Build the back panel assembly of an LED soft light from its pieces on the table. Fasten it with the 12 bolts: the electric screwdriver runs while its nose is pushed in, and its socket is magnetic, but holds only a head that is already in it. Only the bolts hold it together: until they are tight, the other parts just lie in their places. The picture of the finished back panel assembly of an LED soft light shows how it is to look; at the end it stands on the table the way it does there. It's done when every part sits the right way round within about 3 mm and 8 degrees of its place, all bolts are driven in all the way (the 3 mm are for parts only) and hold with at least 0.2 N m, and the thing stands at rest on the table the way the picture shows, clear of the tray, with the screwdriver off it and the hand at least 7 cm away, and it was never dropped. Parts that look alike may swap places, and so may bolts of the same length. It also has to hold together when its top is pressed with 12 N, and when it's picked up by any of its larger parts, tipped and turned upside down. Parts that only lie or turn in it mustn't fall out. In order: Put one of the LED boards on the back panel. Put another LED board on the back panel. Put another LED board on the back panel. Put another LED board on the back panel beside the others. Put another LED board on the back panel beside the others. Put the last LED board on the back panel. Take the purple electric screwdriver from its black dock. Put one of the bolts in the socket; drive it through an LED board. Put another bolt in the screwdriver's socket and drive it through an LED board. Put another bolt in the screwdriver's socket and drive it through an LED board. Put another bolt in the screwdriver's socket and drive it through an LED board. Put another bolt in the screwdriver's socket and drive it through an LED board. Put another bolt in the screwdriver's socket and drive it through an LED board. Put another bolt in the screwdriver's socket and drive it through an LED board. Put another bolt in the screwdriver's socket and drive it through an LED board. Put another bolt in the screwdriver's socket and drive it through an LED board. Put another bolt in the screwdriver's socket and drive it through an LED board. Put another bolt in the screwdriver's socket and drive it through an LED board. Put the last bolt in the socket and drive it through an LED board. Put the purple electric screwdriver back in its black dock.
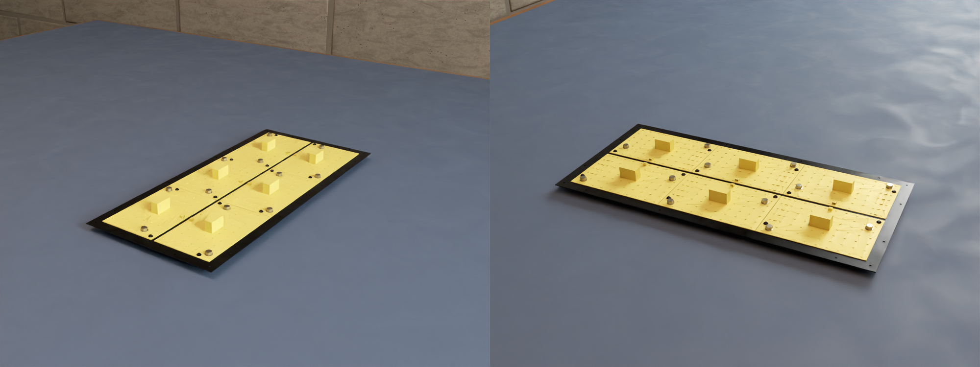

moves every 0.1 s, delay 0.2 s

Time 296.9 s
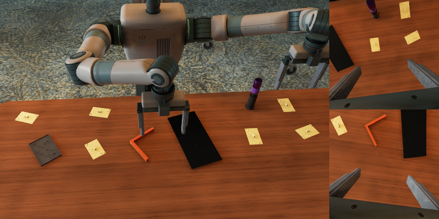C547 R499690404500600500600500507128e430651445 L623678451500600500600500507128e643648524

R499499501 L499499501
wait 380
B494506500
B483515500
B471525500
B463532501
B458536501
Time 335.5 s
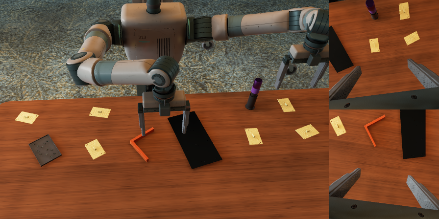C547 R500691406501600501600499507128e432651449 L624678453500600501600500507128e646648527

B458536501
B462533501
B469527501
B479518500
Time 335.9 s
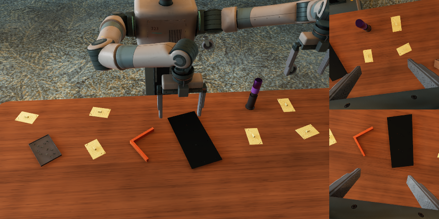C547 R516689427500600500600500507128e446651467 L640678473500600500600500507128e660648546

B491508500
hold
hold
hold
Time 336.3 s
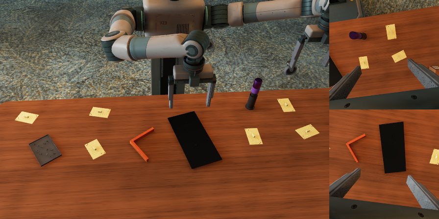C547 R524690437500600500600500507128e454652477 L648678484500600500600500507128e667648556

L501498505
hold
hold
hold
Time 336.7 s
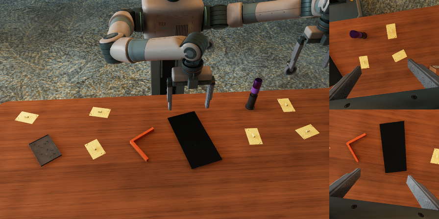C547 R523690435501600500600499507128e454651476 L647678482500600500600500507128e667648556

hold
hold
hold
hold
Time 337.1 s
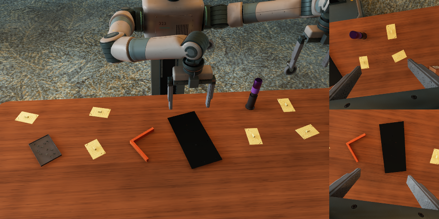C547 R523690436500600500600500507128e454651476 L647678483500600500600500507128e667648556

hold
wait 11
L498500499499500500500
L497500497498501500500
L497501494496502501500
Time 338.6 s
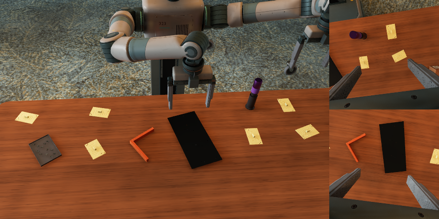C547 R523690436500600500600500507128e454651476 L647678483500600500600500507128e667648556

L496502492495502501500
L496503490494503502500
L494503487492503502500
L494503485491504502500
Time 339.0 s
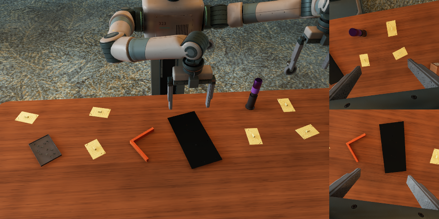C547 R523690436500600500600500507128e454651476 L646679480499600496600501505128e667649556

L492503483489504502500e503504504
L492503480488505502500
L491502478487505502500
L490502477486506503500
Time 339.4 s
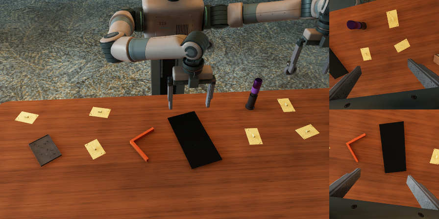C547 R523690436500600500600500507128e454651476 L644680475496599486600504501128e668651557

L489500475484506503500e504508507
L488498474482507503500
L487495473481508502500
L486493472480508502500
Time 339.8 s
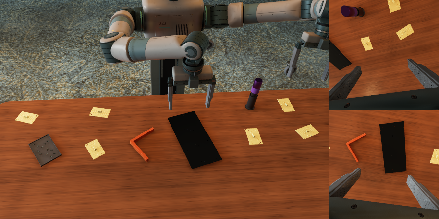C547 R523690436500600500600500507128e454651476 L641681467492595471600507493128e670653559

L485491472479508502500e505510510
L483488472478509503500
L483484473476509502500
L482480474475510502500
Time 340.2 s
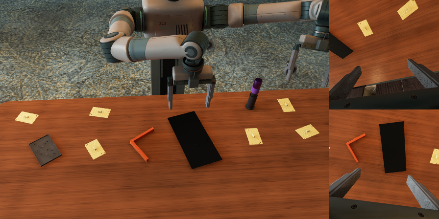C547 R523690436500600500600500507128e454651476 L637680457486586451598506482128e671656563

L482477475474510501500
L482472477473510500500e505513514
L483470480471510499500
L485466483470509498500
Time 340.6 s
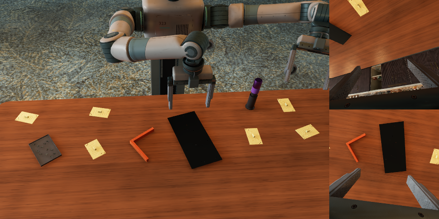C547 R523690436500600500600500507128e454651476 L631674448477569432595502470128e673661567

L488464487469509496500
L491461490467508494500
L494459494466508492500
L497458498465507489500
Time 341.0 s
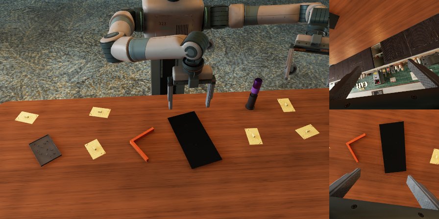C547 R523690436500600500600500507128e454652476 L627663442471544415591487462128e675665572

L500457503464506486500
L503458508462504482500
L503458513461503478500
L502459518459501474500
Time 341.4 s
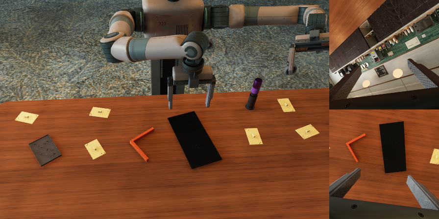C547 R523690436500600500600500507128e454652476 L627650441467512406585460465128e676671578

L497462522460501470500
L491469523462501468500
L485476522467501468500
L480485519471501468500
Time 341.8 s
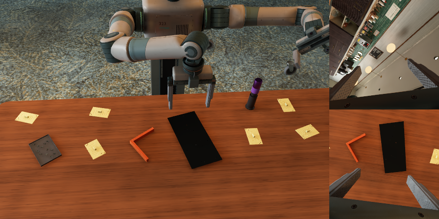C547 R523690436500600500600500507128e454652476 L628637446464479409567426491128e677676584

L476492516475502468500
L474500513478503468500
L472506511481503468500
L471513510483504468500
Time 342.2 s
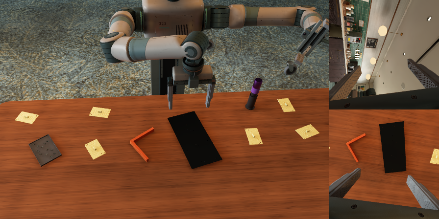C547 R523690436500600500600500507128e454652476 L622632452452465419536408518128e677677585

L471519509484504468500
L472525508485505467500
L472530509486506466500e499492492
L473534510487507465500
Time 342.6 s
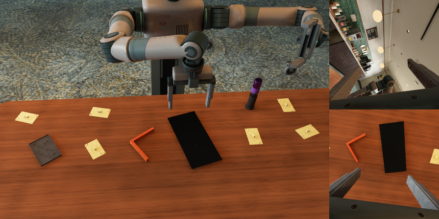C547 R523690436500600500600500507128e454652476 L613637455437470428502407537128e677677583

L474537513487508464500
L475541517487510463500
L476544521487513460500
L479547526487516458500
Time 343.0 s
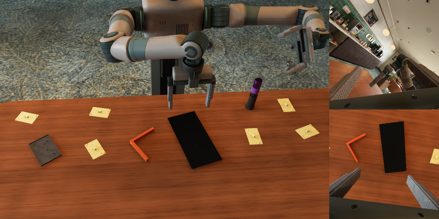C547 R523690436500600500600500507128e453651476 L604648458423487437470420552128e677674581

L485548531486519456500e498487492
L493547534487521456500
L502545536489521458500
L510542536491521460500e498486494
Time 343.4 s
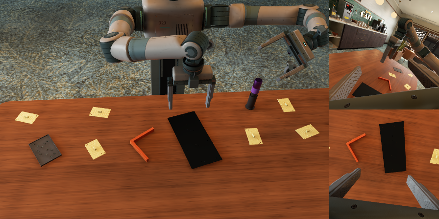C547 R523690436500600500600500507128e453651476 L598664467414518452450450571128e677673579

L518539535493520462500
L524534533494520463500
L530530531496518465500e497485496
L535525529498517467500
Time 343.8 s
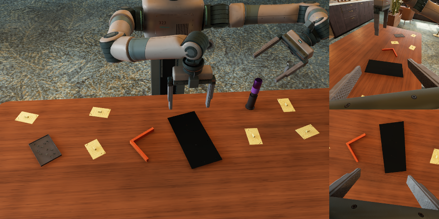C547 R523690436500600500600500507128e453651476 L602678478420551468453482587128e676669579

L539520528500515469500
L542516527501514470500
L542512525502512472500e498486498
L542508524503511474500
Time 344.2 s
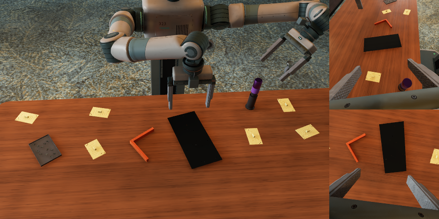C547 R523690436500600500600500507128e454652476 L614687487439577479468500595128e676665578

L541504523503510476500
L540501522504508477500e498488499
L538498521504507479500
L536495520505506481500
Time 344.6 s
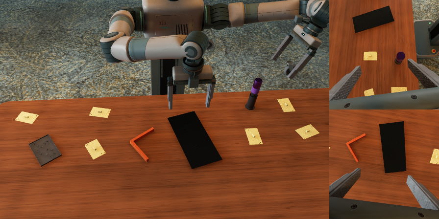C547 R523690436500600500600500507128e454651476 L628690495462592487481506598128e675662579

L532494519505505483500
L529493517505504485500e498490500
L525492516504503487500
L522492515504502489500
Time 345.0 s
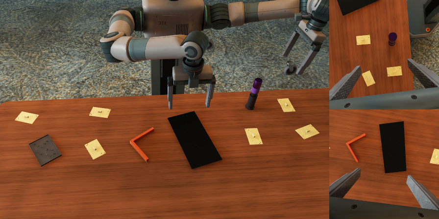C547 R523690436500600500600500507128e454651476 L641689501482598493488505599128e675660579

L519492513503502490500
L516493511503502492500
L512494509503501493500
L508495507
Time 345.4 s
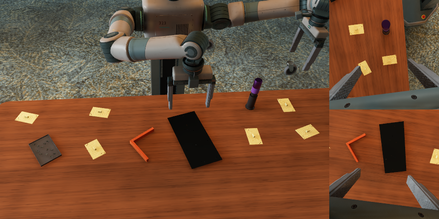C547 R523690436500600500600500507128e454651476 L648687505494600498491502600128e675658580

L505496505501500497500
hold
hold
L499499501
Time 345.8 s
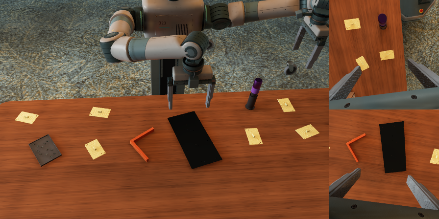C547 R523690436500600500600500507128e454651476 L652686507499600500492500600128e674657580

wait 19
L499503501500498500494
L500510502500493500500
L502521503500485500481
L504531503500477499500
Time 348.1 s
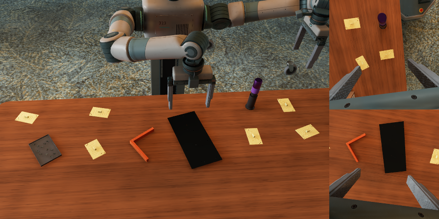C547 R523690436500600500600500507128e454651476 L652686507500600500492500600128e675657580

L505540503500470499488
L504545504500467500500
L505548504500465500485
L505550505500464500500
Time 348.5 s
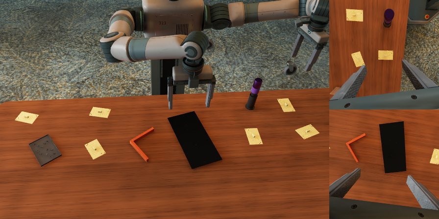C547 R523690436500600500600500507128e454651476 L653695508500600500470500595097e676663582

L506551505500464500487
L506550505500464500500
L507550505500465500488
L507549505500465500500
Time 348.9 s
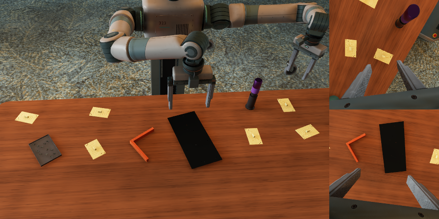C547 R523690436500600500600500507128e454651476 L655712509500600500434500575069e677673586

L507550505499465500487
L506550505499464500500
L506551505499465500488
L505551504500468499500
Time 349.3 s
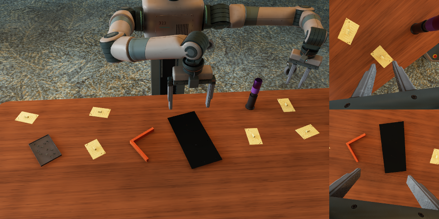C547 R523690436500600500600500507128e454651476 L658729510500600501410499543044e677681590

L505549503500472499493
L503544502500477499500
L502538502499483500500
L500531501499490500500
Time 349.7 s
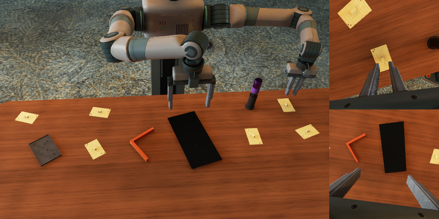C547 R523690436500600500600500507128e454651476 L660747511500600501400500506025e677685594

L500523501
hold
hold
hold
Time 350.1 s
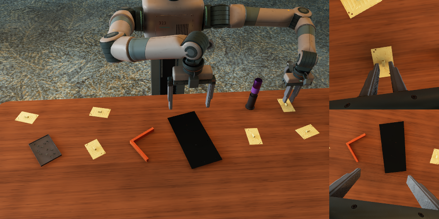C547 R523690436500600500600500507128e454651476 L661759511500600501400500490025e677686594

L499499501
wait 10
L499500501
L500504501
L500507501
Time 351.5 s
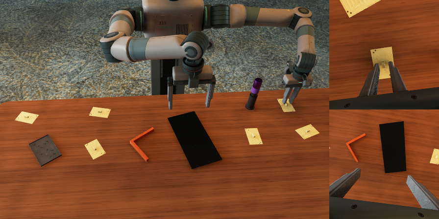C547 R523690436500600500600500507128e454651476 L661760511500600500400500490025e677686595

L500509501
L500508500
hold
hold
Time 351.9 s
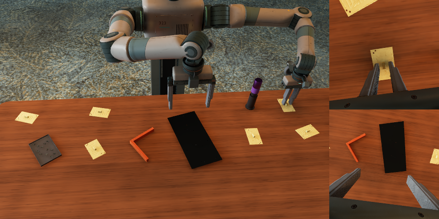C547 R523690436500600500600500507128e454651476 L661762511500600500400500490025e677686594

hold
L499499501500500500474
hold
hold
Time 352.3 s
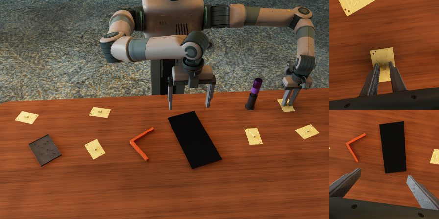C547 R523690436500600500600500507128e454651476 L661764511500600500400500490025e677686594

hold
hold
hold
hold
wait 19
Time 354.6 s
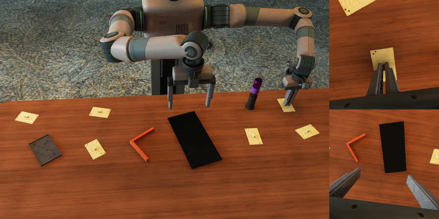C547 R523690436500600500600500507128e454651476 L661764511500600500400500490007e677686594

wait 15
R497500501500500500497 L499498501
R489503503500503500500e489499500 L499490501
R478506506500506500497e475495501 L498480500
R464510509500510500500e458490504 L492469494
R454513512500512500494e447488507 L484464486500499500500
R445515514500515499500 L473468475500498500500
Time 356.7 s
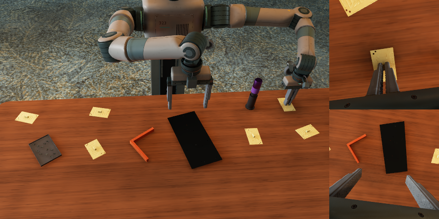C547 R521691436500600500600500505122e450651476 L661762511500600500400500490007e677685594

R440517516501516499494e436501510 L465477465500497500500e500472453
R437518516501517500500 L459486458500497500500
R437518517501517500493 L454492454500497500500
R437518517500518500500 L449496454500497500500
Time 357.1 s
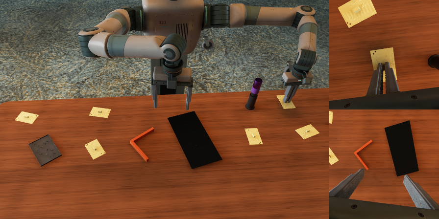C547 R504696440501600499599499489110e430648479 L654751504500600500401500489007e677679586

R436519517500518500494 L446498457499496500500e485474435
R436519517501517500500e442514522 L443499461499496500500
R436519518501517500497 L441498465499496500500
R436518518501517500500 L439499469499497501500
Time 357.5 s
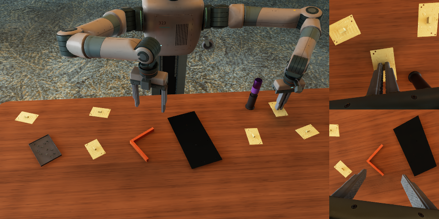C547 R484703446501600499595499469097e409652485 L639750489500600501401500485007e674670565

R436519518501518500494 L437500471499497501500
R436518517501518500500 L436500473499497501500
R437518516500518500494 L434499475499496500500
R437518516500517501500e455514537 L433500478500496500500e464489444
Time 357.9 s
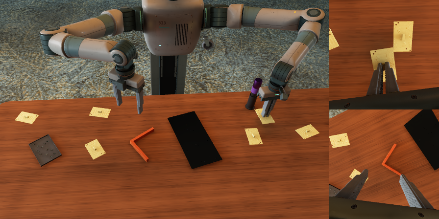C547 R462709451501600499587499451088e390657494 L619750478500600500402500481007e667663545

R438518517500517501493 L432500481500496501500
R438519518501517500500 L432500482500497501500
R437519519501518500497 L433500483499497501500e456492450
R437519518500518500500 L434500484499497500500
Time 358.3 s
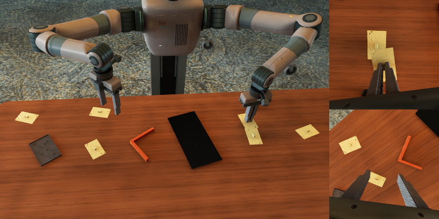C547 R442715456501600499575499434075e374662507 L597750470500600500403501476007e655659527

R437518518500518501494 L434500485499496500500
R438518518500517501500 L435500486
R438518517500517501494 L436501486500497501500
R438519517500517500500 L439502487500497501500e450500464
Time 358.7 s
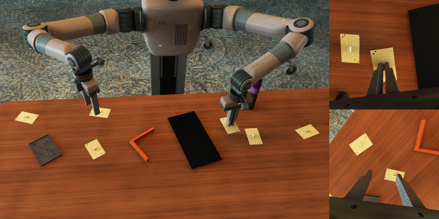C547 R421722462501600499560499420066e361668522 L574750464501600500404501473007e640657511

R438520517500518500494 L442504489499497501500
R438520517500518500500 L450510491499497501500
R438519517500518501497 L459516492
R438518517500517501500 L474520494
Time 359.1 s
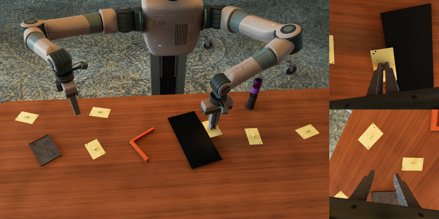C547 R400729467501600499543499410054e352673538 L554751460500600500405500469007e624656499

R438517517500517501494 L486521497
R439517518500518501500 L495515500
R439518518500518501493 L499508501
R439518517500518501500
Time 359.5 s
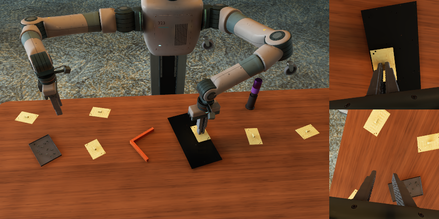C547 R379736473501600499524499403045e347677552 L542757458500600500405500468007e614660493

R438518517500517501494
R438517516500517501500
R439517517499517501497
R442518516499516501500
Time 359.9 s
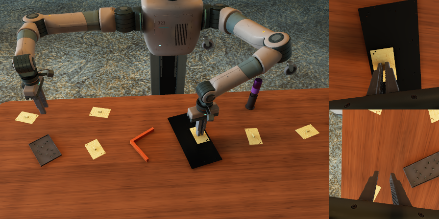C547 R358742478501600500503500400032e345680563 L542760458499600500405499468007e614662492

R447521515499515501497
R456524512500512501500e499506506
R466527510500510501500 Le496498499
R478527506500507501500
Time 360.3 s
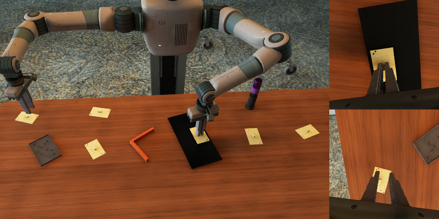C547 R338749483501600499485499401026e344680569 L542760458500600500405499468007e614662492

R488524504
R495517502
hold
R501502501
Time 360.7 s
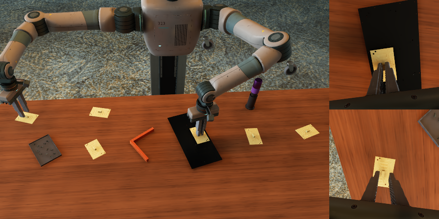C547 R329758486500600500475500403026e344681570 L542760458500600500405500468007e614661492

hold
hold
hold
hold
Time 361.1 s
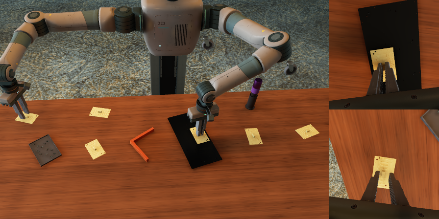C547 R329760486500600499475499403026e344681570 L542760458500600500405500468007e614661492

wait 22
R501499501 L501500501500499500500
R501503501 L502501501500499499500
R501506502 L502503501
R501508502 L502504501
R501507502 L501504501
L500503501
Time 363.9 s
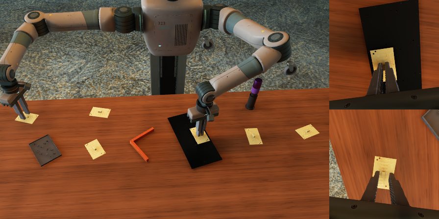C547 R329761486500600499475499403026e344682570 L542760458500600500406500467007e613661492

L500503501
hold
R501499501
R501499501500500500474
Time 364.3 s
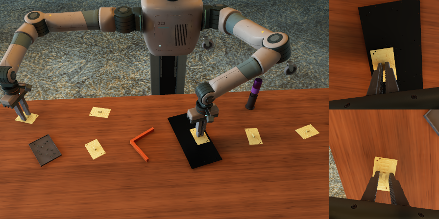C547 R329764486500600499475499403026e344682570 L542761458501600500406500467007e613662492

hold
hold
hold
hold
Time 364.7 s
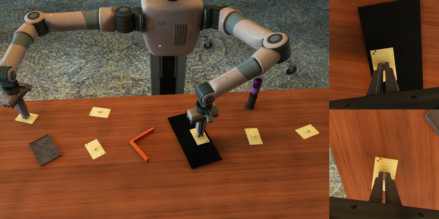C547 R329764486500600500475500403007e344682570 L542762458500600500406500467007e613662492

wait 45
L501500501500500500519
hold
hold
hold
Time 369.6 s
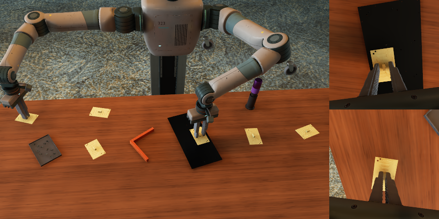C547 R329764486500600500475500403007e344682570 L542762458501600500406500467026e613662492

R501494501 L500494501
R500486501 L501486501
R505475500500499500500 L505476501
R515467497500496500500 L515469501500502500500
R528466494500492500500 L528468501500503500500
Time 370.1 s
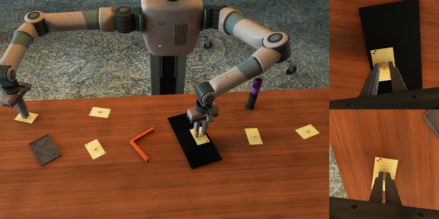C547 R329762486500600500475500403007e344682570 L542760458501600500406501467026e613661492

R542472489500487500500 L543476502500505500500
R553481485500484500500 L554485502500507501500
R561489483500482500500 L561492503500508501500e544499529
R565494483500481499500 L565496503500508500500
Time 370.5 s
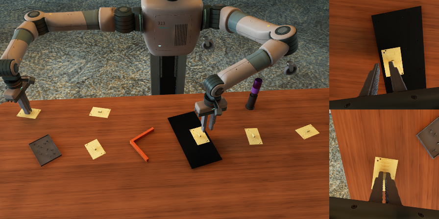C547 R338752484500600499485499401007e344681570 L552750458501600500404500471026e620656497

R567497483500480499500 L566499503500508500500
R568498483500480499500 L567501503500509500500
R569498483500480500500 L567502504501509500500
R568498482500480500500 L566504504501508500500e534508531
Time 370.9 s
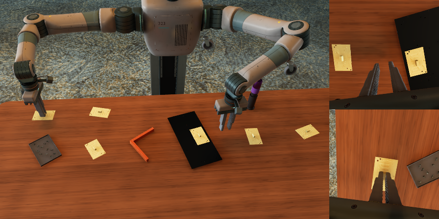C547 R359750477500600499507499400007e344681563 L573749458500600500402499480026e636657507

R567499482500480499500 L562505504500508500500
R566499483500480499500 L556508503500507499500
R566499484500480499500e516498454 L548513502500506499500
R566498485500480500500 L537518501500504499500
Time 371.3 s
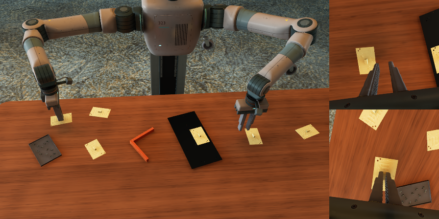C547 R382750471500600499530499405007e347681551 L594751459499600500401499490026e649660518

R566498484500480500500 L524522501500503500500
R567499485500480500500e524500450 L512521502
R567500484500480499500 L505513501
R567500484500480499500 L502506501
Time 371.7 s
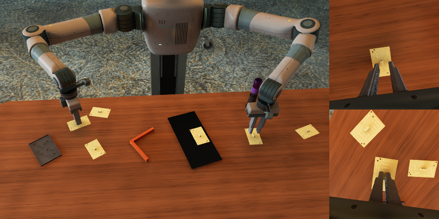C547 R404750465500600499551500414007e352681536 L606757459499600501400499495026e654663524

R566501484500480499500e534500448
R566501484500480500500
R565500485500480500500
R565499485500480500500
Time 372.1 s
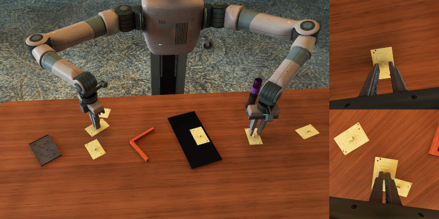C547 R426750459500600500569500428007e362681519 L607760459500600501400500495026e655665524

R565499485499480499500
R566499484499480499500e548499456
R567499483499480499500
R567498483500480500500
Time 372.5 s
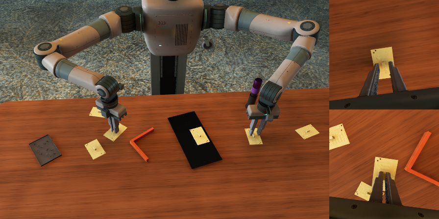C547 R447750454500600500584500446007e375681503 L607760459500600500400500495026e655666524

R567499483500480500500
R567499484499480500500
R567499484499480499500
R568499484499480499500
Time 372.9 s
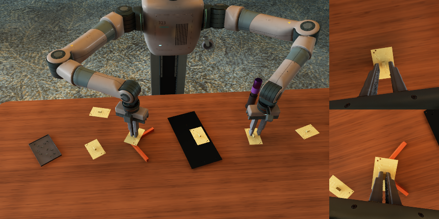C547 R470750447500600501594500467007e393681489 L607760459500600501400500495026e655665524

R568499483499480499500
R568499482499480500500
R567500482499481500500
R566500482499481500500
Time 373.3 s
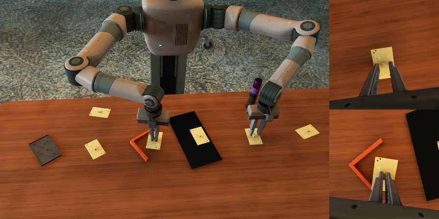C547 R492750441500600500599500490007e413682479 L607760459500600501400500495026e655665524

R564501481499481499500
R562502482499481499500
R558503484499482499500
R552506487499484499500
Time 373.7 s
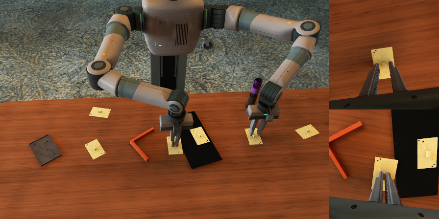C547 R514751435500600501599500512007e436682473 L607760459499600500400500495026e655665524

R543511489499486500500
R531517492499490500500
R518521495
R508519498499498499500
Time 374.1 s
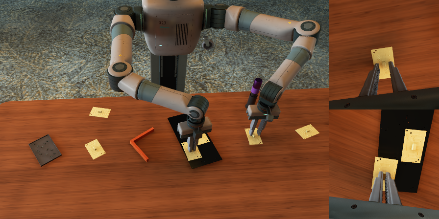C547 R532753430500600501595500530007e456683472 L607760459499600500400499495026e655665524

R502512500499499499500
hold
hold
hold
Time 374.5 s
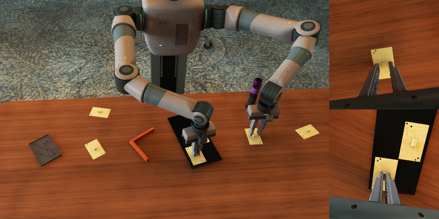C547 R535759429500600500594500533007e462686473 L607760459499600501400499495026e655665524

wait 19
R499501501 L499501501
R498503502 L499505501
R498505503 L499508501
R498506502 L499510501
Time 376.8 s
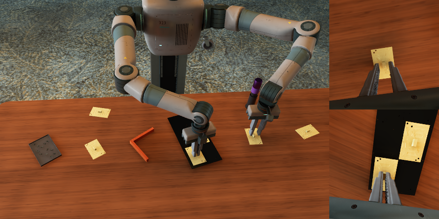C547 R535760429500600500594500533007e462687473 L607760459499600500400499495026e655665524

R499504502 L499507501
hold
hold
R499500501 L500500501500500500474
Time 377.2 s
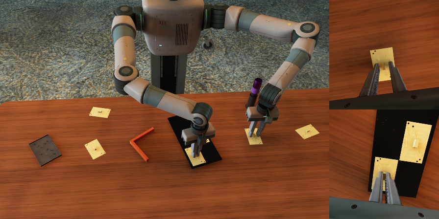C547 R535762430500600500594500533007e461688473 L607763459499600501400499495026e655667524

hold
hold
L499499501
hold
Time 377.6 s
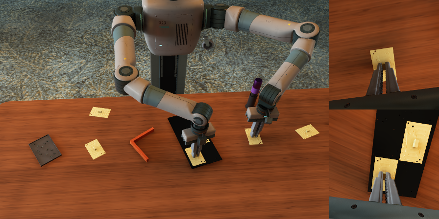C547 R535762430500600500594500533007e461688473 L607764459499600501400499495007e655667524

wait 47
R499500501500500500519
hold
hold
hold
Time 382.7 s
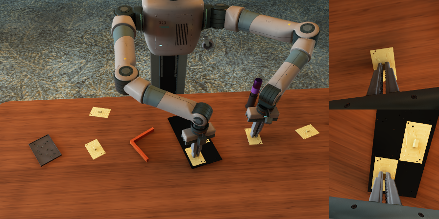C547 R535762430500600500594500533018e461688473 L607764459499600501400499495007e655667524

R499497501 L499498501
R499490501 L499490501
R498480501500501500500 L497479501500501500500
R490470502500507500500 L490469502500508499500
R479466503500515500500 L481465503500516499500
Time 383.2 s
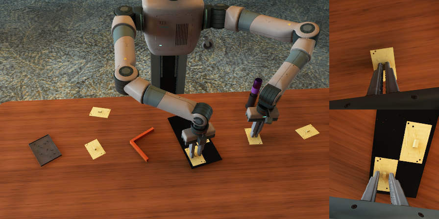C547 R535761430500600500594500533026e461688473 L607763459499600501400499495007e655667524

R465471504500524500500 L471470505500525500500e490485491
R455480504500531500500 L464478506500531500500
R450489505500535500500e453492500 L461486508500535500500
R449493506500536500500 L460492508500536500500
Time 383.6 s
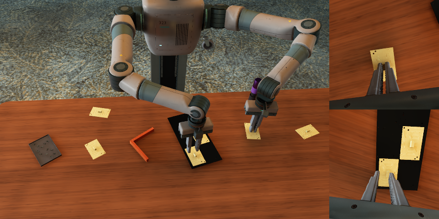C547 R530752430500600500598500520026e455682472 L602753460500600500400500510007e654662523

R449496505500537500500 L460495507500536500500
R449499505500537500500 L459498507500536501500
R449501504501537500500 L460499507500537501500
R449501504501536500500 L461500509500537501500e481499481
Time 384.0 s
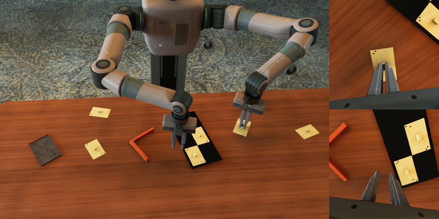C547 R513749432500600499598500479026e438680473 L589750462500600500413500548007e649660518

R449501505500536500500 L461499509500537500500
R450500505500537500500 L461499509500536500500
R450500506500537500500 L460499508500536500500
R450500505500537500500 L460500508500536501500
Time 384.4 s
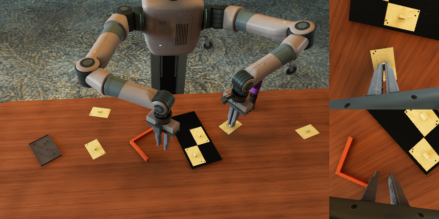C547 R497749433500600499580500441026e423680476 L576750464500600500440500580007e643659512

R450500505500537500500 L461499508500536501500
R449499505500537500500 L461499508500536501500e475500481
R449499505500537500500e462499518 L461499508500537500500
R448499504500536500500 L460499508499537500500
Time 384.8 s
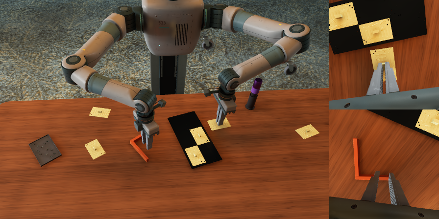C547 R480750434500600499548499412026e408681481 L563750467500600500478500598007e636660506

R448499504500536500500 L460499508499537500500
R448500504500536500500 L460500509500536501500
R449501505500537500500 L460500509500536501500
R449501505500537500500 L460500509500536501500
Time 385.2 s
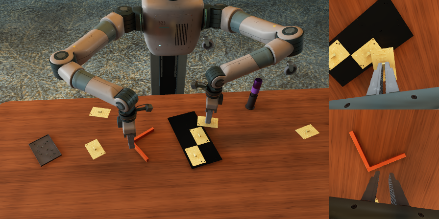C547 R463750435500600499508499400026e395680488 L550750469500600500521500598007e626659499

R450501505500537500500 L461500508499536500500
R450500505500537500500 L461501507499537500500
R451502505500537500500 L462502506500537500500e465504484
R451505505500536500500 L462504505500536500500
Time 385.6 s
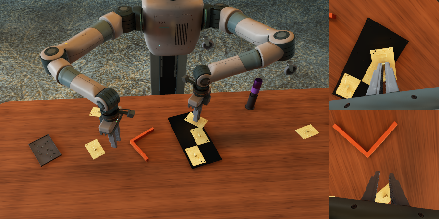C547 R446750437500600499466499406026e383681496 L537750472500600500559501581007e616660494

R455511505500534500500 L465509505500533501500
R460516504500530500500e483505517 L470514506499529501500
R473521504500522500500 L479519505499520501500
R485521503500513501500 L489521503499511500500
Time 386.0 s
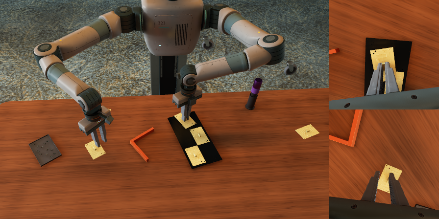C547 R429752438501600499430500428026e374682504 L524752474500600500587500550007e605662489

R495517502 L496516502
L499509501
hold
hold
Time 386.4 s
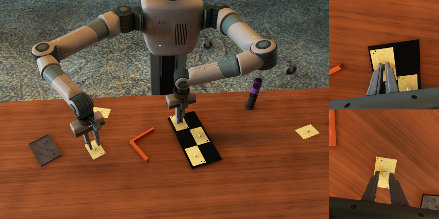C547 R422759439500600500418500443026e371684508 L518758475500600499594501534007e600666486

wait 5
L501499501500501500500
hold
hold
hold
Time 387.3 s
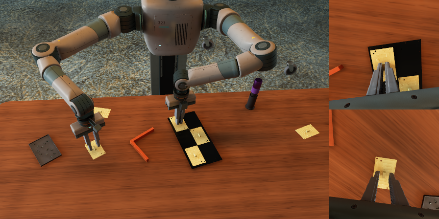C547 R422760439500600499417500444026e371685508 L518759475500600499594501533007e599667486

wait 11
R501501501 L501501502
R501505502 L503504502
R500509502 L503505502
R500510502 L503505501500499499500
R500508502 L502504501
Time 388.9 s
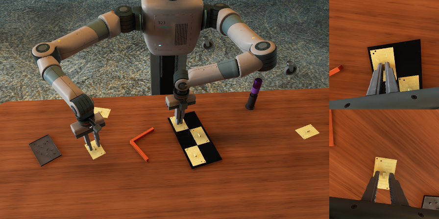C547 R422761439500600499417500444026e371685507 L518759475500600499595501533007e599667486

L501504501
L501503501500500500500
hold
hold
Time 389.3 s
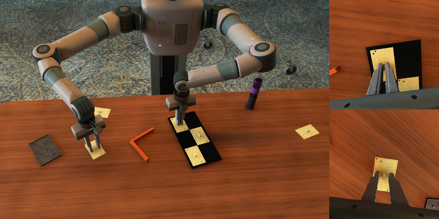C547 R422764439500600500417500444026e371686508 L519761475501600499594500533007e599668486

R501498501500500500474
hold
hold
hold
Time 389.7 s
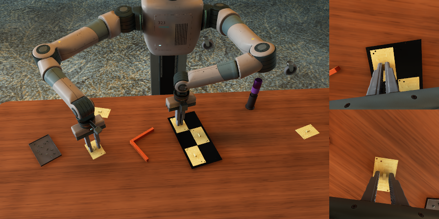C547 R422764439500600499417500444019e371687508 L519762475500600499594500533007e599668486

hold
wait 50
L501501502500500500519
hold
hold
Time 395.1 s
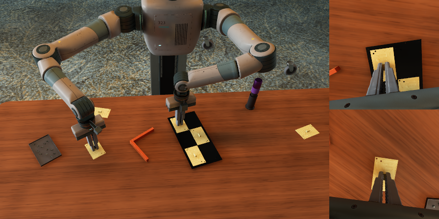C547 R422764439500600500417500444007e371687508 L519762475500600499594500533007e599668486

hold
R500496501 L501496501
R500488501 L500487501
R503478501 L503477501500499500500
R512469502500501500500 L512468500500496500500
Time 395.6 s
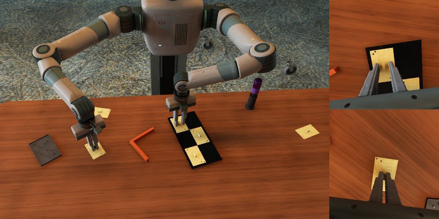C547 R422764439500600500417500444007e371686508 L519762475500600499594500533026e599669486

R524466503500502500500 L525466500500493500500
R539470505500502500500 L540472498500488500500e536481517
R551478508500503500500e522490478 L551481498500485500500
R559486510500504500500 L560489497500482500500
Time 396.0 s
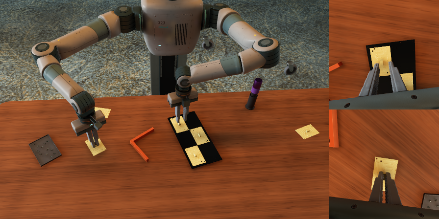C547 R425756440500600499417500444007e372683507 L522753475501600499593500536026e603663488

R564492511500505500500 L564493498500481500500
R566497512500505500500 L568497499500480500500
R566499511500505500500 L569498499500480500500
R566499510500504500500e541500470 L569500499500479500500
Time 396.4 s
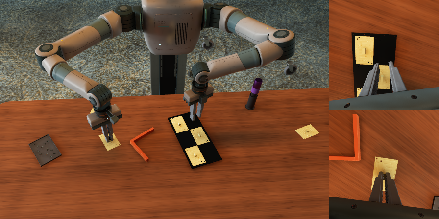C547 R443750442500600499415500448007e379681499 L540748474500600499585500553026e620659495

R566500510500504500500 L567501499500479500500e547506538
R567500509500504499500 L566502498500479500500
R566499509500505499500 L566501498500480499500
R565501509500505499500 L567501499501480499500
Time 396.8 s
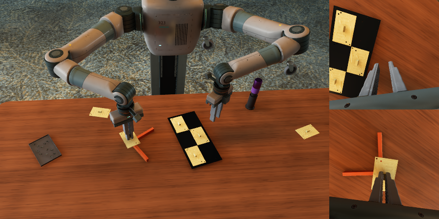C547 R465750445500600499412499453007e392681490 L563749473500600499570501572026e638661508

R565501509500505500500 L568501499500480499500e535506540
R565501510500505500500 L569501498500479500500
R565500510500505500500 L570502498500479499500
R564500511500505500500 L569502498500479499500
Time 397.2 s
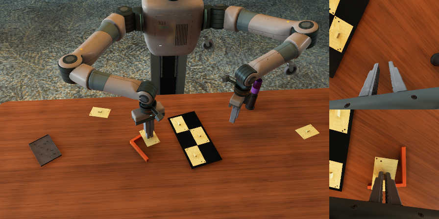C547 R487751447500600500409500458007e408681481 L585749472500600500551500586026e652663521

R562501511500504499500 L568502498500480499500e522507534
R558503510499504499500 L567501498500480499500
R552506509499504499500 L566501497500479499500
R543511508 L565500497500479499500
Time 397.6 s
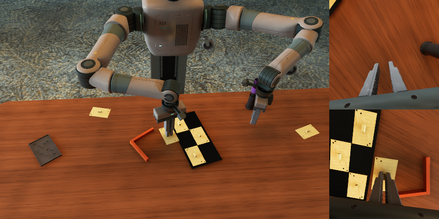C547 R508751450499600501407500463007e427682475 L608750470500600500529500596026e662666535

R533516506500502500500 L566500497500479499500
R520519504 L566500497500480499500e509505519
R510518503 L566501497500480499500
R503512502 L566500497499480499500
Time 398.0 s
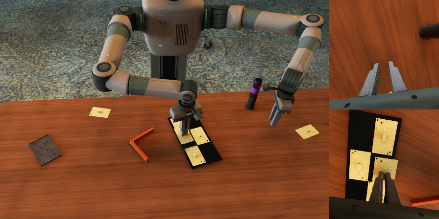C547 R524754453499600500406500466007e442684473 L631751469500600500505500600026e667668544

L565500497499480499500
L562502498499481499500
L557506499500482499500
L549511500500485499500
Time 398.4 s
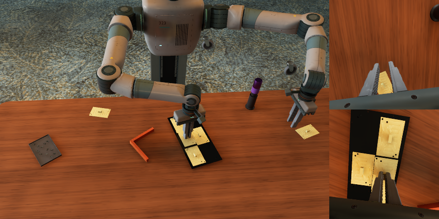C547 R527759453500600500406500467007e444687473 L653751467500600500482500598026e670670550

L539516500500488499500e498505494
L525520500500492499500
L513519500
L504513501
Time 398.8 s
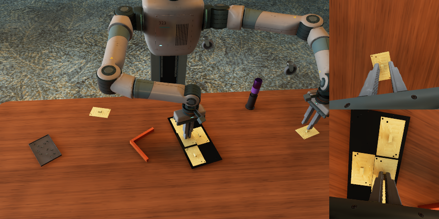C547 R527759453500600500406500467007e444687473 L670755467500600501464499593026e670673551

hold
hold
hold
hold
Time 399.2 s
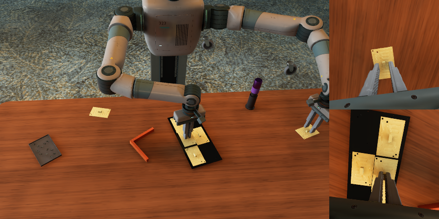C547 R527759453500600500406500467007e444687473 L674760466500600501461499592026e670674550

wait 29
R499501499499501499500 L499501500
R499504498 L499504500
R499505498 L499507500
R499505499 L499508501
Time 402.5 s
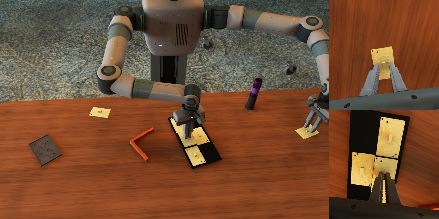C547 R527760453500600500406500467007e444687473 L674761466500600501461500592026e670674550

R500504500 L499506501
R500504501
hold
hold
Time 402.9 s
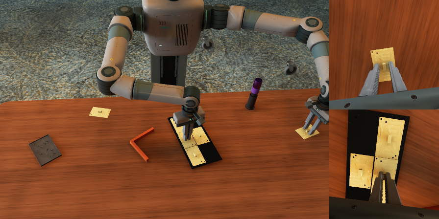C547 R527762452500600500405500467007e444689473 L674764466500600501461500592026e670675549

hold
L499498501500500500474
hold
hold
hold
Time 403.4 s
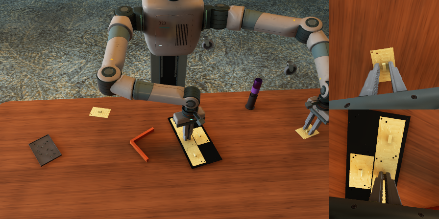C547 R527762452500600500405500467007e444689473 L674764466500600501461500592012e670675549

hold
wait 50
R499500501500500500519
hold
hold
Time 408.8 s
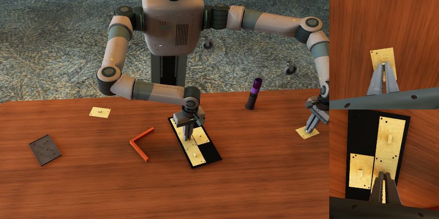C547 R527762453500600500405500467011e444689473 L674764466500600501461499592007e670675549

hold
R499495501 L499494501
R500487501 L499486501
R496476502499499500500 L495475500499501500500
R488467505500497500500e489479500 L486466498499505500500
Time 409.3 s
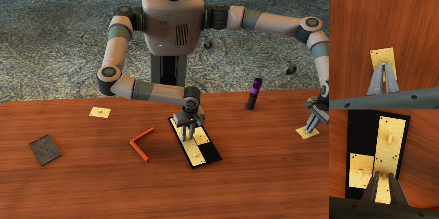C547 R527762453500600500405500467026e444689473 L674763466500600501461499592007e670675549

R475466509500493500500 L473465495500510500500
R462472515500490500500 L459471492500515500500
R451482519500487500500 L448481489501519500500
R445492522501485500500 L442488486500522500500
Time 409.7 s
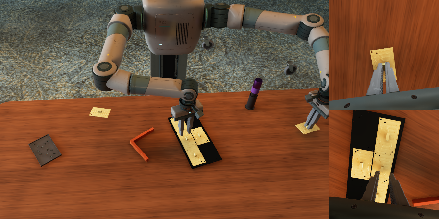C547 R523752454500600499407500463026e440683473 L669753465500600500467500594007e670671550

R441497523501483500500 L439493485500523500500
R439501525501483500500 L437497485500524500500
R438502526501483500500 L436499484500524500500e483494468
R437502527501483501500 L435499484500524500500
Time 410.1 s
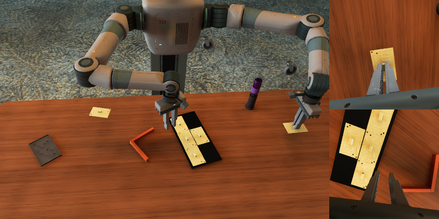C547 R505749461501600499415500447026e423681476 L650750461501600500491500600007e667669544

R438501527501482501500e442500526 L435498484500524500500
R438500526501482501500 L434498484500525500500
R439501526501482501500 L433499484500525501500
R439501525501483500500 L433500484500525501500e471496461
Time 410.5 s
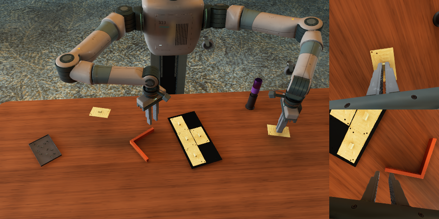C547 R484750470501600499427500431026e403681484 L629749455501600500519500598007e662667534

R439501524501483500500e445500541 L434500483500525501500
R438500523500483500500 L435499483500524500500e466496461
R438499523500483501500e448498548 L435498483499524500500
R438501524500483501500 L436500484499524500500
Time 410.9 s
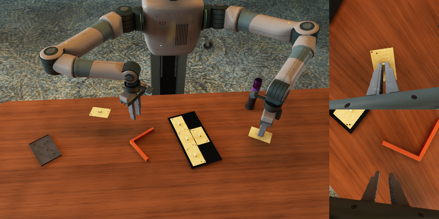C547 R464750478501600499443500418026e383682496 L607750450501600500547499589007e653665522

R439499525501483501500 L437499484499525500500
R441501526501483501500 L438500485500525500500
R443502526501483500500 L437501485500524501500
R446505524500484500500 L438501485500524501500
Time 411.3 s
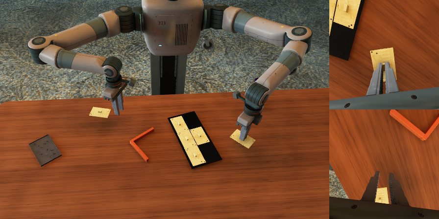C547 R444751485501600499460499408026e366681514 L585750444501600499569500572007e641664509

R451509521500486500500 L440503485499523501500e454504469
R458514519500488501500e478502546 L444505486499522500500
R468518515500491501500 L450509488499519500500
R480520509 L459514490500516500500
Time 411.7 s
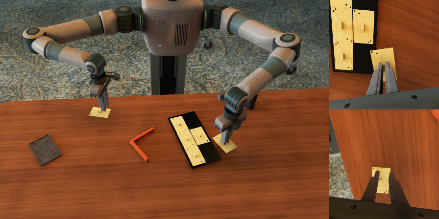C547 R426753493501600499477499403026e353682535 L565751439501600499586500550007e627666498

R490518505 L470518493500511500500
R496512502500499501500 L483521496499507501500
L492518498499503501500
L498511500
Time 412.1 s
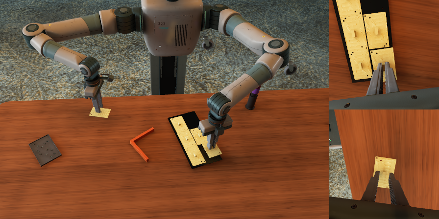C547 R419760496501600499483499401026e349683544 L551755436501600500594499535007e614668491

hold
hold
hold
hold
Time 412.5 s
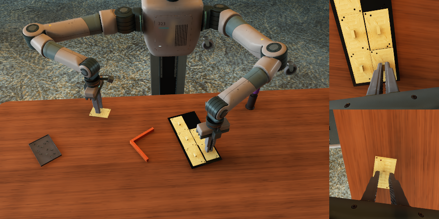C547 R419760496500600499483499401026e349683545 L550759435500600499594500533007e612671490

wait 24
R501500501 L501500501
R501503501 L501502501
R501506501 L500504500500500499500
R501508501 L501504500
R501508502 L501504501
R500506502 L502503501
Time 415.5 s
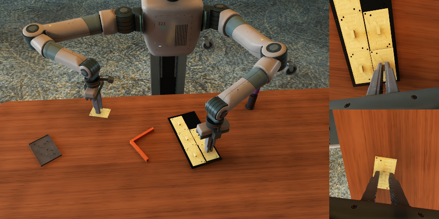C547 R419761496500600499483499401026e349684544 L550760435500600499594500533007e612672490

L501503502
R501500501
hold
hold
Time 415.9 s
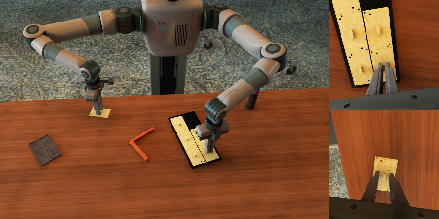C547 R419764496500600499483499401026e349684544 L550762435501600499594499533007e612672490

R501499501500500500474
hold
hold
hold
hold
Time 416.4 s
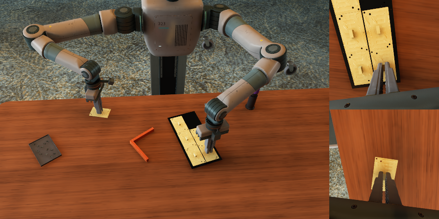C547 R419764496500600499483499401007e349685544 L550762435501600499594499533007e612672490

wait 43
L501500501500501500519
hold
hold
R500493500 L500493501
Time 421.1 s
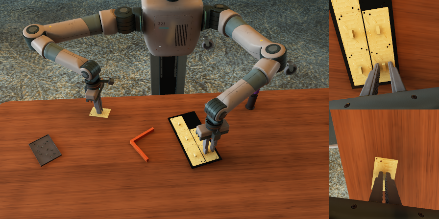C547 R419764496500600499483499401007e349685544 L550762435501600499595499533026e612673490

R500484500 L500485501
R506475500500497500500 L504473504500498500500
R516468499500492500500 L510464508500496500504
R531468498500485500500 L521460515500492500500
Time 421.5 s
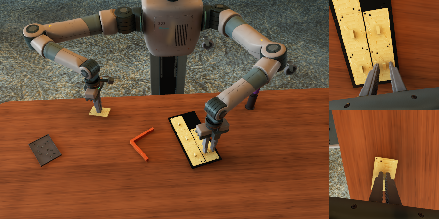C547 R419761496500600499484499401007e349684544 L550759435501600499595499532026e612672490

R544474496500478500500 L532461521500489500500
R554483495500473500500e529494442 L543465527500485500503e540476527
R559491494500469500500 L549470530500483501506
R563496493500468500500 L552475533500481501500
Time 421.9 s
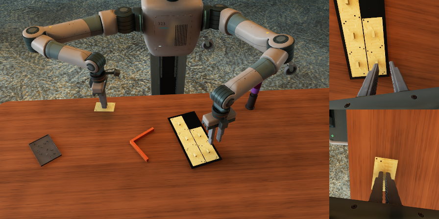C547 R429752495500600499501499400007e352682537 L557747440501600499591499541033e619665494

R565498492500467500500 L553478534501481500503
R566499491500466500500 L554480535501480500500
R566499491500466500500e556499440 L554480534501480500504e542491541
R566498491500466499500 L554480535501480500500
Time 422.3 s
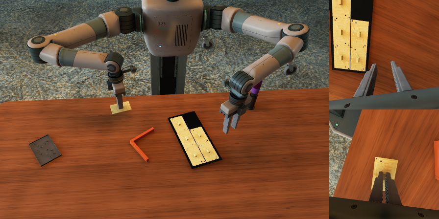C547 R449751492500600499538499407007e365681515 L574739450501600498580500559039e635659506

R567497493500466499500 L554478536501480500503
R566498493500466499500 L553478536501480500500
R565499493500466499500e564500459 L554478535501480500503e534498548
R565500492499466499500 L553479534501480500500
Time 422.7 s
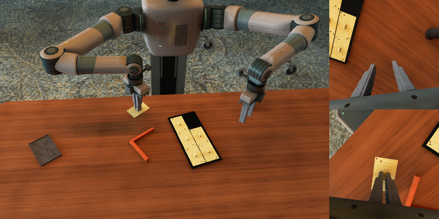C547 R471750489500600500571500429007e384681495 L592732461501600499564500576046e649656521

R565501492499466499500 L553480535501480500507
R566501492499466499500 L552480536500480500500
R566501491500466500500 L553479536500480500503
R565501491500466499500 L554479536501480500500e522508550
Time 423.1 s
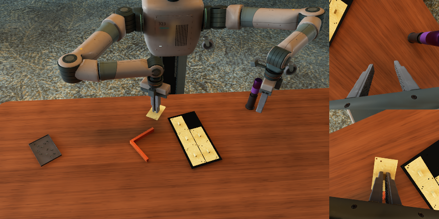C547 R493750485501600500592499462007e406681482 L611725472500600499545500589056e661656538

R564501492499467499500e564500485 L554479536501480500503
R560502493499469499500 L552480534501481499500
R556502494499471499500 L550480532501481499500
R548507496499475499500 L544483527501484499500
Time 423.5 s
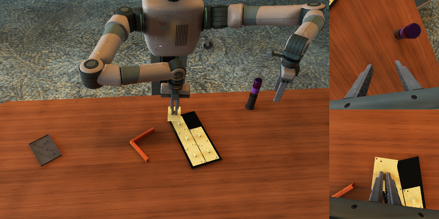C547 R515751482501600501600499500007e428682475 L629719483500600499523501597062e670659556

R540514497499479499500 L535486521501487500500
R528519498499485499500 L522490514500491499500
R515521499 L511494508500495499500
R505517499
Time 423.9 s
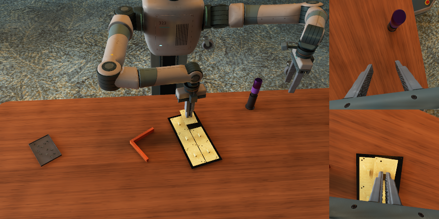C547 R531754480501600500596499528007e445683472 L643714492500600500506500600062e674664568

R500510500
hold
hold
hold
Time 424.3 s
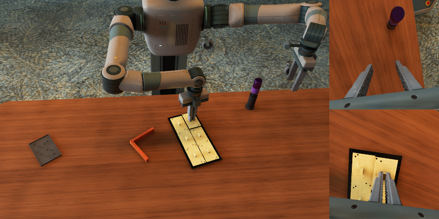C547 R534760480501600500594499533007e449687472 L645713493500600500503500600062e675665570

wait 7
R499499500500499500500
hold
hold
R500499501500500500500
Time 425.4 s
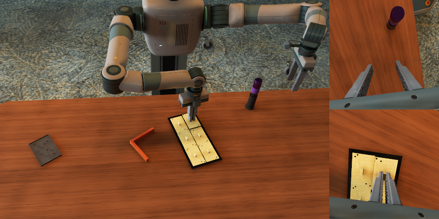C547 R534760480501600500594499533007e449687472 L645713493500600500503500600062e675665570

hold
hold
R499499501
hold
hold
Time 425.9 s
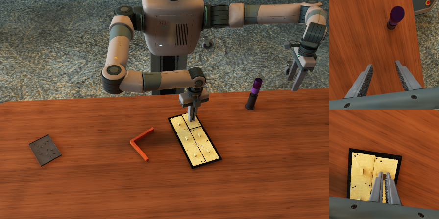C547 R534760480501600500594499533007e449687472 L645713493500600500503500600062e675665570

R499500501
R499503502
R499505502
R500506502
R500505502
hold
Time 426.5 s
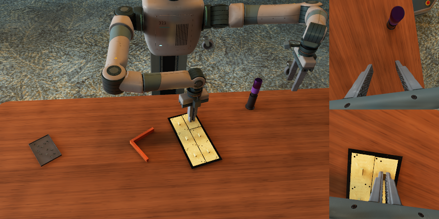C547 R534761480501600500594499533007e449687472 L645713493500600500503500600062e675665570

R499501501500500500500
hold
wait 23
R499500501500500500519
hold
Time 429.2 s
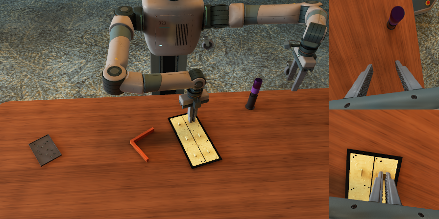C547 R534762480501600500594499533007e449688473 L645713493500600500503500600062e675665570

hold
hold
R499496501
R499487501
R496476500500501500500
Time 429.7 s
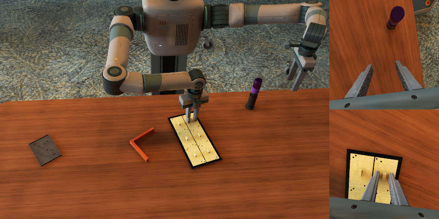C547 R534762480501600501594499533026e449688473 L645713493500600500503500600062e675665570

R487467498500504500500
R475464496500508500500
R459469493500514500500
R447477492500518500497
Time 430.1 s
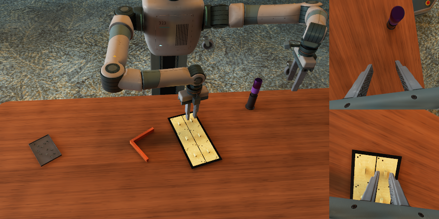C547 R532755480501600500595499531026e448685472 L645713493500600500503500600062e675665570

R439485490500522500507
R435490490500523500500
R432493489500524501500e436494516
R431494489500524501496 Le499500498
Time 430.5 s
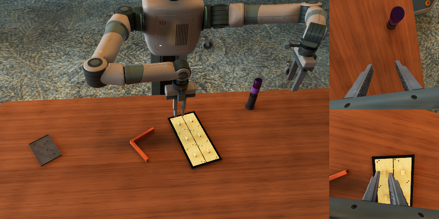C547 R515747477501600500599499511023e432680474 L645713493500600500503500600062e675665570

R431494489500524501500
R431493490501524500500
R429494490501524500500
R429494490500525500500
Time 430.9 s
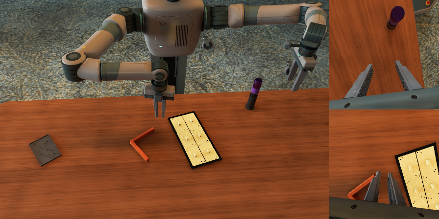C547 R493745473501600499599499483019e410677480 L645713493500600500503500600062e675665570

R429494490500525501500
R430494489500525501496
R431494488500524501500e452497539
R431494488500524500500 Le500499497
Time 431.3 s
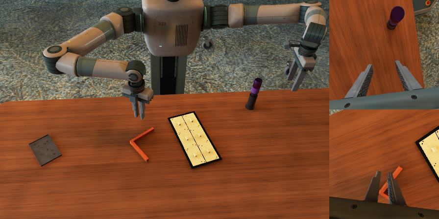C547 R469744470501600500590499456017e389677492 L645713493500600500503500600062e675665571

R431494488500524500500
R431493489500524500500
R432495490500524501500
R434495490500525501497
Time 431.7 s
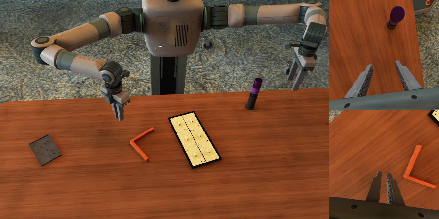C547 R446741465501600500574499433015e373676506 L645713493500600500503500600062e675665570

R434495490500525501507
R433495490500525501500
R432494491500524501500
R431494491499524501497
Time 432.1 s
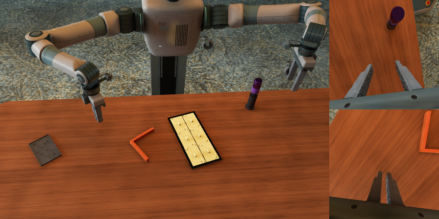C547 R424740462501600500552499414012e362677519 L645713493500600500503500600062e675665570

R430494489499524501500
R430494488499524500500e488498523
R432494489500523500500
R437495491500522501500
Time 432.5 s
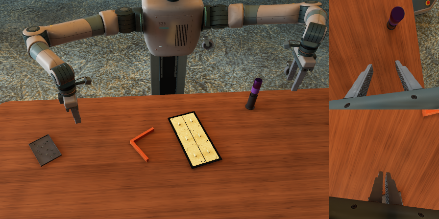C547 R401738458501600500526499403008e356678529 L645713493500600500503500600062e675665570

R448496493500518501500
R461496495499513501500
R478497497499508501500
R490498499
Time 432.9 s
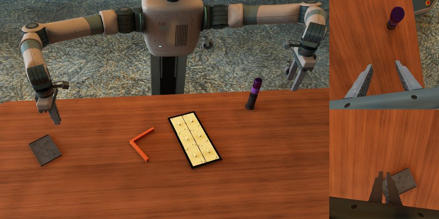C547 R381737455501600500502500400008e353677535 L645713493501600500503500600062e675665570

hold
hold
hold
hold
hold
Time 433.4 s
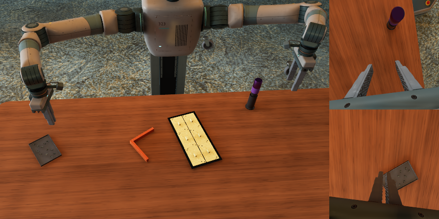C547 R377737455500600499497499400008e352677536 L645713493501600500503500600062e675665570

R500499501
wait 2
B500494503
B499482508
B498467514
B497454519
B497446522
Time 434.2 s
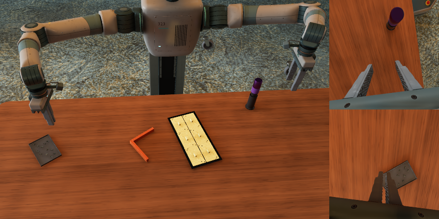C547 R377736453500600499499499400008e350677535 L644713494500600500502500600062e672665572

B497442524
B497443524
B497448523
B498457519
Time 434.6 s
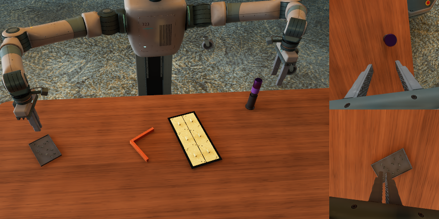C547 R363737444500600499505499400008e332677524 L627712502501600500495500600062e651665582

B498469513
B499484506
hold
hold
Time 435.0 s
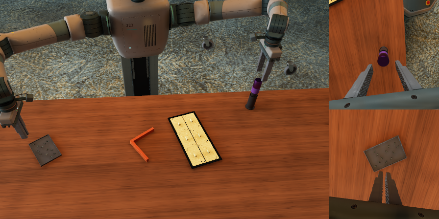C547 R353737436501600499511499401008e318677513 L613712508501600500490500599062e633665589

hold
hold
hold
hold
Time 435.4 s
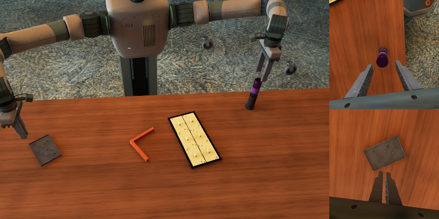C547 R354736435500600499511499401008e317677513 L614713509500600500489500599062e632665590

hold
hold
hold
hold
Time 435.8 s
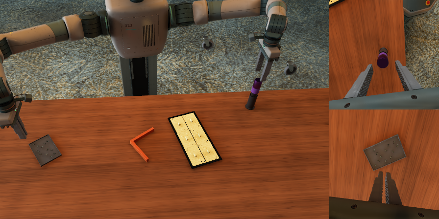C547 R353737435500600499511499401008e317677513 L613713509501600500489500599062e632665590

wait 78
L499505499
L498512498500501500500
L498523498
L499531498
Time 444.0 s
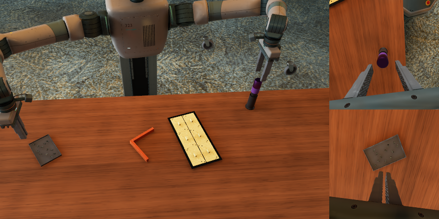C547 R353737435500600499511499401008e317677513 L613713509501600500489500599062e632665590

L500537500
L500540501
L500539502
L499537502
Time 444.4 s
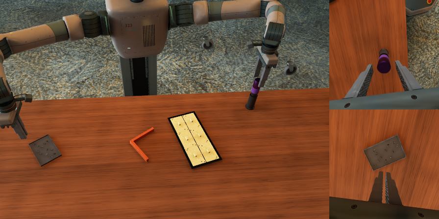C547 R353737435500600499511499401008e317677513 L613722508501600500490500600062e632668589

L499531502
L499524501
L499514500
hold
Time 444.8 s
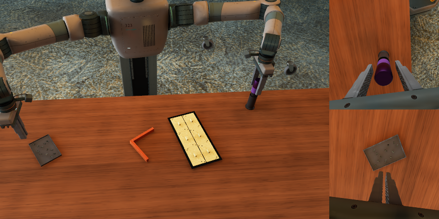C547 R353737435500600499511499401008e317677513 L612735508501600501490500600062e633671590

hold
L500500501499500500460
L500499501500500500460
L500499501500500500460
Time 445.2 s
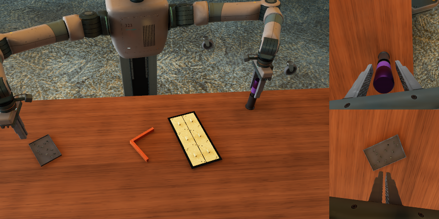C547 R353737435500600499511499401008e317677513 L612739508501600500490500600062e633672590

L500499502500500500490
L500499502500500500490
L500500502500500500490
hold
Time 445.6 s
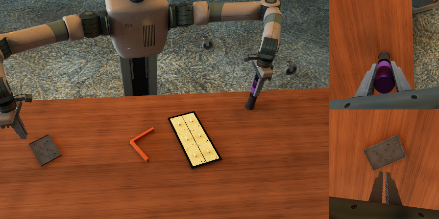C547 R353737435500600499511499401008e317677513 L612739508501600500490500600037e633672591

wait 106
R500499501500501500500 L500498502
R501500501501505500500 L500490502
R503502501502511500500 L500479502e499491497
R505504501504520500500 L500465501
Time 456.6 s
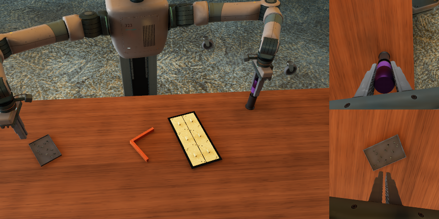C547 R353737435500600499511499401008e317677513 L612739508501600499490501600037e633673591

R507506501505527501500 L500454500
R509507500507532501500 L500449500
R510508500507534501500 L499448500
R510508500507535501500 L492452496500501502500
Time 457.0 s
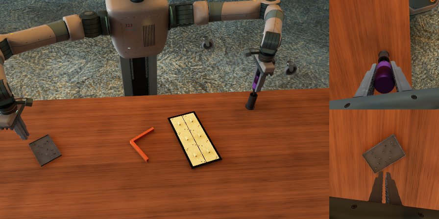C547 R354738435501600503492503400008e319678511 L612730508500600500490500600037e633670591

R511508501507535502500 L481458490499503503500
R511508501508536502500 L466471481497506506500e495479478
R511508501508536502500 L454484474496508508500
R510508501508536503500e511500486 L446495469496510509500
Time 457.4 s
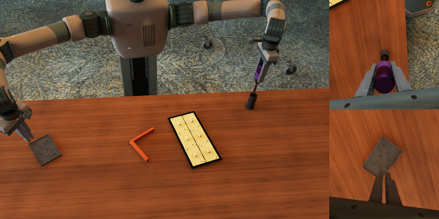C547 R358741435502599511454511412008e322678506 L610714507499600499491501600037e632665588

R511508500508536503500 L442502467495511510500
R511507500508535504500 L439506467495511511500
R511508500508535504500 L438510467494511512500
R511508500508535505500 L437512466494511512500
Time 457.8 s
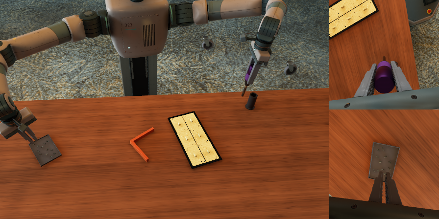C547 R361744435506598519422516440008e325679501 L594711497490599496501504600037e630659579

R511508500508535506500 L437514466494511512500
R511508500509535507500 L437514466495511512500e488500459
R511508499510535507500e514502485 L438514466495511512500
R511510499510534507500 L437513466494511511500
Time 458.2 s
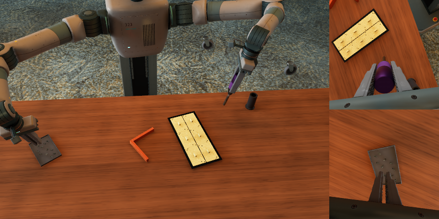C547 R365747434510596526404516478008e329680497 L574715486476597493513511599037e627658567

R511511499510534507500 L436511466494511511500
R510517501510532507500 L435511467494511511500
R509521501509529506500 L435511467494511512500
R507524501506521504500 L436510467494511512500e477514454
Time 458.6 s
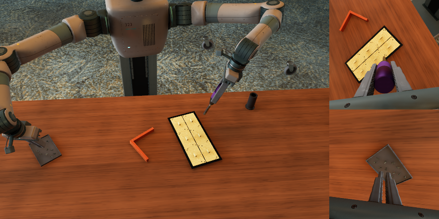C547 R369750434514594532402508519008e332681493 L553720474463593492524518595037e622658552

R504523501503512503500e507510494 L438511468494511512500
R502516501501505501500 L439509468494510512500
L442508470495510511500
L452507474495508509500
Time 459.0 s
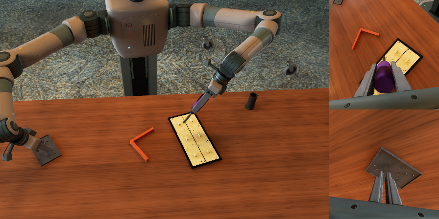C547 R371758434518591536411500545008e335685491 L531724463451587492533527590037e615661537

L463505480496506507500
L478502488
hold
hold
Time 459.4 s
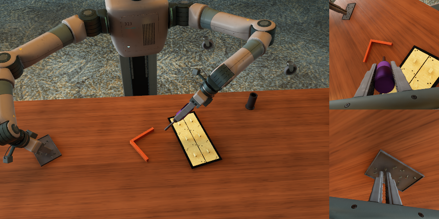C547 R372760433519591536411500546008e335685491 L514727454441581494539535585037e607666525

hold
hold
hold
hold
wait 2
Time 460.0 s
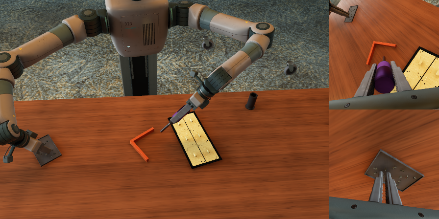C547 R372760433519591536411500546008e335685491 L511727453440580494539536584037e606667523

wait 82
R500500502500499500500
R500502502500498500500
R499504502500497500500
R500504502
R500503502
R500503502
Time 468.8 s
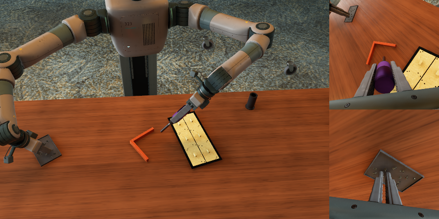C547 R371761434518591536410500544008e335685491 L511727453440580494539536584037e606667523

R500502501
hold
hold
hold
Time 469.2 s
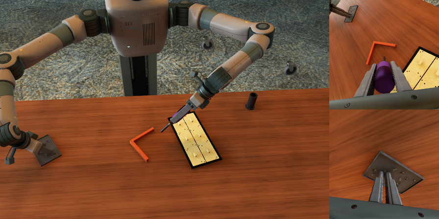C547 R371763434518591537410500543008e335686491 L511727453440580494539536584037e606667523

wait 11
R501499501500500500497
hold
R501499501500499500505
hold
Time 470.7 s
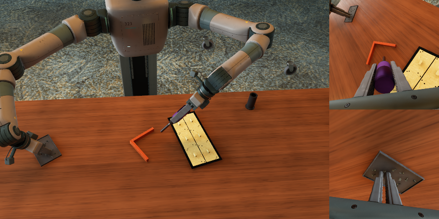C547 R371763434518591537410500543002e336686491 L511727453440580494539536584037e606668523

R501499501499500500497
hold
R500499501500500500500
hold
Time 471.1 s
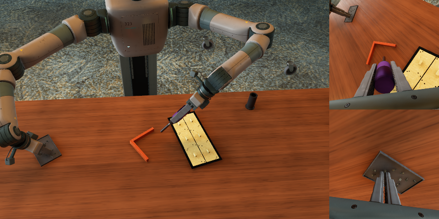C547 R371763434517591537410500543002e336686490 L511727453440580494539536584037e606668523

hold
R501499502500500500507
hold
hold
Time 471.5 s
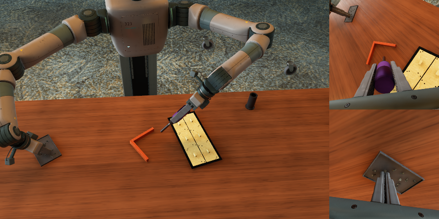C547 R371763434518591537410500543002e336686490 L511727453440580494539536584037e606667523

hold
R500499501
hold
hold
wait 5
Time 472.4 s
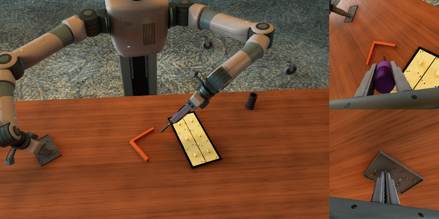C547 R371763434518591537410500543002e336686490 L511727453440580494539536584037e606667523

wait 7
R501499501500500500490
R501493501
R502483501499499500500
R513476502497494498500
R529476505495486495500
R545481508493479493500
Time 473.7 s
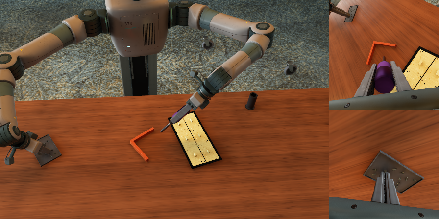C547 R371761434518591537410500543002e336685490 L511727453440580494539536584037e606668523

R556487510491474491500
R562493511490471489500
R566497512489469488500
R567499512489469488500
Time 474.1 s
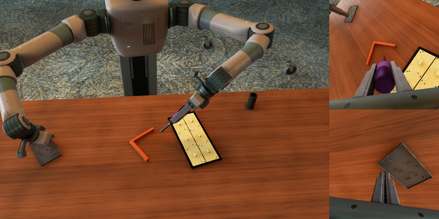C547 R383755435516593533403509523002e336683490 L511727453440580494539536584037e606667523

R567500512488468488500e517503486
R568500511488468489500
R569500510488468489500
R570499510488468490500
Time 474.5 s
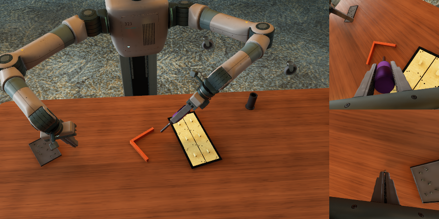C547 R405754439517595527403522486002e340685487 L511727453440580494539536584037e606668523

R569499511488467490500
R569499511488467491500
R569498512488467491500
R569498512488467492500e540503478
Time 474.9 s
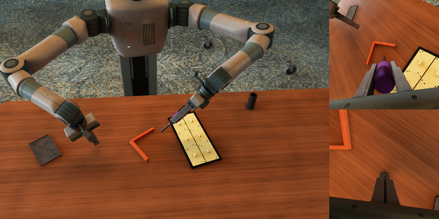C547 R428755441519596520419527448002e348686480 L511727453440580494539536584037e606668523

R567499512487467493500
R567499512487468493500
R568499511487468493500
R567499510487468493500
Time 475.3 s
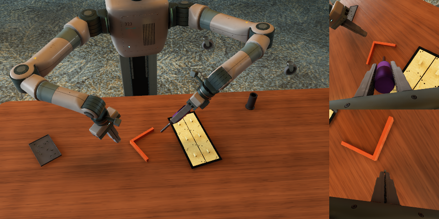C547 R451755445521597515447523418002e361687473 L512727453440580494539536584037e606668523

R565498509488470494500
R559497508489473495500
R554496507490476495500
R544493507492481496500
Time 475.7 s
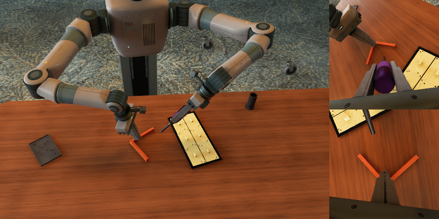C547 R473755448523597508482513402002e376689467 L512727453440580494539536584037e606668523

R534490506494487497500
R521490504497493498500
hold
hold
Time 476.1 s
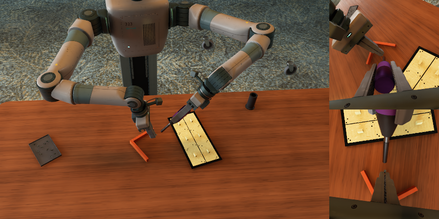C547 R489753450526597505506503400002e389689464 L512727453440579494539536584037e606668523

R500498501
hold
hold
hold
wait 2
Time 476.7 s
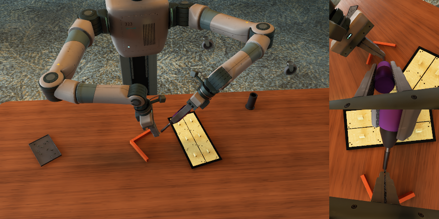C547 R492751450526596505509502400002e391688463 L512727453440579494539536584037e606668523

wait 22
R500497502
R501496502e503496499
R502496503
R503497503
R502497503
R502497502
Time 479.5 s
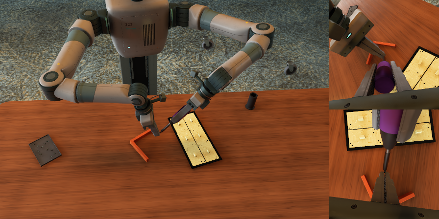C547 R493751450526596504509502400002e391687463 L512727453440579494539536584037e606668523

R501497501
R501498501
R501498502
R500498502
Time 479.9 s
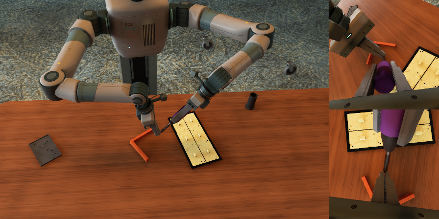C547 R493750451526596505509502400002e392687463 L512727453440579494539537584037e606668523

R499497502
R498497501
R499498500
hold
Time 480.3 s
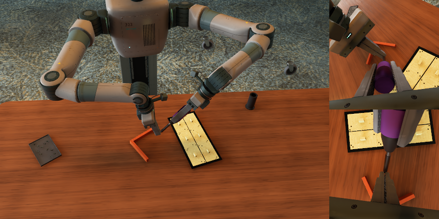C547 R493750451526596504509502400002e392687463 L512727453440579494539536584037e606668523

R501499500
R502499502
R501498502
hold
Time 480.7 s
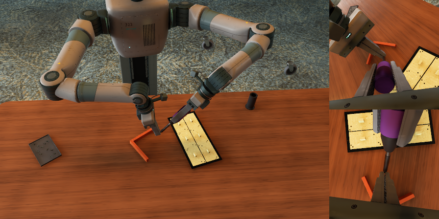C547 R494750451526596505509502400002e392687463 L512727453440579494539537584037e606668523

R500497501 L499499501503496501500
R500497501 L499499501506492501500
L499499501508489501500
L499499501509488501500
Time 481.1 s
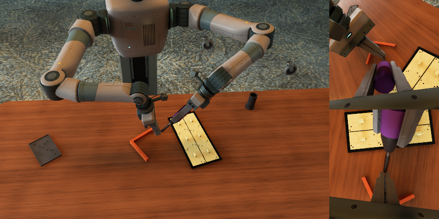C547 R494750451526596504509502400002e392686463 L512727453440580494538535586037e606668523

L498499501509487501500
L498499501510487501500
L499499501510487501500
L499499501510487501500e497494497
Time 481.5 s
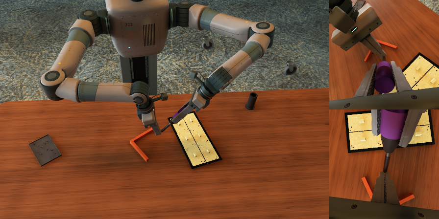C547 R494749451526596505509502400001e393686463 L512727453440579494524526593037e606667523

L499498501509487501500
L499498501509488501500
L498498501509488501500
L499499501510488501500
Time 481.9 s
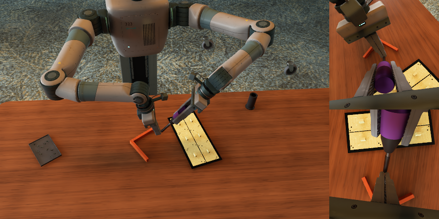C547 R494749451526596504509502400001e393686463 L512727453440580494510515598037e606664523

L499499501510487501500
L499498501510487501500
L499498501509487501500
L499498501509488501500
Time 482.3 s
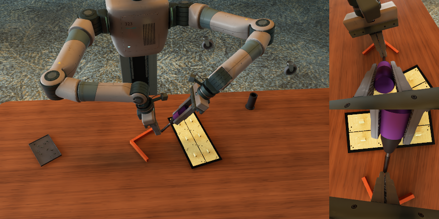C547 R494749451526596505509502400002e392686463 L512727453440580494495504600037e605663523

L499499501509488501500
L499499501510488501500
L499499501510487501500e496494497
L499498501510487501500
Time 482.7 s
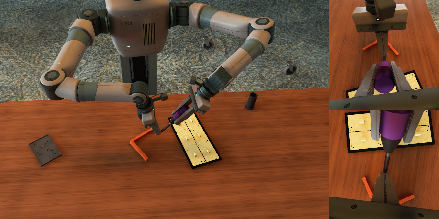C547 R494749451526596505509502400001e392686463 L512727452440580494481493598037e605661523

L499498501509488501500
L499498501509488501500
L499498501509488501500
L499498501510487501500
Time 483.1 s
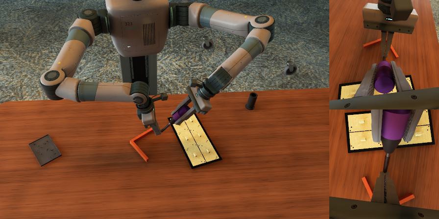C547 R494749451526596505509502400002e392686463 L512727452440580494467482593037e604659523

L499498501510487501500
L500498501510487501500
L500499501509488501500
L500499501509488501500
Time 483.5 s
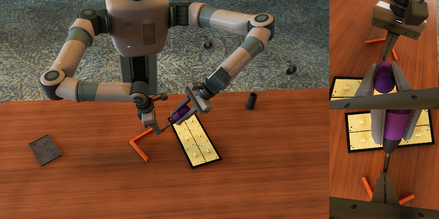C547 R494749451526596505509502400001e392686463 L512727452440580494454471584037e603657523

hold
hold
L499498501
hold
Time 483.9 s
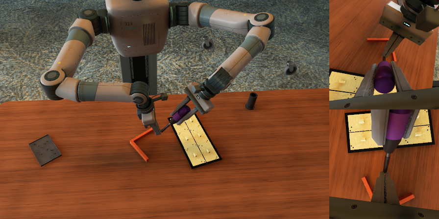C547 R494749451526596505509502400002e392686463 L512727452439579494445463575037e603656523

hold
L499498501500500500500
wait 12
R500500501499500500514
R500500501499500500507
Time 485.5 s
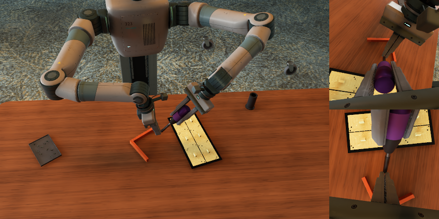C547 R494749451526596505509502400002e392686463 L512727452440580494445463575037e603656523

L500498501
R499499501 L502495501
L505491502
L508486502
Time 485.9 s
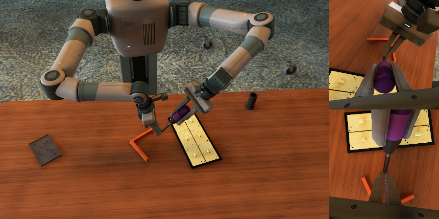C547 R494749451526596504509502400008e393686463 L512727452440580495445463575037e603656523

R501499501 L512484502e502493505
R508499499500500497500 L518488497501500496500
R519500496501500493500 L525495490501500491500
R535500492501500487500 L537502479502500484500
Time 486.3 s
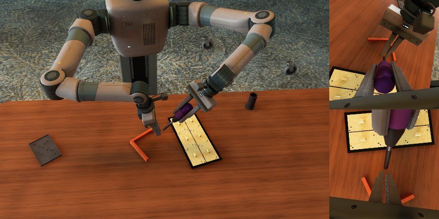C547 R494749451526596504509501400008e393686463 L515724452440580494445463575037e604654524

R550499489502500482500 L550506471502500478500
R560498488502500479500 L560507465503499474500
R565498488501500477500 L565507463502499472500
R566498488501500476500 L563507464502500472500
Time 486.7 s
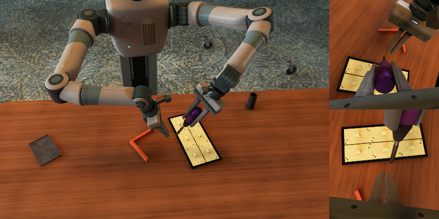C547 R506749448540591506509502400008e396690463 L528725445455589497439472574037e600650522

R566498489501500475500 L559507467502500474500e461493471
R564499488501500476500 L553509471502500476500
R561500488501501476500 L545512476501500479500
R556501488501501478500 L532516484501500485500
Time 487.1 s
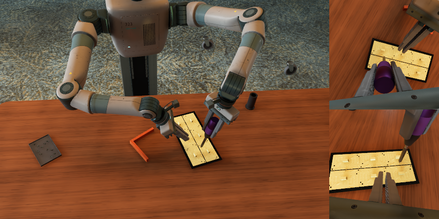C547 R528749444562578508510502401008e404701464 L548728433483599499433489573037e589646514

R550505489501501480500 L519518491
R538511492500501485500 L508514497500500496500e496515491
R526517495500501489500
R514517498 L500501501
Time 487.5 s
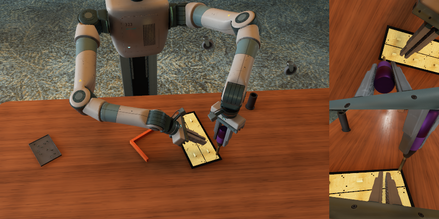C547 R547750439579561509510501401008e414713467 L559734427499600501432499573037e582647508

R506515500
R501512500
R499511500
hold
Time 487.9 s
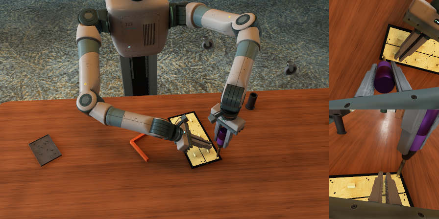C547 R552756438583555508510500400008e419720470 L559735427500600501432500573037e582649507

hold
hold
hold
hold
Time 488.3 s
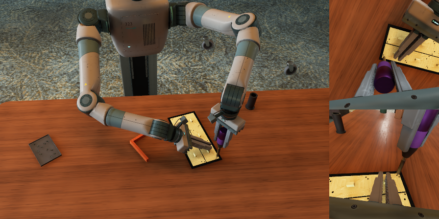C547 R552757438584554508510499400008e420722471 L559735427500600500432500573037e582649507

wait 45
R498506501 L499497501
R498508501
hold
L498498502
hold
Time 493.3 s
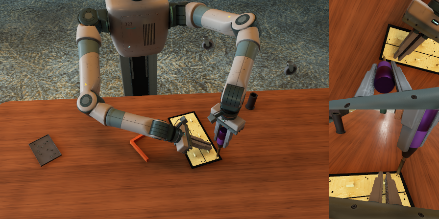C547 R552757438584554508510499400008e419722471 L559735427500600500432500573037e582649507

L499500501
L500501501
L500502501
hold
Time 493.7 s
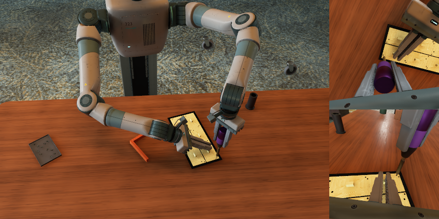C547 R552757438584554508510499400008e419722471 L559735428500600500432500573037e582649507

hold
hold
hold
hold
hold
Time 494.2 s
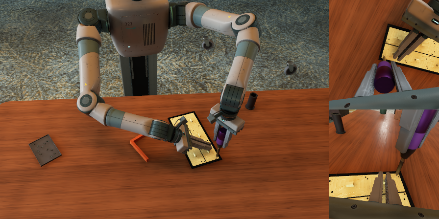C547 R552757438584554508510499400008e419723471 L559736428500600501432500573037e582649507

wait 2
L499499501
L499501501
L499502500
L499502498
hold
L498499499
L498498501
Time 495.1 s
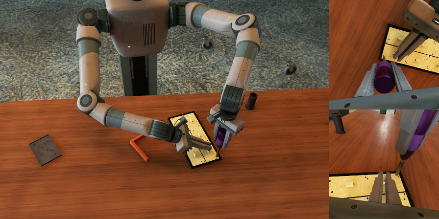C547 R552757438584554508510499400008e419723471 L559737428500600501432500573037e582650507

L500498503
L502499504
L501498504
L499498502
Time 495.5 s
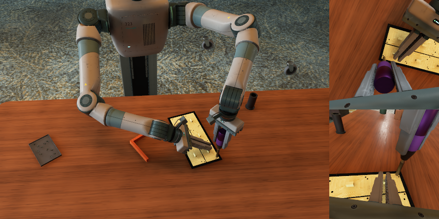C547 R552757438584554508510499400008e419723471 L558737427501600501432500573037e582650507

L500498499
L501499497
L501500498
L500501501
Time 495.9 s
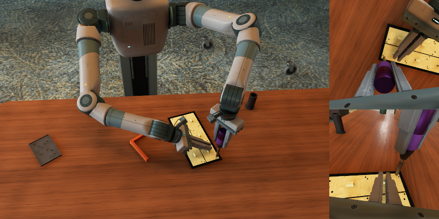C547 R552757438584554508510499400008e419723471 L559737428500600500432500573037e583650508

L499502502
L499503502
L499504501
hold
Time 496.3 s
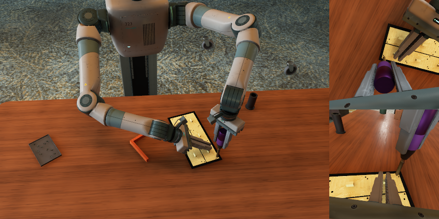C547 R552757438584554508509499400008e419723471 L559737428500600500432500573037e582650507

hold
L500503501
hold
L500503501
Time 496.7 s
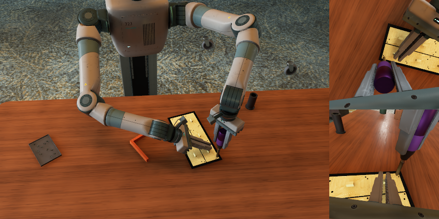C547 R552757438584554508509499400008e419723471 L559737428500600500432500573037e582650507

hold
hold
hold
hold
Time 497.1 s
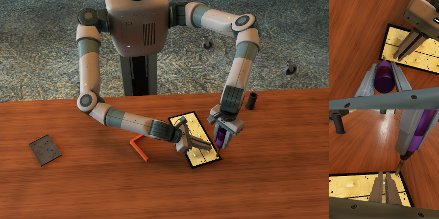C547 R552757438584554508509499400008e419723471 L559738428500600501432499573037e582650507

hold
hold
L499503500
hold
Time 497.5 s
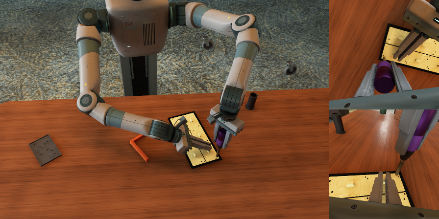C547 R552757438584554508509499400008e419723471 L559738428500600501432500573037e582650507

L500503501
L500503501
hold
L499503501
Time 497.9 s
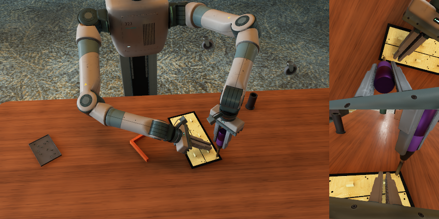C547 R552757438584554508509499400008e419723471 L559738428500600501432500573037e582650507

hold
L499504501
hold
L500504501
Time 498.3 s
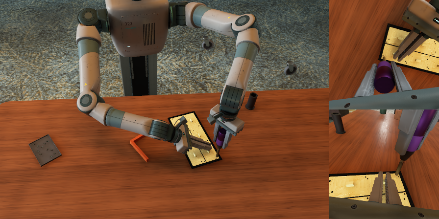C547 R552757438584554508509499400008e419723471 L559738428500600500432500573037e582650507

hold
hold
L500505500
hold
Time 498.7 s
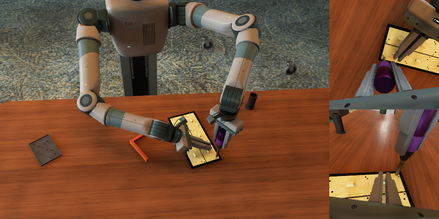C547 R552757438584554508509499400008e419723471 L558738428500600500432500573037e583650507

hold
hold
hold
hold
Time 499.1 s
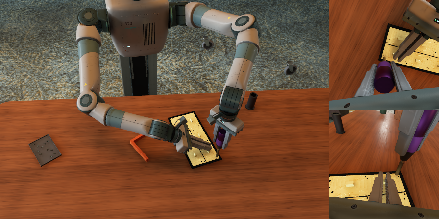C547 R552757438584554508509499400008e420723471 L558738428500600501432499573037e582651507

hold
hold
hold
hold
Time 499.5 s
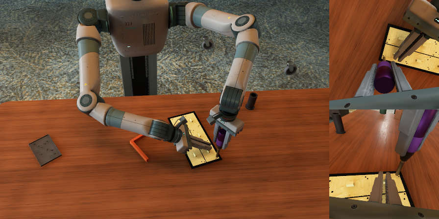C547 R552757438584554508509499400008e419723471 L559738428500600500432500573037e582651507

hold
hold
hold
hold
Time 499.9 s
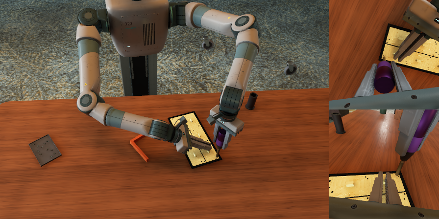C547 R552757438584554508509499400008e419723471 L559738428500600500432500573037e582651507

hold
hold
hold
hold
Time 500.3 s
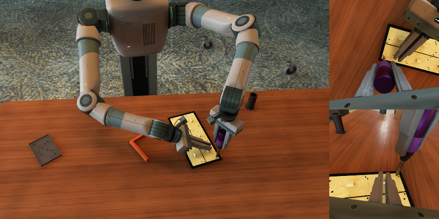C547 R552757438584554508509499400008e419723471 L559738428500600500432500573037e582651507

hold
L500504501
hold
hold
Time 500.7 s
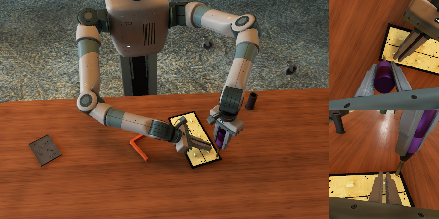C547 R552757438584554508509499400008e419723471 L559738428500600500432500573037e582651507

hold
hold
hold
hold
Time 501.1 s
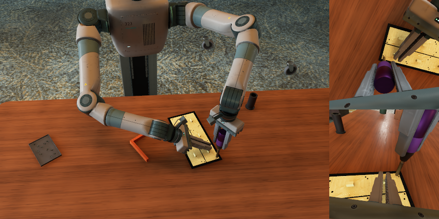C547 R552757438584554508509499400008e419723471 L559738428500600500432500573037e582651507

hold
hold
hold
hold
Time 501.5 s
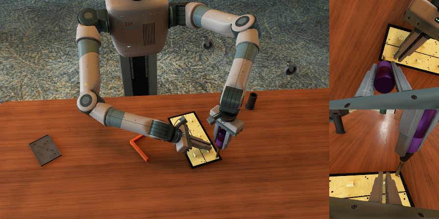C547 R552757438584554508509499400008e419723471 L559738428500600500432500573037e582651507

hold
hold
hold
hold
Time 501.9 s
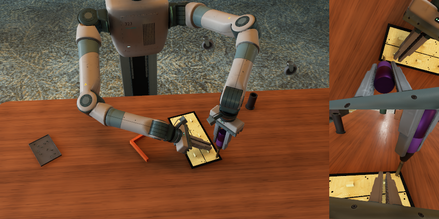C547 R552757438584554508509499400008e419723471 L559738428500600500432500573037e582651507

hold
hold
hold
hold
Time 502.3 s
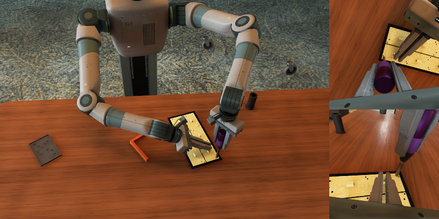C547 R552757438584554508509499400008e419723471 L559739428500600500432500573037e582651507

hold
hold
hold
hold
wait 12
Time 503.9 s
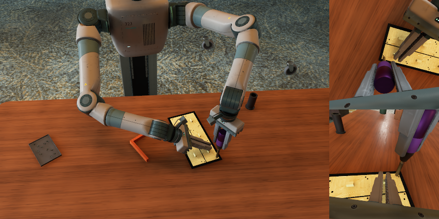C547 R552757438584554508509499400008e419723471 L559738428500600500432500573037e582651507

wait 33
L500502501
L500500501
L500497501
L500494502
L500490502
L499485501
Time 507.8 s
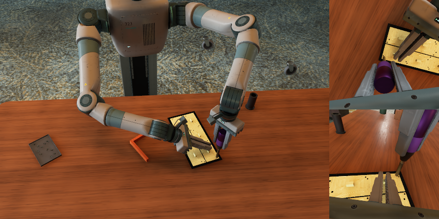C547 R552757438584554508509499400008e419723471 L559738428500600500432500573037e582651507

R498505502 L499479501
R498497502 L499477500
R498487501 L499477500
R499477501 L499475500
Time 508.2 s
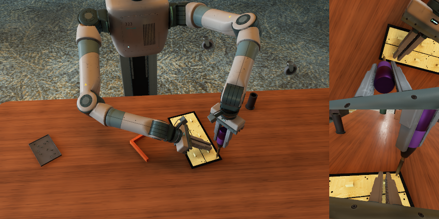C547 R552757437584554508510499400008e419722471 L559734428500600500432500573037e583649508

R495469502499499501500 L499476501
R482467502498498503500 L499482502
R466471502497496506500
R450479502495494508500
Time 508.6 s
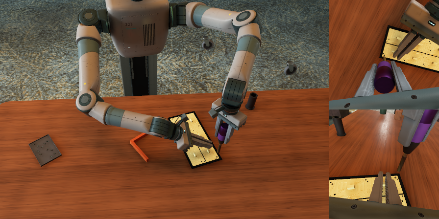C547 R552752437583555508510500400008e419718469 L559727427500600501432499573037e582645509

R439489503494493510500
R431496503493492511500
R428501503493491512500
R427505502492491513500
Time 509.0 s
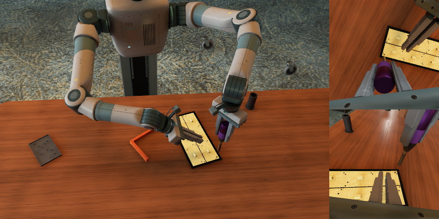C547 R538744438578562509515496401008e408711466 L559726427500600501432499573037e582645509

R427507501492490513500 L499498501
R425505501492490513500
R424504501493491513500
R424503503493491513500e455481508
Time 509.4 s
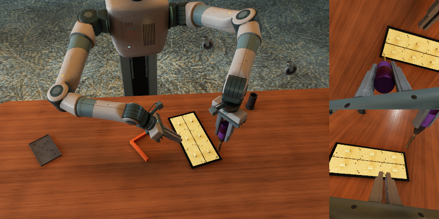C547 R515746439568573510525489404008e391705466 L559726427500600501432499573037e582645509

R424503503493491513500
R424504502492491513500
R424506501492491513500
R425505501493491513500
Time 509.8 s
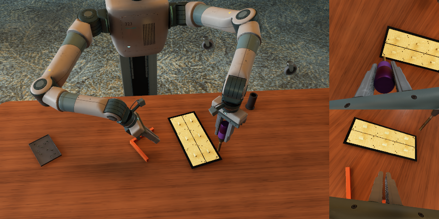C547 R490747439556583509536485408008e375699469 L559725427500600501432500573037e582644509

R426504501493491513500
R427503501493491513500
R427502501492491513500
R426501500492491513500e464485519
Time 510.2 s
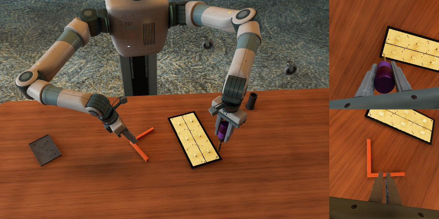C547 R465749439543590506547483414008e361695474 L559726427500600501432499573037e582644509

R425500500492491513500
R424501501493491513500
R425501502493491513500
R426502502493492513500
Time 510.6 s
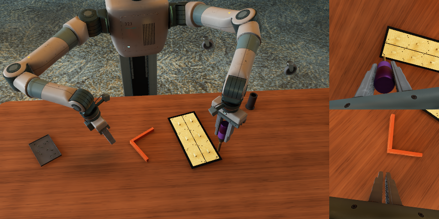C547 R440750439529596500558483421008e347690481 L559726427500600501432500573037e582645509

R427502501492492513500
R428501501492492513500e468491530
R428500501492491513500
R428499501492491513500
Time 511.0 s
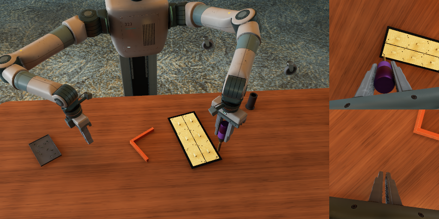C547 R416750439515599494568485428008e335687491 L558725427500600501432500573037e582645509

R427500501492492513500
R427500500492492513500
R428502500493492512500
R431504499493492512500
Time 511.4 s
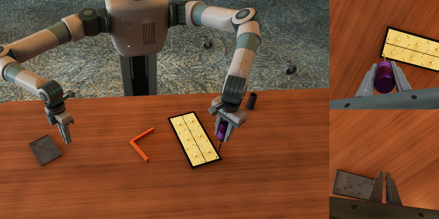C547 R391751439502599486577489437008e324684503 L558726427500600501432500573037e582644509

R436507498493493511500
R445510498494494510500
R455515499495495509500
R471519500
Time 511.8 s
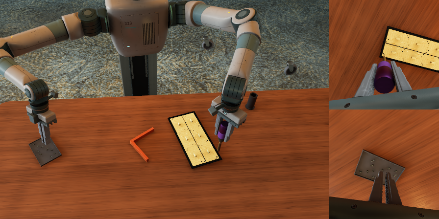C547 R368752439491597477583495445008e315683516 L558725427500600501432500573037e582644509

R484520501498498503500
R494513501
R498506501
R500501501499500501500
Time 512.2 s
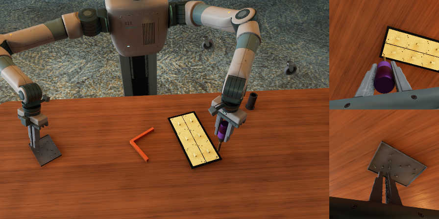C547 R356759438485595473586499449008e312684522 L558725427500600501432500573037e582644509

hold
hold
hold
hold
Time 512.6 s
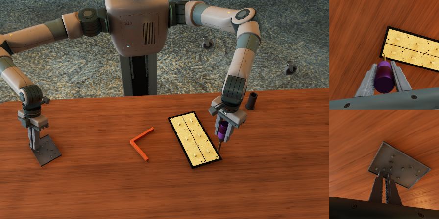C547 R355761438484595472586499449008e312684522 L558726427500600501432500573037e582644508

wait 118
R500499502
R499501503500501500500
R498503504
R499504503
R500504502
R501504502
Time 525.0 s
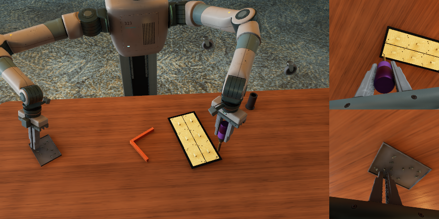C547 R355761439484595472586499448008e312684523 L558726427500600501432500573037e582644508

hold
hold
hold
R500499501
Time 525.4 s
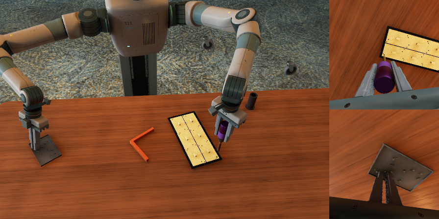C547 R355763439484595472585499448008e312685523 L558726427500600501432500573037e582644508

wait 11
R500498501
R500497501
hold
R501498501
R501500501
hold
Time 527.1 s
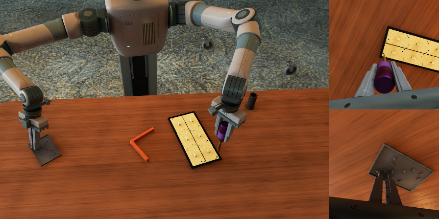C547 R355763439484595472585499448008e312685523 L558726427500600501432500573037e582644508

R500501501
hold
R500500501
hold
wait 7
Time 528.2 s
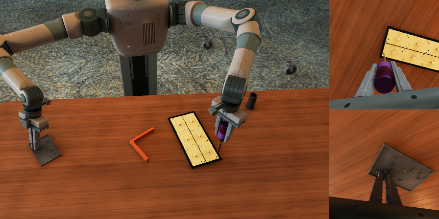C547 R355763439484595472585499448008e312685523 L558726427500600501432500573037e582644508

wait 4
R500500501500500500497
hold
R500500501500500500505
hold
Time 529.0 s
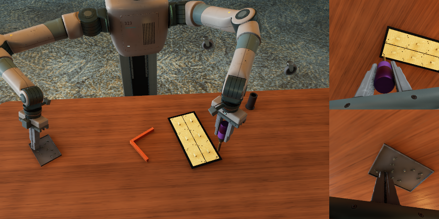C547 R355763439484595472585499448002e312685523 L558725427500600501432500573037e582644508

R500500501500500500497
R500500501500500500497
R500499501
hold
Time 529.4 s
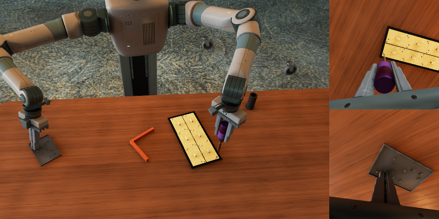C547 R355763439484595472585499448002e312685523 L558726427500600501432500573037e582644508

hold
R501499501500500500507
hold
hold
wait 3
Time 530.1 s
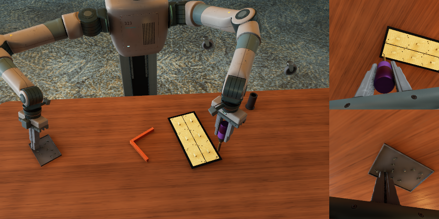C547 R355763439484595472585499448002e312685523 L558726427500600501432500573037e582644508

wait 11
R501494501500500500490 L498498503499502501500
R502486501 L493498505498505503500
R510478501500502499500 L485497509495510506500
R525475502502505497500 L475497514493517509500
R542479503503509495500 L467496518491522512500
R555486505505511494500 L462496521490525514500
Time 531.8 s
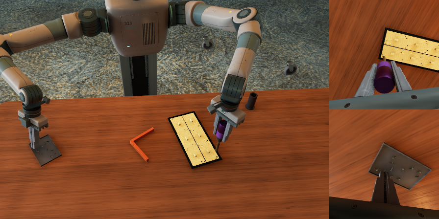C547 R356760439484595473585499448002e312684523 L556726428497600499436499577037e584644510

R563493506505512493500 L460497523489527515500
R568496507505513493500 L459497525489527516500
R570498509505514492500e532507456 L458496525489528516500
R571500510505514492500 L458496525489528516500e522522514
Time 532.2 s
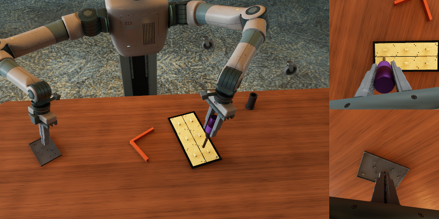C547 R371755440488597478579496438002e318686513 L545725434482598490459501591037e594646517

R571501511506514492500e536508459 L457496525489528516500
R571500511506513492500 L457496526489528516500
R571501512506513492500 L456498526489527516500
R571499510505513492500 L457500524489526515500
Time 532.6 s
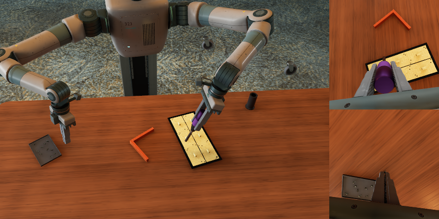C547 R395755442493599486567494426002e328687499 L531725442462591487488509599037e602652523

R571498510505514491500 L461502521491522513500
R570499509505514491500 L469506515494516509500
R570499508505514491500e543509471 L478506510496509506500
R570499507505514491500 L487504505498505503500
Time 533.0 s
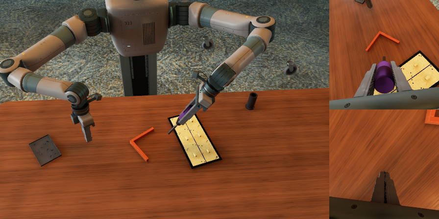C547 R418755445501600493554493416002e341692487 L517725450444582491515521597037e606662524

R571499506506513492500
R573499507505513491500
R574499508505513491500
R573499508505514491500
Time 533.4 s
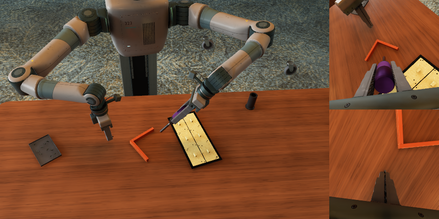C547 R442755447510600498539495408002e356695477 L511727452439579493522525594037e606666523

R570498508505514492500
R566497508505513492500
R561496507504512493500
R555495506503510493500
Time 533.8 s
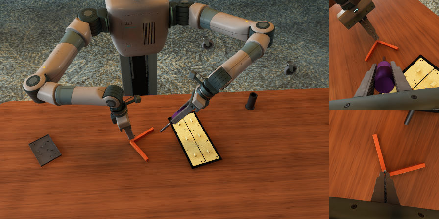C547 R466755449519598503524498403002e372699470 L511727452439579494523525594037e606666523

R547493505503508494500
R536490504502506496500
R525489503
R514492502
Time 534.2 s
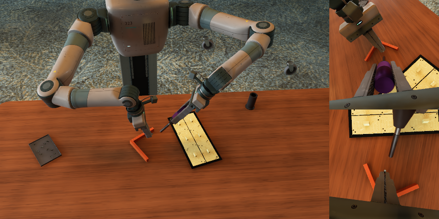C547 R485754451527596504512501401002e385701467 L511727452439579494523525594037e606666523

R505496502500501499500
hold
R499499501
hold
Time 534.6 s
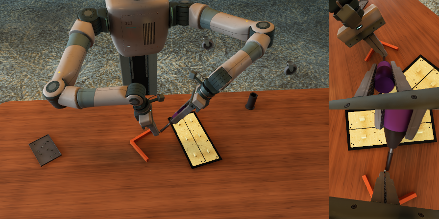C547 R492751451528596504509502400002e391701466 L511727452439579494523525594037e606666523

hold
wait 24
R500498501
R500497500
R501495499
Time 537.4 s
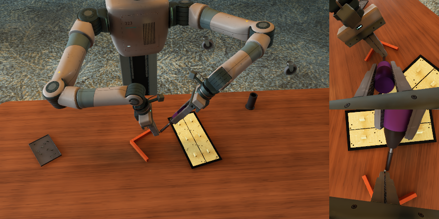C547 R492751451529596505509502400002e390701466 L511727452439579494523525594037e606666523

R501494498
R501493498
R501494498
R501496499
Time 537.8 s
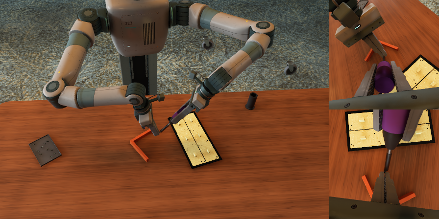C547 R492750451529596505509502400002e391700465 L511727452439579494523525594037e606666523

R502498500
R502498502
hold
R499498502
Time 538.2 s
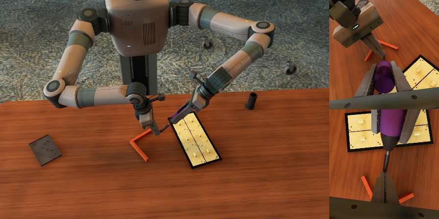C547 R493749450529596505509502400002e392700465 L511727452439579494523525594037e606666523

hold
R498498501
R499498500
R500498499
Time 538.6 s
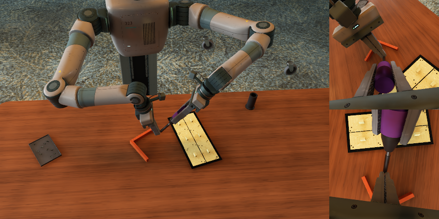C547 R493749451529596504509502400002e392700465 L511727452439579494523525594037e605666523

R501499500
R501499501
R500499502
R499498502
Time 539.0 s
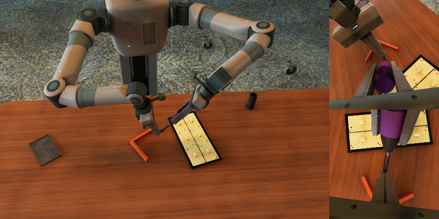C547 R493749450529596505509502400002e392699465 L511727452439579493522525594037e606666523

hold
R500498501
R500498501
hold
hold
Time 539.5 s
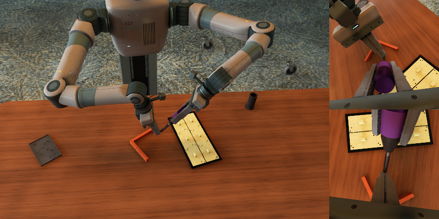C547 R493749450529596504509502400002e392699465 L511727452439579494523525594037e606666523

L499499501
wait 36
R500499501500500500514
R500499501500500500507
hold
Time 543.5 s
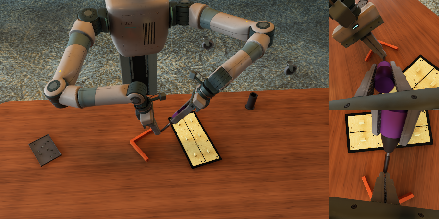C547 R493749450529596504509502400006e392699465 L511727452439579494523525594037e606666523

hold
L500497502
L503494502
L506490502
L510485502
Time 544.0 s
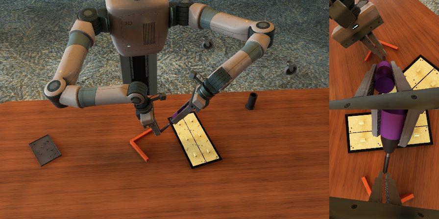C547 R494749450529596505509502400008e393699465 L511727452439579494523525594037e606666523

R502499503500500499500 L513484501500500498500
R509500509500500498500 L517489499501500494500e497486499
R520500518500499496500 L522497495501500487500
R532501529500499493500 L531505491502500479500
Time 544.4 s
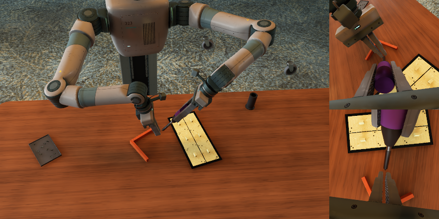C547 R494749451529596505509502400008e393699465 L514724453439579494523525594037e607664525

R542502536500499491500 L541510487503500472500
R547502540500500490500 L548510484504500467500
R547503539500500490500 L551510483503500466500
R544506538500500490500 L548511484503500467500e464475476
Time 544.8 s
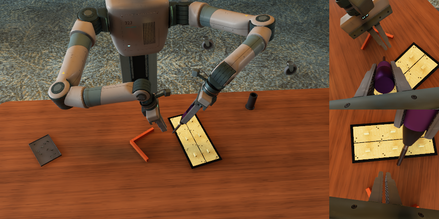C547 R503749458535594505510502400008e397702465 L524725450456590495527518595037e603657522

R536511533500499492500e520519504 L540514487502500472500
R525517523500500494500 L527517492501500481500
R515521514 L515516495501500489500
R507519507500500498500 L506511499
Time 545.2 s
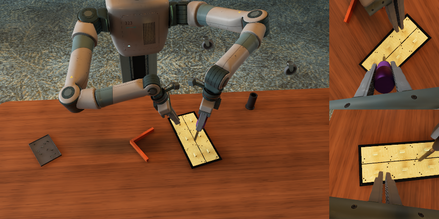C547 R518752470544590505510500400008e405709466 L539730444491600499531504595037e592648515

R503516504 L501504500500500498500
R500513502 L499500501
R499510501
hold
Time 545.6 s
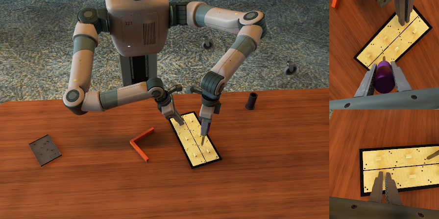C547 R522758473547588505510500400008e407713467 L543735443500600500531500595037e589649512

hold
hold
hold
hold
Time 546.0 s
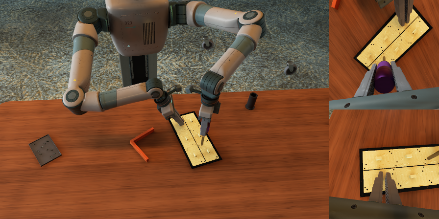C547 R522758473548588505510500401008e407714468 L543734443501600500531500595037e589649512

hold
hold
hold
hold
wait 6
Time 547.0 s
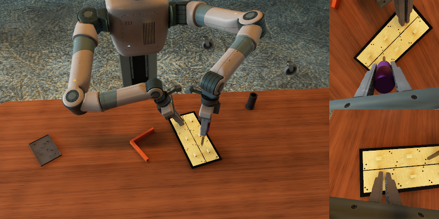C547 R522758473548588505510500401008e407714468 L543735443501600500531500595037e589649512

hold
hold
hold
hold
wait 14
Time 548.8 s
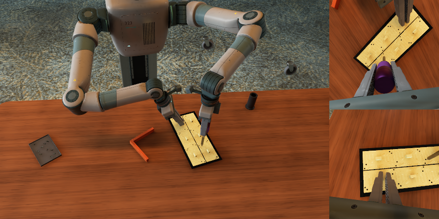C547 R522758473548588505510500401008e407714468 L543734443501600500531500595037e589649512

hold
hold
hold
hold
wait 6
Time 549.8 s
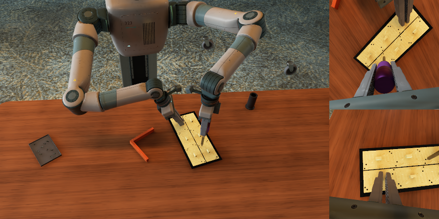C547 R522758473548588505510500401008e407714468 L543734443501600500531500595037e589649512

hold
hold
hold
hold
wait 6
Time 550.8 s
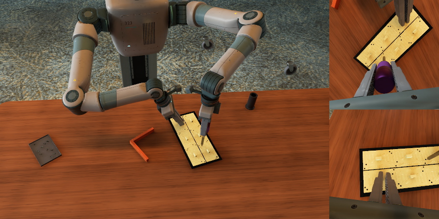C547 R522758473548588505510500401008e407714468 L543734443501600500531500595037e589649512

hold
hold
hold
hold
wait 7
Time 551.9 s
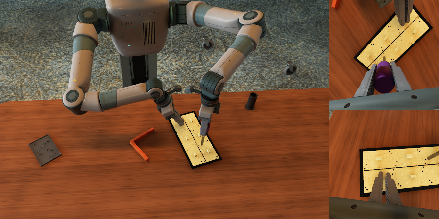C547 R522758473548588505510500401008e407714468 L543734443501600500531500595037e589649512

hold
hold
hold
hold
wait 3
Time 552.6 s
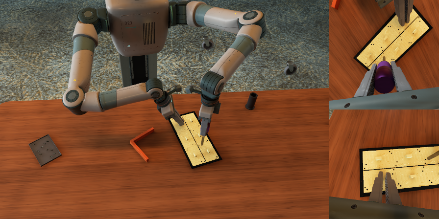C547 R522758473548588505510500401008e407714468 L543734443501600500531500595037e589649512

hold
L500499501
L500501501
L501502501
hold
L501501501
L501501501
L500501501
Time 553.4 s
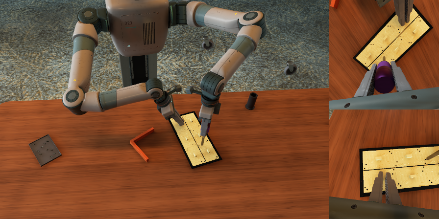C547 R522758473548588505510500401008e407714468 L543735443501600500531500595037e590649512

hold
hold
hold
hold
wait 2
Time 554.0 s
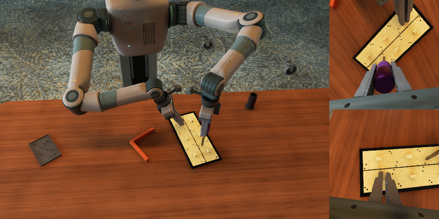C547 R522758473548588505510500401008e407714468 L543736443501600500531500595037e590650512

hold
L500499500
L500501500
L500503500
L499503501
L498501502
L498500503
L500499503
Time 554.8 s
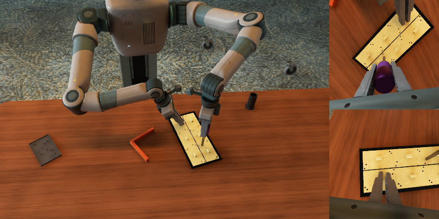C547 R522758473548588505510500401008e407714468 L543737443501600500531500595037e590650512

L502499501
L503500499
L503500499
L502499501
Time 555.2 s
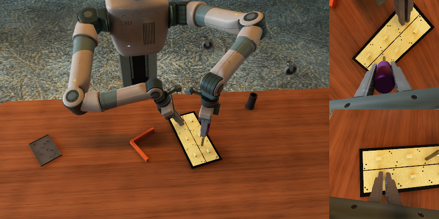C547 R522758473548588505510500401008e407714468 L543737443500600499532501595037e590650512

L500500501
L497500500
hold
L499501500
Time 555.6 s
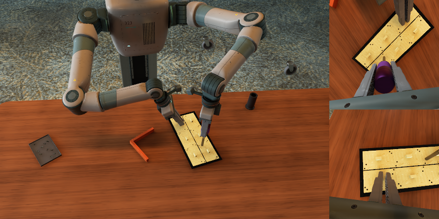C547 R522758473548588505510500401008e407714468 L544737443500600499531501595037e591651512

L501502501
L501504501
hold
L500504500
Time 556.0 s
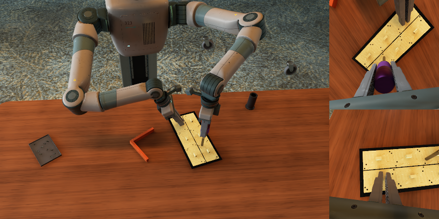C547 R522758473548588505510500401008e407714468 L543737443501600500531500595037e590650512

hold
hold
L500503500
hold
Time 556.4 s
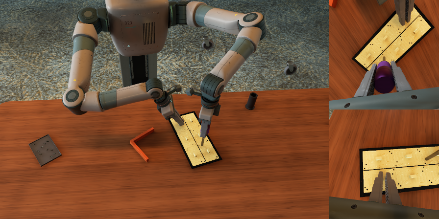C547 R522758473548588505510500401008e407714468 L543738443500600500531500595037e590651512

hold
L500503500
hold
L500503501
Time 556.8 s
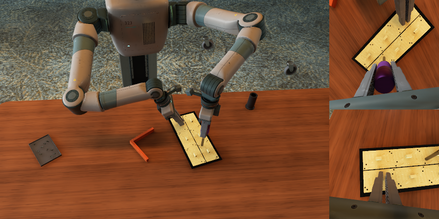C547 R522758473548588505510500401008e407714468 L543738443501600500531500595037e590651512

hold
hold
hold
L501503500
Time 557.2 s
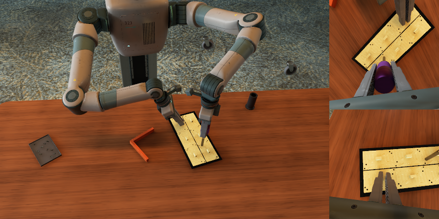C547 R522758473548588505510500401008e407714468 L543738443501600500531500595037e590651512

hold
hold
hold
hold
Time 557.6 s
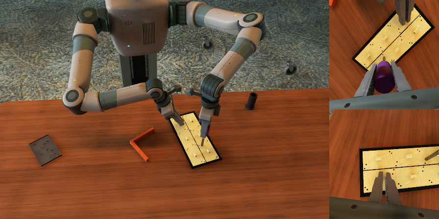C547 R522758473548588505510500401008e407714468 L543738443500600500531500595037e590651512

L500503501
hold
L500504501
hold
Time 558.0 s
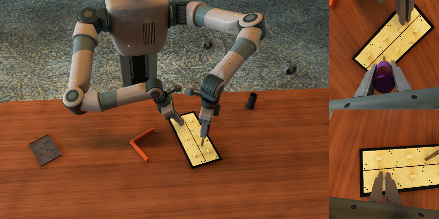C547 R522758473548588505510500401008e407714468 L543738443500600500531500595037e590651512

hold
hold
hold
L501503500
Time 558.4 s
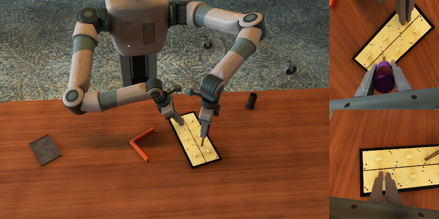C547 R522758473548588505510500401008e407714468 L543738443500600500531500595037e590651512

hold
hold
hold
hold
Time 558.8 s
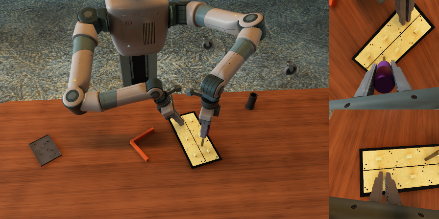C547 R522758473548588505510500401008e407714468 L543738443500600500531500595037e590651512

hold
hold
hold
hold
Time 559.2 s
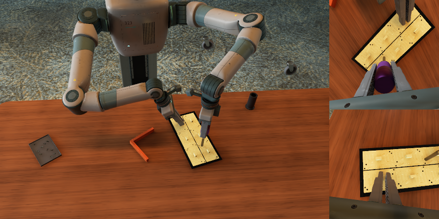C547 R522758473548588505510500401008e407714468 L543738443500600500531500595037e590651512

hold
hold
hold
hold
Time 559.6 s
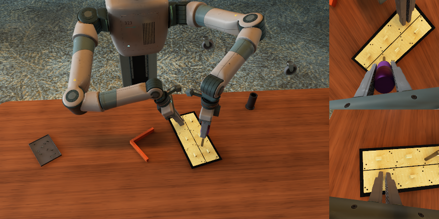C547 R522758473548588505510500401008e407714468 L543738443500600500531500595037e590651512

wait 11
L501500501
L501497501
L500493501
L500490500
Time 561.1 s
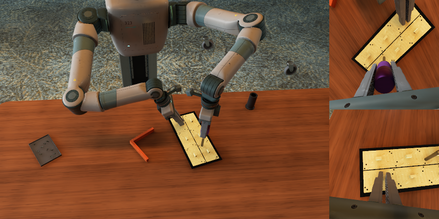C547 R522758473548588505510500401008e407714468 L543738443500600500531500595037e590651512

L500484500
R499505501 L501478500e496488501
R499497501 L500477501
R499487501 L500476501
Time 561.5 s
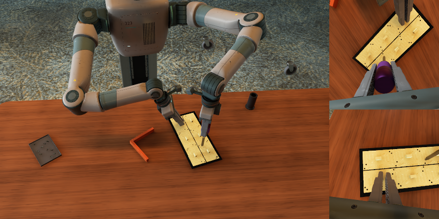C547 R522758473548588505510500401008e407714468 L544735443501600500531500595037e590650512

R499478502 L499475501
R495468501 L498477501
R485463498500500502500 L498484501
R473462493500500505500
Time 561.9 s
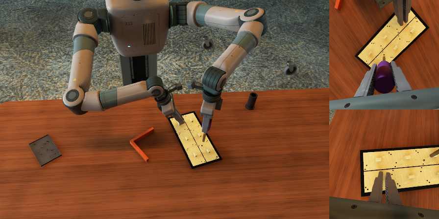C547 R522754473547588505510500401008e407712467 L544728443501600500531500595037e590646514

R460464489500501507500
R449470487500501509500
R441475486499501510500
R437477485499500511500
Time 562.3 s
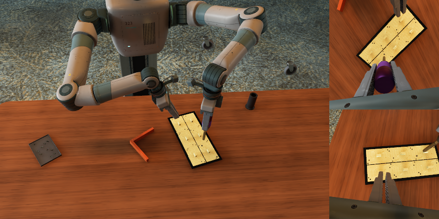C547 R513743471542590505509501400008e404703465 L544726443500600500531500595037e589644514

R435478484500501512500
R435478484500501513500
R435479483500501513500
R434481482500501513500
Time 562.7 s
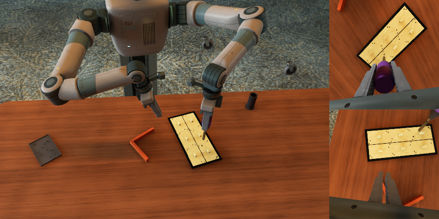C547 R492735466531595503508501400008e391694464 L544726443501600500531500595037e589644514

R432485482500501513500
R431488482500501513500
R431492483499501513500e463483511
R430495482499501513500e461475513
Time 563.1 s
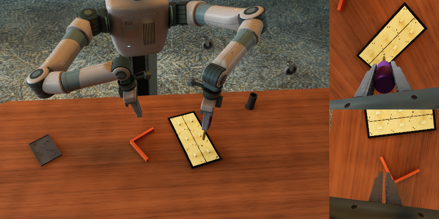C547 R470729460517598503507502400008e379686466 L544726443501600500531500595037e589644514

R430499483499501513500
R430503483499501513500e462477516
R430507483499501513500e465479517 Le497503498
R431510482499501513500
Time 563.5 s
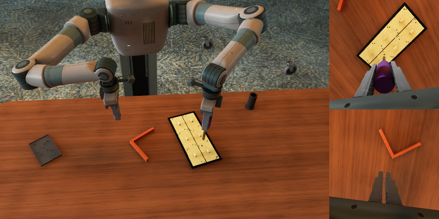C547 R447728454503600502505502400008e366679470 L544726443501600500531500595037e589644514

R432514483499501512500e470489517
R433514483499501512500e472489517
R432516483499501512500
R432518483499501512500
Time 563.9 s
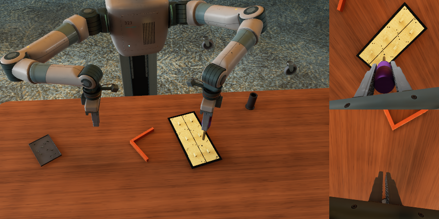C547 R425732448490599501504502400008e354674476 L544726443501600500531500595037e589644514

R433518482499501512500
R434518482499501512500
R436519483499501512500
R437519483499501512500e485505512
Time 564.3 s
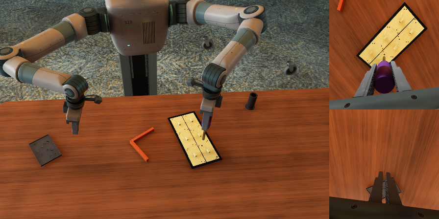C547 R402738442477597501503502400008e345673483 L544726443501600500531500595037e589644514

R438519484498501512500
R440519484498501512500
R443519486498501511500
R448522488499501510500
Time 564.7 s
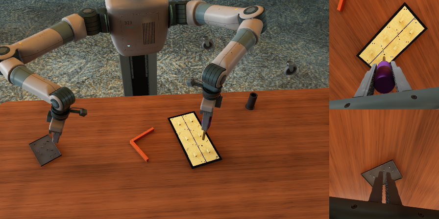C547 R381745436464593501501501400008e339675487 L543726443501600500531500595037e589644514

R455525490499500508500
R466526493499500506500
R479526496499500504500
R490521498
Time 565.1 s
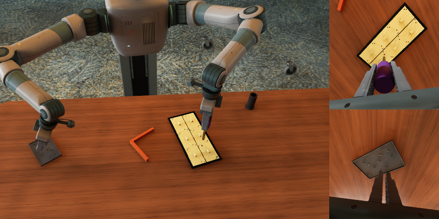C547 R364753432454589500500500400008e335678491 L543726443501600500531500595037e589644514

R497513500
hold
hold
hold
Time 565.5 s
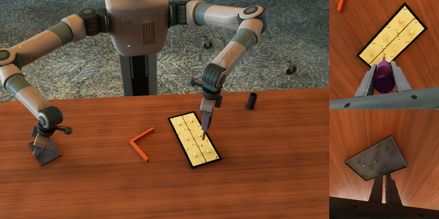C547 R360760431452588500500500400008e335681491 L543726443501600500531500595037e589644514

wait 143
R500499501
R499501502500501500500
R499503502
R499504502
R500504501
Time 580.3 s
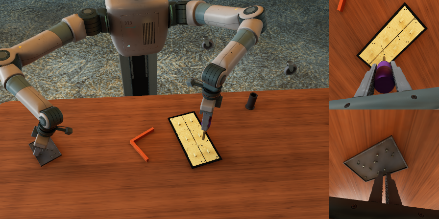C547 R360760431452588500500500400008e335682491 L543726443501600500531500595037e589644514

R501503501
R501502501
hold
hold
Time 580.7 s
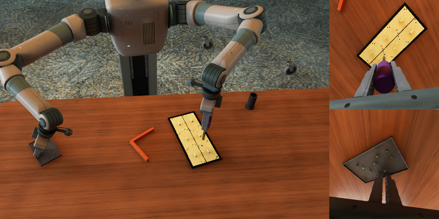C547 R359762431452588501499500400008e335683491 L543726443501600500531500595037e589644514

hold
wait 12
R501500501500500500497
hold
R500499502500500500505
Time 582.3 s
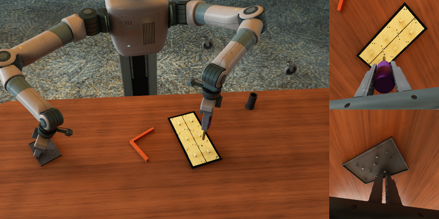C547 R360762431452588500499500400006e335683491 L543726443501600500531500595037e589644514

R500500502500500500497
hold
hold
R500500501500500500507
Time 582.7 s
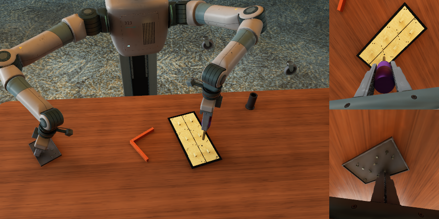C547 R360763431452588500499500400002e335683491 L543726443501600500531500595037e589644514

hold
hold
hold
hold
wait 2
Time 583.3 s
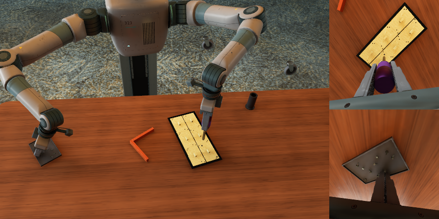C547 R360763431452588500499500400002e335683491 L543726443501600500531500595037e589644514

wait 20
R500499501499500500490
R501491501 L494497503500499504500
R504483502 L486497506499498509500
R518477504500500498500 L474497510499497517500
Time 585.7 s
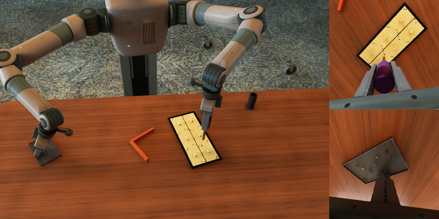C547 R360762431452588500499500400002e335683491 L543726443501600500531500595037e589644514

R534477507501500496500e511490490 L465497514498496524500
R549482509501499494500 L457497517498496530500
R558488511501499493500 L452496517498495533500
R562494511501499492500 L450498516498495533500
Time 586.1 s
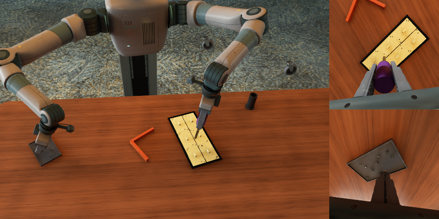C547 R364757432454589500499499400002e335681490 L536725445485599499528505596037e594647516

R565497511501499491500 L450499514498496531500
R566499511501499490500e527501480 L458502511499497524500
R568500511501499490500 L467505508499498516500
R568500511501499490500 L479504505499498509500
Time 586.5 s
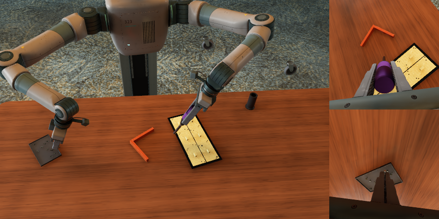C547 R384754435461592500501501400002e342680485 L520725450452587495519516597037e604658522

R568500511501499490500
R568499512501499490500
R569499512500499490500e535504480
R570500512500499490500 Le497503498
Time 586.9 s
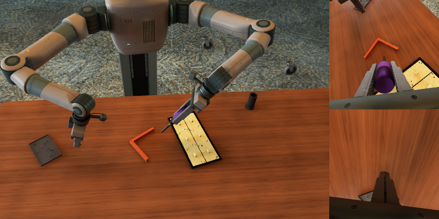C547 R407754438472596501502501400002e352681478 L511727452440579493515519597037e606664523

R569500512500499491500
R569499513501498491500
R569500514501498490500 L500498501
R569501513501499490500
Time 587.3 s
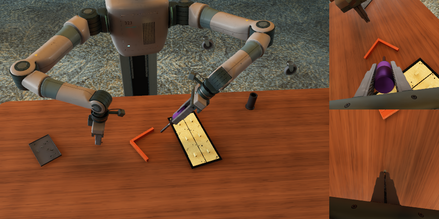C547 R430755441482598501503501400002e363682472 L511727452439579493514519597037e606665523

R568501513501499490500
R567500513501499490500
R566499512500499490500e541506490
R564498511500499491500
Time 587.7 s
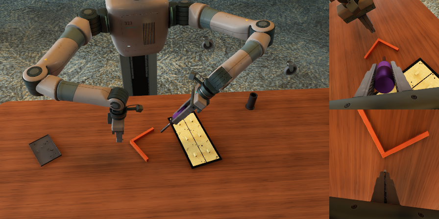C547 R453755445492600502505502400002e376685467 L511727452439579493514519597037e606664523

R560497511500499492500
R554496510500499492500
R547495509500499493500
R537492507500499494500
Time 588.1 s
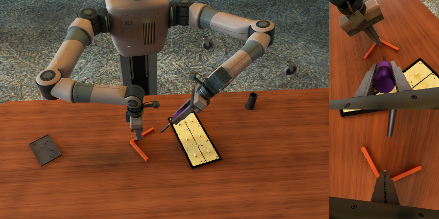C547 R474755448502600503506502400002e390687464 L512727452439579493514519597037e606664523

R528490505
R516492503
R508495502
hold
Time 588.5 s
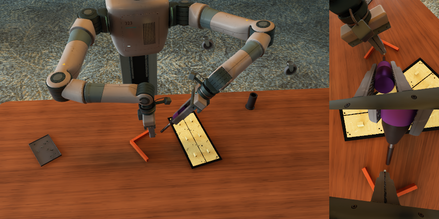C547 R488753451509600503508502400002e399687462 L512727452439579493514519597037e606664523

hold
hold
hold
hold
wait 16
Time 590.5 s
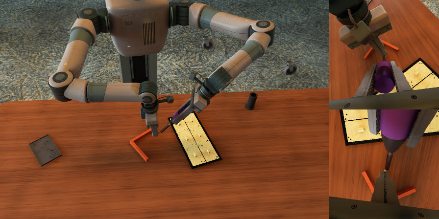C547 R490752451509600503508502400002e400687462 L512727452439579493514519597037e606664523

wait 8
R498500500
R497502497500499501500
R498501496500499502500
R501497497
R503494500
hold
hold
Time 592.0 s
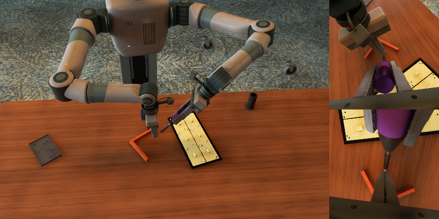C547 R490752450508600503509503400002e401687462 L512727452439579493514519597037e606664523

R500498501
hold
hold
hold
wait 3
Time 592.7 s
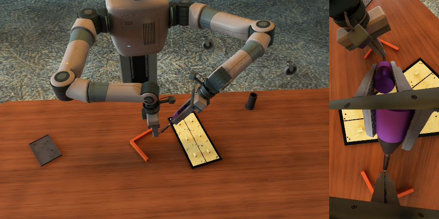C547 R491751450507600503509502400002e402686462 L512727452439579493514519597037e606664523

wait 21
R500498501
R502496501
R503495502
R503493502
R503493502
R502494501
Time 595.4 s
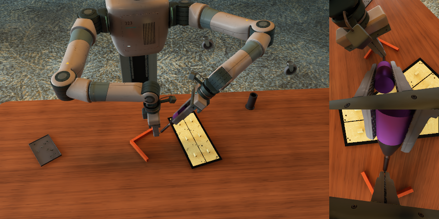C547 R492750450507600503509502400002e403686462 L512727452439579493514519597037e606664523

R501496501
R501497501
R500498502
R500498502
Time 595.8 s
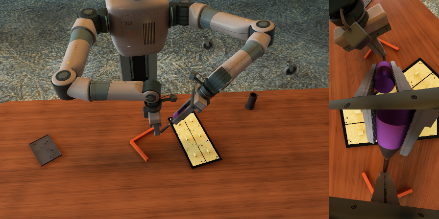C547 R493749450507600503509502400002e404685462 L512727452439579493514519597037e606664523

R499498502
R498497501
R498498500
R499498499
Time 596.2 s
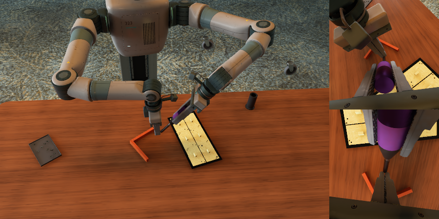C547 R493749450507600503509502400002e404685462 L512727452439579493514519597037e606665523

R500499500
R501499501
hold
R500498502
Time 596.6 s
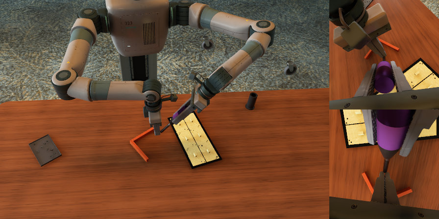C547 R493748450507600503509503400002e404684462 L512727452439579493514520597037e606665523

hold
R500497502
R500497501
hold
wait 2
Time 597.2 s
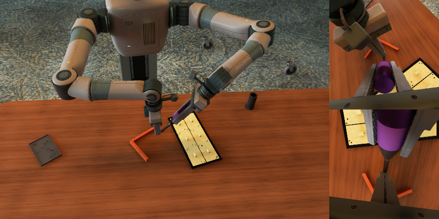C547 R493748450507600503509502400002e405684462 L512727452439579493514519597037e606664523

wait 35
R500499501500500500514
R500499501500500500507
hold
hold
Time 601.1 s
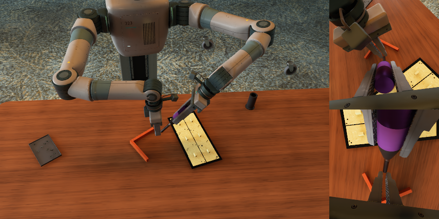C547 R494748450507600503509502400016e405684462 L512727452439579493514519597037e606664523

L500497501
L502494502
R499499501 L505490502
L509485502
L514484502500500499500
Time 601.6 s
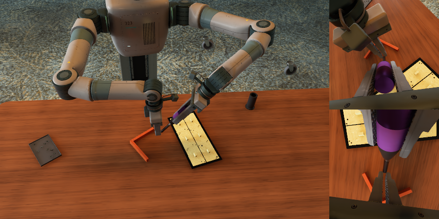C547 R494748450507600503509503400008e405684462 L512727452439579493514519597037e606664523

L520489501501500494500
R502499502500500498500 L528497501502501487500
R510500503500500494500 L541504500503501478500e489473495
R523501506501500488500 L552507500503500471500
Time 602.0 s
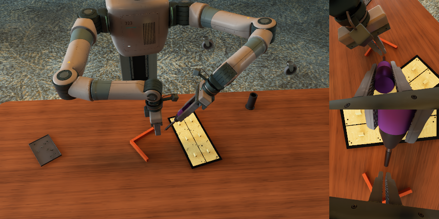C547 R494748450507600503509502400008e405684462 L517723452442581493515518597037e607663525

R540502510502500479500 L560509499504500467500
R554502513502500472500 L562509499504500466500
R563502515502500468500 L558511498504500468500e478476486
R566501515502500465500 L549514498503500473500
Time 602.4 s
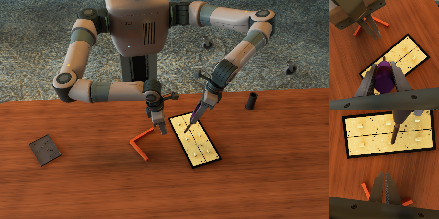C547 R503749452522597504509503400008e404688462 L534726452470595497520509598037e604653524

R566500516503500464500 L534518499502500481500
R564499515503500465500 L519518499501500489500
R560500514503500467500 L508513500
R552504512502500470500
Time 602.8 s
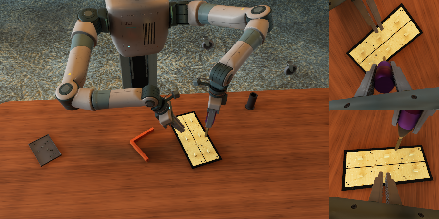C547 R524750457557582507510502401008e403702464 L549732451498600500521500598037e598647521

R540511510501501476500
R528516507500501483500
R515518504500501490500
R506517502500500495500
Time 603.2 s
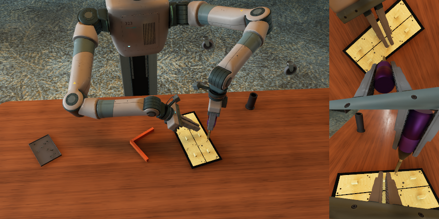C547 R541752460579561509510501401008e405720470 L551735451500600501521499598037e597648520

R501515501
R500511501
R499507501
hold
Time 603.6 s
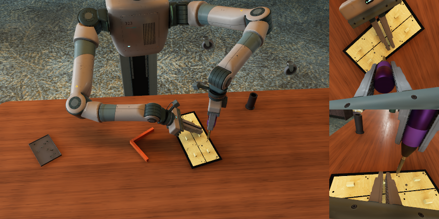C547 R544757460583556509510500401008e406727473 L551735451500600501521499598037e597648519

hold
hold
hold
hold
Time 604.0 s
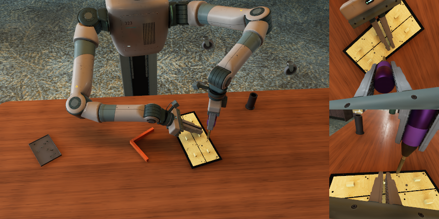C547 R544757460583554508510500401008e405728474 L551735451500600501521499598037e597648519

hold
hold
hold
hold
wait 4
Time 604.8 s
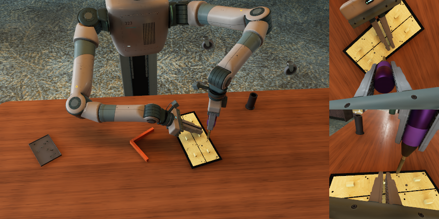C547 R544757460584554508510500401008e405729474 L551735451500600501521499598037e597648519

hold
hold
hold
hold
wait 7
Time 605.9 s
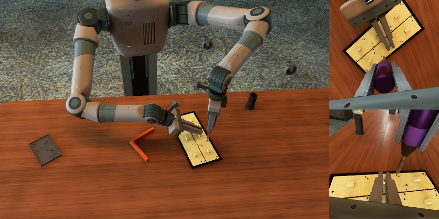C547 R544757460584554508510500401008e405729474 L551734451500600501521499598037e597648519

hold
hold
hold
hold
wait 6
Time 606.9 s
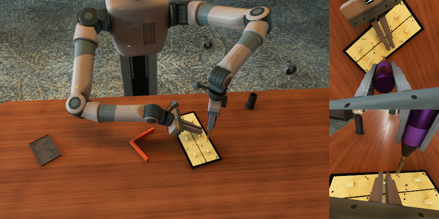C547 R544757460584554508510500401008e405729474 L551734451500600501521499598037e597648519

hold
hold
hold
hold
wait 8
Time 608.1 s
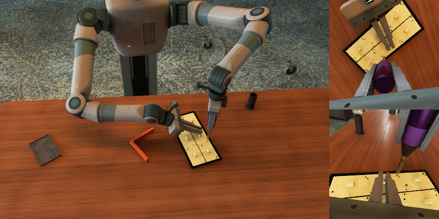C547 R544757460584554508510500401008e405729474 L551734451500600501521499598037e597648519

hold
hold
hold
hold
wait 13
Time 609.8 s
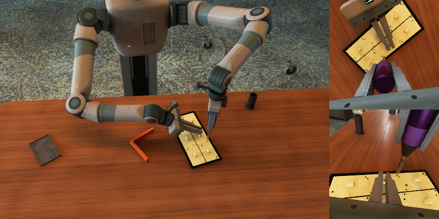C547 R544757460584554508510500401008e405729474 L551734451500600501521499598037e597648519

hold
hold
hold
hold
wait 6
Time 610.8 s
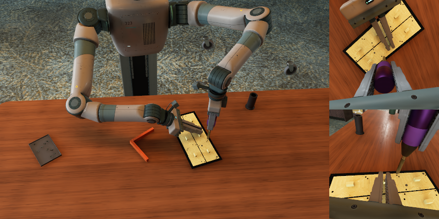C547 R544757460584554508510500401008e405729474 L551734451500600501521499598037e597648519

hold
R498507501 L499500500
R498508501 L499502499
hold
L500502500
L500501501
L500502501
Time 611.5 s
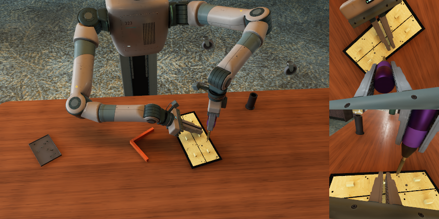C547 R544757460584554508510500401008e405729474 L551735451500600501521499598037e597649519

hold
hold
hold
hold
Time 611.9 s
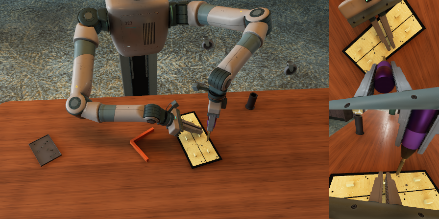C547 R544757460584554508510500401008e405729474 L551736451500600500521499598037e597649519

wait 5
L499500500
L499502501
L498503501
L497501502
L499500502
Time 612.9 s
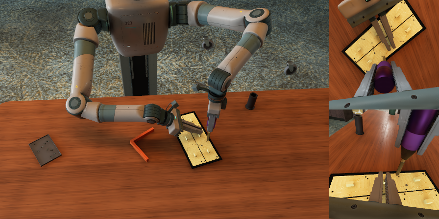C547 R544757460584554508510500401008e405729474 L551737451500600500521499598037e597650519

L500500502
L502500500
L503500498
L503500498
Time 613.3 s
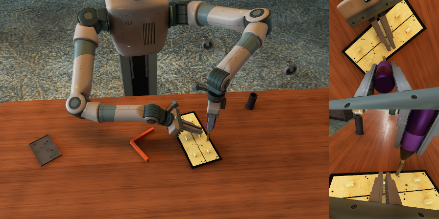C547 R544757460584554508510500401008e405729474 L550737451501600500521500598037e597649519

L502499500
L499499501
L497500500
hold
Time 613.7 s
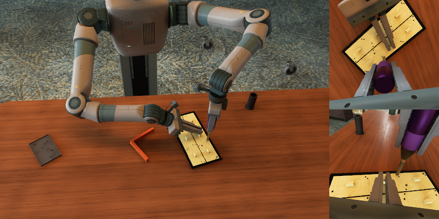C547 R544757460584554508510500401008e405729474 L551737450499600501521499598037e598650519

L499501500
L500502501
L500503501
L500504501
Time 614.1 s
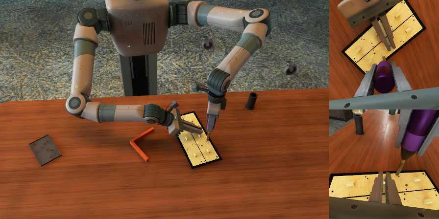C547 R544757460584554508510499401008e405729474 L550737450501600501521499598037e597650518

hold
L500503500
Le497499497
hold
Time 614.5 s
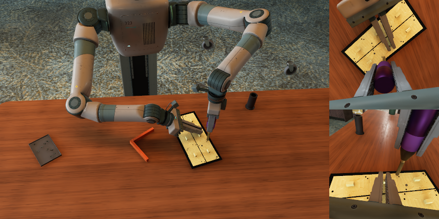C547 R544757460584554508510499401008e405729474 L551738451500600501521499598037e597650518

hold
L500503501
hold
hold
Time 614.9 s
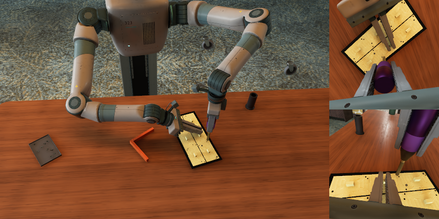C547 R544757460584554508510499401008e405729474 L551738450500600501521499598037e597649518

hold
L500503500
hold
hold
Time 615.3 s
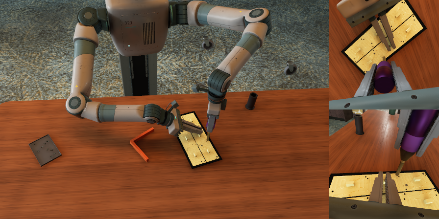C547 R544757460584554508510499401008e405729474 L551738451500600501521499598037e597649518

L500503501
hold
hold
hold
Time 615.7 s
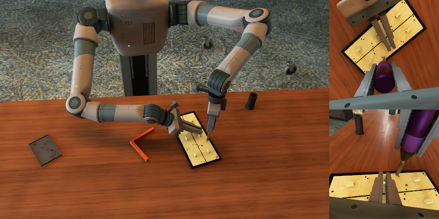C547 R544757460584554508510499401008e405729474 L551738450500600501521499598037e597650518

hold
L500503500
hold
hold
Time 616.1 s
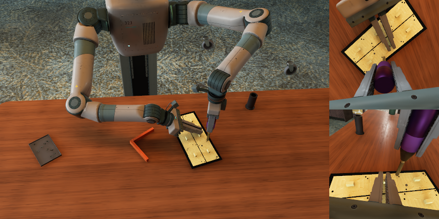C547 R544757460584554508510500401008e405729474 L551738451500600500521499598037e597650518

L500503501
hold
hold
L500503501
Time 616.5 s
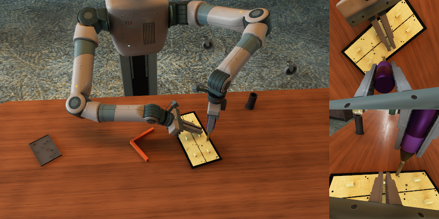C547 R544757460584554508510499401008e405729474 L551738450500600501521499598037e597650518

hold
hold
hold
hold
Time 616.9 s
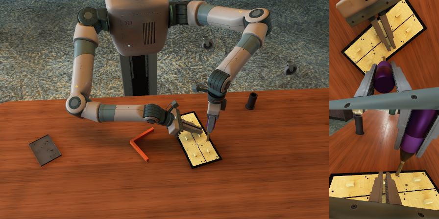C547 R544757460584554508510499401008e405729474 L551738451500600500521500598037e597650518

L500503501
hold
hold
hold
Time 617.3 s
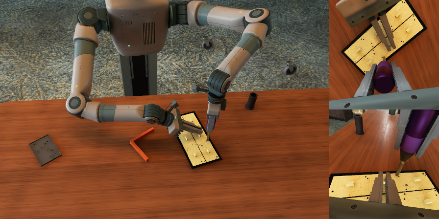C547 R544757460584554508510500401008e405729474 L551738451500600500521500598037e597650518

hold
hold
hold
hold
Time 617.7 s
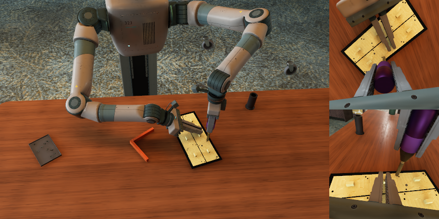C547 R544757460584554508510500401008e405729474 L551738451500600500521500598037e597650518

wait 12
L500501500
L500498500
L500494500
L500491501
L500487501
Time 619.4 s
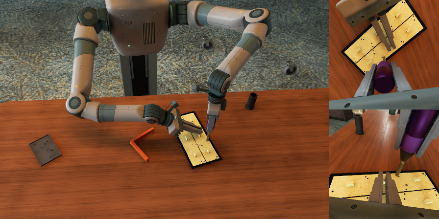C547 R544757460584554508510500401008e405729474 L551738450500600501521499598037e597650518

R498507501 L500482501
R498500502 L500479501500500499500
R498490502 L500477501
R499480502e502485492 L499475500
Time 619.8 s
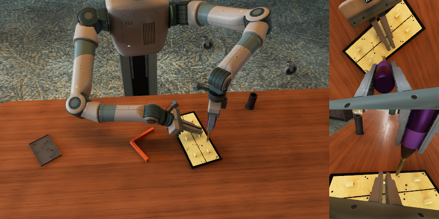C547 R544757460584554508510500401008e405729474 L551735451500600500521499598037e597648519

R498470501500501501500 L498475501
R488467500504504502500 L497480502
R475467497509509504500
R460470494515515507500 L499495501
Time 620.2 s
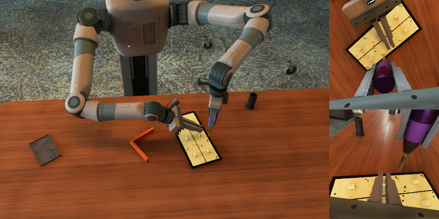C547 R544753461583555508510500400008e405725472 L551728450501600501521499598037e597645520

R448476492519520509500
R439482490521523510500
R434487489523525511500
R432490489524525511500
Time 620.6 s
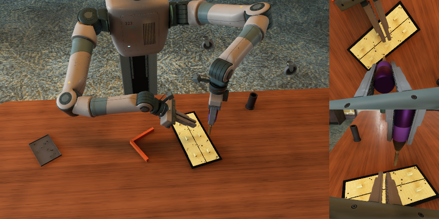C547 R533743459580560505495514401008e397718470 L551726450501600501521499598037e596644521

R432492489524525512500e455479504
R432494490524525512500
R432494489523526512500
R431494491523527511500
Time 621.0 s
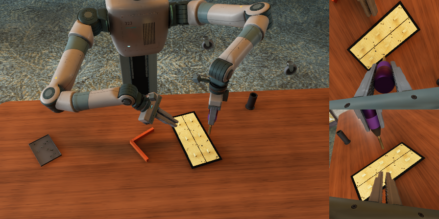C547 R511739455573568500465537414008e381713471 L551725451501600501521499598037e597644521

R431495491522528511500
R431497492521529510500
R431499491520529510500
R430501490519530509500e459483518
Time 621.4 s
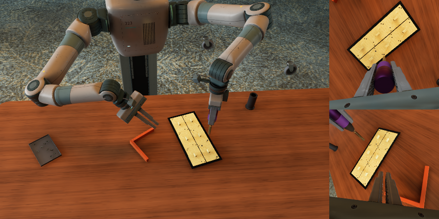C547 R488737452564577498437551441008e366706474 L551726450501600501521499598037e597644521

R430503490518531509500
R430504490516532509500
R431505491515532508500
R431506491514533508500
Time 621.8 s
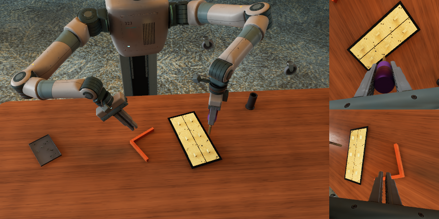C547 R465738448554584496418553479008e351701481 L551726450501600501521499598037e597644521

R432507491513533508500
R432507490512534508500
R432507490511534508500
R432507490510535508500e474487523
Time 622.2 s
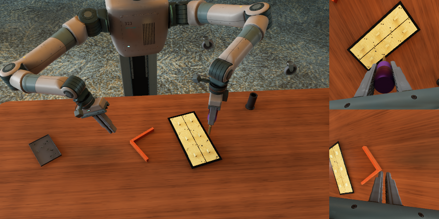C547 R442740445545589492413545520008e339697490 L550725450501600501521499598037e596644521

R433508490510534508500 Le498499498
R433509490509535509500
R432510490509535509500
R433512491509535509500
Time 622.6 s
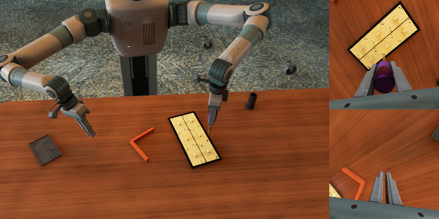C547 R420743441533594488426533558008e329692498 L550726450501600501521499598037e596644521

R433512490509534509500
R433512491509534509500
R433512492509534509500
R435513494509533508500
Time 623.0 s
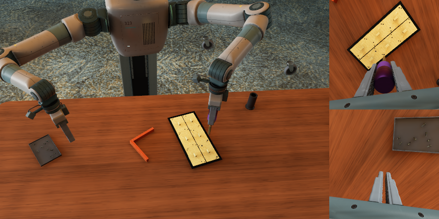C547 R397747438519597488452520586008e323690505 L550726450501600501521499598037e596643520

R439515495508531508500
R447518496507528507500
R455521496506524506500
R469523498504516505500
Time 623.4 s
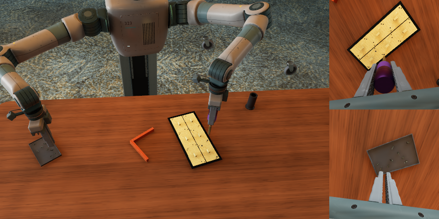C547 R375752435507600494487506599008e321689508 L550726450501600501521499598037e596643520

R483523499502509503500
R494516500
hold
R500502501
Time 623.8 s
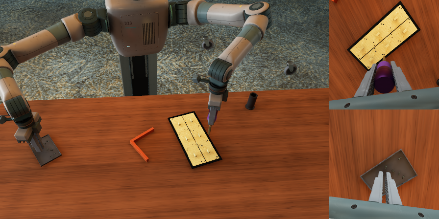C547 R363759434501600500509500600008e320691509 L550726450501600501521499598037e596643520

hold
hold
hold
hold
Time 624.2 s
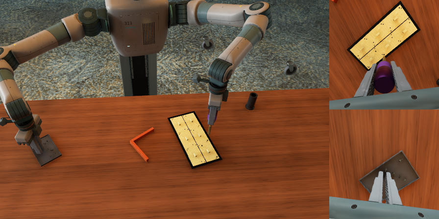C547 R363762434501600499510500600008e320692509 L550726450501600501521499598037e596643520

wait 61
R500499502
R499501503500501500500
R498502504
R499503503
R500504502
R500504502
R500503502
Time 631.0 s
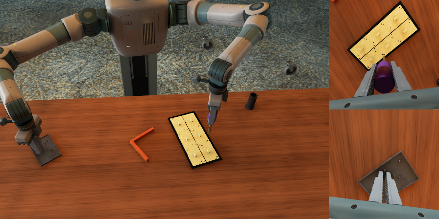C547 R362763434501600500511500599008e320692510 L550726450501600501521499598037e596643520

hold
R500500501500500500497
hold
R501500501500500500505
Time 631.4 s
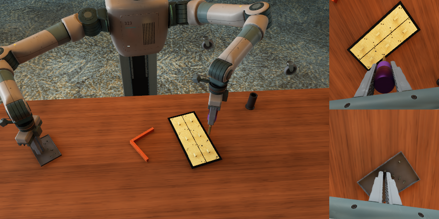C547 R362764434501600499511500599007e320692510 L550726450501600501521499598037e596643520

hold
R501500501500500500497
hold
R500499501
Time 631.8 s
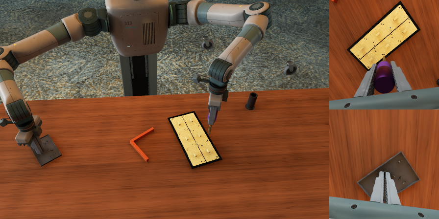C547 R362764434501600500511500599004e320692510 L550726450501600501521499598037e596643520

R500499501500500500507
hold
hold
R501499501500500500507
hold
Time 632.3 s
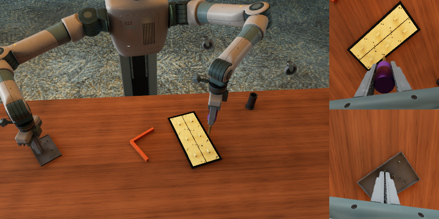C547 R362764434501600500511500599003e320692510 L550726450501600501521499598037e596643520

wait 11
R500497501500500500490 L499498501500500501500
R501489501499499500500 L491498502499501505500
R504480501499497500500 L480498502497503510500
R517476503498488498500 L464497504496505519500
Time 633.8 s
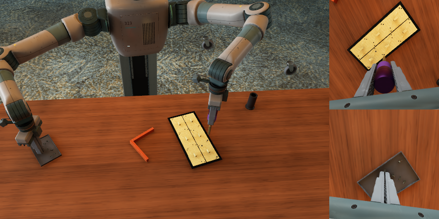C547 R362764434501600500511500599002e320692510 L550726450501600501521499598037e596643520

R531478504497478496500 L450495505494507526500
R541484505496470495500 L441494505493508531500e520530509
R545490506495466495500 L437494506492509533500
R546495506495465494500 L438496505493508532500
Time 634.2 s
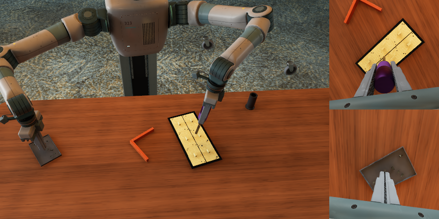C547 R368757435504600498495503600002e320691509 L538725451479598497526509596037e600648522

R547498507495465494500 L443499505494507528500
R548499507495465494500 L454503503495505522500
R549499506495465494500 L466507501497504514500
R549499506495465494500 L480505500498502508500e498514495
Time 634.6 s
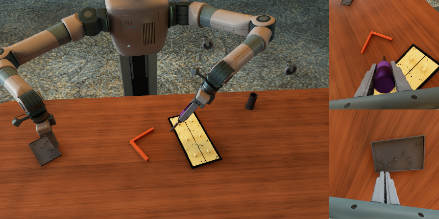C547 R383756437511599495457510590002e322692507 L518725453447585494529525592037e606660524

R550499506495465494500
R550498507494465493500
R551498508493465493500
R549498508492465494500e516506483
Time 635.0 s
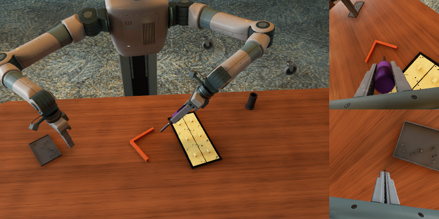C547 R400756438519598495426518564002e326694503 L511727453440579493529530591037e606666523

R549498508492465494500
R549498508491466494500
R550498507491466494500
R549498507490466494500
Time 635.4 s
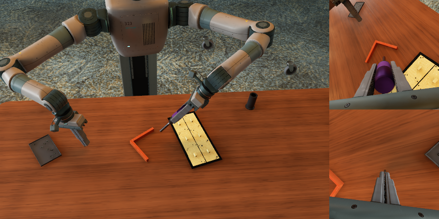C547 R416755440528596496408528528002e331697497 L511727453439579493529530591037e606666523

R549497506489466494500
R549497507488467494500
R548498507487467494500
R548498507487467494500
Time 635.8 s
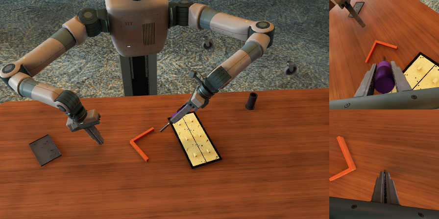C547 R433755442535594498407535487002e337700491 L511727453439579493529530591037e606666523

R547498507486467494500
R548498508486468494500
R548498508485468493500
R547499508485468493500
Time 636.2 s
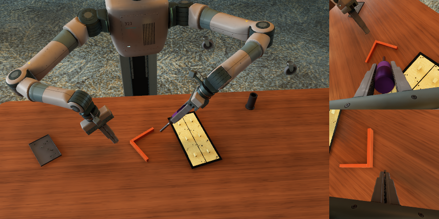C547 R448755444542591498422535448002e345703486 L511727453439579493529530591037e606666523

R546500508484468493500e525509488
R546500508484468493500
R547499508484469492500
R547498508485469492500 L500499502
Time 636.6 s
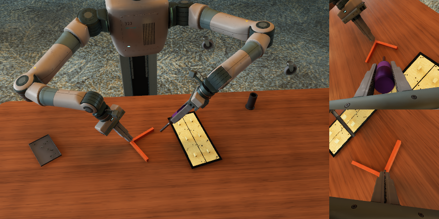C547 R464755446549587499449528418002e353707481 L511727453439579493529530591037e606666523

R547497508485469492500
R547495508485470493500
R544494508486472493500
R536491507489478495500
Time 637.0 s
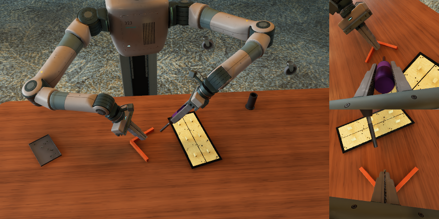C547 R480754448556583503484515402002e363710477 L511727453439579493529530591037e606666523

R527490505492486496500
R515492503496493498500
R507495502498497499500
hold
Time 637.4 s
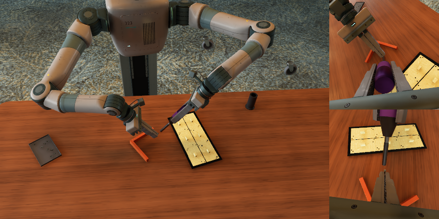C547 R492752450559580507508503400002e372711474 L511727453439579493529530591037e606666523

hold
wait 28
R500498502
R500497503
R501496505
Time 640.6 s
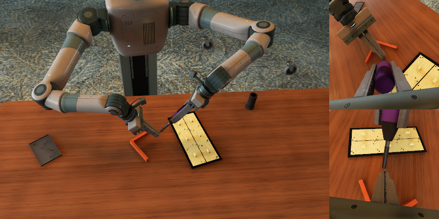C547 R493751450559580507510502400002e374711473 L511727453439579493529530591037e606666523

R501494504
hold
R501496501
R501497501
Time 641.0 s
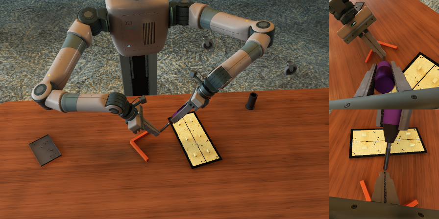C547 R493750451559580507510502400002e374711473 L511727453439579493529530591037e606666523

hold
hold
R499498501
hold
R500498500
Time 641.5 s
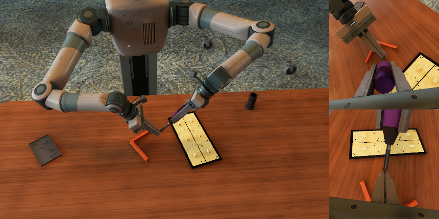C547 R493750451559580507510502400002e374711473 L511727453439579493529530591037e606666523

R501498500
R502498501
hold
R500498502
R499497502
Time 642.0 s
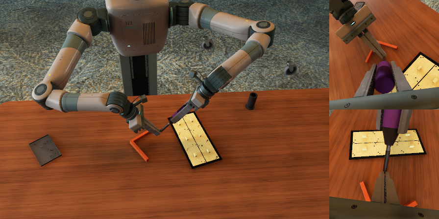C547 R494749451559580507510502401002e375710472 L511727453439579493529530591037e606666523

hold
R500497501
hold
hold
hold
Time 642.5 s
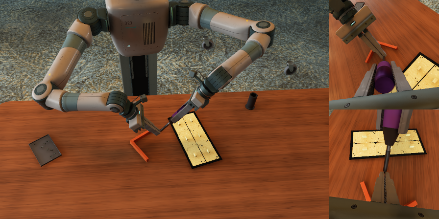C547 R494749451559580507510502400002e375710472 L511727453439579493529530591037e606666523

hold
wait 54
R500499501500500499514
R500499501500500499507
hold
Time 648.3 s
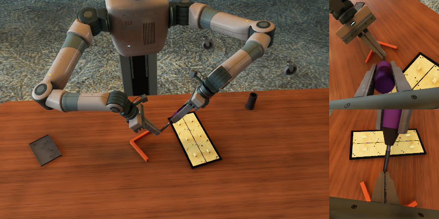C547 R494749451559581507510502400002e375710472 L511727453439579493529530591037e606666523

hold
L501496501
L504494501
L507490501
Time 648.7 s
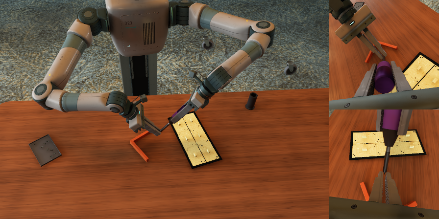C547 R494749451559580507510502400008e375710472 L511727453439579493529530591037e606666523

L510485501
R503499503 L512485503500500498500
R510499508500500498500 L514490506500500494500
R520499517500500496500 L518497511501500487500
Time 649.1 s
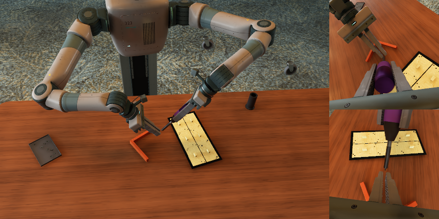C547 R494749451559580507510502400008e375710472 L513724453439579493529530591037e607665524

R532499527500500493500 L524504517502500478500
R540499534500500491500 L529507521504500472500e485462494
R543500538500500490500 L534509523504500467500
R542502538500500490500 L536511523504500466500
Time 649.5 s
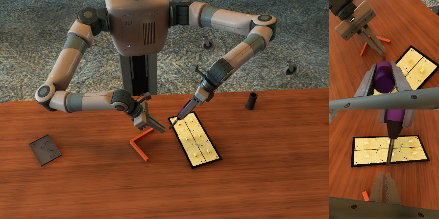C547 R501749457563577507510501401008e377713472 L520724457453588494533523591037e607659526

R540504537500500490500 L536514522504500468500
R534508532500500492500e519522505 L530516518503500473500
R526515524500500494500 L520519512502500482500
R517518515500500496500 L510517507501500490500
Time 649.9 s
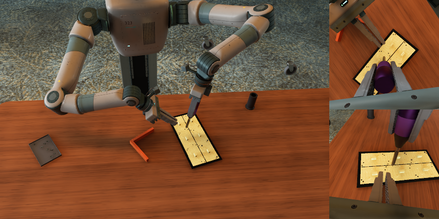C547 R516750469571570507510500401008e384720473 L531729464488599498539506592037e601647523

R508519508 L504511504
R502515503
R500512501
R500509501
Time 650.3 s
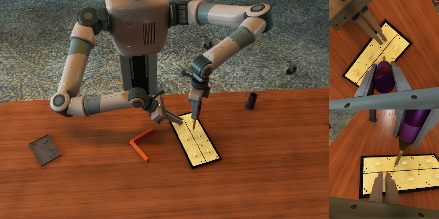C547 R521756473574567507510500400008e388726475 L535734466500600500539500592037e597645521

R499507500500500500500
hold
hold
hold
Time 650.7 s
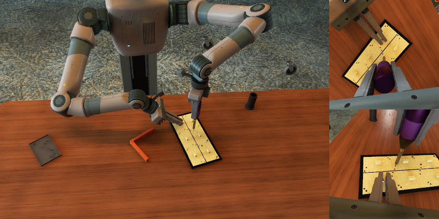C547 R522758473575565507510500400008e388728476 L535734466500600500539500592037e597645520

hold
hold
hold
hold
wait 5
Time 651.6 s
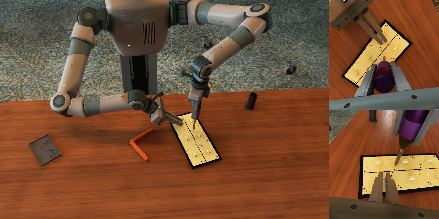C547 R522758473576565508510500401008e388729476 L535734466500600500539500592037e597645520

hold
hold
hold
hold
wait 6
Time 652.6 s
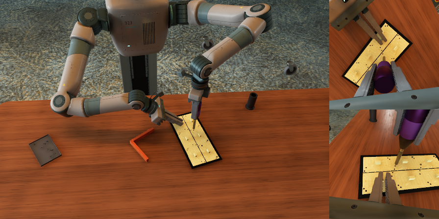C547 R522758473576565508510500401008e388729476 L535734466500600500539500592037e597645520

hold
hold
hold
hold
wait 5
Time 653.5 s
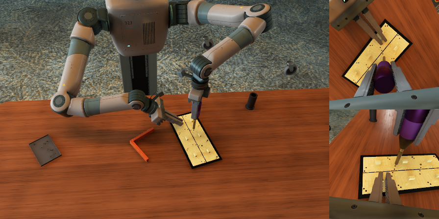C547 R522758473576565508510500401008e388729476 L535734466500600500539500592037e597645520

hold
hold
hold
hold
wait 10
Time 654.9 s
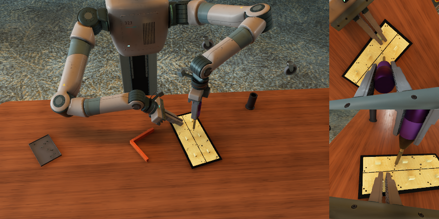C547 R522758473576565508510500401008e388729476 L535734466500600500539500592037e597645520

hold
hold
hold
hold
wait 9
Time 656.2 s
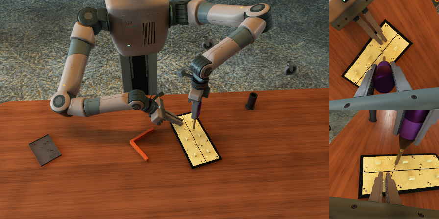C547 R522758473576565508510500401008e388729476 L535734466500600500539500592037e597645520

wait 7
L500499501
L500500501e497499498
L500501501
L500501500
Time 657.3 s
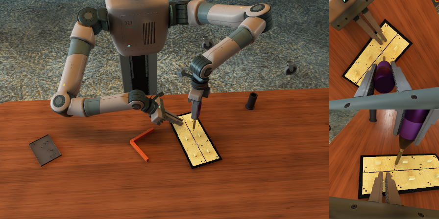C547 R522758473576565508510500401008e388729476 L535735466500600500539500592037e597645520

L500501500
L500501500
L499501501
hold
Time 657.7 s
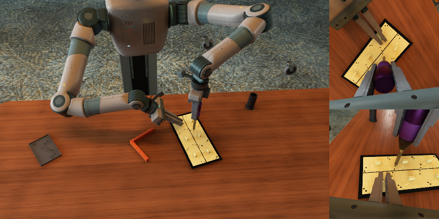C547 R522758473576565508510500401008e388729476 L536735466500600500539500592037e597645520

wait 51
L500499501
hold
L500500500
L500500500
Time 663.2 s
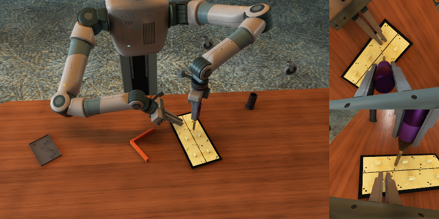C547 R522758473576565508510500401008e388729476 L535736466500600500539500592037e597645520

hold
hold
hold
hold
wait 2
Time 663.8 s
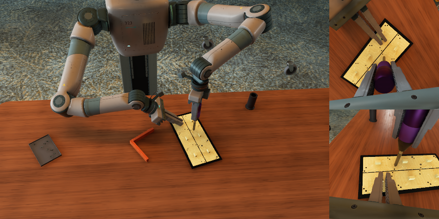C547 R522758473576565508510500401008e388729476 L536737466500600500539500592037e597646520

hold
L500499501
L500501501
L499503501
L498502502
L498500503
L499500503
L501500502
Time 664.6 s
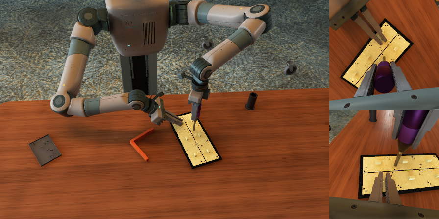C547 R522758473576565508510500401008e388729476 L535737466500600499539500592037e597646520

L502501499
L503501497
L503501499
L502500500
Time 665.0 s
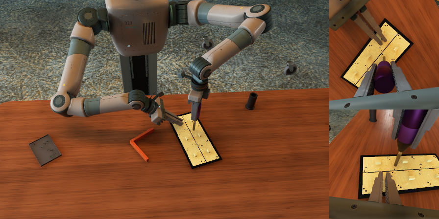C547 R522758473576565508510500401008e388729476 L536737466500600499539501592037e597646520

L498500501
L497501501
L498502500
L500503500
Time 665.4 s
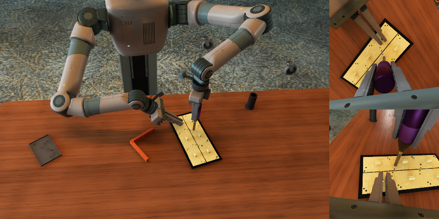C547 R521758473576565508510500400008e388729476 L536737466499600500539501592037e598647520

L501504500
L501504501
L500504501
L500504501
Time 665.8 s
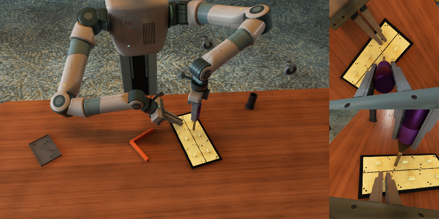C547 R522758473576565508510500401008e388729476 L535738466500600500539500592037e597647520

hold
hold
hold
hold
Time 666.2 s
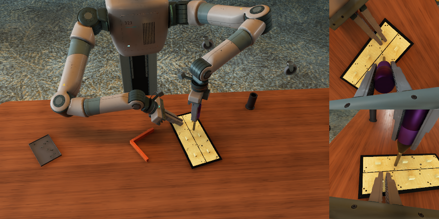C547 R521758473576565507510500400008e388729476 L535738466500600499539500592037e597647520

L500503501
hold
hold
L500504501
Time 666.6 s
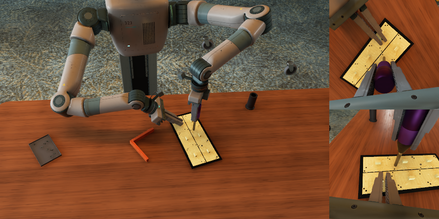C547 R521758473576565508510500400008e388729476 L535738466500600499539500592037e597647520

hold
hold
L500503500
hold
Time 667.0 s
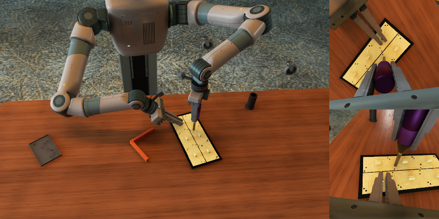C547 R521758473576565508510500400008e388729476 L535738466500600499539501592037e597647520

hold
hold
hold
L500503501
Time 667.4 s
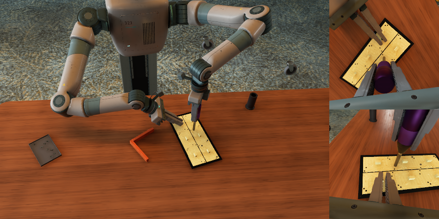C547 R521758473576565508510500400008e388729476 L535738466500600500539500592037e597647520

hold
hold
hold
hold
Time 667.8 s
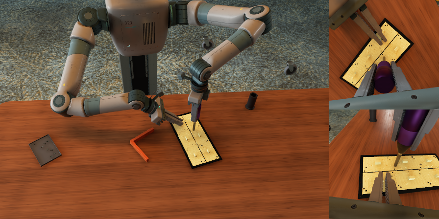C547 R521758473576565508510500400008e388729476 L535738466500600499539500592037e597647520

hold
L500503501
L500504500
hold
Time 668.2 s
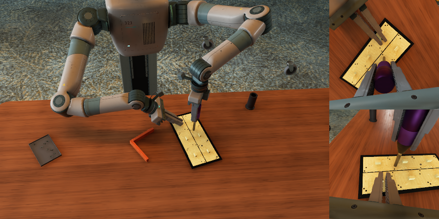C547 R521758473576565508510500400008e388729476 L535738466500600499539500592037e597647520

hold
hold
hold
hold
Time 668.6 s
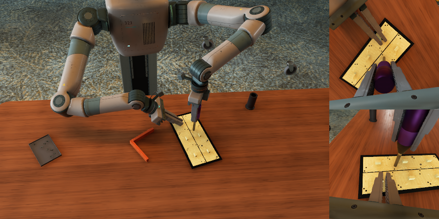C547 R521758473576565507510500400008e388729476 L535739466500600500539500592037e597647519

hold
hold
hold
hold
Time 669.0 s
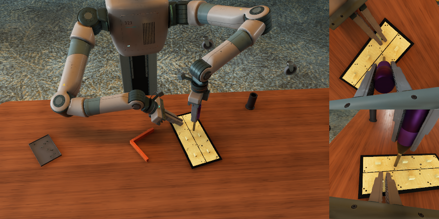C547 R521758473576565507510500400008e388729476 L535739466500600500539500592037e597647519

hold
hold
hold
hold
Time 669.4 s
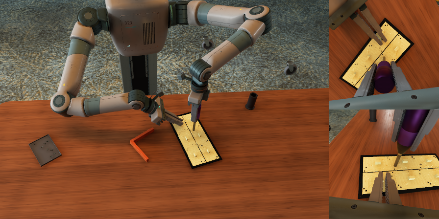C547 R521758473576565507510500400008e388729476 L535739466500600500539500592037e597647519

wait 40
L500502500
L500500500
L500497501
L500494501
L500491501
L500487500
R499505501 L500481500e497489501
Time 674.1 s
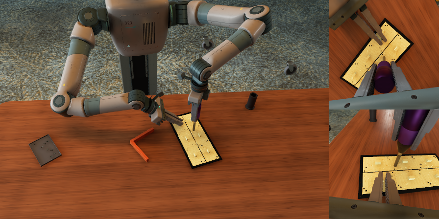C547 R521758473576565508510500401008e388729476 L535738466500600500539500592037e597647520

R498497502 L499478501
R498488502 L499476501
R499479501 L499475501
R497470501 L500476500
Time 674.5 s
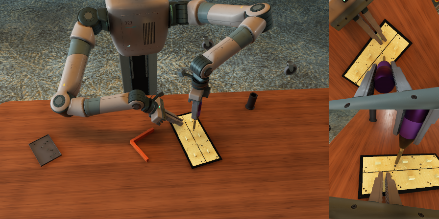C547 R521757473575565508510500400008e388728476 L536733466500600500539500592037e597644521

R489466499500500502500 L500482501
R478464497501501505500
R465465493501501507500
R453468492501502509500
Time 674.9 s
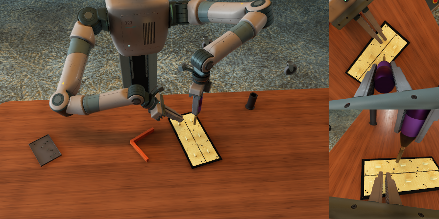C547 R520750473574566508510500400008e388724474 L536726466500600500539500592037e597641522

R444471491501502511500
R439472489502502512500
R437474489502502513500
R436477489502502513500e463463503
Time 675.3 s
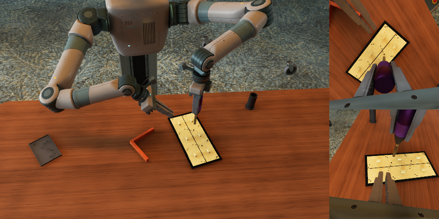C547 R507739471568573507507502400008e380713472 L536726466500600500539500592037e597641522

R434480490502502513500
R433482489502503514500
R433485489502503514500 L499498501
R433488489501503514500
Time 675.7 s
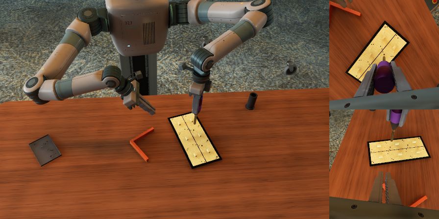C547 R486731467557582506504505400008e367700473 L536726466500600500539500592037e597641522

R432493489501503514500
R430496489501503514500
R429500490501503514500
R429503490501503514500
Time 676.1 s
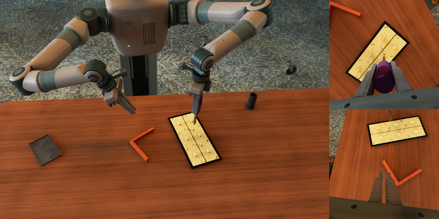C547 R464727463544589506500507400008e355692477 L536726466500600500539500592037e597641522

R430507489501503515500
R431511489501503515500e473490519
R433514489500503514500 Le497499498
R433517490500504514500
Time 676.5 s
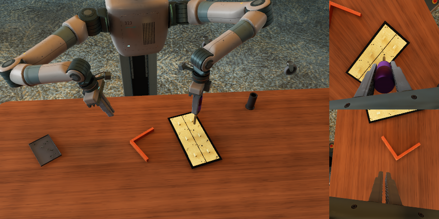C547 R440728459530595506495507400008e344688484 L535726466500600500539500592037e597641522

R433519491500504514500
R433521491500504514500
R434521491500503513500
R434520490499503513500
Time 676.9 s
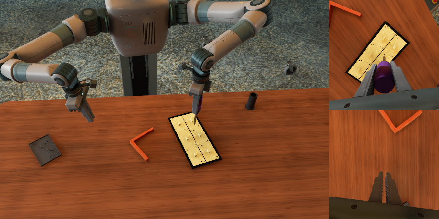C547 R418733456515599505489507401008e335685492 L535726466500600500539500592037e597640522

R434520490499503514500
R436520489499504514500
R437521489500504513500
R439522489500503513500
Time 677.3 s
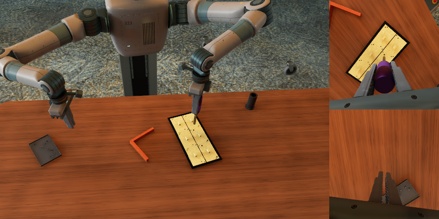C547 R396741452501600505485505401008e327686499 L535726466500600500539500592037e597640522

R442523491500503512500
R448522492499503511500
R456524494499502509500
R464525496499502508500
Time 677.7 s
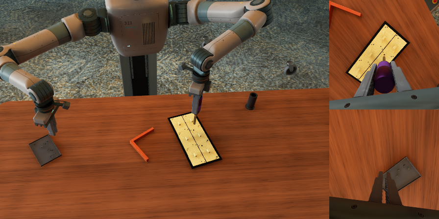C547 R375748448487599505480503402008e323687504 L535726466500600500539500592037e597640522

R477525497
R488522499
R496514500
hold
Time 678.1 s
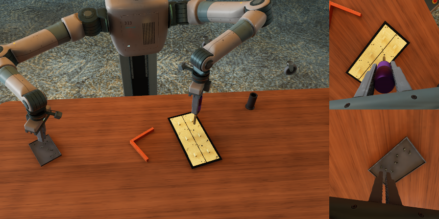C547 R362757446478597506478501403008e321689508 L535726466500600500539500592037e597640522

hold
hold
hold
hold
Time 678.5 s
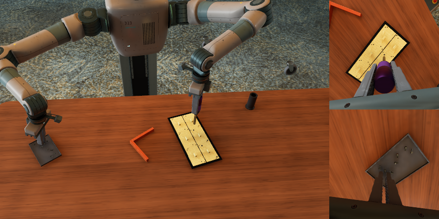C547 R361761446478597505477500403008e321690508 L535726466500600500539500592037e597640522

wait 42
R500499501500499501500
R499500501500498501500
R498501501500496500500
R498503501
R499504501
R500504501
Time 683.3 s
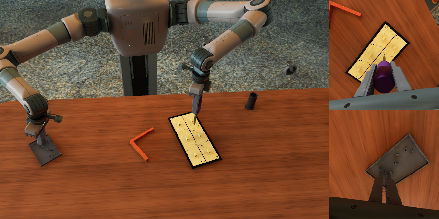C547 R360761446477597505479500402008e321690508 L535726466500600500539500592037e597640522

R501504501
hold
hold
hold
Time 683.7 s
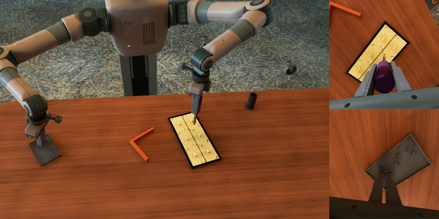C547 R360763446477597505481500402008e321691508 L535726466500600500539500592037e597640522

hold
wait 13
R500500501500500500497
hold
hold
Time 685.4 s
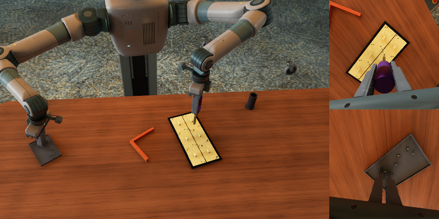C547 R360763446477597504481500402006e321691508 L535726466500600500539500592037e597640522

hold
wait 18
R501496501 L499498500500500501500
R501488501 L494498497500499505500
R508480501500499499500e502492495 L487498493499498512500
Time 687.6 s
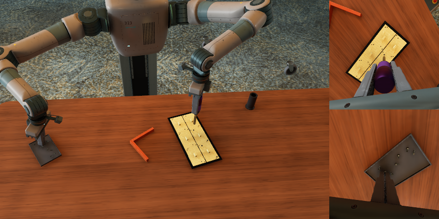C547 R360763446477597505481500402002e321691508 L535726466500600500539500592037e597640522

R523476502500498497500 L479497489499497520500
R539478503500498495500 L473497485498496526500
R552484504500497494500 L468495482498495530500e518534504
R559491504500497493500 L465496480498495531500
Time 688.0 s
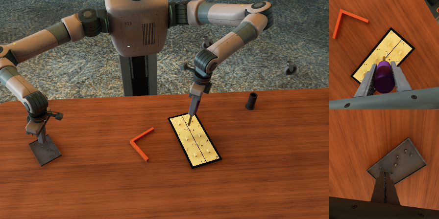C547 R364758446479598504482500402002e321689507 L530726463486599499537506593037e599644523

R564496504500496492500 L463497479497495532500
R567499505500496491500 L465500481497495529500
R570500505500496491500 L470504485498496522500
R570499505500496491500 L478505491499497514500
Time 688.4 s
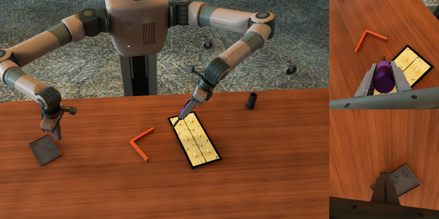C547 R383755447487599503486501401002e326689501 L518725456453588496527519594037e604656524

R569498505500496490500 L486504496
R568498505500496490500
R568498504499496490500
R569498504499496491500
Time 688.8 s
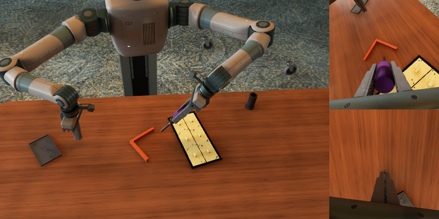C547 R406755448497600503491503400002e335692492 L511727453440580494521523595037e606665523

R570499504500496491500
R571499504500496491500
R570499505500496490500e539509477
R569498505499496490500
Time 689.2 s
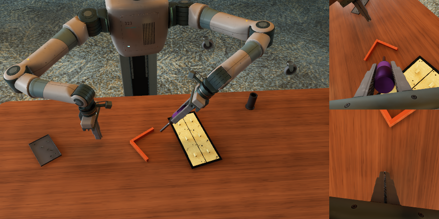C547 R429755448507600503496503400002e346696483 L511727453440579494521523595037e606666523

R567498505499496490500
R567498505499496491500
R568498505500496491500
R567498505500496491500
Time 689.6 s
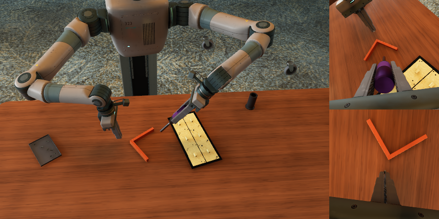C547 R452755450517598503501503400002e359699476 L511727453440579494521523595037e606666523

R564498504500496491500
R558497503499497492500 L500498501
R552496503499497492500
R544494504499498494500
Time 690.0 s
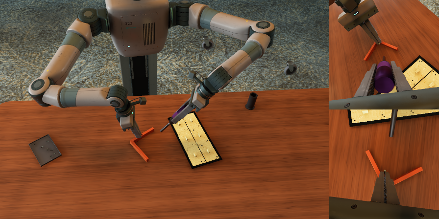C547 R474754451526596504506503400002e374703470 L511727453440579494521523595037e606666523

R534492504500498495500
R524491503
R513493501
hold
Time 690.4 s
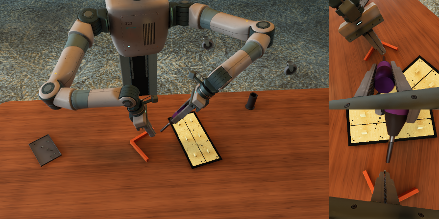C547 R489753451532594505509502400002e385704467 L511727453440579494521523595037e606666523

R501498501499500499500
hold
hold
hold
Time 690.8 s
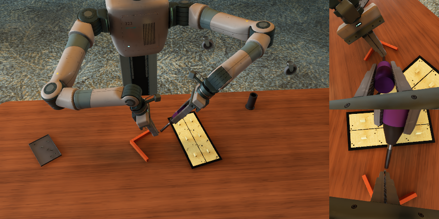C547 R491751451533594504509502400002e387704467 L511727453440579494521523595037e606666523

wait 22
R501498500
R503496500
R504495500
R504493500
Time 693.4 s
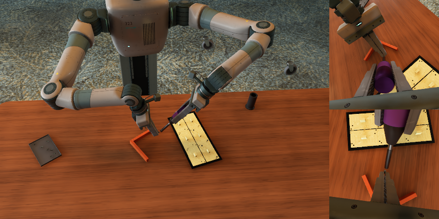C547 R491751451534594504509501400002e387704467 L511727453440579494521523595037e606666523

R503494500
R503495500
hold
R501498501
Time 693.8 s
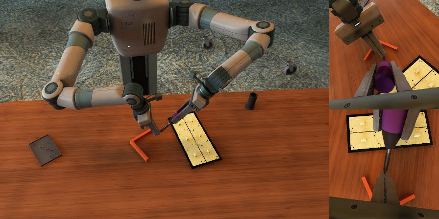C547 R493750451534594504509501400002e389703466 L511727453440579494521523595037e606666523

R500498502
hold
R499497501
hold
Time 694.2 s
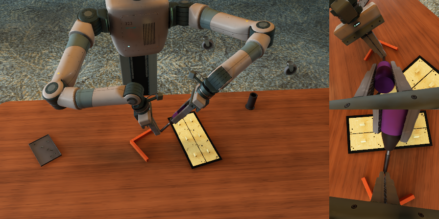C547 R493749451534594504509501400002e389703466 L511727453440579494521523595037e606666523

R500498499
hold
R501499500
R501499502
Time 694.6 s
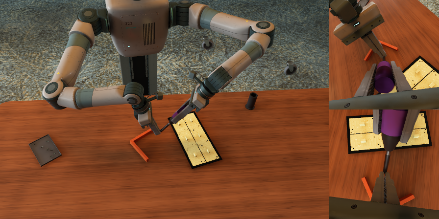C547 R493749451534594504509501400002e390703466 L511727453439579493520524595037e606666523

R500498502
R499497502
R499497501500500500500
R500497501
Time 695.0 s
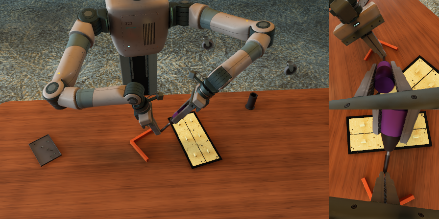C547 R494749451534594504509501400002e390703466 L511727453440579493521524595037e606666523

hold
hold
hold
hold
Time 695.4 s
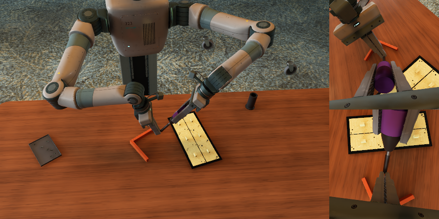C547 R494749451533594504509501400002e390702466 L511727453439579493521524595037e606666523

hold
hold
hold
hold
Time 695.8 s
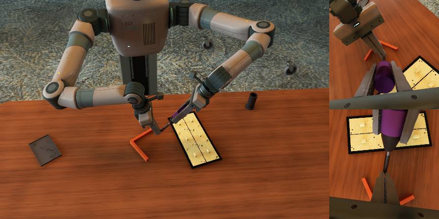C547 R494749451533594504509501400002e390702466 L511727453439579493521524595037e606666523

hold
hold
hold
hold
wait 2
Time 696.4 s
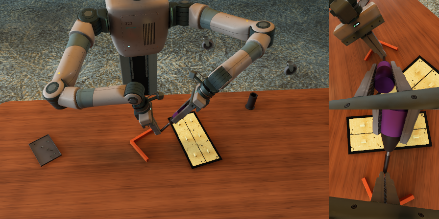C547 R494749451533594504509501400002e390702466 L511727453439579493521524595037e606666523

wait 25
R500498500500500500507
hold
R499499501
L501496502e499498499
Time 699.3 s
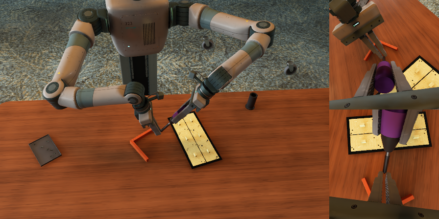C547 R494748451533594504509501400009e390702466 L511727453439579493520524595037e606666523

L503493502
L507488502
R499500501 L510484502
R504500505501498498500 L514486506500500497500
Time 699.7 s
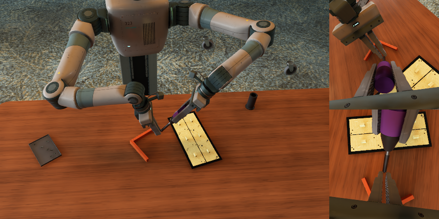C547 R494748451533594504509501400009e390702466 L512726453440579494521523595037e606665523

R513499511502494496500 L518492511501500492500
R525500521504488492500 L526500519502501484500
R537500531505482487500 L536505528503501475500e497466507
R546501539507477484500 L545507534503500469500
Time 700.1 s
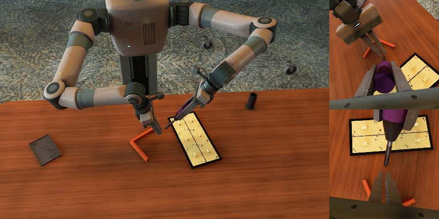C547 R496748453535593507513503401009e391703466 L517723455444582494522522595037e608662526

R551500543508474482500 L549508537503500466500
R553500545508473482500 L548510536504500467500
R553500544508474481500 L544513533504500470500e488472498
R549502542508476482500 L533517525503500476500
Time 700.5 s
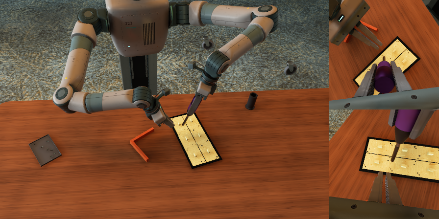C547 R512749465547585525539506408009e398710467 L531726466474597497528511595037e607651529

R544504540507478484500 L521519516502500485500
R536509533506481486500 L510516508501500492500
R527516526504486490500 L503510504
R517519517503491493500
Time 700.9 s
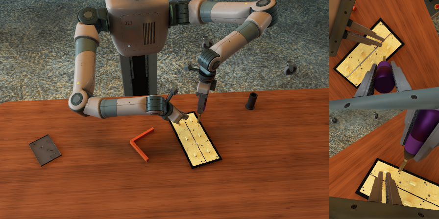C547 R528750478552572546564503423009e411719470 L542732473499600500529501596037e604644529

R507518510
R501516504
R499513502 L499498501
R499509501
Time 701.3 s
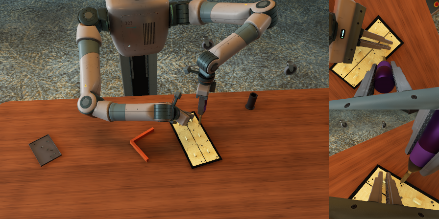C547 R534756484552566554572500430009e419726473 L543735473501600500529500596037e604644528

R499507501
hold
hold
hold
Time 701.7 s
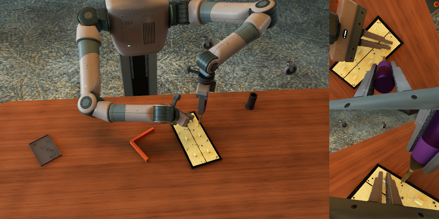C547 R534758484553565554572499430009e419727474 L543735474501600500529500596037e604644528

hold
hold
hold
hold
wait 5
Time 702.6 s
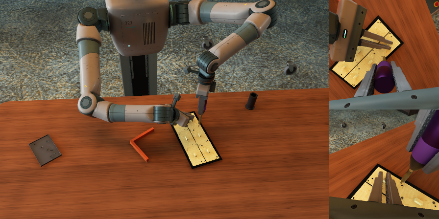C547 R534758484553565554572499430009e419727474 L543735474501600500529500596037e604645528

hold
hold
hold
hold
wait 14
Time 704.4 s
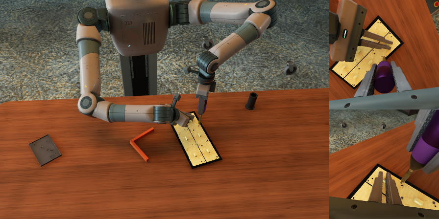C547 R534758484553565554572499430009e419727474 L543735474501600500529500596037e604645528

hold
hold
hold
hold
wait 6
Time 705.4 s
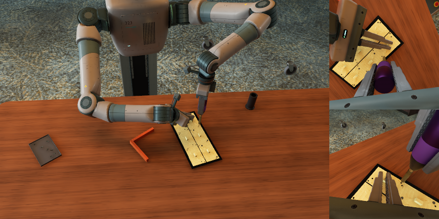C547 R534758484553565554572499430009e419727474 L543735474501600500529500596037e604645528

hold
hold
hold
hold
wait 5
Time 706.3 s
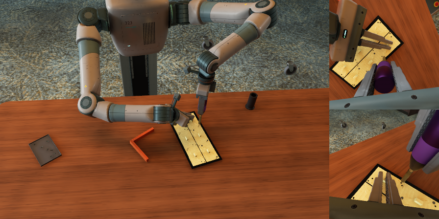C547 R534758484553565554572499430009e419727474 L543735474501600500529500596037e604645528

hold
hold
hold
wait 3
L499499500
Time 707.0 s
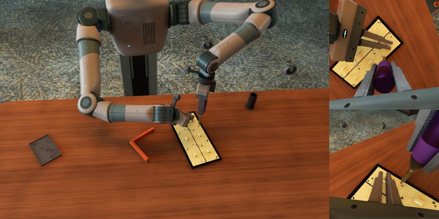C547 R534758484553565554572499430009e419727474 L543735474501600500529500596037e604645528

L499501500
L499502500
hold
L499501501
L499501501
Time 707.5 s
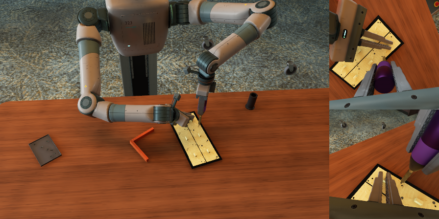C547 R534758484553565554572499430009e419727474 L543735473501600500529500596037e604645528

hold
hold
hold
hold
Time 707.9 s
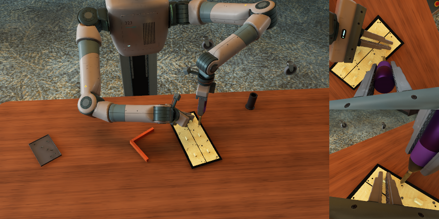C547 R534758484553565554572499430009e419727474 L543736473501600500529500596037e604645527

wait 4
L499499500
L499502500
L498503500
L497502500
L497499501
L497498502
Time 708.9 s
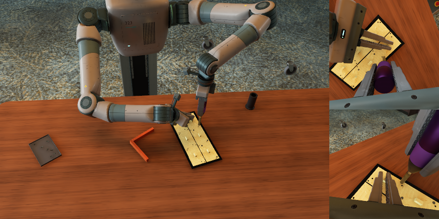C547 R534758484553565554572499430009e419727474 L542737473501600500529500596037e604646527

L499498502
L502499502
L504499501
L502499502
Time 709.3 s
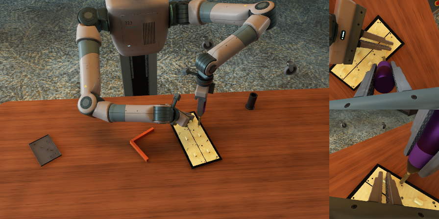C547 R534758484553565554572499430009e419727474 L542737474501600500529500596037e603646527

L500499502
L498500499
L497501498
L498502499
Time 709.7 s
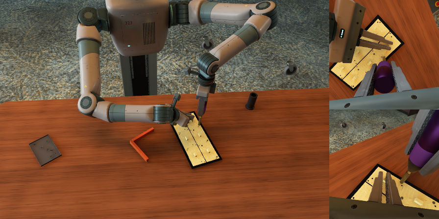C547 R534758484553565554572499430009e419727474 L543737474500600499529501596037e605646528

L499502501
L500503502
L500504502
hold
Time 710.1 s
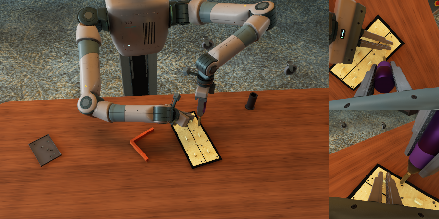C547 R534758484553565554572499430009e419727474 L542737473501600500529500596037e603646527

hold
L500503501
hold
L500503501
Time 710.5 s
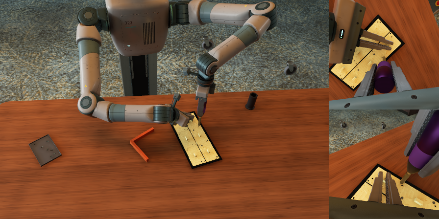C547 R534758484553565554572499430009e419727474 L542738474501600499529500596037e604647527

hold
hold
L500503501
hold
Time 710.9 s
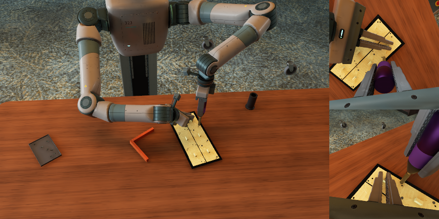C547 R534758484553565554572499430009e419727474 L543738474501600499529500596037e604647527

hold
hold
hold
hold
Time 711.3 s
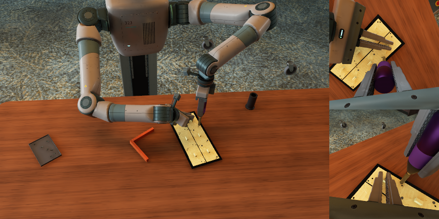C547 R534758484553565554572499430009e419727474 L543738474501600499529500596037e604647527

hold
hold
hold
hold
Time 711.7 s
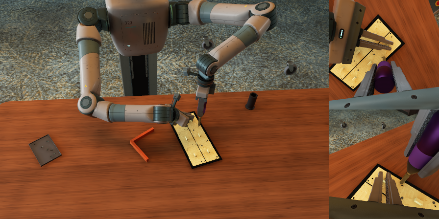C547 R534758484553565554572499430009e419727474 L543738474501600499529500596037e604647527

L500503501
hold
hold
hold
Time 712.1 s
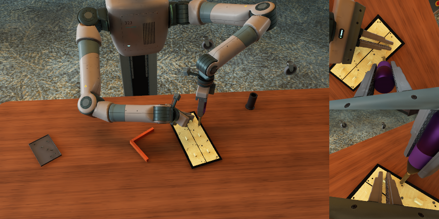C547 R534758484553565554572499430009e419727474 L543738474501600499529500596037e604647527

hold
hold
hold
L500503501
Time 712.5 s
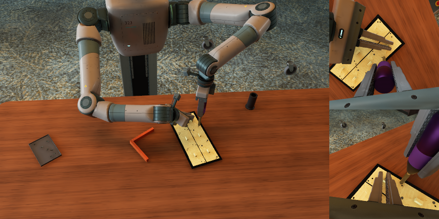C547 R534758484553565554572499430009e419727474 L543738474501600499529500596037e604647527

hold
hold
L500503500
hold
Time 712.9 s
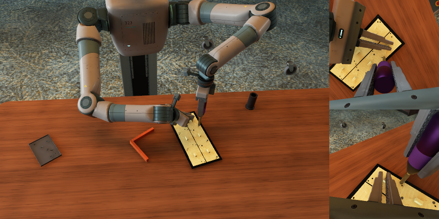C547 R534758484553565554572499430009e419727474 L543738474501600499529500596037e604647527

L500503501
hold
hold
hold
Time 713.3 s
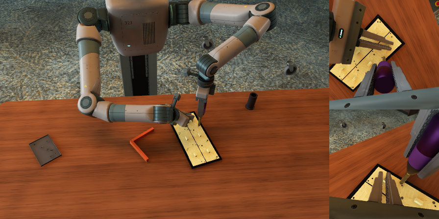C547 R534758484553565554572499430009e419727474 L543739473501600500529500596037e604647527

hold
hold
hold
hold
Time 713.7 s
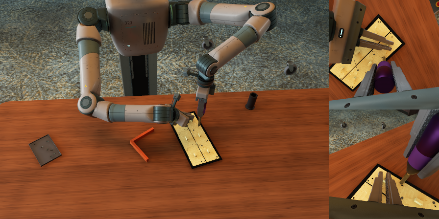C547 R534758484553565554572499430009e419727474 L543739473501600500529500596037e604647527

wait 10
L500502501
L500500501
L500497501
L500494501
L500491500
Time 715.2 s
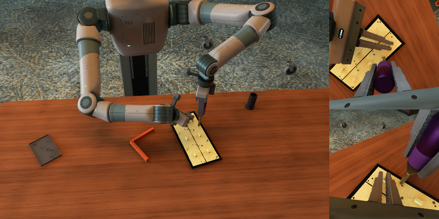C547 R534758484553565554572499430009e419727474 L543738473501600500529500596037e604647527

L500486500e497492500
R498504501 L500481500
R498496501 L499478501
R499486501 L499476501
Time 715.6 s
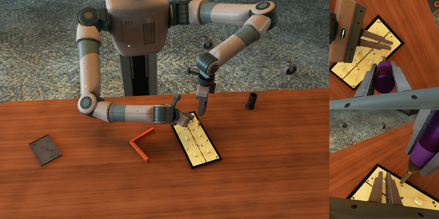C547 R534758484553565554572499430009e419727474 L543736473500600500529500596037e604646527

R499477502 L499474501
R497469502500501501500 L498475501
R487465499501505504500
R476463495503510508500 L498491501
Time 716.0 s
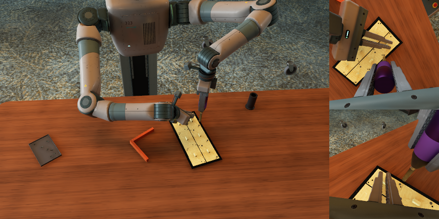C547 R534753484552566554571500430009e419725473 L543728473501600500529500596037e604642529

R462466490505516512500
R452470487507520515500
R444475486508524518500
R440478486509525520500
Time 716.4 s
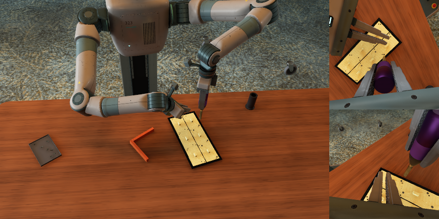C547 R526742482552569549562509422009e413718470 L543726473501600500529500596037e604641530

R437479486510526520500
R435479485510527521500
R434479485509528521500
R433481485509528521500
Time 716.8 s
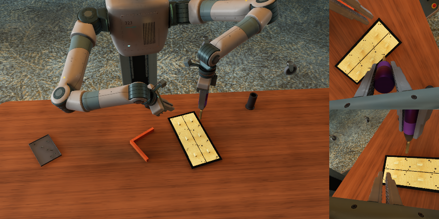C547 R506735477550576542533528410009e396710467 L543726473501600500529500596037e604641530

R434484485509528520500
R434487485509529519500
R433490486508530518500
R433493486507530517500
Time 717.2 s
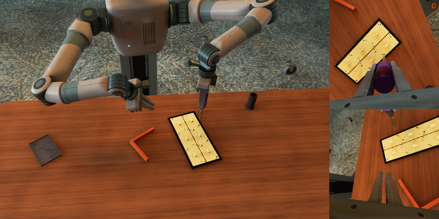C547 R484729472544583535494541409009e379700468 L543726473501600500529500596037e604641530

R433496485507531516500
R434499484507531516500
R434503483506532515500
R435506483505532514500
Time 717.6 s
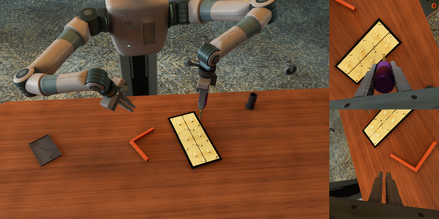C547 R462727466539588528455544422009e361692474 L542726473501600500529500596037e604641530

R436510483504533513500
R436513484504533512500
R436515485503534512500
R435517485502534512500
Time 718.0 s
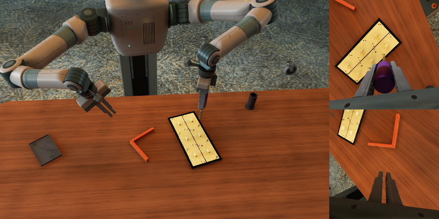C547 R441729461534592520424539448009e346689482 L542726473501600500529500596037e604641530

R436519485501534511500
R435521485501534511500e468495532 L500498501
R434522485501534511500
R433522485501534511500
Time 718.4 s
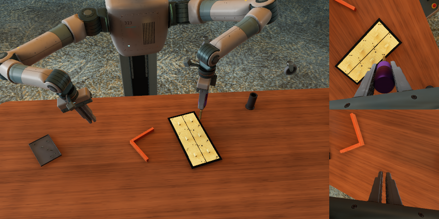C547 R419735455528595510406529484009e333687494 L542726473501600500529500596037e604641530

R433520484501534511500
R433519485501533511500
R434519485501533511500
R436520487501532511500
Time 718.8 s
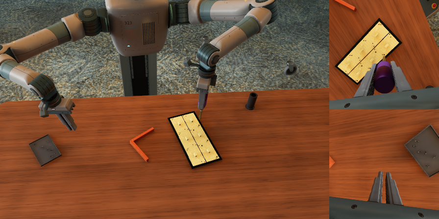C547 R397743450519598503404518522009e323686505 L542726473501600500529500596037e604641530

R440521489501530511500
R445522490500528510500
R454524491500524508500
R465526493500519506500
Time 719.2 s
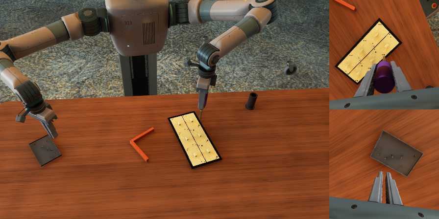C547 R376750445508600500417506556009e318686512 L542726473501600500529500596037e604641530

R478525496500512504500
R490522499
R497514500
hold
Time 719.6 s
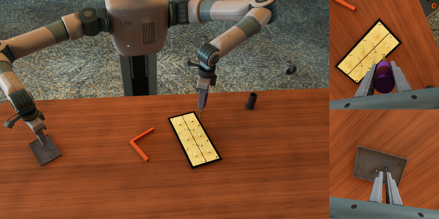C547 R365759443502600500430501572009e317687514 L542726473501600500529500596037e604641530

hold
hold
hold
hold
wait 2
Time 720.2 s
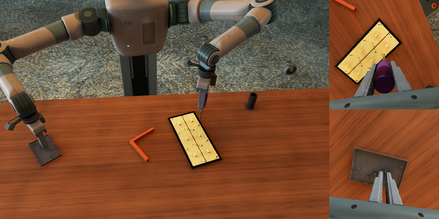C547 R364762443501600500431501572009e317688514 L542726473501600500529500596037e604641530

hold
hold
R500499501
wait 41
R500501501
R500503502500501501500
R500505502
R500505501
R501503501
hold
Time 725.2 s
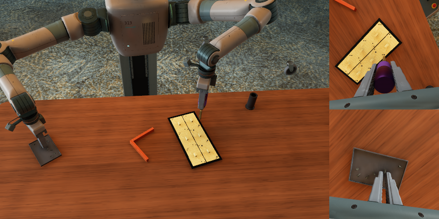C547 R364763443500600500431500572009e317689514 L542726473501600500529500596037e604641530

hold
R500499501500500500497
Re501497498
R500499501500500500504
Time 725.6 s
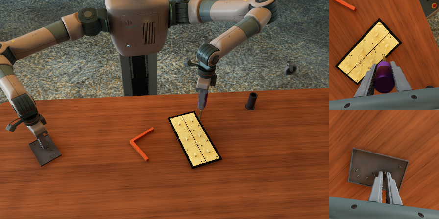C547 R364764443500600500431500573009e317689514 L542726473501600500529500596037e604641530

hold
hold
hold
R501499501499500500497
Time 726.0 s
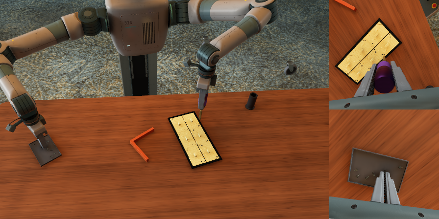C547 R364764443500600500431500573003e317688514 L542726473501600500529500596037e604641530

hold
hold
R501499501500500500507
hold
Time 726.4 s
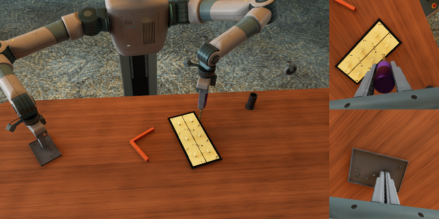C547 R364764443500600499431500573002e317688514 L542726473501600500529500596037e604641530

hold
hold
hold
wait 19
R500499501500500500490
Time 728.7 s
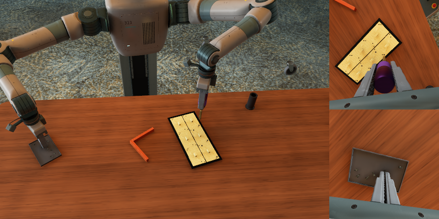C547 R364764443500600499431500573002e317688514 L542726473501600500529500596037e604641530

R501493501500499500500 L497498499500498502500
R503483501500498499500 L492498496501495505500
R515477501499492498500 L484497490502491511500e499508495
R532476502497483496500 L476497484503486517500
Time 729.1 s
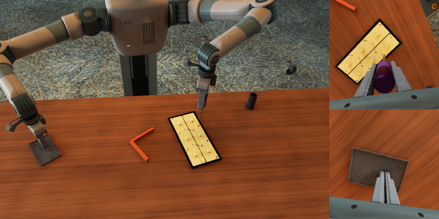C547 R364763443500600500431500572002e317688514 L542726473500600500528500596037e604641530

R549482503496474494500 L469496479503482522500
R559489504496468492500 L466496475504479524500
R563494504496465491500 L463496473504478525500
R565496505496464491500e515505479 L462497473504478526500e502526492
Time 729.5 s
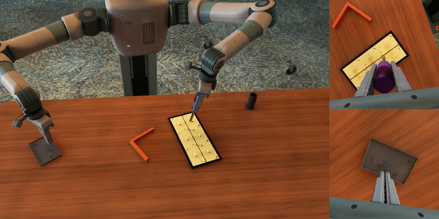C547 R375756443505600497418506557002e318687513 L533725468481598503512500599037e604645528

R565497505495464491500 L461498473504478526500
R564497506494464491500 L461498472503479525500
R565497506494465491500 L466501476503482521500
R565498506493465491500 L472505483502488515500
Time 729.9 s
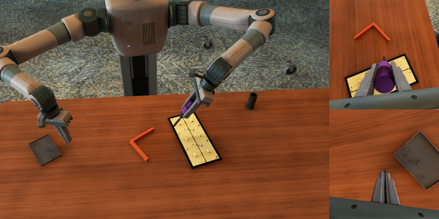C547 R396755444516599496403517519002e322689506 L520725458453588500488494599037e605653525

R565498505492465491500 L481506490501493509500
R564498504491465491500 L489504496
R564499504491465491500
R564499505490465491500e529511475
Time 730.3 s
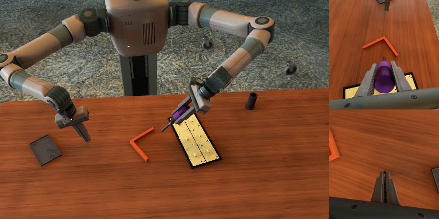C547 R418755445527596497406526477002e329692498 L512727452440580495476488596037e604660523

R565499505489466491500 L500498502
R566499505487466491500
R566499505486467490500
R565498505485467490500
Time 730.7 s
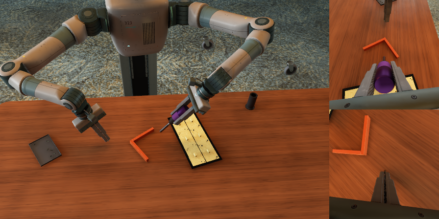C547 R439755446537593499426529439002e338696490 L511727452439579494476488596037e604661522

R564498505485468490500
R563499504485468490500
R563499504485468490500e538514480
R563498505484469490500
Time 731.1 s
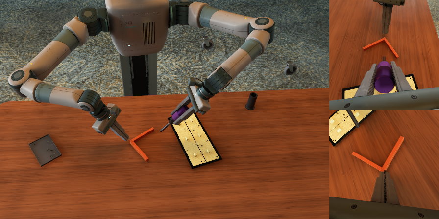C547 R460755447547588500458522412002e350701482 L511727452439579494476488596037e604661522

R560496506485471490500
R556495507486474491500
R547492506490479493500
R535490505493486495500
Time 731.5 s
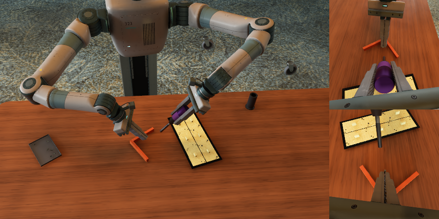C547 R481755448556583503493509401002e362706476 L511727452439579494476488596037e604661522

R522489503496492497500
R511493502
hold
hold
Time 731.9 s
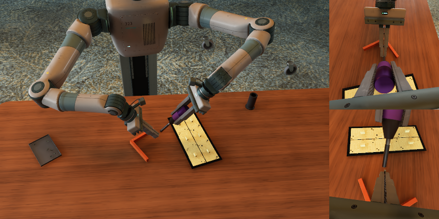C547 R493752450559580506510501400002e372707472 L511727452439579494476488596037e604661522

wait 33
R500498501
R499497502
R499496503
R499496504
R500495503
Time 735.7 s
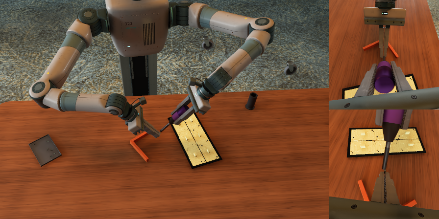C547 R493751450560580506510500401002e373707472 L511727452439579494476488596037e604661522

R500495502
R501496502
hold
hold
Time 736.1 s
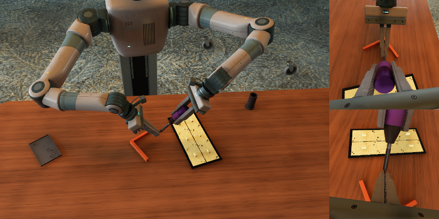C547 R493750450560580506510500401002e373707472 L511727452439579494476488596037e604661522

R500498502
R499498501
R499497501
R499497500
R500498499
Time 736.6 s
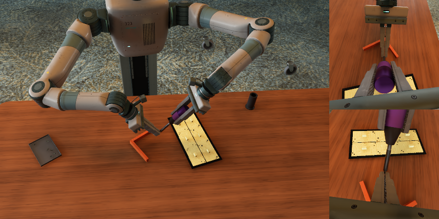C547 R493750451560580506510500401002e373706472 L511727452439579494476488596037e604661522

R501498500
R502499501
R501498502
R500497503
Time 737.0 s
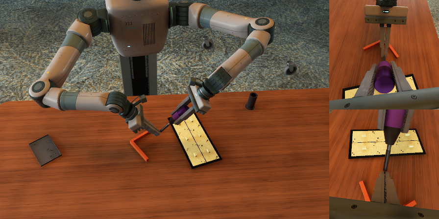C547 R494750450559580506510500401002e373706471 L511727452439579494475488596037e605661523

hold
R499497501
hold
hold
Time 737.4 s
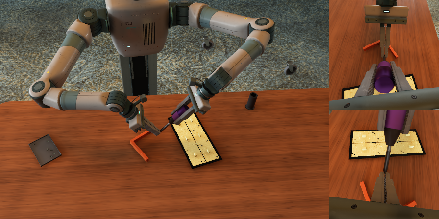C547 R494749451559580506510500400002e373706471 L511727452439579495476488596037e604661522

hold
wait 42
R500499501499500499514
R500499501499500499507
hold
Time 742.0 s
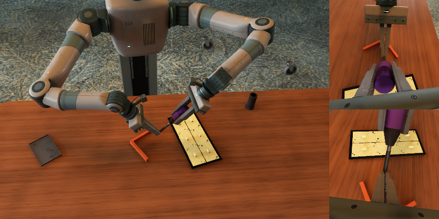C547 R494749451559580506510500401002e373706471 L511727452439579494476488596037e605662523

R499500501500500500500
L501497501
L504494501
R500499501 L507490501
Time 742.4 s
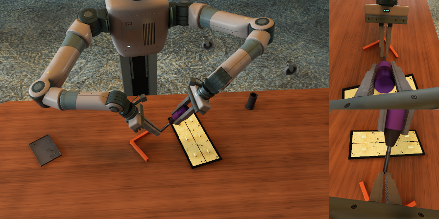C547 R494749451560580506510499401008e373706471 L511727452439579494476488596037e604661522

L509486502
L510485505500500499500e503491506
L511490512500500495500
R503499501 L511497522501500489500
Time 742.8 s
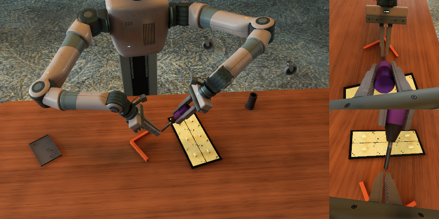C547 R494749451560580506510500401008e373706471 L513725452439579494476488596037e605661524

R511499502 L513502536502500481500
R524499502 L515504547503500476500
R540499501500500499500 L518505554503500472500
R552500501 L519507555503500471500e484453504
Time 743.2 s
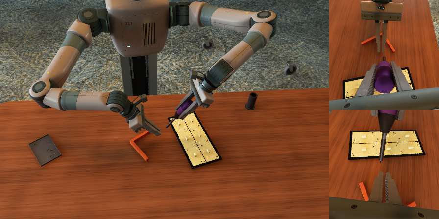C547 R495749451560580506510500401008e374706471 L517724458448585495474490596037e606654527

R558501501500500498500 L519507552503500472500
R558502501 L517509548503500474500
R554504502 L515512543503500477500
R547508502500500499500 L512515534503500482500
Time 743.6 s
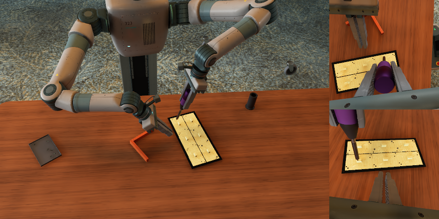C547 R510749451560579507510500401008e388707468 L523726475477597497472496596037e602639529

R535514502 L508516522502500489500e485492489
R523518502 L504515512501500494500
R512518501 L501509505
R505516500
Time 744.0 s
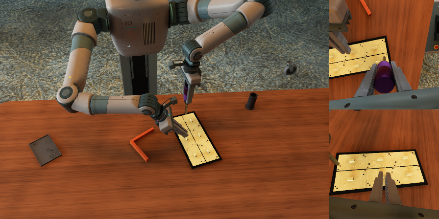C547 R527752451561579507511501401008e403709466 L527732487499600500471500596037e596631527

R500513500
R499511501
R499507501
hold
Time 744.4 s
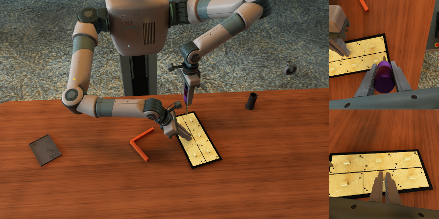C547 R530758451561579507511500401008e406712467 L528734488501600500471501596037e595631526

hold
hold
hold
hold
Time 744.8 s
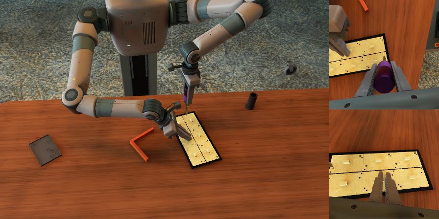C547 R530758451562578507511500401008e406712467 L528734488501600500471501596037e595631525

hold
hold
hold
hold
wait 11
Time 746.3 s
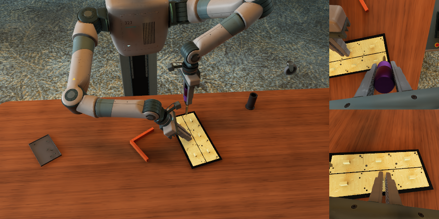C547 R530758451562578507511500401008e406712467 L528734488501600500471501596037e595631526

hold
hold
hold
hold
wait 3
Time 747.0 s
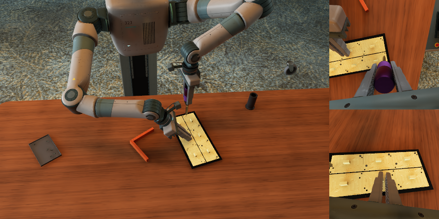C547 R530758451562578507511500401008e406712467 L528734488501600500471501596037e595631526

hold
hold
hold
hold
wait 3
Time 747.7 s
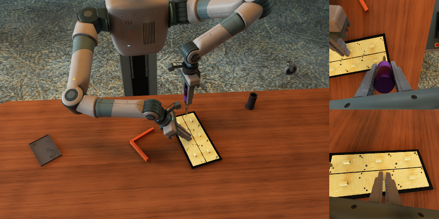C547 R530758451562578507511500401008e406712467 L528734488501600500471501596037e595631526

hold
hold
hold
hold
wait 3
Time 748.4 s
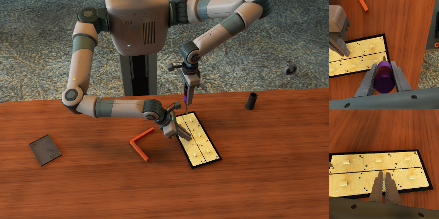C547 R530758451562578507511500401008e406712467 L528734488501600500471501596037e595631526

hold
hold
hold
hold
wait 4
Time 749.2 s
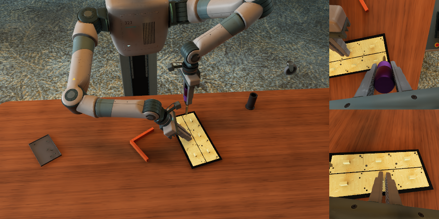C547 R530758451562578507511500401008e406712467 L528734488501600500471501596037e595631526

L499500501
L499502501
L498503501
hold
L499501500
L500501500
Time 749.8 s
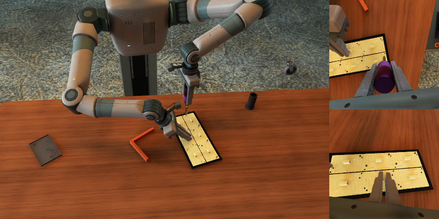C547 R530758451562578507511500401008e406712467 L527735488501600500471501596037e594632525

L500502500
L500501501
hold
hold
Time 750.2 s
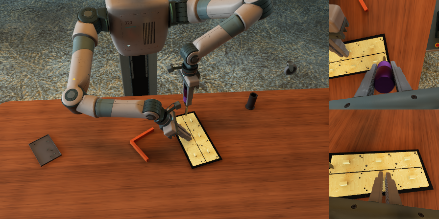C547 R530758451562578507511500401008e406712467 L527736488501600500472501596037e594632525

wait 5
L500499500
L499502500
L499503500
L498502499
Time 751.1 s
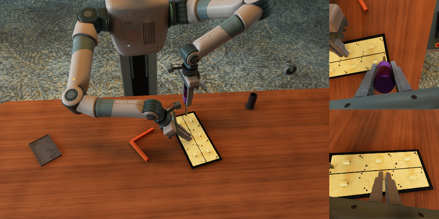C547 R530758451562578507511500401008e406712467 L527736489501600500471501596037e594633525

L497500499
L497500500
L498499501
L501500502
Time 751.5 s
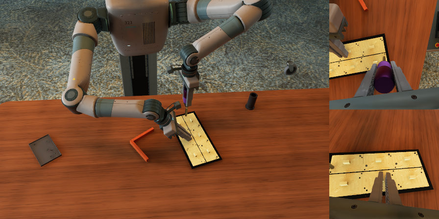C547 R530758451562578507511500401008e406712467 L527737488502600500471500596037e594633524

L503500503
L501500503
L500500502
L499500499
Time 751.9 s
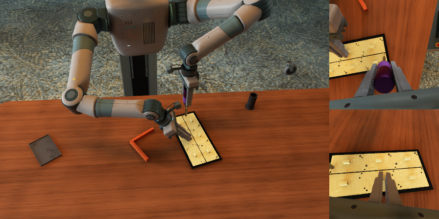C547 R530758451562578507511500401008e406712467 L527737489502600499472501596037e594633524

L499500497
L500501498
L500503500
L500504501
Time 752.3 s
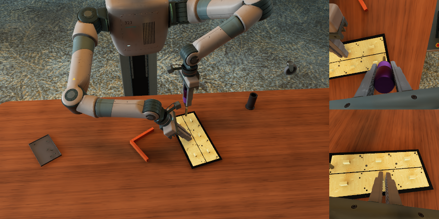C547 R530758451562578507511500401008e406712467 L527737488501600500472500596037e594633524

hold
L500503501
hold
L500503501
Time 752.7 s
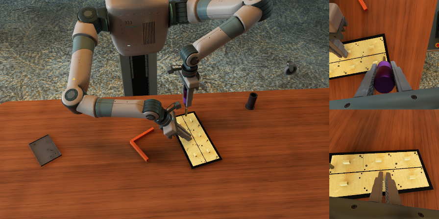C547 R530758451562578507511500401008e406712467 L527738488501600500471500596037e594634524

hold
L499503500
hold
hold
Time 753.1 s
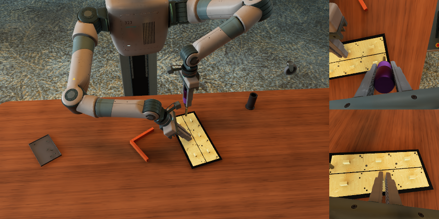C547 R530758451562578507511500401008e406713467 L527738488501600500471501596037e594634524

hold
L499503501
hold
hold
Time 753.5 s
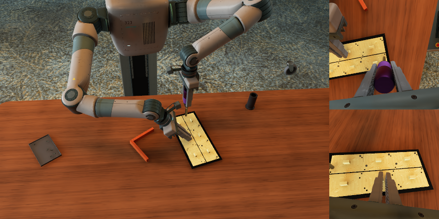C547 R530758451562578507511500401008e406713467 L527738488502600500471500596037e594634523

hold
hold
hold
hold
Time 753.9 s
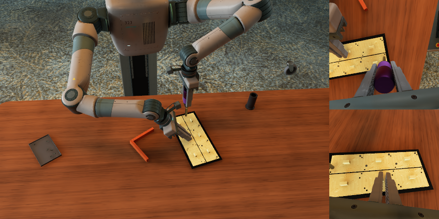C547 R530758451562578507511500401008e406713467 L527738488502600500471501596037e594634523

hold
hold
hold
L500503500
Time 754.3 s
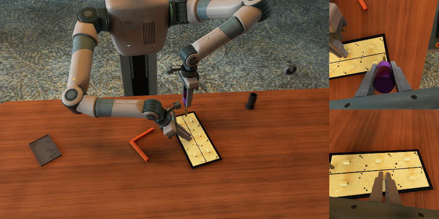C547 R530758451562578507511500401008e406713467 L527738488502600500471501596037e594634523

hold
hold
hold
hold
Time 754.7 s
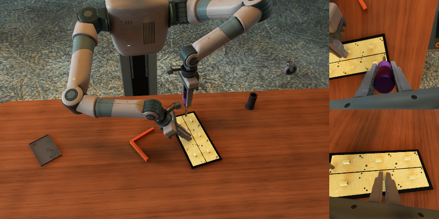C547 R530758451562578507511500401008e406713467 L527738488502600500471501596037e594634523

hold
hold
L500503501
hold
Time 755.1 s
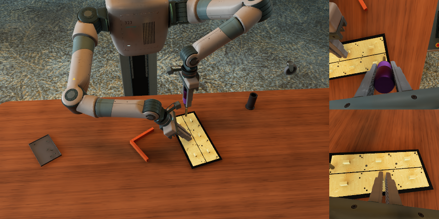C547 R530758451562578507511500401008e406713467 L527738488502600500471500596037e594634523

hold
hold
hold
hold
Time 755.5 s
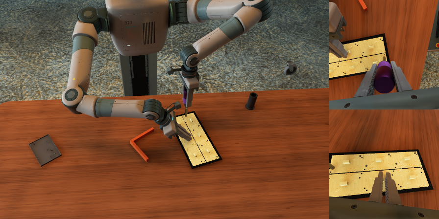C547 R530758451562578507511500401008e406713467 L527739488501600500471501596037e594634523

hold
hold
hold
hold
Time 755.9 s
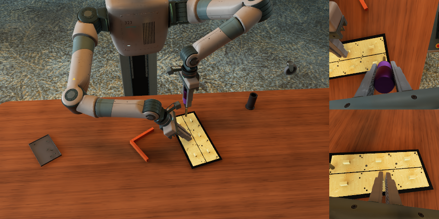C547 R530758451562578507511500401008e406713467 L527739488501600500470501596037e594634523

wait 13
L500500501
L500498501
L500494501
L500492501
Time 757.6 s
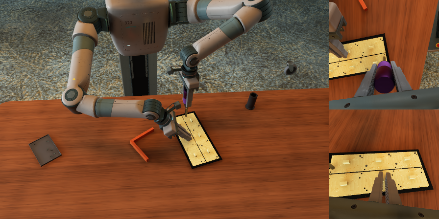C547 R530758451562578507511500401008e406713467 L527739488501600500471501596037e594634523

L500488500
R499506501 L500482500e498491506
R499499501e501497498 L500479500
R499489500 L500477500
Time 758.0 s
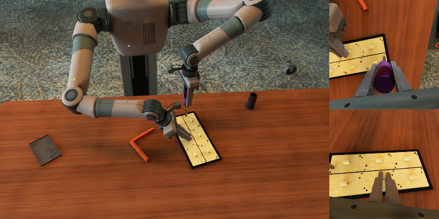C547 R530758451562578507511500401008e406712467 L527737489501600500472500596037e595633524

R499480500 L500476501
R499471500 L499475502
R489467499498498501500 L499481502
R476467498496496502500
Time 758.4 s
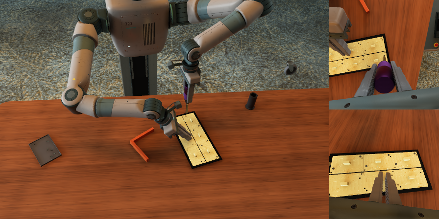C547 R530756450562578507510501401008e406710466 L528730488501600500471500596037e595630528

R460471496494493504500
R448478497492491506500
R438483495491490508500
R434487494490489509500
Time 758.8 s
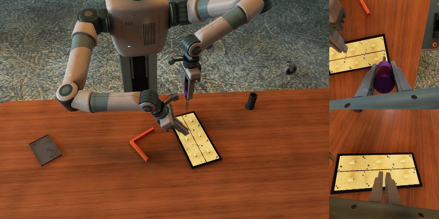C547 R524746450560580506514497401008e402704465 L528726488501600500472501596037e595628529

R431489494490488509500
R429491495490488509500
R428492494490487509500
R427493493490487510500
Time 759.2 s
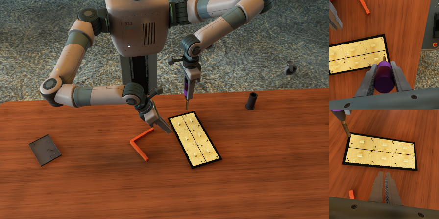C547 R503741448552586503526488404008e387697465 L527726488501600500471500596037e595628529

R428496493491487510500e455483514
R429498494491487510500
R429500494492487510500
R428503494492487511500
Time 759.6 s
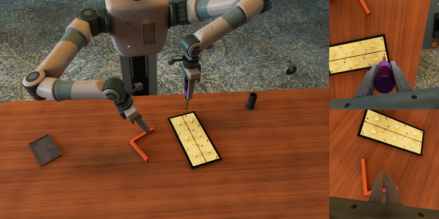C547 R479739445542591499541480411008e370691469 L527726488501600500471500596037e595628529

R429504493492487511500
R429505493492487511500
R429506494493487511500
R428506494494487511500
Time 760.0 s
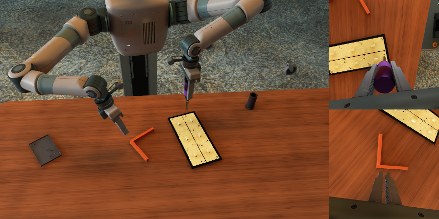C547 R455739443532595496556477421008e355688476 L527726488501600500471500596037e595627529

R428508494494486511500
R429509494494486511500
R429511494494486511500e468495527
R430511494494487511500
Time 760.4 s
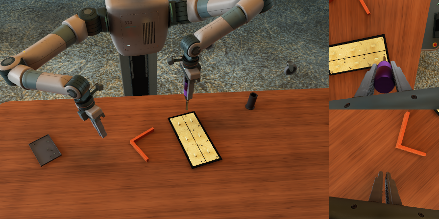C547 R432742441521597492570479432008e342686485 L527726488501600500471500596037e595627529

R431511494494487512500
R432511494494487512500
R432511494494487512500
R432510493495487511500
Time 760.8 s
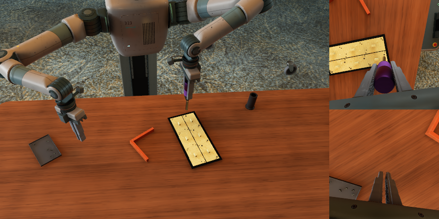C547 R408746438511599488582484446008e331685495 L527726488501600500472501596037e595628529

R435511493495488510500
R439513494495488510500
R447517496495490509500
R455521496496492508500
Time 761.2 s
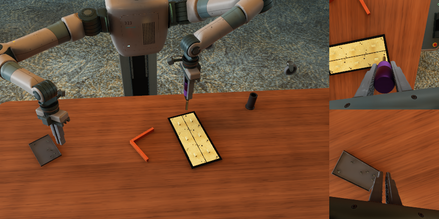C547 R386750436501598482591492460008e322684506 L527726488501600500471501596037e595628529

R470523497497494505500
R483522498
R494516500
R499508501499500501500
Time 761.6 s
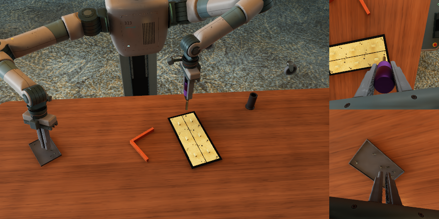C547 R370757434494597478595499470008e317685513 L527726488501600500471501596037e595628529

hold
hold
hold
hold
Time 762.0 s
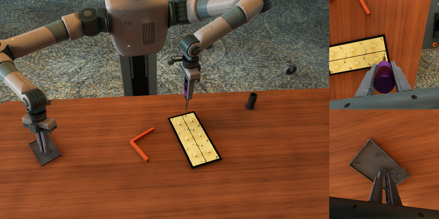C547 R368761434494597477596499471008e317686514 L527726488501600500471500596037e595628529

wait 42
R499499501
R499501501
R498502501
R499503501
R500503501
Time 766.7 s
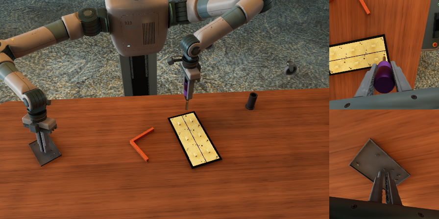C547 R368761434493597477596499471008e317686514 L527726488501600500471501596037e595628529

R501503501
R501503501
R501501501
hold
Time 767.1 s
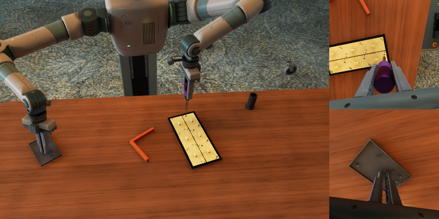C547 R367763434493597477596500471008e317687514 L527726488501600500471501596037e595628529

R501499501500500500497
Re501497497
Le499500499
hold
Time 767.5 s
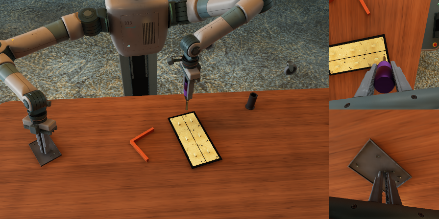C547 R368763434493597477596499471002e317687514 L527726488501600500471501596037e595628529

hold
hold
hold
hold
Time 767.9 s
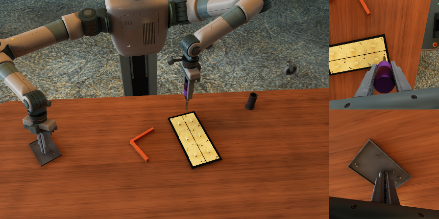C547 R368763434493597477596499471002e317685514 L527726488501600500471500596037e595628529

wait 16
R501494501 L499498497500499502500
R501485501 L496498488500498507500
R510477503501502499500 L491498474500497515500
R526476505503507497500 L485497459499495523500
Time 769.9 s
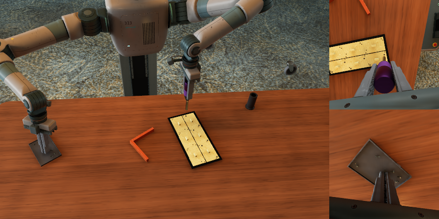C547 R368763434493597477596499471002e317685514 L527726488501600500471500596037e595628529

R544480508505511494500 L482496447498493529500e522543497
R556487508506515493500 L480496440498492532500
R562492510507517492500 L480496440498492532500
R566496511508518492500 L480498444498493531500
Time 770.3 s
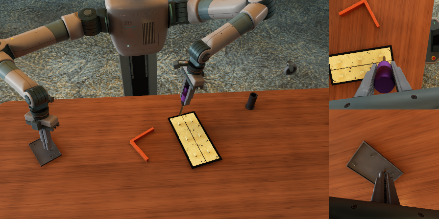C547 R374756435495598480594497465002e319684510 L522725477479598500467493594037e601637528

R569498512508518491500 L481500453498494526500
R571499513508518491500 L481504466498495519500
R572499513507519490500 L484506479498497511500e496522489
R571499513508519490500
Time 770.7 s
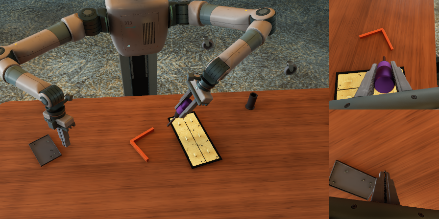C547 R396755438501599488584493447002e328686499 L515725458447585497464482592037e605654525

R571498512508519490500 L495501498499499503500
R571498512508518491500
R571499513508518491500 L500498501
R571500513507519491500
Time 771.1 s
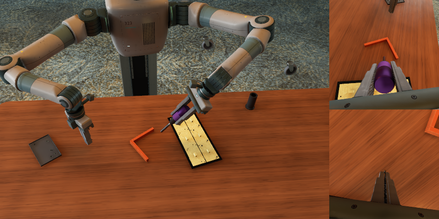C547 R419755441510599496569490429002e339689488 L511727452440579494464479591037e604659523

R571500513507519490500
R571500513507519490500e539512479
R570499513507519490500
R570498512507519490500
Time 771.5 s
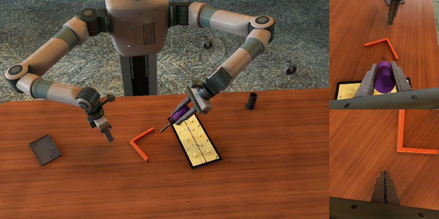C547 R443755445520598501551491415002e352693479 L511727452439579494463479591037e604660523

R569497511507518491500
R566497510507517491500
R562496509506516492500
R556496508506514492500
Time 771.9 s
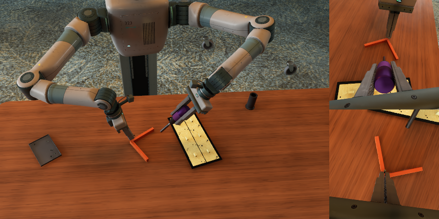C547 R466755449531595504531494405002e365697473 L511727452439579494463479591037e604659523

R548493507504511494500
R537490505503508495500
R525489504
R513492502
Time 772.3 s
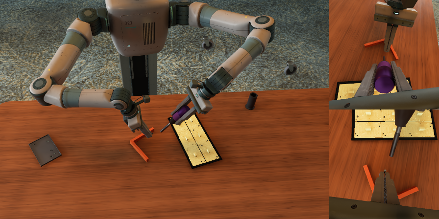C547 R486754451540592505514499401002e377701469 L511727452439579494464479591037e604659523

R505496501500501499500
R501498501
hold
hold
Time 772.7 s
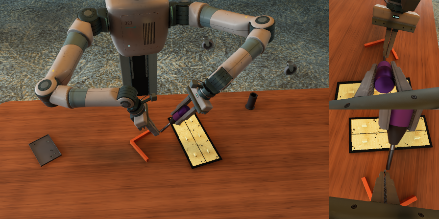C547 R492751452542591505510500401002e382701467 L512727452439579494464479591037e604659523

R499499501
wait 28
R500498500
R501497498
R502496497
R502496497
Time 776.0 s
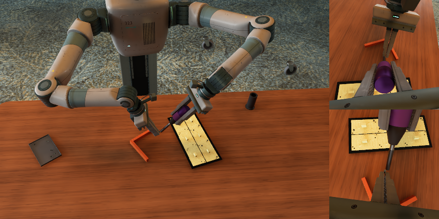C547 R492751451542591505510500401002e382701467 L511727452439579494464479591037e604659523

R501495498
R501496500
hold
R501498501
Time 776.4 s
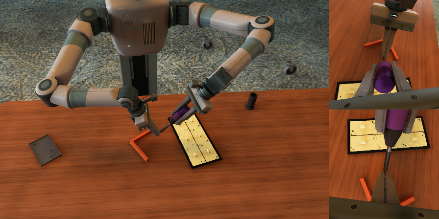C547 R493750450542591505510501401002e383700467 L512727452439579494464479591037e604659523

R500498501
R499498502
R498497501
hold
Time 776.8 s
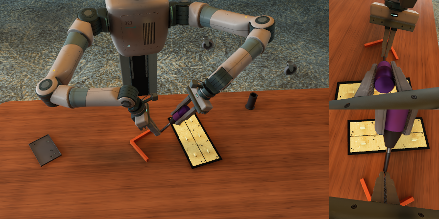C547 R494749450542591505510500401002e383700467 L512727452439579494463479591037e604659523

R499498499
R500499499 L500499501500500499500
R501499500
R501499501
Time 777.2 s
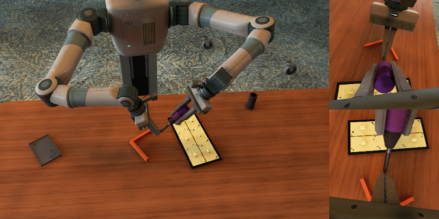C547 R493749450542590505510501401002e383700467 L511727452438578493464479591037e605660523

R500498502 L500498502
R499497502
R500497501
hold
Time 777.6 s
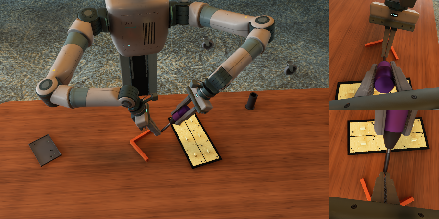C547 R494749450542591505510501401002e384700467 L511727452439579493463479591037e604659523

hold
hold
hold
hold
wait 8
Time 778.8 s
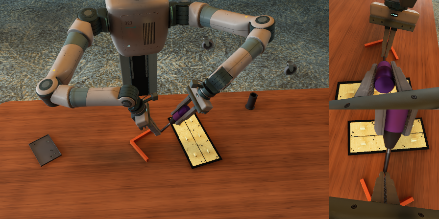C547 R494749450542591505510501401002e384699467 L512727452439579493463479591037e605659523

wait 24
R500499501500500500507
hold
hold
hold
R499499501 L500497501
L502494502
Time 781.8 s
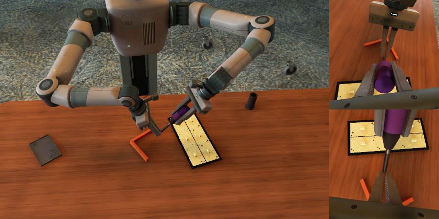C547 R494749450542591505510501401009e384699467 L512727452439579494464479591037e604659523

L505490503
L509486503
L513485501500500499500
L516489494501500495500
R502499500500500499500 L518496484501500490500
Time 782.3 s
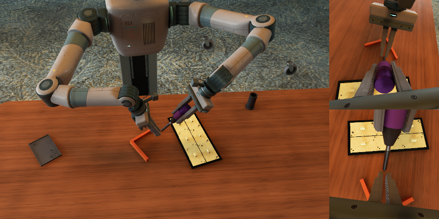C547 R494749450542591505510501401009e384699467 L513725453439579494464479591037e605659524

R510500496500500496500e504503499 L524501472502500482500
R520500492501500492500 L531504463503500476500e459476467
R535500487501500487500 L538505457503500472500
R547499483502500482500 L541506454503500471500
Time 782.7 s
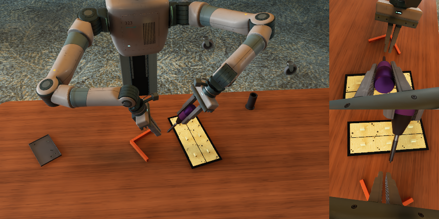C547 R495749450543590505510501401009e384700467 L519723448447585495462482591037e602655522

R555499480502500479500 L539507456503500472500
R559499477502500478500 L536508459502500473500
R559501477501501478500 L531510464502500476500
R557503478501501479500 L526513471501500480500
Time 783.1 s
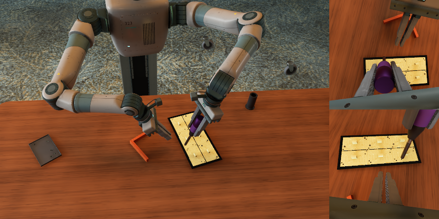C547 R509749444558581507511501401009e390705467 L532726433475597499458490590037e586648510

R552505480501501480500 L516516482e469510480
R545508484501501483500 L508516491500500493500
R534514488501501487500 L503511498
R522518493500501491500 L501505500
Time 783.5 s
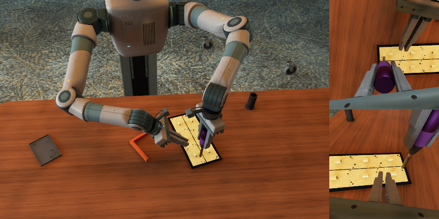C547 R527750436575565509511501401009e401716469 L540731422498600501456498590037e572649501

R511518496 L500500501
R504515498
R500512499
R499509500
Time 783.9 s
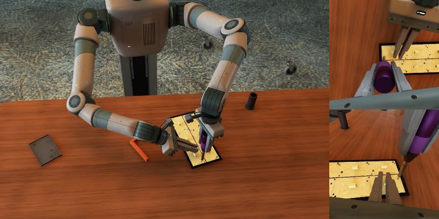C547 R537756433582556509510501401009e408724471 L541734421501600501456499590037e570650500

hold
hold
hold
hold
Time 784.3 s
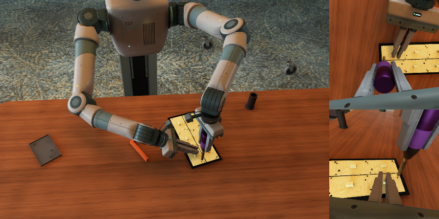C547 R537757432584554508510500401009e409726472 L541734422501600501456499590037e570650500

hold
hold
hold
hold
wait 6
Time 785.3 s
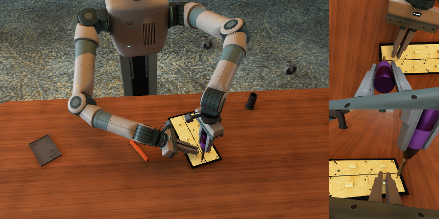C547 R537757432584554508510499400009e409726472 L541734422501600501456499590037e570651500

hold
hold
hold
hold
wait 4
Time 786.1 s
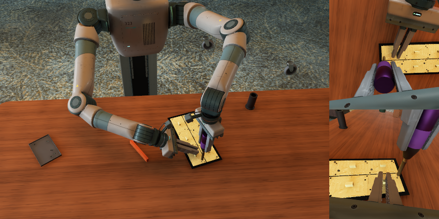C547 R537757432584554508510499400009e409726472 L541734422501600501456499590037e570651500

hold
hold
hold
hold
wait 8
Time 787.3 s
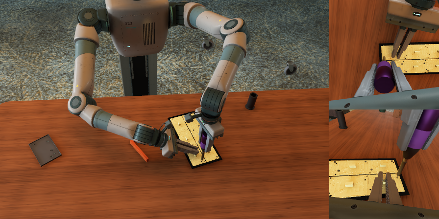C547 R537757432584554508510499400009e409726472 L541734422501600501456499590037e570651500

hold
hold
hold
hold
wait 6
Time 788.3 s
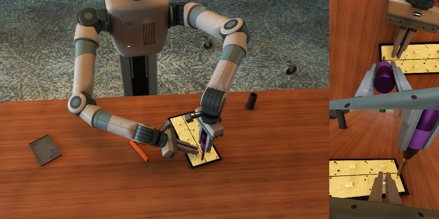C547 R537757432584554508510499400009e409726472 L541734422501600501456499590037e570651500

hold
hold
hold
hold
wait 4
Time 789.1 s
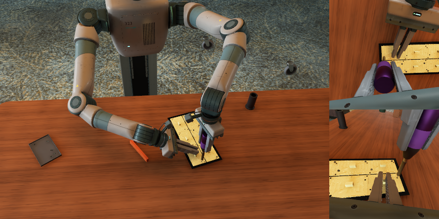C547 R537757432584554508510499400009e409726472 L541734422501600501456499590037e570651500

hold
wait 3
L500499501
L500501500
L500502500
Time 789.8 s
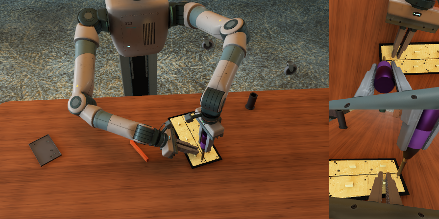C547 R537757432584554508510499400009e409726472 L541734422501600501456499590037e570651500

L500502500
L500502501
L500503501
hold
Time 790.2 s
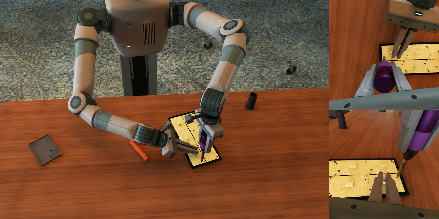C547 R537757432584554508510499400009e409726472 L541735421501600501456499590037e570651500

L500501501
hold
hold
hold
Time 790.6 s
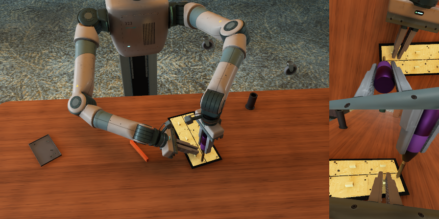C547 R537757432584554508510499400009e409726472 L541736421501600501456499590037e570652499

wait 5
L500501500
L499503500
L498503501
L496501502
L497501503
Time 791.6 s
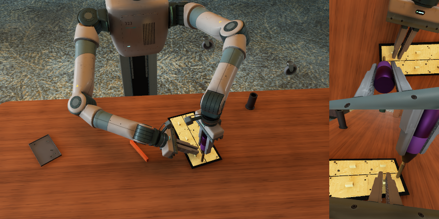C547 R537757432584554508510499400009e409726472 L541737421501600501456499590037e570652499

R499508502 L499500503
L502501501
L504501499
L504501500
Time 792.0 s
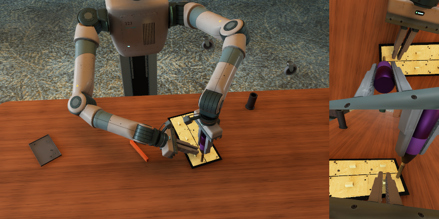C547 R537757432584554508510499400009e409726472 L541737422502600500456501590037e570652499

L502500502
L499500501
L497500500
L498501500
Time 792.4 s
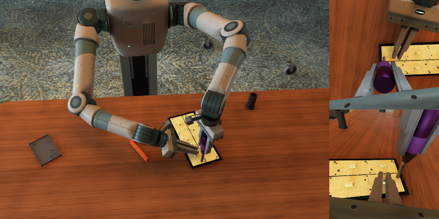C547 R537757432584554508510499400009e409726472 L541737421500600501457499590037e570653499

L500502500
L500504501
L501505501
hold
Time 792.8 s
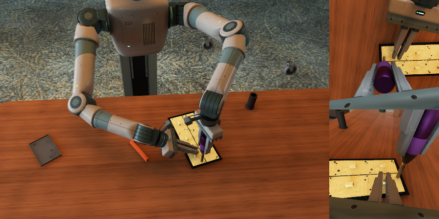C547 R537757432584554508510499400009e409726472 L541737421501600501456499590037e569653499

L500504501
hold
hold
hold
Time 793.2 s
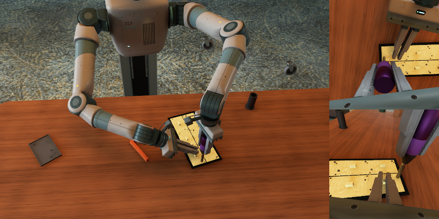C547 R537757432584554508510499400009e409726472 L541738421501600501456499590037e570653499

hold
hold
hold
L500504501
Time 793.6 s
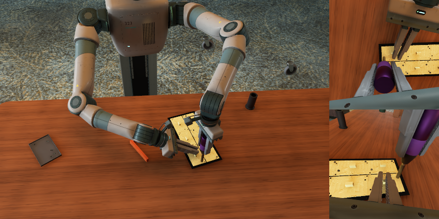C547 R537757432584554508510499400009e409726472 L541738421501600501456500590037e570653499

hold
hold
hold
hold
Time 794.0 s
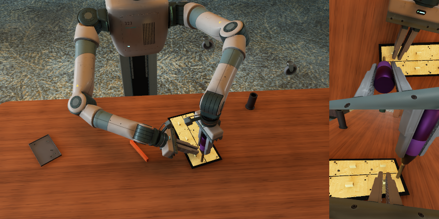C547 R537757432584554508510499400009e409726472 L541738421501600501456500590037e570653499

hold
hold
hold
hold
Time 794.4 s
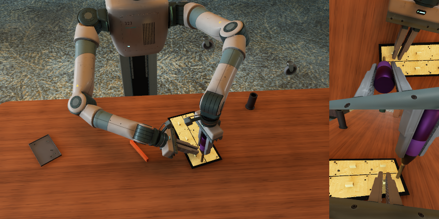C547 R537757432584554508510499400009e409726472 L541738421501600501456500590037e570653499

L500504501
hold
hold
hold
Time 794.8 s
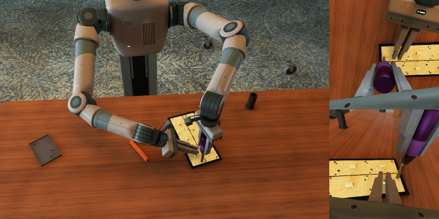C547 R537757432584554508510499400009e409726472 L541738421501600501456500590037e570653499

hold
hold
hold
hold
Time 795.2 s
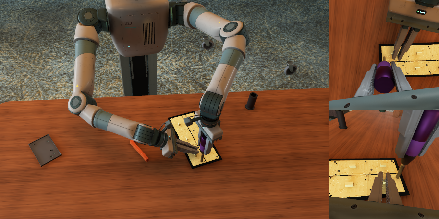C547 R537757432584554508510499400009e409726472 L541738421501600501456500590037e570653499

hold
hold
hold
L500504501
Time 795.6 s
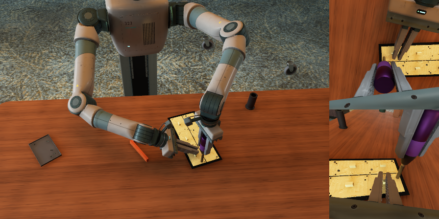C547 R537757432584554508510499400009e409726472 L541738421501600501456500590037e570653499

L501504501
hold
hold
hold
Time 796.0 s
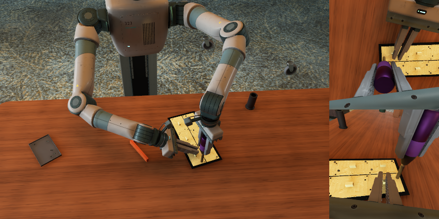C547 R537757432584554508510499400009e409726472 L541739421501600501456500590037e570653499

hold
hold
hold
hold
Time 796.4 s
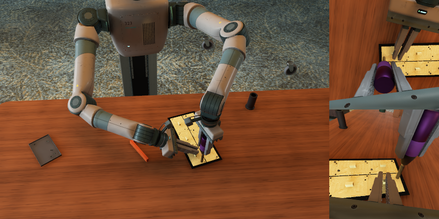C547 R537757432584554508510499400009e409726472 L541739421501600501456499590037e570653499

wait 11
L500502501
L500500501
L500497501
L500494500
L500490500
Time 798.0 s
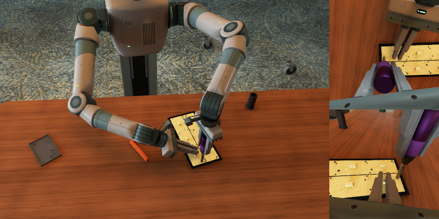C547 R537757432584554508510499400009e409726472 L541738421501600501456500590037e570653499

L500486501
R498504502 L500479501
R498495503 L499475502
R498485503 L499475502
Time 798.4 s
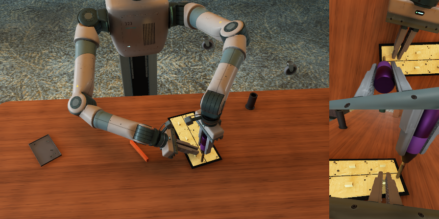C547 R537757432584554508510499400009e409726472 L541736421501600501456499590037e570653499

R499475501 L500474501
R494468501500500501500 L500477501
R481467501500500503500 L500484501
R466471501500500506500
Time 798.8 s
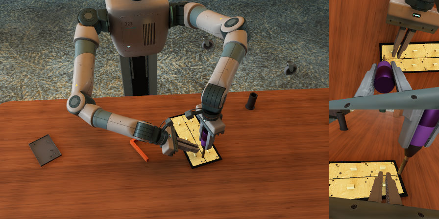C547 R537753432583555508510500400009e408723471 L541728421501600501456499590037e570649500

R451477501499500508500
R441486502499500510500
R434491503499500511500
R431494504500500512500
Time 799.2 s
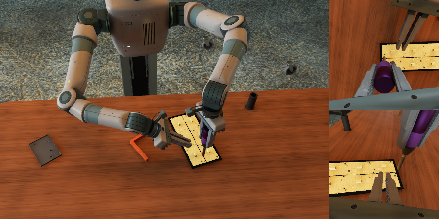C547 R525744432579561507509500400009e400716469 L541726421501600501456499590037e570647501

R429496504500500512500
R429498503500500512500
R428500502499500512500
R428501502499500513500
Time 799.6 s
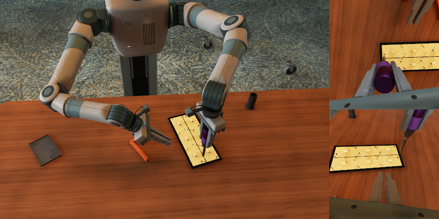C547 R503742433571571506509500400009e384710469 L541726421501600501456499590037e570647501

R428502503499499513500
R428502503500500513500
R428502503500500513500 L500498502
R428503503500500513500
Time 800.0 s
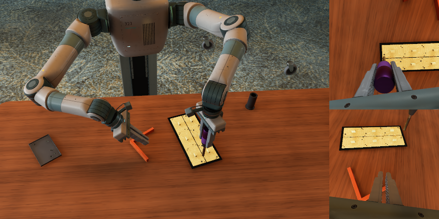C547 R479743434560580505508500400009e368704473 L541726421501600501456499590037e570647501

R429503504499500513500e465483516
R429504502499500513500
R429505501499500513500
R428507500500500513500
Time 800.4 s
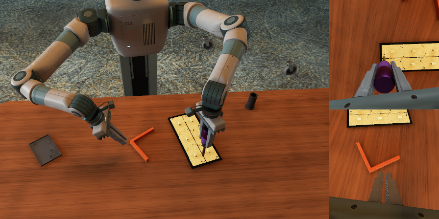C547 R455744435548588504508501400009e355699478 L541726421501600501456499590037e570647501

R428507501499500512500
R428507502499501512500
R429507503499501513500
R429507504499501513500
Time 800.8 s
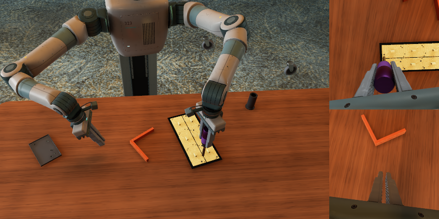C547 R431746434536593503507500400009e343694485 L541726421501600501456499590037e570647501

R429506503499500513500
R428506503499500513500
R429507503499500513500e478490521
R431508503499501512500
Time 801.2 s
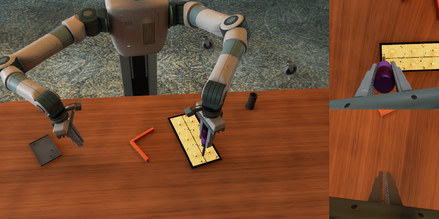C547 R407749435522597502506500400009e333692494 L541726421501600501456499590037e570647501

R435510501499501512500
R441514501499501511500
R449518501499500509500
R460521502499500507500
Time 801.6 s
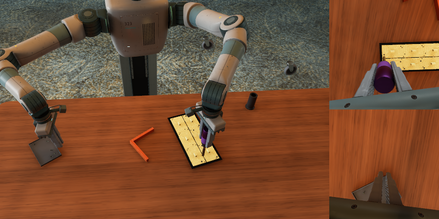C547 R384752436509600500505500400009e326689501 L541726421501600501456499590037e570647501

R475521502
R488518502500500503500
R496512502
hold
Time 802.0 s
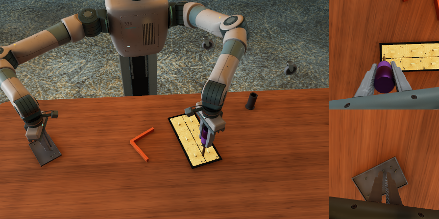C547 R372760436502600500505500400009e322689506 L541726421501600501456499590037e570647501

hold
hold
hold
hold
hold
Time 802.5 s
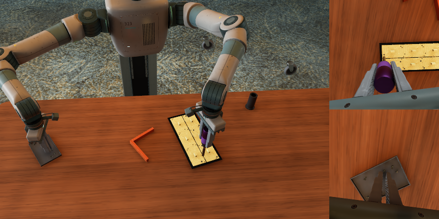C547 R371762436501600500505500400009e322690506 L541726421501600501456499590037e570647501

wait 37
R500499502500501500500
R499500503500502500500
R499501503
R500502502
R501503501
R501504501
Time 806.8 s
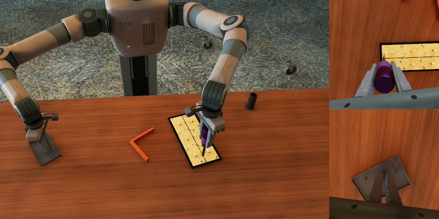C547 R371763436501600500504500400009e322690507 L541726421501600501456499590037e570647501

hold
hold
hold
R500499501499500500497
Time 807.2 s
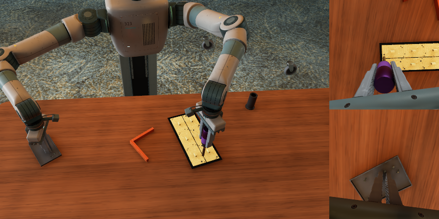C547 R371764436501600500504500400009e322691507 L541726421501600501456499590037e570647501

hold
hold
R501499501500500500507
hold
R501499501
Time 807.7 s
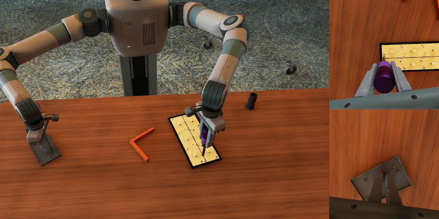C547 R371764436501600500504500400009e322691507 L541726421501600501456499590037e570647501

R501499501500500500497
hold
hold
hold
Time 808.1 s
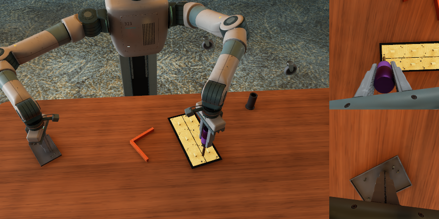C547 R371764436501600500504500400002e322691507 L541726421501600501456499590037e569647501

hold
R501499502500500500507
hold
hold
hold
R500499501
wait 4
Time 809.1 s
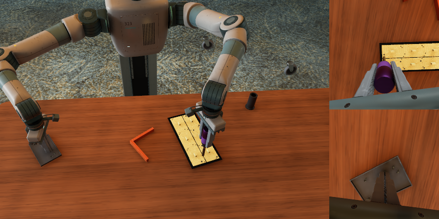C547 R371764437501600500504500400002e322691507 L541726421501600501456499590037e570647501

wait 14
R501497501500500500490 L500498502
R501490501 L495497508499499504500e505497503
R505481502 L488496515499499508500
R519477504500500497500 L479496527498498515500
R536478506500500495500 L470496537498497521500
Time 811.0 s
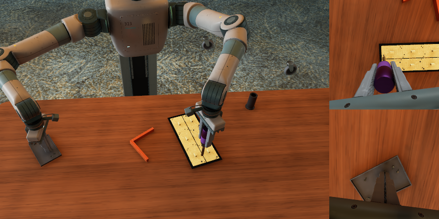C547 R371763436501600500504500400002e322691507 L540726422499600501456499590037e570647501

R551484507500499492500 L464496544498496526500
R560490508501499491500e514502483 L461496547499496529500
R565495509501499489500 L461496547499496529500
R568498509501499489500 L461495544499496527500
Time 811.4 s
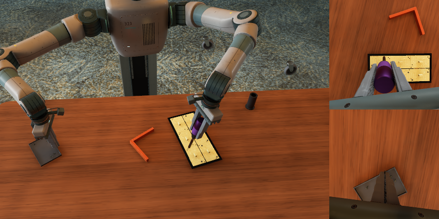C547 R383756438507600500504499400002e323690505 L530725434476597498454491588037e583646509

R569499510501499488500 L463497540499497524500
R569498510501499488500 L466499534499497521500
R569498510500499488500 L473504525499498516500
R569498510500499488500 L479506515499498511500
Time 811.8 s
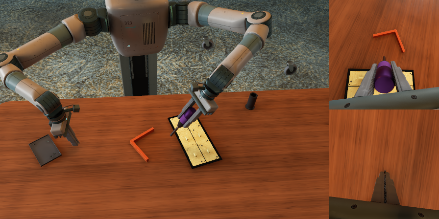C547 R405756440519598501505500400002e329692498 L518725447449586495455479587037e599653519

R569499510500499489500 L487505508
R568499509501499489500e527513479
R569499508501499488500
R571498508501499488500
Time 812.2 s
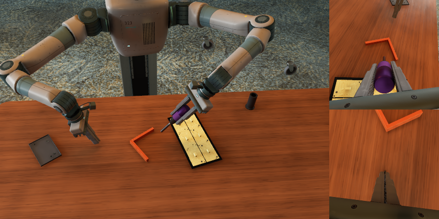C547 R428756443531595502506500400002e336696492 L511727452440579493456474586037e604659523

R571499509500499488500
R571499510500499488500
R570498511500499488500
R569498511500499489500e537517482
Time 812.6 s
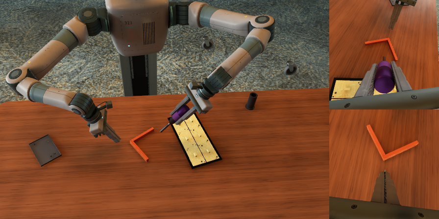C547 R451756445543590503508500400002e346701485 L511727452439579493456474586037e604659523

R566498510500499489500
R561497509500499490500
R555496507500499491500
R548494506500499492500
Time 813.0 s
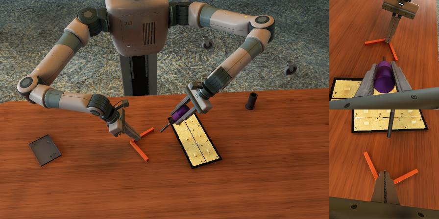C547 R474755448554584504509499400002e358707479 L511727452439579493456474586037e604659523

R538492506500500494500
R528490505500500496500
R516491504
hold
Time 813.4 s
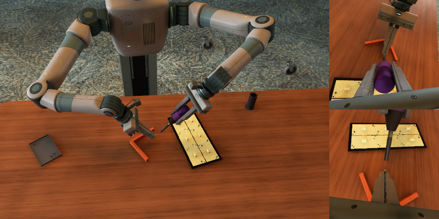C547 R489754450561579505510499400002e368711475 L511727452439579493456474586037e604659523

R502497501500500499500
R500499501
R499498501
hold
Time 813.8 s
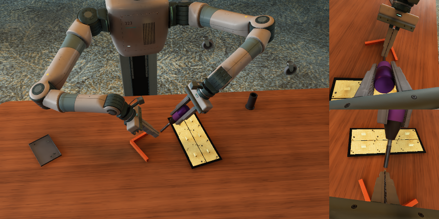C547 R492752450562578505510499400002e371711474 L511727452439579493456474586037e604659523

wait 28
R500499501
R501498501
R503497502
R504496502
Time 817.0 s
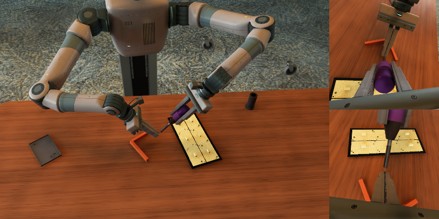C547 R492752450562578505510499400002e371711474 L511727452439579493456474586037e604659523

R504496502
R502496501
R501497501
hold
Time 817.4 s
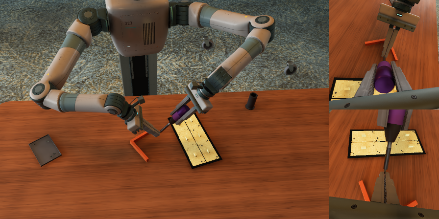C547 R493751451562578505510499400002e372711473 L511727452439579493456474586037e604659523

R500498502
R500498502
R500497502
R499497500
R500497499
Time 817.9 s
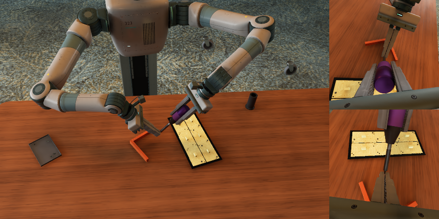C547 R494751451562578505510499400002e372711473 L511727452439579493456474586037e604659523

hold
R501499500
R501499501
R501499502
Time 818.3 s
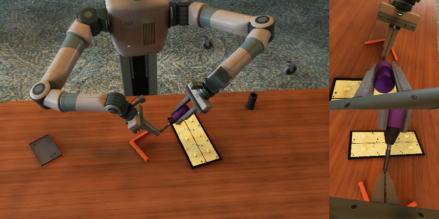C547 R494750450562578505510499400002e372710473 L511727452439579493456474586037e604659523

R500498503
hold
R500498501
R500498501
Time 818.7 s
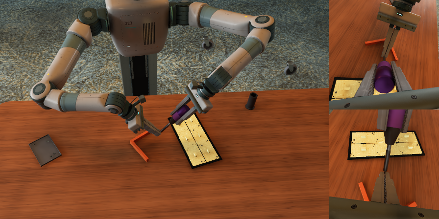C547 R494750451562578505510499400002e373710473 L511727452440579493456474586037e604659523

hold
R500498501
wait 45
R500499501500500500514
R500499501500500500507
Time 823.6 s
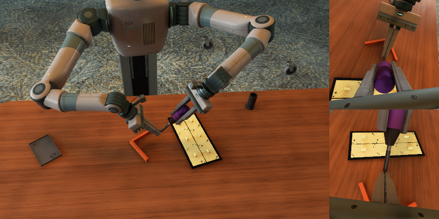C547 R494750451562578505510499400002e373710473 L511727452439579493456474586037e604659523

hold
hold
L501497501
L503494502e499497500
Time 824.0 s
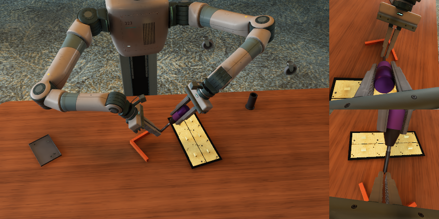C547 R494750451562578505510499400008e373710473 L511727452439579493456474586037e604659523

L506489502
L510484503
L511485501500500498500
L511490496501500494500
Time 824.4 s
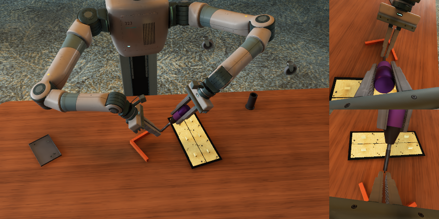C547 R494750451562578505510499400008e373710473 L512726453439579493456474586037e605658524

R502499504 L511499490502501487500
R507499509500500501500 L513505482503501478500
R516499518500500503500e517495493 L516508477503500471500
R525499527500500505500 L519510474504500467500
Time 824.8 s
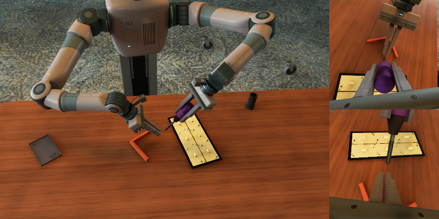C547 R495750451562578505510499400008e373710473 L516723451444583494455475586037e604655523

R532499536499500506500 L521511474503499467500
R537499539499500507500 L521514474503500468500e436479463
R539500541499500508500 L517516478502500473500
R538502540500500508500 L511518486501500481500
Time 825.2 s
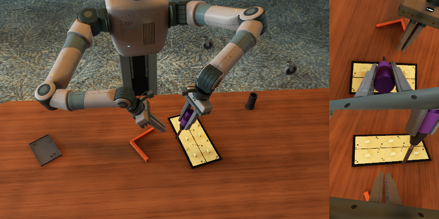C547 R502750458558581505510500400008e380709470 L522727443475597499449488585037e587644512

R535505537500500507500 L506516493
R531508534500499506500 L503511498500500496500
R525512526499500504500
R515517517
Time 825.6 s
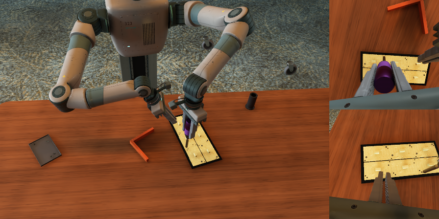C547 R514751471551586505510500400008e397707466 L526733437499600501448499585037e573641505

R507519509500500501500
R503517504
R501513502
R500511502
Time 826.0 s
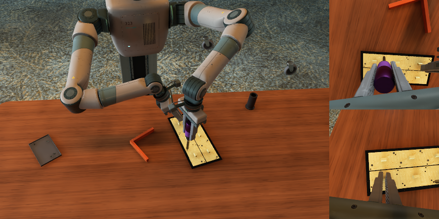C547 R521756478548588505510500400008e406709466 L526735437500600501448499585037e572642504

R500510501
hold
hold
hold
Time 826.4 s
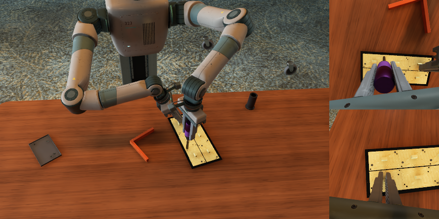C547 R521758478548588505510500401008e406711467 L526735437500600501448499585037e572642504

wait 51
L501499500
L501500500
hold
L500501500
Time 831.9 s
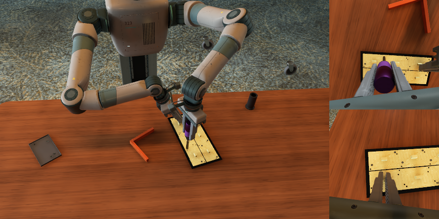C547 R521758478548587505510500401007e406711467 L526735437500600501448499585037e572642504

L500502500
L500502500
hold
L501500501
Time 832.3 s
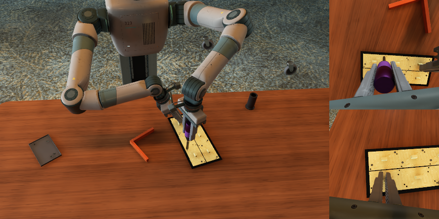C547 R521758478548587505510500401007e406711467 L526736437500600501448499585037e572643504

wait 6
L500499500
L500501500
L499503500
L499502499
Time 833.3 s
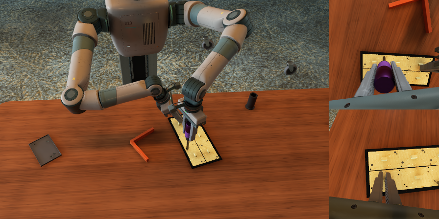C547 R521758478548587505510500401007e406711467 L526736437500600501448499585037e572643503

L498500499
L498499501
L499499502
L502500502
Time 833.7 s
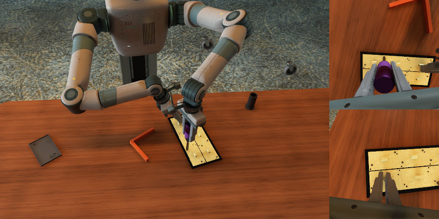C547 R521758478548587505510500401007e406711467 L526737436501600501448499585037e572644503

L503500502
L502500503
L500499502
L499500499
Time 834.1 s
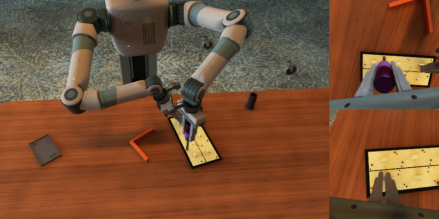C547 R521758478548587505510500401007e406711467 L526737437500600500448500585037e572644503

L499500497
L500501499
L500502501
L501503501
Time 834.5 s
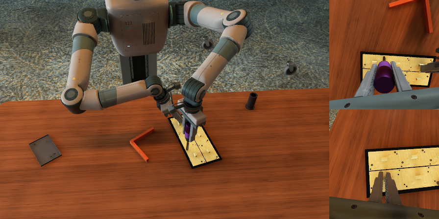C547 R521758478548587505510500401007e406711467 L526737436500600501448499585037e572644503

L501504501
L501505500
hold
L500504500
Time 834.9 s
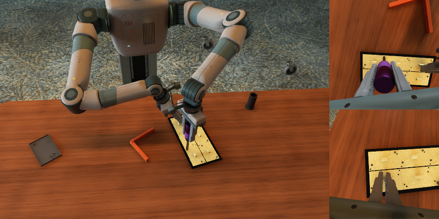C547 R521758478548587505510500401008e406711467 L526737437500600501448500585037e572644503

hold
hold
hold
hold
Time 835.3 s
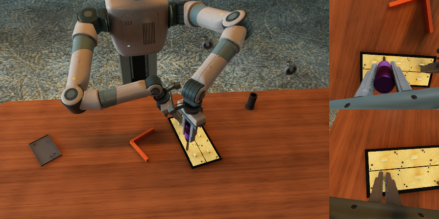C547 R521758478548587505510500401008e406711467 L526738436501600501448499585037e572644503

L501503501
hold
hold
hold
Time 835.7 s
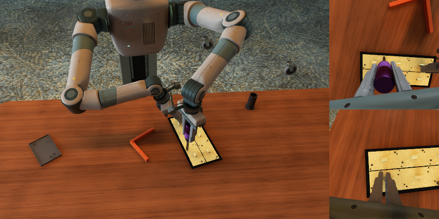C547 R521758478548587505510500401007e406711467 L526738436501600501448500585037e572644503

hold
hold
L500503500
hold
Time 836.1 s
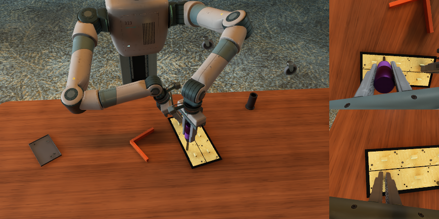C547 R521758478548587505510500401007e406711467 L526738437500600501448500585037e572644503

hold
L500503501
L501503501
hold
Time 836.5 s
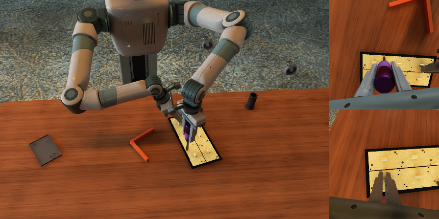C547 R521758478548587505510500401007e406711467 L526738436501600501448500585037e572645503

hold
hold
hold
hold
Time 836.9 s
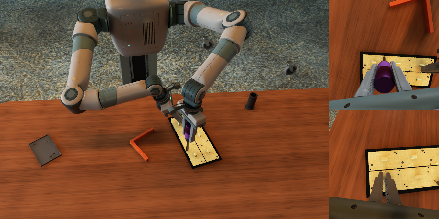C547 R521758478548587505510500401007e406711467 L526738437500600501448500585037e572645503

L501503501
hold
hold
hold
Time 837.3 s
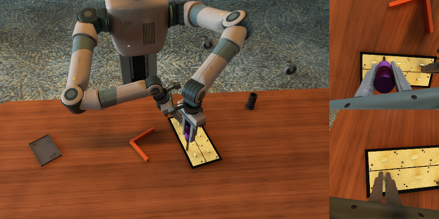C547 R521758478548587505510500401007e406711467 L526738437500600501448500585037e572645503

L500503501
hold
hold
hold
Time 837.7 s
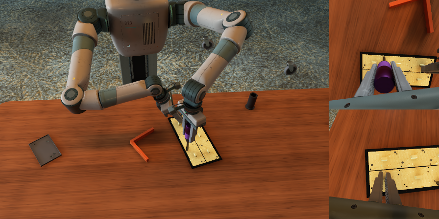C547 R521758478548587505510500401007e406711467 L526738437500600501448500585037e572645503

hold
hold
hold
L501502501500500500500
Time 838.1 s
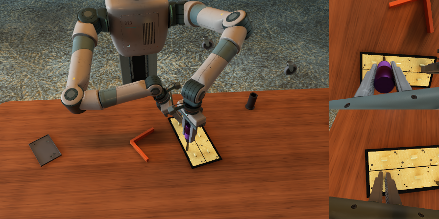C547 R521758478548587505510500401007e406711467 L526738437500600501448500585037e572645503

hold
hold
hold
hold
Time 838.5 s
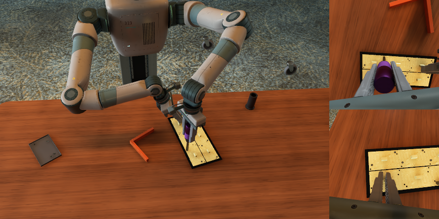C547 R521758478548587505510500401007e406711467 L526738437500600500448500585037e572645503

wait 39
L500501501
L500499501
L500495500
L500492500
L500488500
L500483500
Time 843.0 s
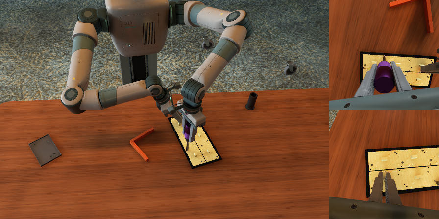C547 R521758478548587505510500401007e406711467 L526738437501600500448500585037e572644503

R500504502 L500478500
R500495502 L500478501
R500485502 L500476500
R500475502 L500475501e496489503
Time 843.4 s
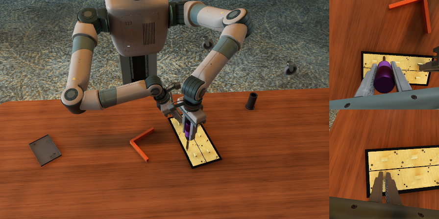C547 R521758478548587505510500401008e406711467 L526734437500600501448500585037e572642504

R492466501500501501500 L500480502
R481462498502503503500 L500487502
R466462494504505505500
R453466491506507507500
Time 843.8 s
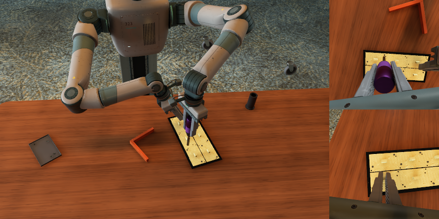C547 R521752478547588505510501401008e407707465 L526727436500600501448500585037e572638505

R443471490507509509500e461473498
R437476490507510510500
R434478490508510510500
R432480490508510511500
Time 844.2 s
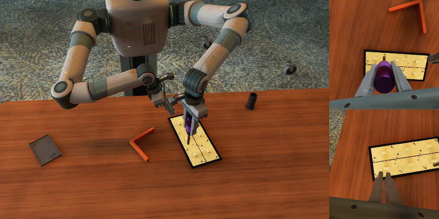C547 R508741475542591507502506400008e398699464 L526726436500600501448500585037e572638506

R431482489508510511500
R430483487508510511500
R430486487508511511500
R429488488508511512500
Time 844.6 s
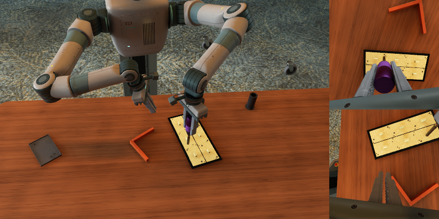C547 R486734472532594510489515402008e382691466 L526726436500600501448500585037e572638506

R428491488507511512500
R427493488507511512500e458486517
R426497488506511513500 Le498503497
R426500488506512513500
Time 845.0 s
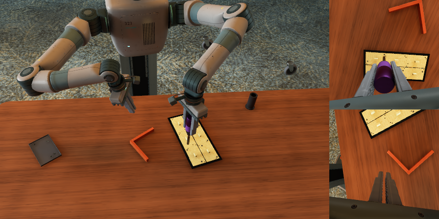C547 R462730467522596515475521405008e367686470 L526726436500600501448500585037e572638506

R427503489505512513500
R428508489505511513500
R430512488505511513500
R431514488504511513500e472493520
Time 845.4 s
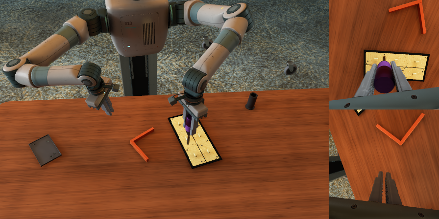C547 R438730463511597520460523411008e352682478 L526726436500600501448500585037e572638505

R431515488504511513500 Le498503498
R430516489503511513500e475487520
R430518489503511513500e478489518 Le498506499
R432516488503511513500
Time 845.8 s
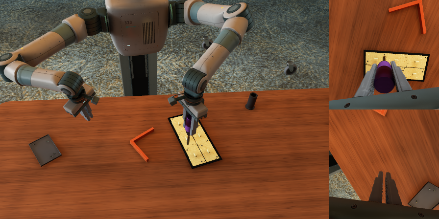C547 R415734459501597525446521419008e342681485 L526726436500600501448500585037e572637505

R432518488503510513500e485493514
R431516487503510513500 Le498503498
R431516487502510513500e490495510
R432518488502511513500 Le497506499
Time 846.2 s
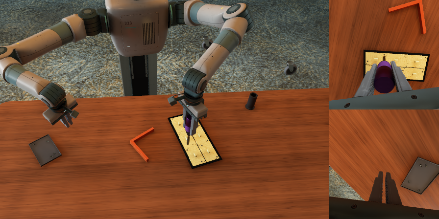C547 R391741455491595530433516427008e334678492 L526726436501600501448500585037e572638505

R436517488502510513500e497492503
R441520490503509512500 Le497506499
R448521490502508511500e503497497
R455525493502507509500 Le497506499
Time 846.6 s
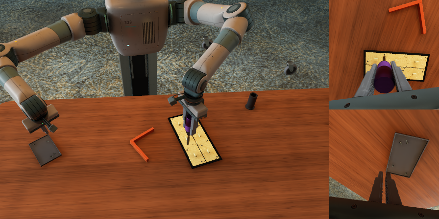C547 R369747450482592535423509437008e330678495 L526726436501600501448500585037e572637505

R467525494501505507500e505505495
R480526498
R492518499499501503500
R498511500
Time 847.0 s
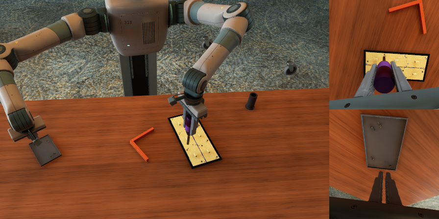C547 R353755447476588540417503444008e330679495 L526726436501600501448500585037e572637505

hold
hold
hold
hold
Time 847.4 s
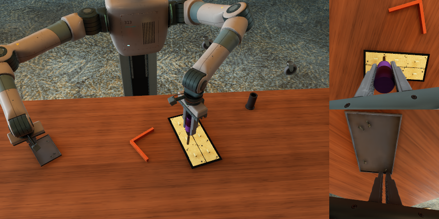C547 R350760447474588540416500445008e331680495 L526726436501600501448500585037e572637505

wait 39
R500499503
R499500504
R498502504
R499503503
R500504502
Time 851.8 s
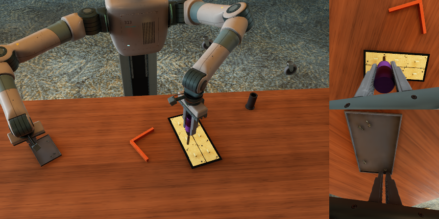C547 R350760447474588540416500445008e331680495 L526726436501600501448500585037e572637505

R501504501
R501503501
hold
hold
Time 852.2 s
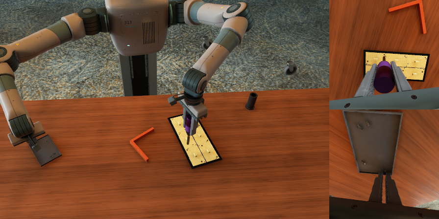C547 R350762448474588540416500445008e331681495 L526726436501600501448500585037e572637505

hold
hold
hold
hold
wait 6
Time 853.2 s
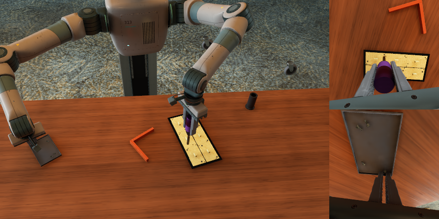C547 R350763448474588540416500445008e331681495 L526726436501600501448500585037e572637505

hold
R500499501500499500497
hold
R500499502500500500505
hold
R501499502500500500497
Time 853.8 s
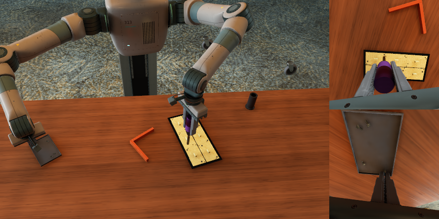C547 R350763447473588540417500444003e331681495 L526726436501600501448500585037e572637505

hold
R501498501500500500500
hold
hold
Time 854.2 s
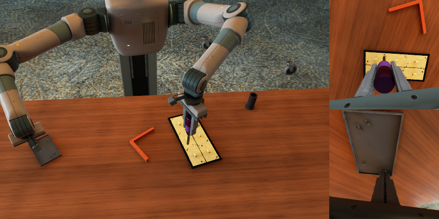C547 R350762448474588540417500445002e331681495 L526726436501600501448500585037e572637505

R500499501500500500507
hold
hold
hold
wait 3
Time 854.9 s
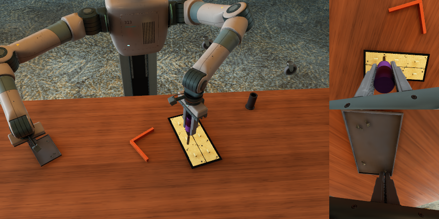C547 R350762448474588540417500445002e331681495 L526726436501600501448500585037e572637505

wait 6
R501498501499500500490
R501491501 L499498503498503503500
R503483501 L496497506496508506500
R515477501499497498500 L493497511494514512500
R530477502499494497500 L490496516491520516500
R546482502498490495500 L488497520490524520500
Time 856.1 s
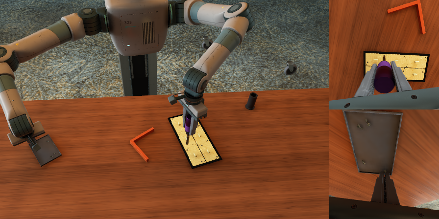C547 R350761447474588539417500445002e330680496 L525726437498600499450500587037e574637506

R556488502498488494500 L486497521489526522500
R562494502498487493500 L485497522488527522500
R564499502497487492500 L483497522488527523500
R566500502497486492500e522499480 L482497522488527522500
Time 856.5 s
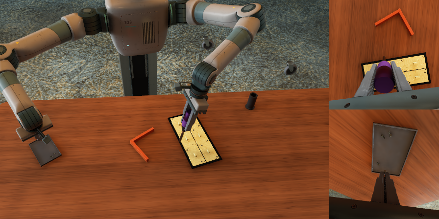C547 R362755448474590535423502437002e332678494 L522725442477597492474502596037e589643514

R566500503497486491500 L482498522488526522500
R567499503497486491500 L483502519490522518500e521539511
R567499503497486491500 L484506514493516514500
R567500503497486491500 L488506508496510508500
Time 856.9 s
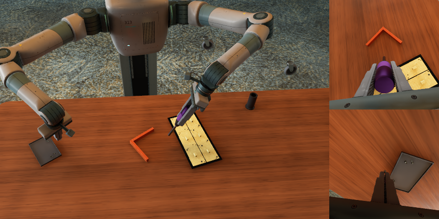C547 R384755448477593528434506425002e339678488 L516725449451587491503512599037e602656521

R567500503497486492500
R567500502497486492500
R568499501496486491500
R569499501496486491500
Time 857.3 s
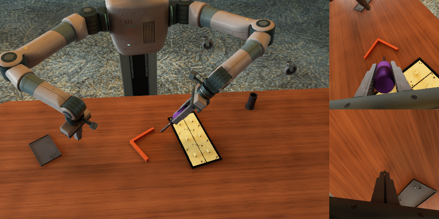C547 R406755448482596521448509415002e348678481 L511727452440579494515519597037e606664523

R570499502496486491500
R570499503497486492500e543503480
R569499505497486492500
R568498505497486492500
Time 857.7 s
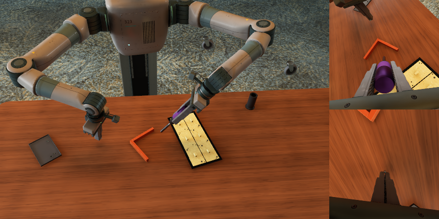C547 R429755448488598515463509407002e360680473 L511727452439579494516520597037e606664523

R568499504496485491500
R567498503496486491500
R566497503496486491500
R563497503497487492500e544502490
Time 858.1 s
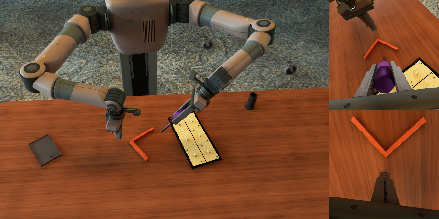C547 R452755449494599510480509402002e375681467 L512727452439579494516520597037e606663523

R560497503497487492500
R555497502497489493500
R550496503497490494500
R540493503498493495500 L499498501
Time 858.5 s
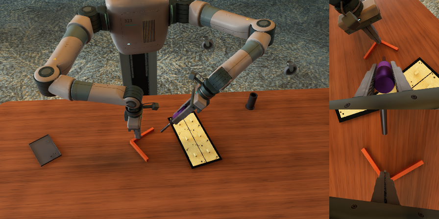C547 R473754449502600506496506400002e389682464 L512727452439579494516520597037e606663523

R530490503498495497500
R518491502499497498500
hold
hold
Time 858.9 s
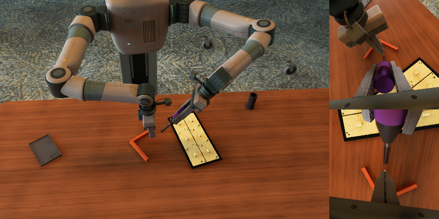C547 R488752450507600504506504400002e399682462 L512727452439579494516520597037e606663523

R500499501
hold
hold
hold
hold
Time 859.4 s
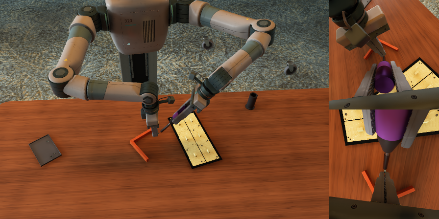C547 R491751450508600504507503400002e401681462 L512727452439579494516520597037e606663523

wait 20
R500498501
R502496502
R503495503
R504494503
R504493502
R503494501
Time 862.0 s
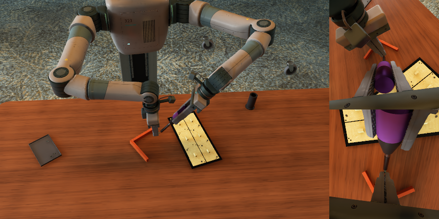C547 R491750450508600504507503400002e402681462 L512727452439579494516520597037e606663523

R502495501
R501497501
R501498502
R500498502
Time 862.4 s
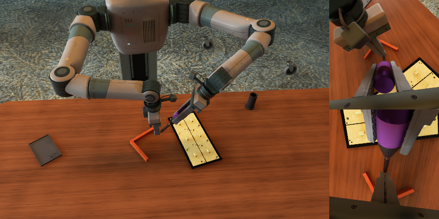C547 R493749451508600504507503400002e403680462 L512727452439579494516520597037e606663523

hold
hold
hold
hold
R500499500
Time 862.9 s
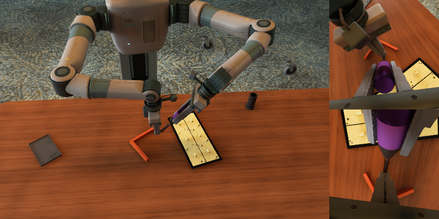C547 R493749451508600504507503400002e404680462 L512727452439579494516519597037e606663523

R501499501
hold
R499498502
R499497502
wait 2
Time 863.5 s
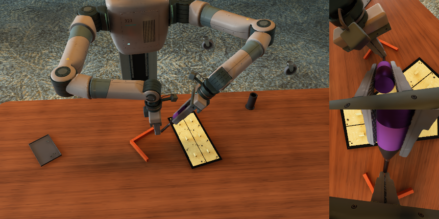C547 R493749451508600504507503400002e404680462 L512727452439579494516519597037e606663523

R500498501
hold
hold
R499498501
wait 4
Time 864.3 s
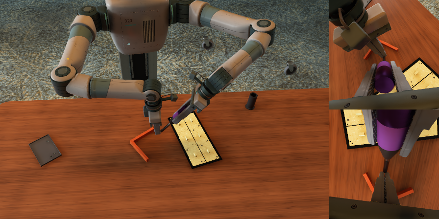C547 R493748451508600504507503400002e404680462 L512727452439579494516519597037e606663523

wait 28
R499499501500500499514
R499499501500500499507
hold
hold
hold
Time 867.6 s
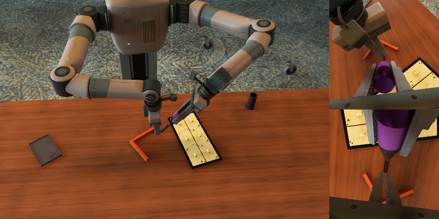C547 R493748451508600504507503400008e404680462 L512727452439579494516520597037e606663523

L501495502
L503492502
L507487502
R500499501 L510484503
R504499502500500497500 L513487501500500496500
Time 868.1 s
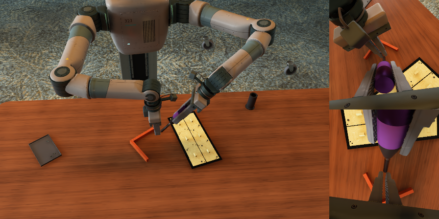C547 R493748451508600504507503400008e403680462 L512727453439579494516520597037e606663523

R511499502500500492500 L513493498501500491500
R521501504501500484500 L517501494502500483500
R531502505501500476500 L522505489503500476500
R539503506502500471500 L528508487503500470500
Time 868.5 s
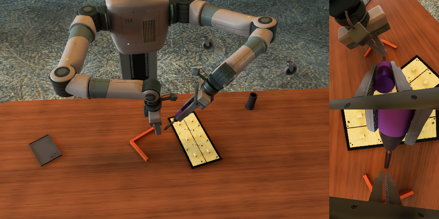C547 R495748451511599504507503400008e403681462 L516723453442581494516519597037e607660524

R543502507502500467500 L531510485503500467500e458464471
R545502507502499466500 L531512486503500466500
R545501507502499465500 L530514487503500468500
R545502506502500465500 L523517490502499476500
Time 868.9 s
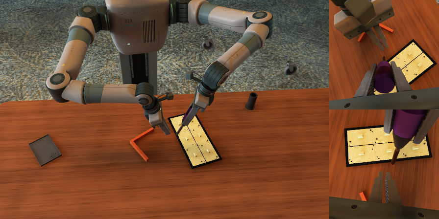C547 R507749452539592506508503400008e396691463 L524726448469595497521510597037e597650517

R543505506502500466500 L515519494501500485500
R535511505501501472500 L507516498500500493500
R526516505501501479500
R516517504500501487500
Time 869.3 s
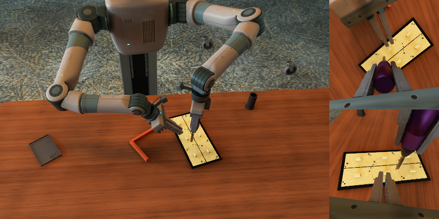C547 R521751454571570508510501401008e391709468 L532732444498600500522501598037e586644510

R508515504
R503512502
R500511501500500499500 L500498501
R499508501
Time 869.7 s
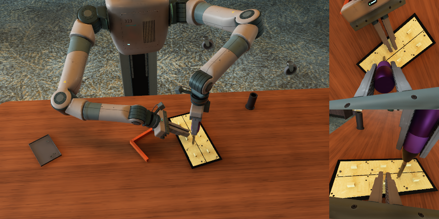C547 R528756455583556508510500400008e391722474 L533735444500600500522500597037e585645509

hold
hold
hold
hold
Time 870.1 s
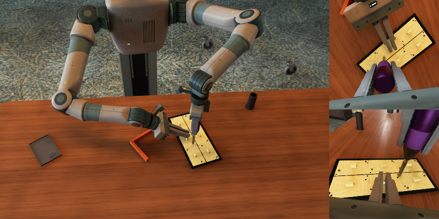C547 R529757455584554508509499400008e391723475 L533735444500600499522500597037e585645509

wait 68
R499508502 L500500501
L500501502
L500502502
L500501501
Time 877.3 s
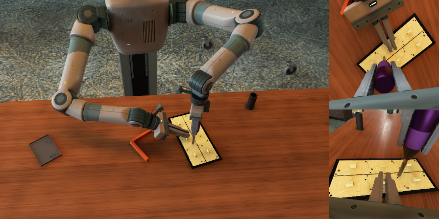C547 R528757455584553508509499400008e391724475 L533735444500600500522500597037e585646509

L500502501
hold
hold
hold
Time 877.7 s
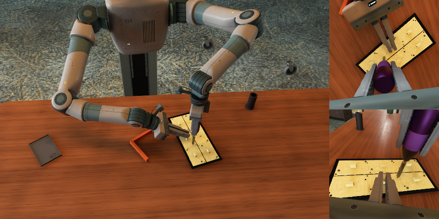C547 R529757455584553508509499400008e391724475 L533736445500600500522500597037e585646509

hold
L500499500
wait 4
L500500501
L500502501
L501502502
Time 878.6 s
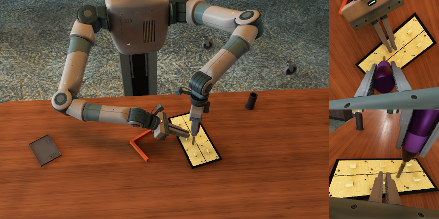C547 R529757455584553508509499400008e391724475 L533737444500600500522500597037e585646509

L502501502
L502500500
L502500499500500499500
L499500499
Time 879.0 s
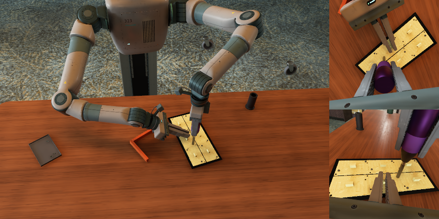C547 R529757455584553508509499400008e391724475 L533737445500600499522501597037e585647509

L496500499
L497499499
L499499498
L501499501
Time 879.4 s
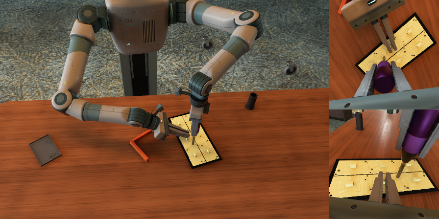C547 R529757455584553507509499400008e391724475 L533737444501600500522500597037e585647508

L502500503
hold
L500502501
L500503500
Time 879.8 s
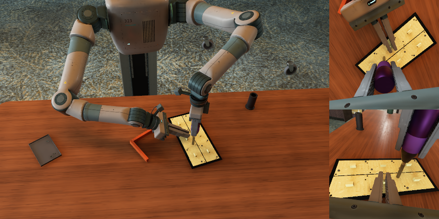C547 R529757455584553508509499400008e391724475 L533737445501600499522501597037e585647508

L500504500
hold
L500504501
hold
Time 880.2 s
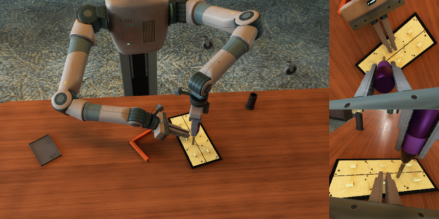C547 R529757455584553508509499400008e391724475 L533737445501600499522500597037e585647508

L500504501
hold
hold
hold
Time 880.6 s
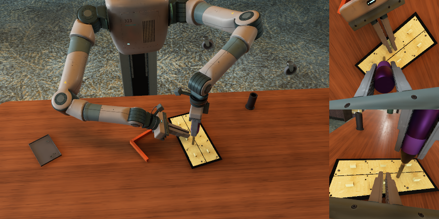C547 R529757455584553507509499400008e391724475 L533738445501600499522501597037e585647508

hold
hold
L501504501
hold
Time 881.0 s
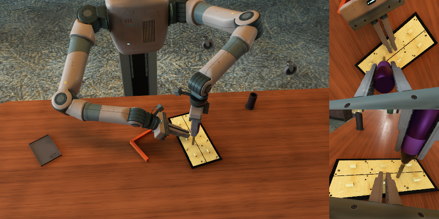C547 R529757455584553508509499400008e391724475 L533738445501600499522501597037e585647508

hold
hold
hold
hold
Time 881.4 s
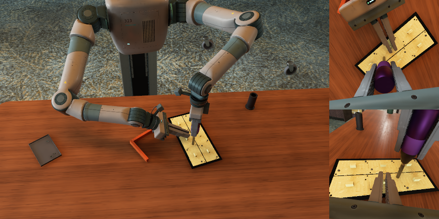C547 R529757455584553507509499400008e391724475 L533738445501600499522501597037e585648508

L501503500
hold
hold
hold
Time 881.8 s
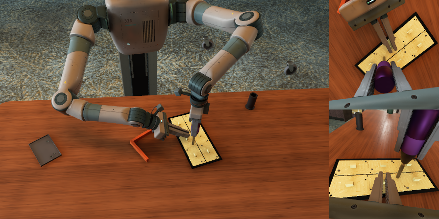C547 R529757455584553508509499400008e391724475 L533738445501600499522501597037e585648508

L500503501
L500503500
hold
hold
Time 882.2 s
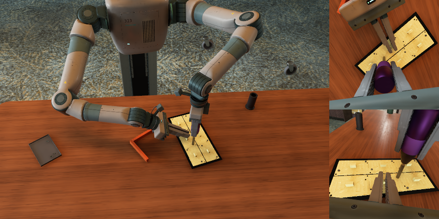C547 R529757455584553508509499400008e391724475 L533738445501600499522500597037e585648508

hold
hold
L501504500
hold
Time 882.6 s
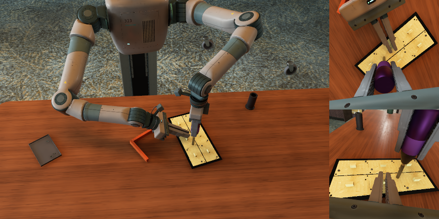C547 R529757455584553508509499400008e391724475 L533738445501600500522500597037e585648508

hold
hold
hold
L500503501
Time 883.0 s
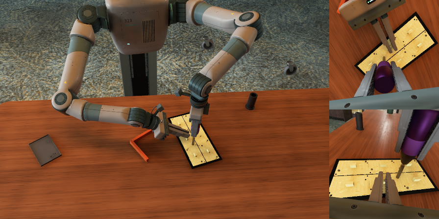C547 R529757455584553507509499400008e391724475 L533739445501600500522500597037e585648508

hold
hold
hold
L501503500
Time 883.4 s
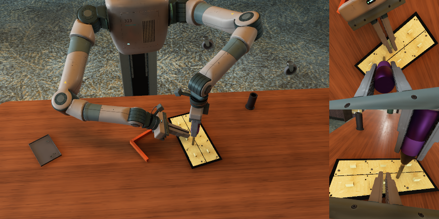C547 R529757455584553508509499400008e391724475 L533739445501600499522500598037e585648508

hold
hold
hold
hold
hold
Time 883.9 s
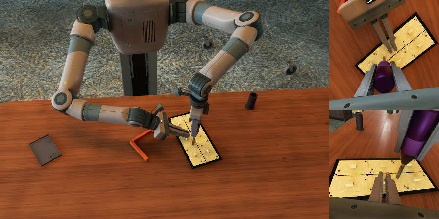C547 R529757455584553508509499400008e391724475 L533739445501600500522500597037e585648508

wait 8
L501501500
L501499501
L501496501
L501493501
L501490501
L501484501e498491501
R498502502 L501478502
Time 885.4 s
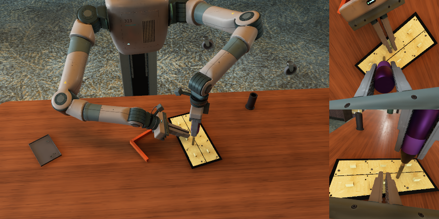C547 R529757455584553508509499400008e391724475 L533738445501600499522501597037e585648509

R498493503 L500476502
R499483502 L500475501
R500473501 L500474500
R491468500500500502500 L499479501
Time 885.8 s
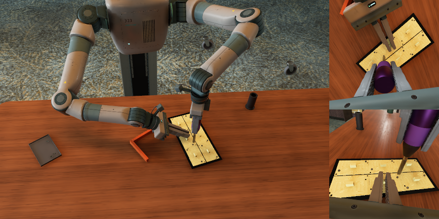C547 R528757455584554508509500400008e391723475 L534732445501600499522501597037e585644510

R478469501500501504500e484474492 L499486501
R462475500500502507500
R448484499501503509500
R438493497501503511500
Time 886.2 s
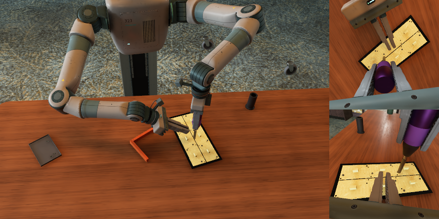C547 R526748455582556508509500400008e389717472 L534726445501600499522500597037e585641511

R433499496501503511500
R431502497501504512500
R430504498501504512500
R430505498501504513500
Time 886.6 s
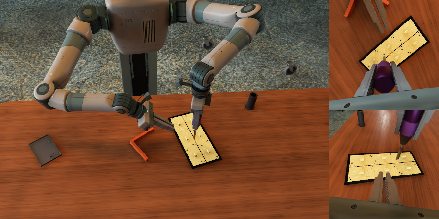C547 R507745454576565505505502400008e374708473 L533726445501600499522500597037e585641511

R430506498501503513500e458479515
R429506497501503513500
R429504497501503513500
R429503498501504513500
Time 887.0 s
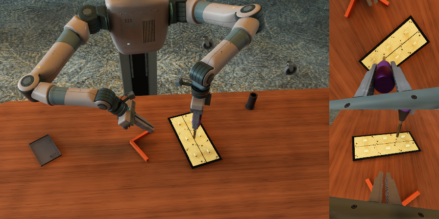C547 R484746453566575502500503400008e359702478 L533726445501600499522500597037e585641511

R428503498501504513504
R428503498501504513500
R429504498501504513500
R430504499501504512500e469483523
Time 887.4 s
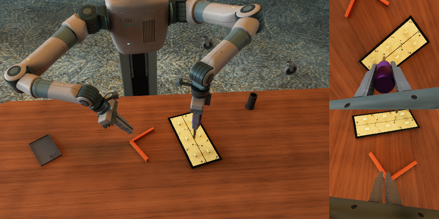C547 R460748452555583500495503400011e345696485 L533726445501600499522500597037e585641511

R429504499501504513500 Le497500498
R428503500501504513500
R427502500501504513500
R428502499501504513500
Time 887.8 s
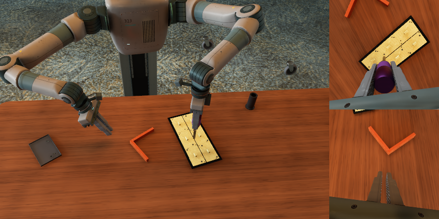C547 R437750451543590499490503401012e333690494 L533726445501600499522500597037e585641511

R429502498501504513500
R430502497501504513500
R430501497501504513500
R430501498501504513500
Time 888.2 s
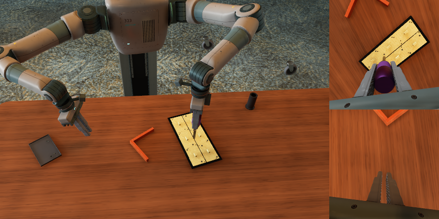C547 R413751451530595498485503401012e324685503 L533726445501600499522500597037e585640511

R430501498501504512500
R433503498501504512500
R436505498501504512500
R444509499501503511500
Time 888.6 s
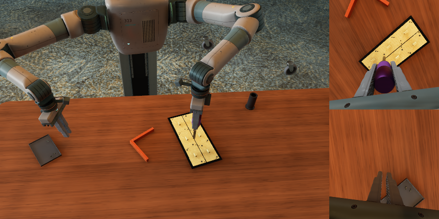C547 R389751450516599498480502402012e318683512 L533726445501600499522500597037e585640511

R451514500500503509500
R465518501500502507500
R478521501
R491517501
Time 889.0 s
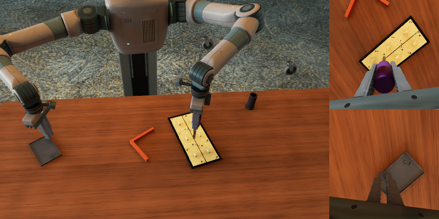C547 R369755449505600499476500403012e315682517 L533726445501600499522500597037e585640511

R497510501
hold
hold
hold
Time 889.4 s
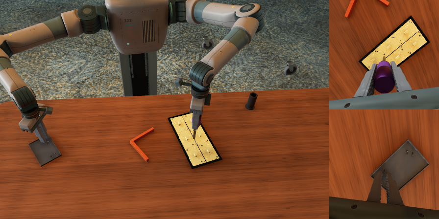C547 R364761449501600499475500403012e314683519 L533726445501600499522500597037e585640511

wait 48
R500500501
R499502502
R498504503
R499504503
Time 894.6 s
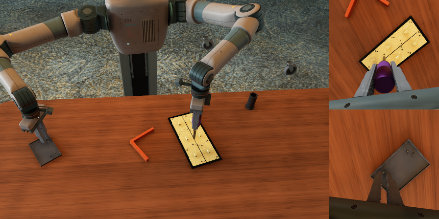C547 R364761449501600499475499403012e314683519 L533726445501600499522500597037e585640511

R500504502
R501504501
hold
hold
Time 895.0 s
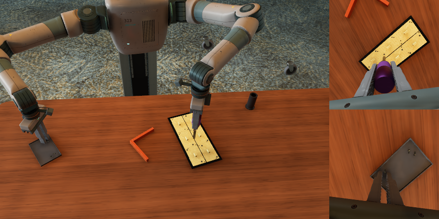C547 R363763449501600499475499403012e314683519 L533726445501600499522500597037e585640511

R500500501
R500499501500500500497
R500499501500500500507
hold
hold
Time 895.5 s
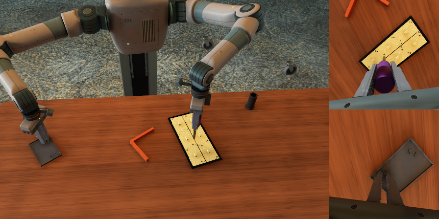C547 R363764449501600499475499403012e314684519 L533726445501600499522500597037e585640511

R501499501500500500497
hold
hold
hold
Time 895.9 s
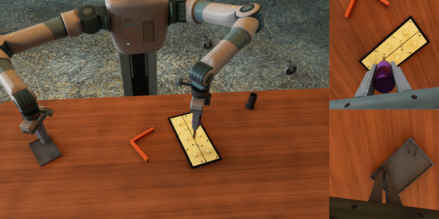C547 R363764449501600499475499403007e314684519 L533726445501600499522500597037e585640511

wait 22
R500496501
R500489500
R498485495
R492487486e504496491
R489494480
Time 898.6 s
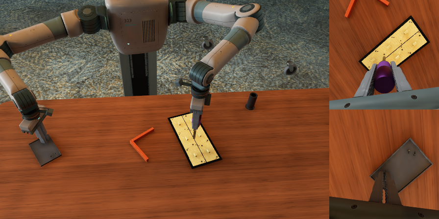C547 R363762449501600499475500403006e314683519 L533726445501600499522500597037e585640511

R491502484
R495507491
R498509497
R499508500
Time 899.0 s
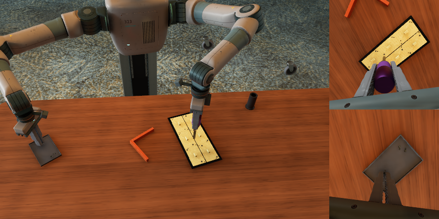C547 R360761444501600500475500403006e315683517 L533726444501600499522500597037e585641511

hold
R501501501
hold
hold
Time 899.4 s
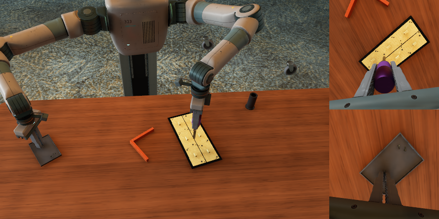C547 R360764443501600499475500403006e315683516 L533726445501600499522500597037e585641511

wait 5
R500499501500500500505
hold
R500498501
R501494501499502500500
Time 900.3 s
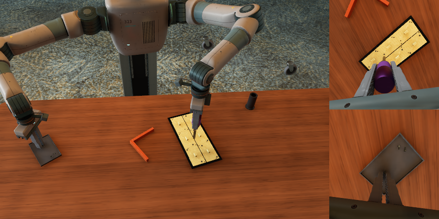C547 R360764443501600499475500403012e316683516 L533726445501600499522500597037e585641511

R502488501499505500500
R502487501500514500500
R502490501500524500500
R502495500500531500500
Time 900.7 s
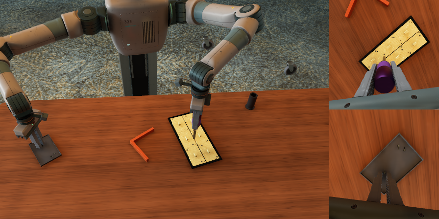C547 R360763443501600499473499404011e315683516 L533726445501600499522500597037e585641511

R502498500500535500500
R503499500500537500500
R503499500500537501500
R503499500500537501500
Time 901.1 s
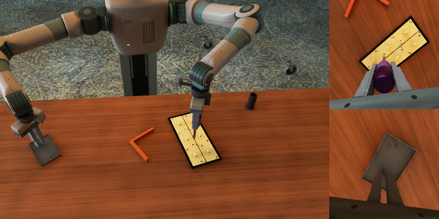C547 R360761443501600499445500417011e315683516 L533726445501600499522500597037e585641511

R503499501500537500500
R503499501500537500500
R503498501500537500500
R503498500500537500500
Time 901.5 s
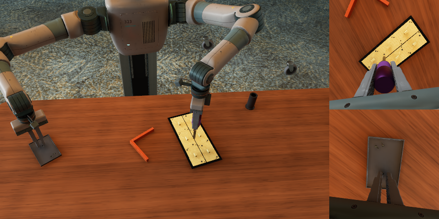C547 R361761442500600499415500447011e316684515 L533726445501600499522500597037e585641511

R503498500500538500500e503499495
R504499500500538500500
R504499500500537500500
R504499500500537500500
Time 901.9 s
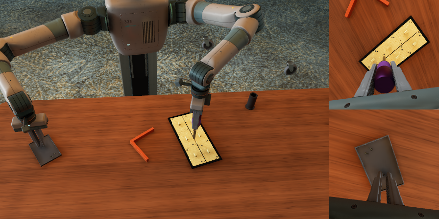C547 R362761442500600499401500488011e316684515 L533726445501600499522500597037e585641511

R503499500500537501500
R503499501500537501500
R503499501500537500500
R503500501499537500500
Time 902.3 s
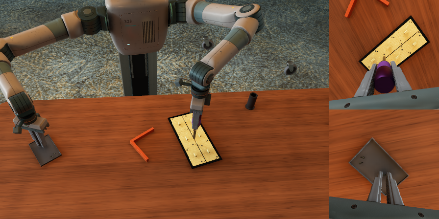C547 R363761442500600500405500531011e317684514 L533726445501600499522500597037e585641511

R504500500499537500500
R504499500500537500500e503499495
R503499500500538500500
R503499500500538500500
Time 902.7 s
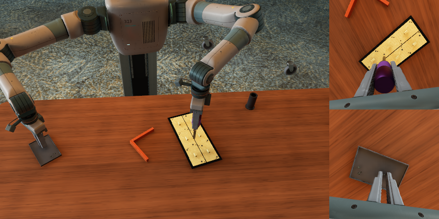C547 R364761442500600500426500567011e317685513 L533726445501600499522500597037e585641511

R503499500500537500500
R503498501500537500500
R503498501500537500500
R503498501500536500500
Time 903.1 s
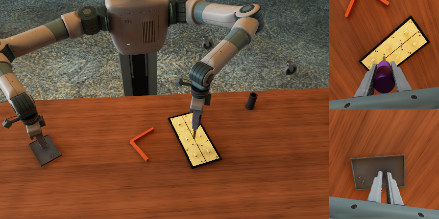C547 R365761441500600500462500592011e318684513 L533726445501600499522500597037e585641511

R503499500500535500500
R503500500500530500500
R502500500500524500503
R502499501500515500500
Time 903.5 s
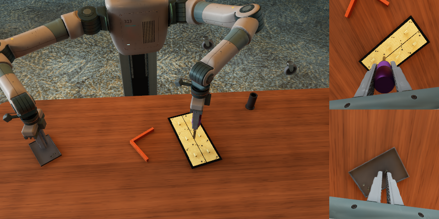C547 R365761441500600500503500600011e318685512 L533726445501600499522500597037e585641511

R501498501500508501497
hold
hold
hold
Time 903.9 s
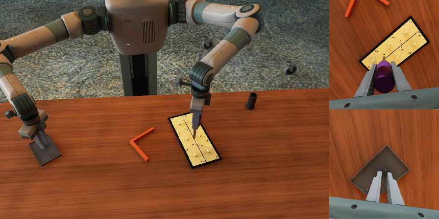C547 R366762441500600500524500597011e318685512 L533726445501600499522500597037e585641511

hold
hold
R501499501500499500503
hold
R501499501500500500497
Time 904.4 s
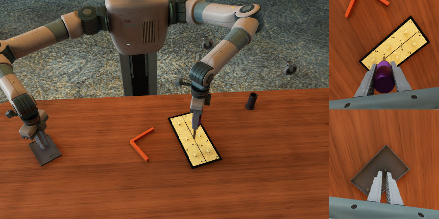C547 R366761441500600500525500597013e318685512 L533726445501600499522500597037e585641511

hold
R500499502500500500497
hold
hold
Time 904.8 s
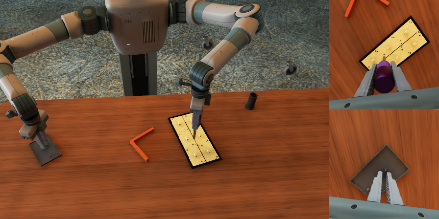C547 R366762441500600501525500597010e318685511 L533726445501600499522500597037e585641511

hold
R501498501
hold
R501498501499500500503
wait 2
R500499501500500500497
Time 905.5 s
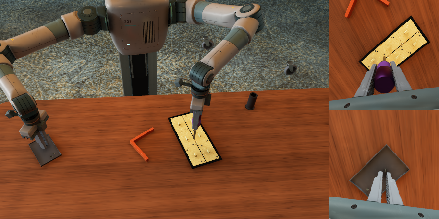C547 R366762441500600500524500597013e318685512 L533726445501600499522500597037e585641511

hold
hold
hold
R501498501
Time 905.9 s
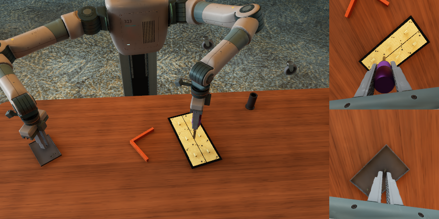C547 R366762441500600500524500597010e318685512 L533726445501600499522500597037e585641511

hold
R501498501500500500503
hold
R500498501500500500497
hold
R500499501500500500497
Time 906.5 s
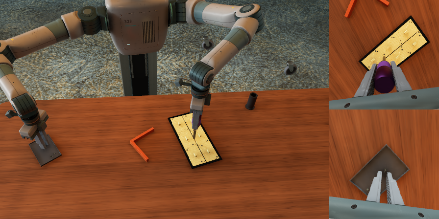C547 R366762441500600500524500597013e318685512 L533726445501600499522500597037e585641511

hold
R501499501
hold
hold
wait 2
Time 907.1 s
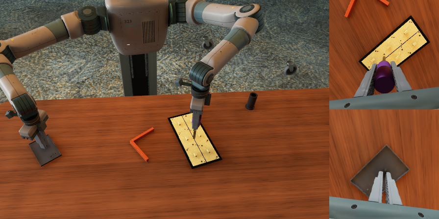C547 R366762441500600501524499597008e318685512 L533726445501600499522500597037e585641511

R500499502
R500501503
R499503503
R500504502
R500504501
R501504501
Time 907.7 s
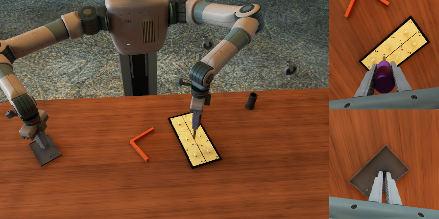C547 R366762441500600501524499597008e318686512 L533726445501600499522500597037e585641511

R501503501
hold
hold
R501500501500501500497
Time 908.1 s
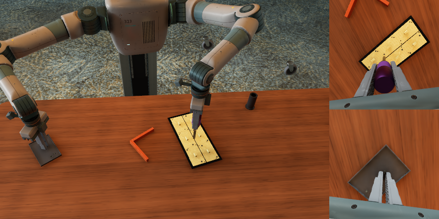C547 R366764441500600500524500597008e318686512 L533726445501600499522500597037e585641511

hold
R501500501500500500505
hold
hold
hold
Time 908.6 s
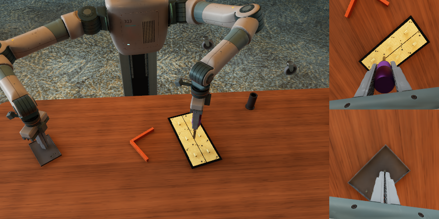C547 R366764441500600501525499597004e318686512 L533726445501600499522500597037e585641511

R500500500499500500497
hold
hold
R500500501500500500500
hold
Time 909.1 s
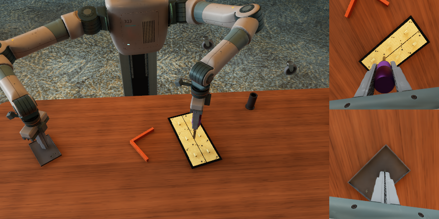C547 R366764441500600500525500597002e318686512 L533726445501600499522500597037e585641511

R500500501500500500507
hold
hold
hold
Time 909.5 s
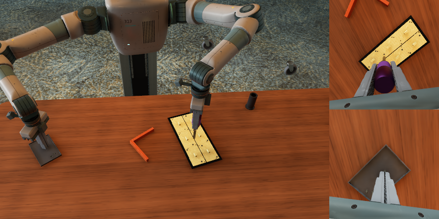C547 R366764441500600500525500597002e318686512 L533726445501600499522500597037e585641511

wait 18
R501497501500500500490 L499498502500500502500
R502488501500499500500 L495498504499501506500
R508480502499495499500 L489498506498502512500
R520476502497485498500e502492496 L481497510497503519500
R531480503496476496500 L474496512496504525500
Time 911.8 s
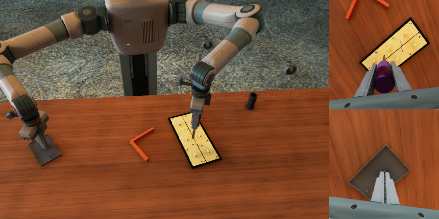C547 R366763441500600500524500597002e318686512 L532726445497600499523501597037e586641511

R539486504496469495500 L469496514495505530500
R541491504496466495500 L467497514495506532500
R543494503495466495500 L466498514495506532500
R544496503495465494500 L468500513495505529500
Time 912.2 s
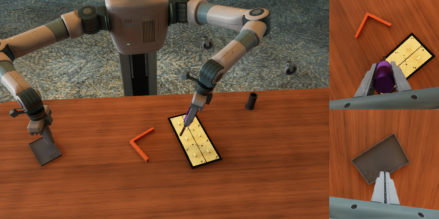C547 R376757442505600497497503600002e319684511 L523725449470595496526513596037e596648517

R545498503495465494500 L472504510496503522500
R544498503495465494500 L479506506497502514500
R544499503494466494500 L487504504499501507500
R544499503494466494500e513504484
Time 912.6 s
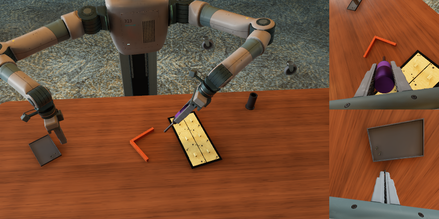C547 R390756442512599495459510590002e321685507 L513726452443582494525525594037e605662522

R544499504494466494500
R544499505494465494500
R544499505493466495500
R545499506492466495500
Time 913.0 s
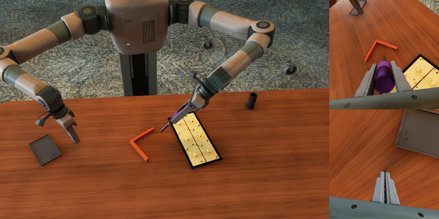C547 R405756443521598495428519567002e325687503 L511727453439579494525526593037e606666523

R545499506491466495500
R546499506491466494500
R545499505490466494500e519507482
R545499505489467495500
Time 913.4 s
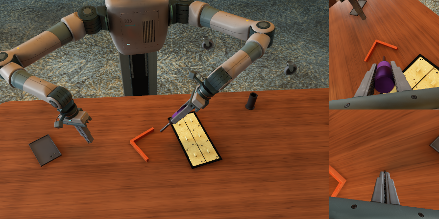C547 R420756444528596495409528531002e330689497 L511727453439579494525526593037e606666523

R545498504488467495500
R545498504488467495500
R544499504488467495500
R544499504487468495500
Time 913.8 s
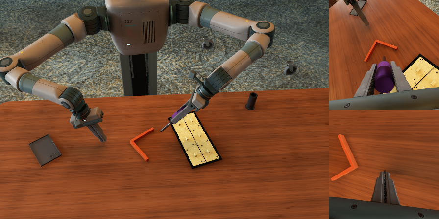C547 R435756445535594496407535491002e336692491 L511727453439579494525526593037e606666523

R543498503486468494500
R543497504485468494500
R543497504485468494500e522507485
R543497504485469494500 Le498499499
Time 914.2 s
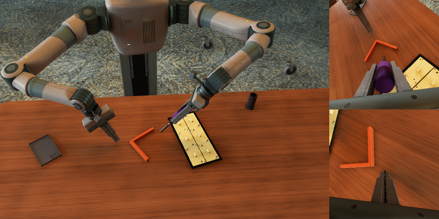C547 R449756446542591496419535452002e343695486 L511727453439579494525526593037e606666523

R543498504484469493500
R543498505484469493500
R543498505484469493500e525508488
R543497506484469493500
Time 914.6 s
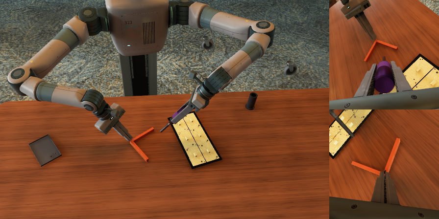C547 R464755447549587497445528421002e351697481 L511727453439579494524526593037e606666523

R544496506484469493500
R543496506485469493500
R542496506485470493500
R538494505487474494500
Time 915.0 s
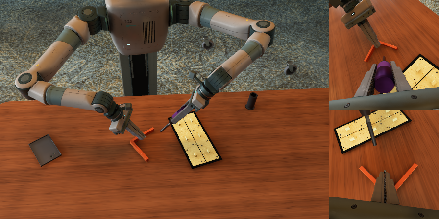C547 R478754449556583500479515403002e359700477 L511727453439579494525526593037e606664523

R532492505490481495500
R523491504493488497500
R513493503
hold
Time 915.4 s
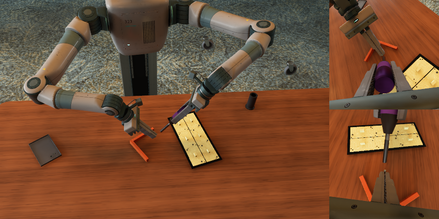C547 R490753450560580505507501400002e368702473 L511727453439579494525526593037e606665523

R500497501
hold
hold
hold
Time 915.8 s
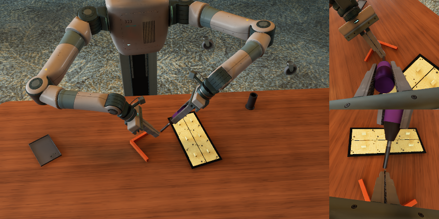C547 R493751450560579506511499401002e371702472 L511727453439579494525526593037e606664523

R500499501
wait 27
R501498503500500502500
R501497503500501504500
R502496503
R502496502500500502500
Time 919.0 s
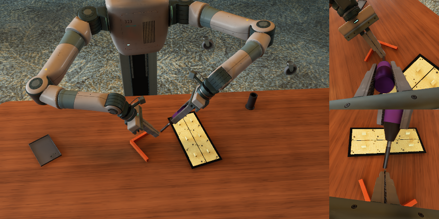C547 R493751450560580506510499401002e371702472 L511727453439579494525526593037e606665523

R502497502
R502498502
R501498503
R500497503
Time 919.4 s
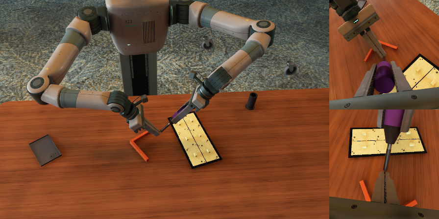C547 R493751451558582506510500401002e373700471 L511727453439579494525526593037e606665523

R499497502
R499497500
R500498499
hold
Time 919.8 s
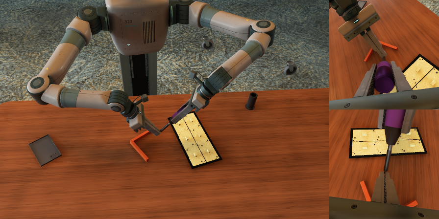C547 R494750451557582506510500401002e373700470 L511727453439579494525526593037e606665523

R502499501
R502499502
R501499503
R500498503
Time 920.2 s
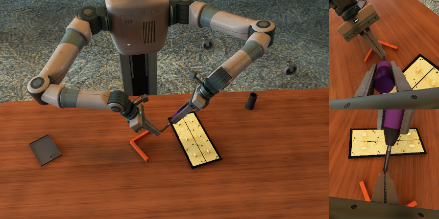C547 R494750451558582506510500401002e373700470 L511727453439579494524526593037e606665523

R499497502
hold
R500497501
hold
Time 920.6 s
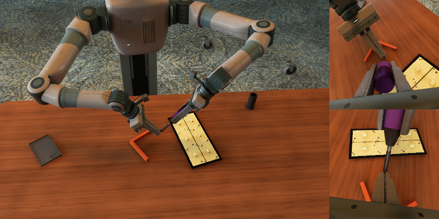C547 R494750451557582506510500400002e374700470 L511727453439579494525526593037e606664523

hold
R500498501
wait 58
R500498501500500500514
R500499501500500500507
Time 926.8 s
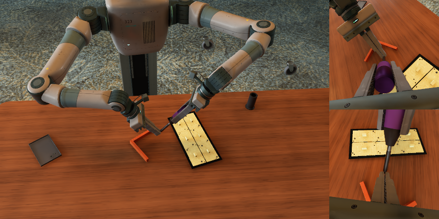C547 R494750451557582506510500401002e374700470 L511727453439579494525526593037e606665523

hold
L501496501
L504493501
L507488502
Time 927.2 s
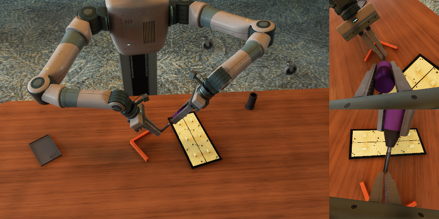C547 R494749451557582506510500401008e374700470 L511727453439579494525526593037e606665523

L511484502
L510485503500500497500
L508492505500500493500
R504499505500500498500 L504499508501500485500
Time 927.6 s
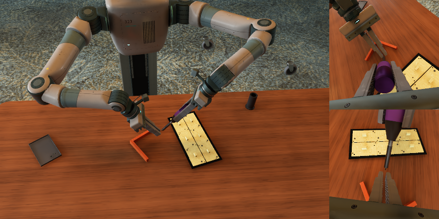C547 R494749451557582506510500401008e374700470 L514724453439579494524526593037e607664524

R510499512500500495500 L503505510502500477500
R520499523501500491500 L503508511503500471500
R530499534501500487500e504520504 L505510512504500467500
R539499542502500484500 L506512512504500467500
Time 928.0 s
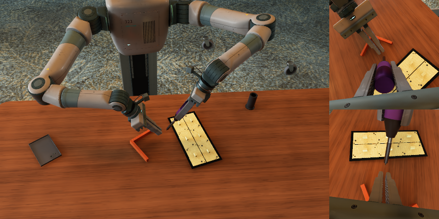C547 R496750453560580506510500401008e374701470 L516725455455589495529520594037e604657523

R543500546502500483500 L506513511503500468500e449465470
R542500546502500483500 L505515509502500475500
R539501544502500483500 L503517506501500484500
R532507537501500486500 L502515504501500492500
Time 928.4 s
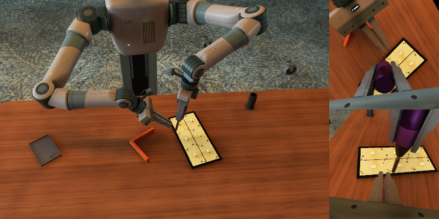C547 R509750466572569507510500400008e376708472 L517729459490599499533505594037e590644514

R526514528501500489500 L501509502
R516518517 L500503502500500499500
R508518509
R502515503
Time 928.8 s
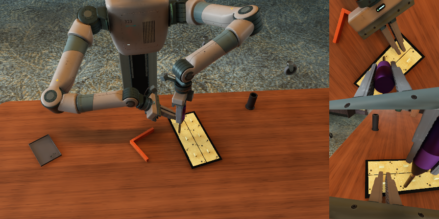C547 R519753477582557508510500400008e380720476 L518734460500600500534500594037e583641509

R500513501500500499500
R499509500
hold
hold
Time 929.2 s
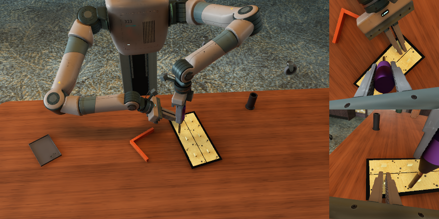C547 R521757478583555508510500401008e380726478 L518734460500600499534500594037e583642509

hold
hold
R499507501
hold
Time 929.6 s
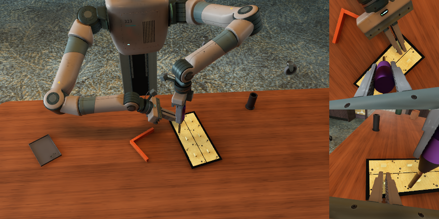C547 R521757478584554508510499400008e380726479 L518734460500600499534500594037e583642509

hold
hold
hold
hold
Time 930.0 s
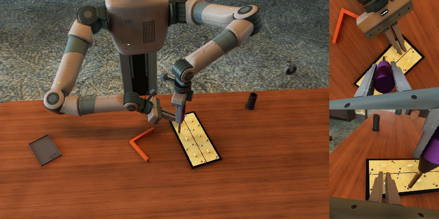C547 R521757478584553508510499400008e380726479 L518734460500600499534500594037e583642509

hold
hold
hold
hold
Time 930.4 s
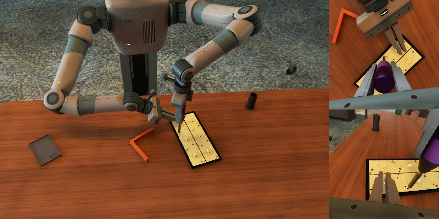C547 R521757478584553508510499400008e380726479 L518734460500600499534500594037e583642509

hold
hold
hold
hold
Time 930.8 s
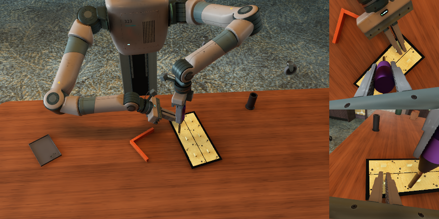C547 R521757478584553508510499400008e380726479 L518734460500600499534500594037e583642509

hold
hold
hold
hold
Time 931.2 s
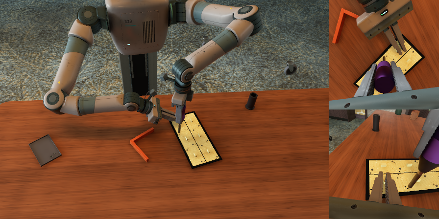C547 R521757478584553508510499400008e380726479 L518734460500600499534500594037e583642509

hold
hold
hold
hold
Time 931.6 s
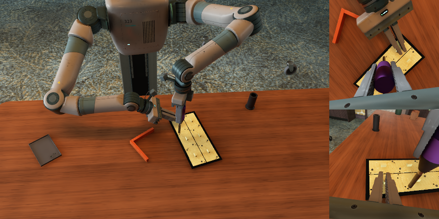C547 R521757478584553508510499400008e380726479 L518734460500600499534500594037e583642509

hold
hold
hold
hold
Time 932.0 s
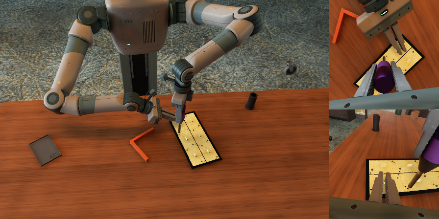C547 R521757478584553508510499400008e380726479 L518734460500600499534500594037e583642509

hold
hold
hold
hold
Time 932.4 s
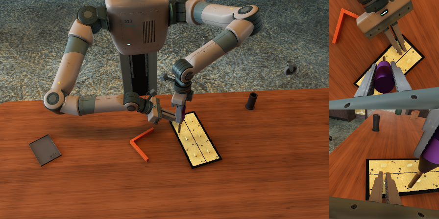C547 R521757478584553508510499400008e380726479 L518734460500600499534500594037e583642509

hold
hold
hold
hold
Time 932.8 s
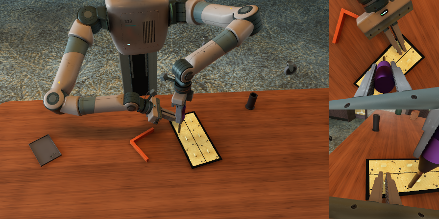C547 R521757478584553508510499400008e380726479 L518734460500600499534500594037e583642509

hold
hold
hold
hold
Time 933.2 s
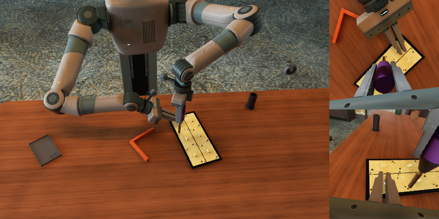C547 R521757478584553508510499400008e380726479 L518734460500600499534500594037e583642509

hold
hold
hold
hold
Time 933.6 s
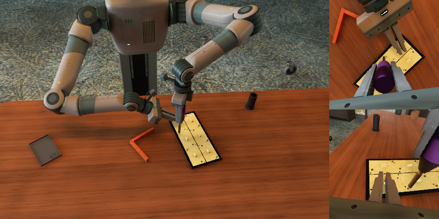C547 R521757478584553508510499400008e380726479 L518734460500600499534500594037e583642509

hold
hold
hold
hold
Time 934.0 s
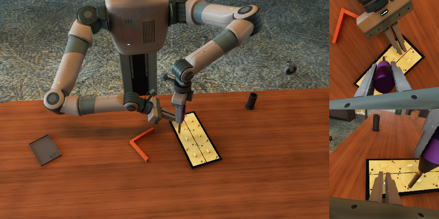C547 R521757478584553508510499400008e380726479 L518734460500600499534500594037e583642509

hold
hold
hold
hold
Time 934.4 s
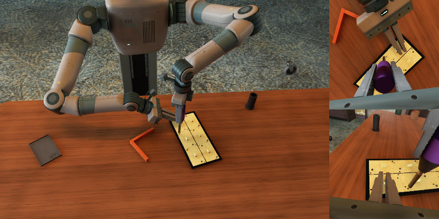C547 R521757478584553508510499400008e380726479 L518734460500600499534500594037e583642509

hold
hold
hold
hold
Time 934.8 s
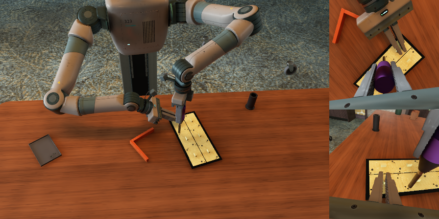C547 R521757478584553508510499400008e380726479 L518734460500600499534500594037e583642509

hold
hold
hold
hold
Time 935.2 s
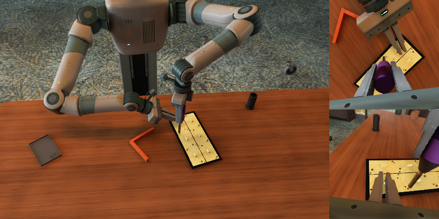C547 R521757478584553508510499400008e380726479 L518734460500600499534500594037e583642509

hold
hold
hold
hold
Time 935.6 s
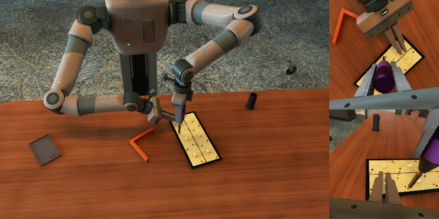C547 R521757478584553508510499400008e380726479 L518734460500600499534500594037e583642509

L501500500
R499508501 L501501500
R499509501 L501502500
L500502500
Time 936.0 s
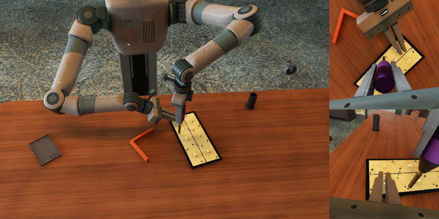C547 R521757478584553508510499400008e380726479 L518735460500600499534500594037e583642509

L500502500
L500502501
hold
hold
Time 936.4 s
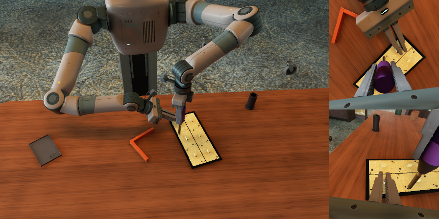C547 R521757478584553508510499400008e380727479 L518736460500600500534500594037e583642509

hold
hold
hold
hold
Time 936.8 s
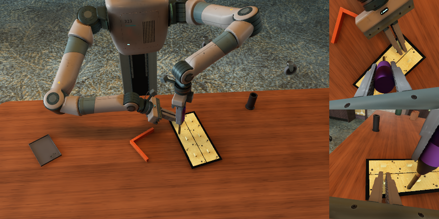C547 R521757478584553508510499400008e380727479 L518736460500600499534500594037e583643509

hold
hold
L500499500
L501501500
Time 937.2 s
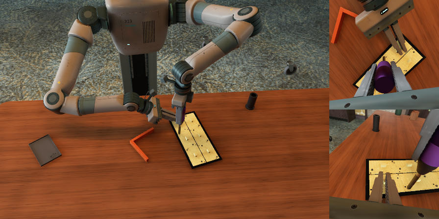C547 R521757478584553508510499400008e380727479 L518736460500600499534500594037e583643509

L501503500
L502503502
L503501503
L503500502
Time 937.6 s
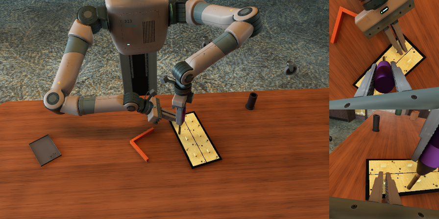C547 R521757478584553508510499400008e380727479 L518737460500600500534500594037e583643509

L503500500
L500501499
L498501498
L499500498
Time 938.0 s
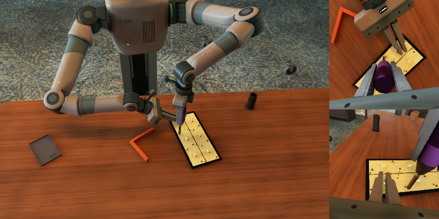C547 R521757478584553508510499400008e380727479 L519737460499600499534501594037e584644509

hold
L500500501
L500500504
L500501503
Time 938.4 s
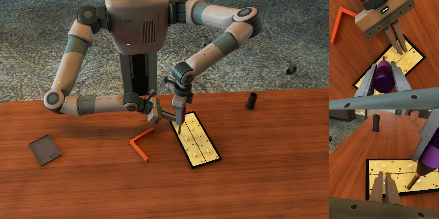C547 R521757478585553508510499400008e380727479 L518737460500600500534499594037e583644508

L501502500
L501503499
L501504499
L500504500
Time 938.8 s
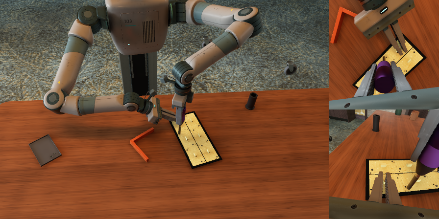C547 R521757478584553508510499400008e380727479 L518737460500600499534501594037e583643509

hold
L500504500
hold
hold
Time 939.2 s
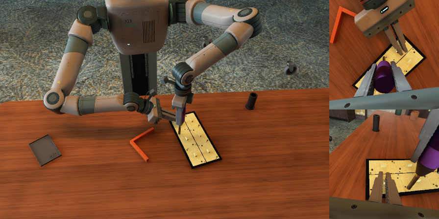C547 R521757478584553508510499400008e380727479 L518738460500600500534500594037e583644508

hold
hold
hold
L500503501
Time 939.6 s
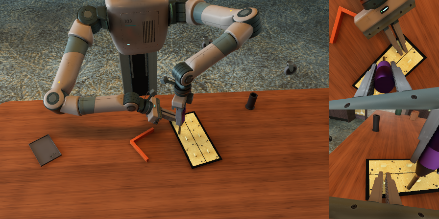C547 R521757478584553508510499400008e380727479 L518738460500600500534500594037e583644508

hold
L500504501
hold
hold
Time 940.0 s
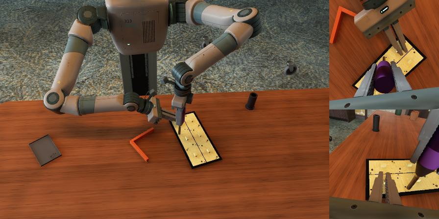C547 R521757478584553508510499400008e380727479 L518738460501600500533500594037e583644508

hold
hold
hold
hold
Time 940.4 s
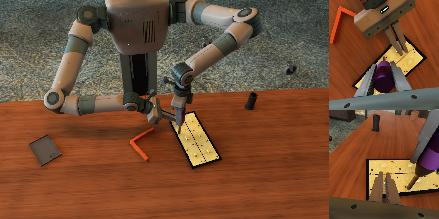C547 R521757478584553508510499400008e380727479 L518738460501600499533500594037e583644508

hold
hold
hold
hold
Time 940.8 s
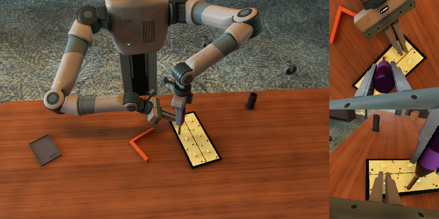C547 R521757478584553508510499400008e380727479 L518738460501600499533500594037e583644508

L500504500
hold
L500504501
hold
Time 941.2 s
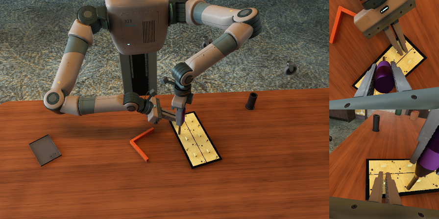C547 R521757478584553508510499400008e380727479 L518738460501600500533500594037e583644508

hold
hold
hold
hold
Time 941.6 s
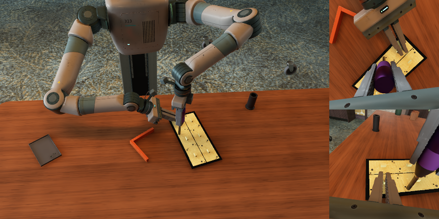C547 R521757478584553508510499400008e380727479 L518739460501600499533500594037e583644508

L500503500
hold
hold
hold
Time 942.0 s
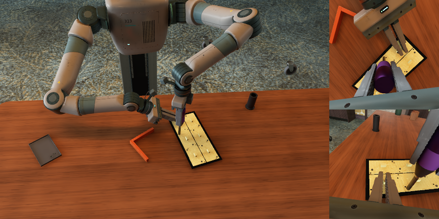C547 R521757478584553508510499400008e380727479 L518739460501600500533500594037e583644508

hold
hold
hold
hold
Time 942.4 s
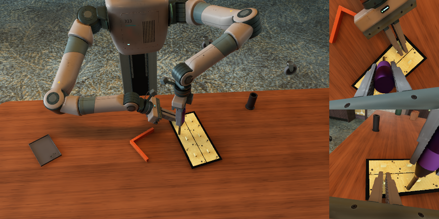C547 R521757478584553508510499400008e380727479 L518739460501600500533500594037e583645508

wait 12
L500502500
L500500500e498498499
L500497500
L500493500
L500490500
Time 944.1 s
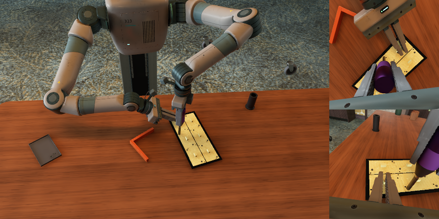C547 R521757478584553508510499400008e380727479 L518738460501600500533500594037e583644508

L500486500
R498504501 L500479501
R498495501 L501477502
R498485501 L501476501
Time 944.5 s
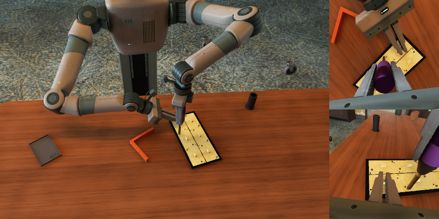C547 R521757478584553508510499400008e380727479 L518736459500600500534500594037e582643509

R499475501e503483490 L500475501
R493469499500500503500 L499477501
R480468495498500507500
R465471489497500511500
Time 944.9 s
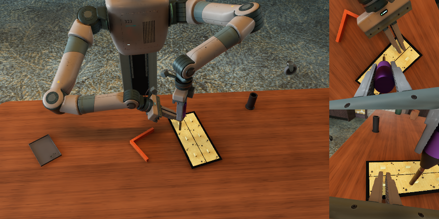C547 R520753478583555508510500400008e380724477 L519728459500600499534500594037e583639511

R450477484496499516500
R439485480496499519500
R433491480496498521500e469451496
R430496479496498522500 L500498501
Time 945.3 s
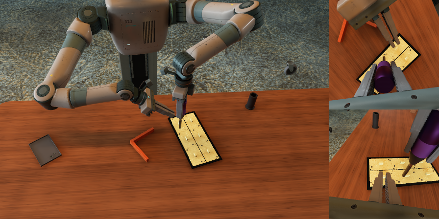C547 R508744474575566506510498401008e375712474 L518726460500600500534500594037e583637511

R429499478496499523500
R428501478496499524500
R428502478496499524500
R428502477496498524500
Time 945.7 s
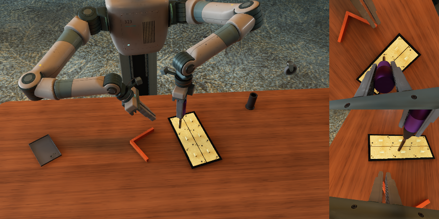C547 R486743467557582504512496401008e364697473 L518726460500600500534500594037e583638511

R427503476496498524500e483472506
R426503475496498524500
R425502475496499524500
R424504475496499524500
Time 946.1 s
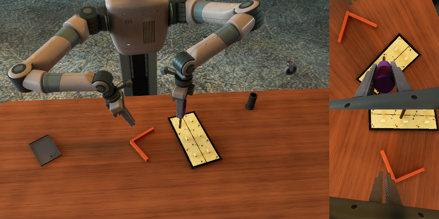C547 R462743459534594500515495401008e357688475 L518726459500600500534500594037e583637511

R425505474496499524500
R426506475496498524505
R427507475496498524500e492489504
R428507476496498524500 Le497502500
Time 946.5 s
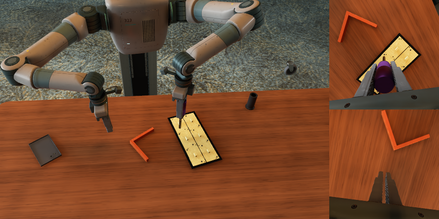C547 R437745450508600496518495402009e351681478 L518726459500600499534500594037e583637511

R427507477496499524500
R428505477496499524500
R427506478496499524500
R429508478496499524500
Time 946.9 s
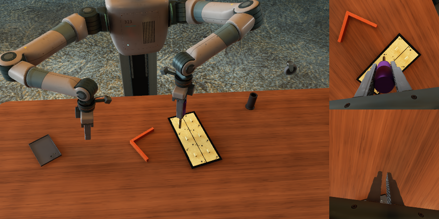C547 R413748442482598492521496402013e347677481 L518726459500600500534500594037e583637511

R432511479496498523500
R439514482497499520500
R448517485497499517500
R461520489498499513500
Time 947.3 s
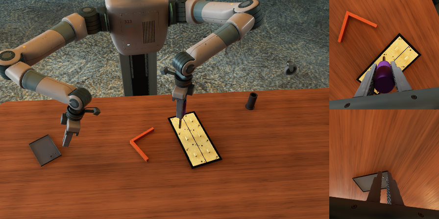C547 R390751435458590488523498403013e344677483 L518726459500600500534500594037e583637511

R476523493498499509500
R488521497499499505500
hold
hold
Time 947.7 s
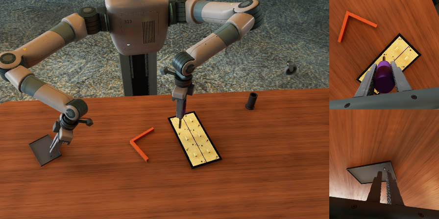C547 R378758431446583486524499403013e343680484 L518726459500600499534500594037e583637511

hold
hold
hold
hold
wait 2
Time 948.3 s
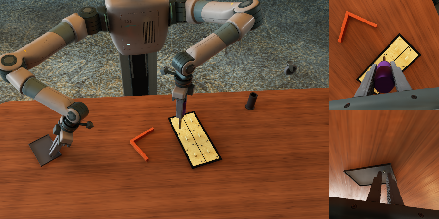C547 R377760431445583486524499403013e344682484 L518726459500600500534500594037e583637511

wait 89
R500499501
R499500502
R498501502500501500500
R498502502
R499502501
R500503501
hold
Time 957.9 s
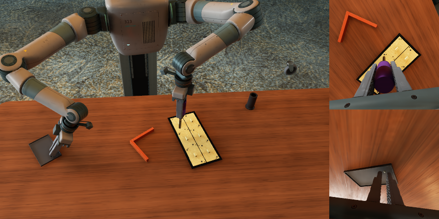C547 R376761431445583486524499403013e343682484 L518726459500600500534500594037e583637511

hold
R501499501
R501499501500500500497
hold
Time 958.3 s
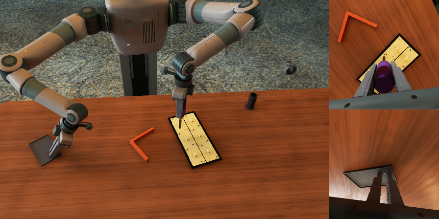C547 R376762431445583486523499403013e343683484 L518726459500600500534500594037e583637511

R501498501500500500497
hold
hold
hold
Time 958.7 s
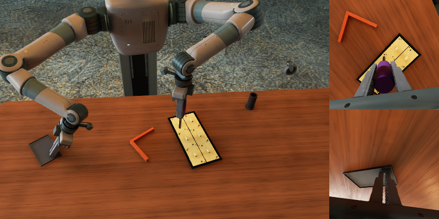C547 R376762431445583486523499403006e344683484 L518726459500600500534500594037e583637511

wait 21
R500497501
R500491501
R499486503
R496488507
R494493510
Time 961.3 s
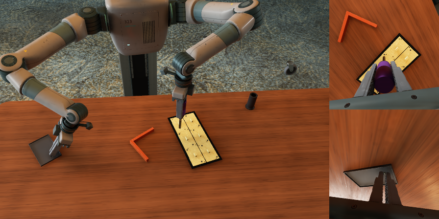C547 R376761431445583486523499403006e343682484 L518726459500600500534500594037e583637511

R494500509
R497505506
R498507503e502501499
R500507502
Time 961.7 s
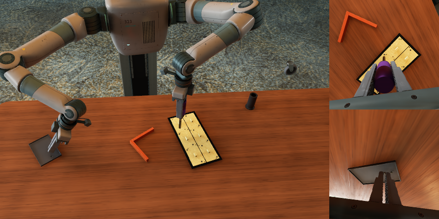C547 R375759434445583486524499403006e341681486 L518726460500600500534500594037e583637511

hold
R500502502
hold
hold
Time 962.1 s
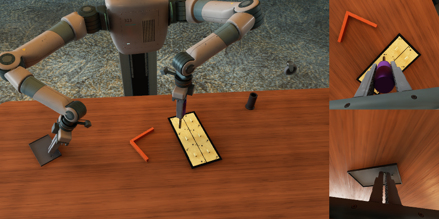C547 R374762434445583486523499403006e341682486 L518726459500600500534500594037e583636511

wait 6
R501498501499500500506
hold
hold
hold
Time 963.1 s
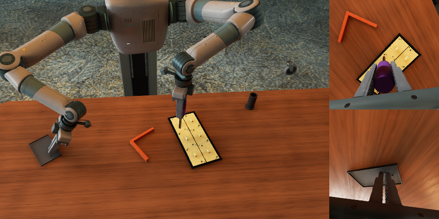C547 R374762434445583486523499403008e341682486 L518726459500600500534500594037e583636511

R500497501
R500493501501500498500
R500491501501501494500
R499493502503504486500
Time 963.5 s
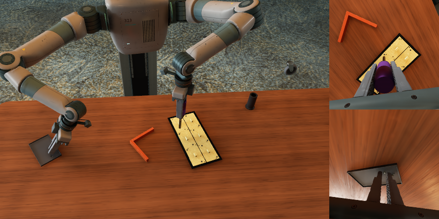C547 R374761434445583486523499403012e341682486 L518726459500600500534500594037e583636511

R498498502504506478500
R497502501505507473500
R498503500505507470500
R498503500504507470500
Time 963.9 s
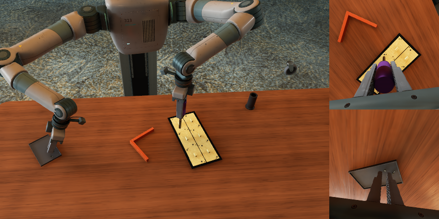C547 R374760434460591491519499402012e336680490 L518726459500600500534500594037e583636511

R499501500504507473500
R499500500503506478500
R500499499502504485497
R500499500500502491500
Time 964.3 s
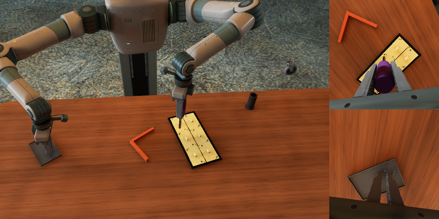C547 R373761434490600498511499401012e327680500 L518726460500600499534500594037e583636511

R500499501500501496500
hold
hold
hold
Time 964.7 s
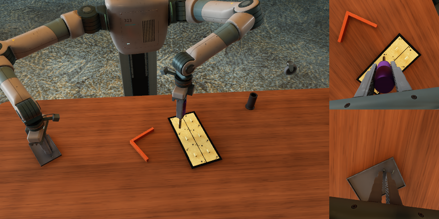C547 R373762434501600499508499400009e324681504 L518726459500600500534500594037e583636511

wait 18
R501499502500502500500
R501500503500505500500
R501502504500506500500
R500503503
R500504503
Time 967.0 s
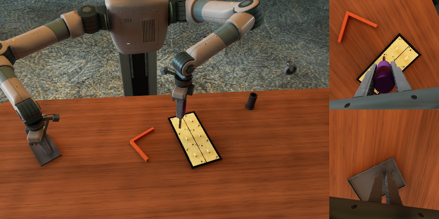C547 R373762434501600499505499400009e324681504 L518726459500600500534500594037e583636511

R500504502
R501504501
R501502501
hold
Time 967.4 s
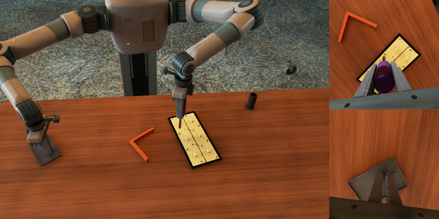C547 R373763434501600499502499400009e323682504 L518726459500600500534500594037e583636511

hold
R500499501500500500497
hold
R500499501500500500504
hold
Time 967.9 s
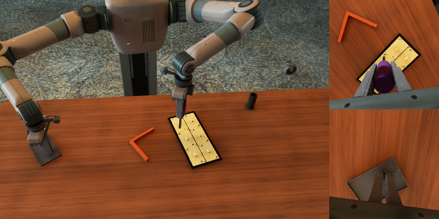C547 R373764434501600499502499400002e324682504 L518726460500600500534500594037e583636511

R501499501500500500497
hold
hold
R501499501499500500507
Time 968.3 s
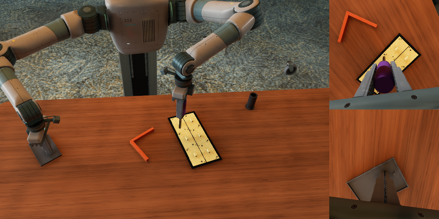C547 R373764434501600500502500400002e324682504 L518726459500600500534500594037e583636511

hold
hold
hold
hold
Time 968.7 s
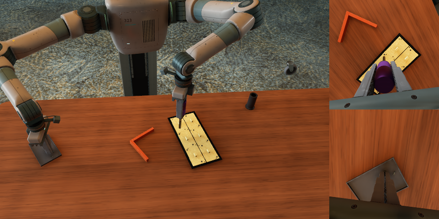C547 R373764434501600499502499400002e323682504 L518726459500600500534500594037e583636511

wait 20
R500499501500500500490
R501493501 L500498500500498502500
R502484501 L499498499501494506500
R514477503500500498500 L498498498503488512500
R529476505501500496500 L497498497504483517500
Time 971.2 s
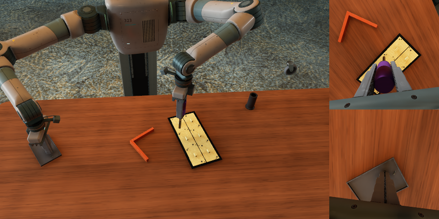C547 R373763434501600499502499400002e323682504 L518726459499600500533500595037e583636511

R545481507501499493500e510495487 L497497496505479521500
R556487508501499492500 L495496494505477523500
R562492509501499490500 L495496492506475524500
R566496510501499490500 L493496491506475525500
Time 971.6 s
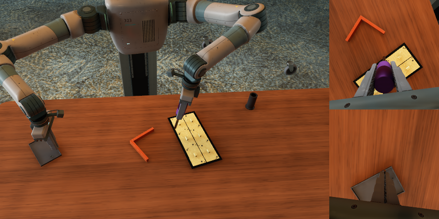C547 R382757435506600500503499400002e324680503 L517725458480598503513500599037e589642514

R568498512501499489500 L493497491505475525500
R570498512501499489500 L493498491505476524500e525529516
R571498512501499488500 L492502492504480520500
R571499513501498488500 L491505494503485515500
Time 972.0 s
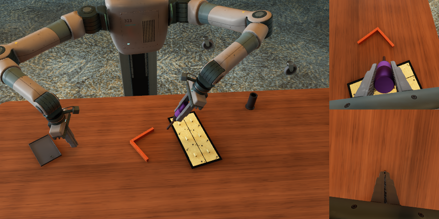C547 R404755438517599501504500400002e330681497 L514725454453588500486493599037e599651519

R569501513501498489500e524509479 L492507497
R567500513501498489500 L495504499501496504500
R567499513501499489500
R567498512501499489500
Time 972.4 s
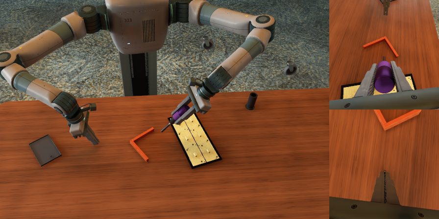C547 R427756442529596503505501400002e337684490 L512727452440580494472486595037e604658522

R568498512500499488500 L500498501
R568499512500499488500
R567499512500499488500e532514481
R567498512501499489500
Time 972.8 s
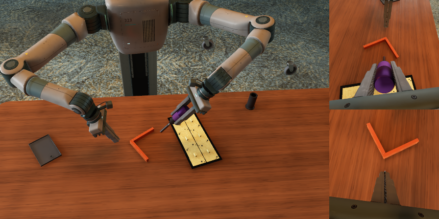C547 R450755445541591504507501400002e346688483 L511727452440580494471485595037e604659522

R564498511501499490500
R561497510501499490500
R556496509500499491500
R551494509500499492500
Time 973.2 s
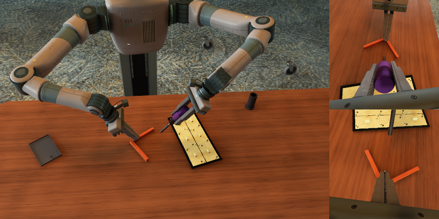C547 R472755449551586506508501400002e357692477 L511727452440580494471485595037e604660522

R542492508500499493500
R531490506
R519490504
hold
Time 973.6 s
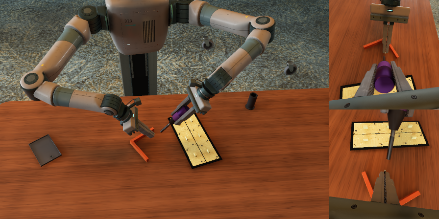C547 R488754451559581507510501400002e367696472 L511727452440580494471485595037e604659522

hold
R501498501
hold
hold
hold
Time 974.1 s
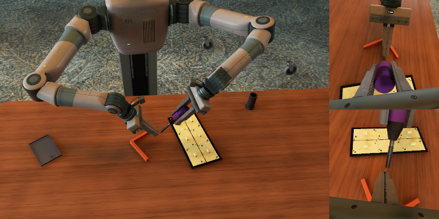C547 R492752452560580507510501401002e370696471 L511727452440579494471485595037e604659522

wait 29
R500499500
R502498499499501499500
R503497498499502499500
R504496498498502500500
R504495499
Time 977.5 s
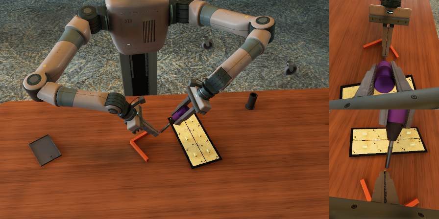C547 R492751451560580506509500400002e370696471 L511727452440579494471485595037e604659522

R503496500499501500500
R502497501
R502498501
R501498502
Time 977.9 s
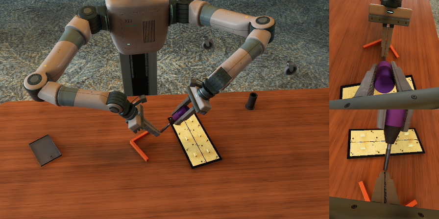C547 R494751450560580504508499400002e371696470 L511727452440579494471485595037e604659522

hold
hold
R499498501
R499498500
R500498500
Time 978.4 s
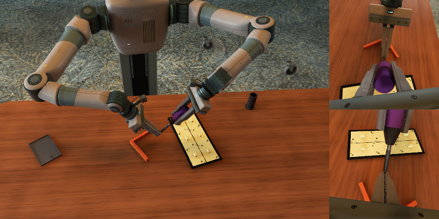C547 R494750451560580504508499400002e371696470 L511727452440579494471485595037e604659522

R501499500
R502499501
R501499502
hold
R500498502
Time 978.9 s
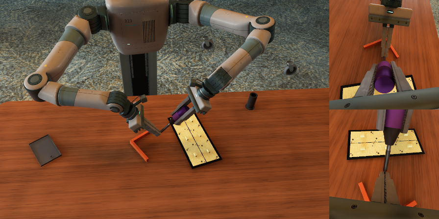C547 R494750450560580504508499400002e372696470 L511727452440580494471485595037e604659522

R500497501e502497499
hold
hold
hold
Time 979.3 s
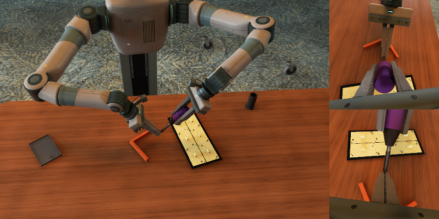C547 R494750451560580504508499400002e372695470 L511727452440580494471485595037e604659522

hold
hold
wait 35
R500499501500500500514
R500500501500500500507
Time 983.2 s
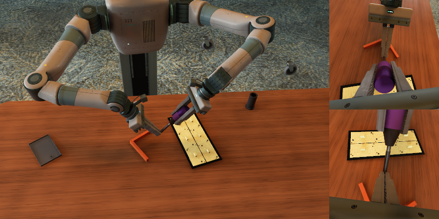C547 R494750451560580504508499400002e372695470 L511727452440580494471485595037e604659522

hold
hold
hold
L501496501
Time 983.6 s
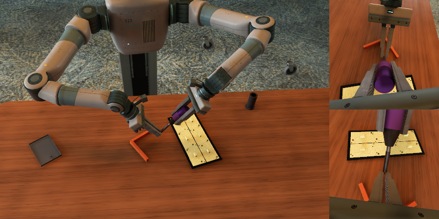C547 R495750451560580504508499400008e372695470 L511727452440579494471485595037e604659522

L504493502
L507488502
L511484503
L512486505500500497500
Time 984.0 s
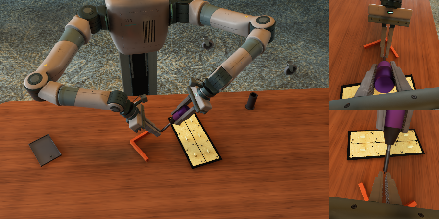C547 R495750450560580504508499400008e372695470 L512727452440579494471485595037e605659522

L511492507501500493500
R504498505500500498500 L510500513502500485500e489473495
R510498511500500496500 L511505518503500477500
R521498523501500492500 L513507523503500471500
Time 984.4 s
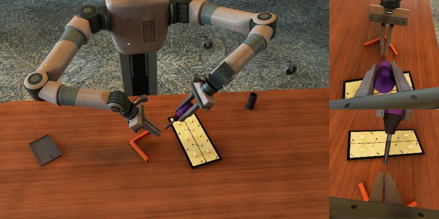C547 R495750451560580504508499400008e372695470 L516723454443582494470486594037e606656524

R531498535501499488500 L516509526503500467500
R538498543502499485500 L518512527503500467500
R540498545502499484500 L519514526503500468500e460462481
R539500545502499484500 L516516520503500475500
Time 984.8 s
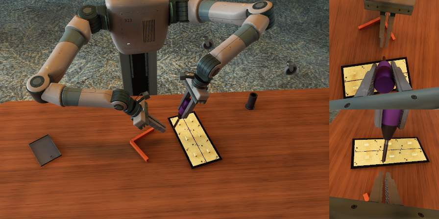C547 R502750458567574505508499400008e373698470 L520727461472596497467493594037e599643522

R537503543502499485500 L510518513502500484500
R531509537501499487500 L505515507501500492500
R524516528501499490500 L502509503
R515519518e507524508 L501503502
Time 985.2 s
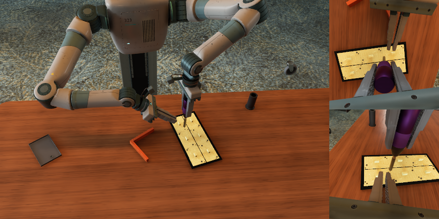C547 R515750472579561507509500400008e377709472 L525733467499600500466500594037e588633517

R507518510
R503515504
R501513502
R500509501
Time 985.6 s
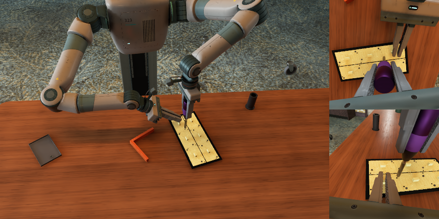C547 R520756478583556508510500400008e379718475 L525735467500600500466500594037e587634515

R499508501
hold
hold
hold
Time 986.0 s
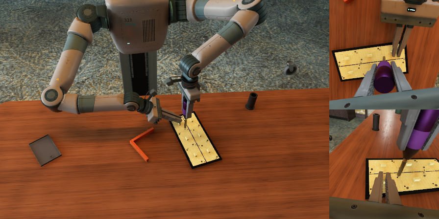C547 R521757478584554508510499400008e379720476 L525735467500600500466500594037e587634515

hold
hold
hold
hold
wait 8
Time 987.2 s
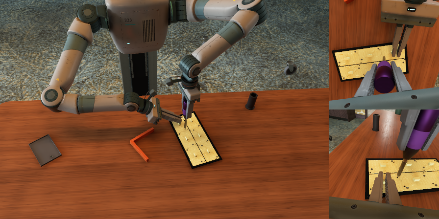C547 R521757478584554508510499400008e379720476 L525735467500600500466500594037e587634515

hold
hold
hold
hold
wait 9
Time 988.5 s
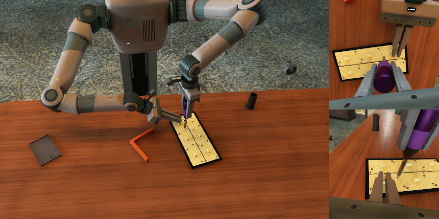C547 R521757478584554508510499400008e379720476 L525735467500600500466500594037e587634515

hold
hold
hold
hold
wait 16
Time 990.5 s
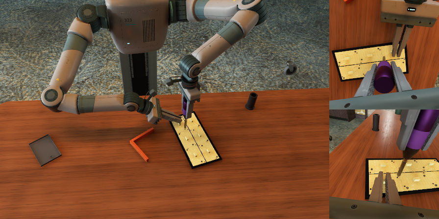C547 R521757478584554508510499400008e379720476 L525735467500600500466500594037e587634515

hold
hold
hold
hold
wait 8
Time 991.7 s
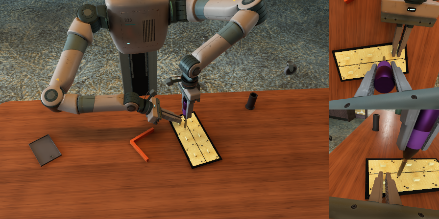C547 R521757478584554508510499400008e379720476 L525735467500600500466500594037e587634515

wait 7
L500500501
L500501501
L500502501
hold
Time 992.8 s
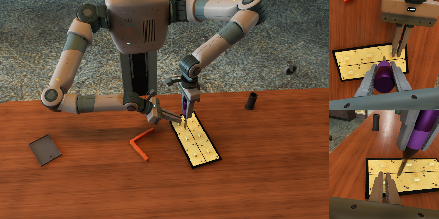C547 R521757478584554508510499400008e379720476 L525735467500600500466500594037e587634515

L500501500
L500502500
hold
hold
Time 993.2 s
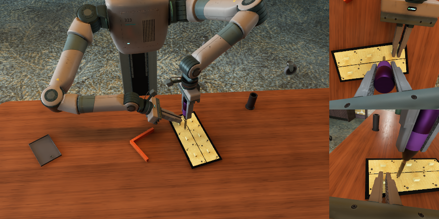C547 R521757478584554508510499400008e379720476 L525736467500600500466500594037e587634515

hold
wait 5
L500500500
L500502501
L500502502
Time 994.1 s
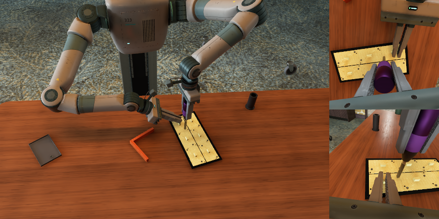C547 R521757478584554508510499400008e379720476 L525736467500600500466500594037e587635515

L500501503
L501500503
hold
L501499500
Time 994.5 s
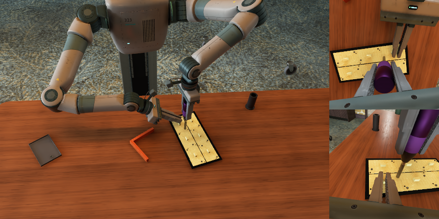C547 R521757478584554508510499400008e379720476 L525737467500600499466501594037e587635515

L500500498
L500500497
L501499498
L501499500
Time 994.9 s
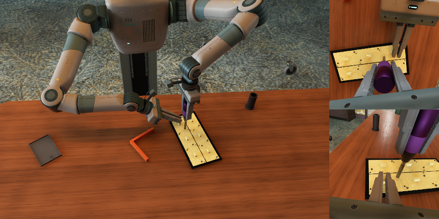C547 R520757478584554508510499400008e379720476 L525737467500600500466500594037e587635515

L499499502
L498500503
L499501501
L500503500
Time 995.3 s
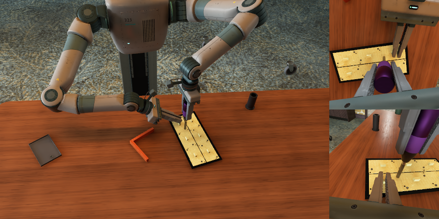C547 R520757478584554508510499400008e379720476 L525737467500600500466500594037e587636515

L501504500
L501505500
hold
Le497501498
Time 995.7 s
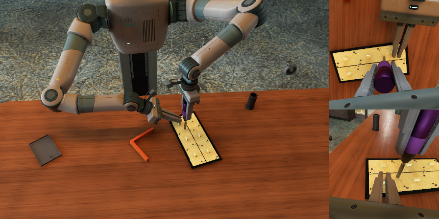C547 R520757478584554508510499400008e379720476 L525738467500600500466500594037e587636514

L500503501
hold
L500503501
hold
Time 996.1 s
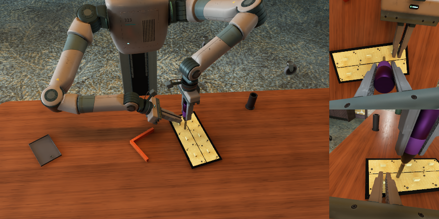C547 R520757478584554508510499400008e379720476 L525738467500600500466500594037e587635514

hold
hold
hold
L500503500
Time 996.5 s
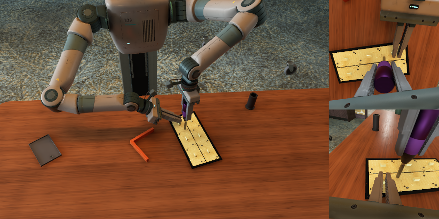C547 R520757478584554508510499400008e379720476 L525738467500600500466500594037e587635514

hold
hold
L500504500
hold
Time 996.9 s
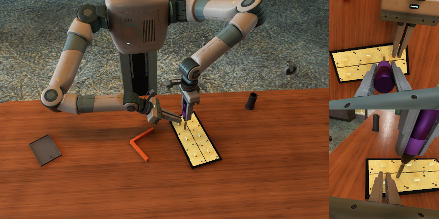C547 R520757478584553508510499400008e379720476 L525738467500600500466500594037e586635514

hold
hold
hold
hold
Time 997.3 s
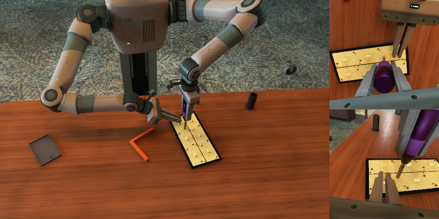C547 R520757478585553508510499400008e379720476 L525738467500600500466500594037e586636514

hold
hold
hold
hold
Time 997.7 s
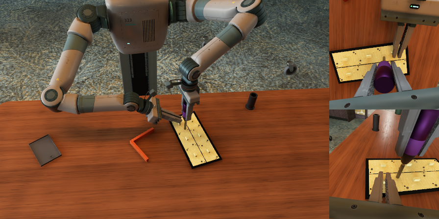C547 R520757478584554508510499400008e379720476 L525738467500600500466500594037e586636514

L500503501
hold
hold
L501503501
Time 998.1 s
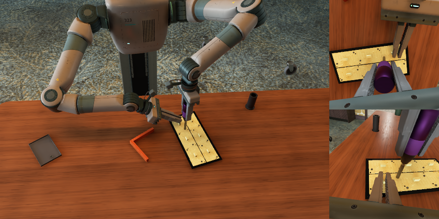C547 R520757478585553508510499400008e379720476 L525738467501600500466500594037e586636514

hold
hold
L500504501
hold
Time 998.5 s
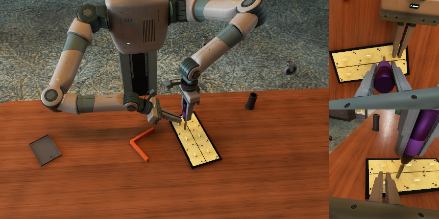C547 R520757478584554508510499400008e379720476 L525738467500600500466500594037e587636514

hold
hold
hold
hold
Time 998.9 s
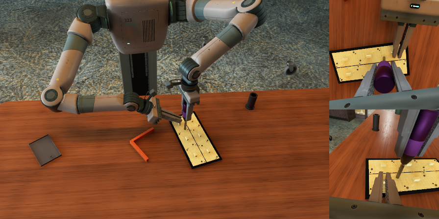C547 R520757478584554508510499400008e379720476 L525739467500600500465500594037e587636514

hold
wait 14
L500502500
L500500501
L500498501
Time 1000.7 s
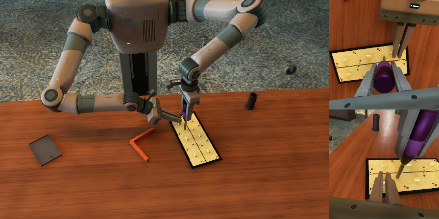C547 R520757478584554508510499400008e379720476 L525739467500600500466500594037e587636514

L500494501
L500491501
L500487500
R499505502 L500481500
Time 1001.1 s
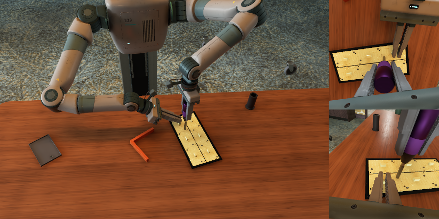C547 R520757478584554508510499400008e379720476 L525738467500600500466500594037e587635514

R499497502 L500477500
R499487502 L500476501
R500477502 L500475501
R497470501e499480492 L500476502e498488504
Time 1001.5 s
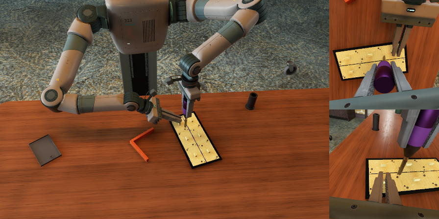C547 R520757478583555508510500400008e379720476 L525732467500600500466500594037e587633516

R485469497500501503500 L499483502
R471472492500502506500
R456480485500503509500
R446490482501503510500
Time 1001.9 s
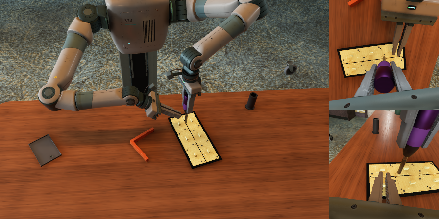C547 R518748477582556508509500400008e379714474 L525726467500600500466500594037e587629518

R438499479501503512500e457470507
R435503479501504513500
R433503478501504513500
R433502478501504513500
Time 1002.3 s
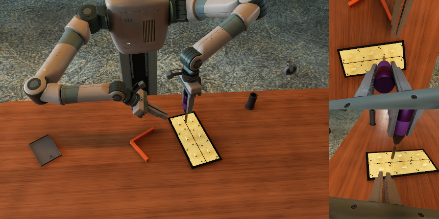C547 R500745471575566505505502400008e367704475 L525726467500600500466500594037e587629518

R433502477501504513500e463475516
R433503477501504514500
R433503477501504514500
R432504478501503514504
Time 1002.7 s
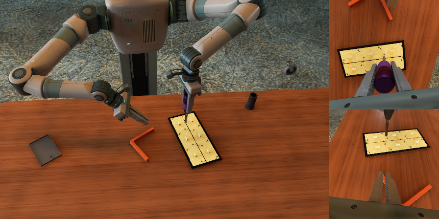C547 R478746463565576502500503400008e353696480 L525726467500600500466500594037e587629518

R432504478501503514500
R432504478500504514500e475483517
R432504477500504514500
R432504477500504514500
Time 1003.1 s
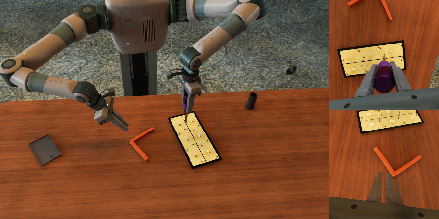C547 R455748456553585501495504400012e342689486 L525726467500600500466500594037e587629518

R432504476501504514500
R432504475501504513500
R432504476501504513500
R431504477501504514500e488490511
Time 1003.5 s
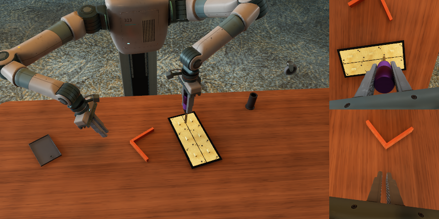C547 R432749447539592499490503401012e334685492 L525726467500600500466500594037e587629518

R431503478500504514500
R432503478500504514500
R433502479500504514500
R436502479500504514500
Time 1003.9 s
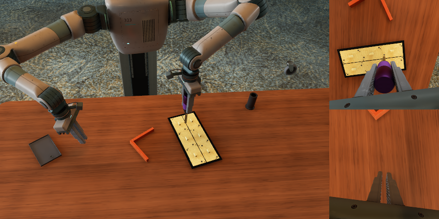C547 R409751440525597499485503401012e329682497 L525726467500600500466500594037e587629518

R439504480500504513500
R443508481500504512500
R449513484500504511500e501499498
R459518487500503509500
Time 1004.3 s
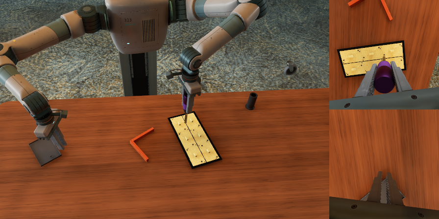C547 R388752432511599499480501402012e327680499 L525726467500600500466500594037e587629518

R473520492500502506500
R486519496
R495513500500500502500
hold
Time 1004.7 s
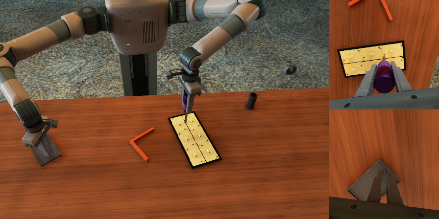C547 R375759428502600499477500403012e327680500 L525726467500600500466500594037e587630519

R500501501
hold
hold
hold
hold
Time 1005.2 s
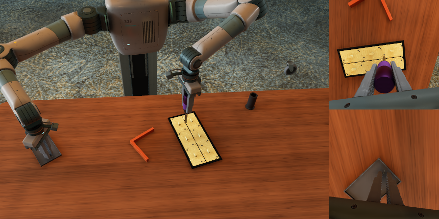C547 R374762428501600499477500403012e327682499 L525726467500600500466500594037e587630519

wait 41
R500499502
R499500502500499500500
R498502503
R499503502
R499503502
R500503501
R500502501
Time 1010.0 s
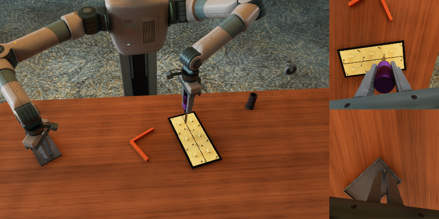C547 R373762428501600500478500402012e327682500 L525726467500600500466500594037e587630519

hold
hold
R501499501500500500497
R501499501500500500507
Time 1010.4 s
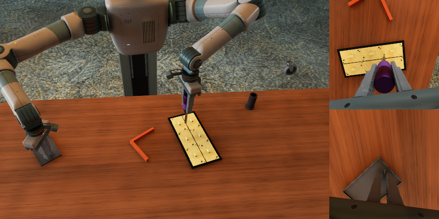C547 R373764428501600499478500402012e327682500 L525726467500600500466500594037e587630519

R501499501500500500497
hold
hold
hold
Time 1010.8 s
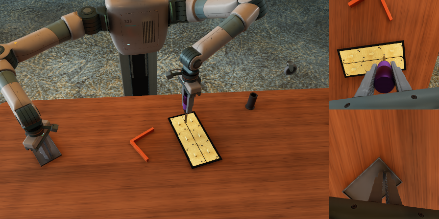C547 R373764428501600500478500402006e327682500 L525726467500600500466500594037e587630519

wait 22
R500493502
R499486503
R492484509
R483489516
R480497518
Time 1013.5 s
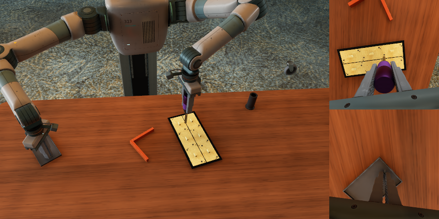C547 R373762429501600500478500402006e327682500 L525726467500600500466500594037e587630519

R485505514
R493509507
R498510503
hold
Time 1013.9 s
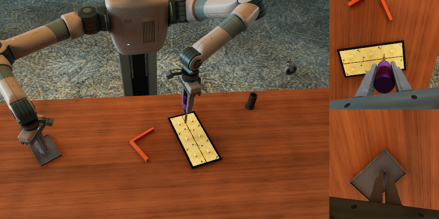C547 R368761433501600499478499402006e322681505 L525726467500600500466500594037e587630519

R501503502
hold
hold
hold
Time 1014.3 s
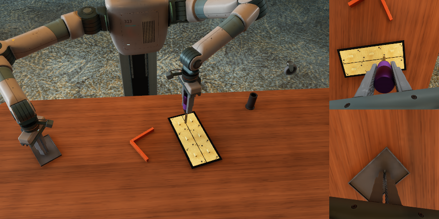C547 R367764434501600500478500402006e322682506 L525726467500600500466500594037e587630519

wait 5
R501499501499500500505
hold
R500498501
R500495501500501500500
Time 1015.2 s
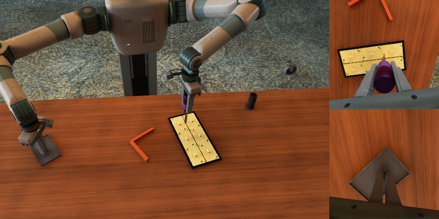C547 R367764434501600499478500402012e322682506 L525726467500600500466500594037e587630519

R501489501500504500500
R501488501500512500500
R502491501500522500500
R502495501500530500500
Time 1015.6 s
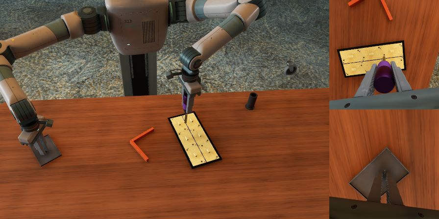C547 R367763434501600499477499403011e322682506 L525726467500600500466500594037e587630519

R503497501500535500500
R503498501500536500500
R503499501500537500500e504498495
R503499500500537500500
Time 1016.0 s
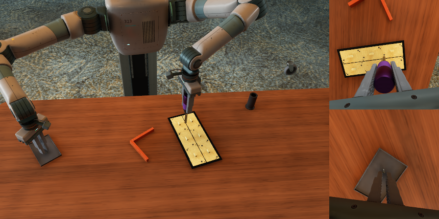C547 R368761434501600499449500414011e322682506 L525726467500600500466500594037e587630519

R503499500500537500500
R503499500500537500500
R503499500500538501500
R503498500500538501500
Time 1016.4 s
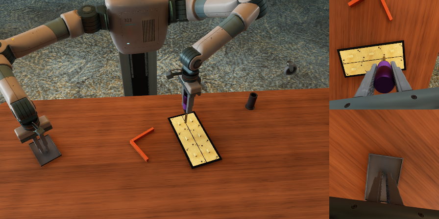C547 R368761433501600499418500443011e322681506 L525726467500600500466500594037e587629518

R504499501500538500500
R503499501500537500500
R503499500499537500500
R503499500500537500500
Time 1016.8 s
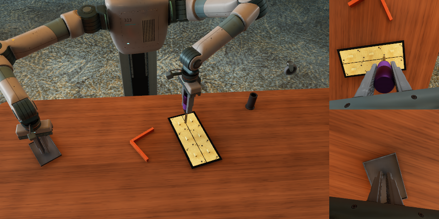C547 R369761433500600500401500483011e323682505 L525726467500600500466500594037e587629518

R503499500500537500500e503499495
R503499500500537500500
R503499500500537501500
R504498501500538500500
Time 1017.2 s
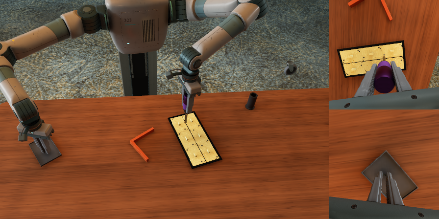C547 R370761433500600500403500525011e323682504 L525726467500600500466500594037e587629518

R504499501500538500500
R504499501500538500500
R503499500500537500500
R503499500500537500500
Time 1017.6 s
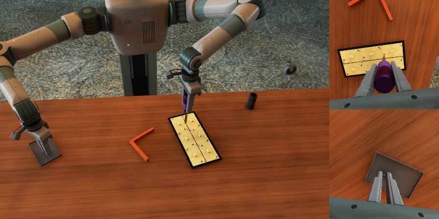C547 R371761433500600500423500564011e324682504 L525726467500600500466500594037e587630519

R503499500500537500500
R503499501500537501500e504499495
R503499501500537501500
R504499500500537500500
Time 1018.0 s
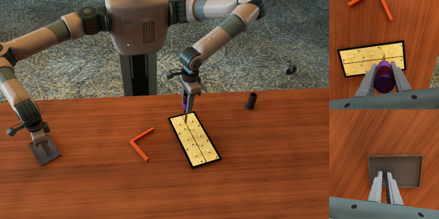C547 R372761432500600500457500590011e324683503 L525726467500600500466500594037e587630519

R504500500500536500500
R503499500500531500500
R502499501500525500503
R502498501500517500500
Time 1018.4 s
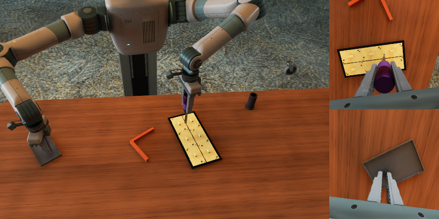C547 R373762432500600500498500600011e325683502 L525726467500600500466500594037e587630518

R501498501500509500497
hold
hold
R501499501499500500497
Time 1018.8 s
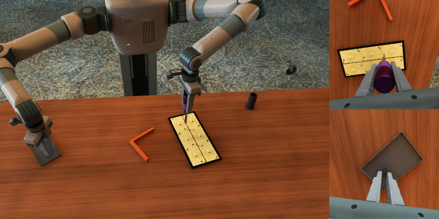C547 R373762432500600501521499598011e325683502 L525726467500600500466500594037e587630519

hold
hold
hold
hold
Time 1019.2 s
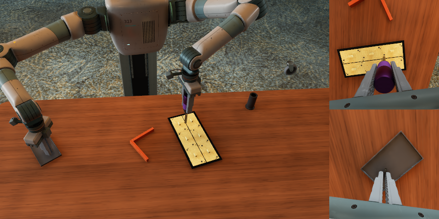C547 R373762432500600500522500598007e325683502 L525726467500600500466500594037e587630519

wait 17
R500499502
R500500503500499500500
R499502503
R499503503500498500500
R499504502
R500504502
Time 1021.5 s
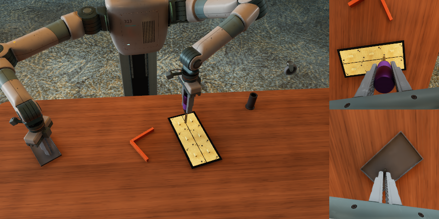C547 R373762432501600500521500598007e325683502 L525726467500600500466500594037e587630519

R500503502
hold
R501500501
R501500501500500500503
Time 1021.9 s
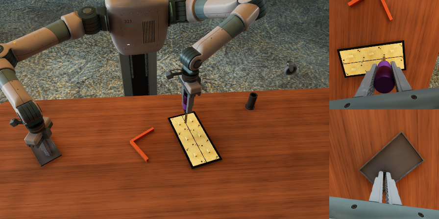C547 R373764433501600500520500598007e325684503 L525726467500600500466500594037e587630519

R501500501500500500503
R501500501500500500497
hold
R500500501500500500497
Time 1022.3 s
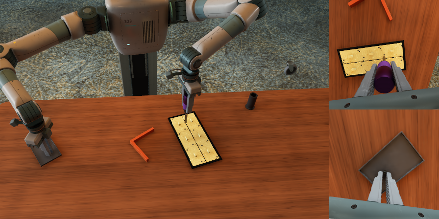C547 R373764433500600500520500598004e325684503 L525726467500600500466500594037e587630518

hold
hold
hold
hold
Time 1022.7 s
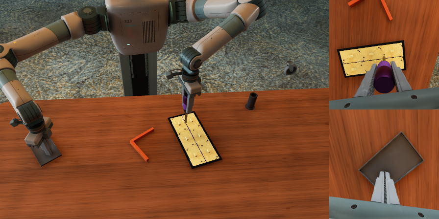C547 R373764433500600500520500598002e325684503 L525726467500600500466500594037e587630518

R500500501500500500507
hold
hold
hold
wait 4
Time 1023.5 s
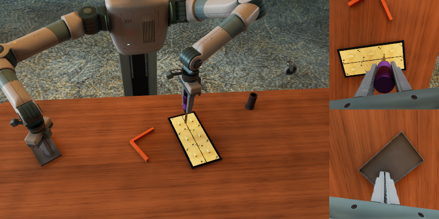C547 R373764433500600500520499598002e325684502 L525726467500600500466500594037e587630518

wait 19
R501497501500500500490 L500498500500500501500
R502488501499499500500 L498498497500499505500
R507480502499495500500 L494497493500497511500
R519476504497485498500 L489497487500496519500
R531480506497475496500 L485496482499494525500
R539486506496468495500e505496494 L483496479499493529500
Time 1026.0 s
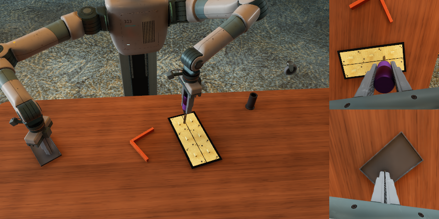C547 R373761433501600500518500598002e324683503 L524726466496600500465498594037e589631519

R542491506495465494500 L481496477498492531500
R543495507495464494500 L480497476498493532500
R543498508495464494500 L480501478498493529500
R544499508495464494500 L482504483499495523500
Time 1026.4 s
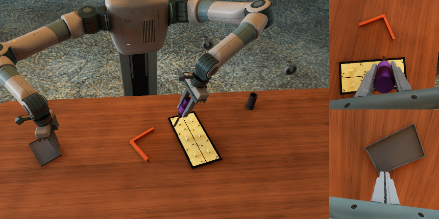C547 R385756434506600496487504599002e325681502 L519725459466594499461487591037e598643521

R544499507495464493500 L485507489499496515500
R545499507494464493500 L490505495
R545499507494464493500e512503486
R545499507493464494500 Le498503498
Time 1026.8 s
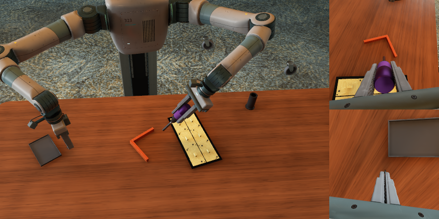C547 R399756436514599495448512585002e328683499 L512726453442581495460476589037e604657522

R545498507493465494500
R544497506492465494500
R544499508492465494500
R544499508491465494500
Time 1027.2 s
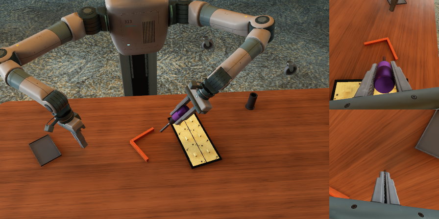C547 R414756438523597495420522555002e332683495 L511727452440579494460476588037e604659522

R544499508490465494500
R545499508489465494500
R544499508488465494500
R544498509487466494500
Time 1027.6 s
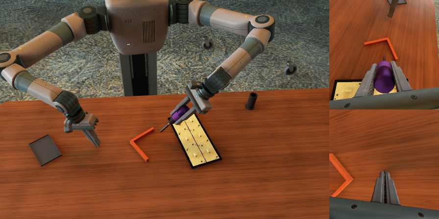C547 R429756440531595496406531516002e337685490 L511727452440580494460476588037e604658522

R544498509486466494500
R544498509486467494500
R544498508485467494500
R544498508485467494500
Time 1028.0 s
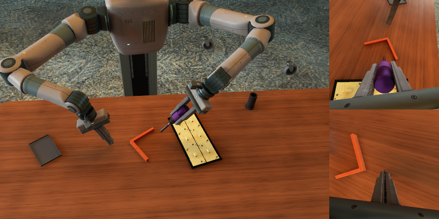C547 R443756442538592497410536474002e343688485 L511727452440580494460476588037e604658522

R544498509484467493500
R543498509484467493500
R543498509484468492500
R543498508483468492500e523509488
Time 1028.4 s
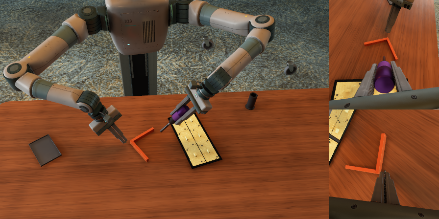C547 R458755445545589497430534437002e349692481 L511727452440580494460476588037e604658522

R543498508483468492500
R543497508483468492500
R543495508484468493500
R543495509484469493500
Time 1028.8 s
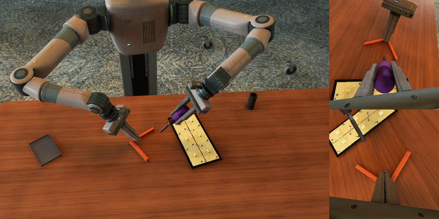C547 R472755447553585499462523411002e356695477 L511727452440580494460476588037e604659522

R541494509485472493500
R535492507489479495500
R526490505493486497500
R515492503496493498500
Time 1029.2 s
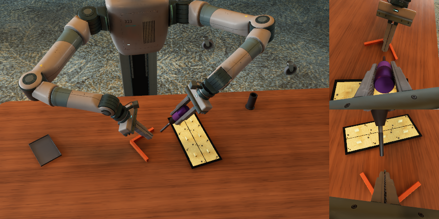C547 R487754449559580504497507400002e366698473 L511727452440580494460476588037e604659522

hold
R501497501
hold
hold
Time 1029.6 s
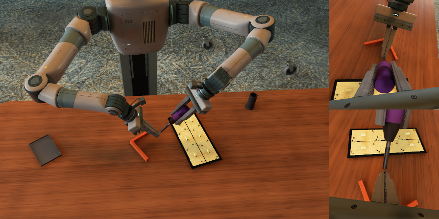C547 R493752450561579506510501400002e371698471 L511727452440579494460476588037e604659522

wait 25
R500498502
R500496503
R500496503
R501496502
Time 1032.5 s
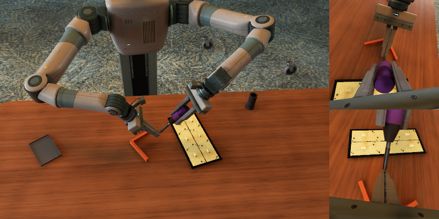C547 R493752450561579506510500400002e371698471 L511727452440579494460476588037e604659522

hold
hold
R500498502
R500498503
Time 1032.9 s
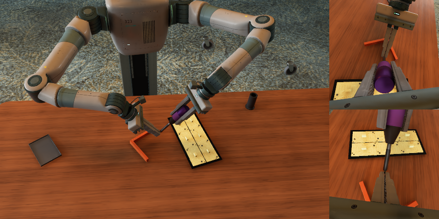C547 R494751451561579506510500400002e371698471 L511727452440579494460476588037e604659522

R499498502
R499498501
R499498500
R500498499
R501499500
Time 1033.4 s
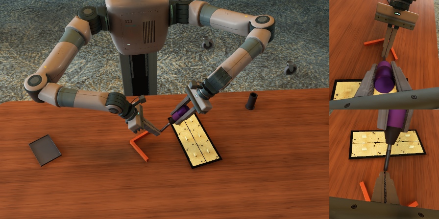C547 R494750451561579506510500400002e371698471 L511727452440579494460476588037e604659522

R502499502
hold
R500498503
R500498502 L499498501500500501500
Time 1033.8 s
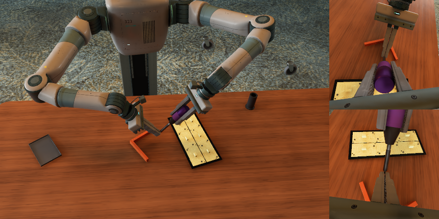C547 R494750451561579506510501400002e371698471 L511727452440579494460476588037e604658522

R500498501
hold
hold
hold
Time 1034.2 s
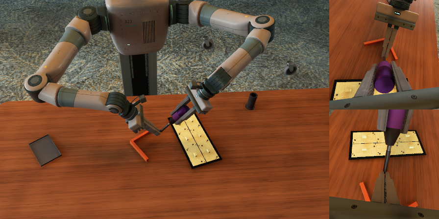C547 R494750451561579506510500400002e371697471 L511727453439579495460475588037e604659522

hold
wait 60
R500499501500500500514
R500499501500500500507
hold
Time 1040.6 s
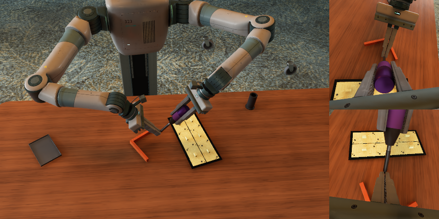C547 R494750451561579506510500400002e371697471 L511727452439579495460475588037e604659522

hold
hold
L502495501
L505492501
L509487501
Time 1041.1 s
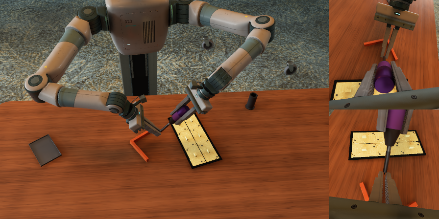C547 R494750451561579506510501400008e371697470 L511727452439579494460475588037e604659522

L511484502
L508487509500500496500
R500499501 L503494518501500490500
R506499502500496499500 L496501530502500481500e485461496
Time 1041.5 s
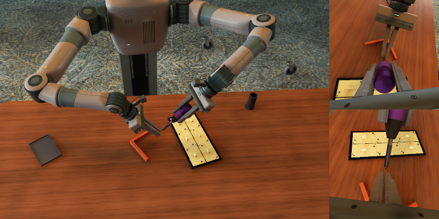C547 R494750451561579506510501400008e371697471 L514724453439579494460475588037e605658524

R514499504501491498500 L493506541503500474500
R527499506502483496500 L491508548503501468500
R539498507503477494500 L491510551504500466500e448438480
R548498508503471493500 L492512549504500468500
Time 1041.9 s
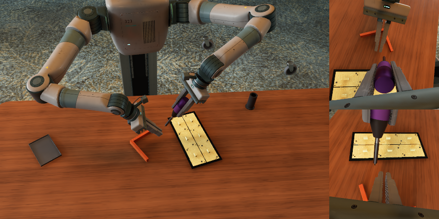C547 R497750452561578511516501401008e373698470 L513725462458590496455483588037e602647524

R553498509503469492500 L493514545503500471500
R552501510503468491500 L497517534502500479500
R550503510503470491500 L499519522501500487500
R540509509502475493500 L501515511
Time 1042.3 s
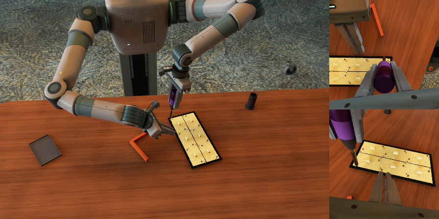C547 R512750453560573534547502412008e391703466 L510730478492600499452497587037e585628518

R530515508502481495500
R517518505501489497500
R507517503
R502514501
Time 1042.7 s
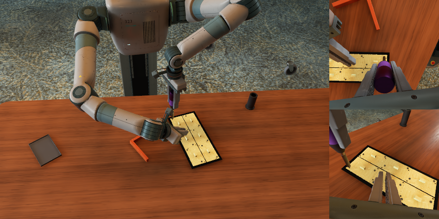C547 R526754456553567552570501428008e416707466 L510735482500600500451500587037e577626514

R500513500499500500500
R500509501
hold
R499507501
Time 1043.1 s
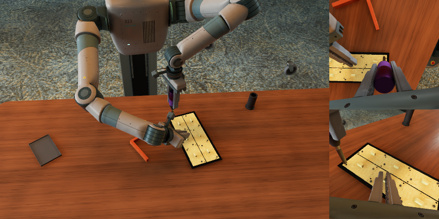C547 R527757456553566554571499430008e421709468 L510735482500600500451500587037e578626514

hold
hold
hold
hold
hold
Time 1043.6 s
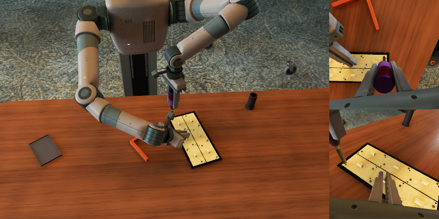C547 R527758456554565554571499430008e421710468 L510735482500600500451500587037e578626514

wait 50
L500500501
L500501502
hold
L500501502e497500498
L500501501
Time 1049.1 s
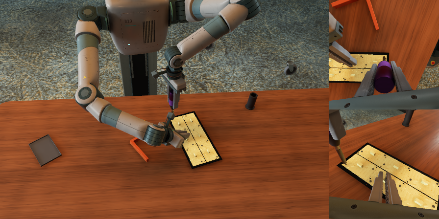C547 R527758456554565554571499430008e421710468 L510735482500600500451500587037e578626514

L499502501
hold
hold
hold
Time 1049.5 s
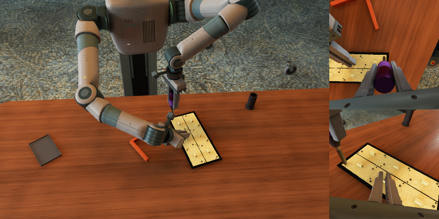C547 R527758456554565554571499430008e421710468 L510736482500600500451500587037e577626513

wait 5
L500499500
L500502500
L501503500
L501503499
L501501498
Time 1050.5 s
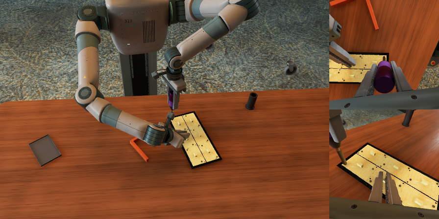C547 R527758456554565554571499430008e421710468 L510737482500600500451500587037e577626513

L500500498
L499500499
L498500502
L498500504
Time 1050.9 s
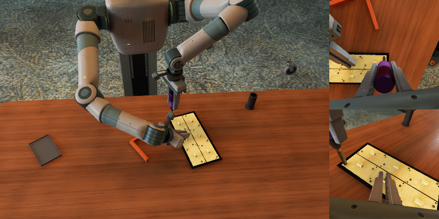C547 R527758456554565553571499430008e421710468 L510737482500600501451499587037e577627513

L498500503
hold
L501500500
L503501500
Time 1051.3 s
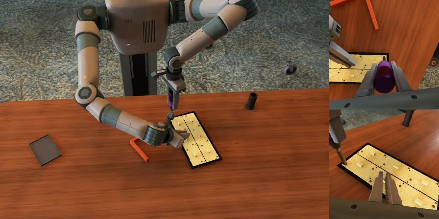C547 R527758456554565554571499430008e421710468 L510737483501600499451501587037e576626513

L502501500
L500502501
L499504501
hold
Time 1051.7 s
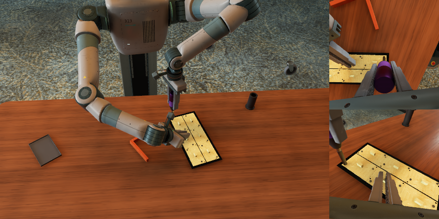C547 R527758456554565554571499430008e421710468 L510737482499600500451500587037e578627513

L499504501
L500503501501500500500
L500504501
hold
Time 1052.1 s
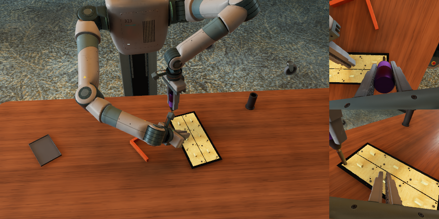C547 R527758456554565554571499430008e421710468 L510738482500600500451501587037e577627512

hold
hold
hold
hold
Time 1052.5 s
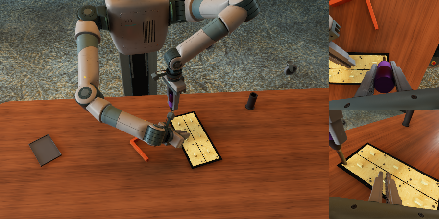C547 R527758456554565554571499430008e421710468 L510738482500600500452500587037e577627512

L499503501
hold
hold
hold
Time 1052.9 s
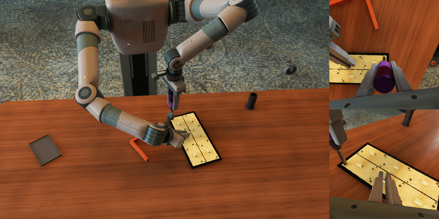C547 R527758456554565554571499430008e421710468 L510738482500600500451500587037e577627512

L500503502
hold
hold
L500503501
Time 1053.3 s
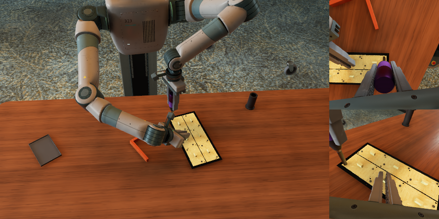C547 R527758456554565554571499430008e421710468 L510738482501600500451501587037e576627512

hold
hold
hold
hold
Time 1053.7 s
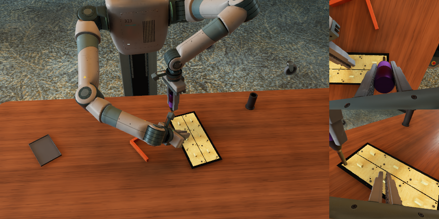C547 R527758456554565554571499430008e421710468 L510738482500600500451500587037e577628512

hold
hold
L500503501
hold
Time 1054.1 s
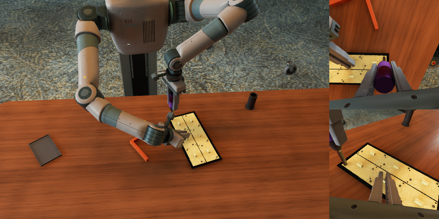C547 R527758456554565554571499430008e421710468 L510738482500600500451500587037e577628512

hold
hold
L500503501
hold
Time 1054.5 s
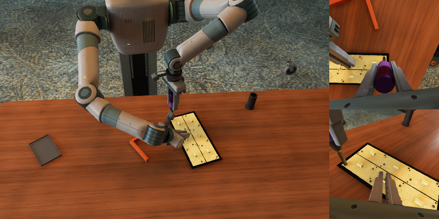C547 R527758456554565554571499430008e421710468 L510739482500600500451500587037e577628512

hold
hold
hold
hold
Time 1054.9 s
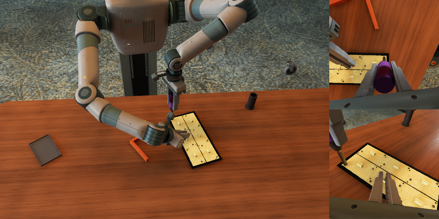C547 R527758456554565554571499430008e421710468 L510739482500600500451500587037e577628512

hold
hold
hold
hold
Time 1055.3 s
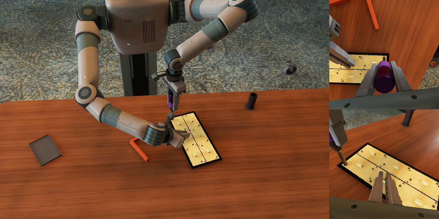C547 R527758456554565554571499430008e421710468 L510739482500600500451500587037e577628512

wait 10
L500501501
L500498501
L500495501
L500492501
L500489501
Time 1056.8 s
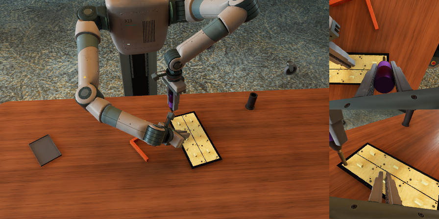C547 R527758456554565554571499430008e421710468 L510738482500600500451500587037e577628512

L500483501
R499500502 L500478501e500489508
R499490502 L501473501
R499482502 L508464502
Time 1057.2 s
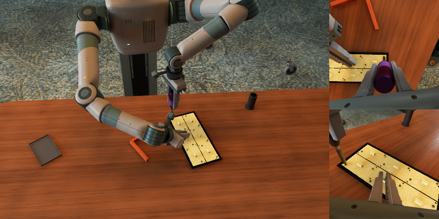C547 R527758456554565554571499430008e421710468 L510735482500600500451500587037e577626513

R499474501 L517456505
R492469500498502503500 L531456509
R483467498497505506500 L543463512e536491538
R468470496494510512500 L554473514
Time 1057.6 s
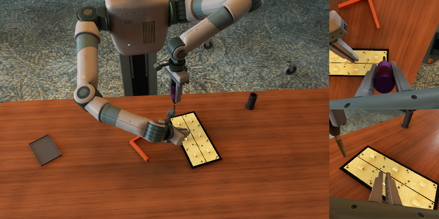C547 R527752456553566553571500430008e420707467 L514723483500600500451500587037e580621519

R456476494492514516500e456462490 L561482516
R445484492490517519500 L564488518
R440488492490518521500 L565492520
R437491492489519522500 L565493520e547527547
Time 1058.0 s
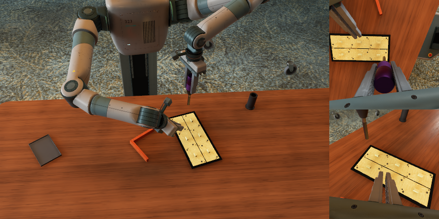C547 R516743454548577542562504422008e410698464 L532715487500600500452500587037e595619533

R436493493489519523500 L566495520
R434493492489520524500 L566495519
R434493492489520524500 L564495519
R434492492489519524500 L564494519e531536545
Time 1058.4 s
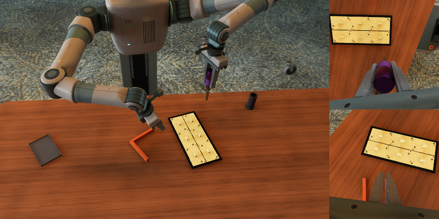C547 R496740452534591522542506409008e394684463 L554713493499600500452500587037e611627550

R436492493489518523500 L565493520
R446493494491516519500 L567493519
R458494496493512515500e493478503 L568493518
R473495498496508510500 L567494518
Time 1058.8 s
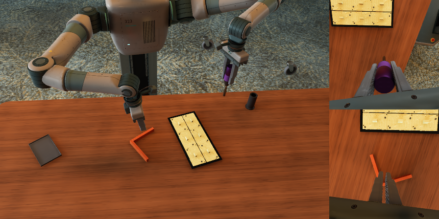C547 R475738449512599505519503402008e385672464 L575711499499600500452500588037e623639567

L564496518
R494499500 L560498517
L554501516
L542507512
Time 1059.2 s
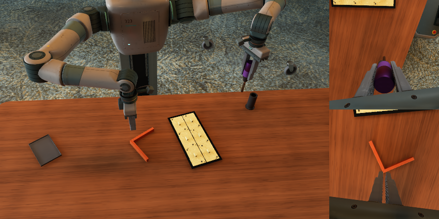C547 R466737448501600500510500401008e382666465 L598710504499600500452500588037e629649582

L529512508
L516511505
hold
L501501501500500499500
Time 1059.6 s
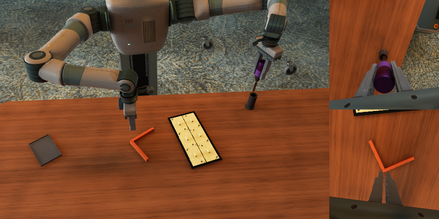C547 R466737448501600500510500401008e382666465 L611713508500600500451499587037e631657590

hold
L499498501
hold
hold
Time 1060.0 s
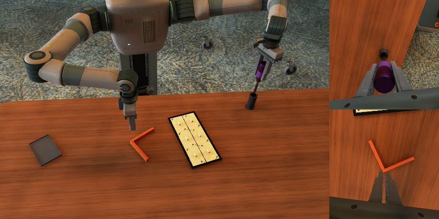C547 R466737448501600500510500401008e382666465 L613714508500600501451500587037e632658590

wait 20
L498501499
L498506498e499496496
L498514497
L498522498
L497528500
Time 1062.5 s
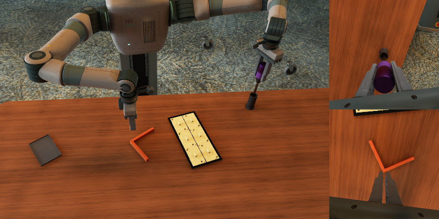C547 R466737448501600500510500401008e382666465 L612716508500600501451500587037e632658590

L497531501e502514498
L498532501
L498532500
L499528500
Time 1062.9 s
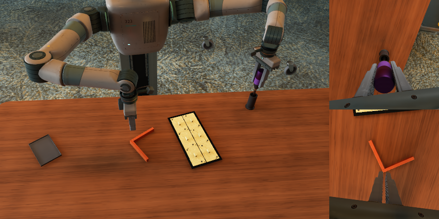C547 R466737448501600500510500401008e382666465 L612726507501600501451500587037e632660590

L499523500
L499517500
L499512501
L499507501e501506497
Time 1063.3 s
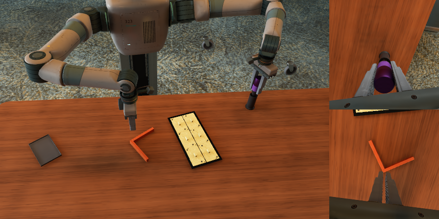C547 R466737448501600500510500401008e382666465 L612736507501600501451500587037e632664589

hold
hold
hold
hold
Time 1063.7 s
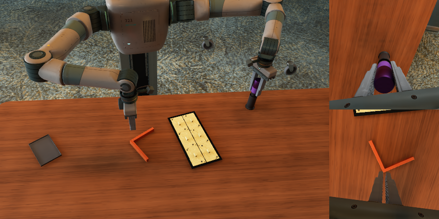C547 R466737448501600500510500401008e382665465 L612738507501600501451499587037e633665589

hold
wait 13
L498499499499500500525
hold
hold
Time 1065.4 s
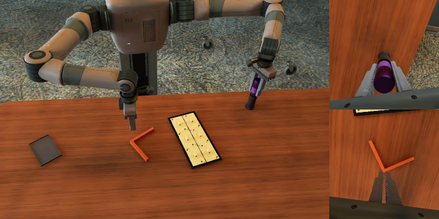C547 R466737448501600500510500401008e382665465 L612739507501600501451499587037e633666589

hold
L499498501
L499491501
L499480501
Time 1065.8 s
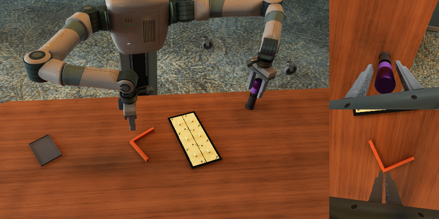C547 R466737448501600500510500401008e382665465 L612739507501600501451500587062e633666589

L500466501
L500455501
L500447501
L498443501
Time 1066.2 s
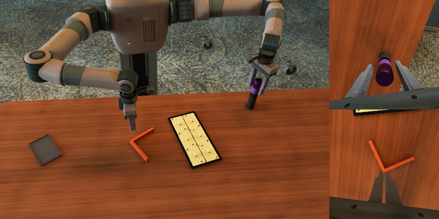C547 R466737448501600500510500401008e382665465 L612732507501600500451500587062e633665590

L498448501
L498457501e498484493
L498472501
R499499501 L499484501
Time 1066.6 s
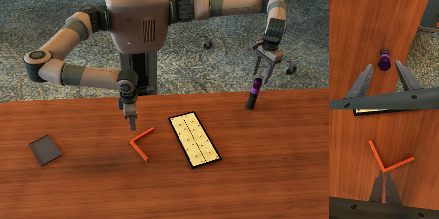C547 R466737448501600500510500401008e382665465 L612714507501600500451500587062e632661589

hold
hold
hold
hold
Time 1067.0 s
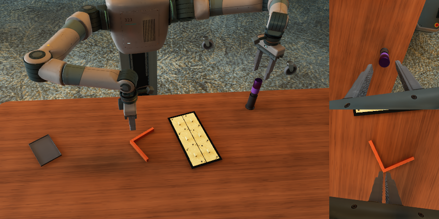C547 R466737448501600500510500401008e382665465 L612709507501600500451500587062e632658588

hold
hold
hold
hold
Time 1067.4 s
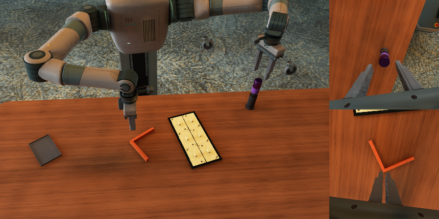C547 R466737448501600500510500401008e382665465 L612709507501600500451500587062e632658588

hold
hold
hold
hold
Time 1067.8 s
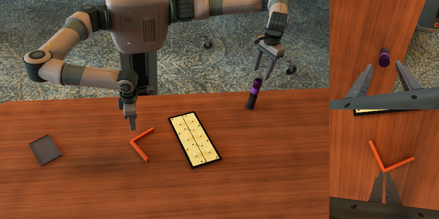C547 R466737448501600500510500401008e382665465 L612709507501600500451500587062e632658588

done
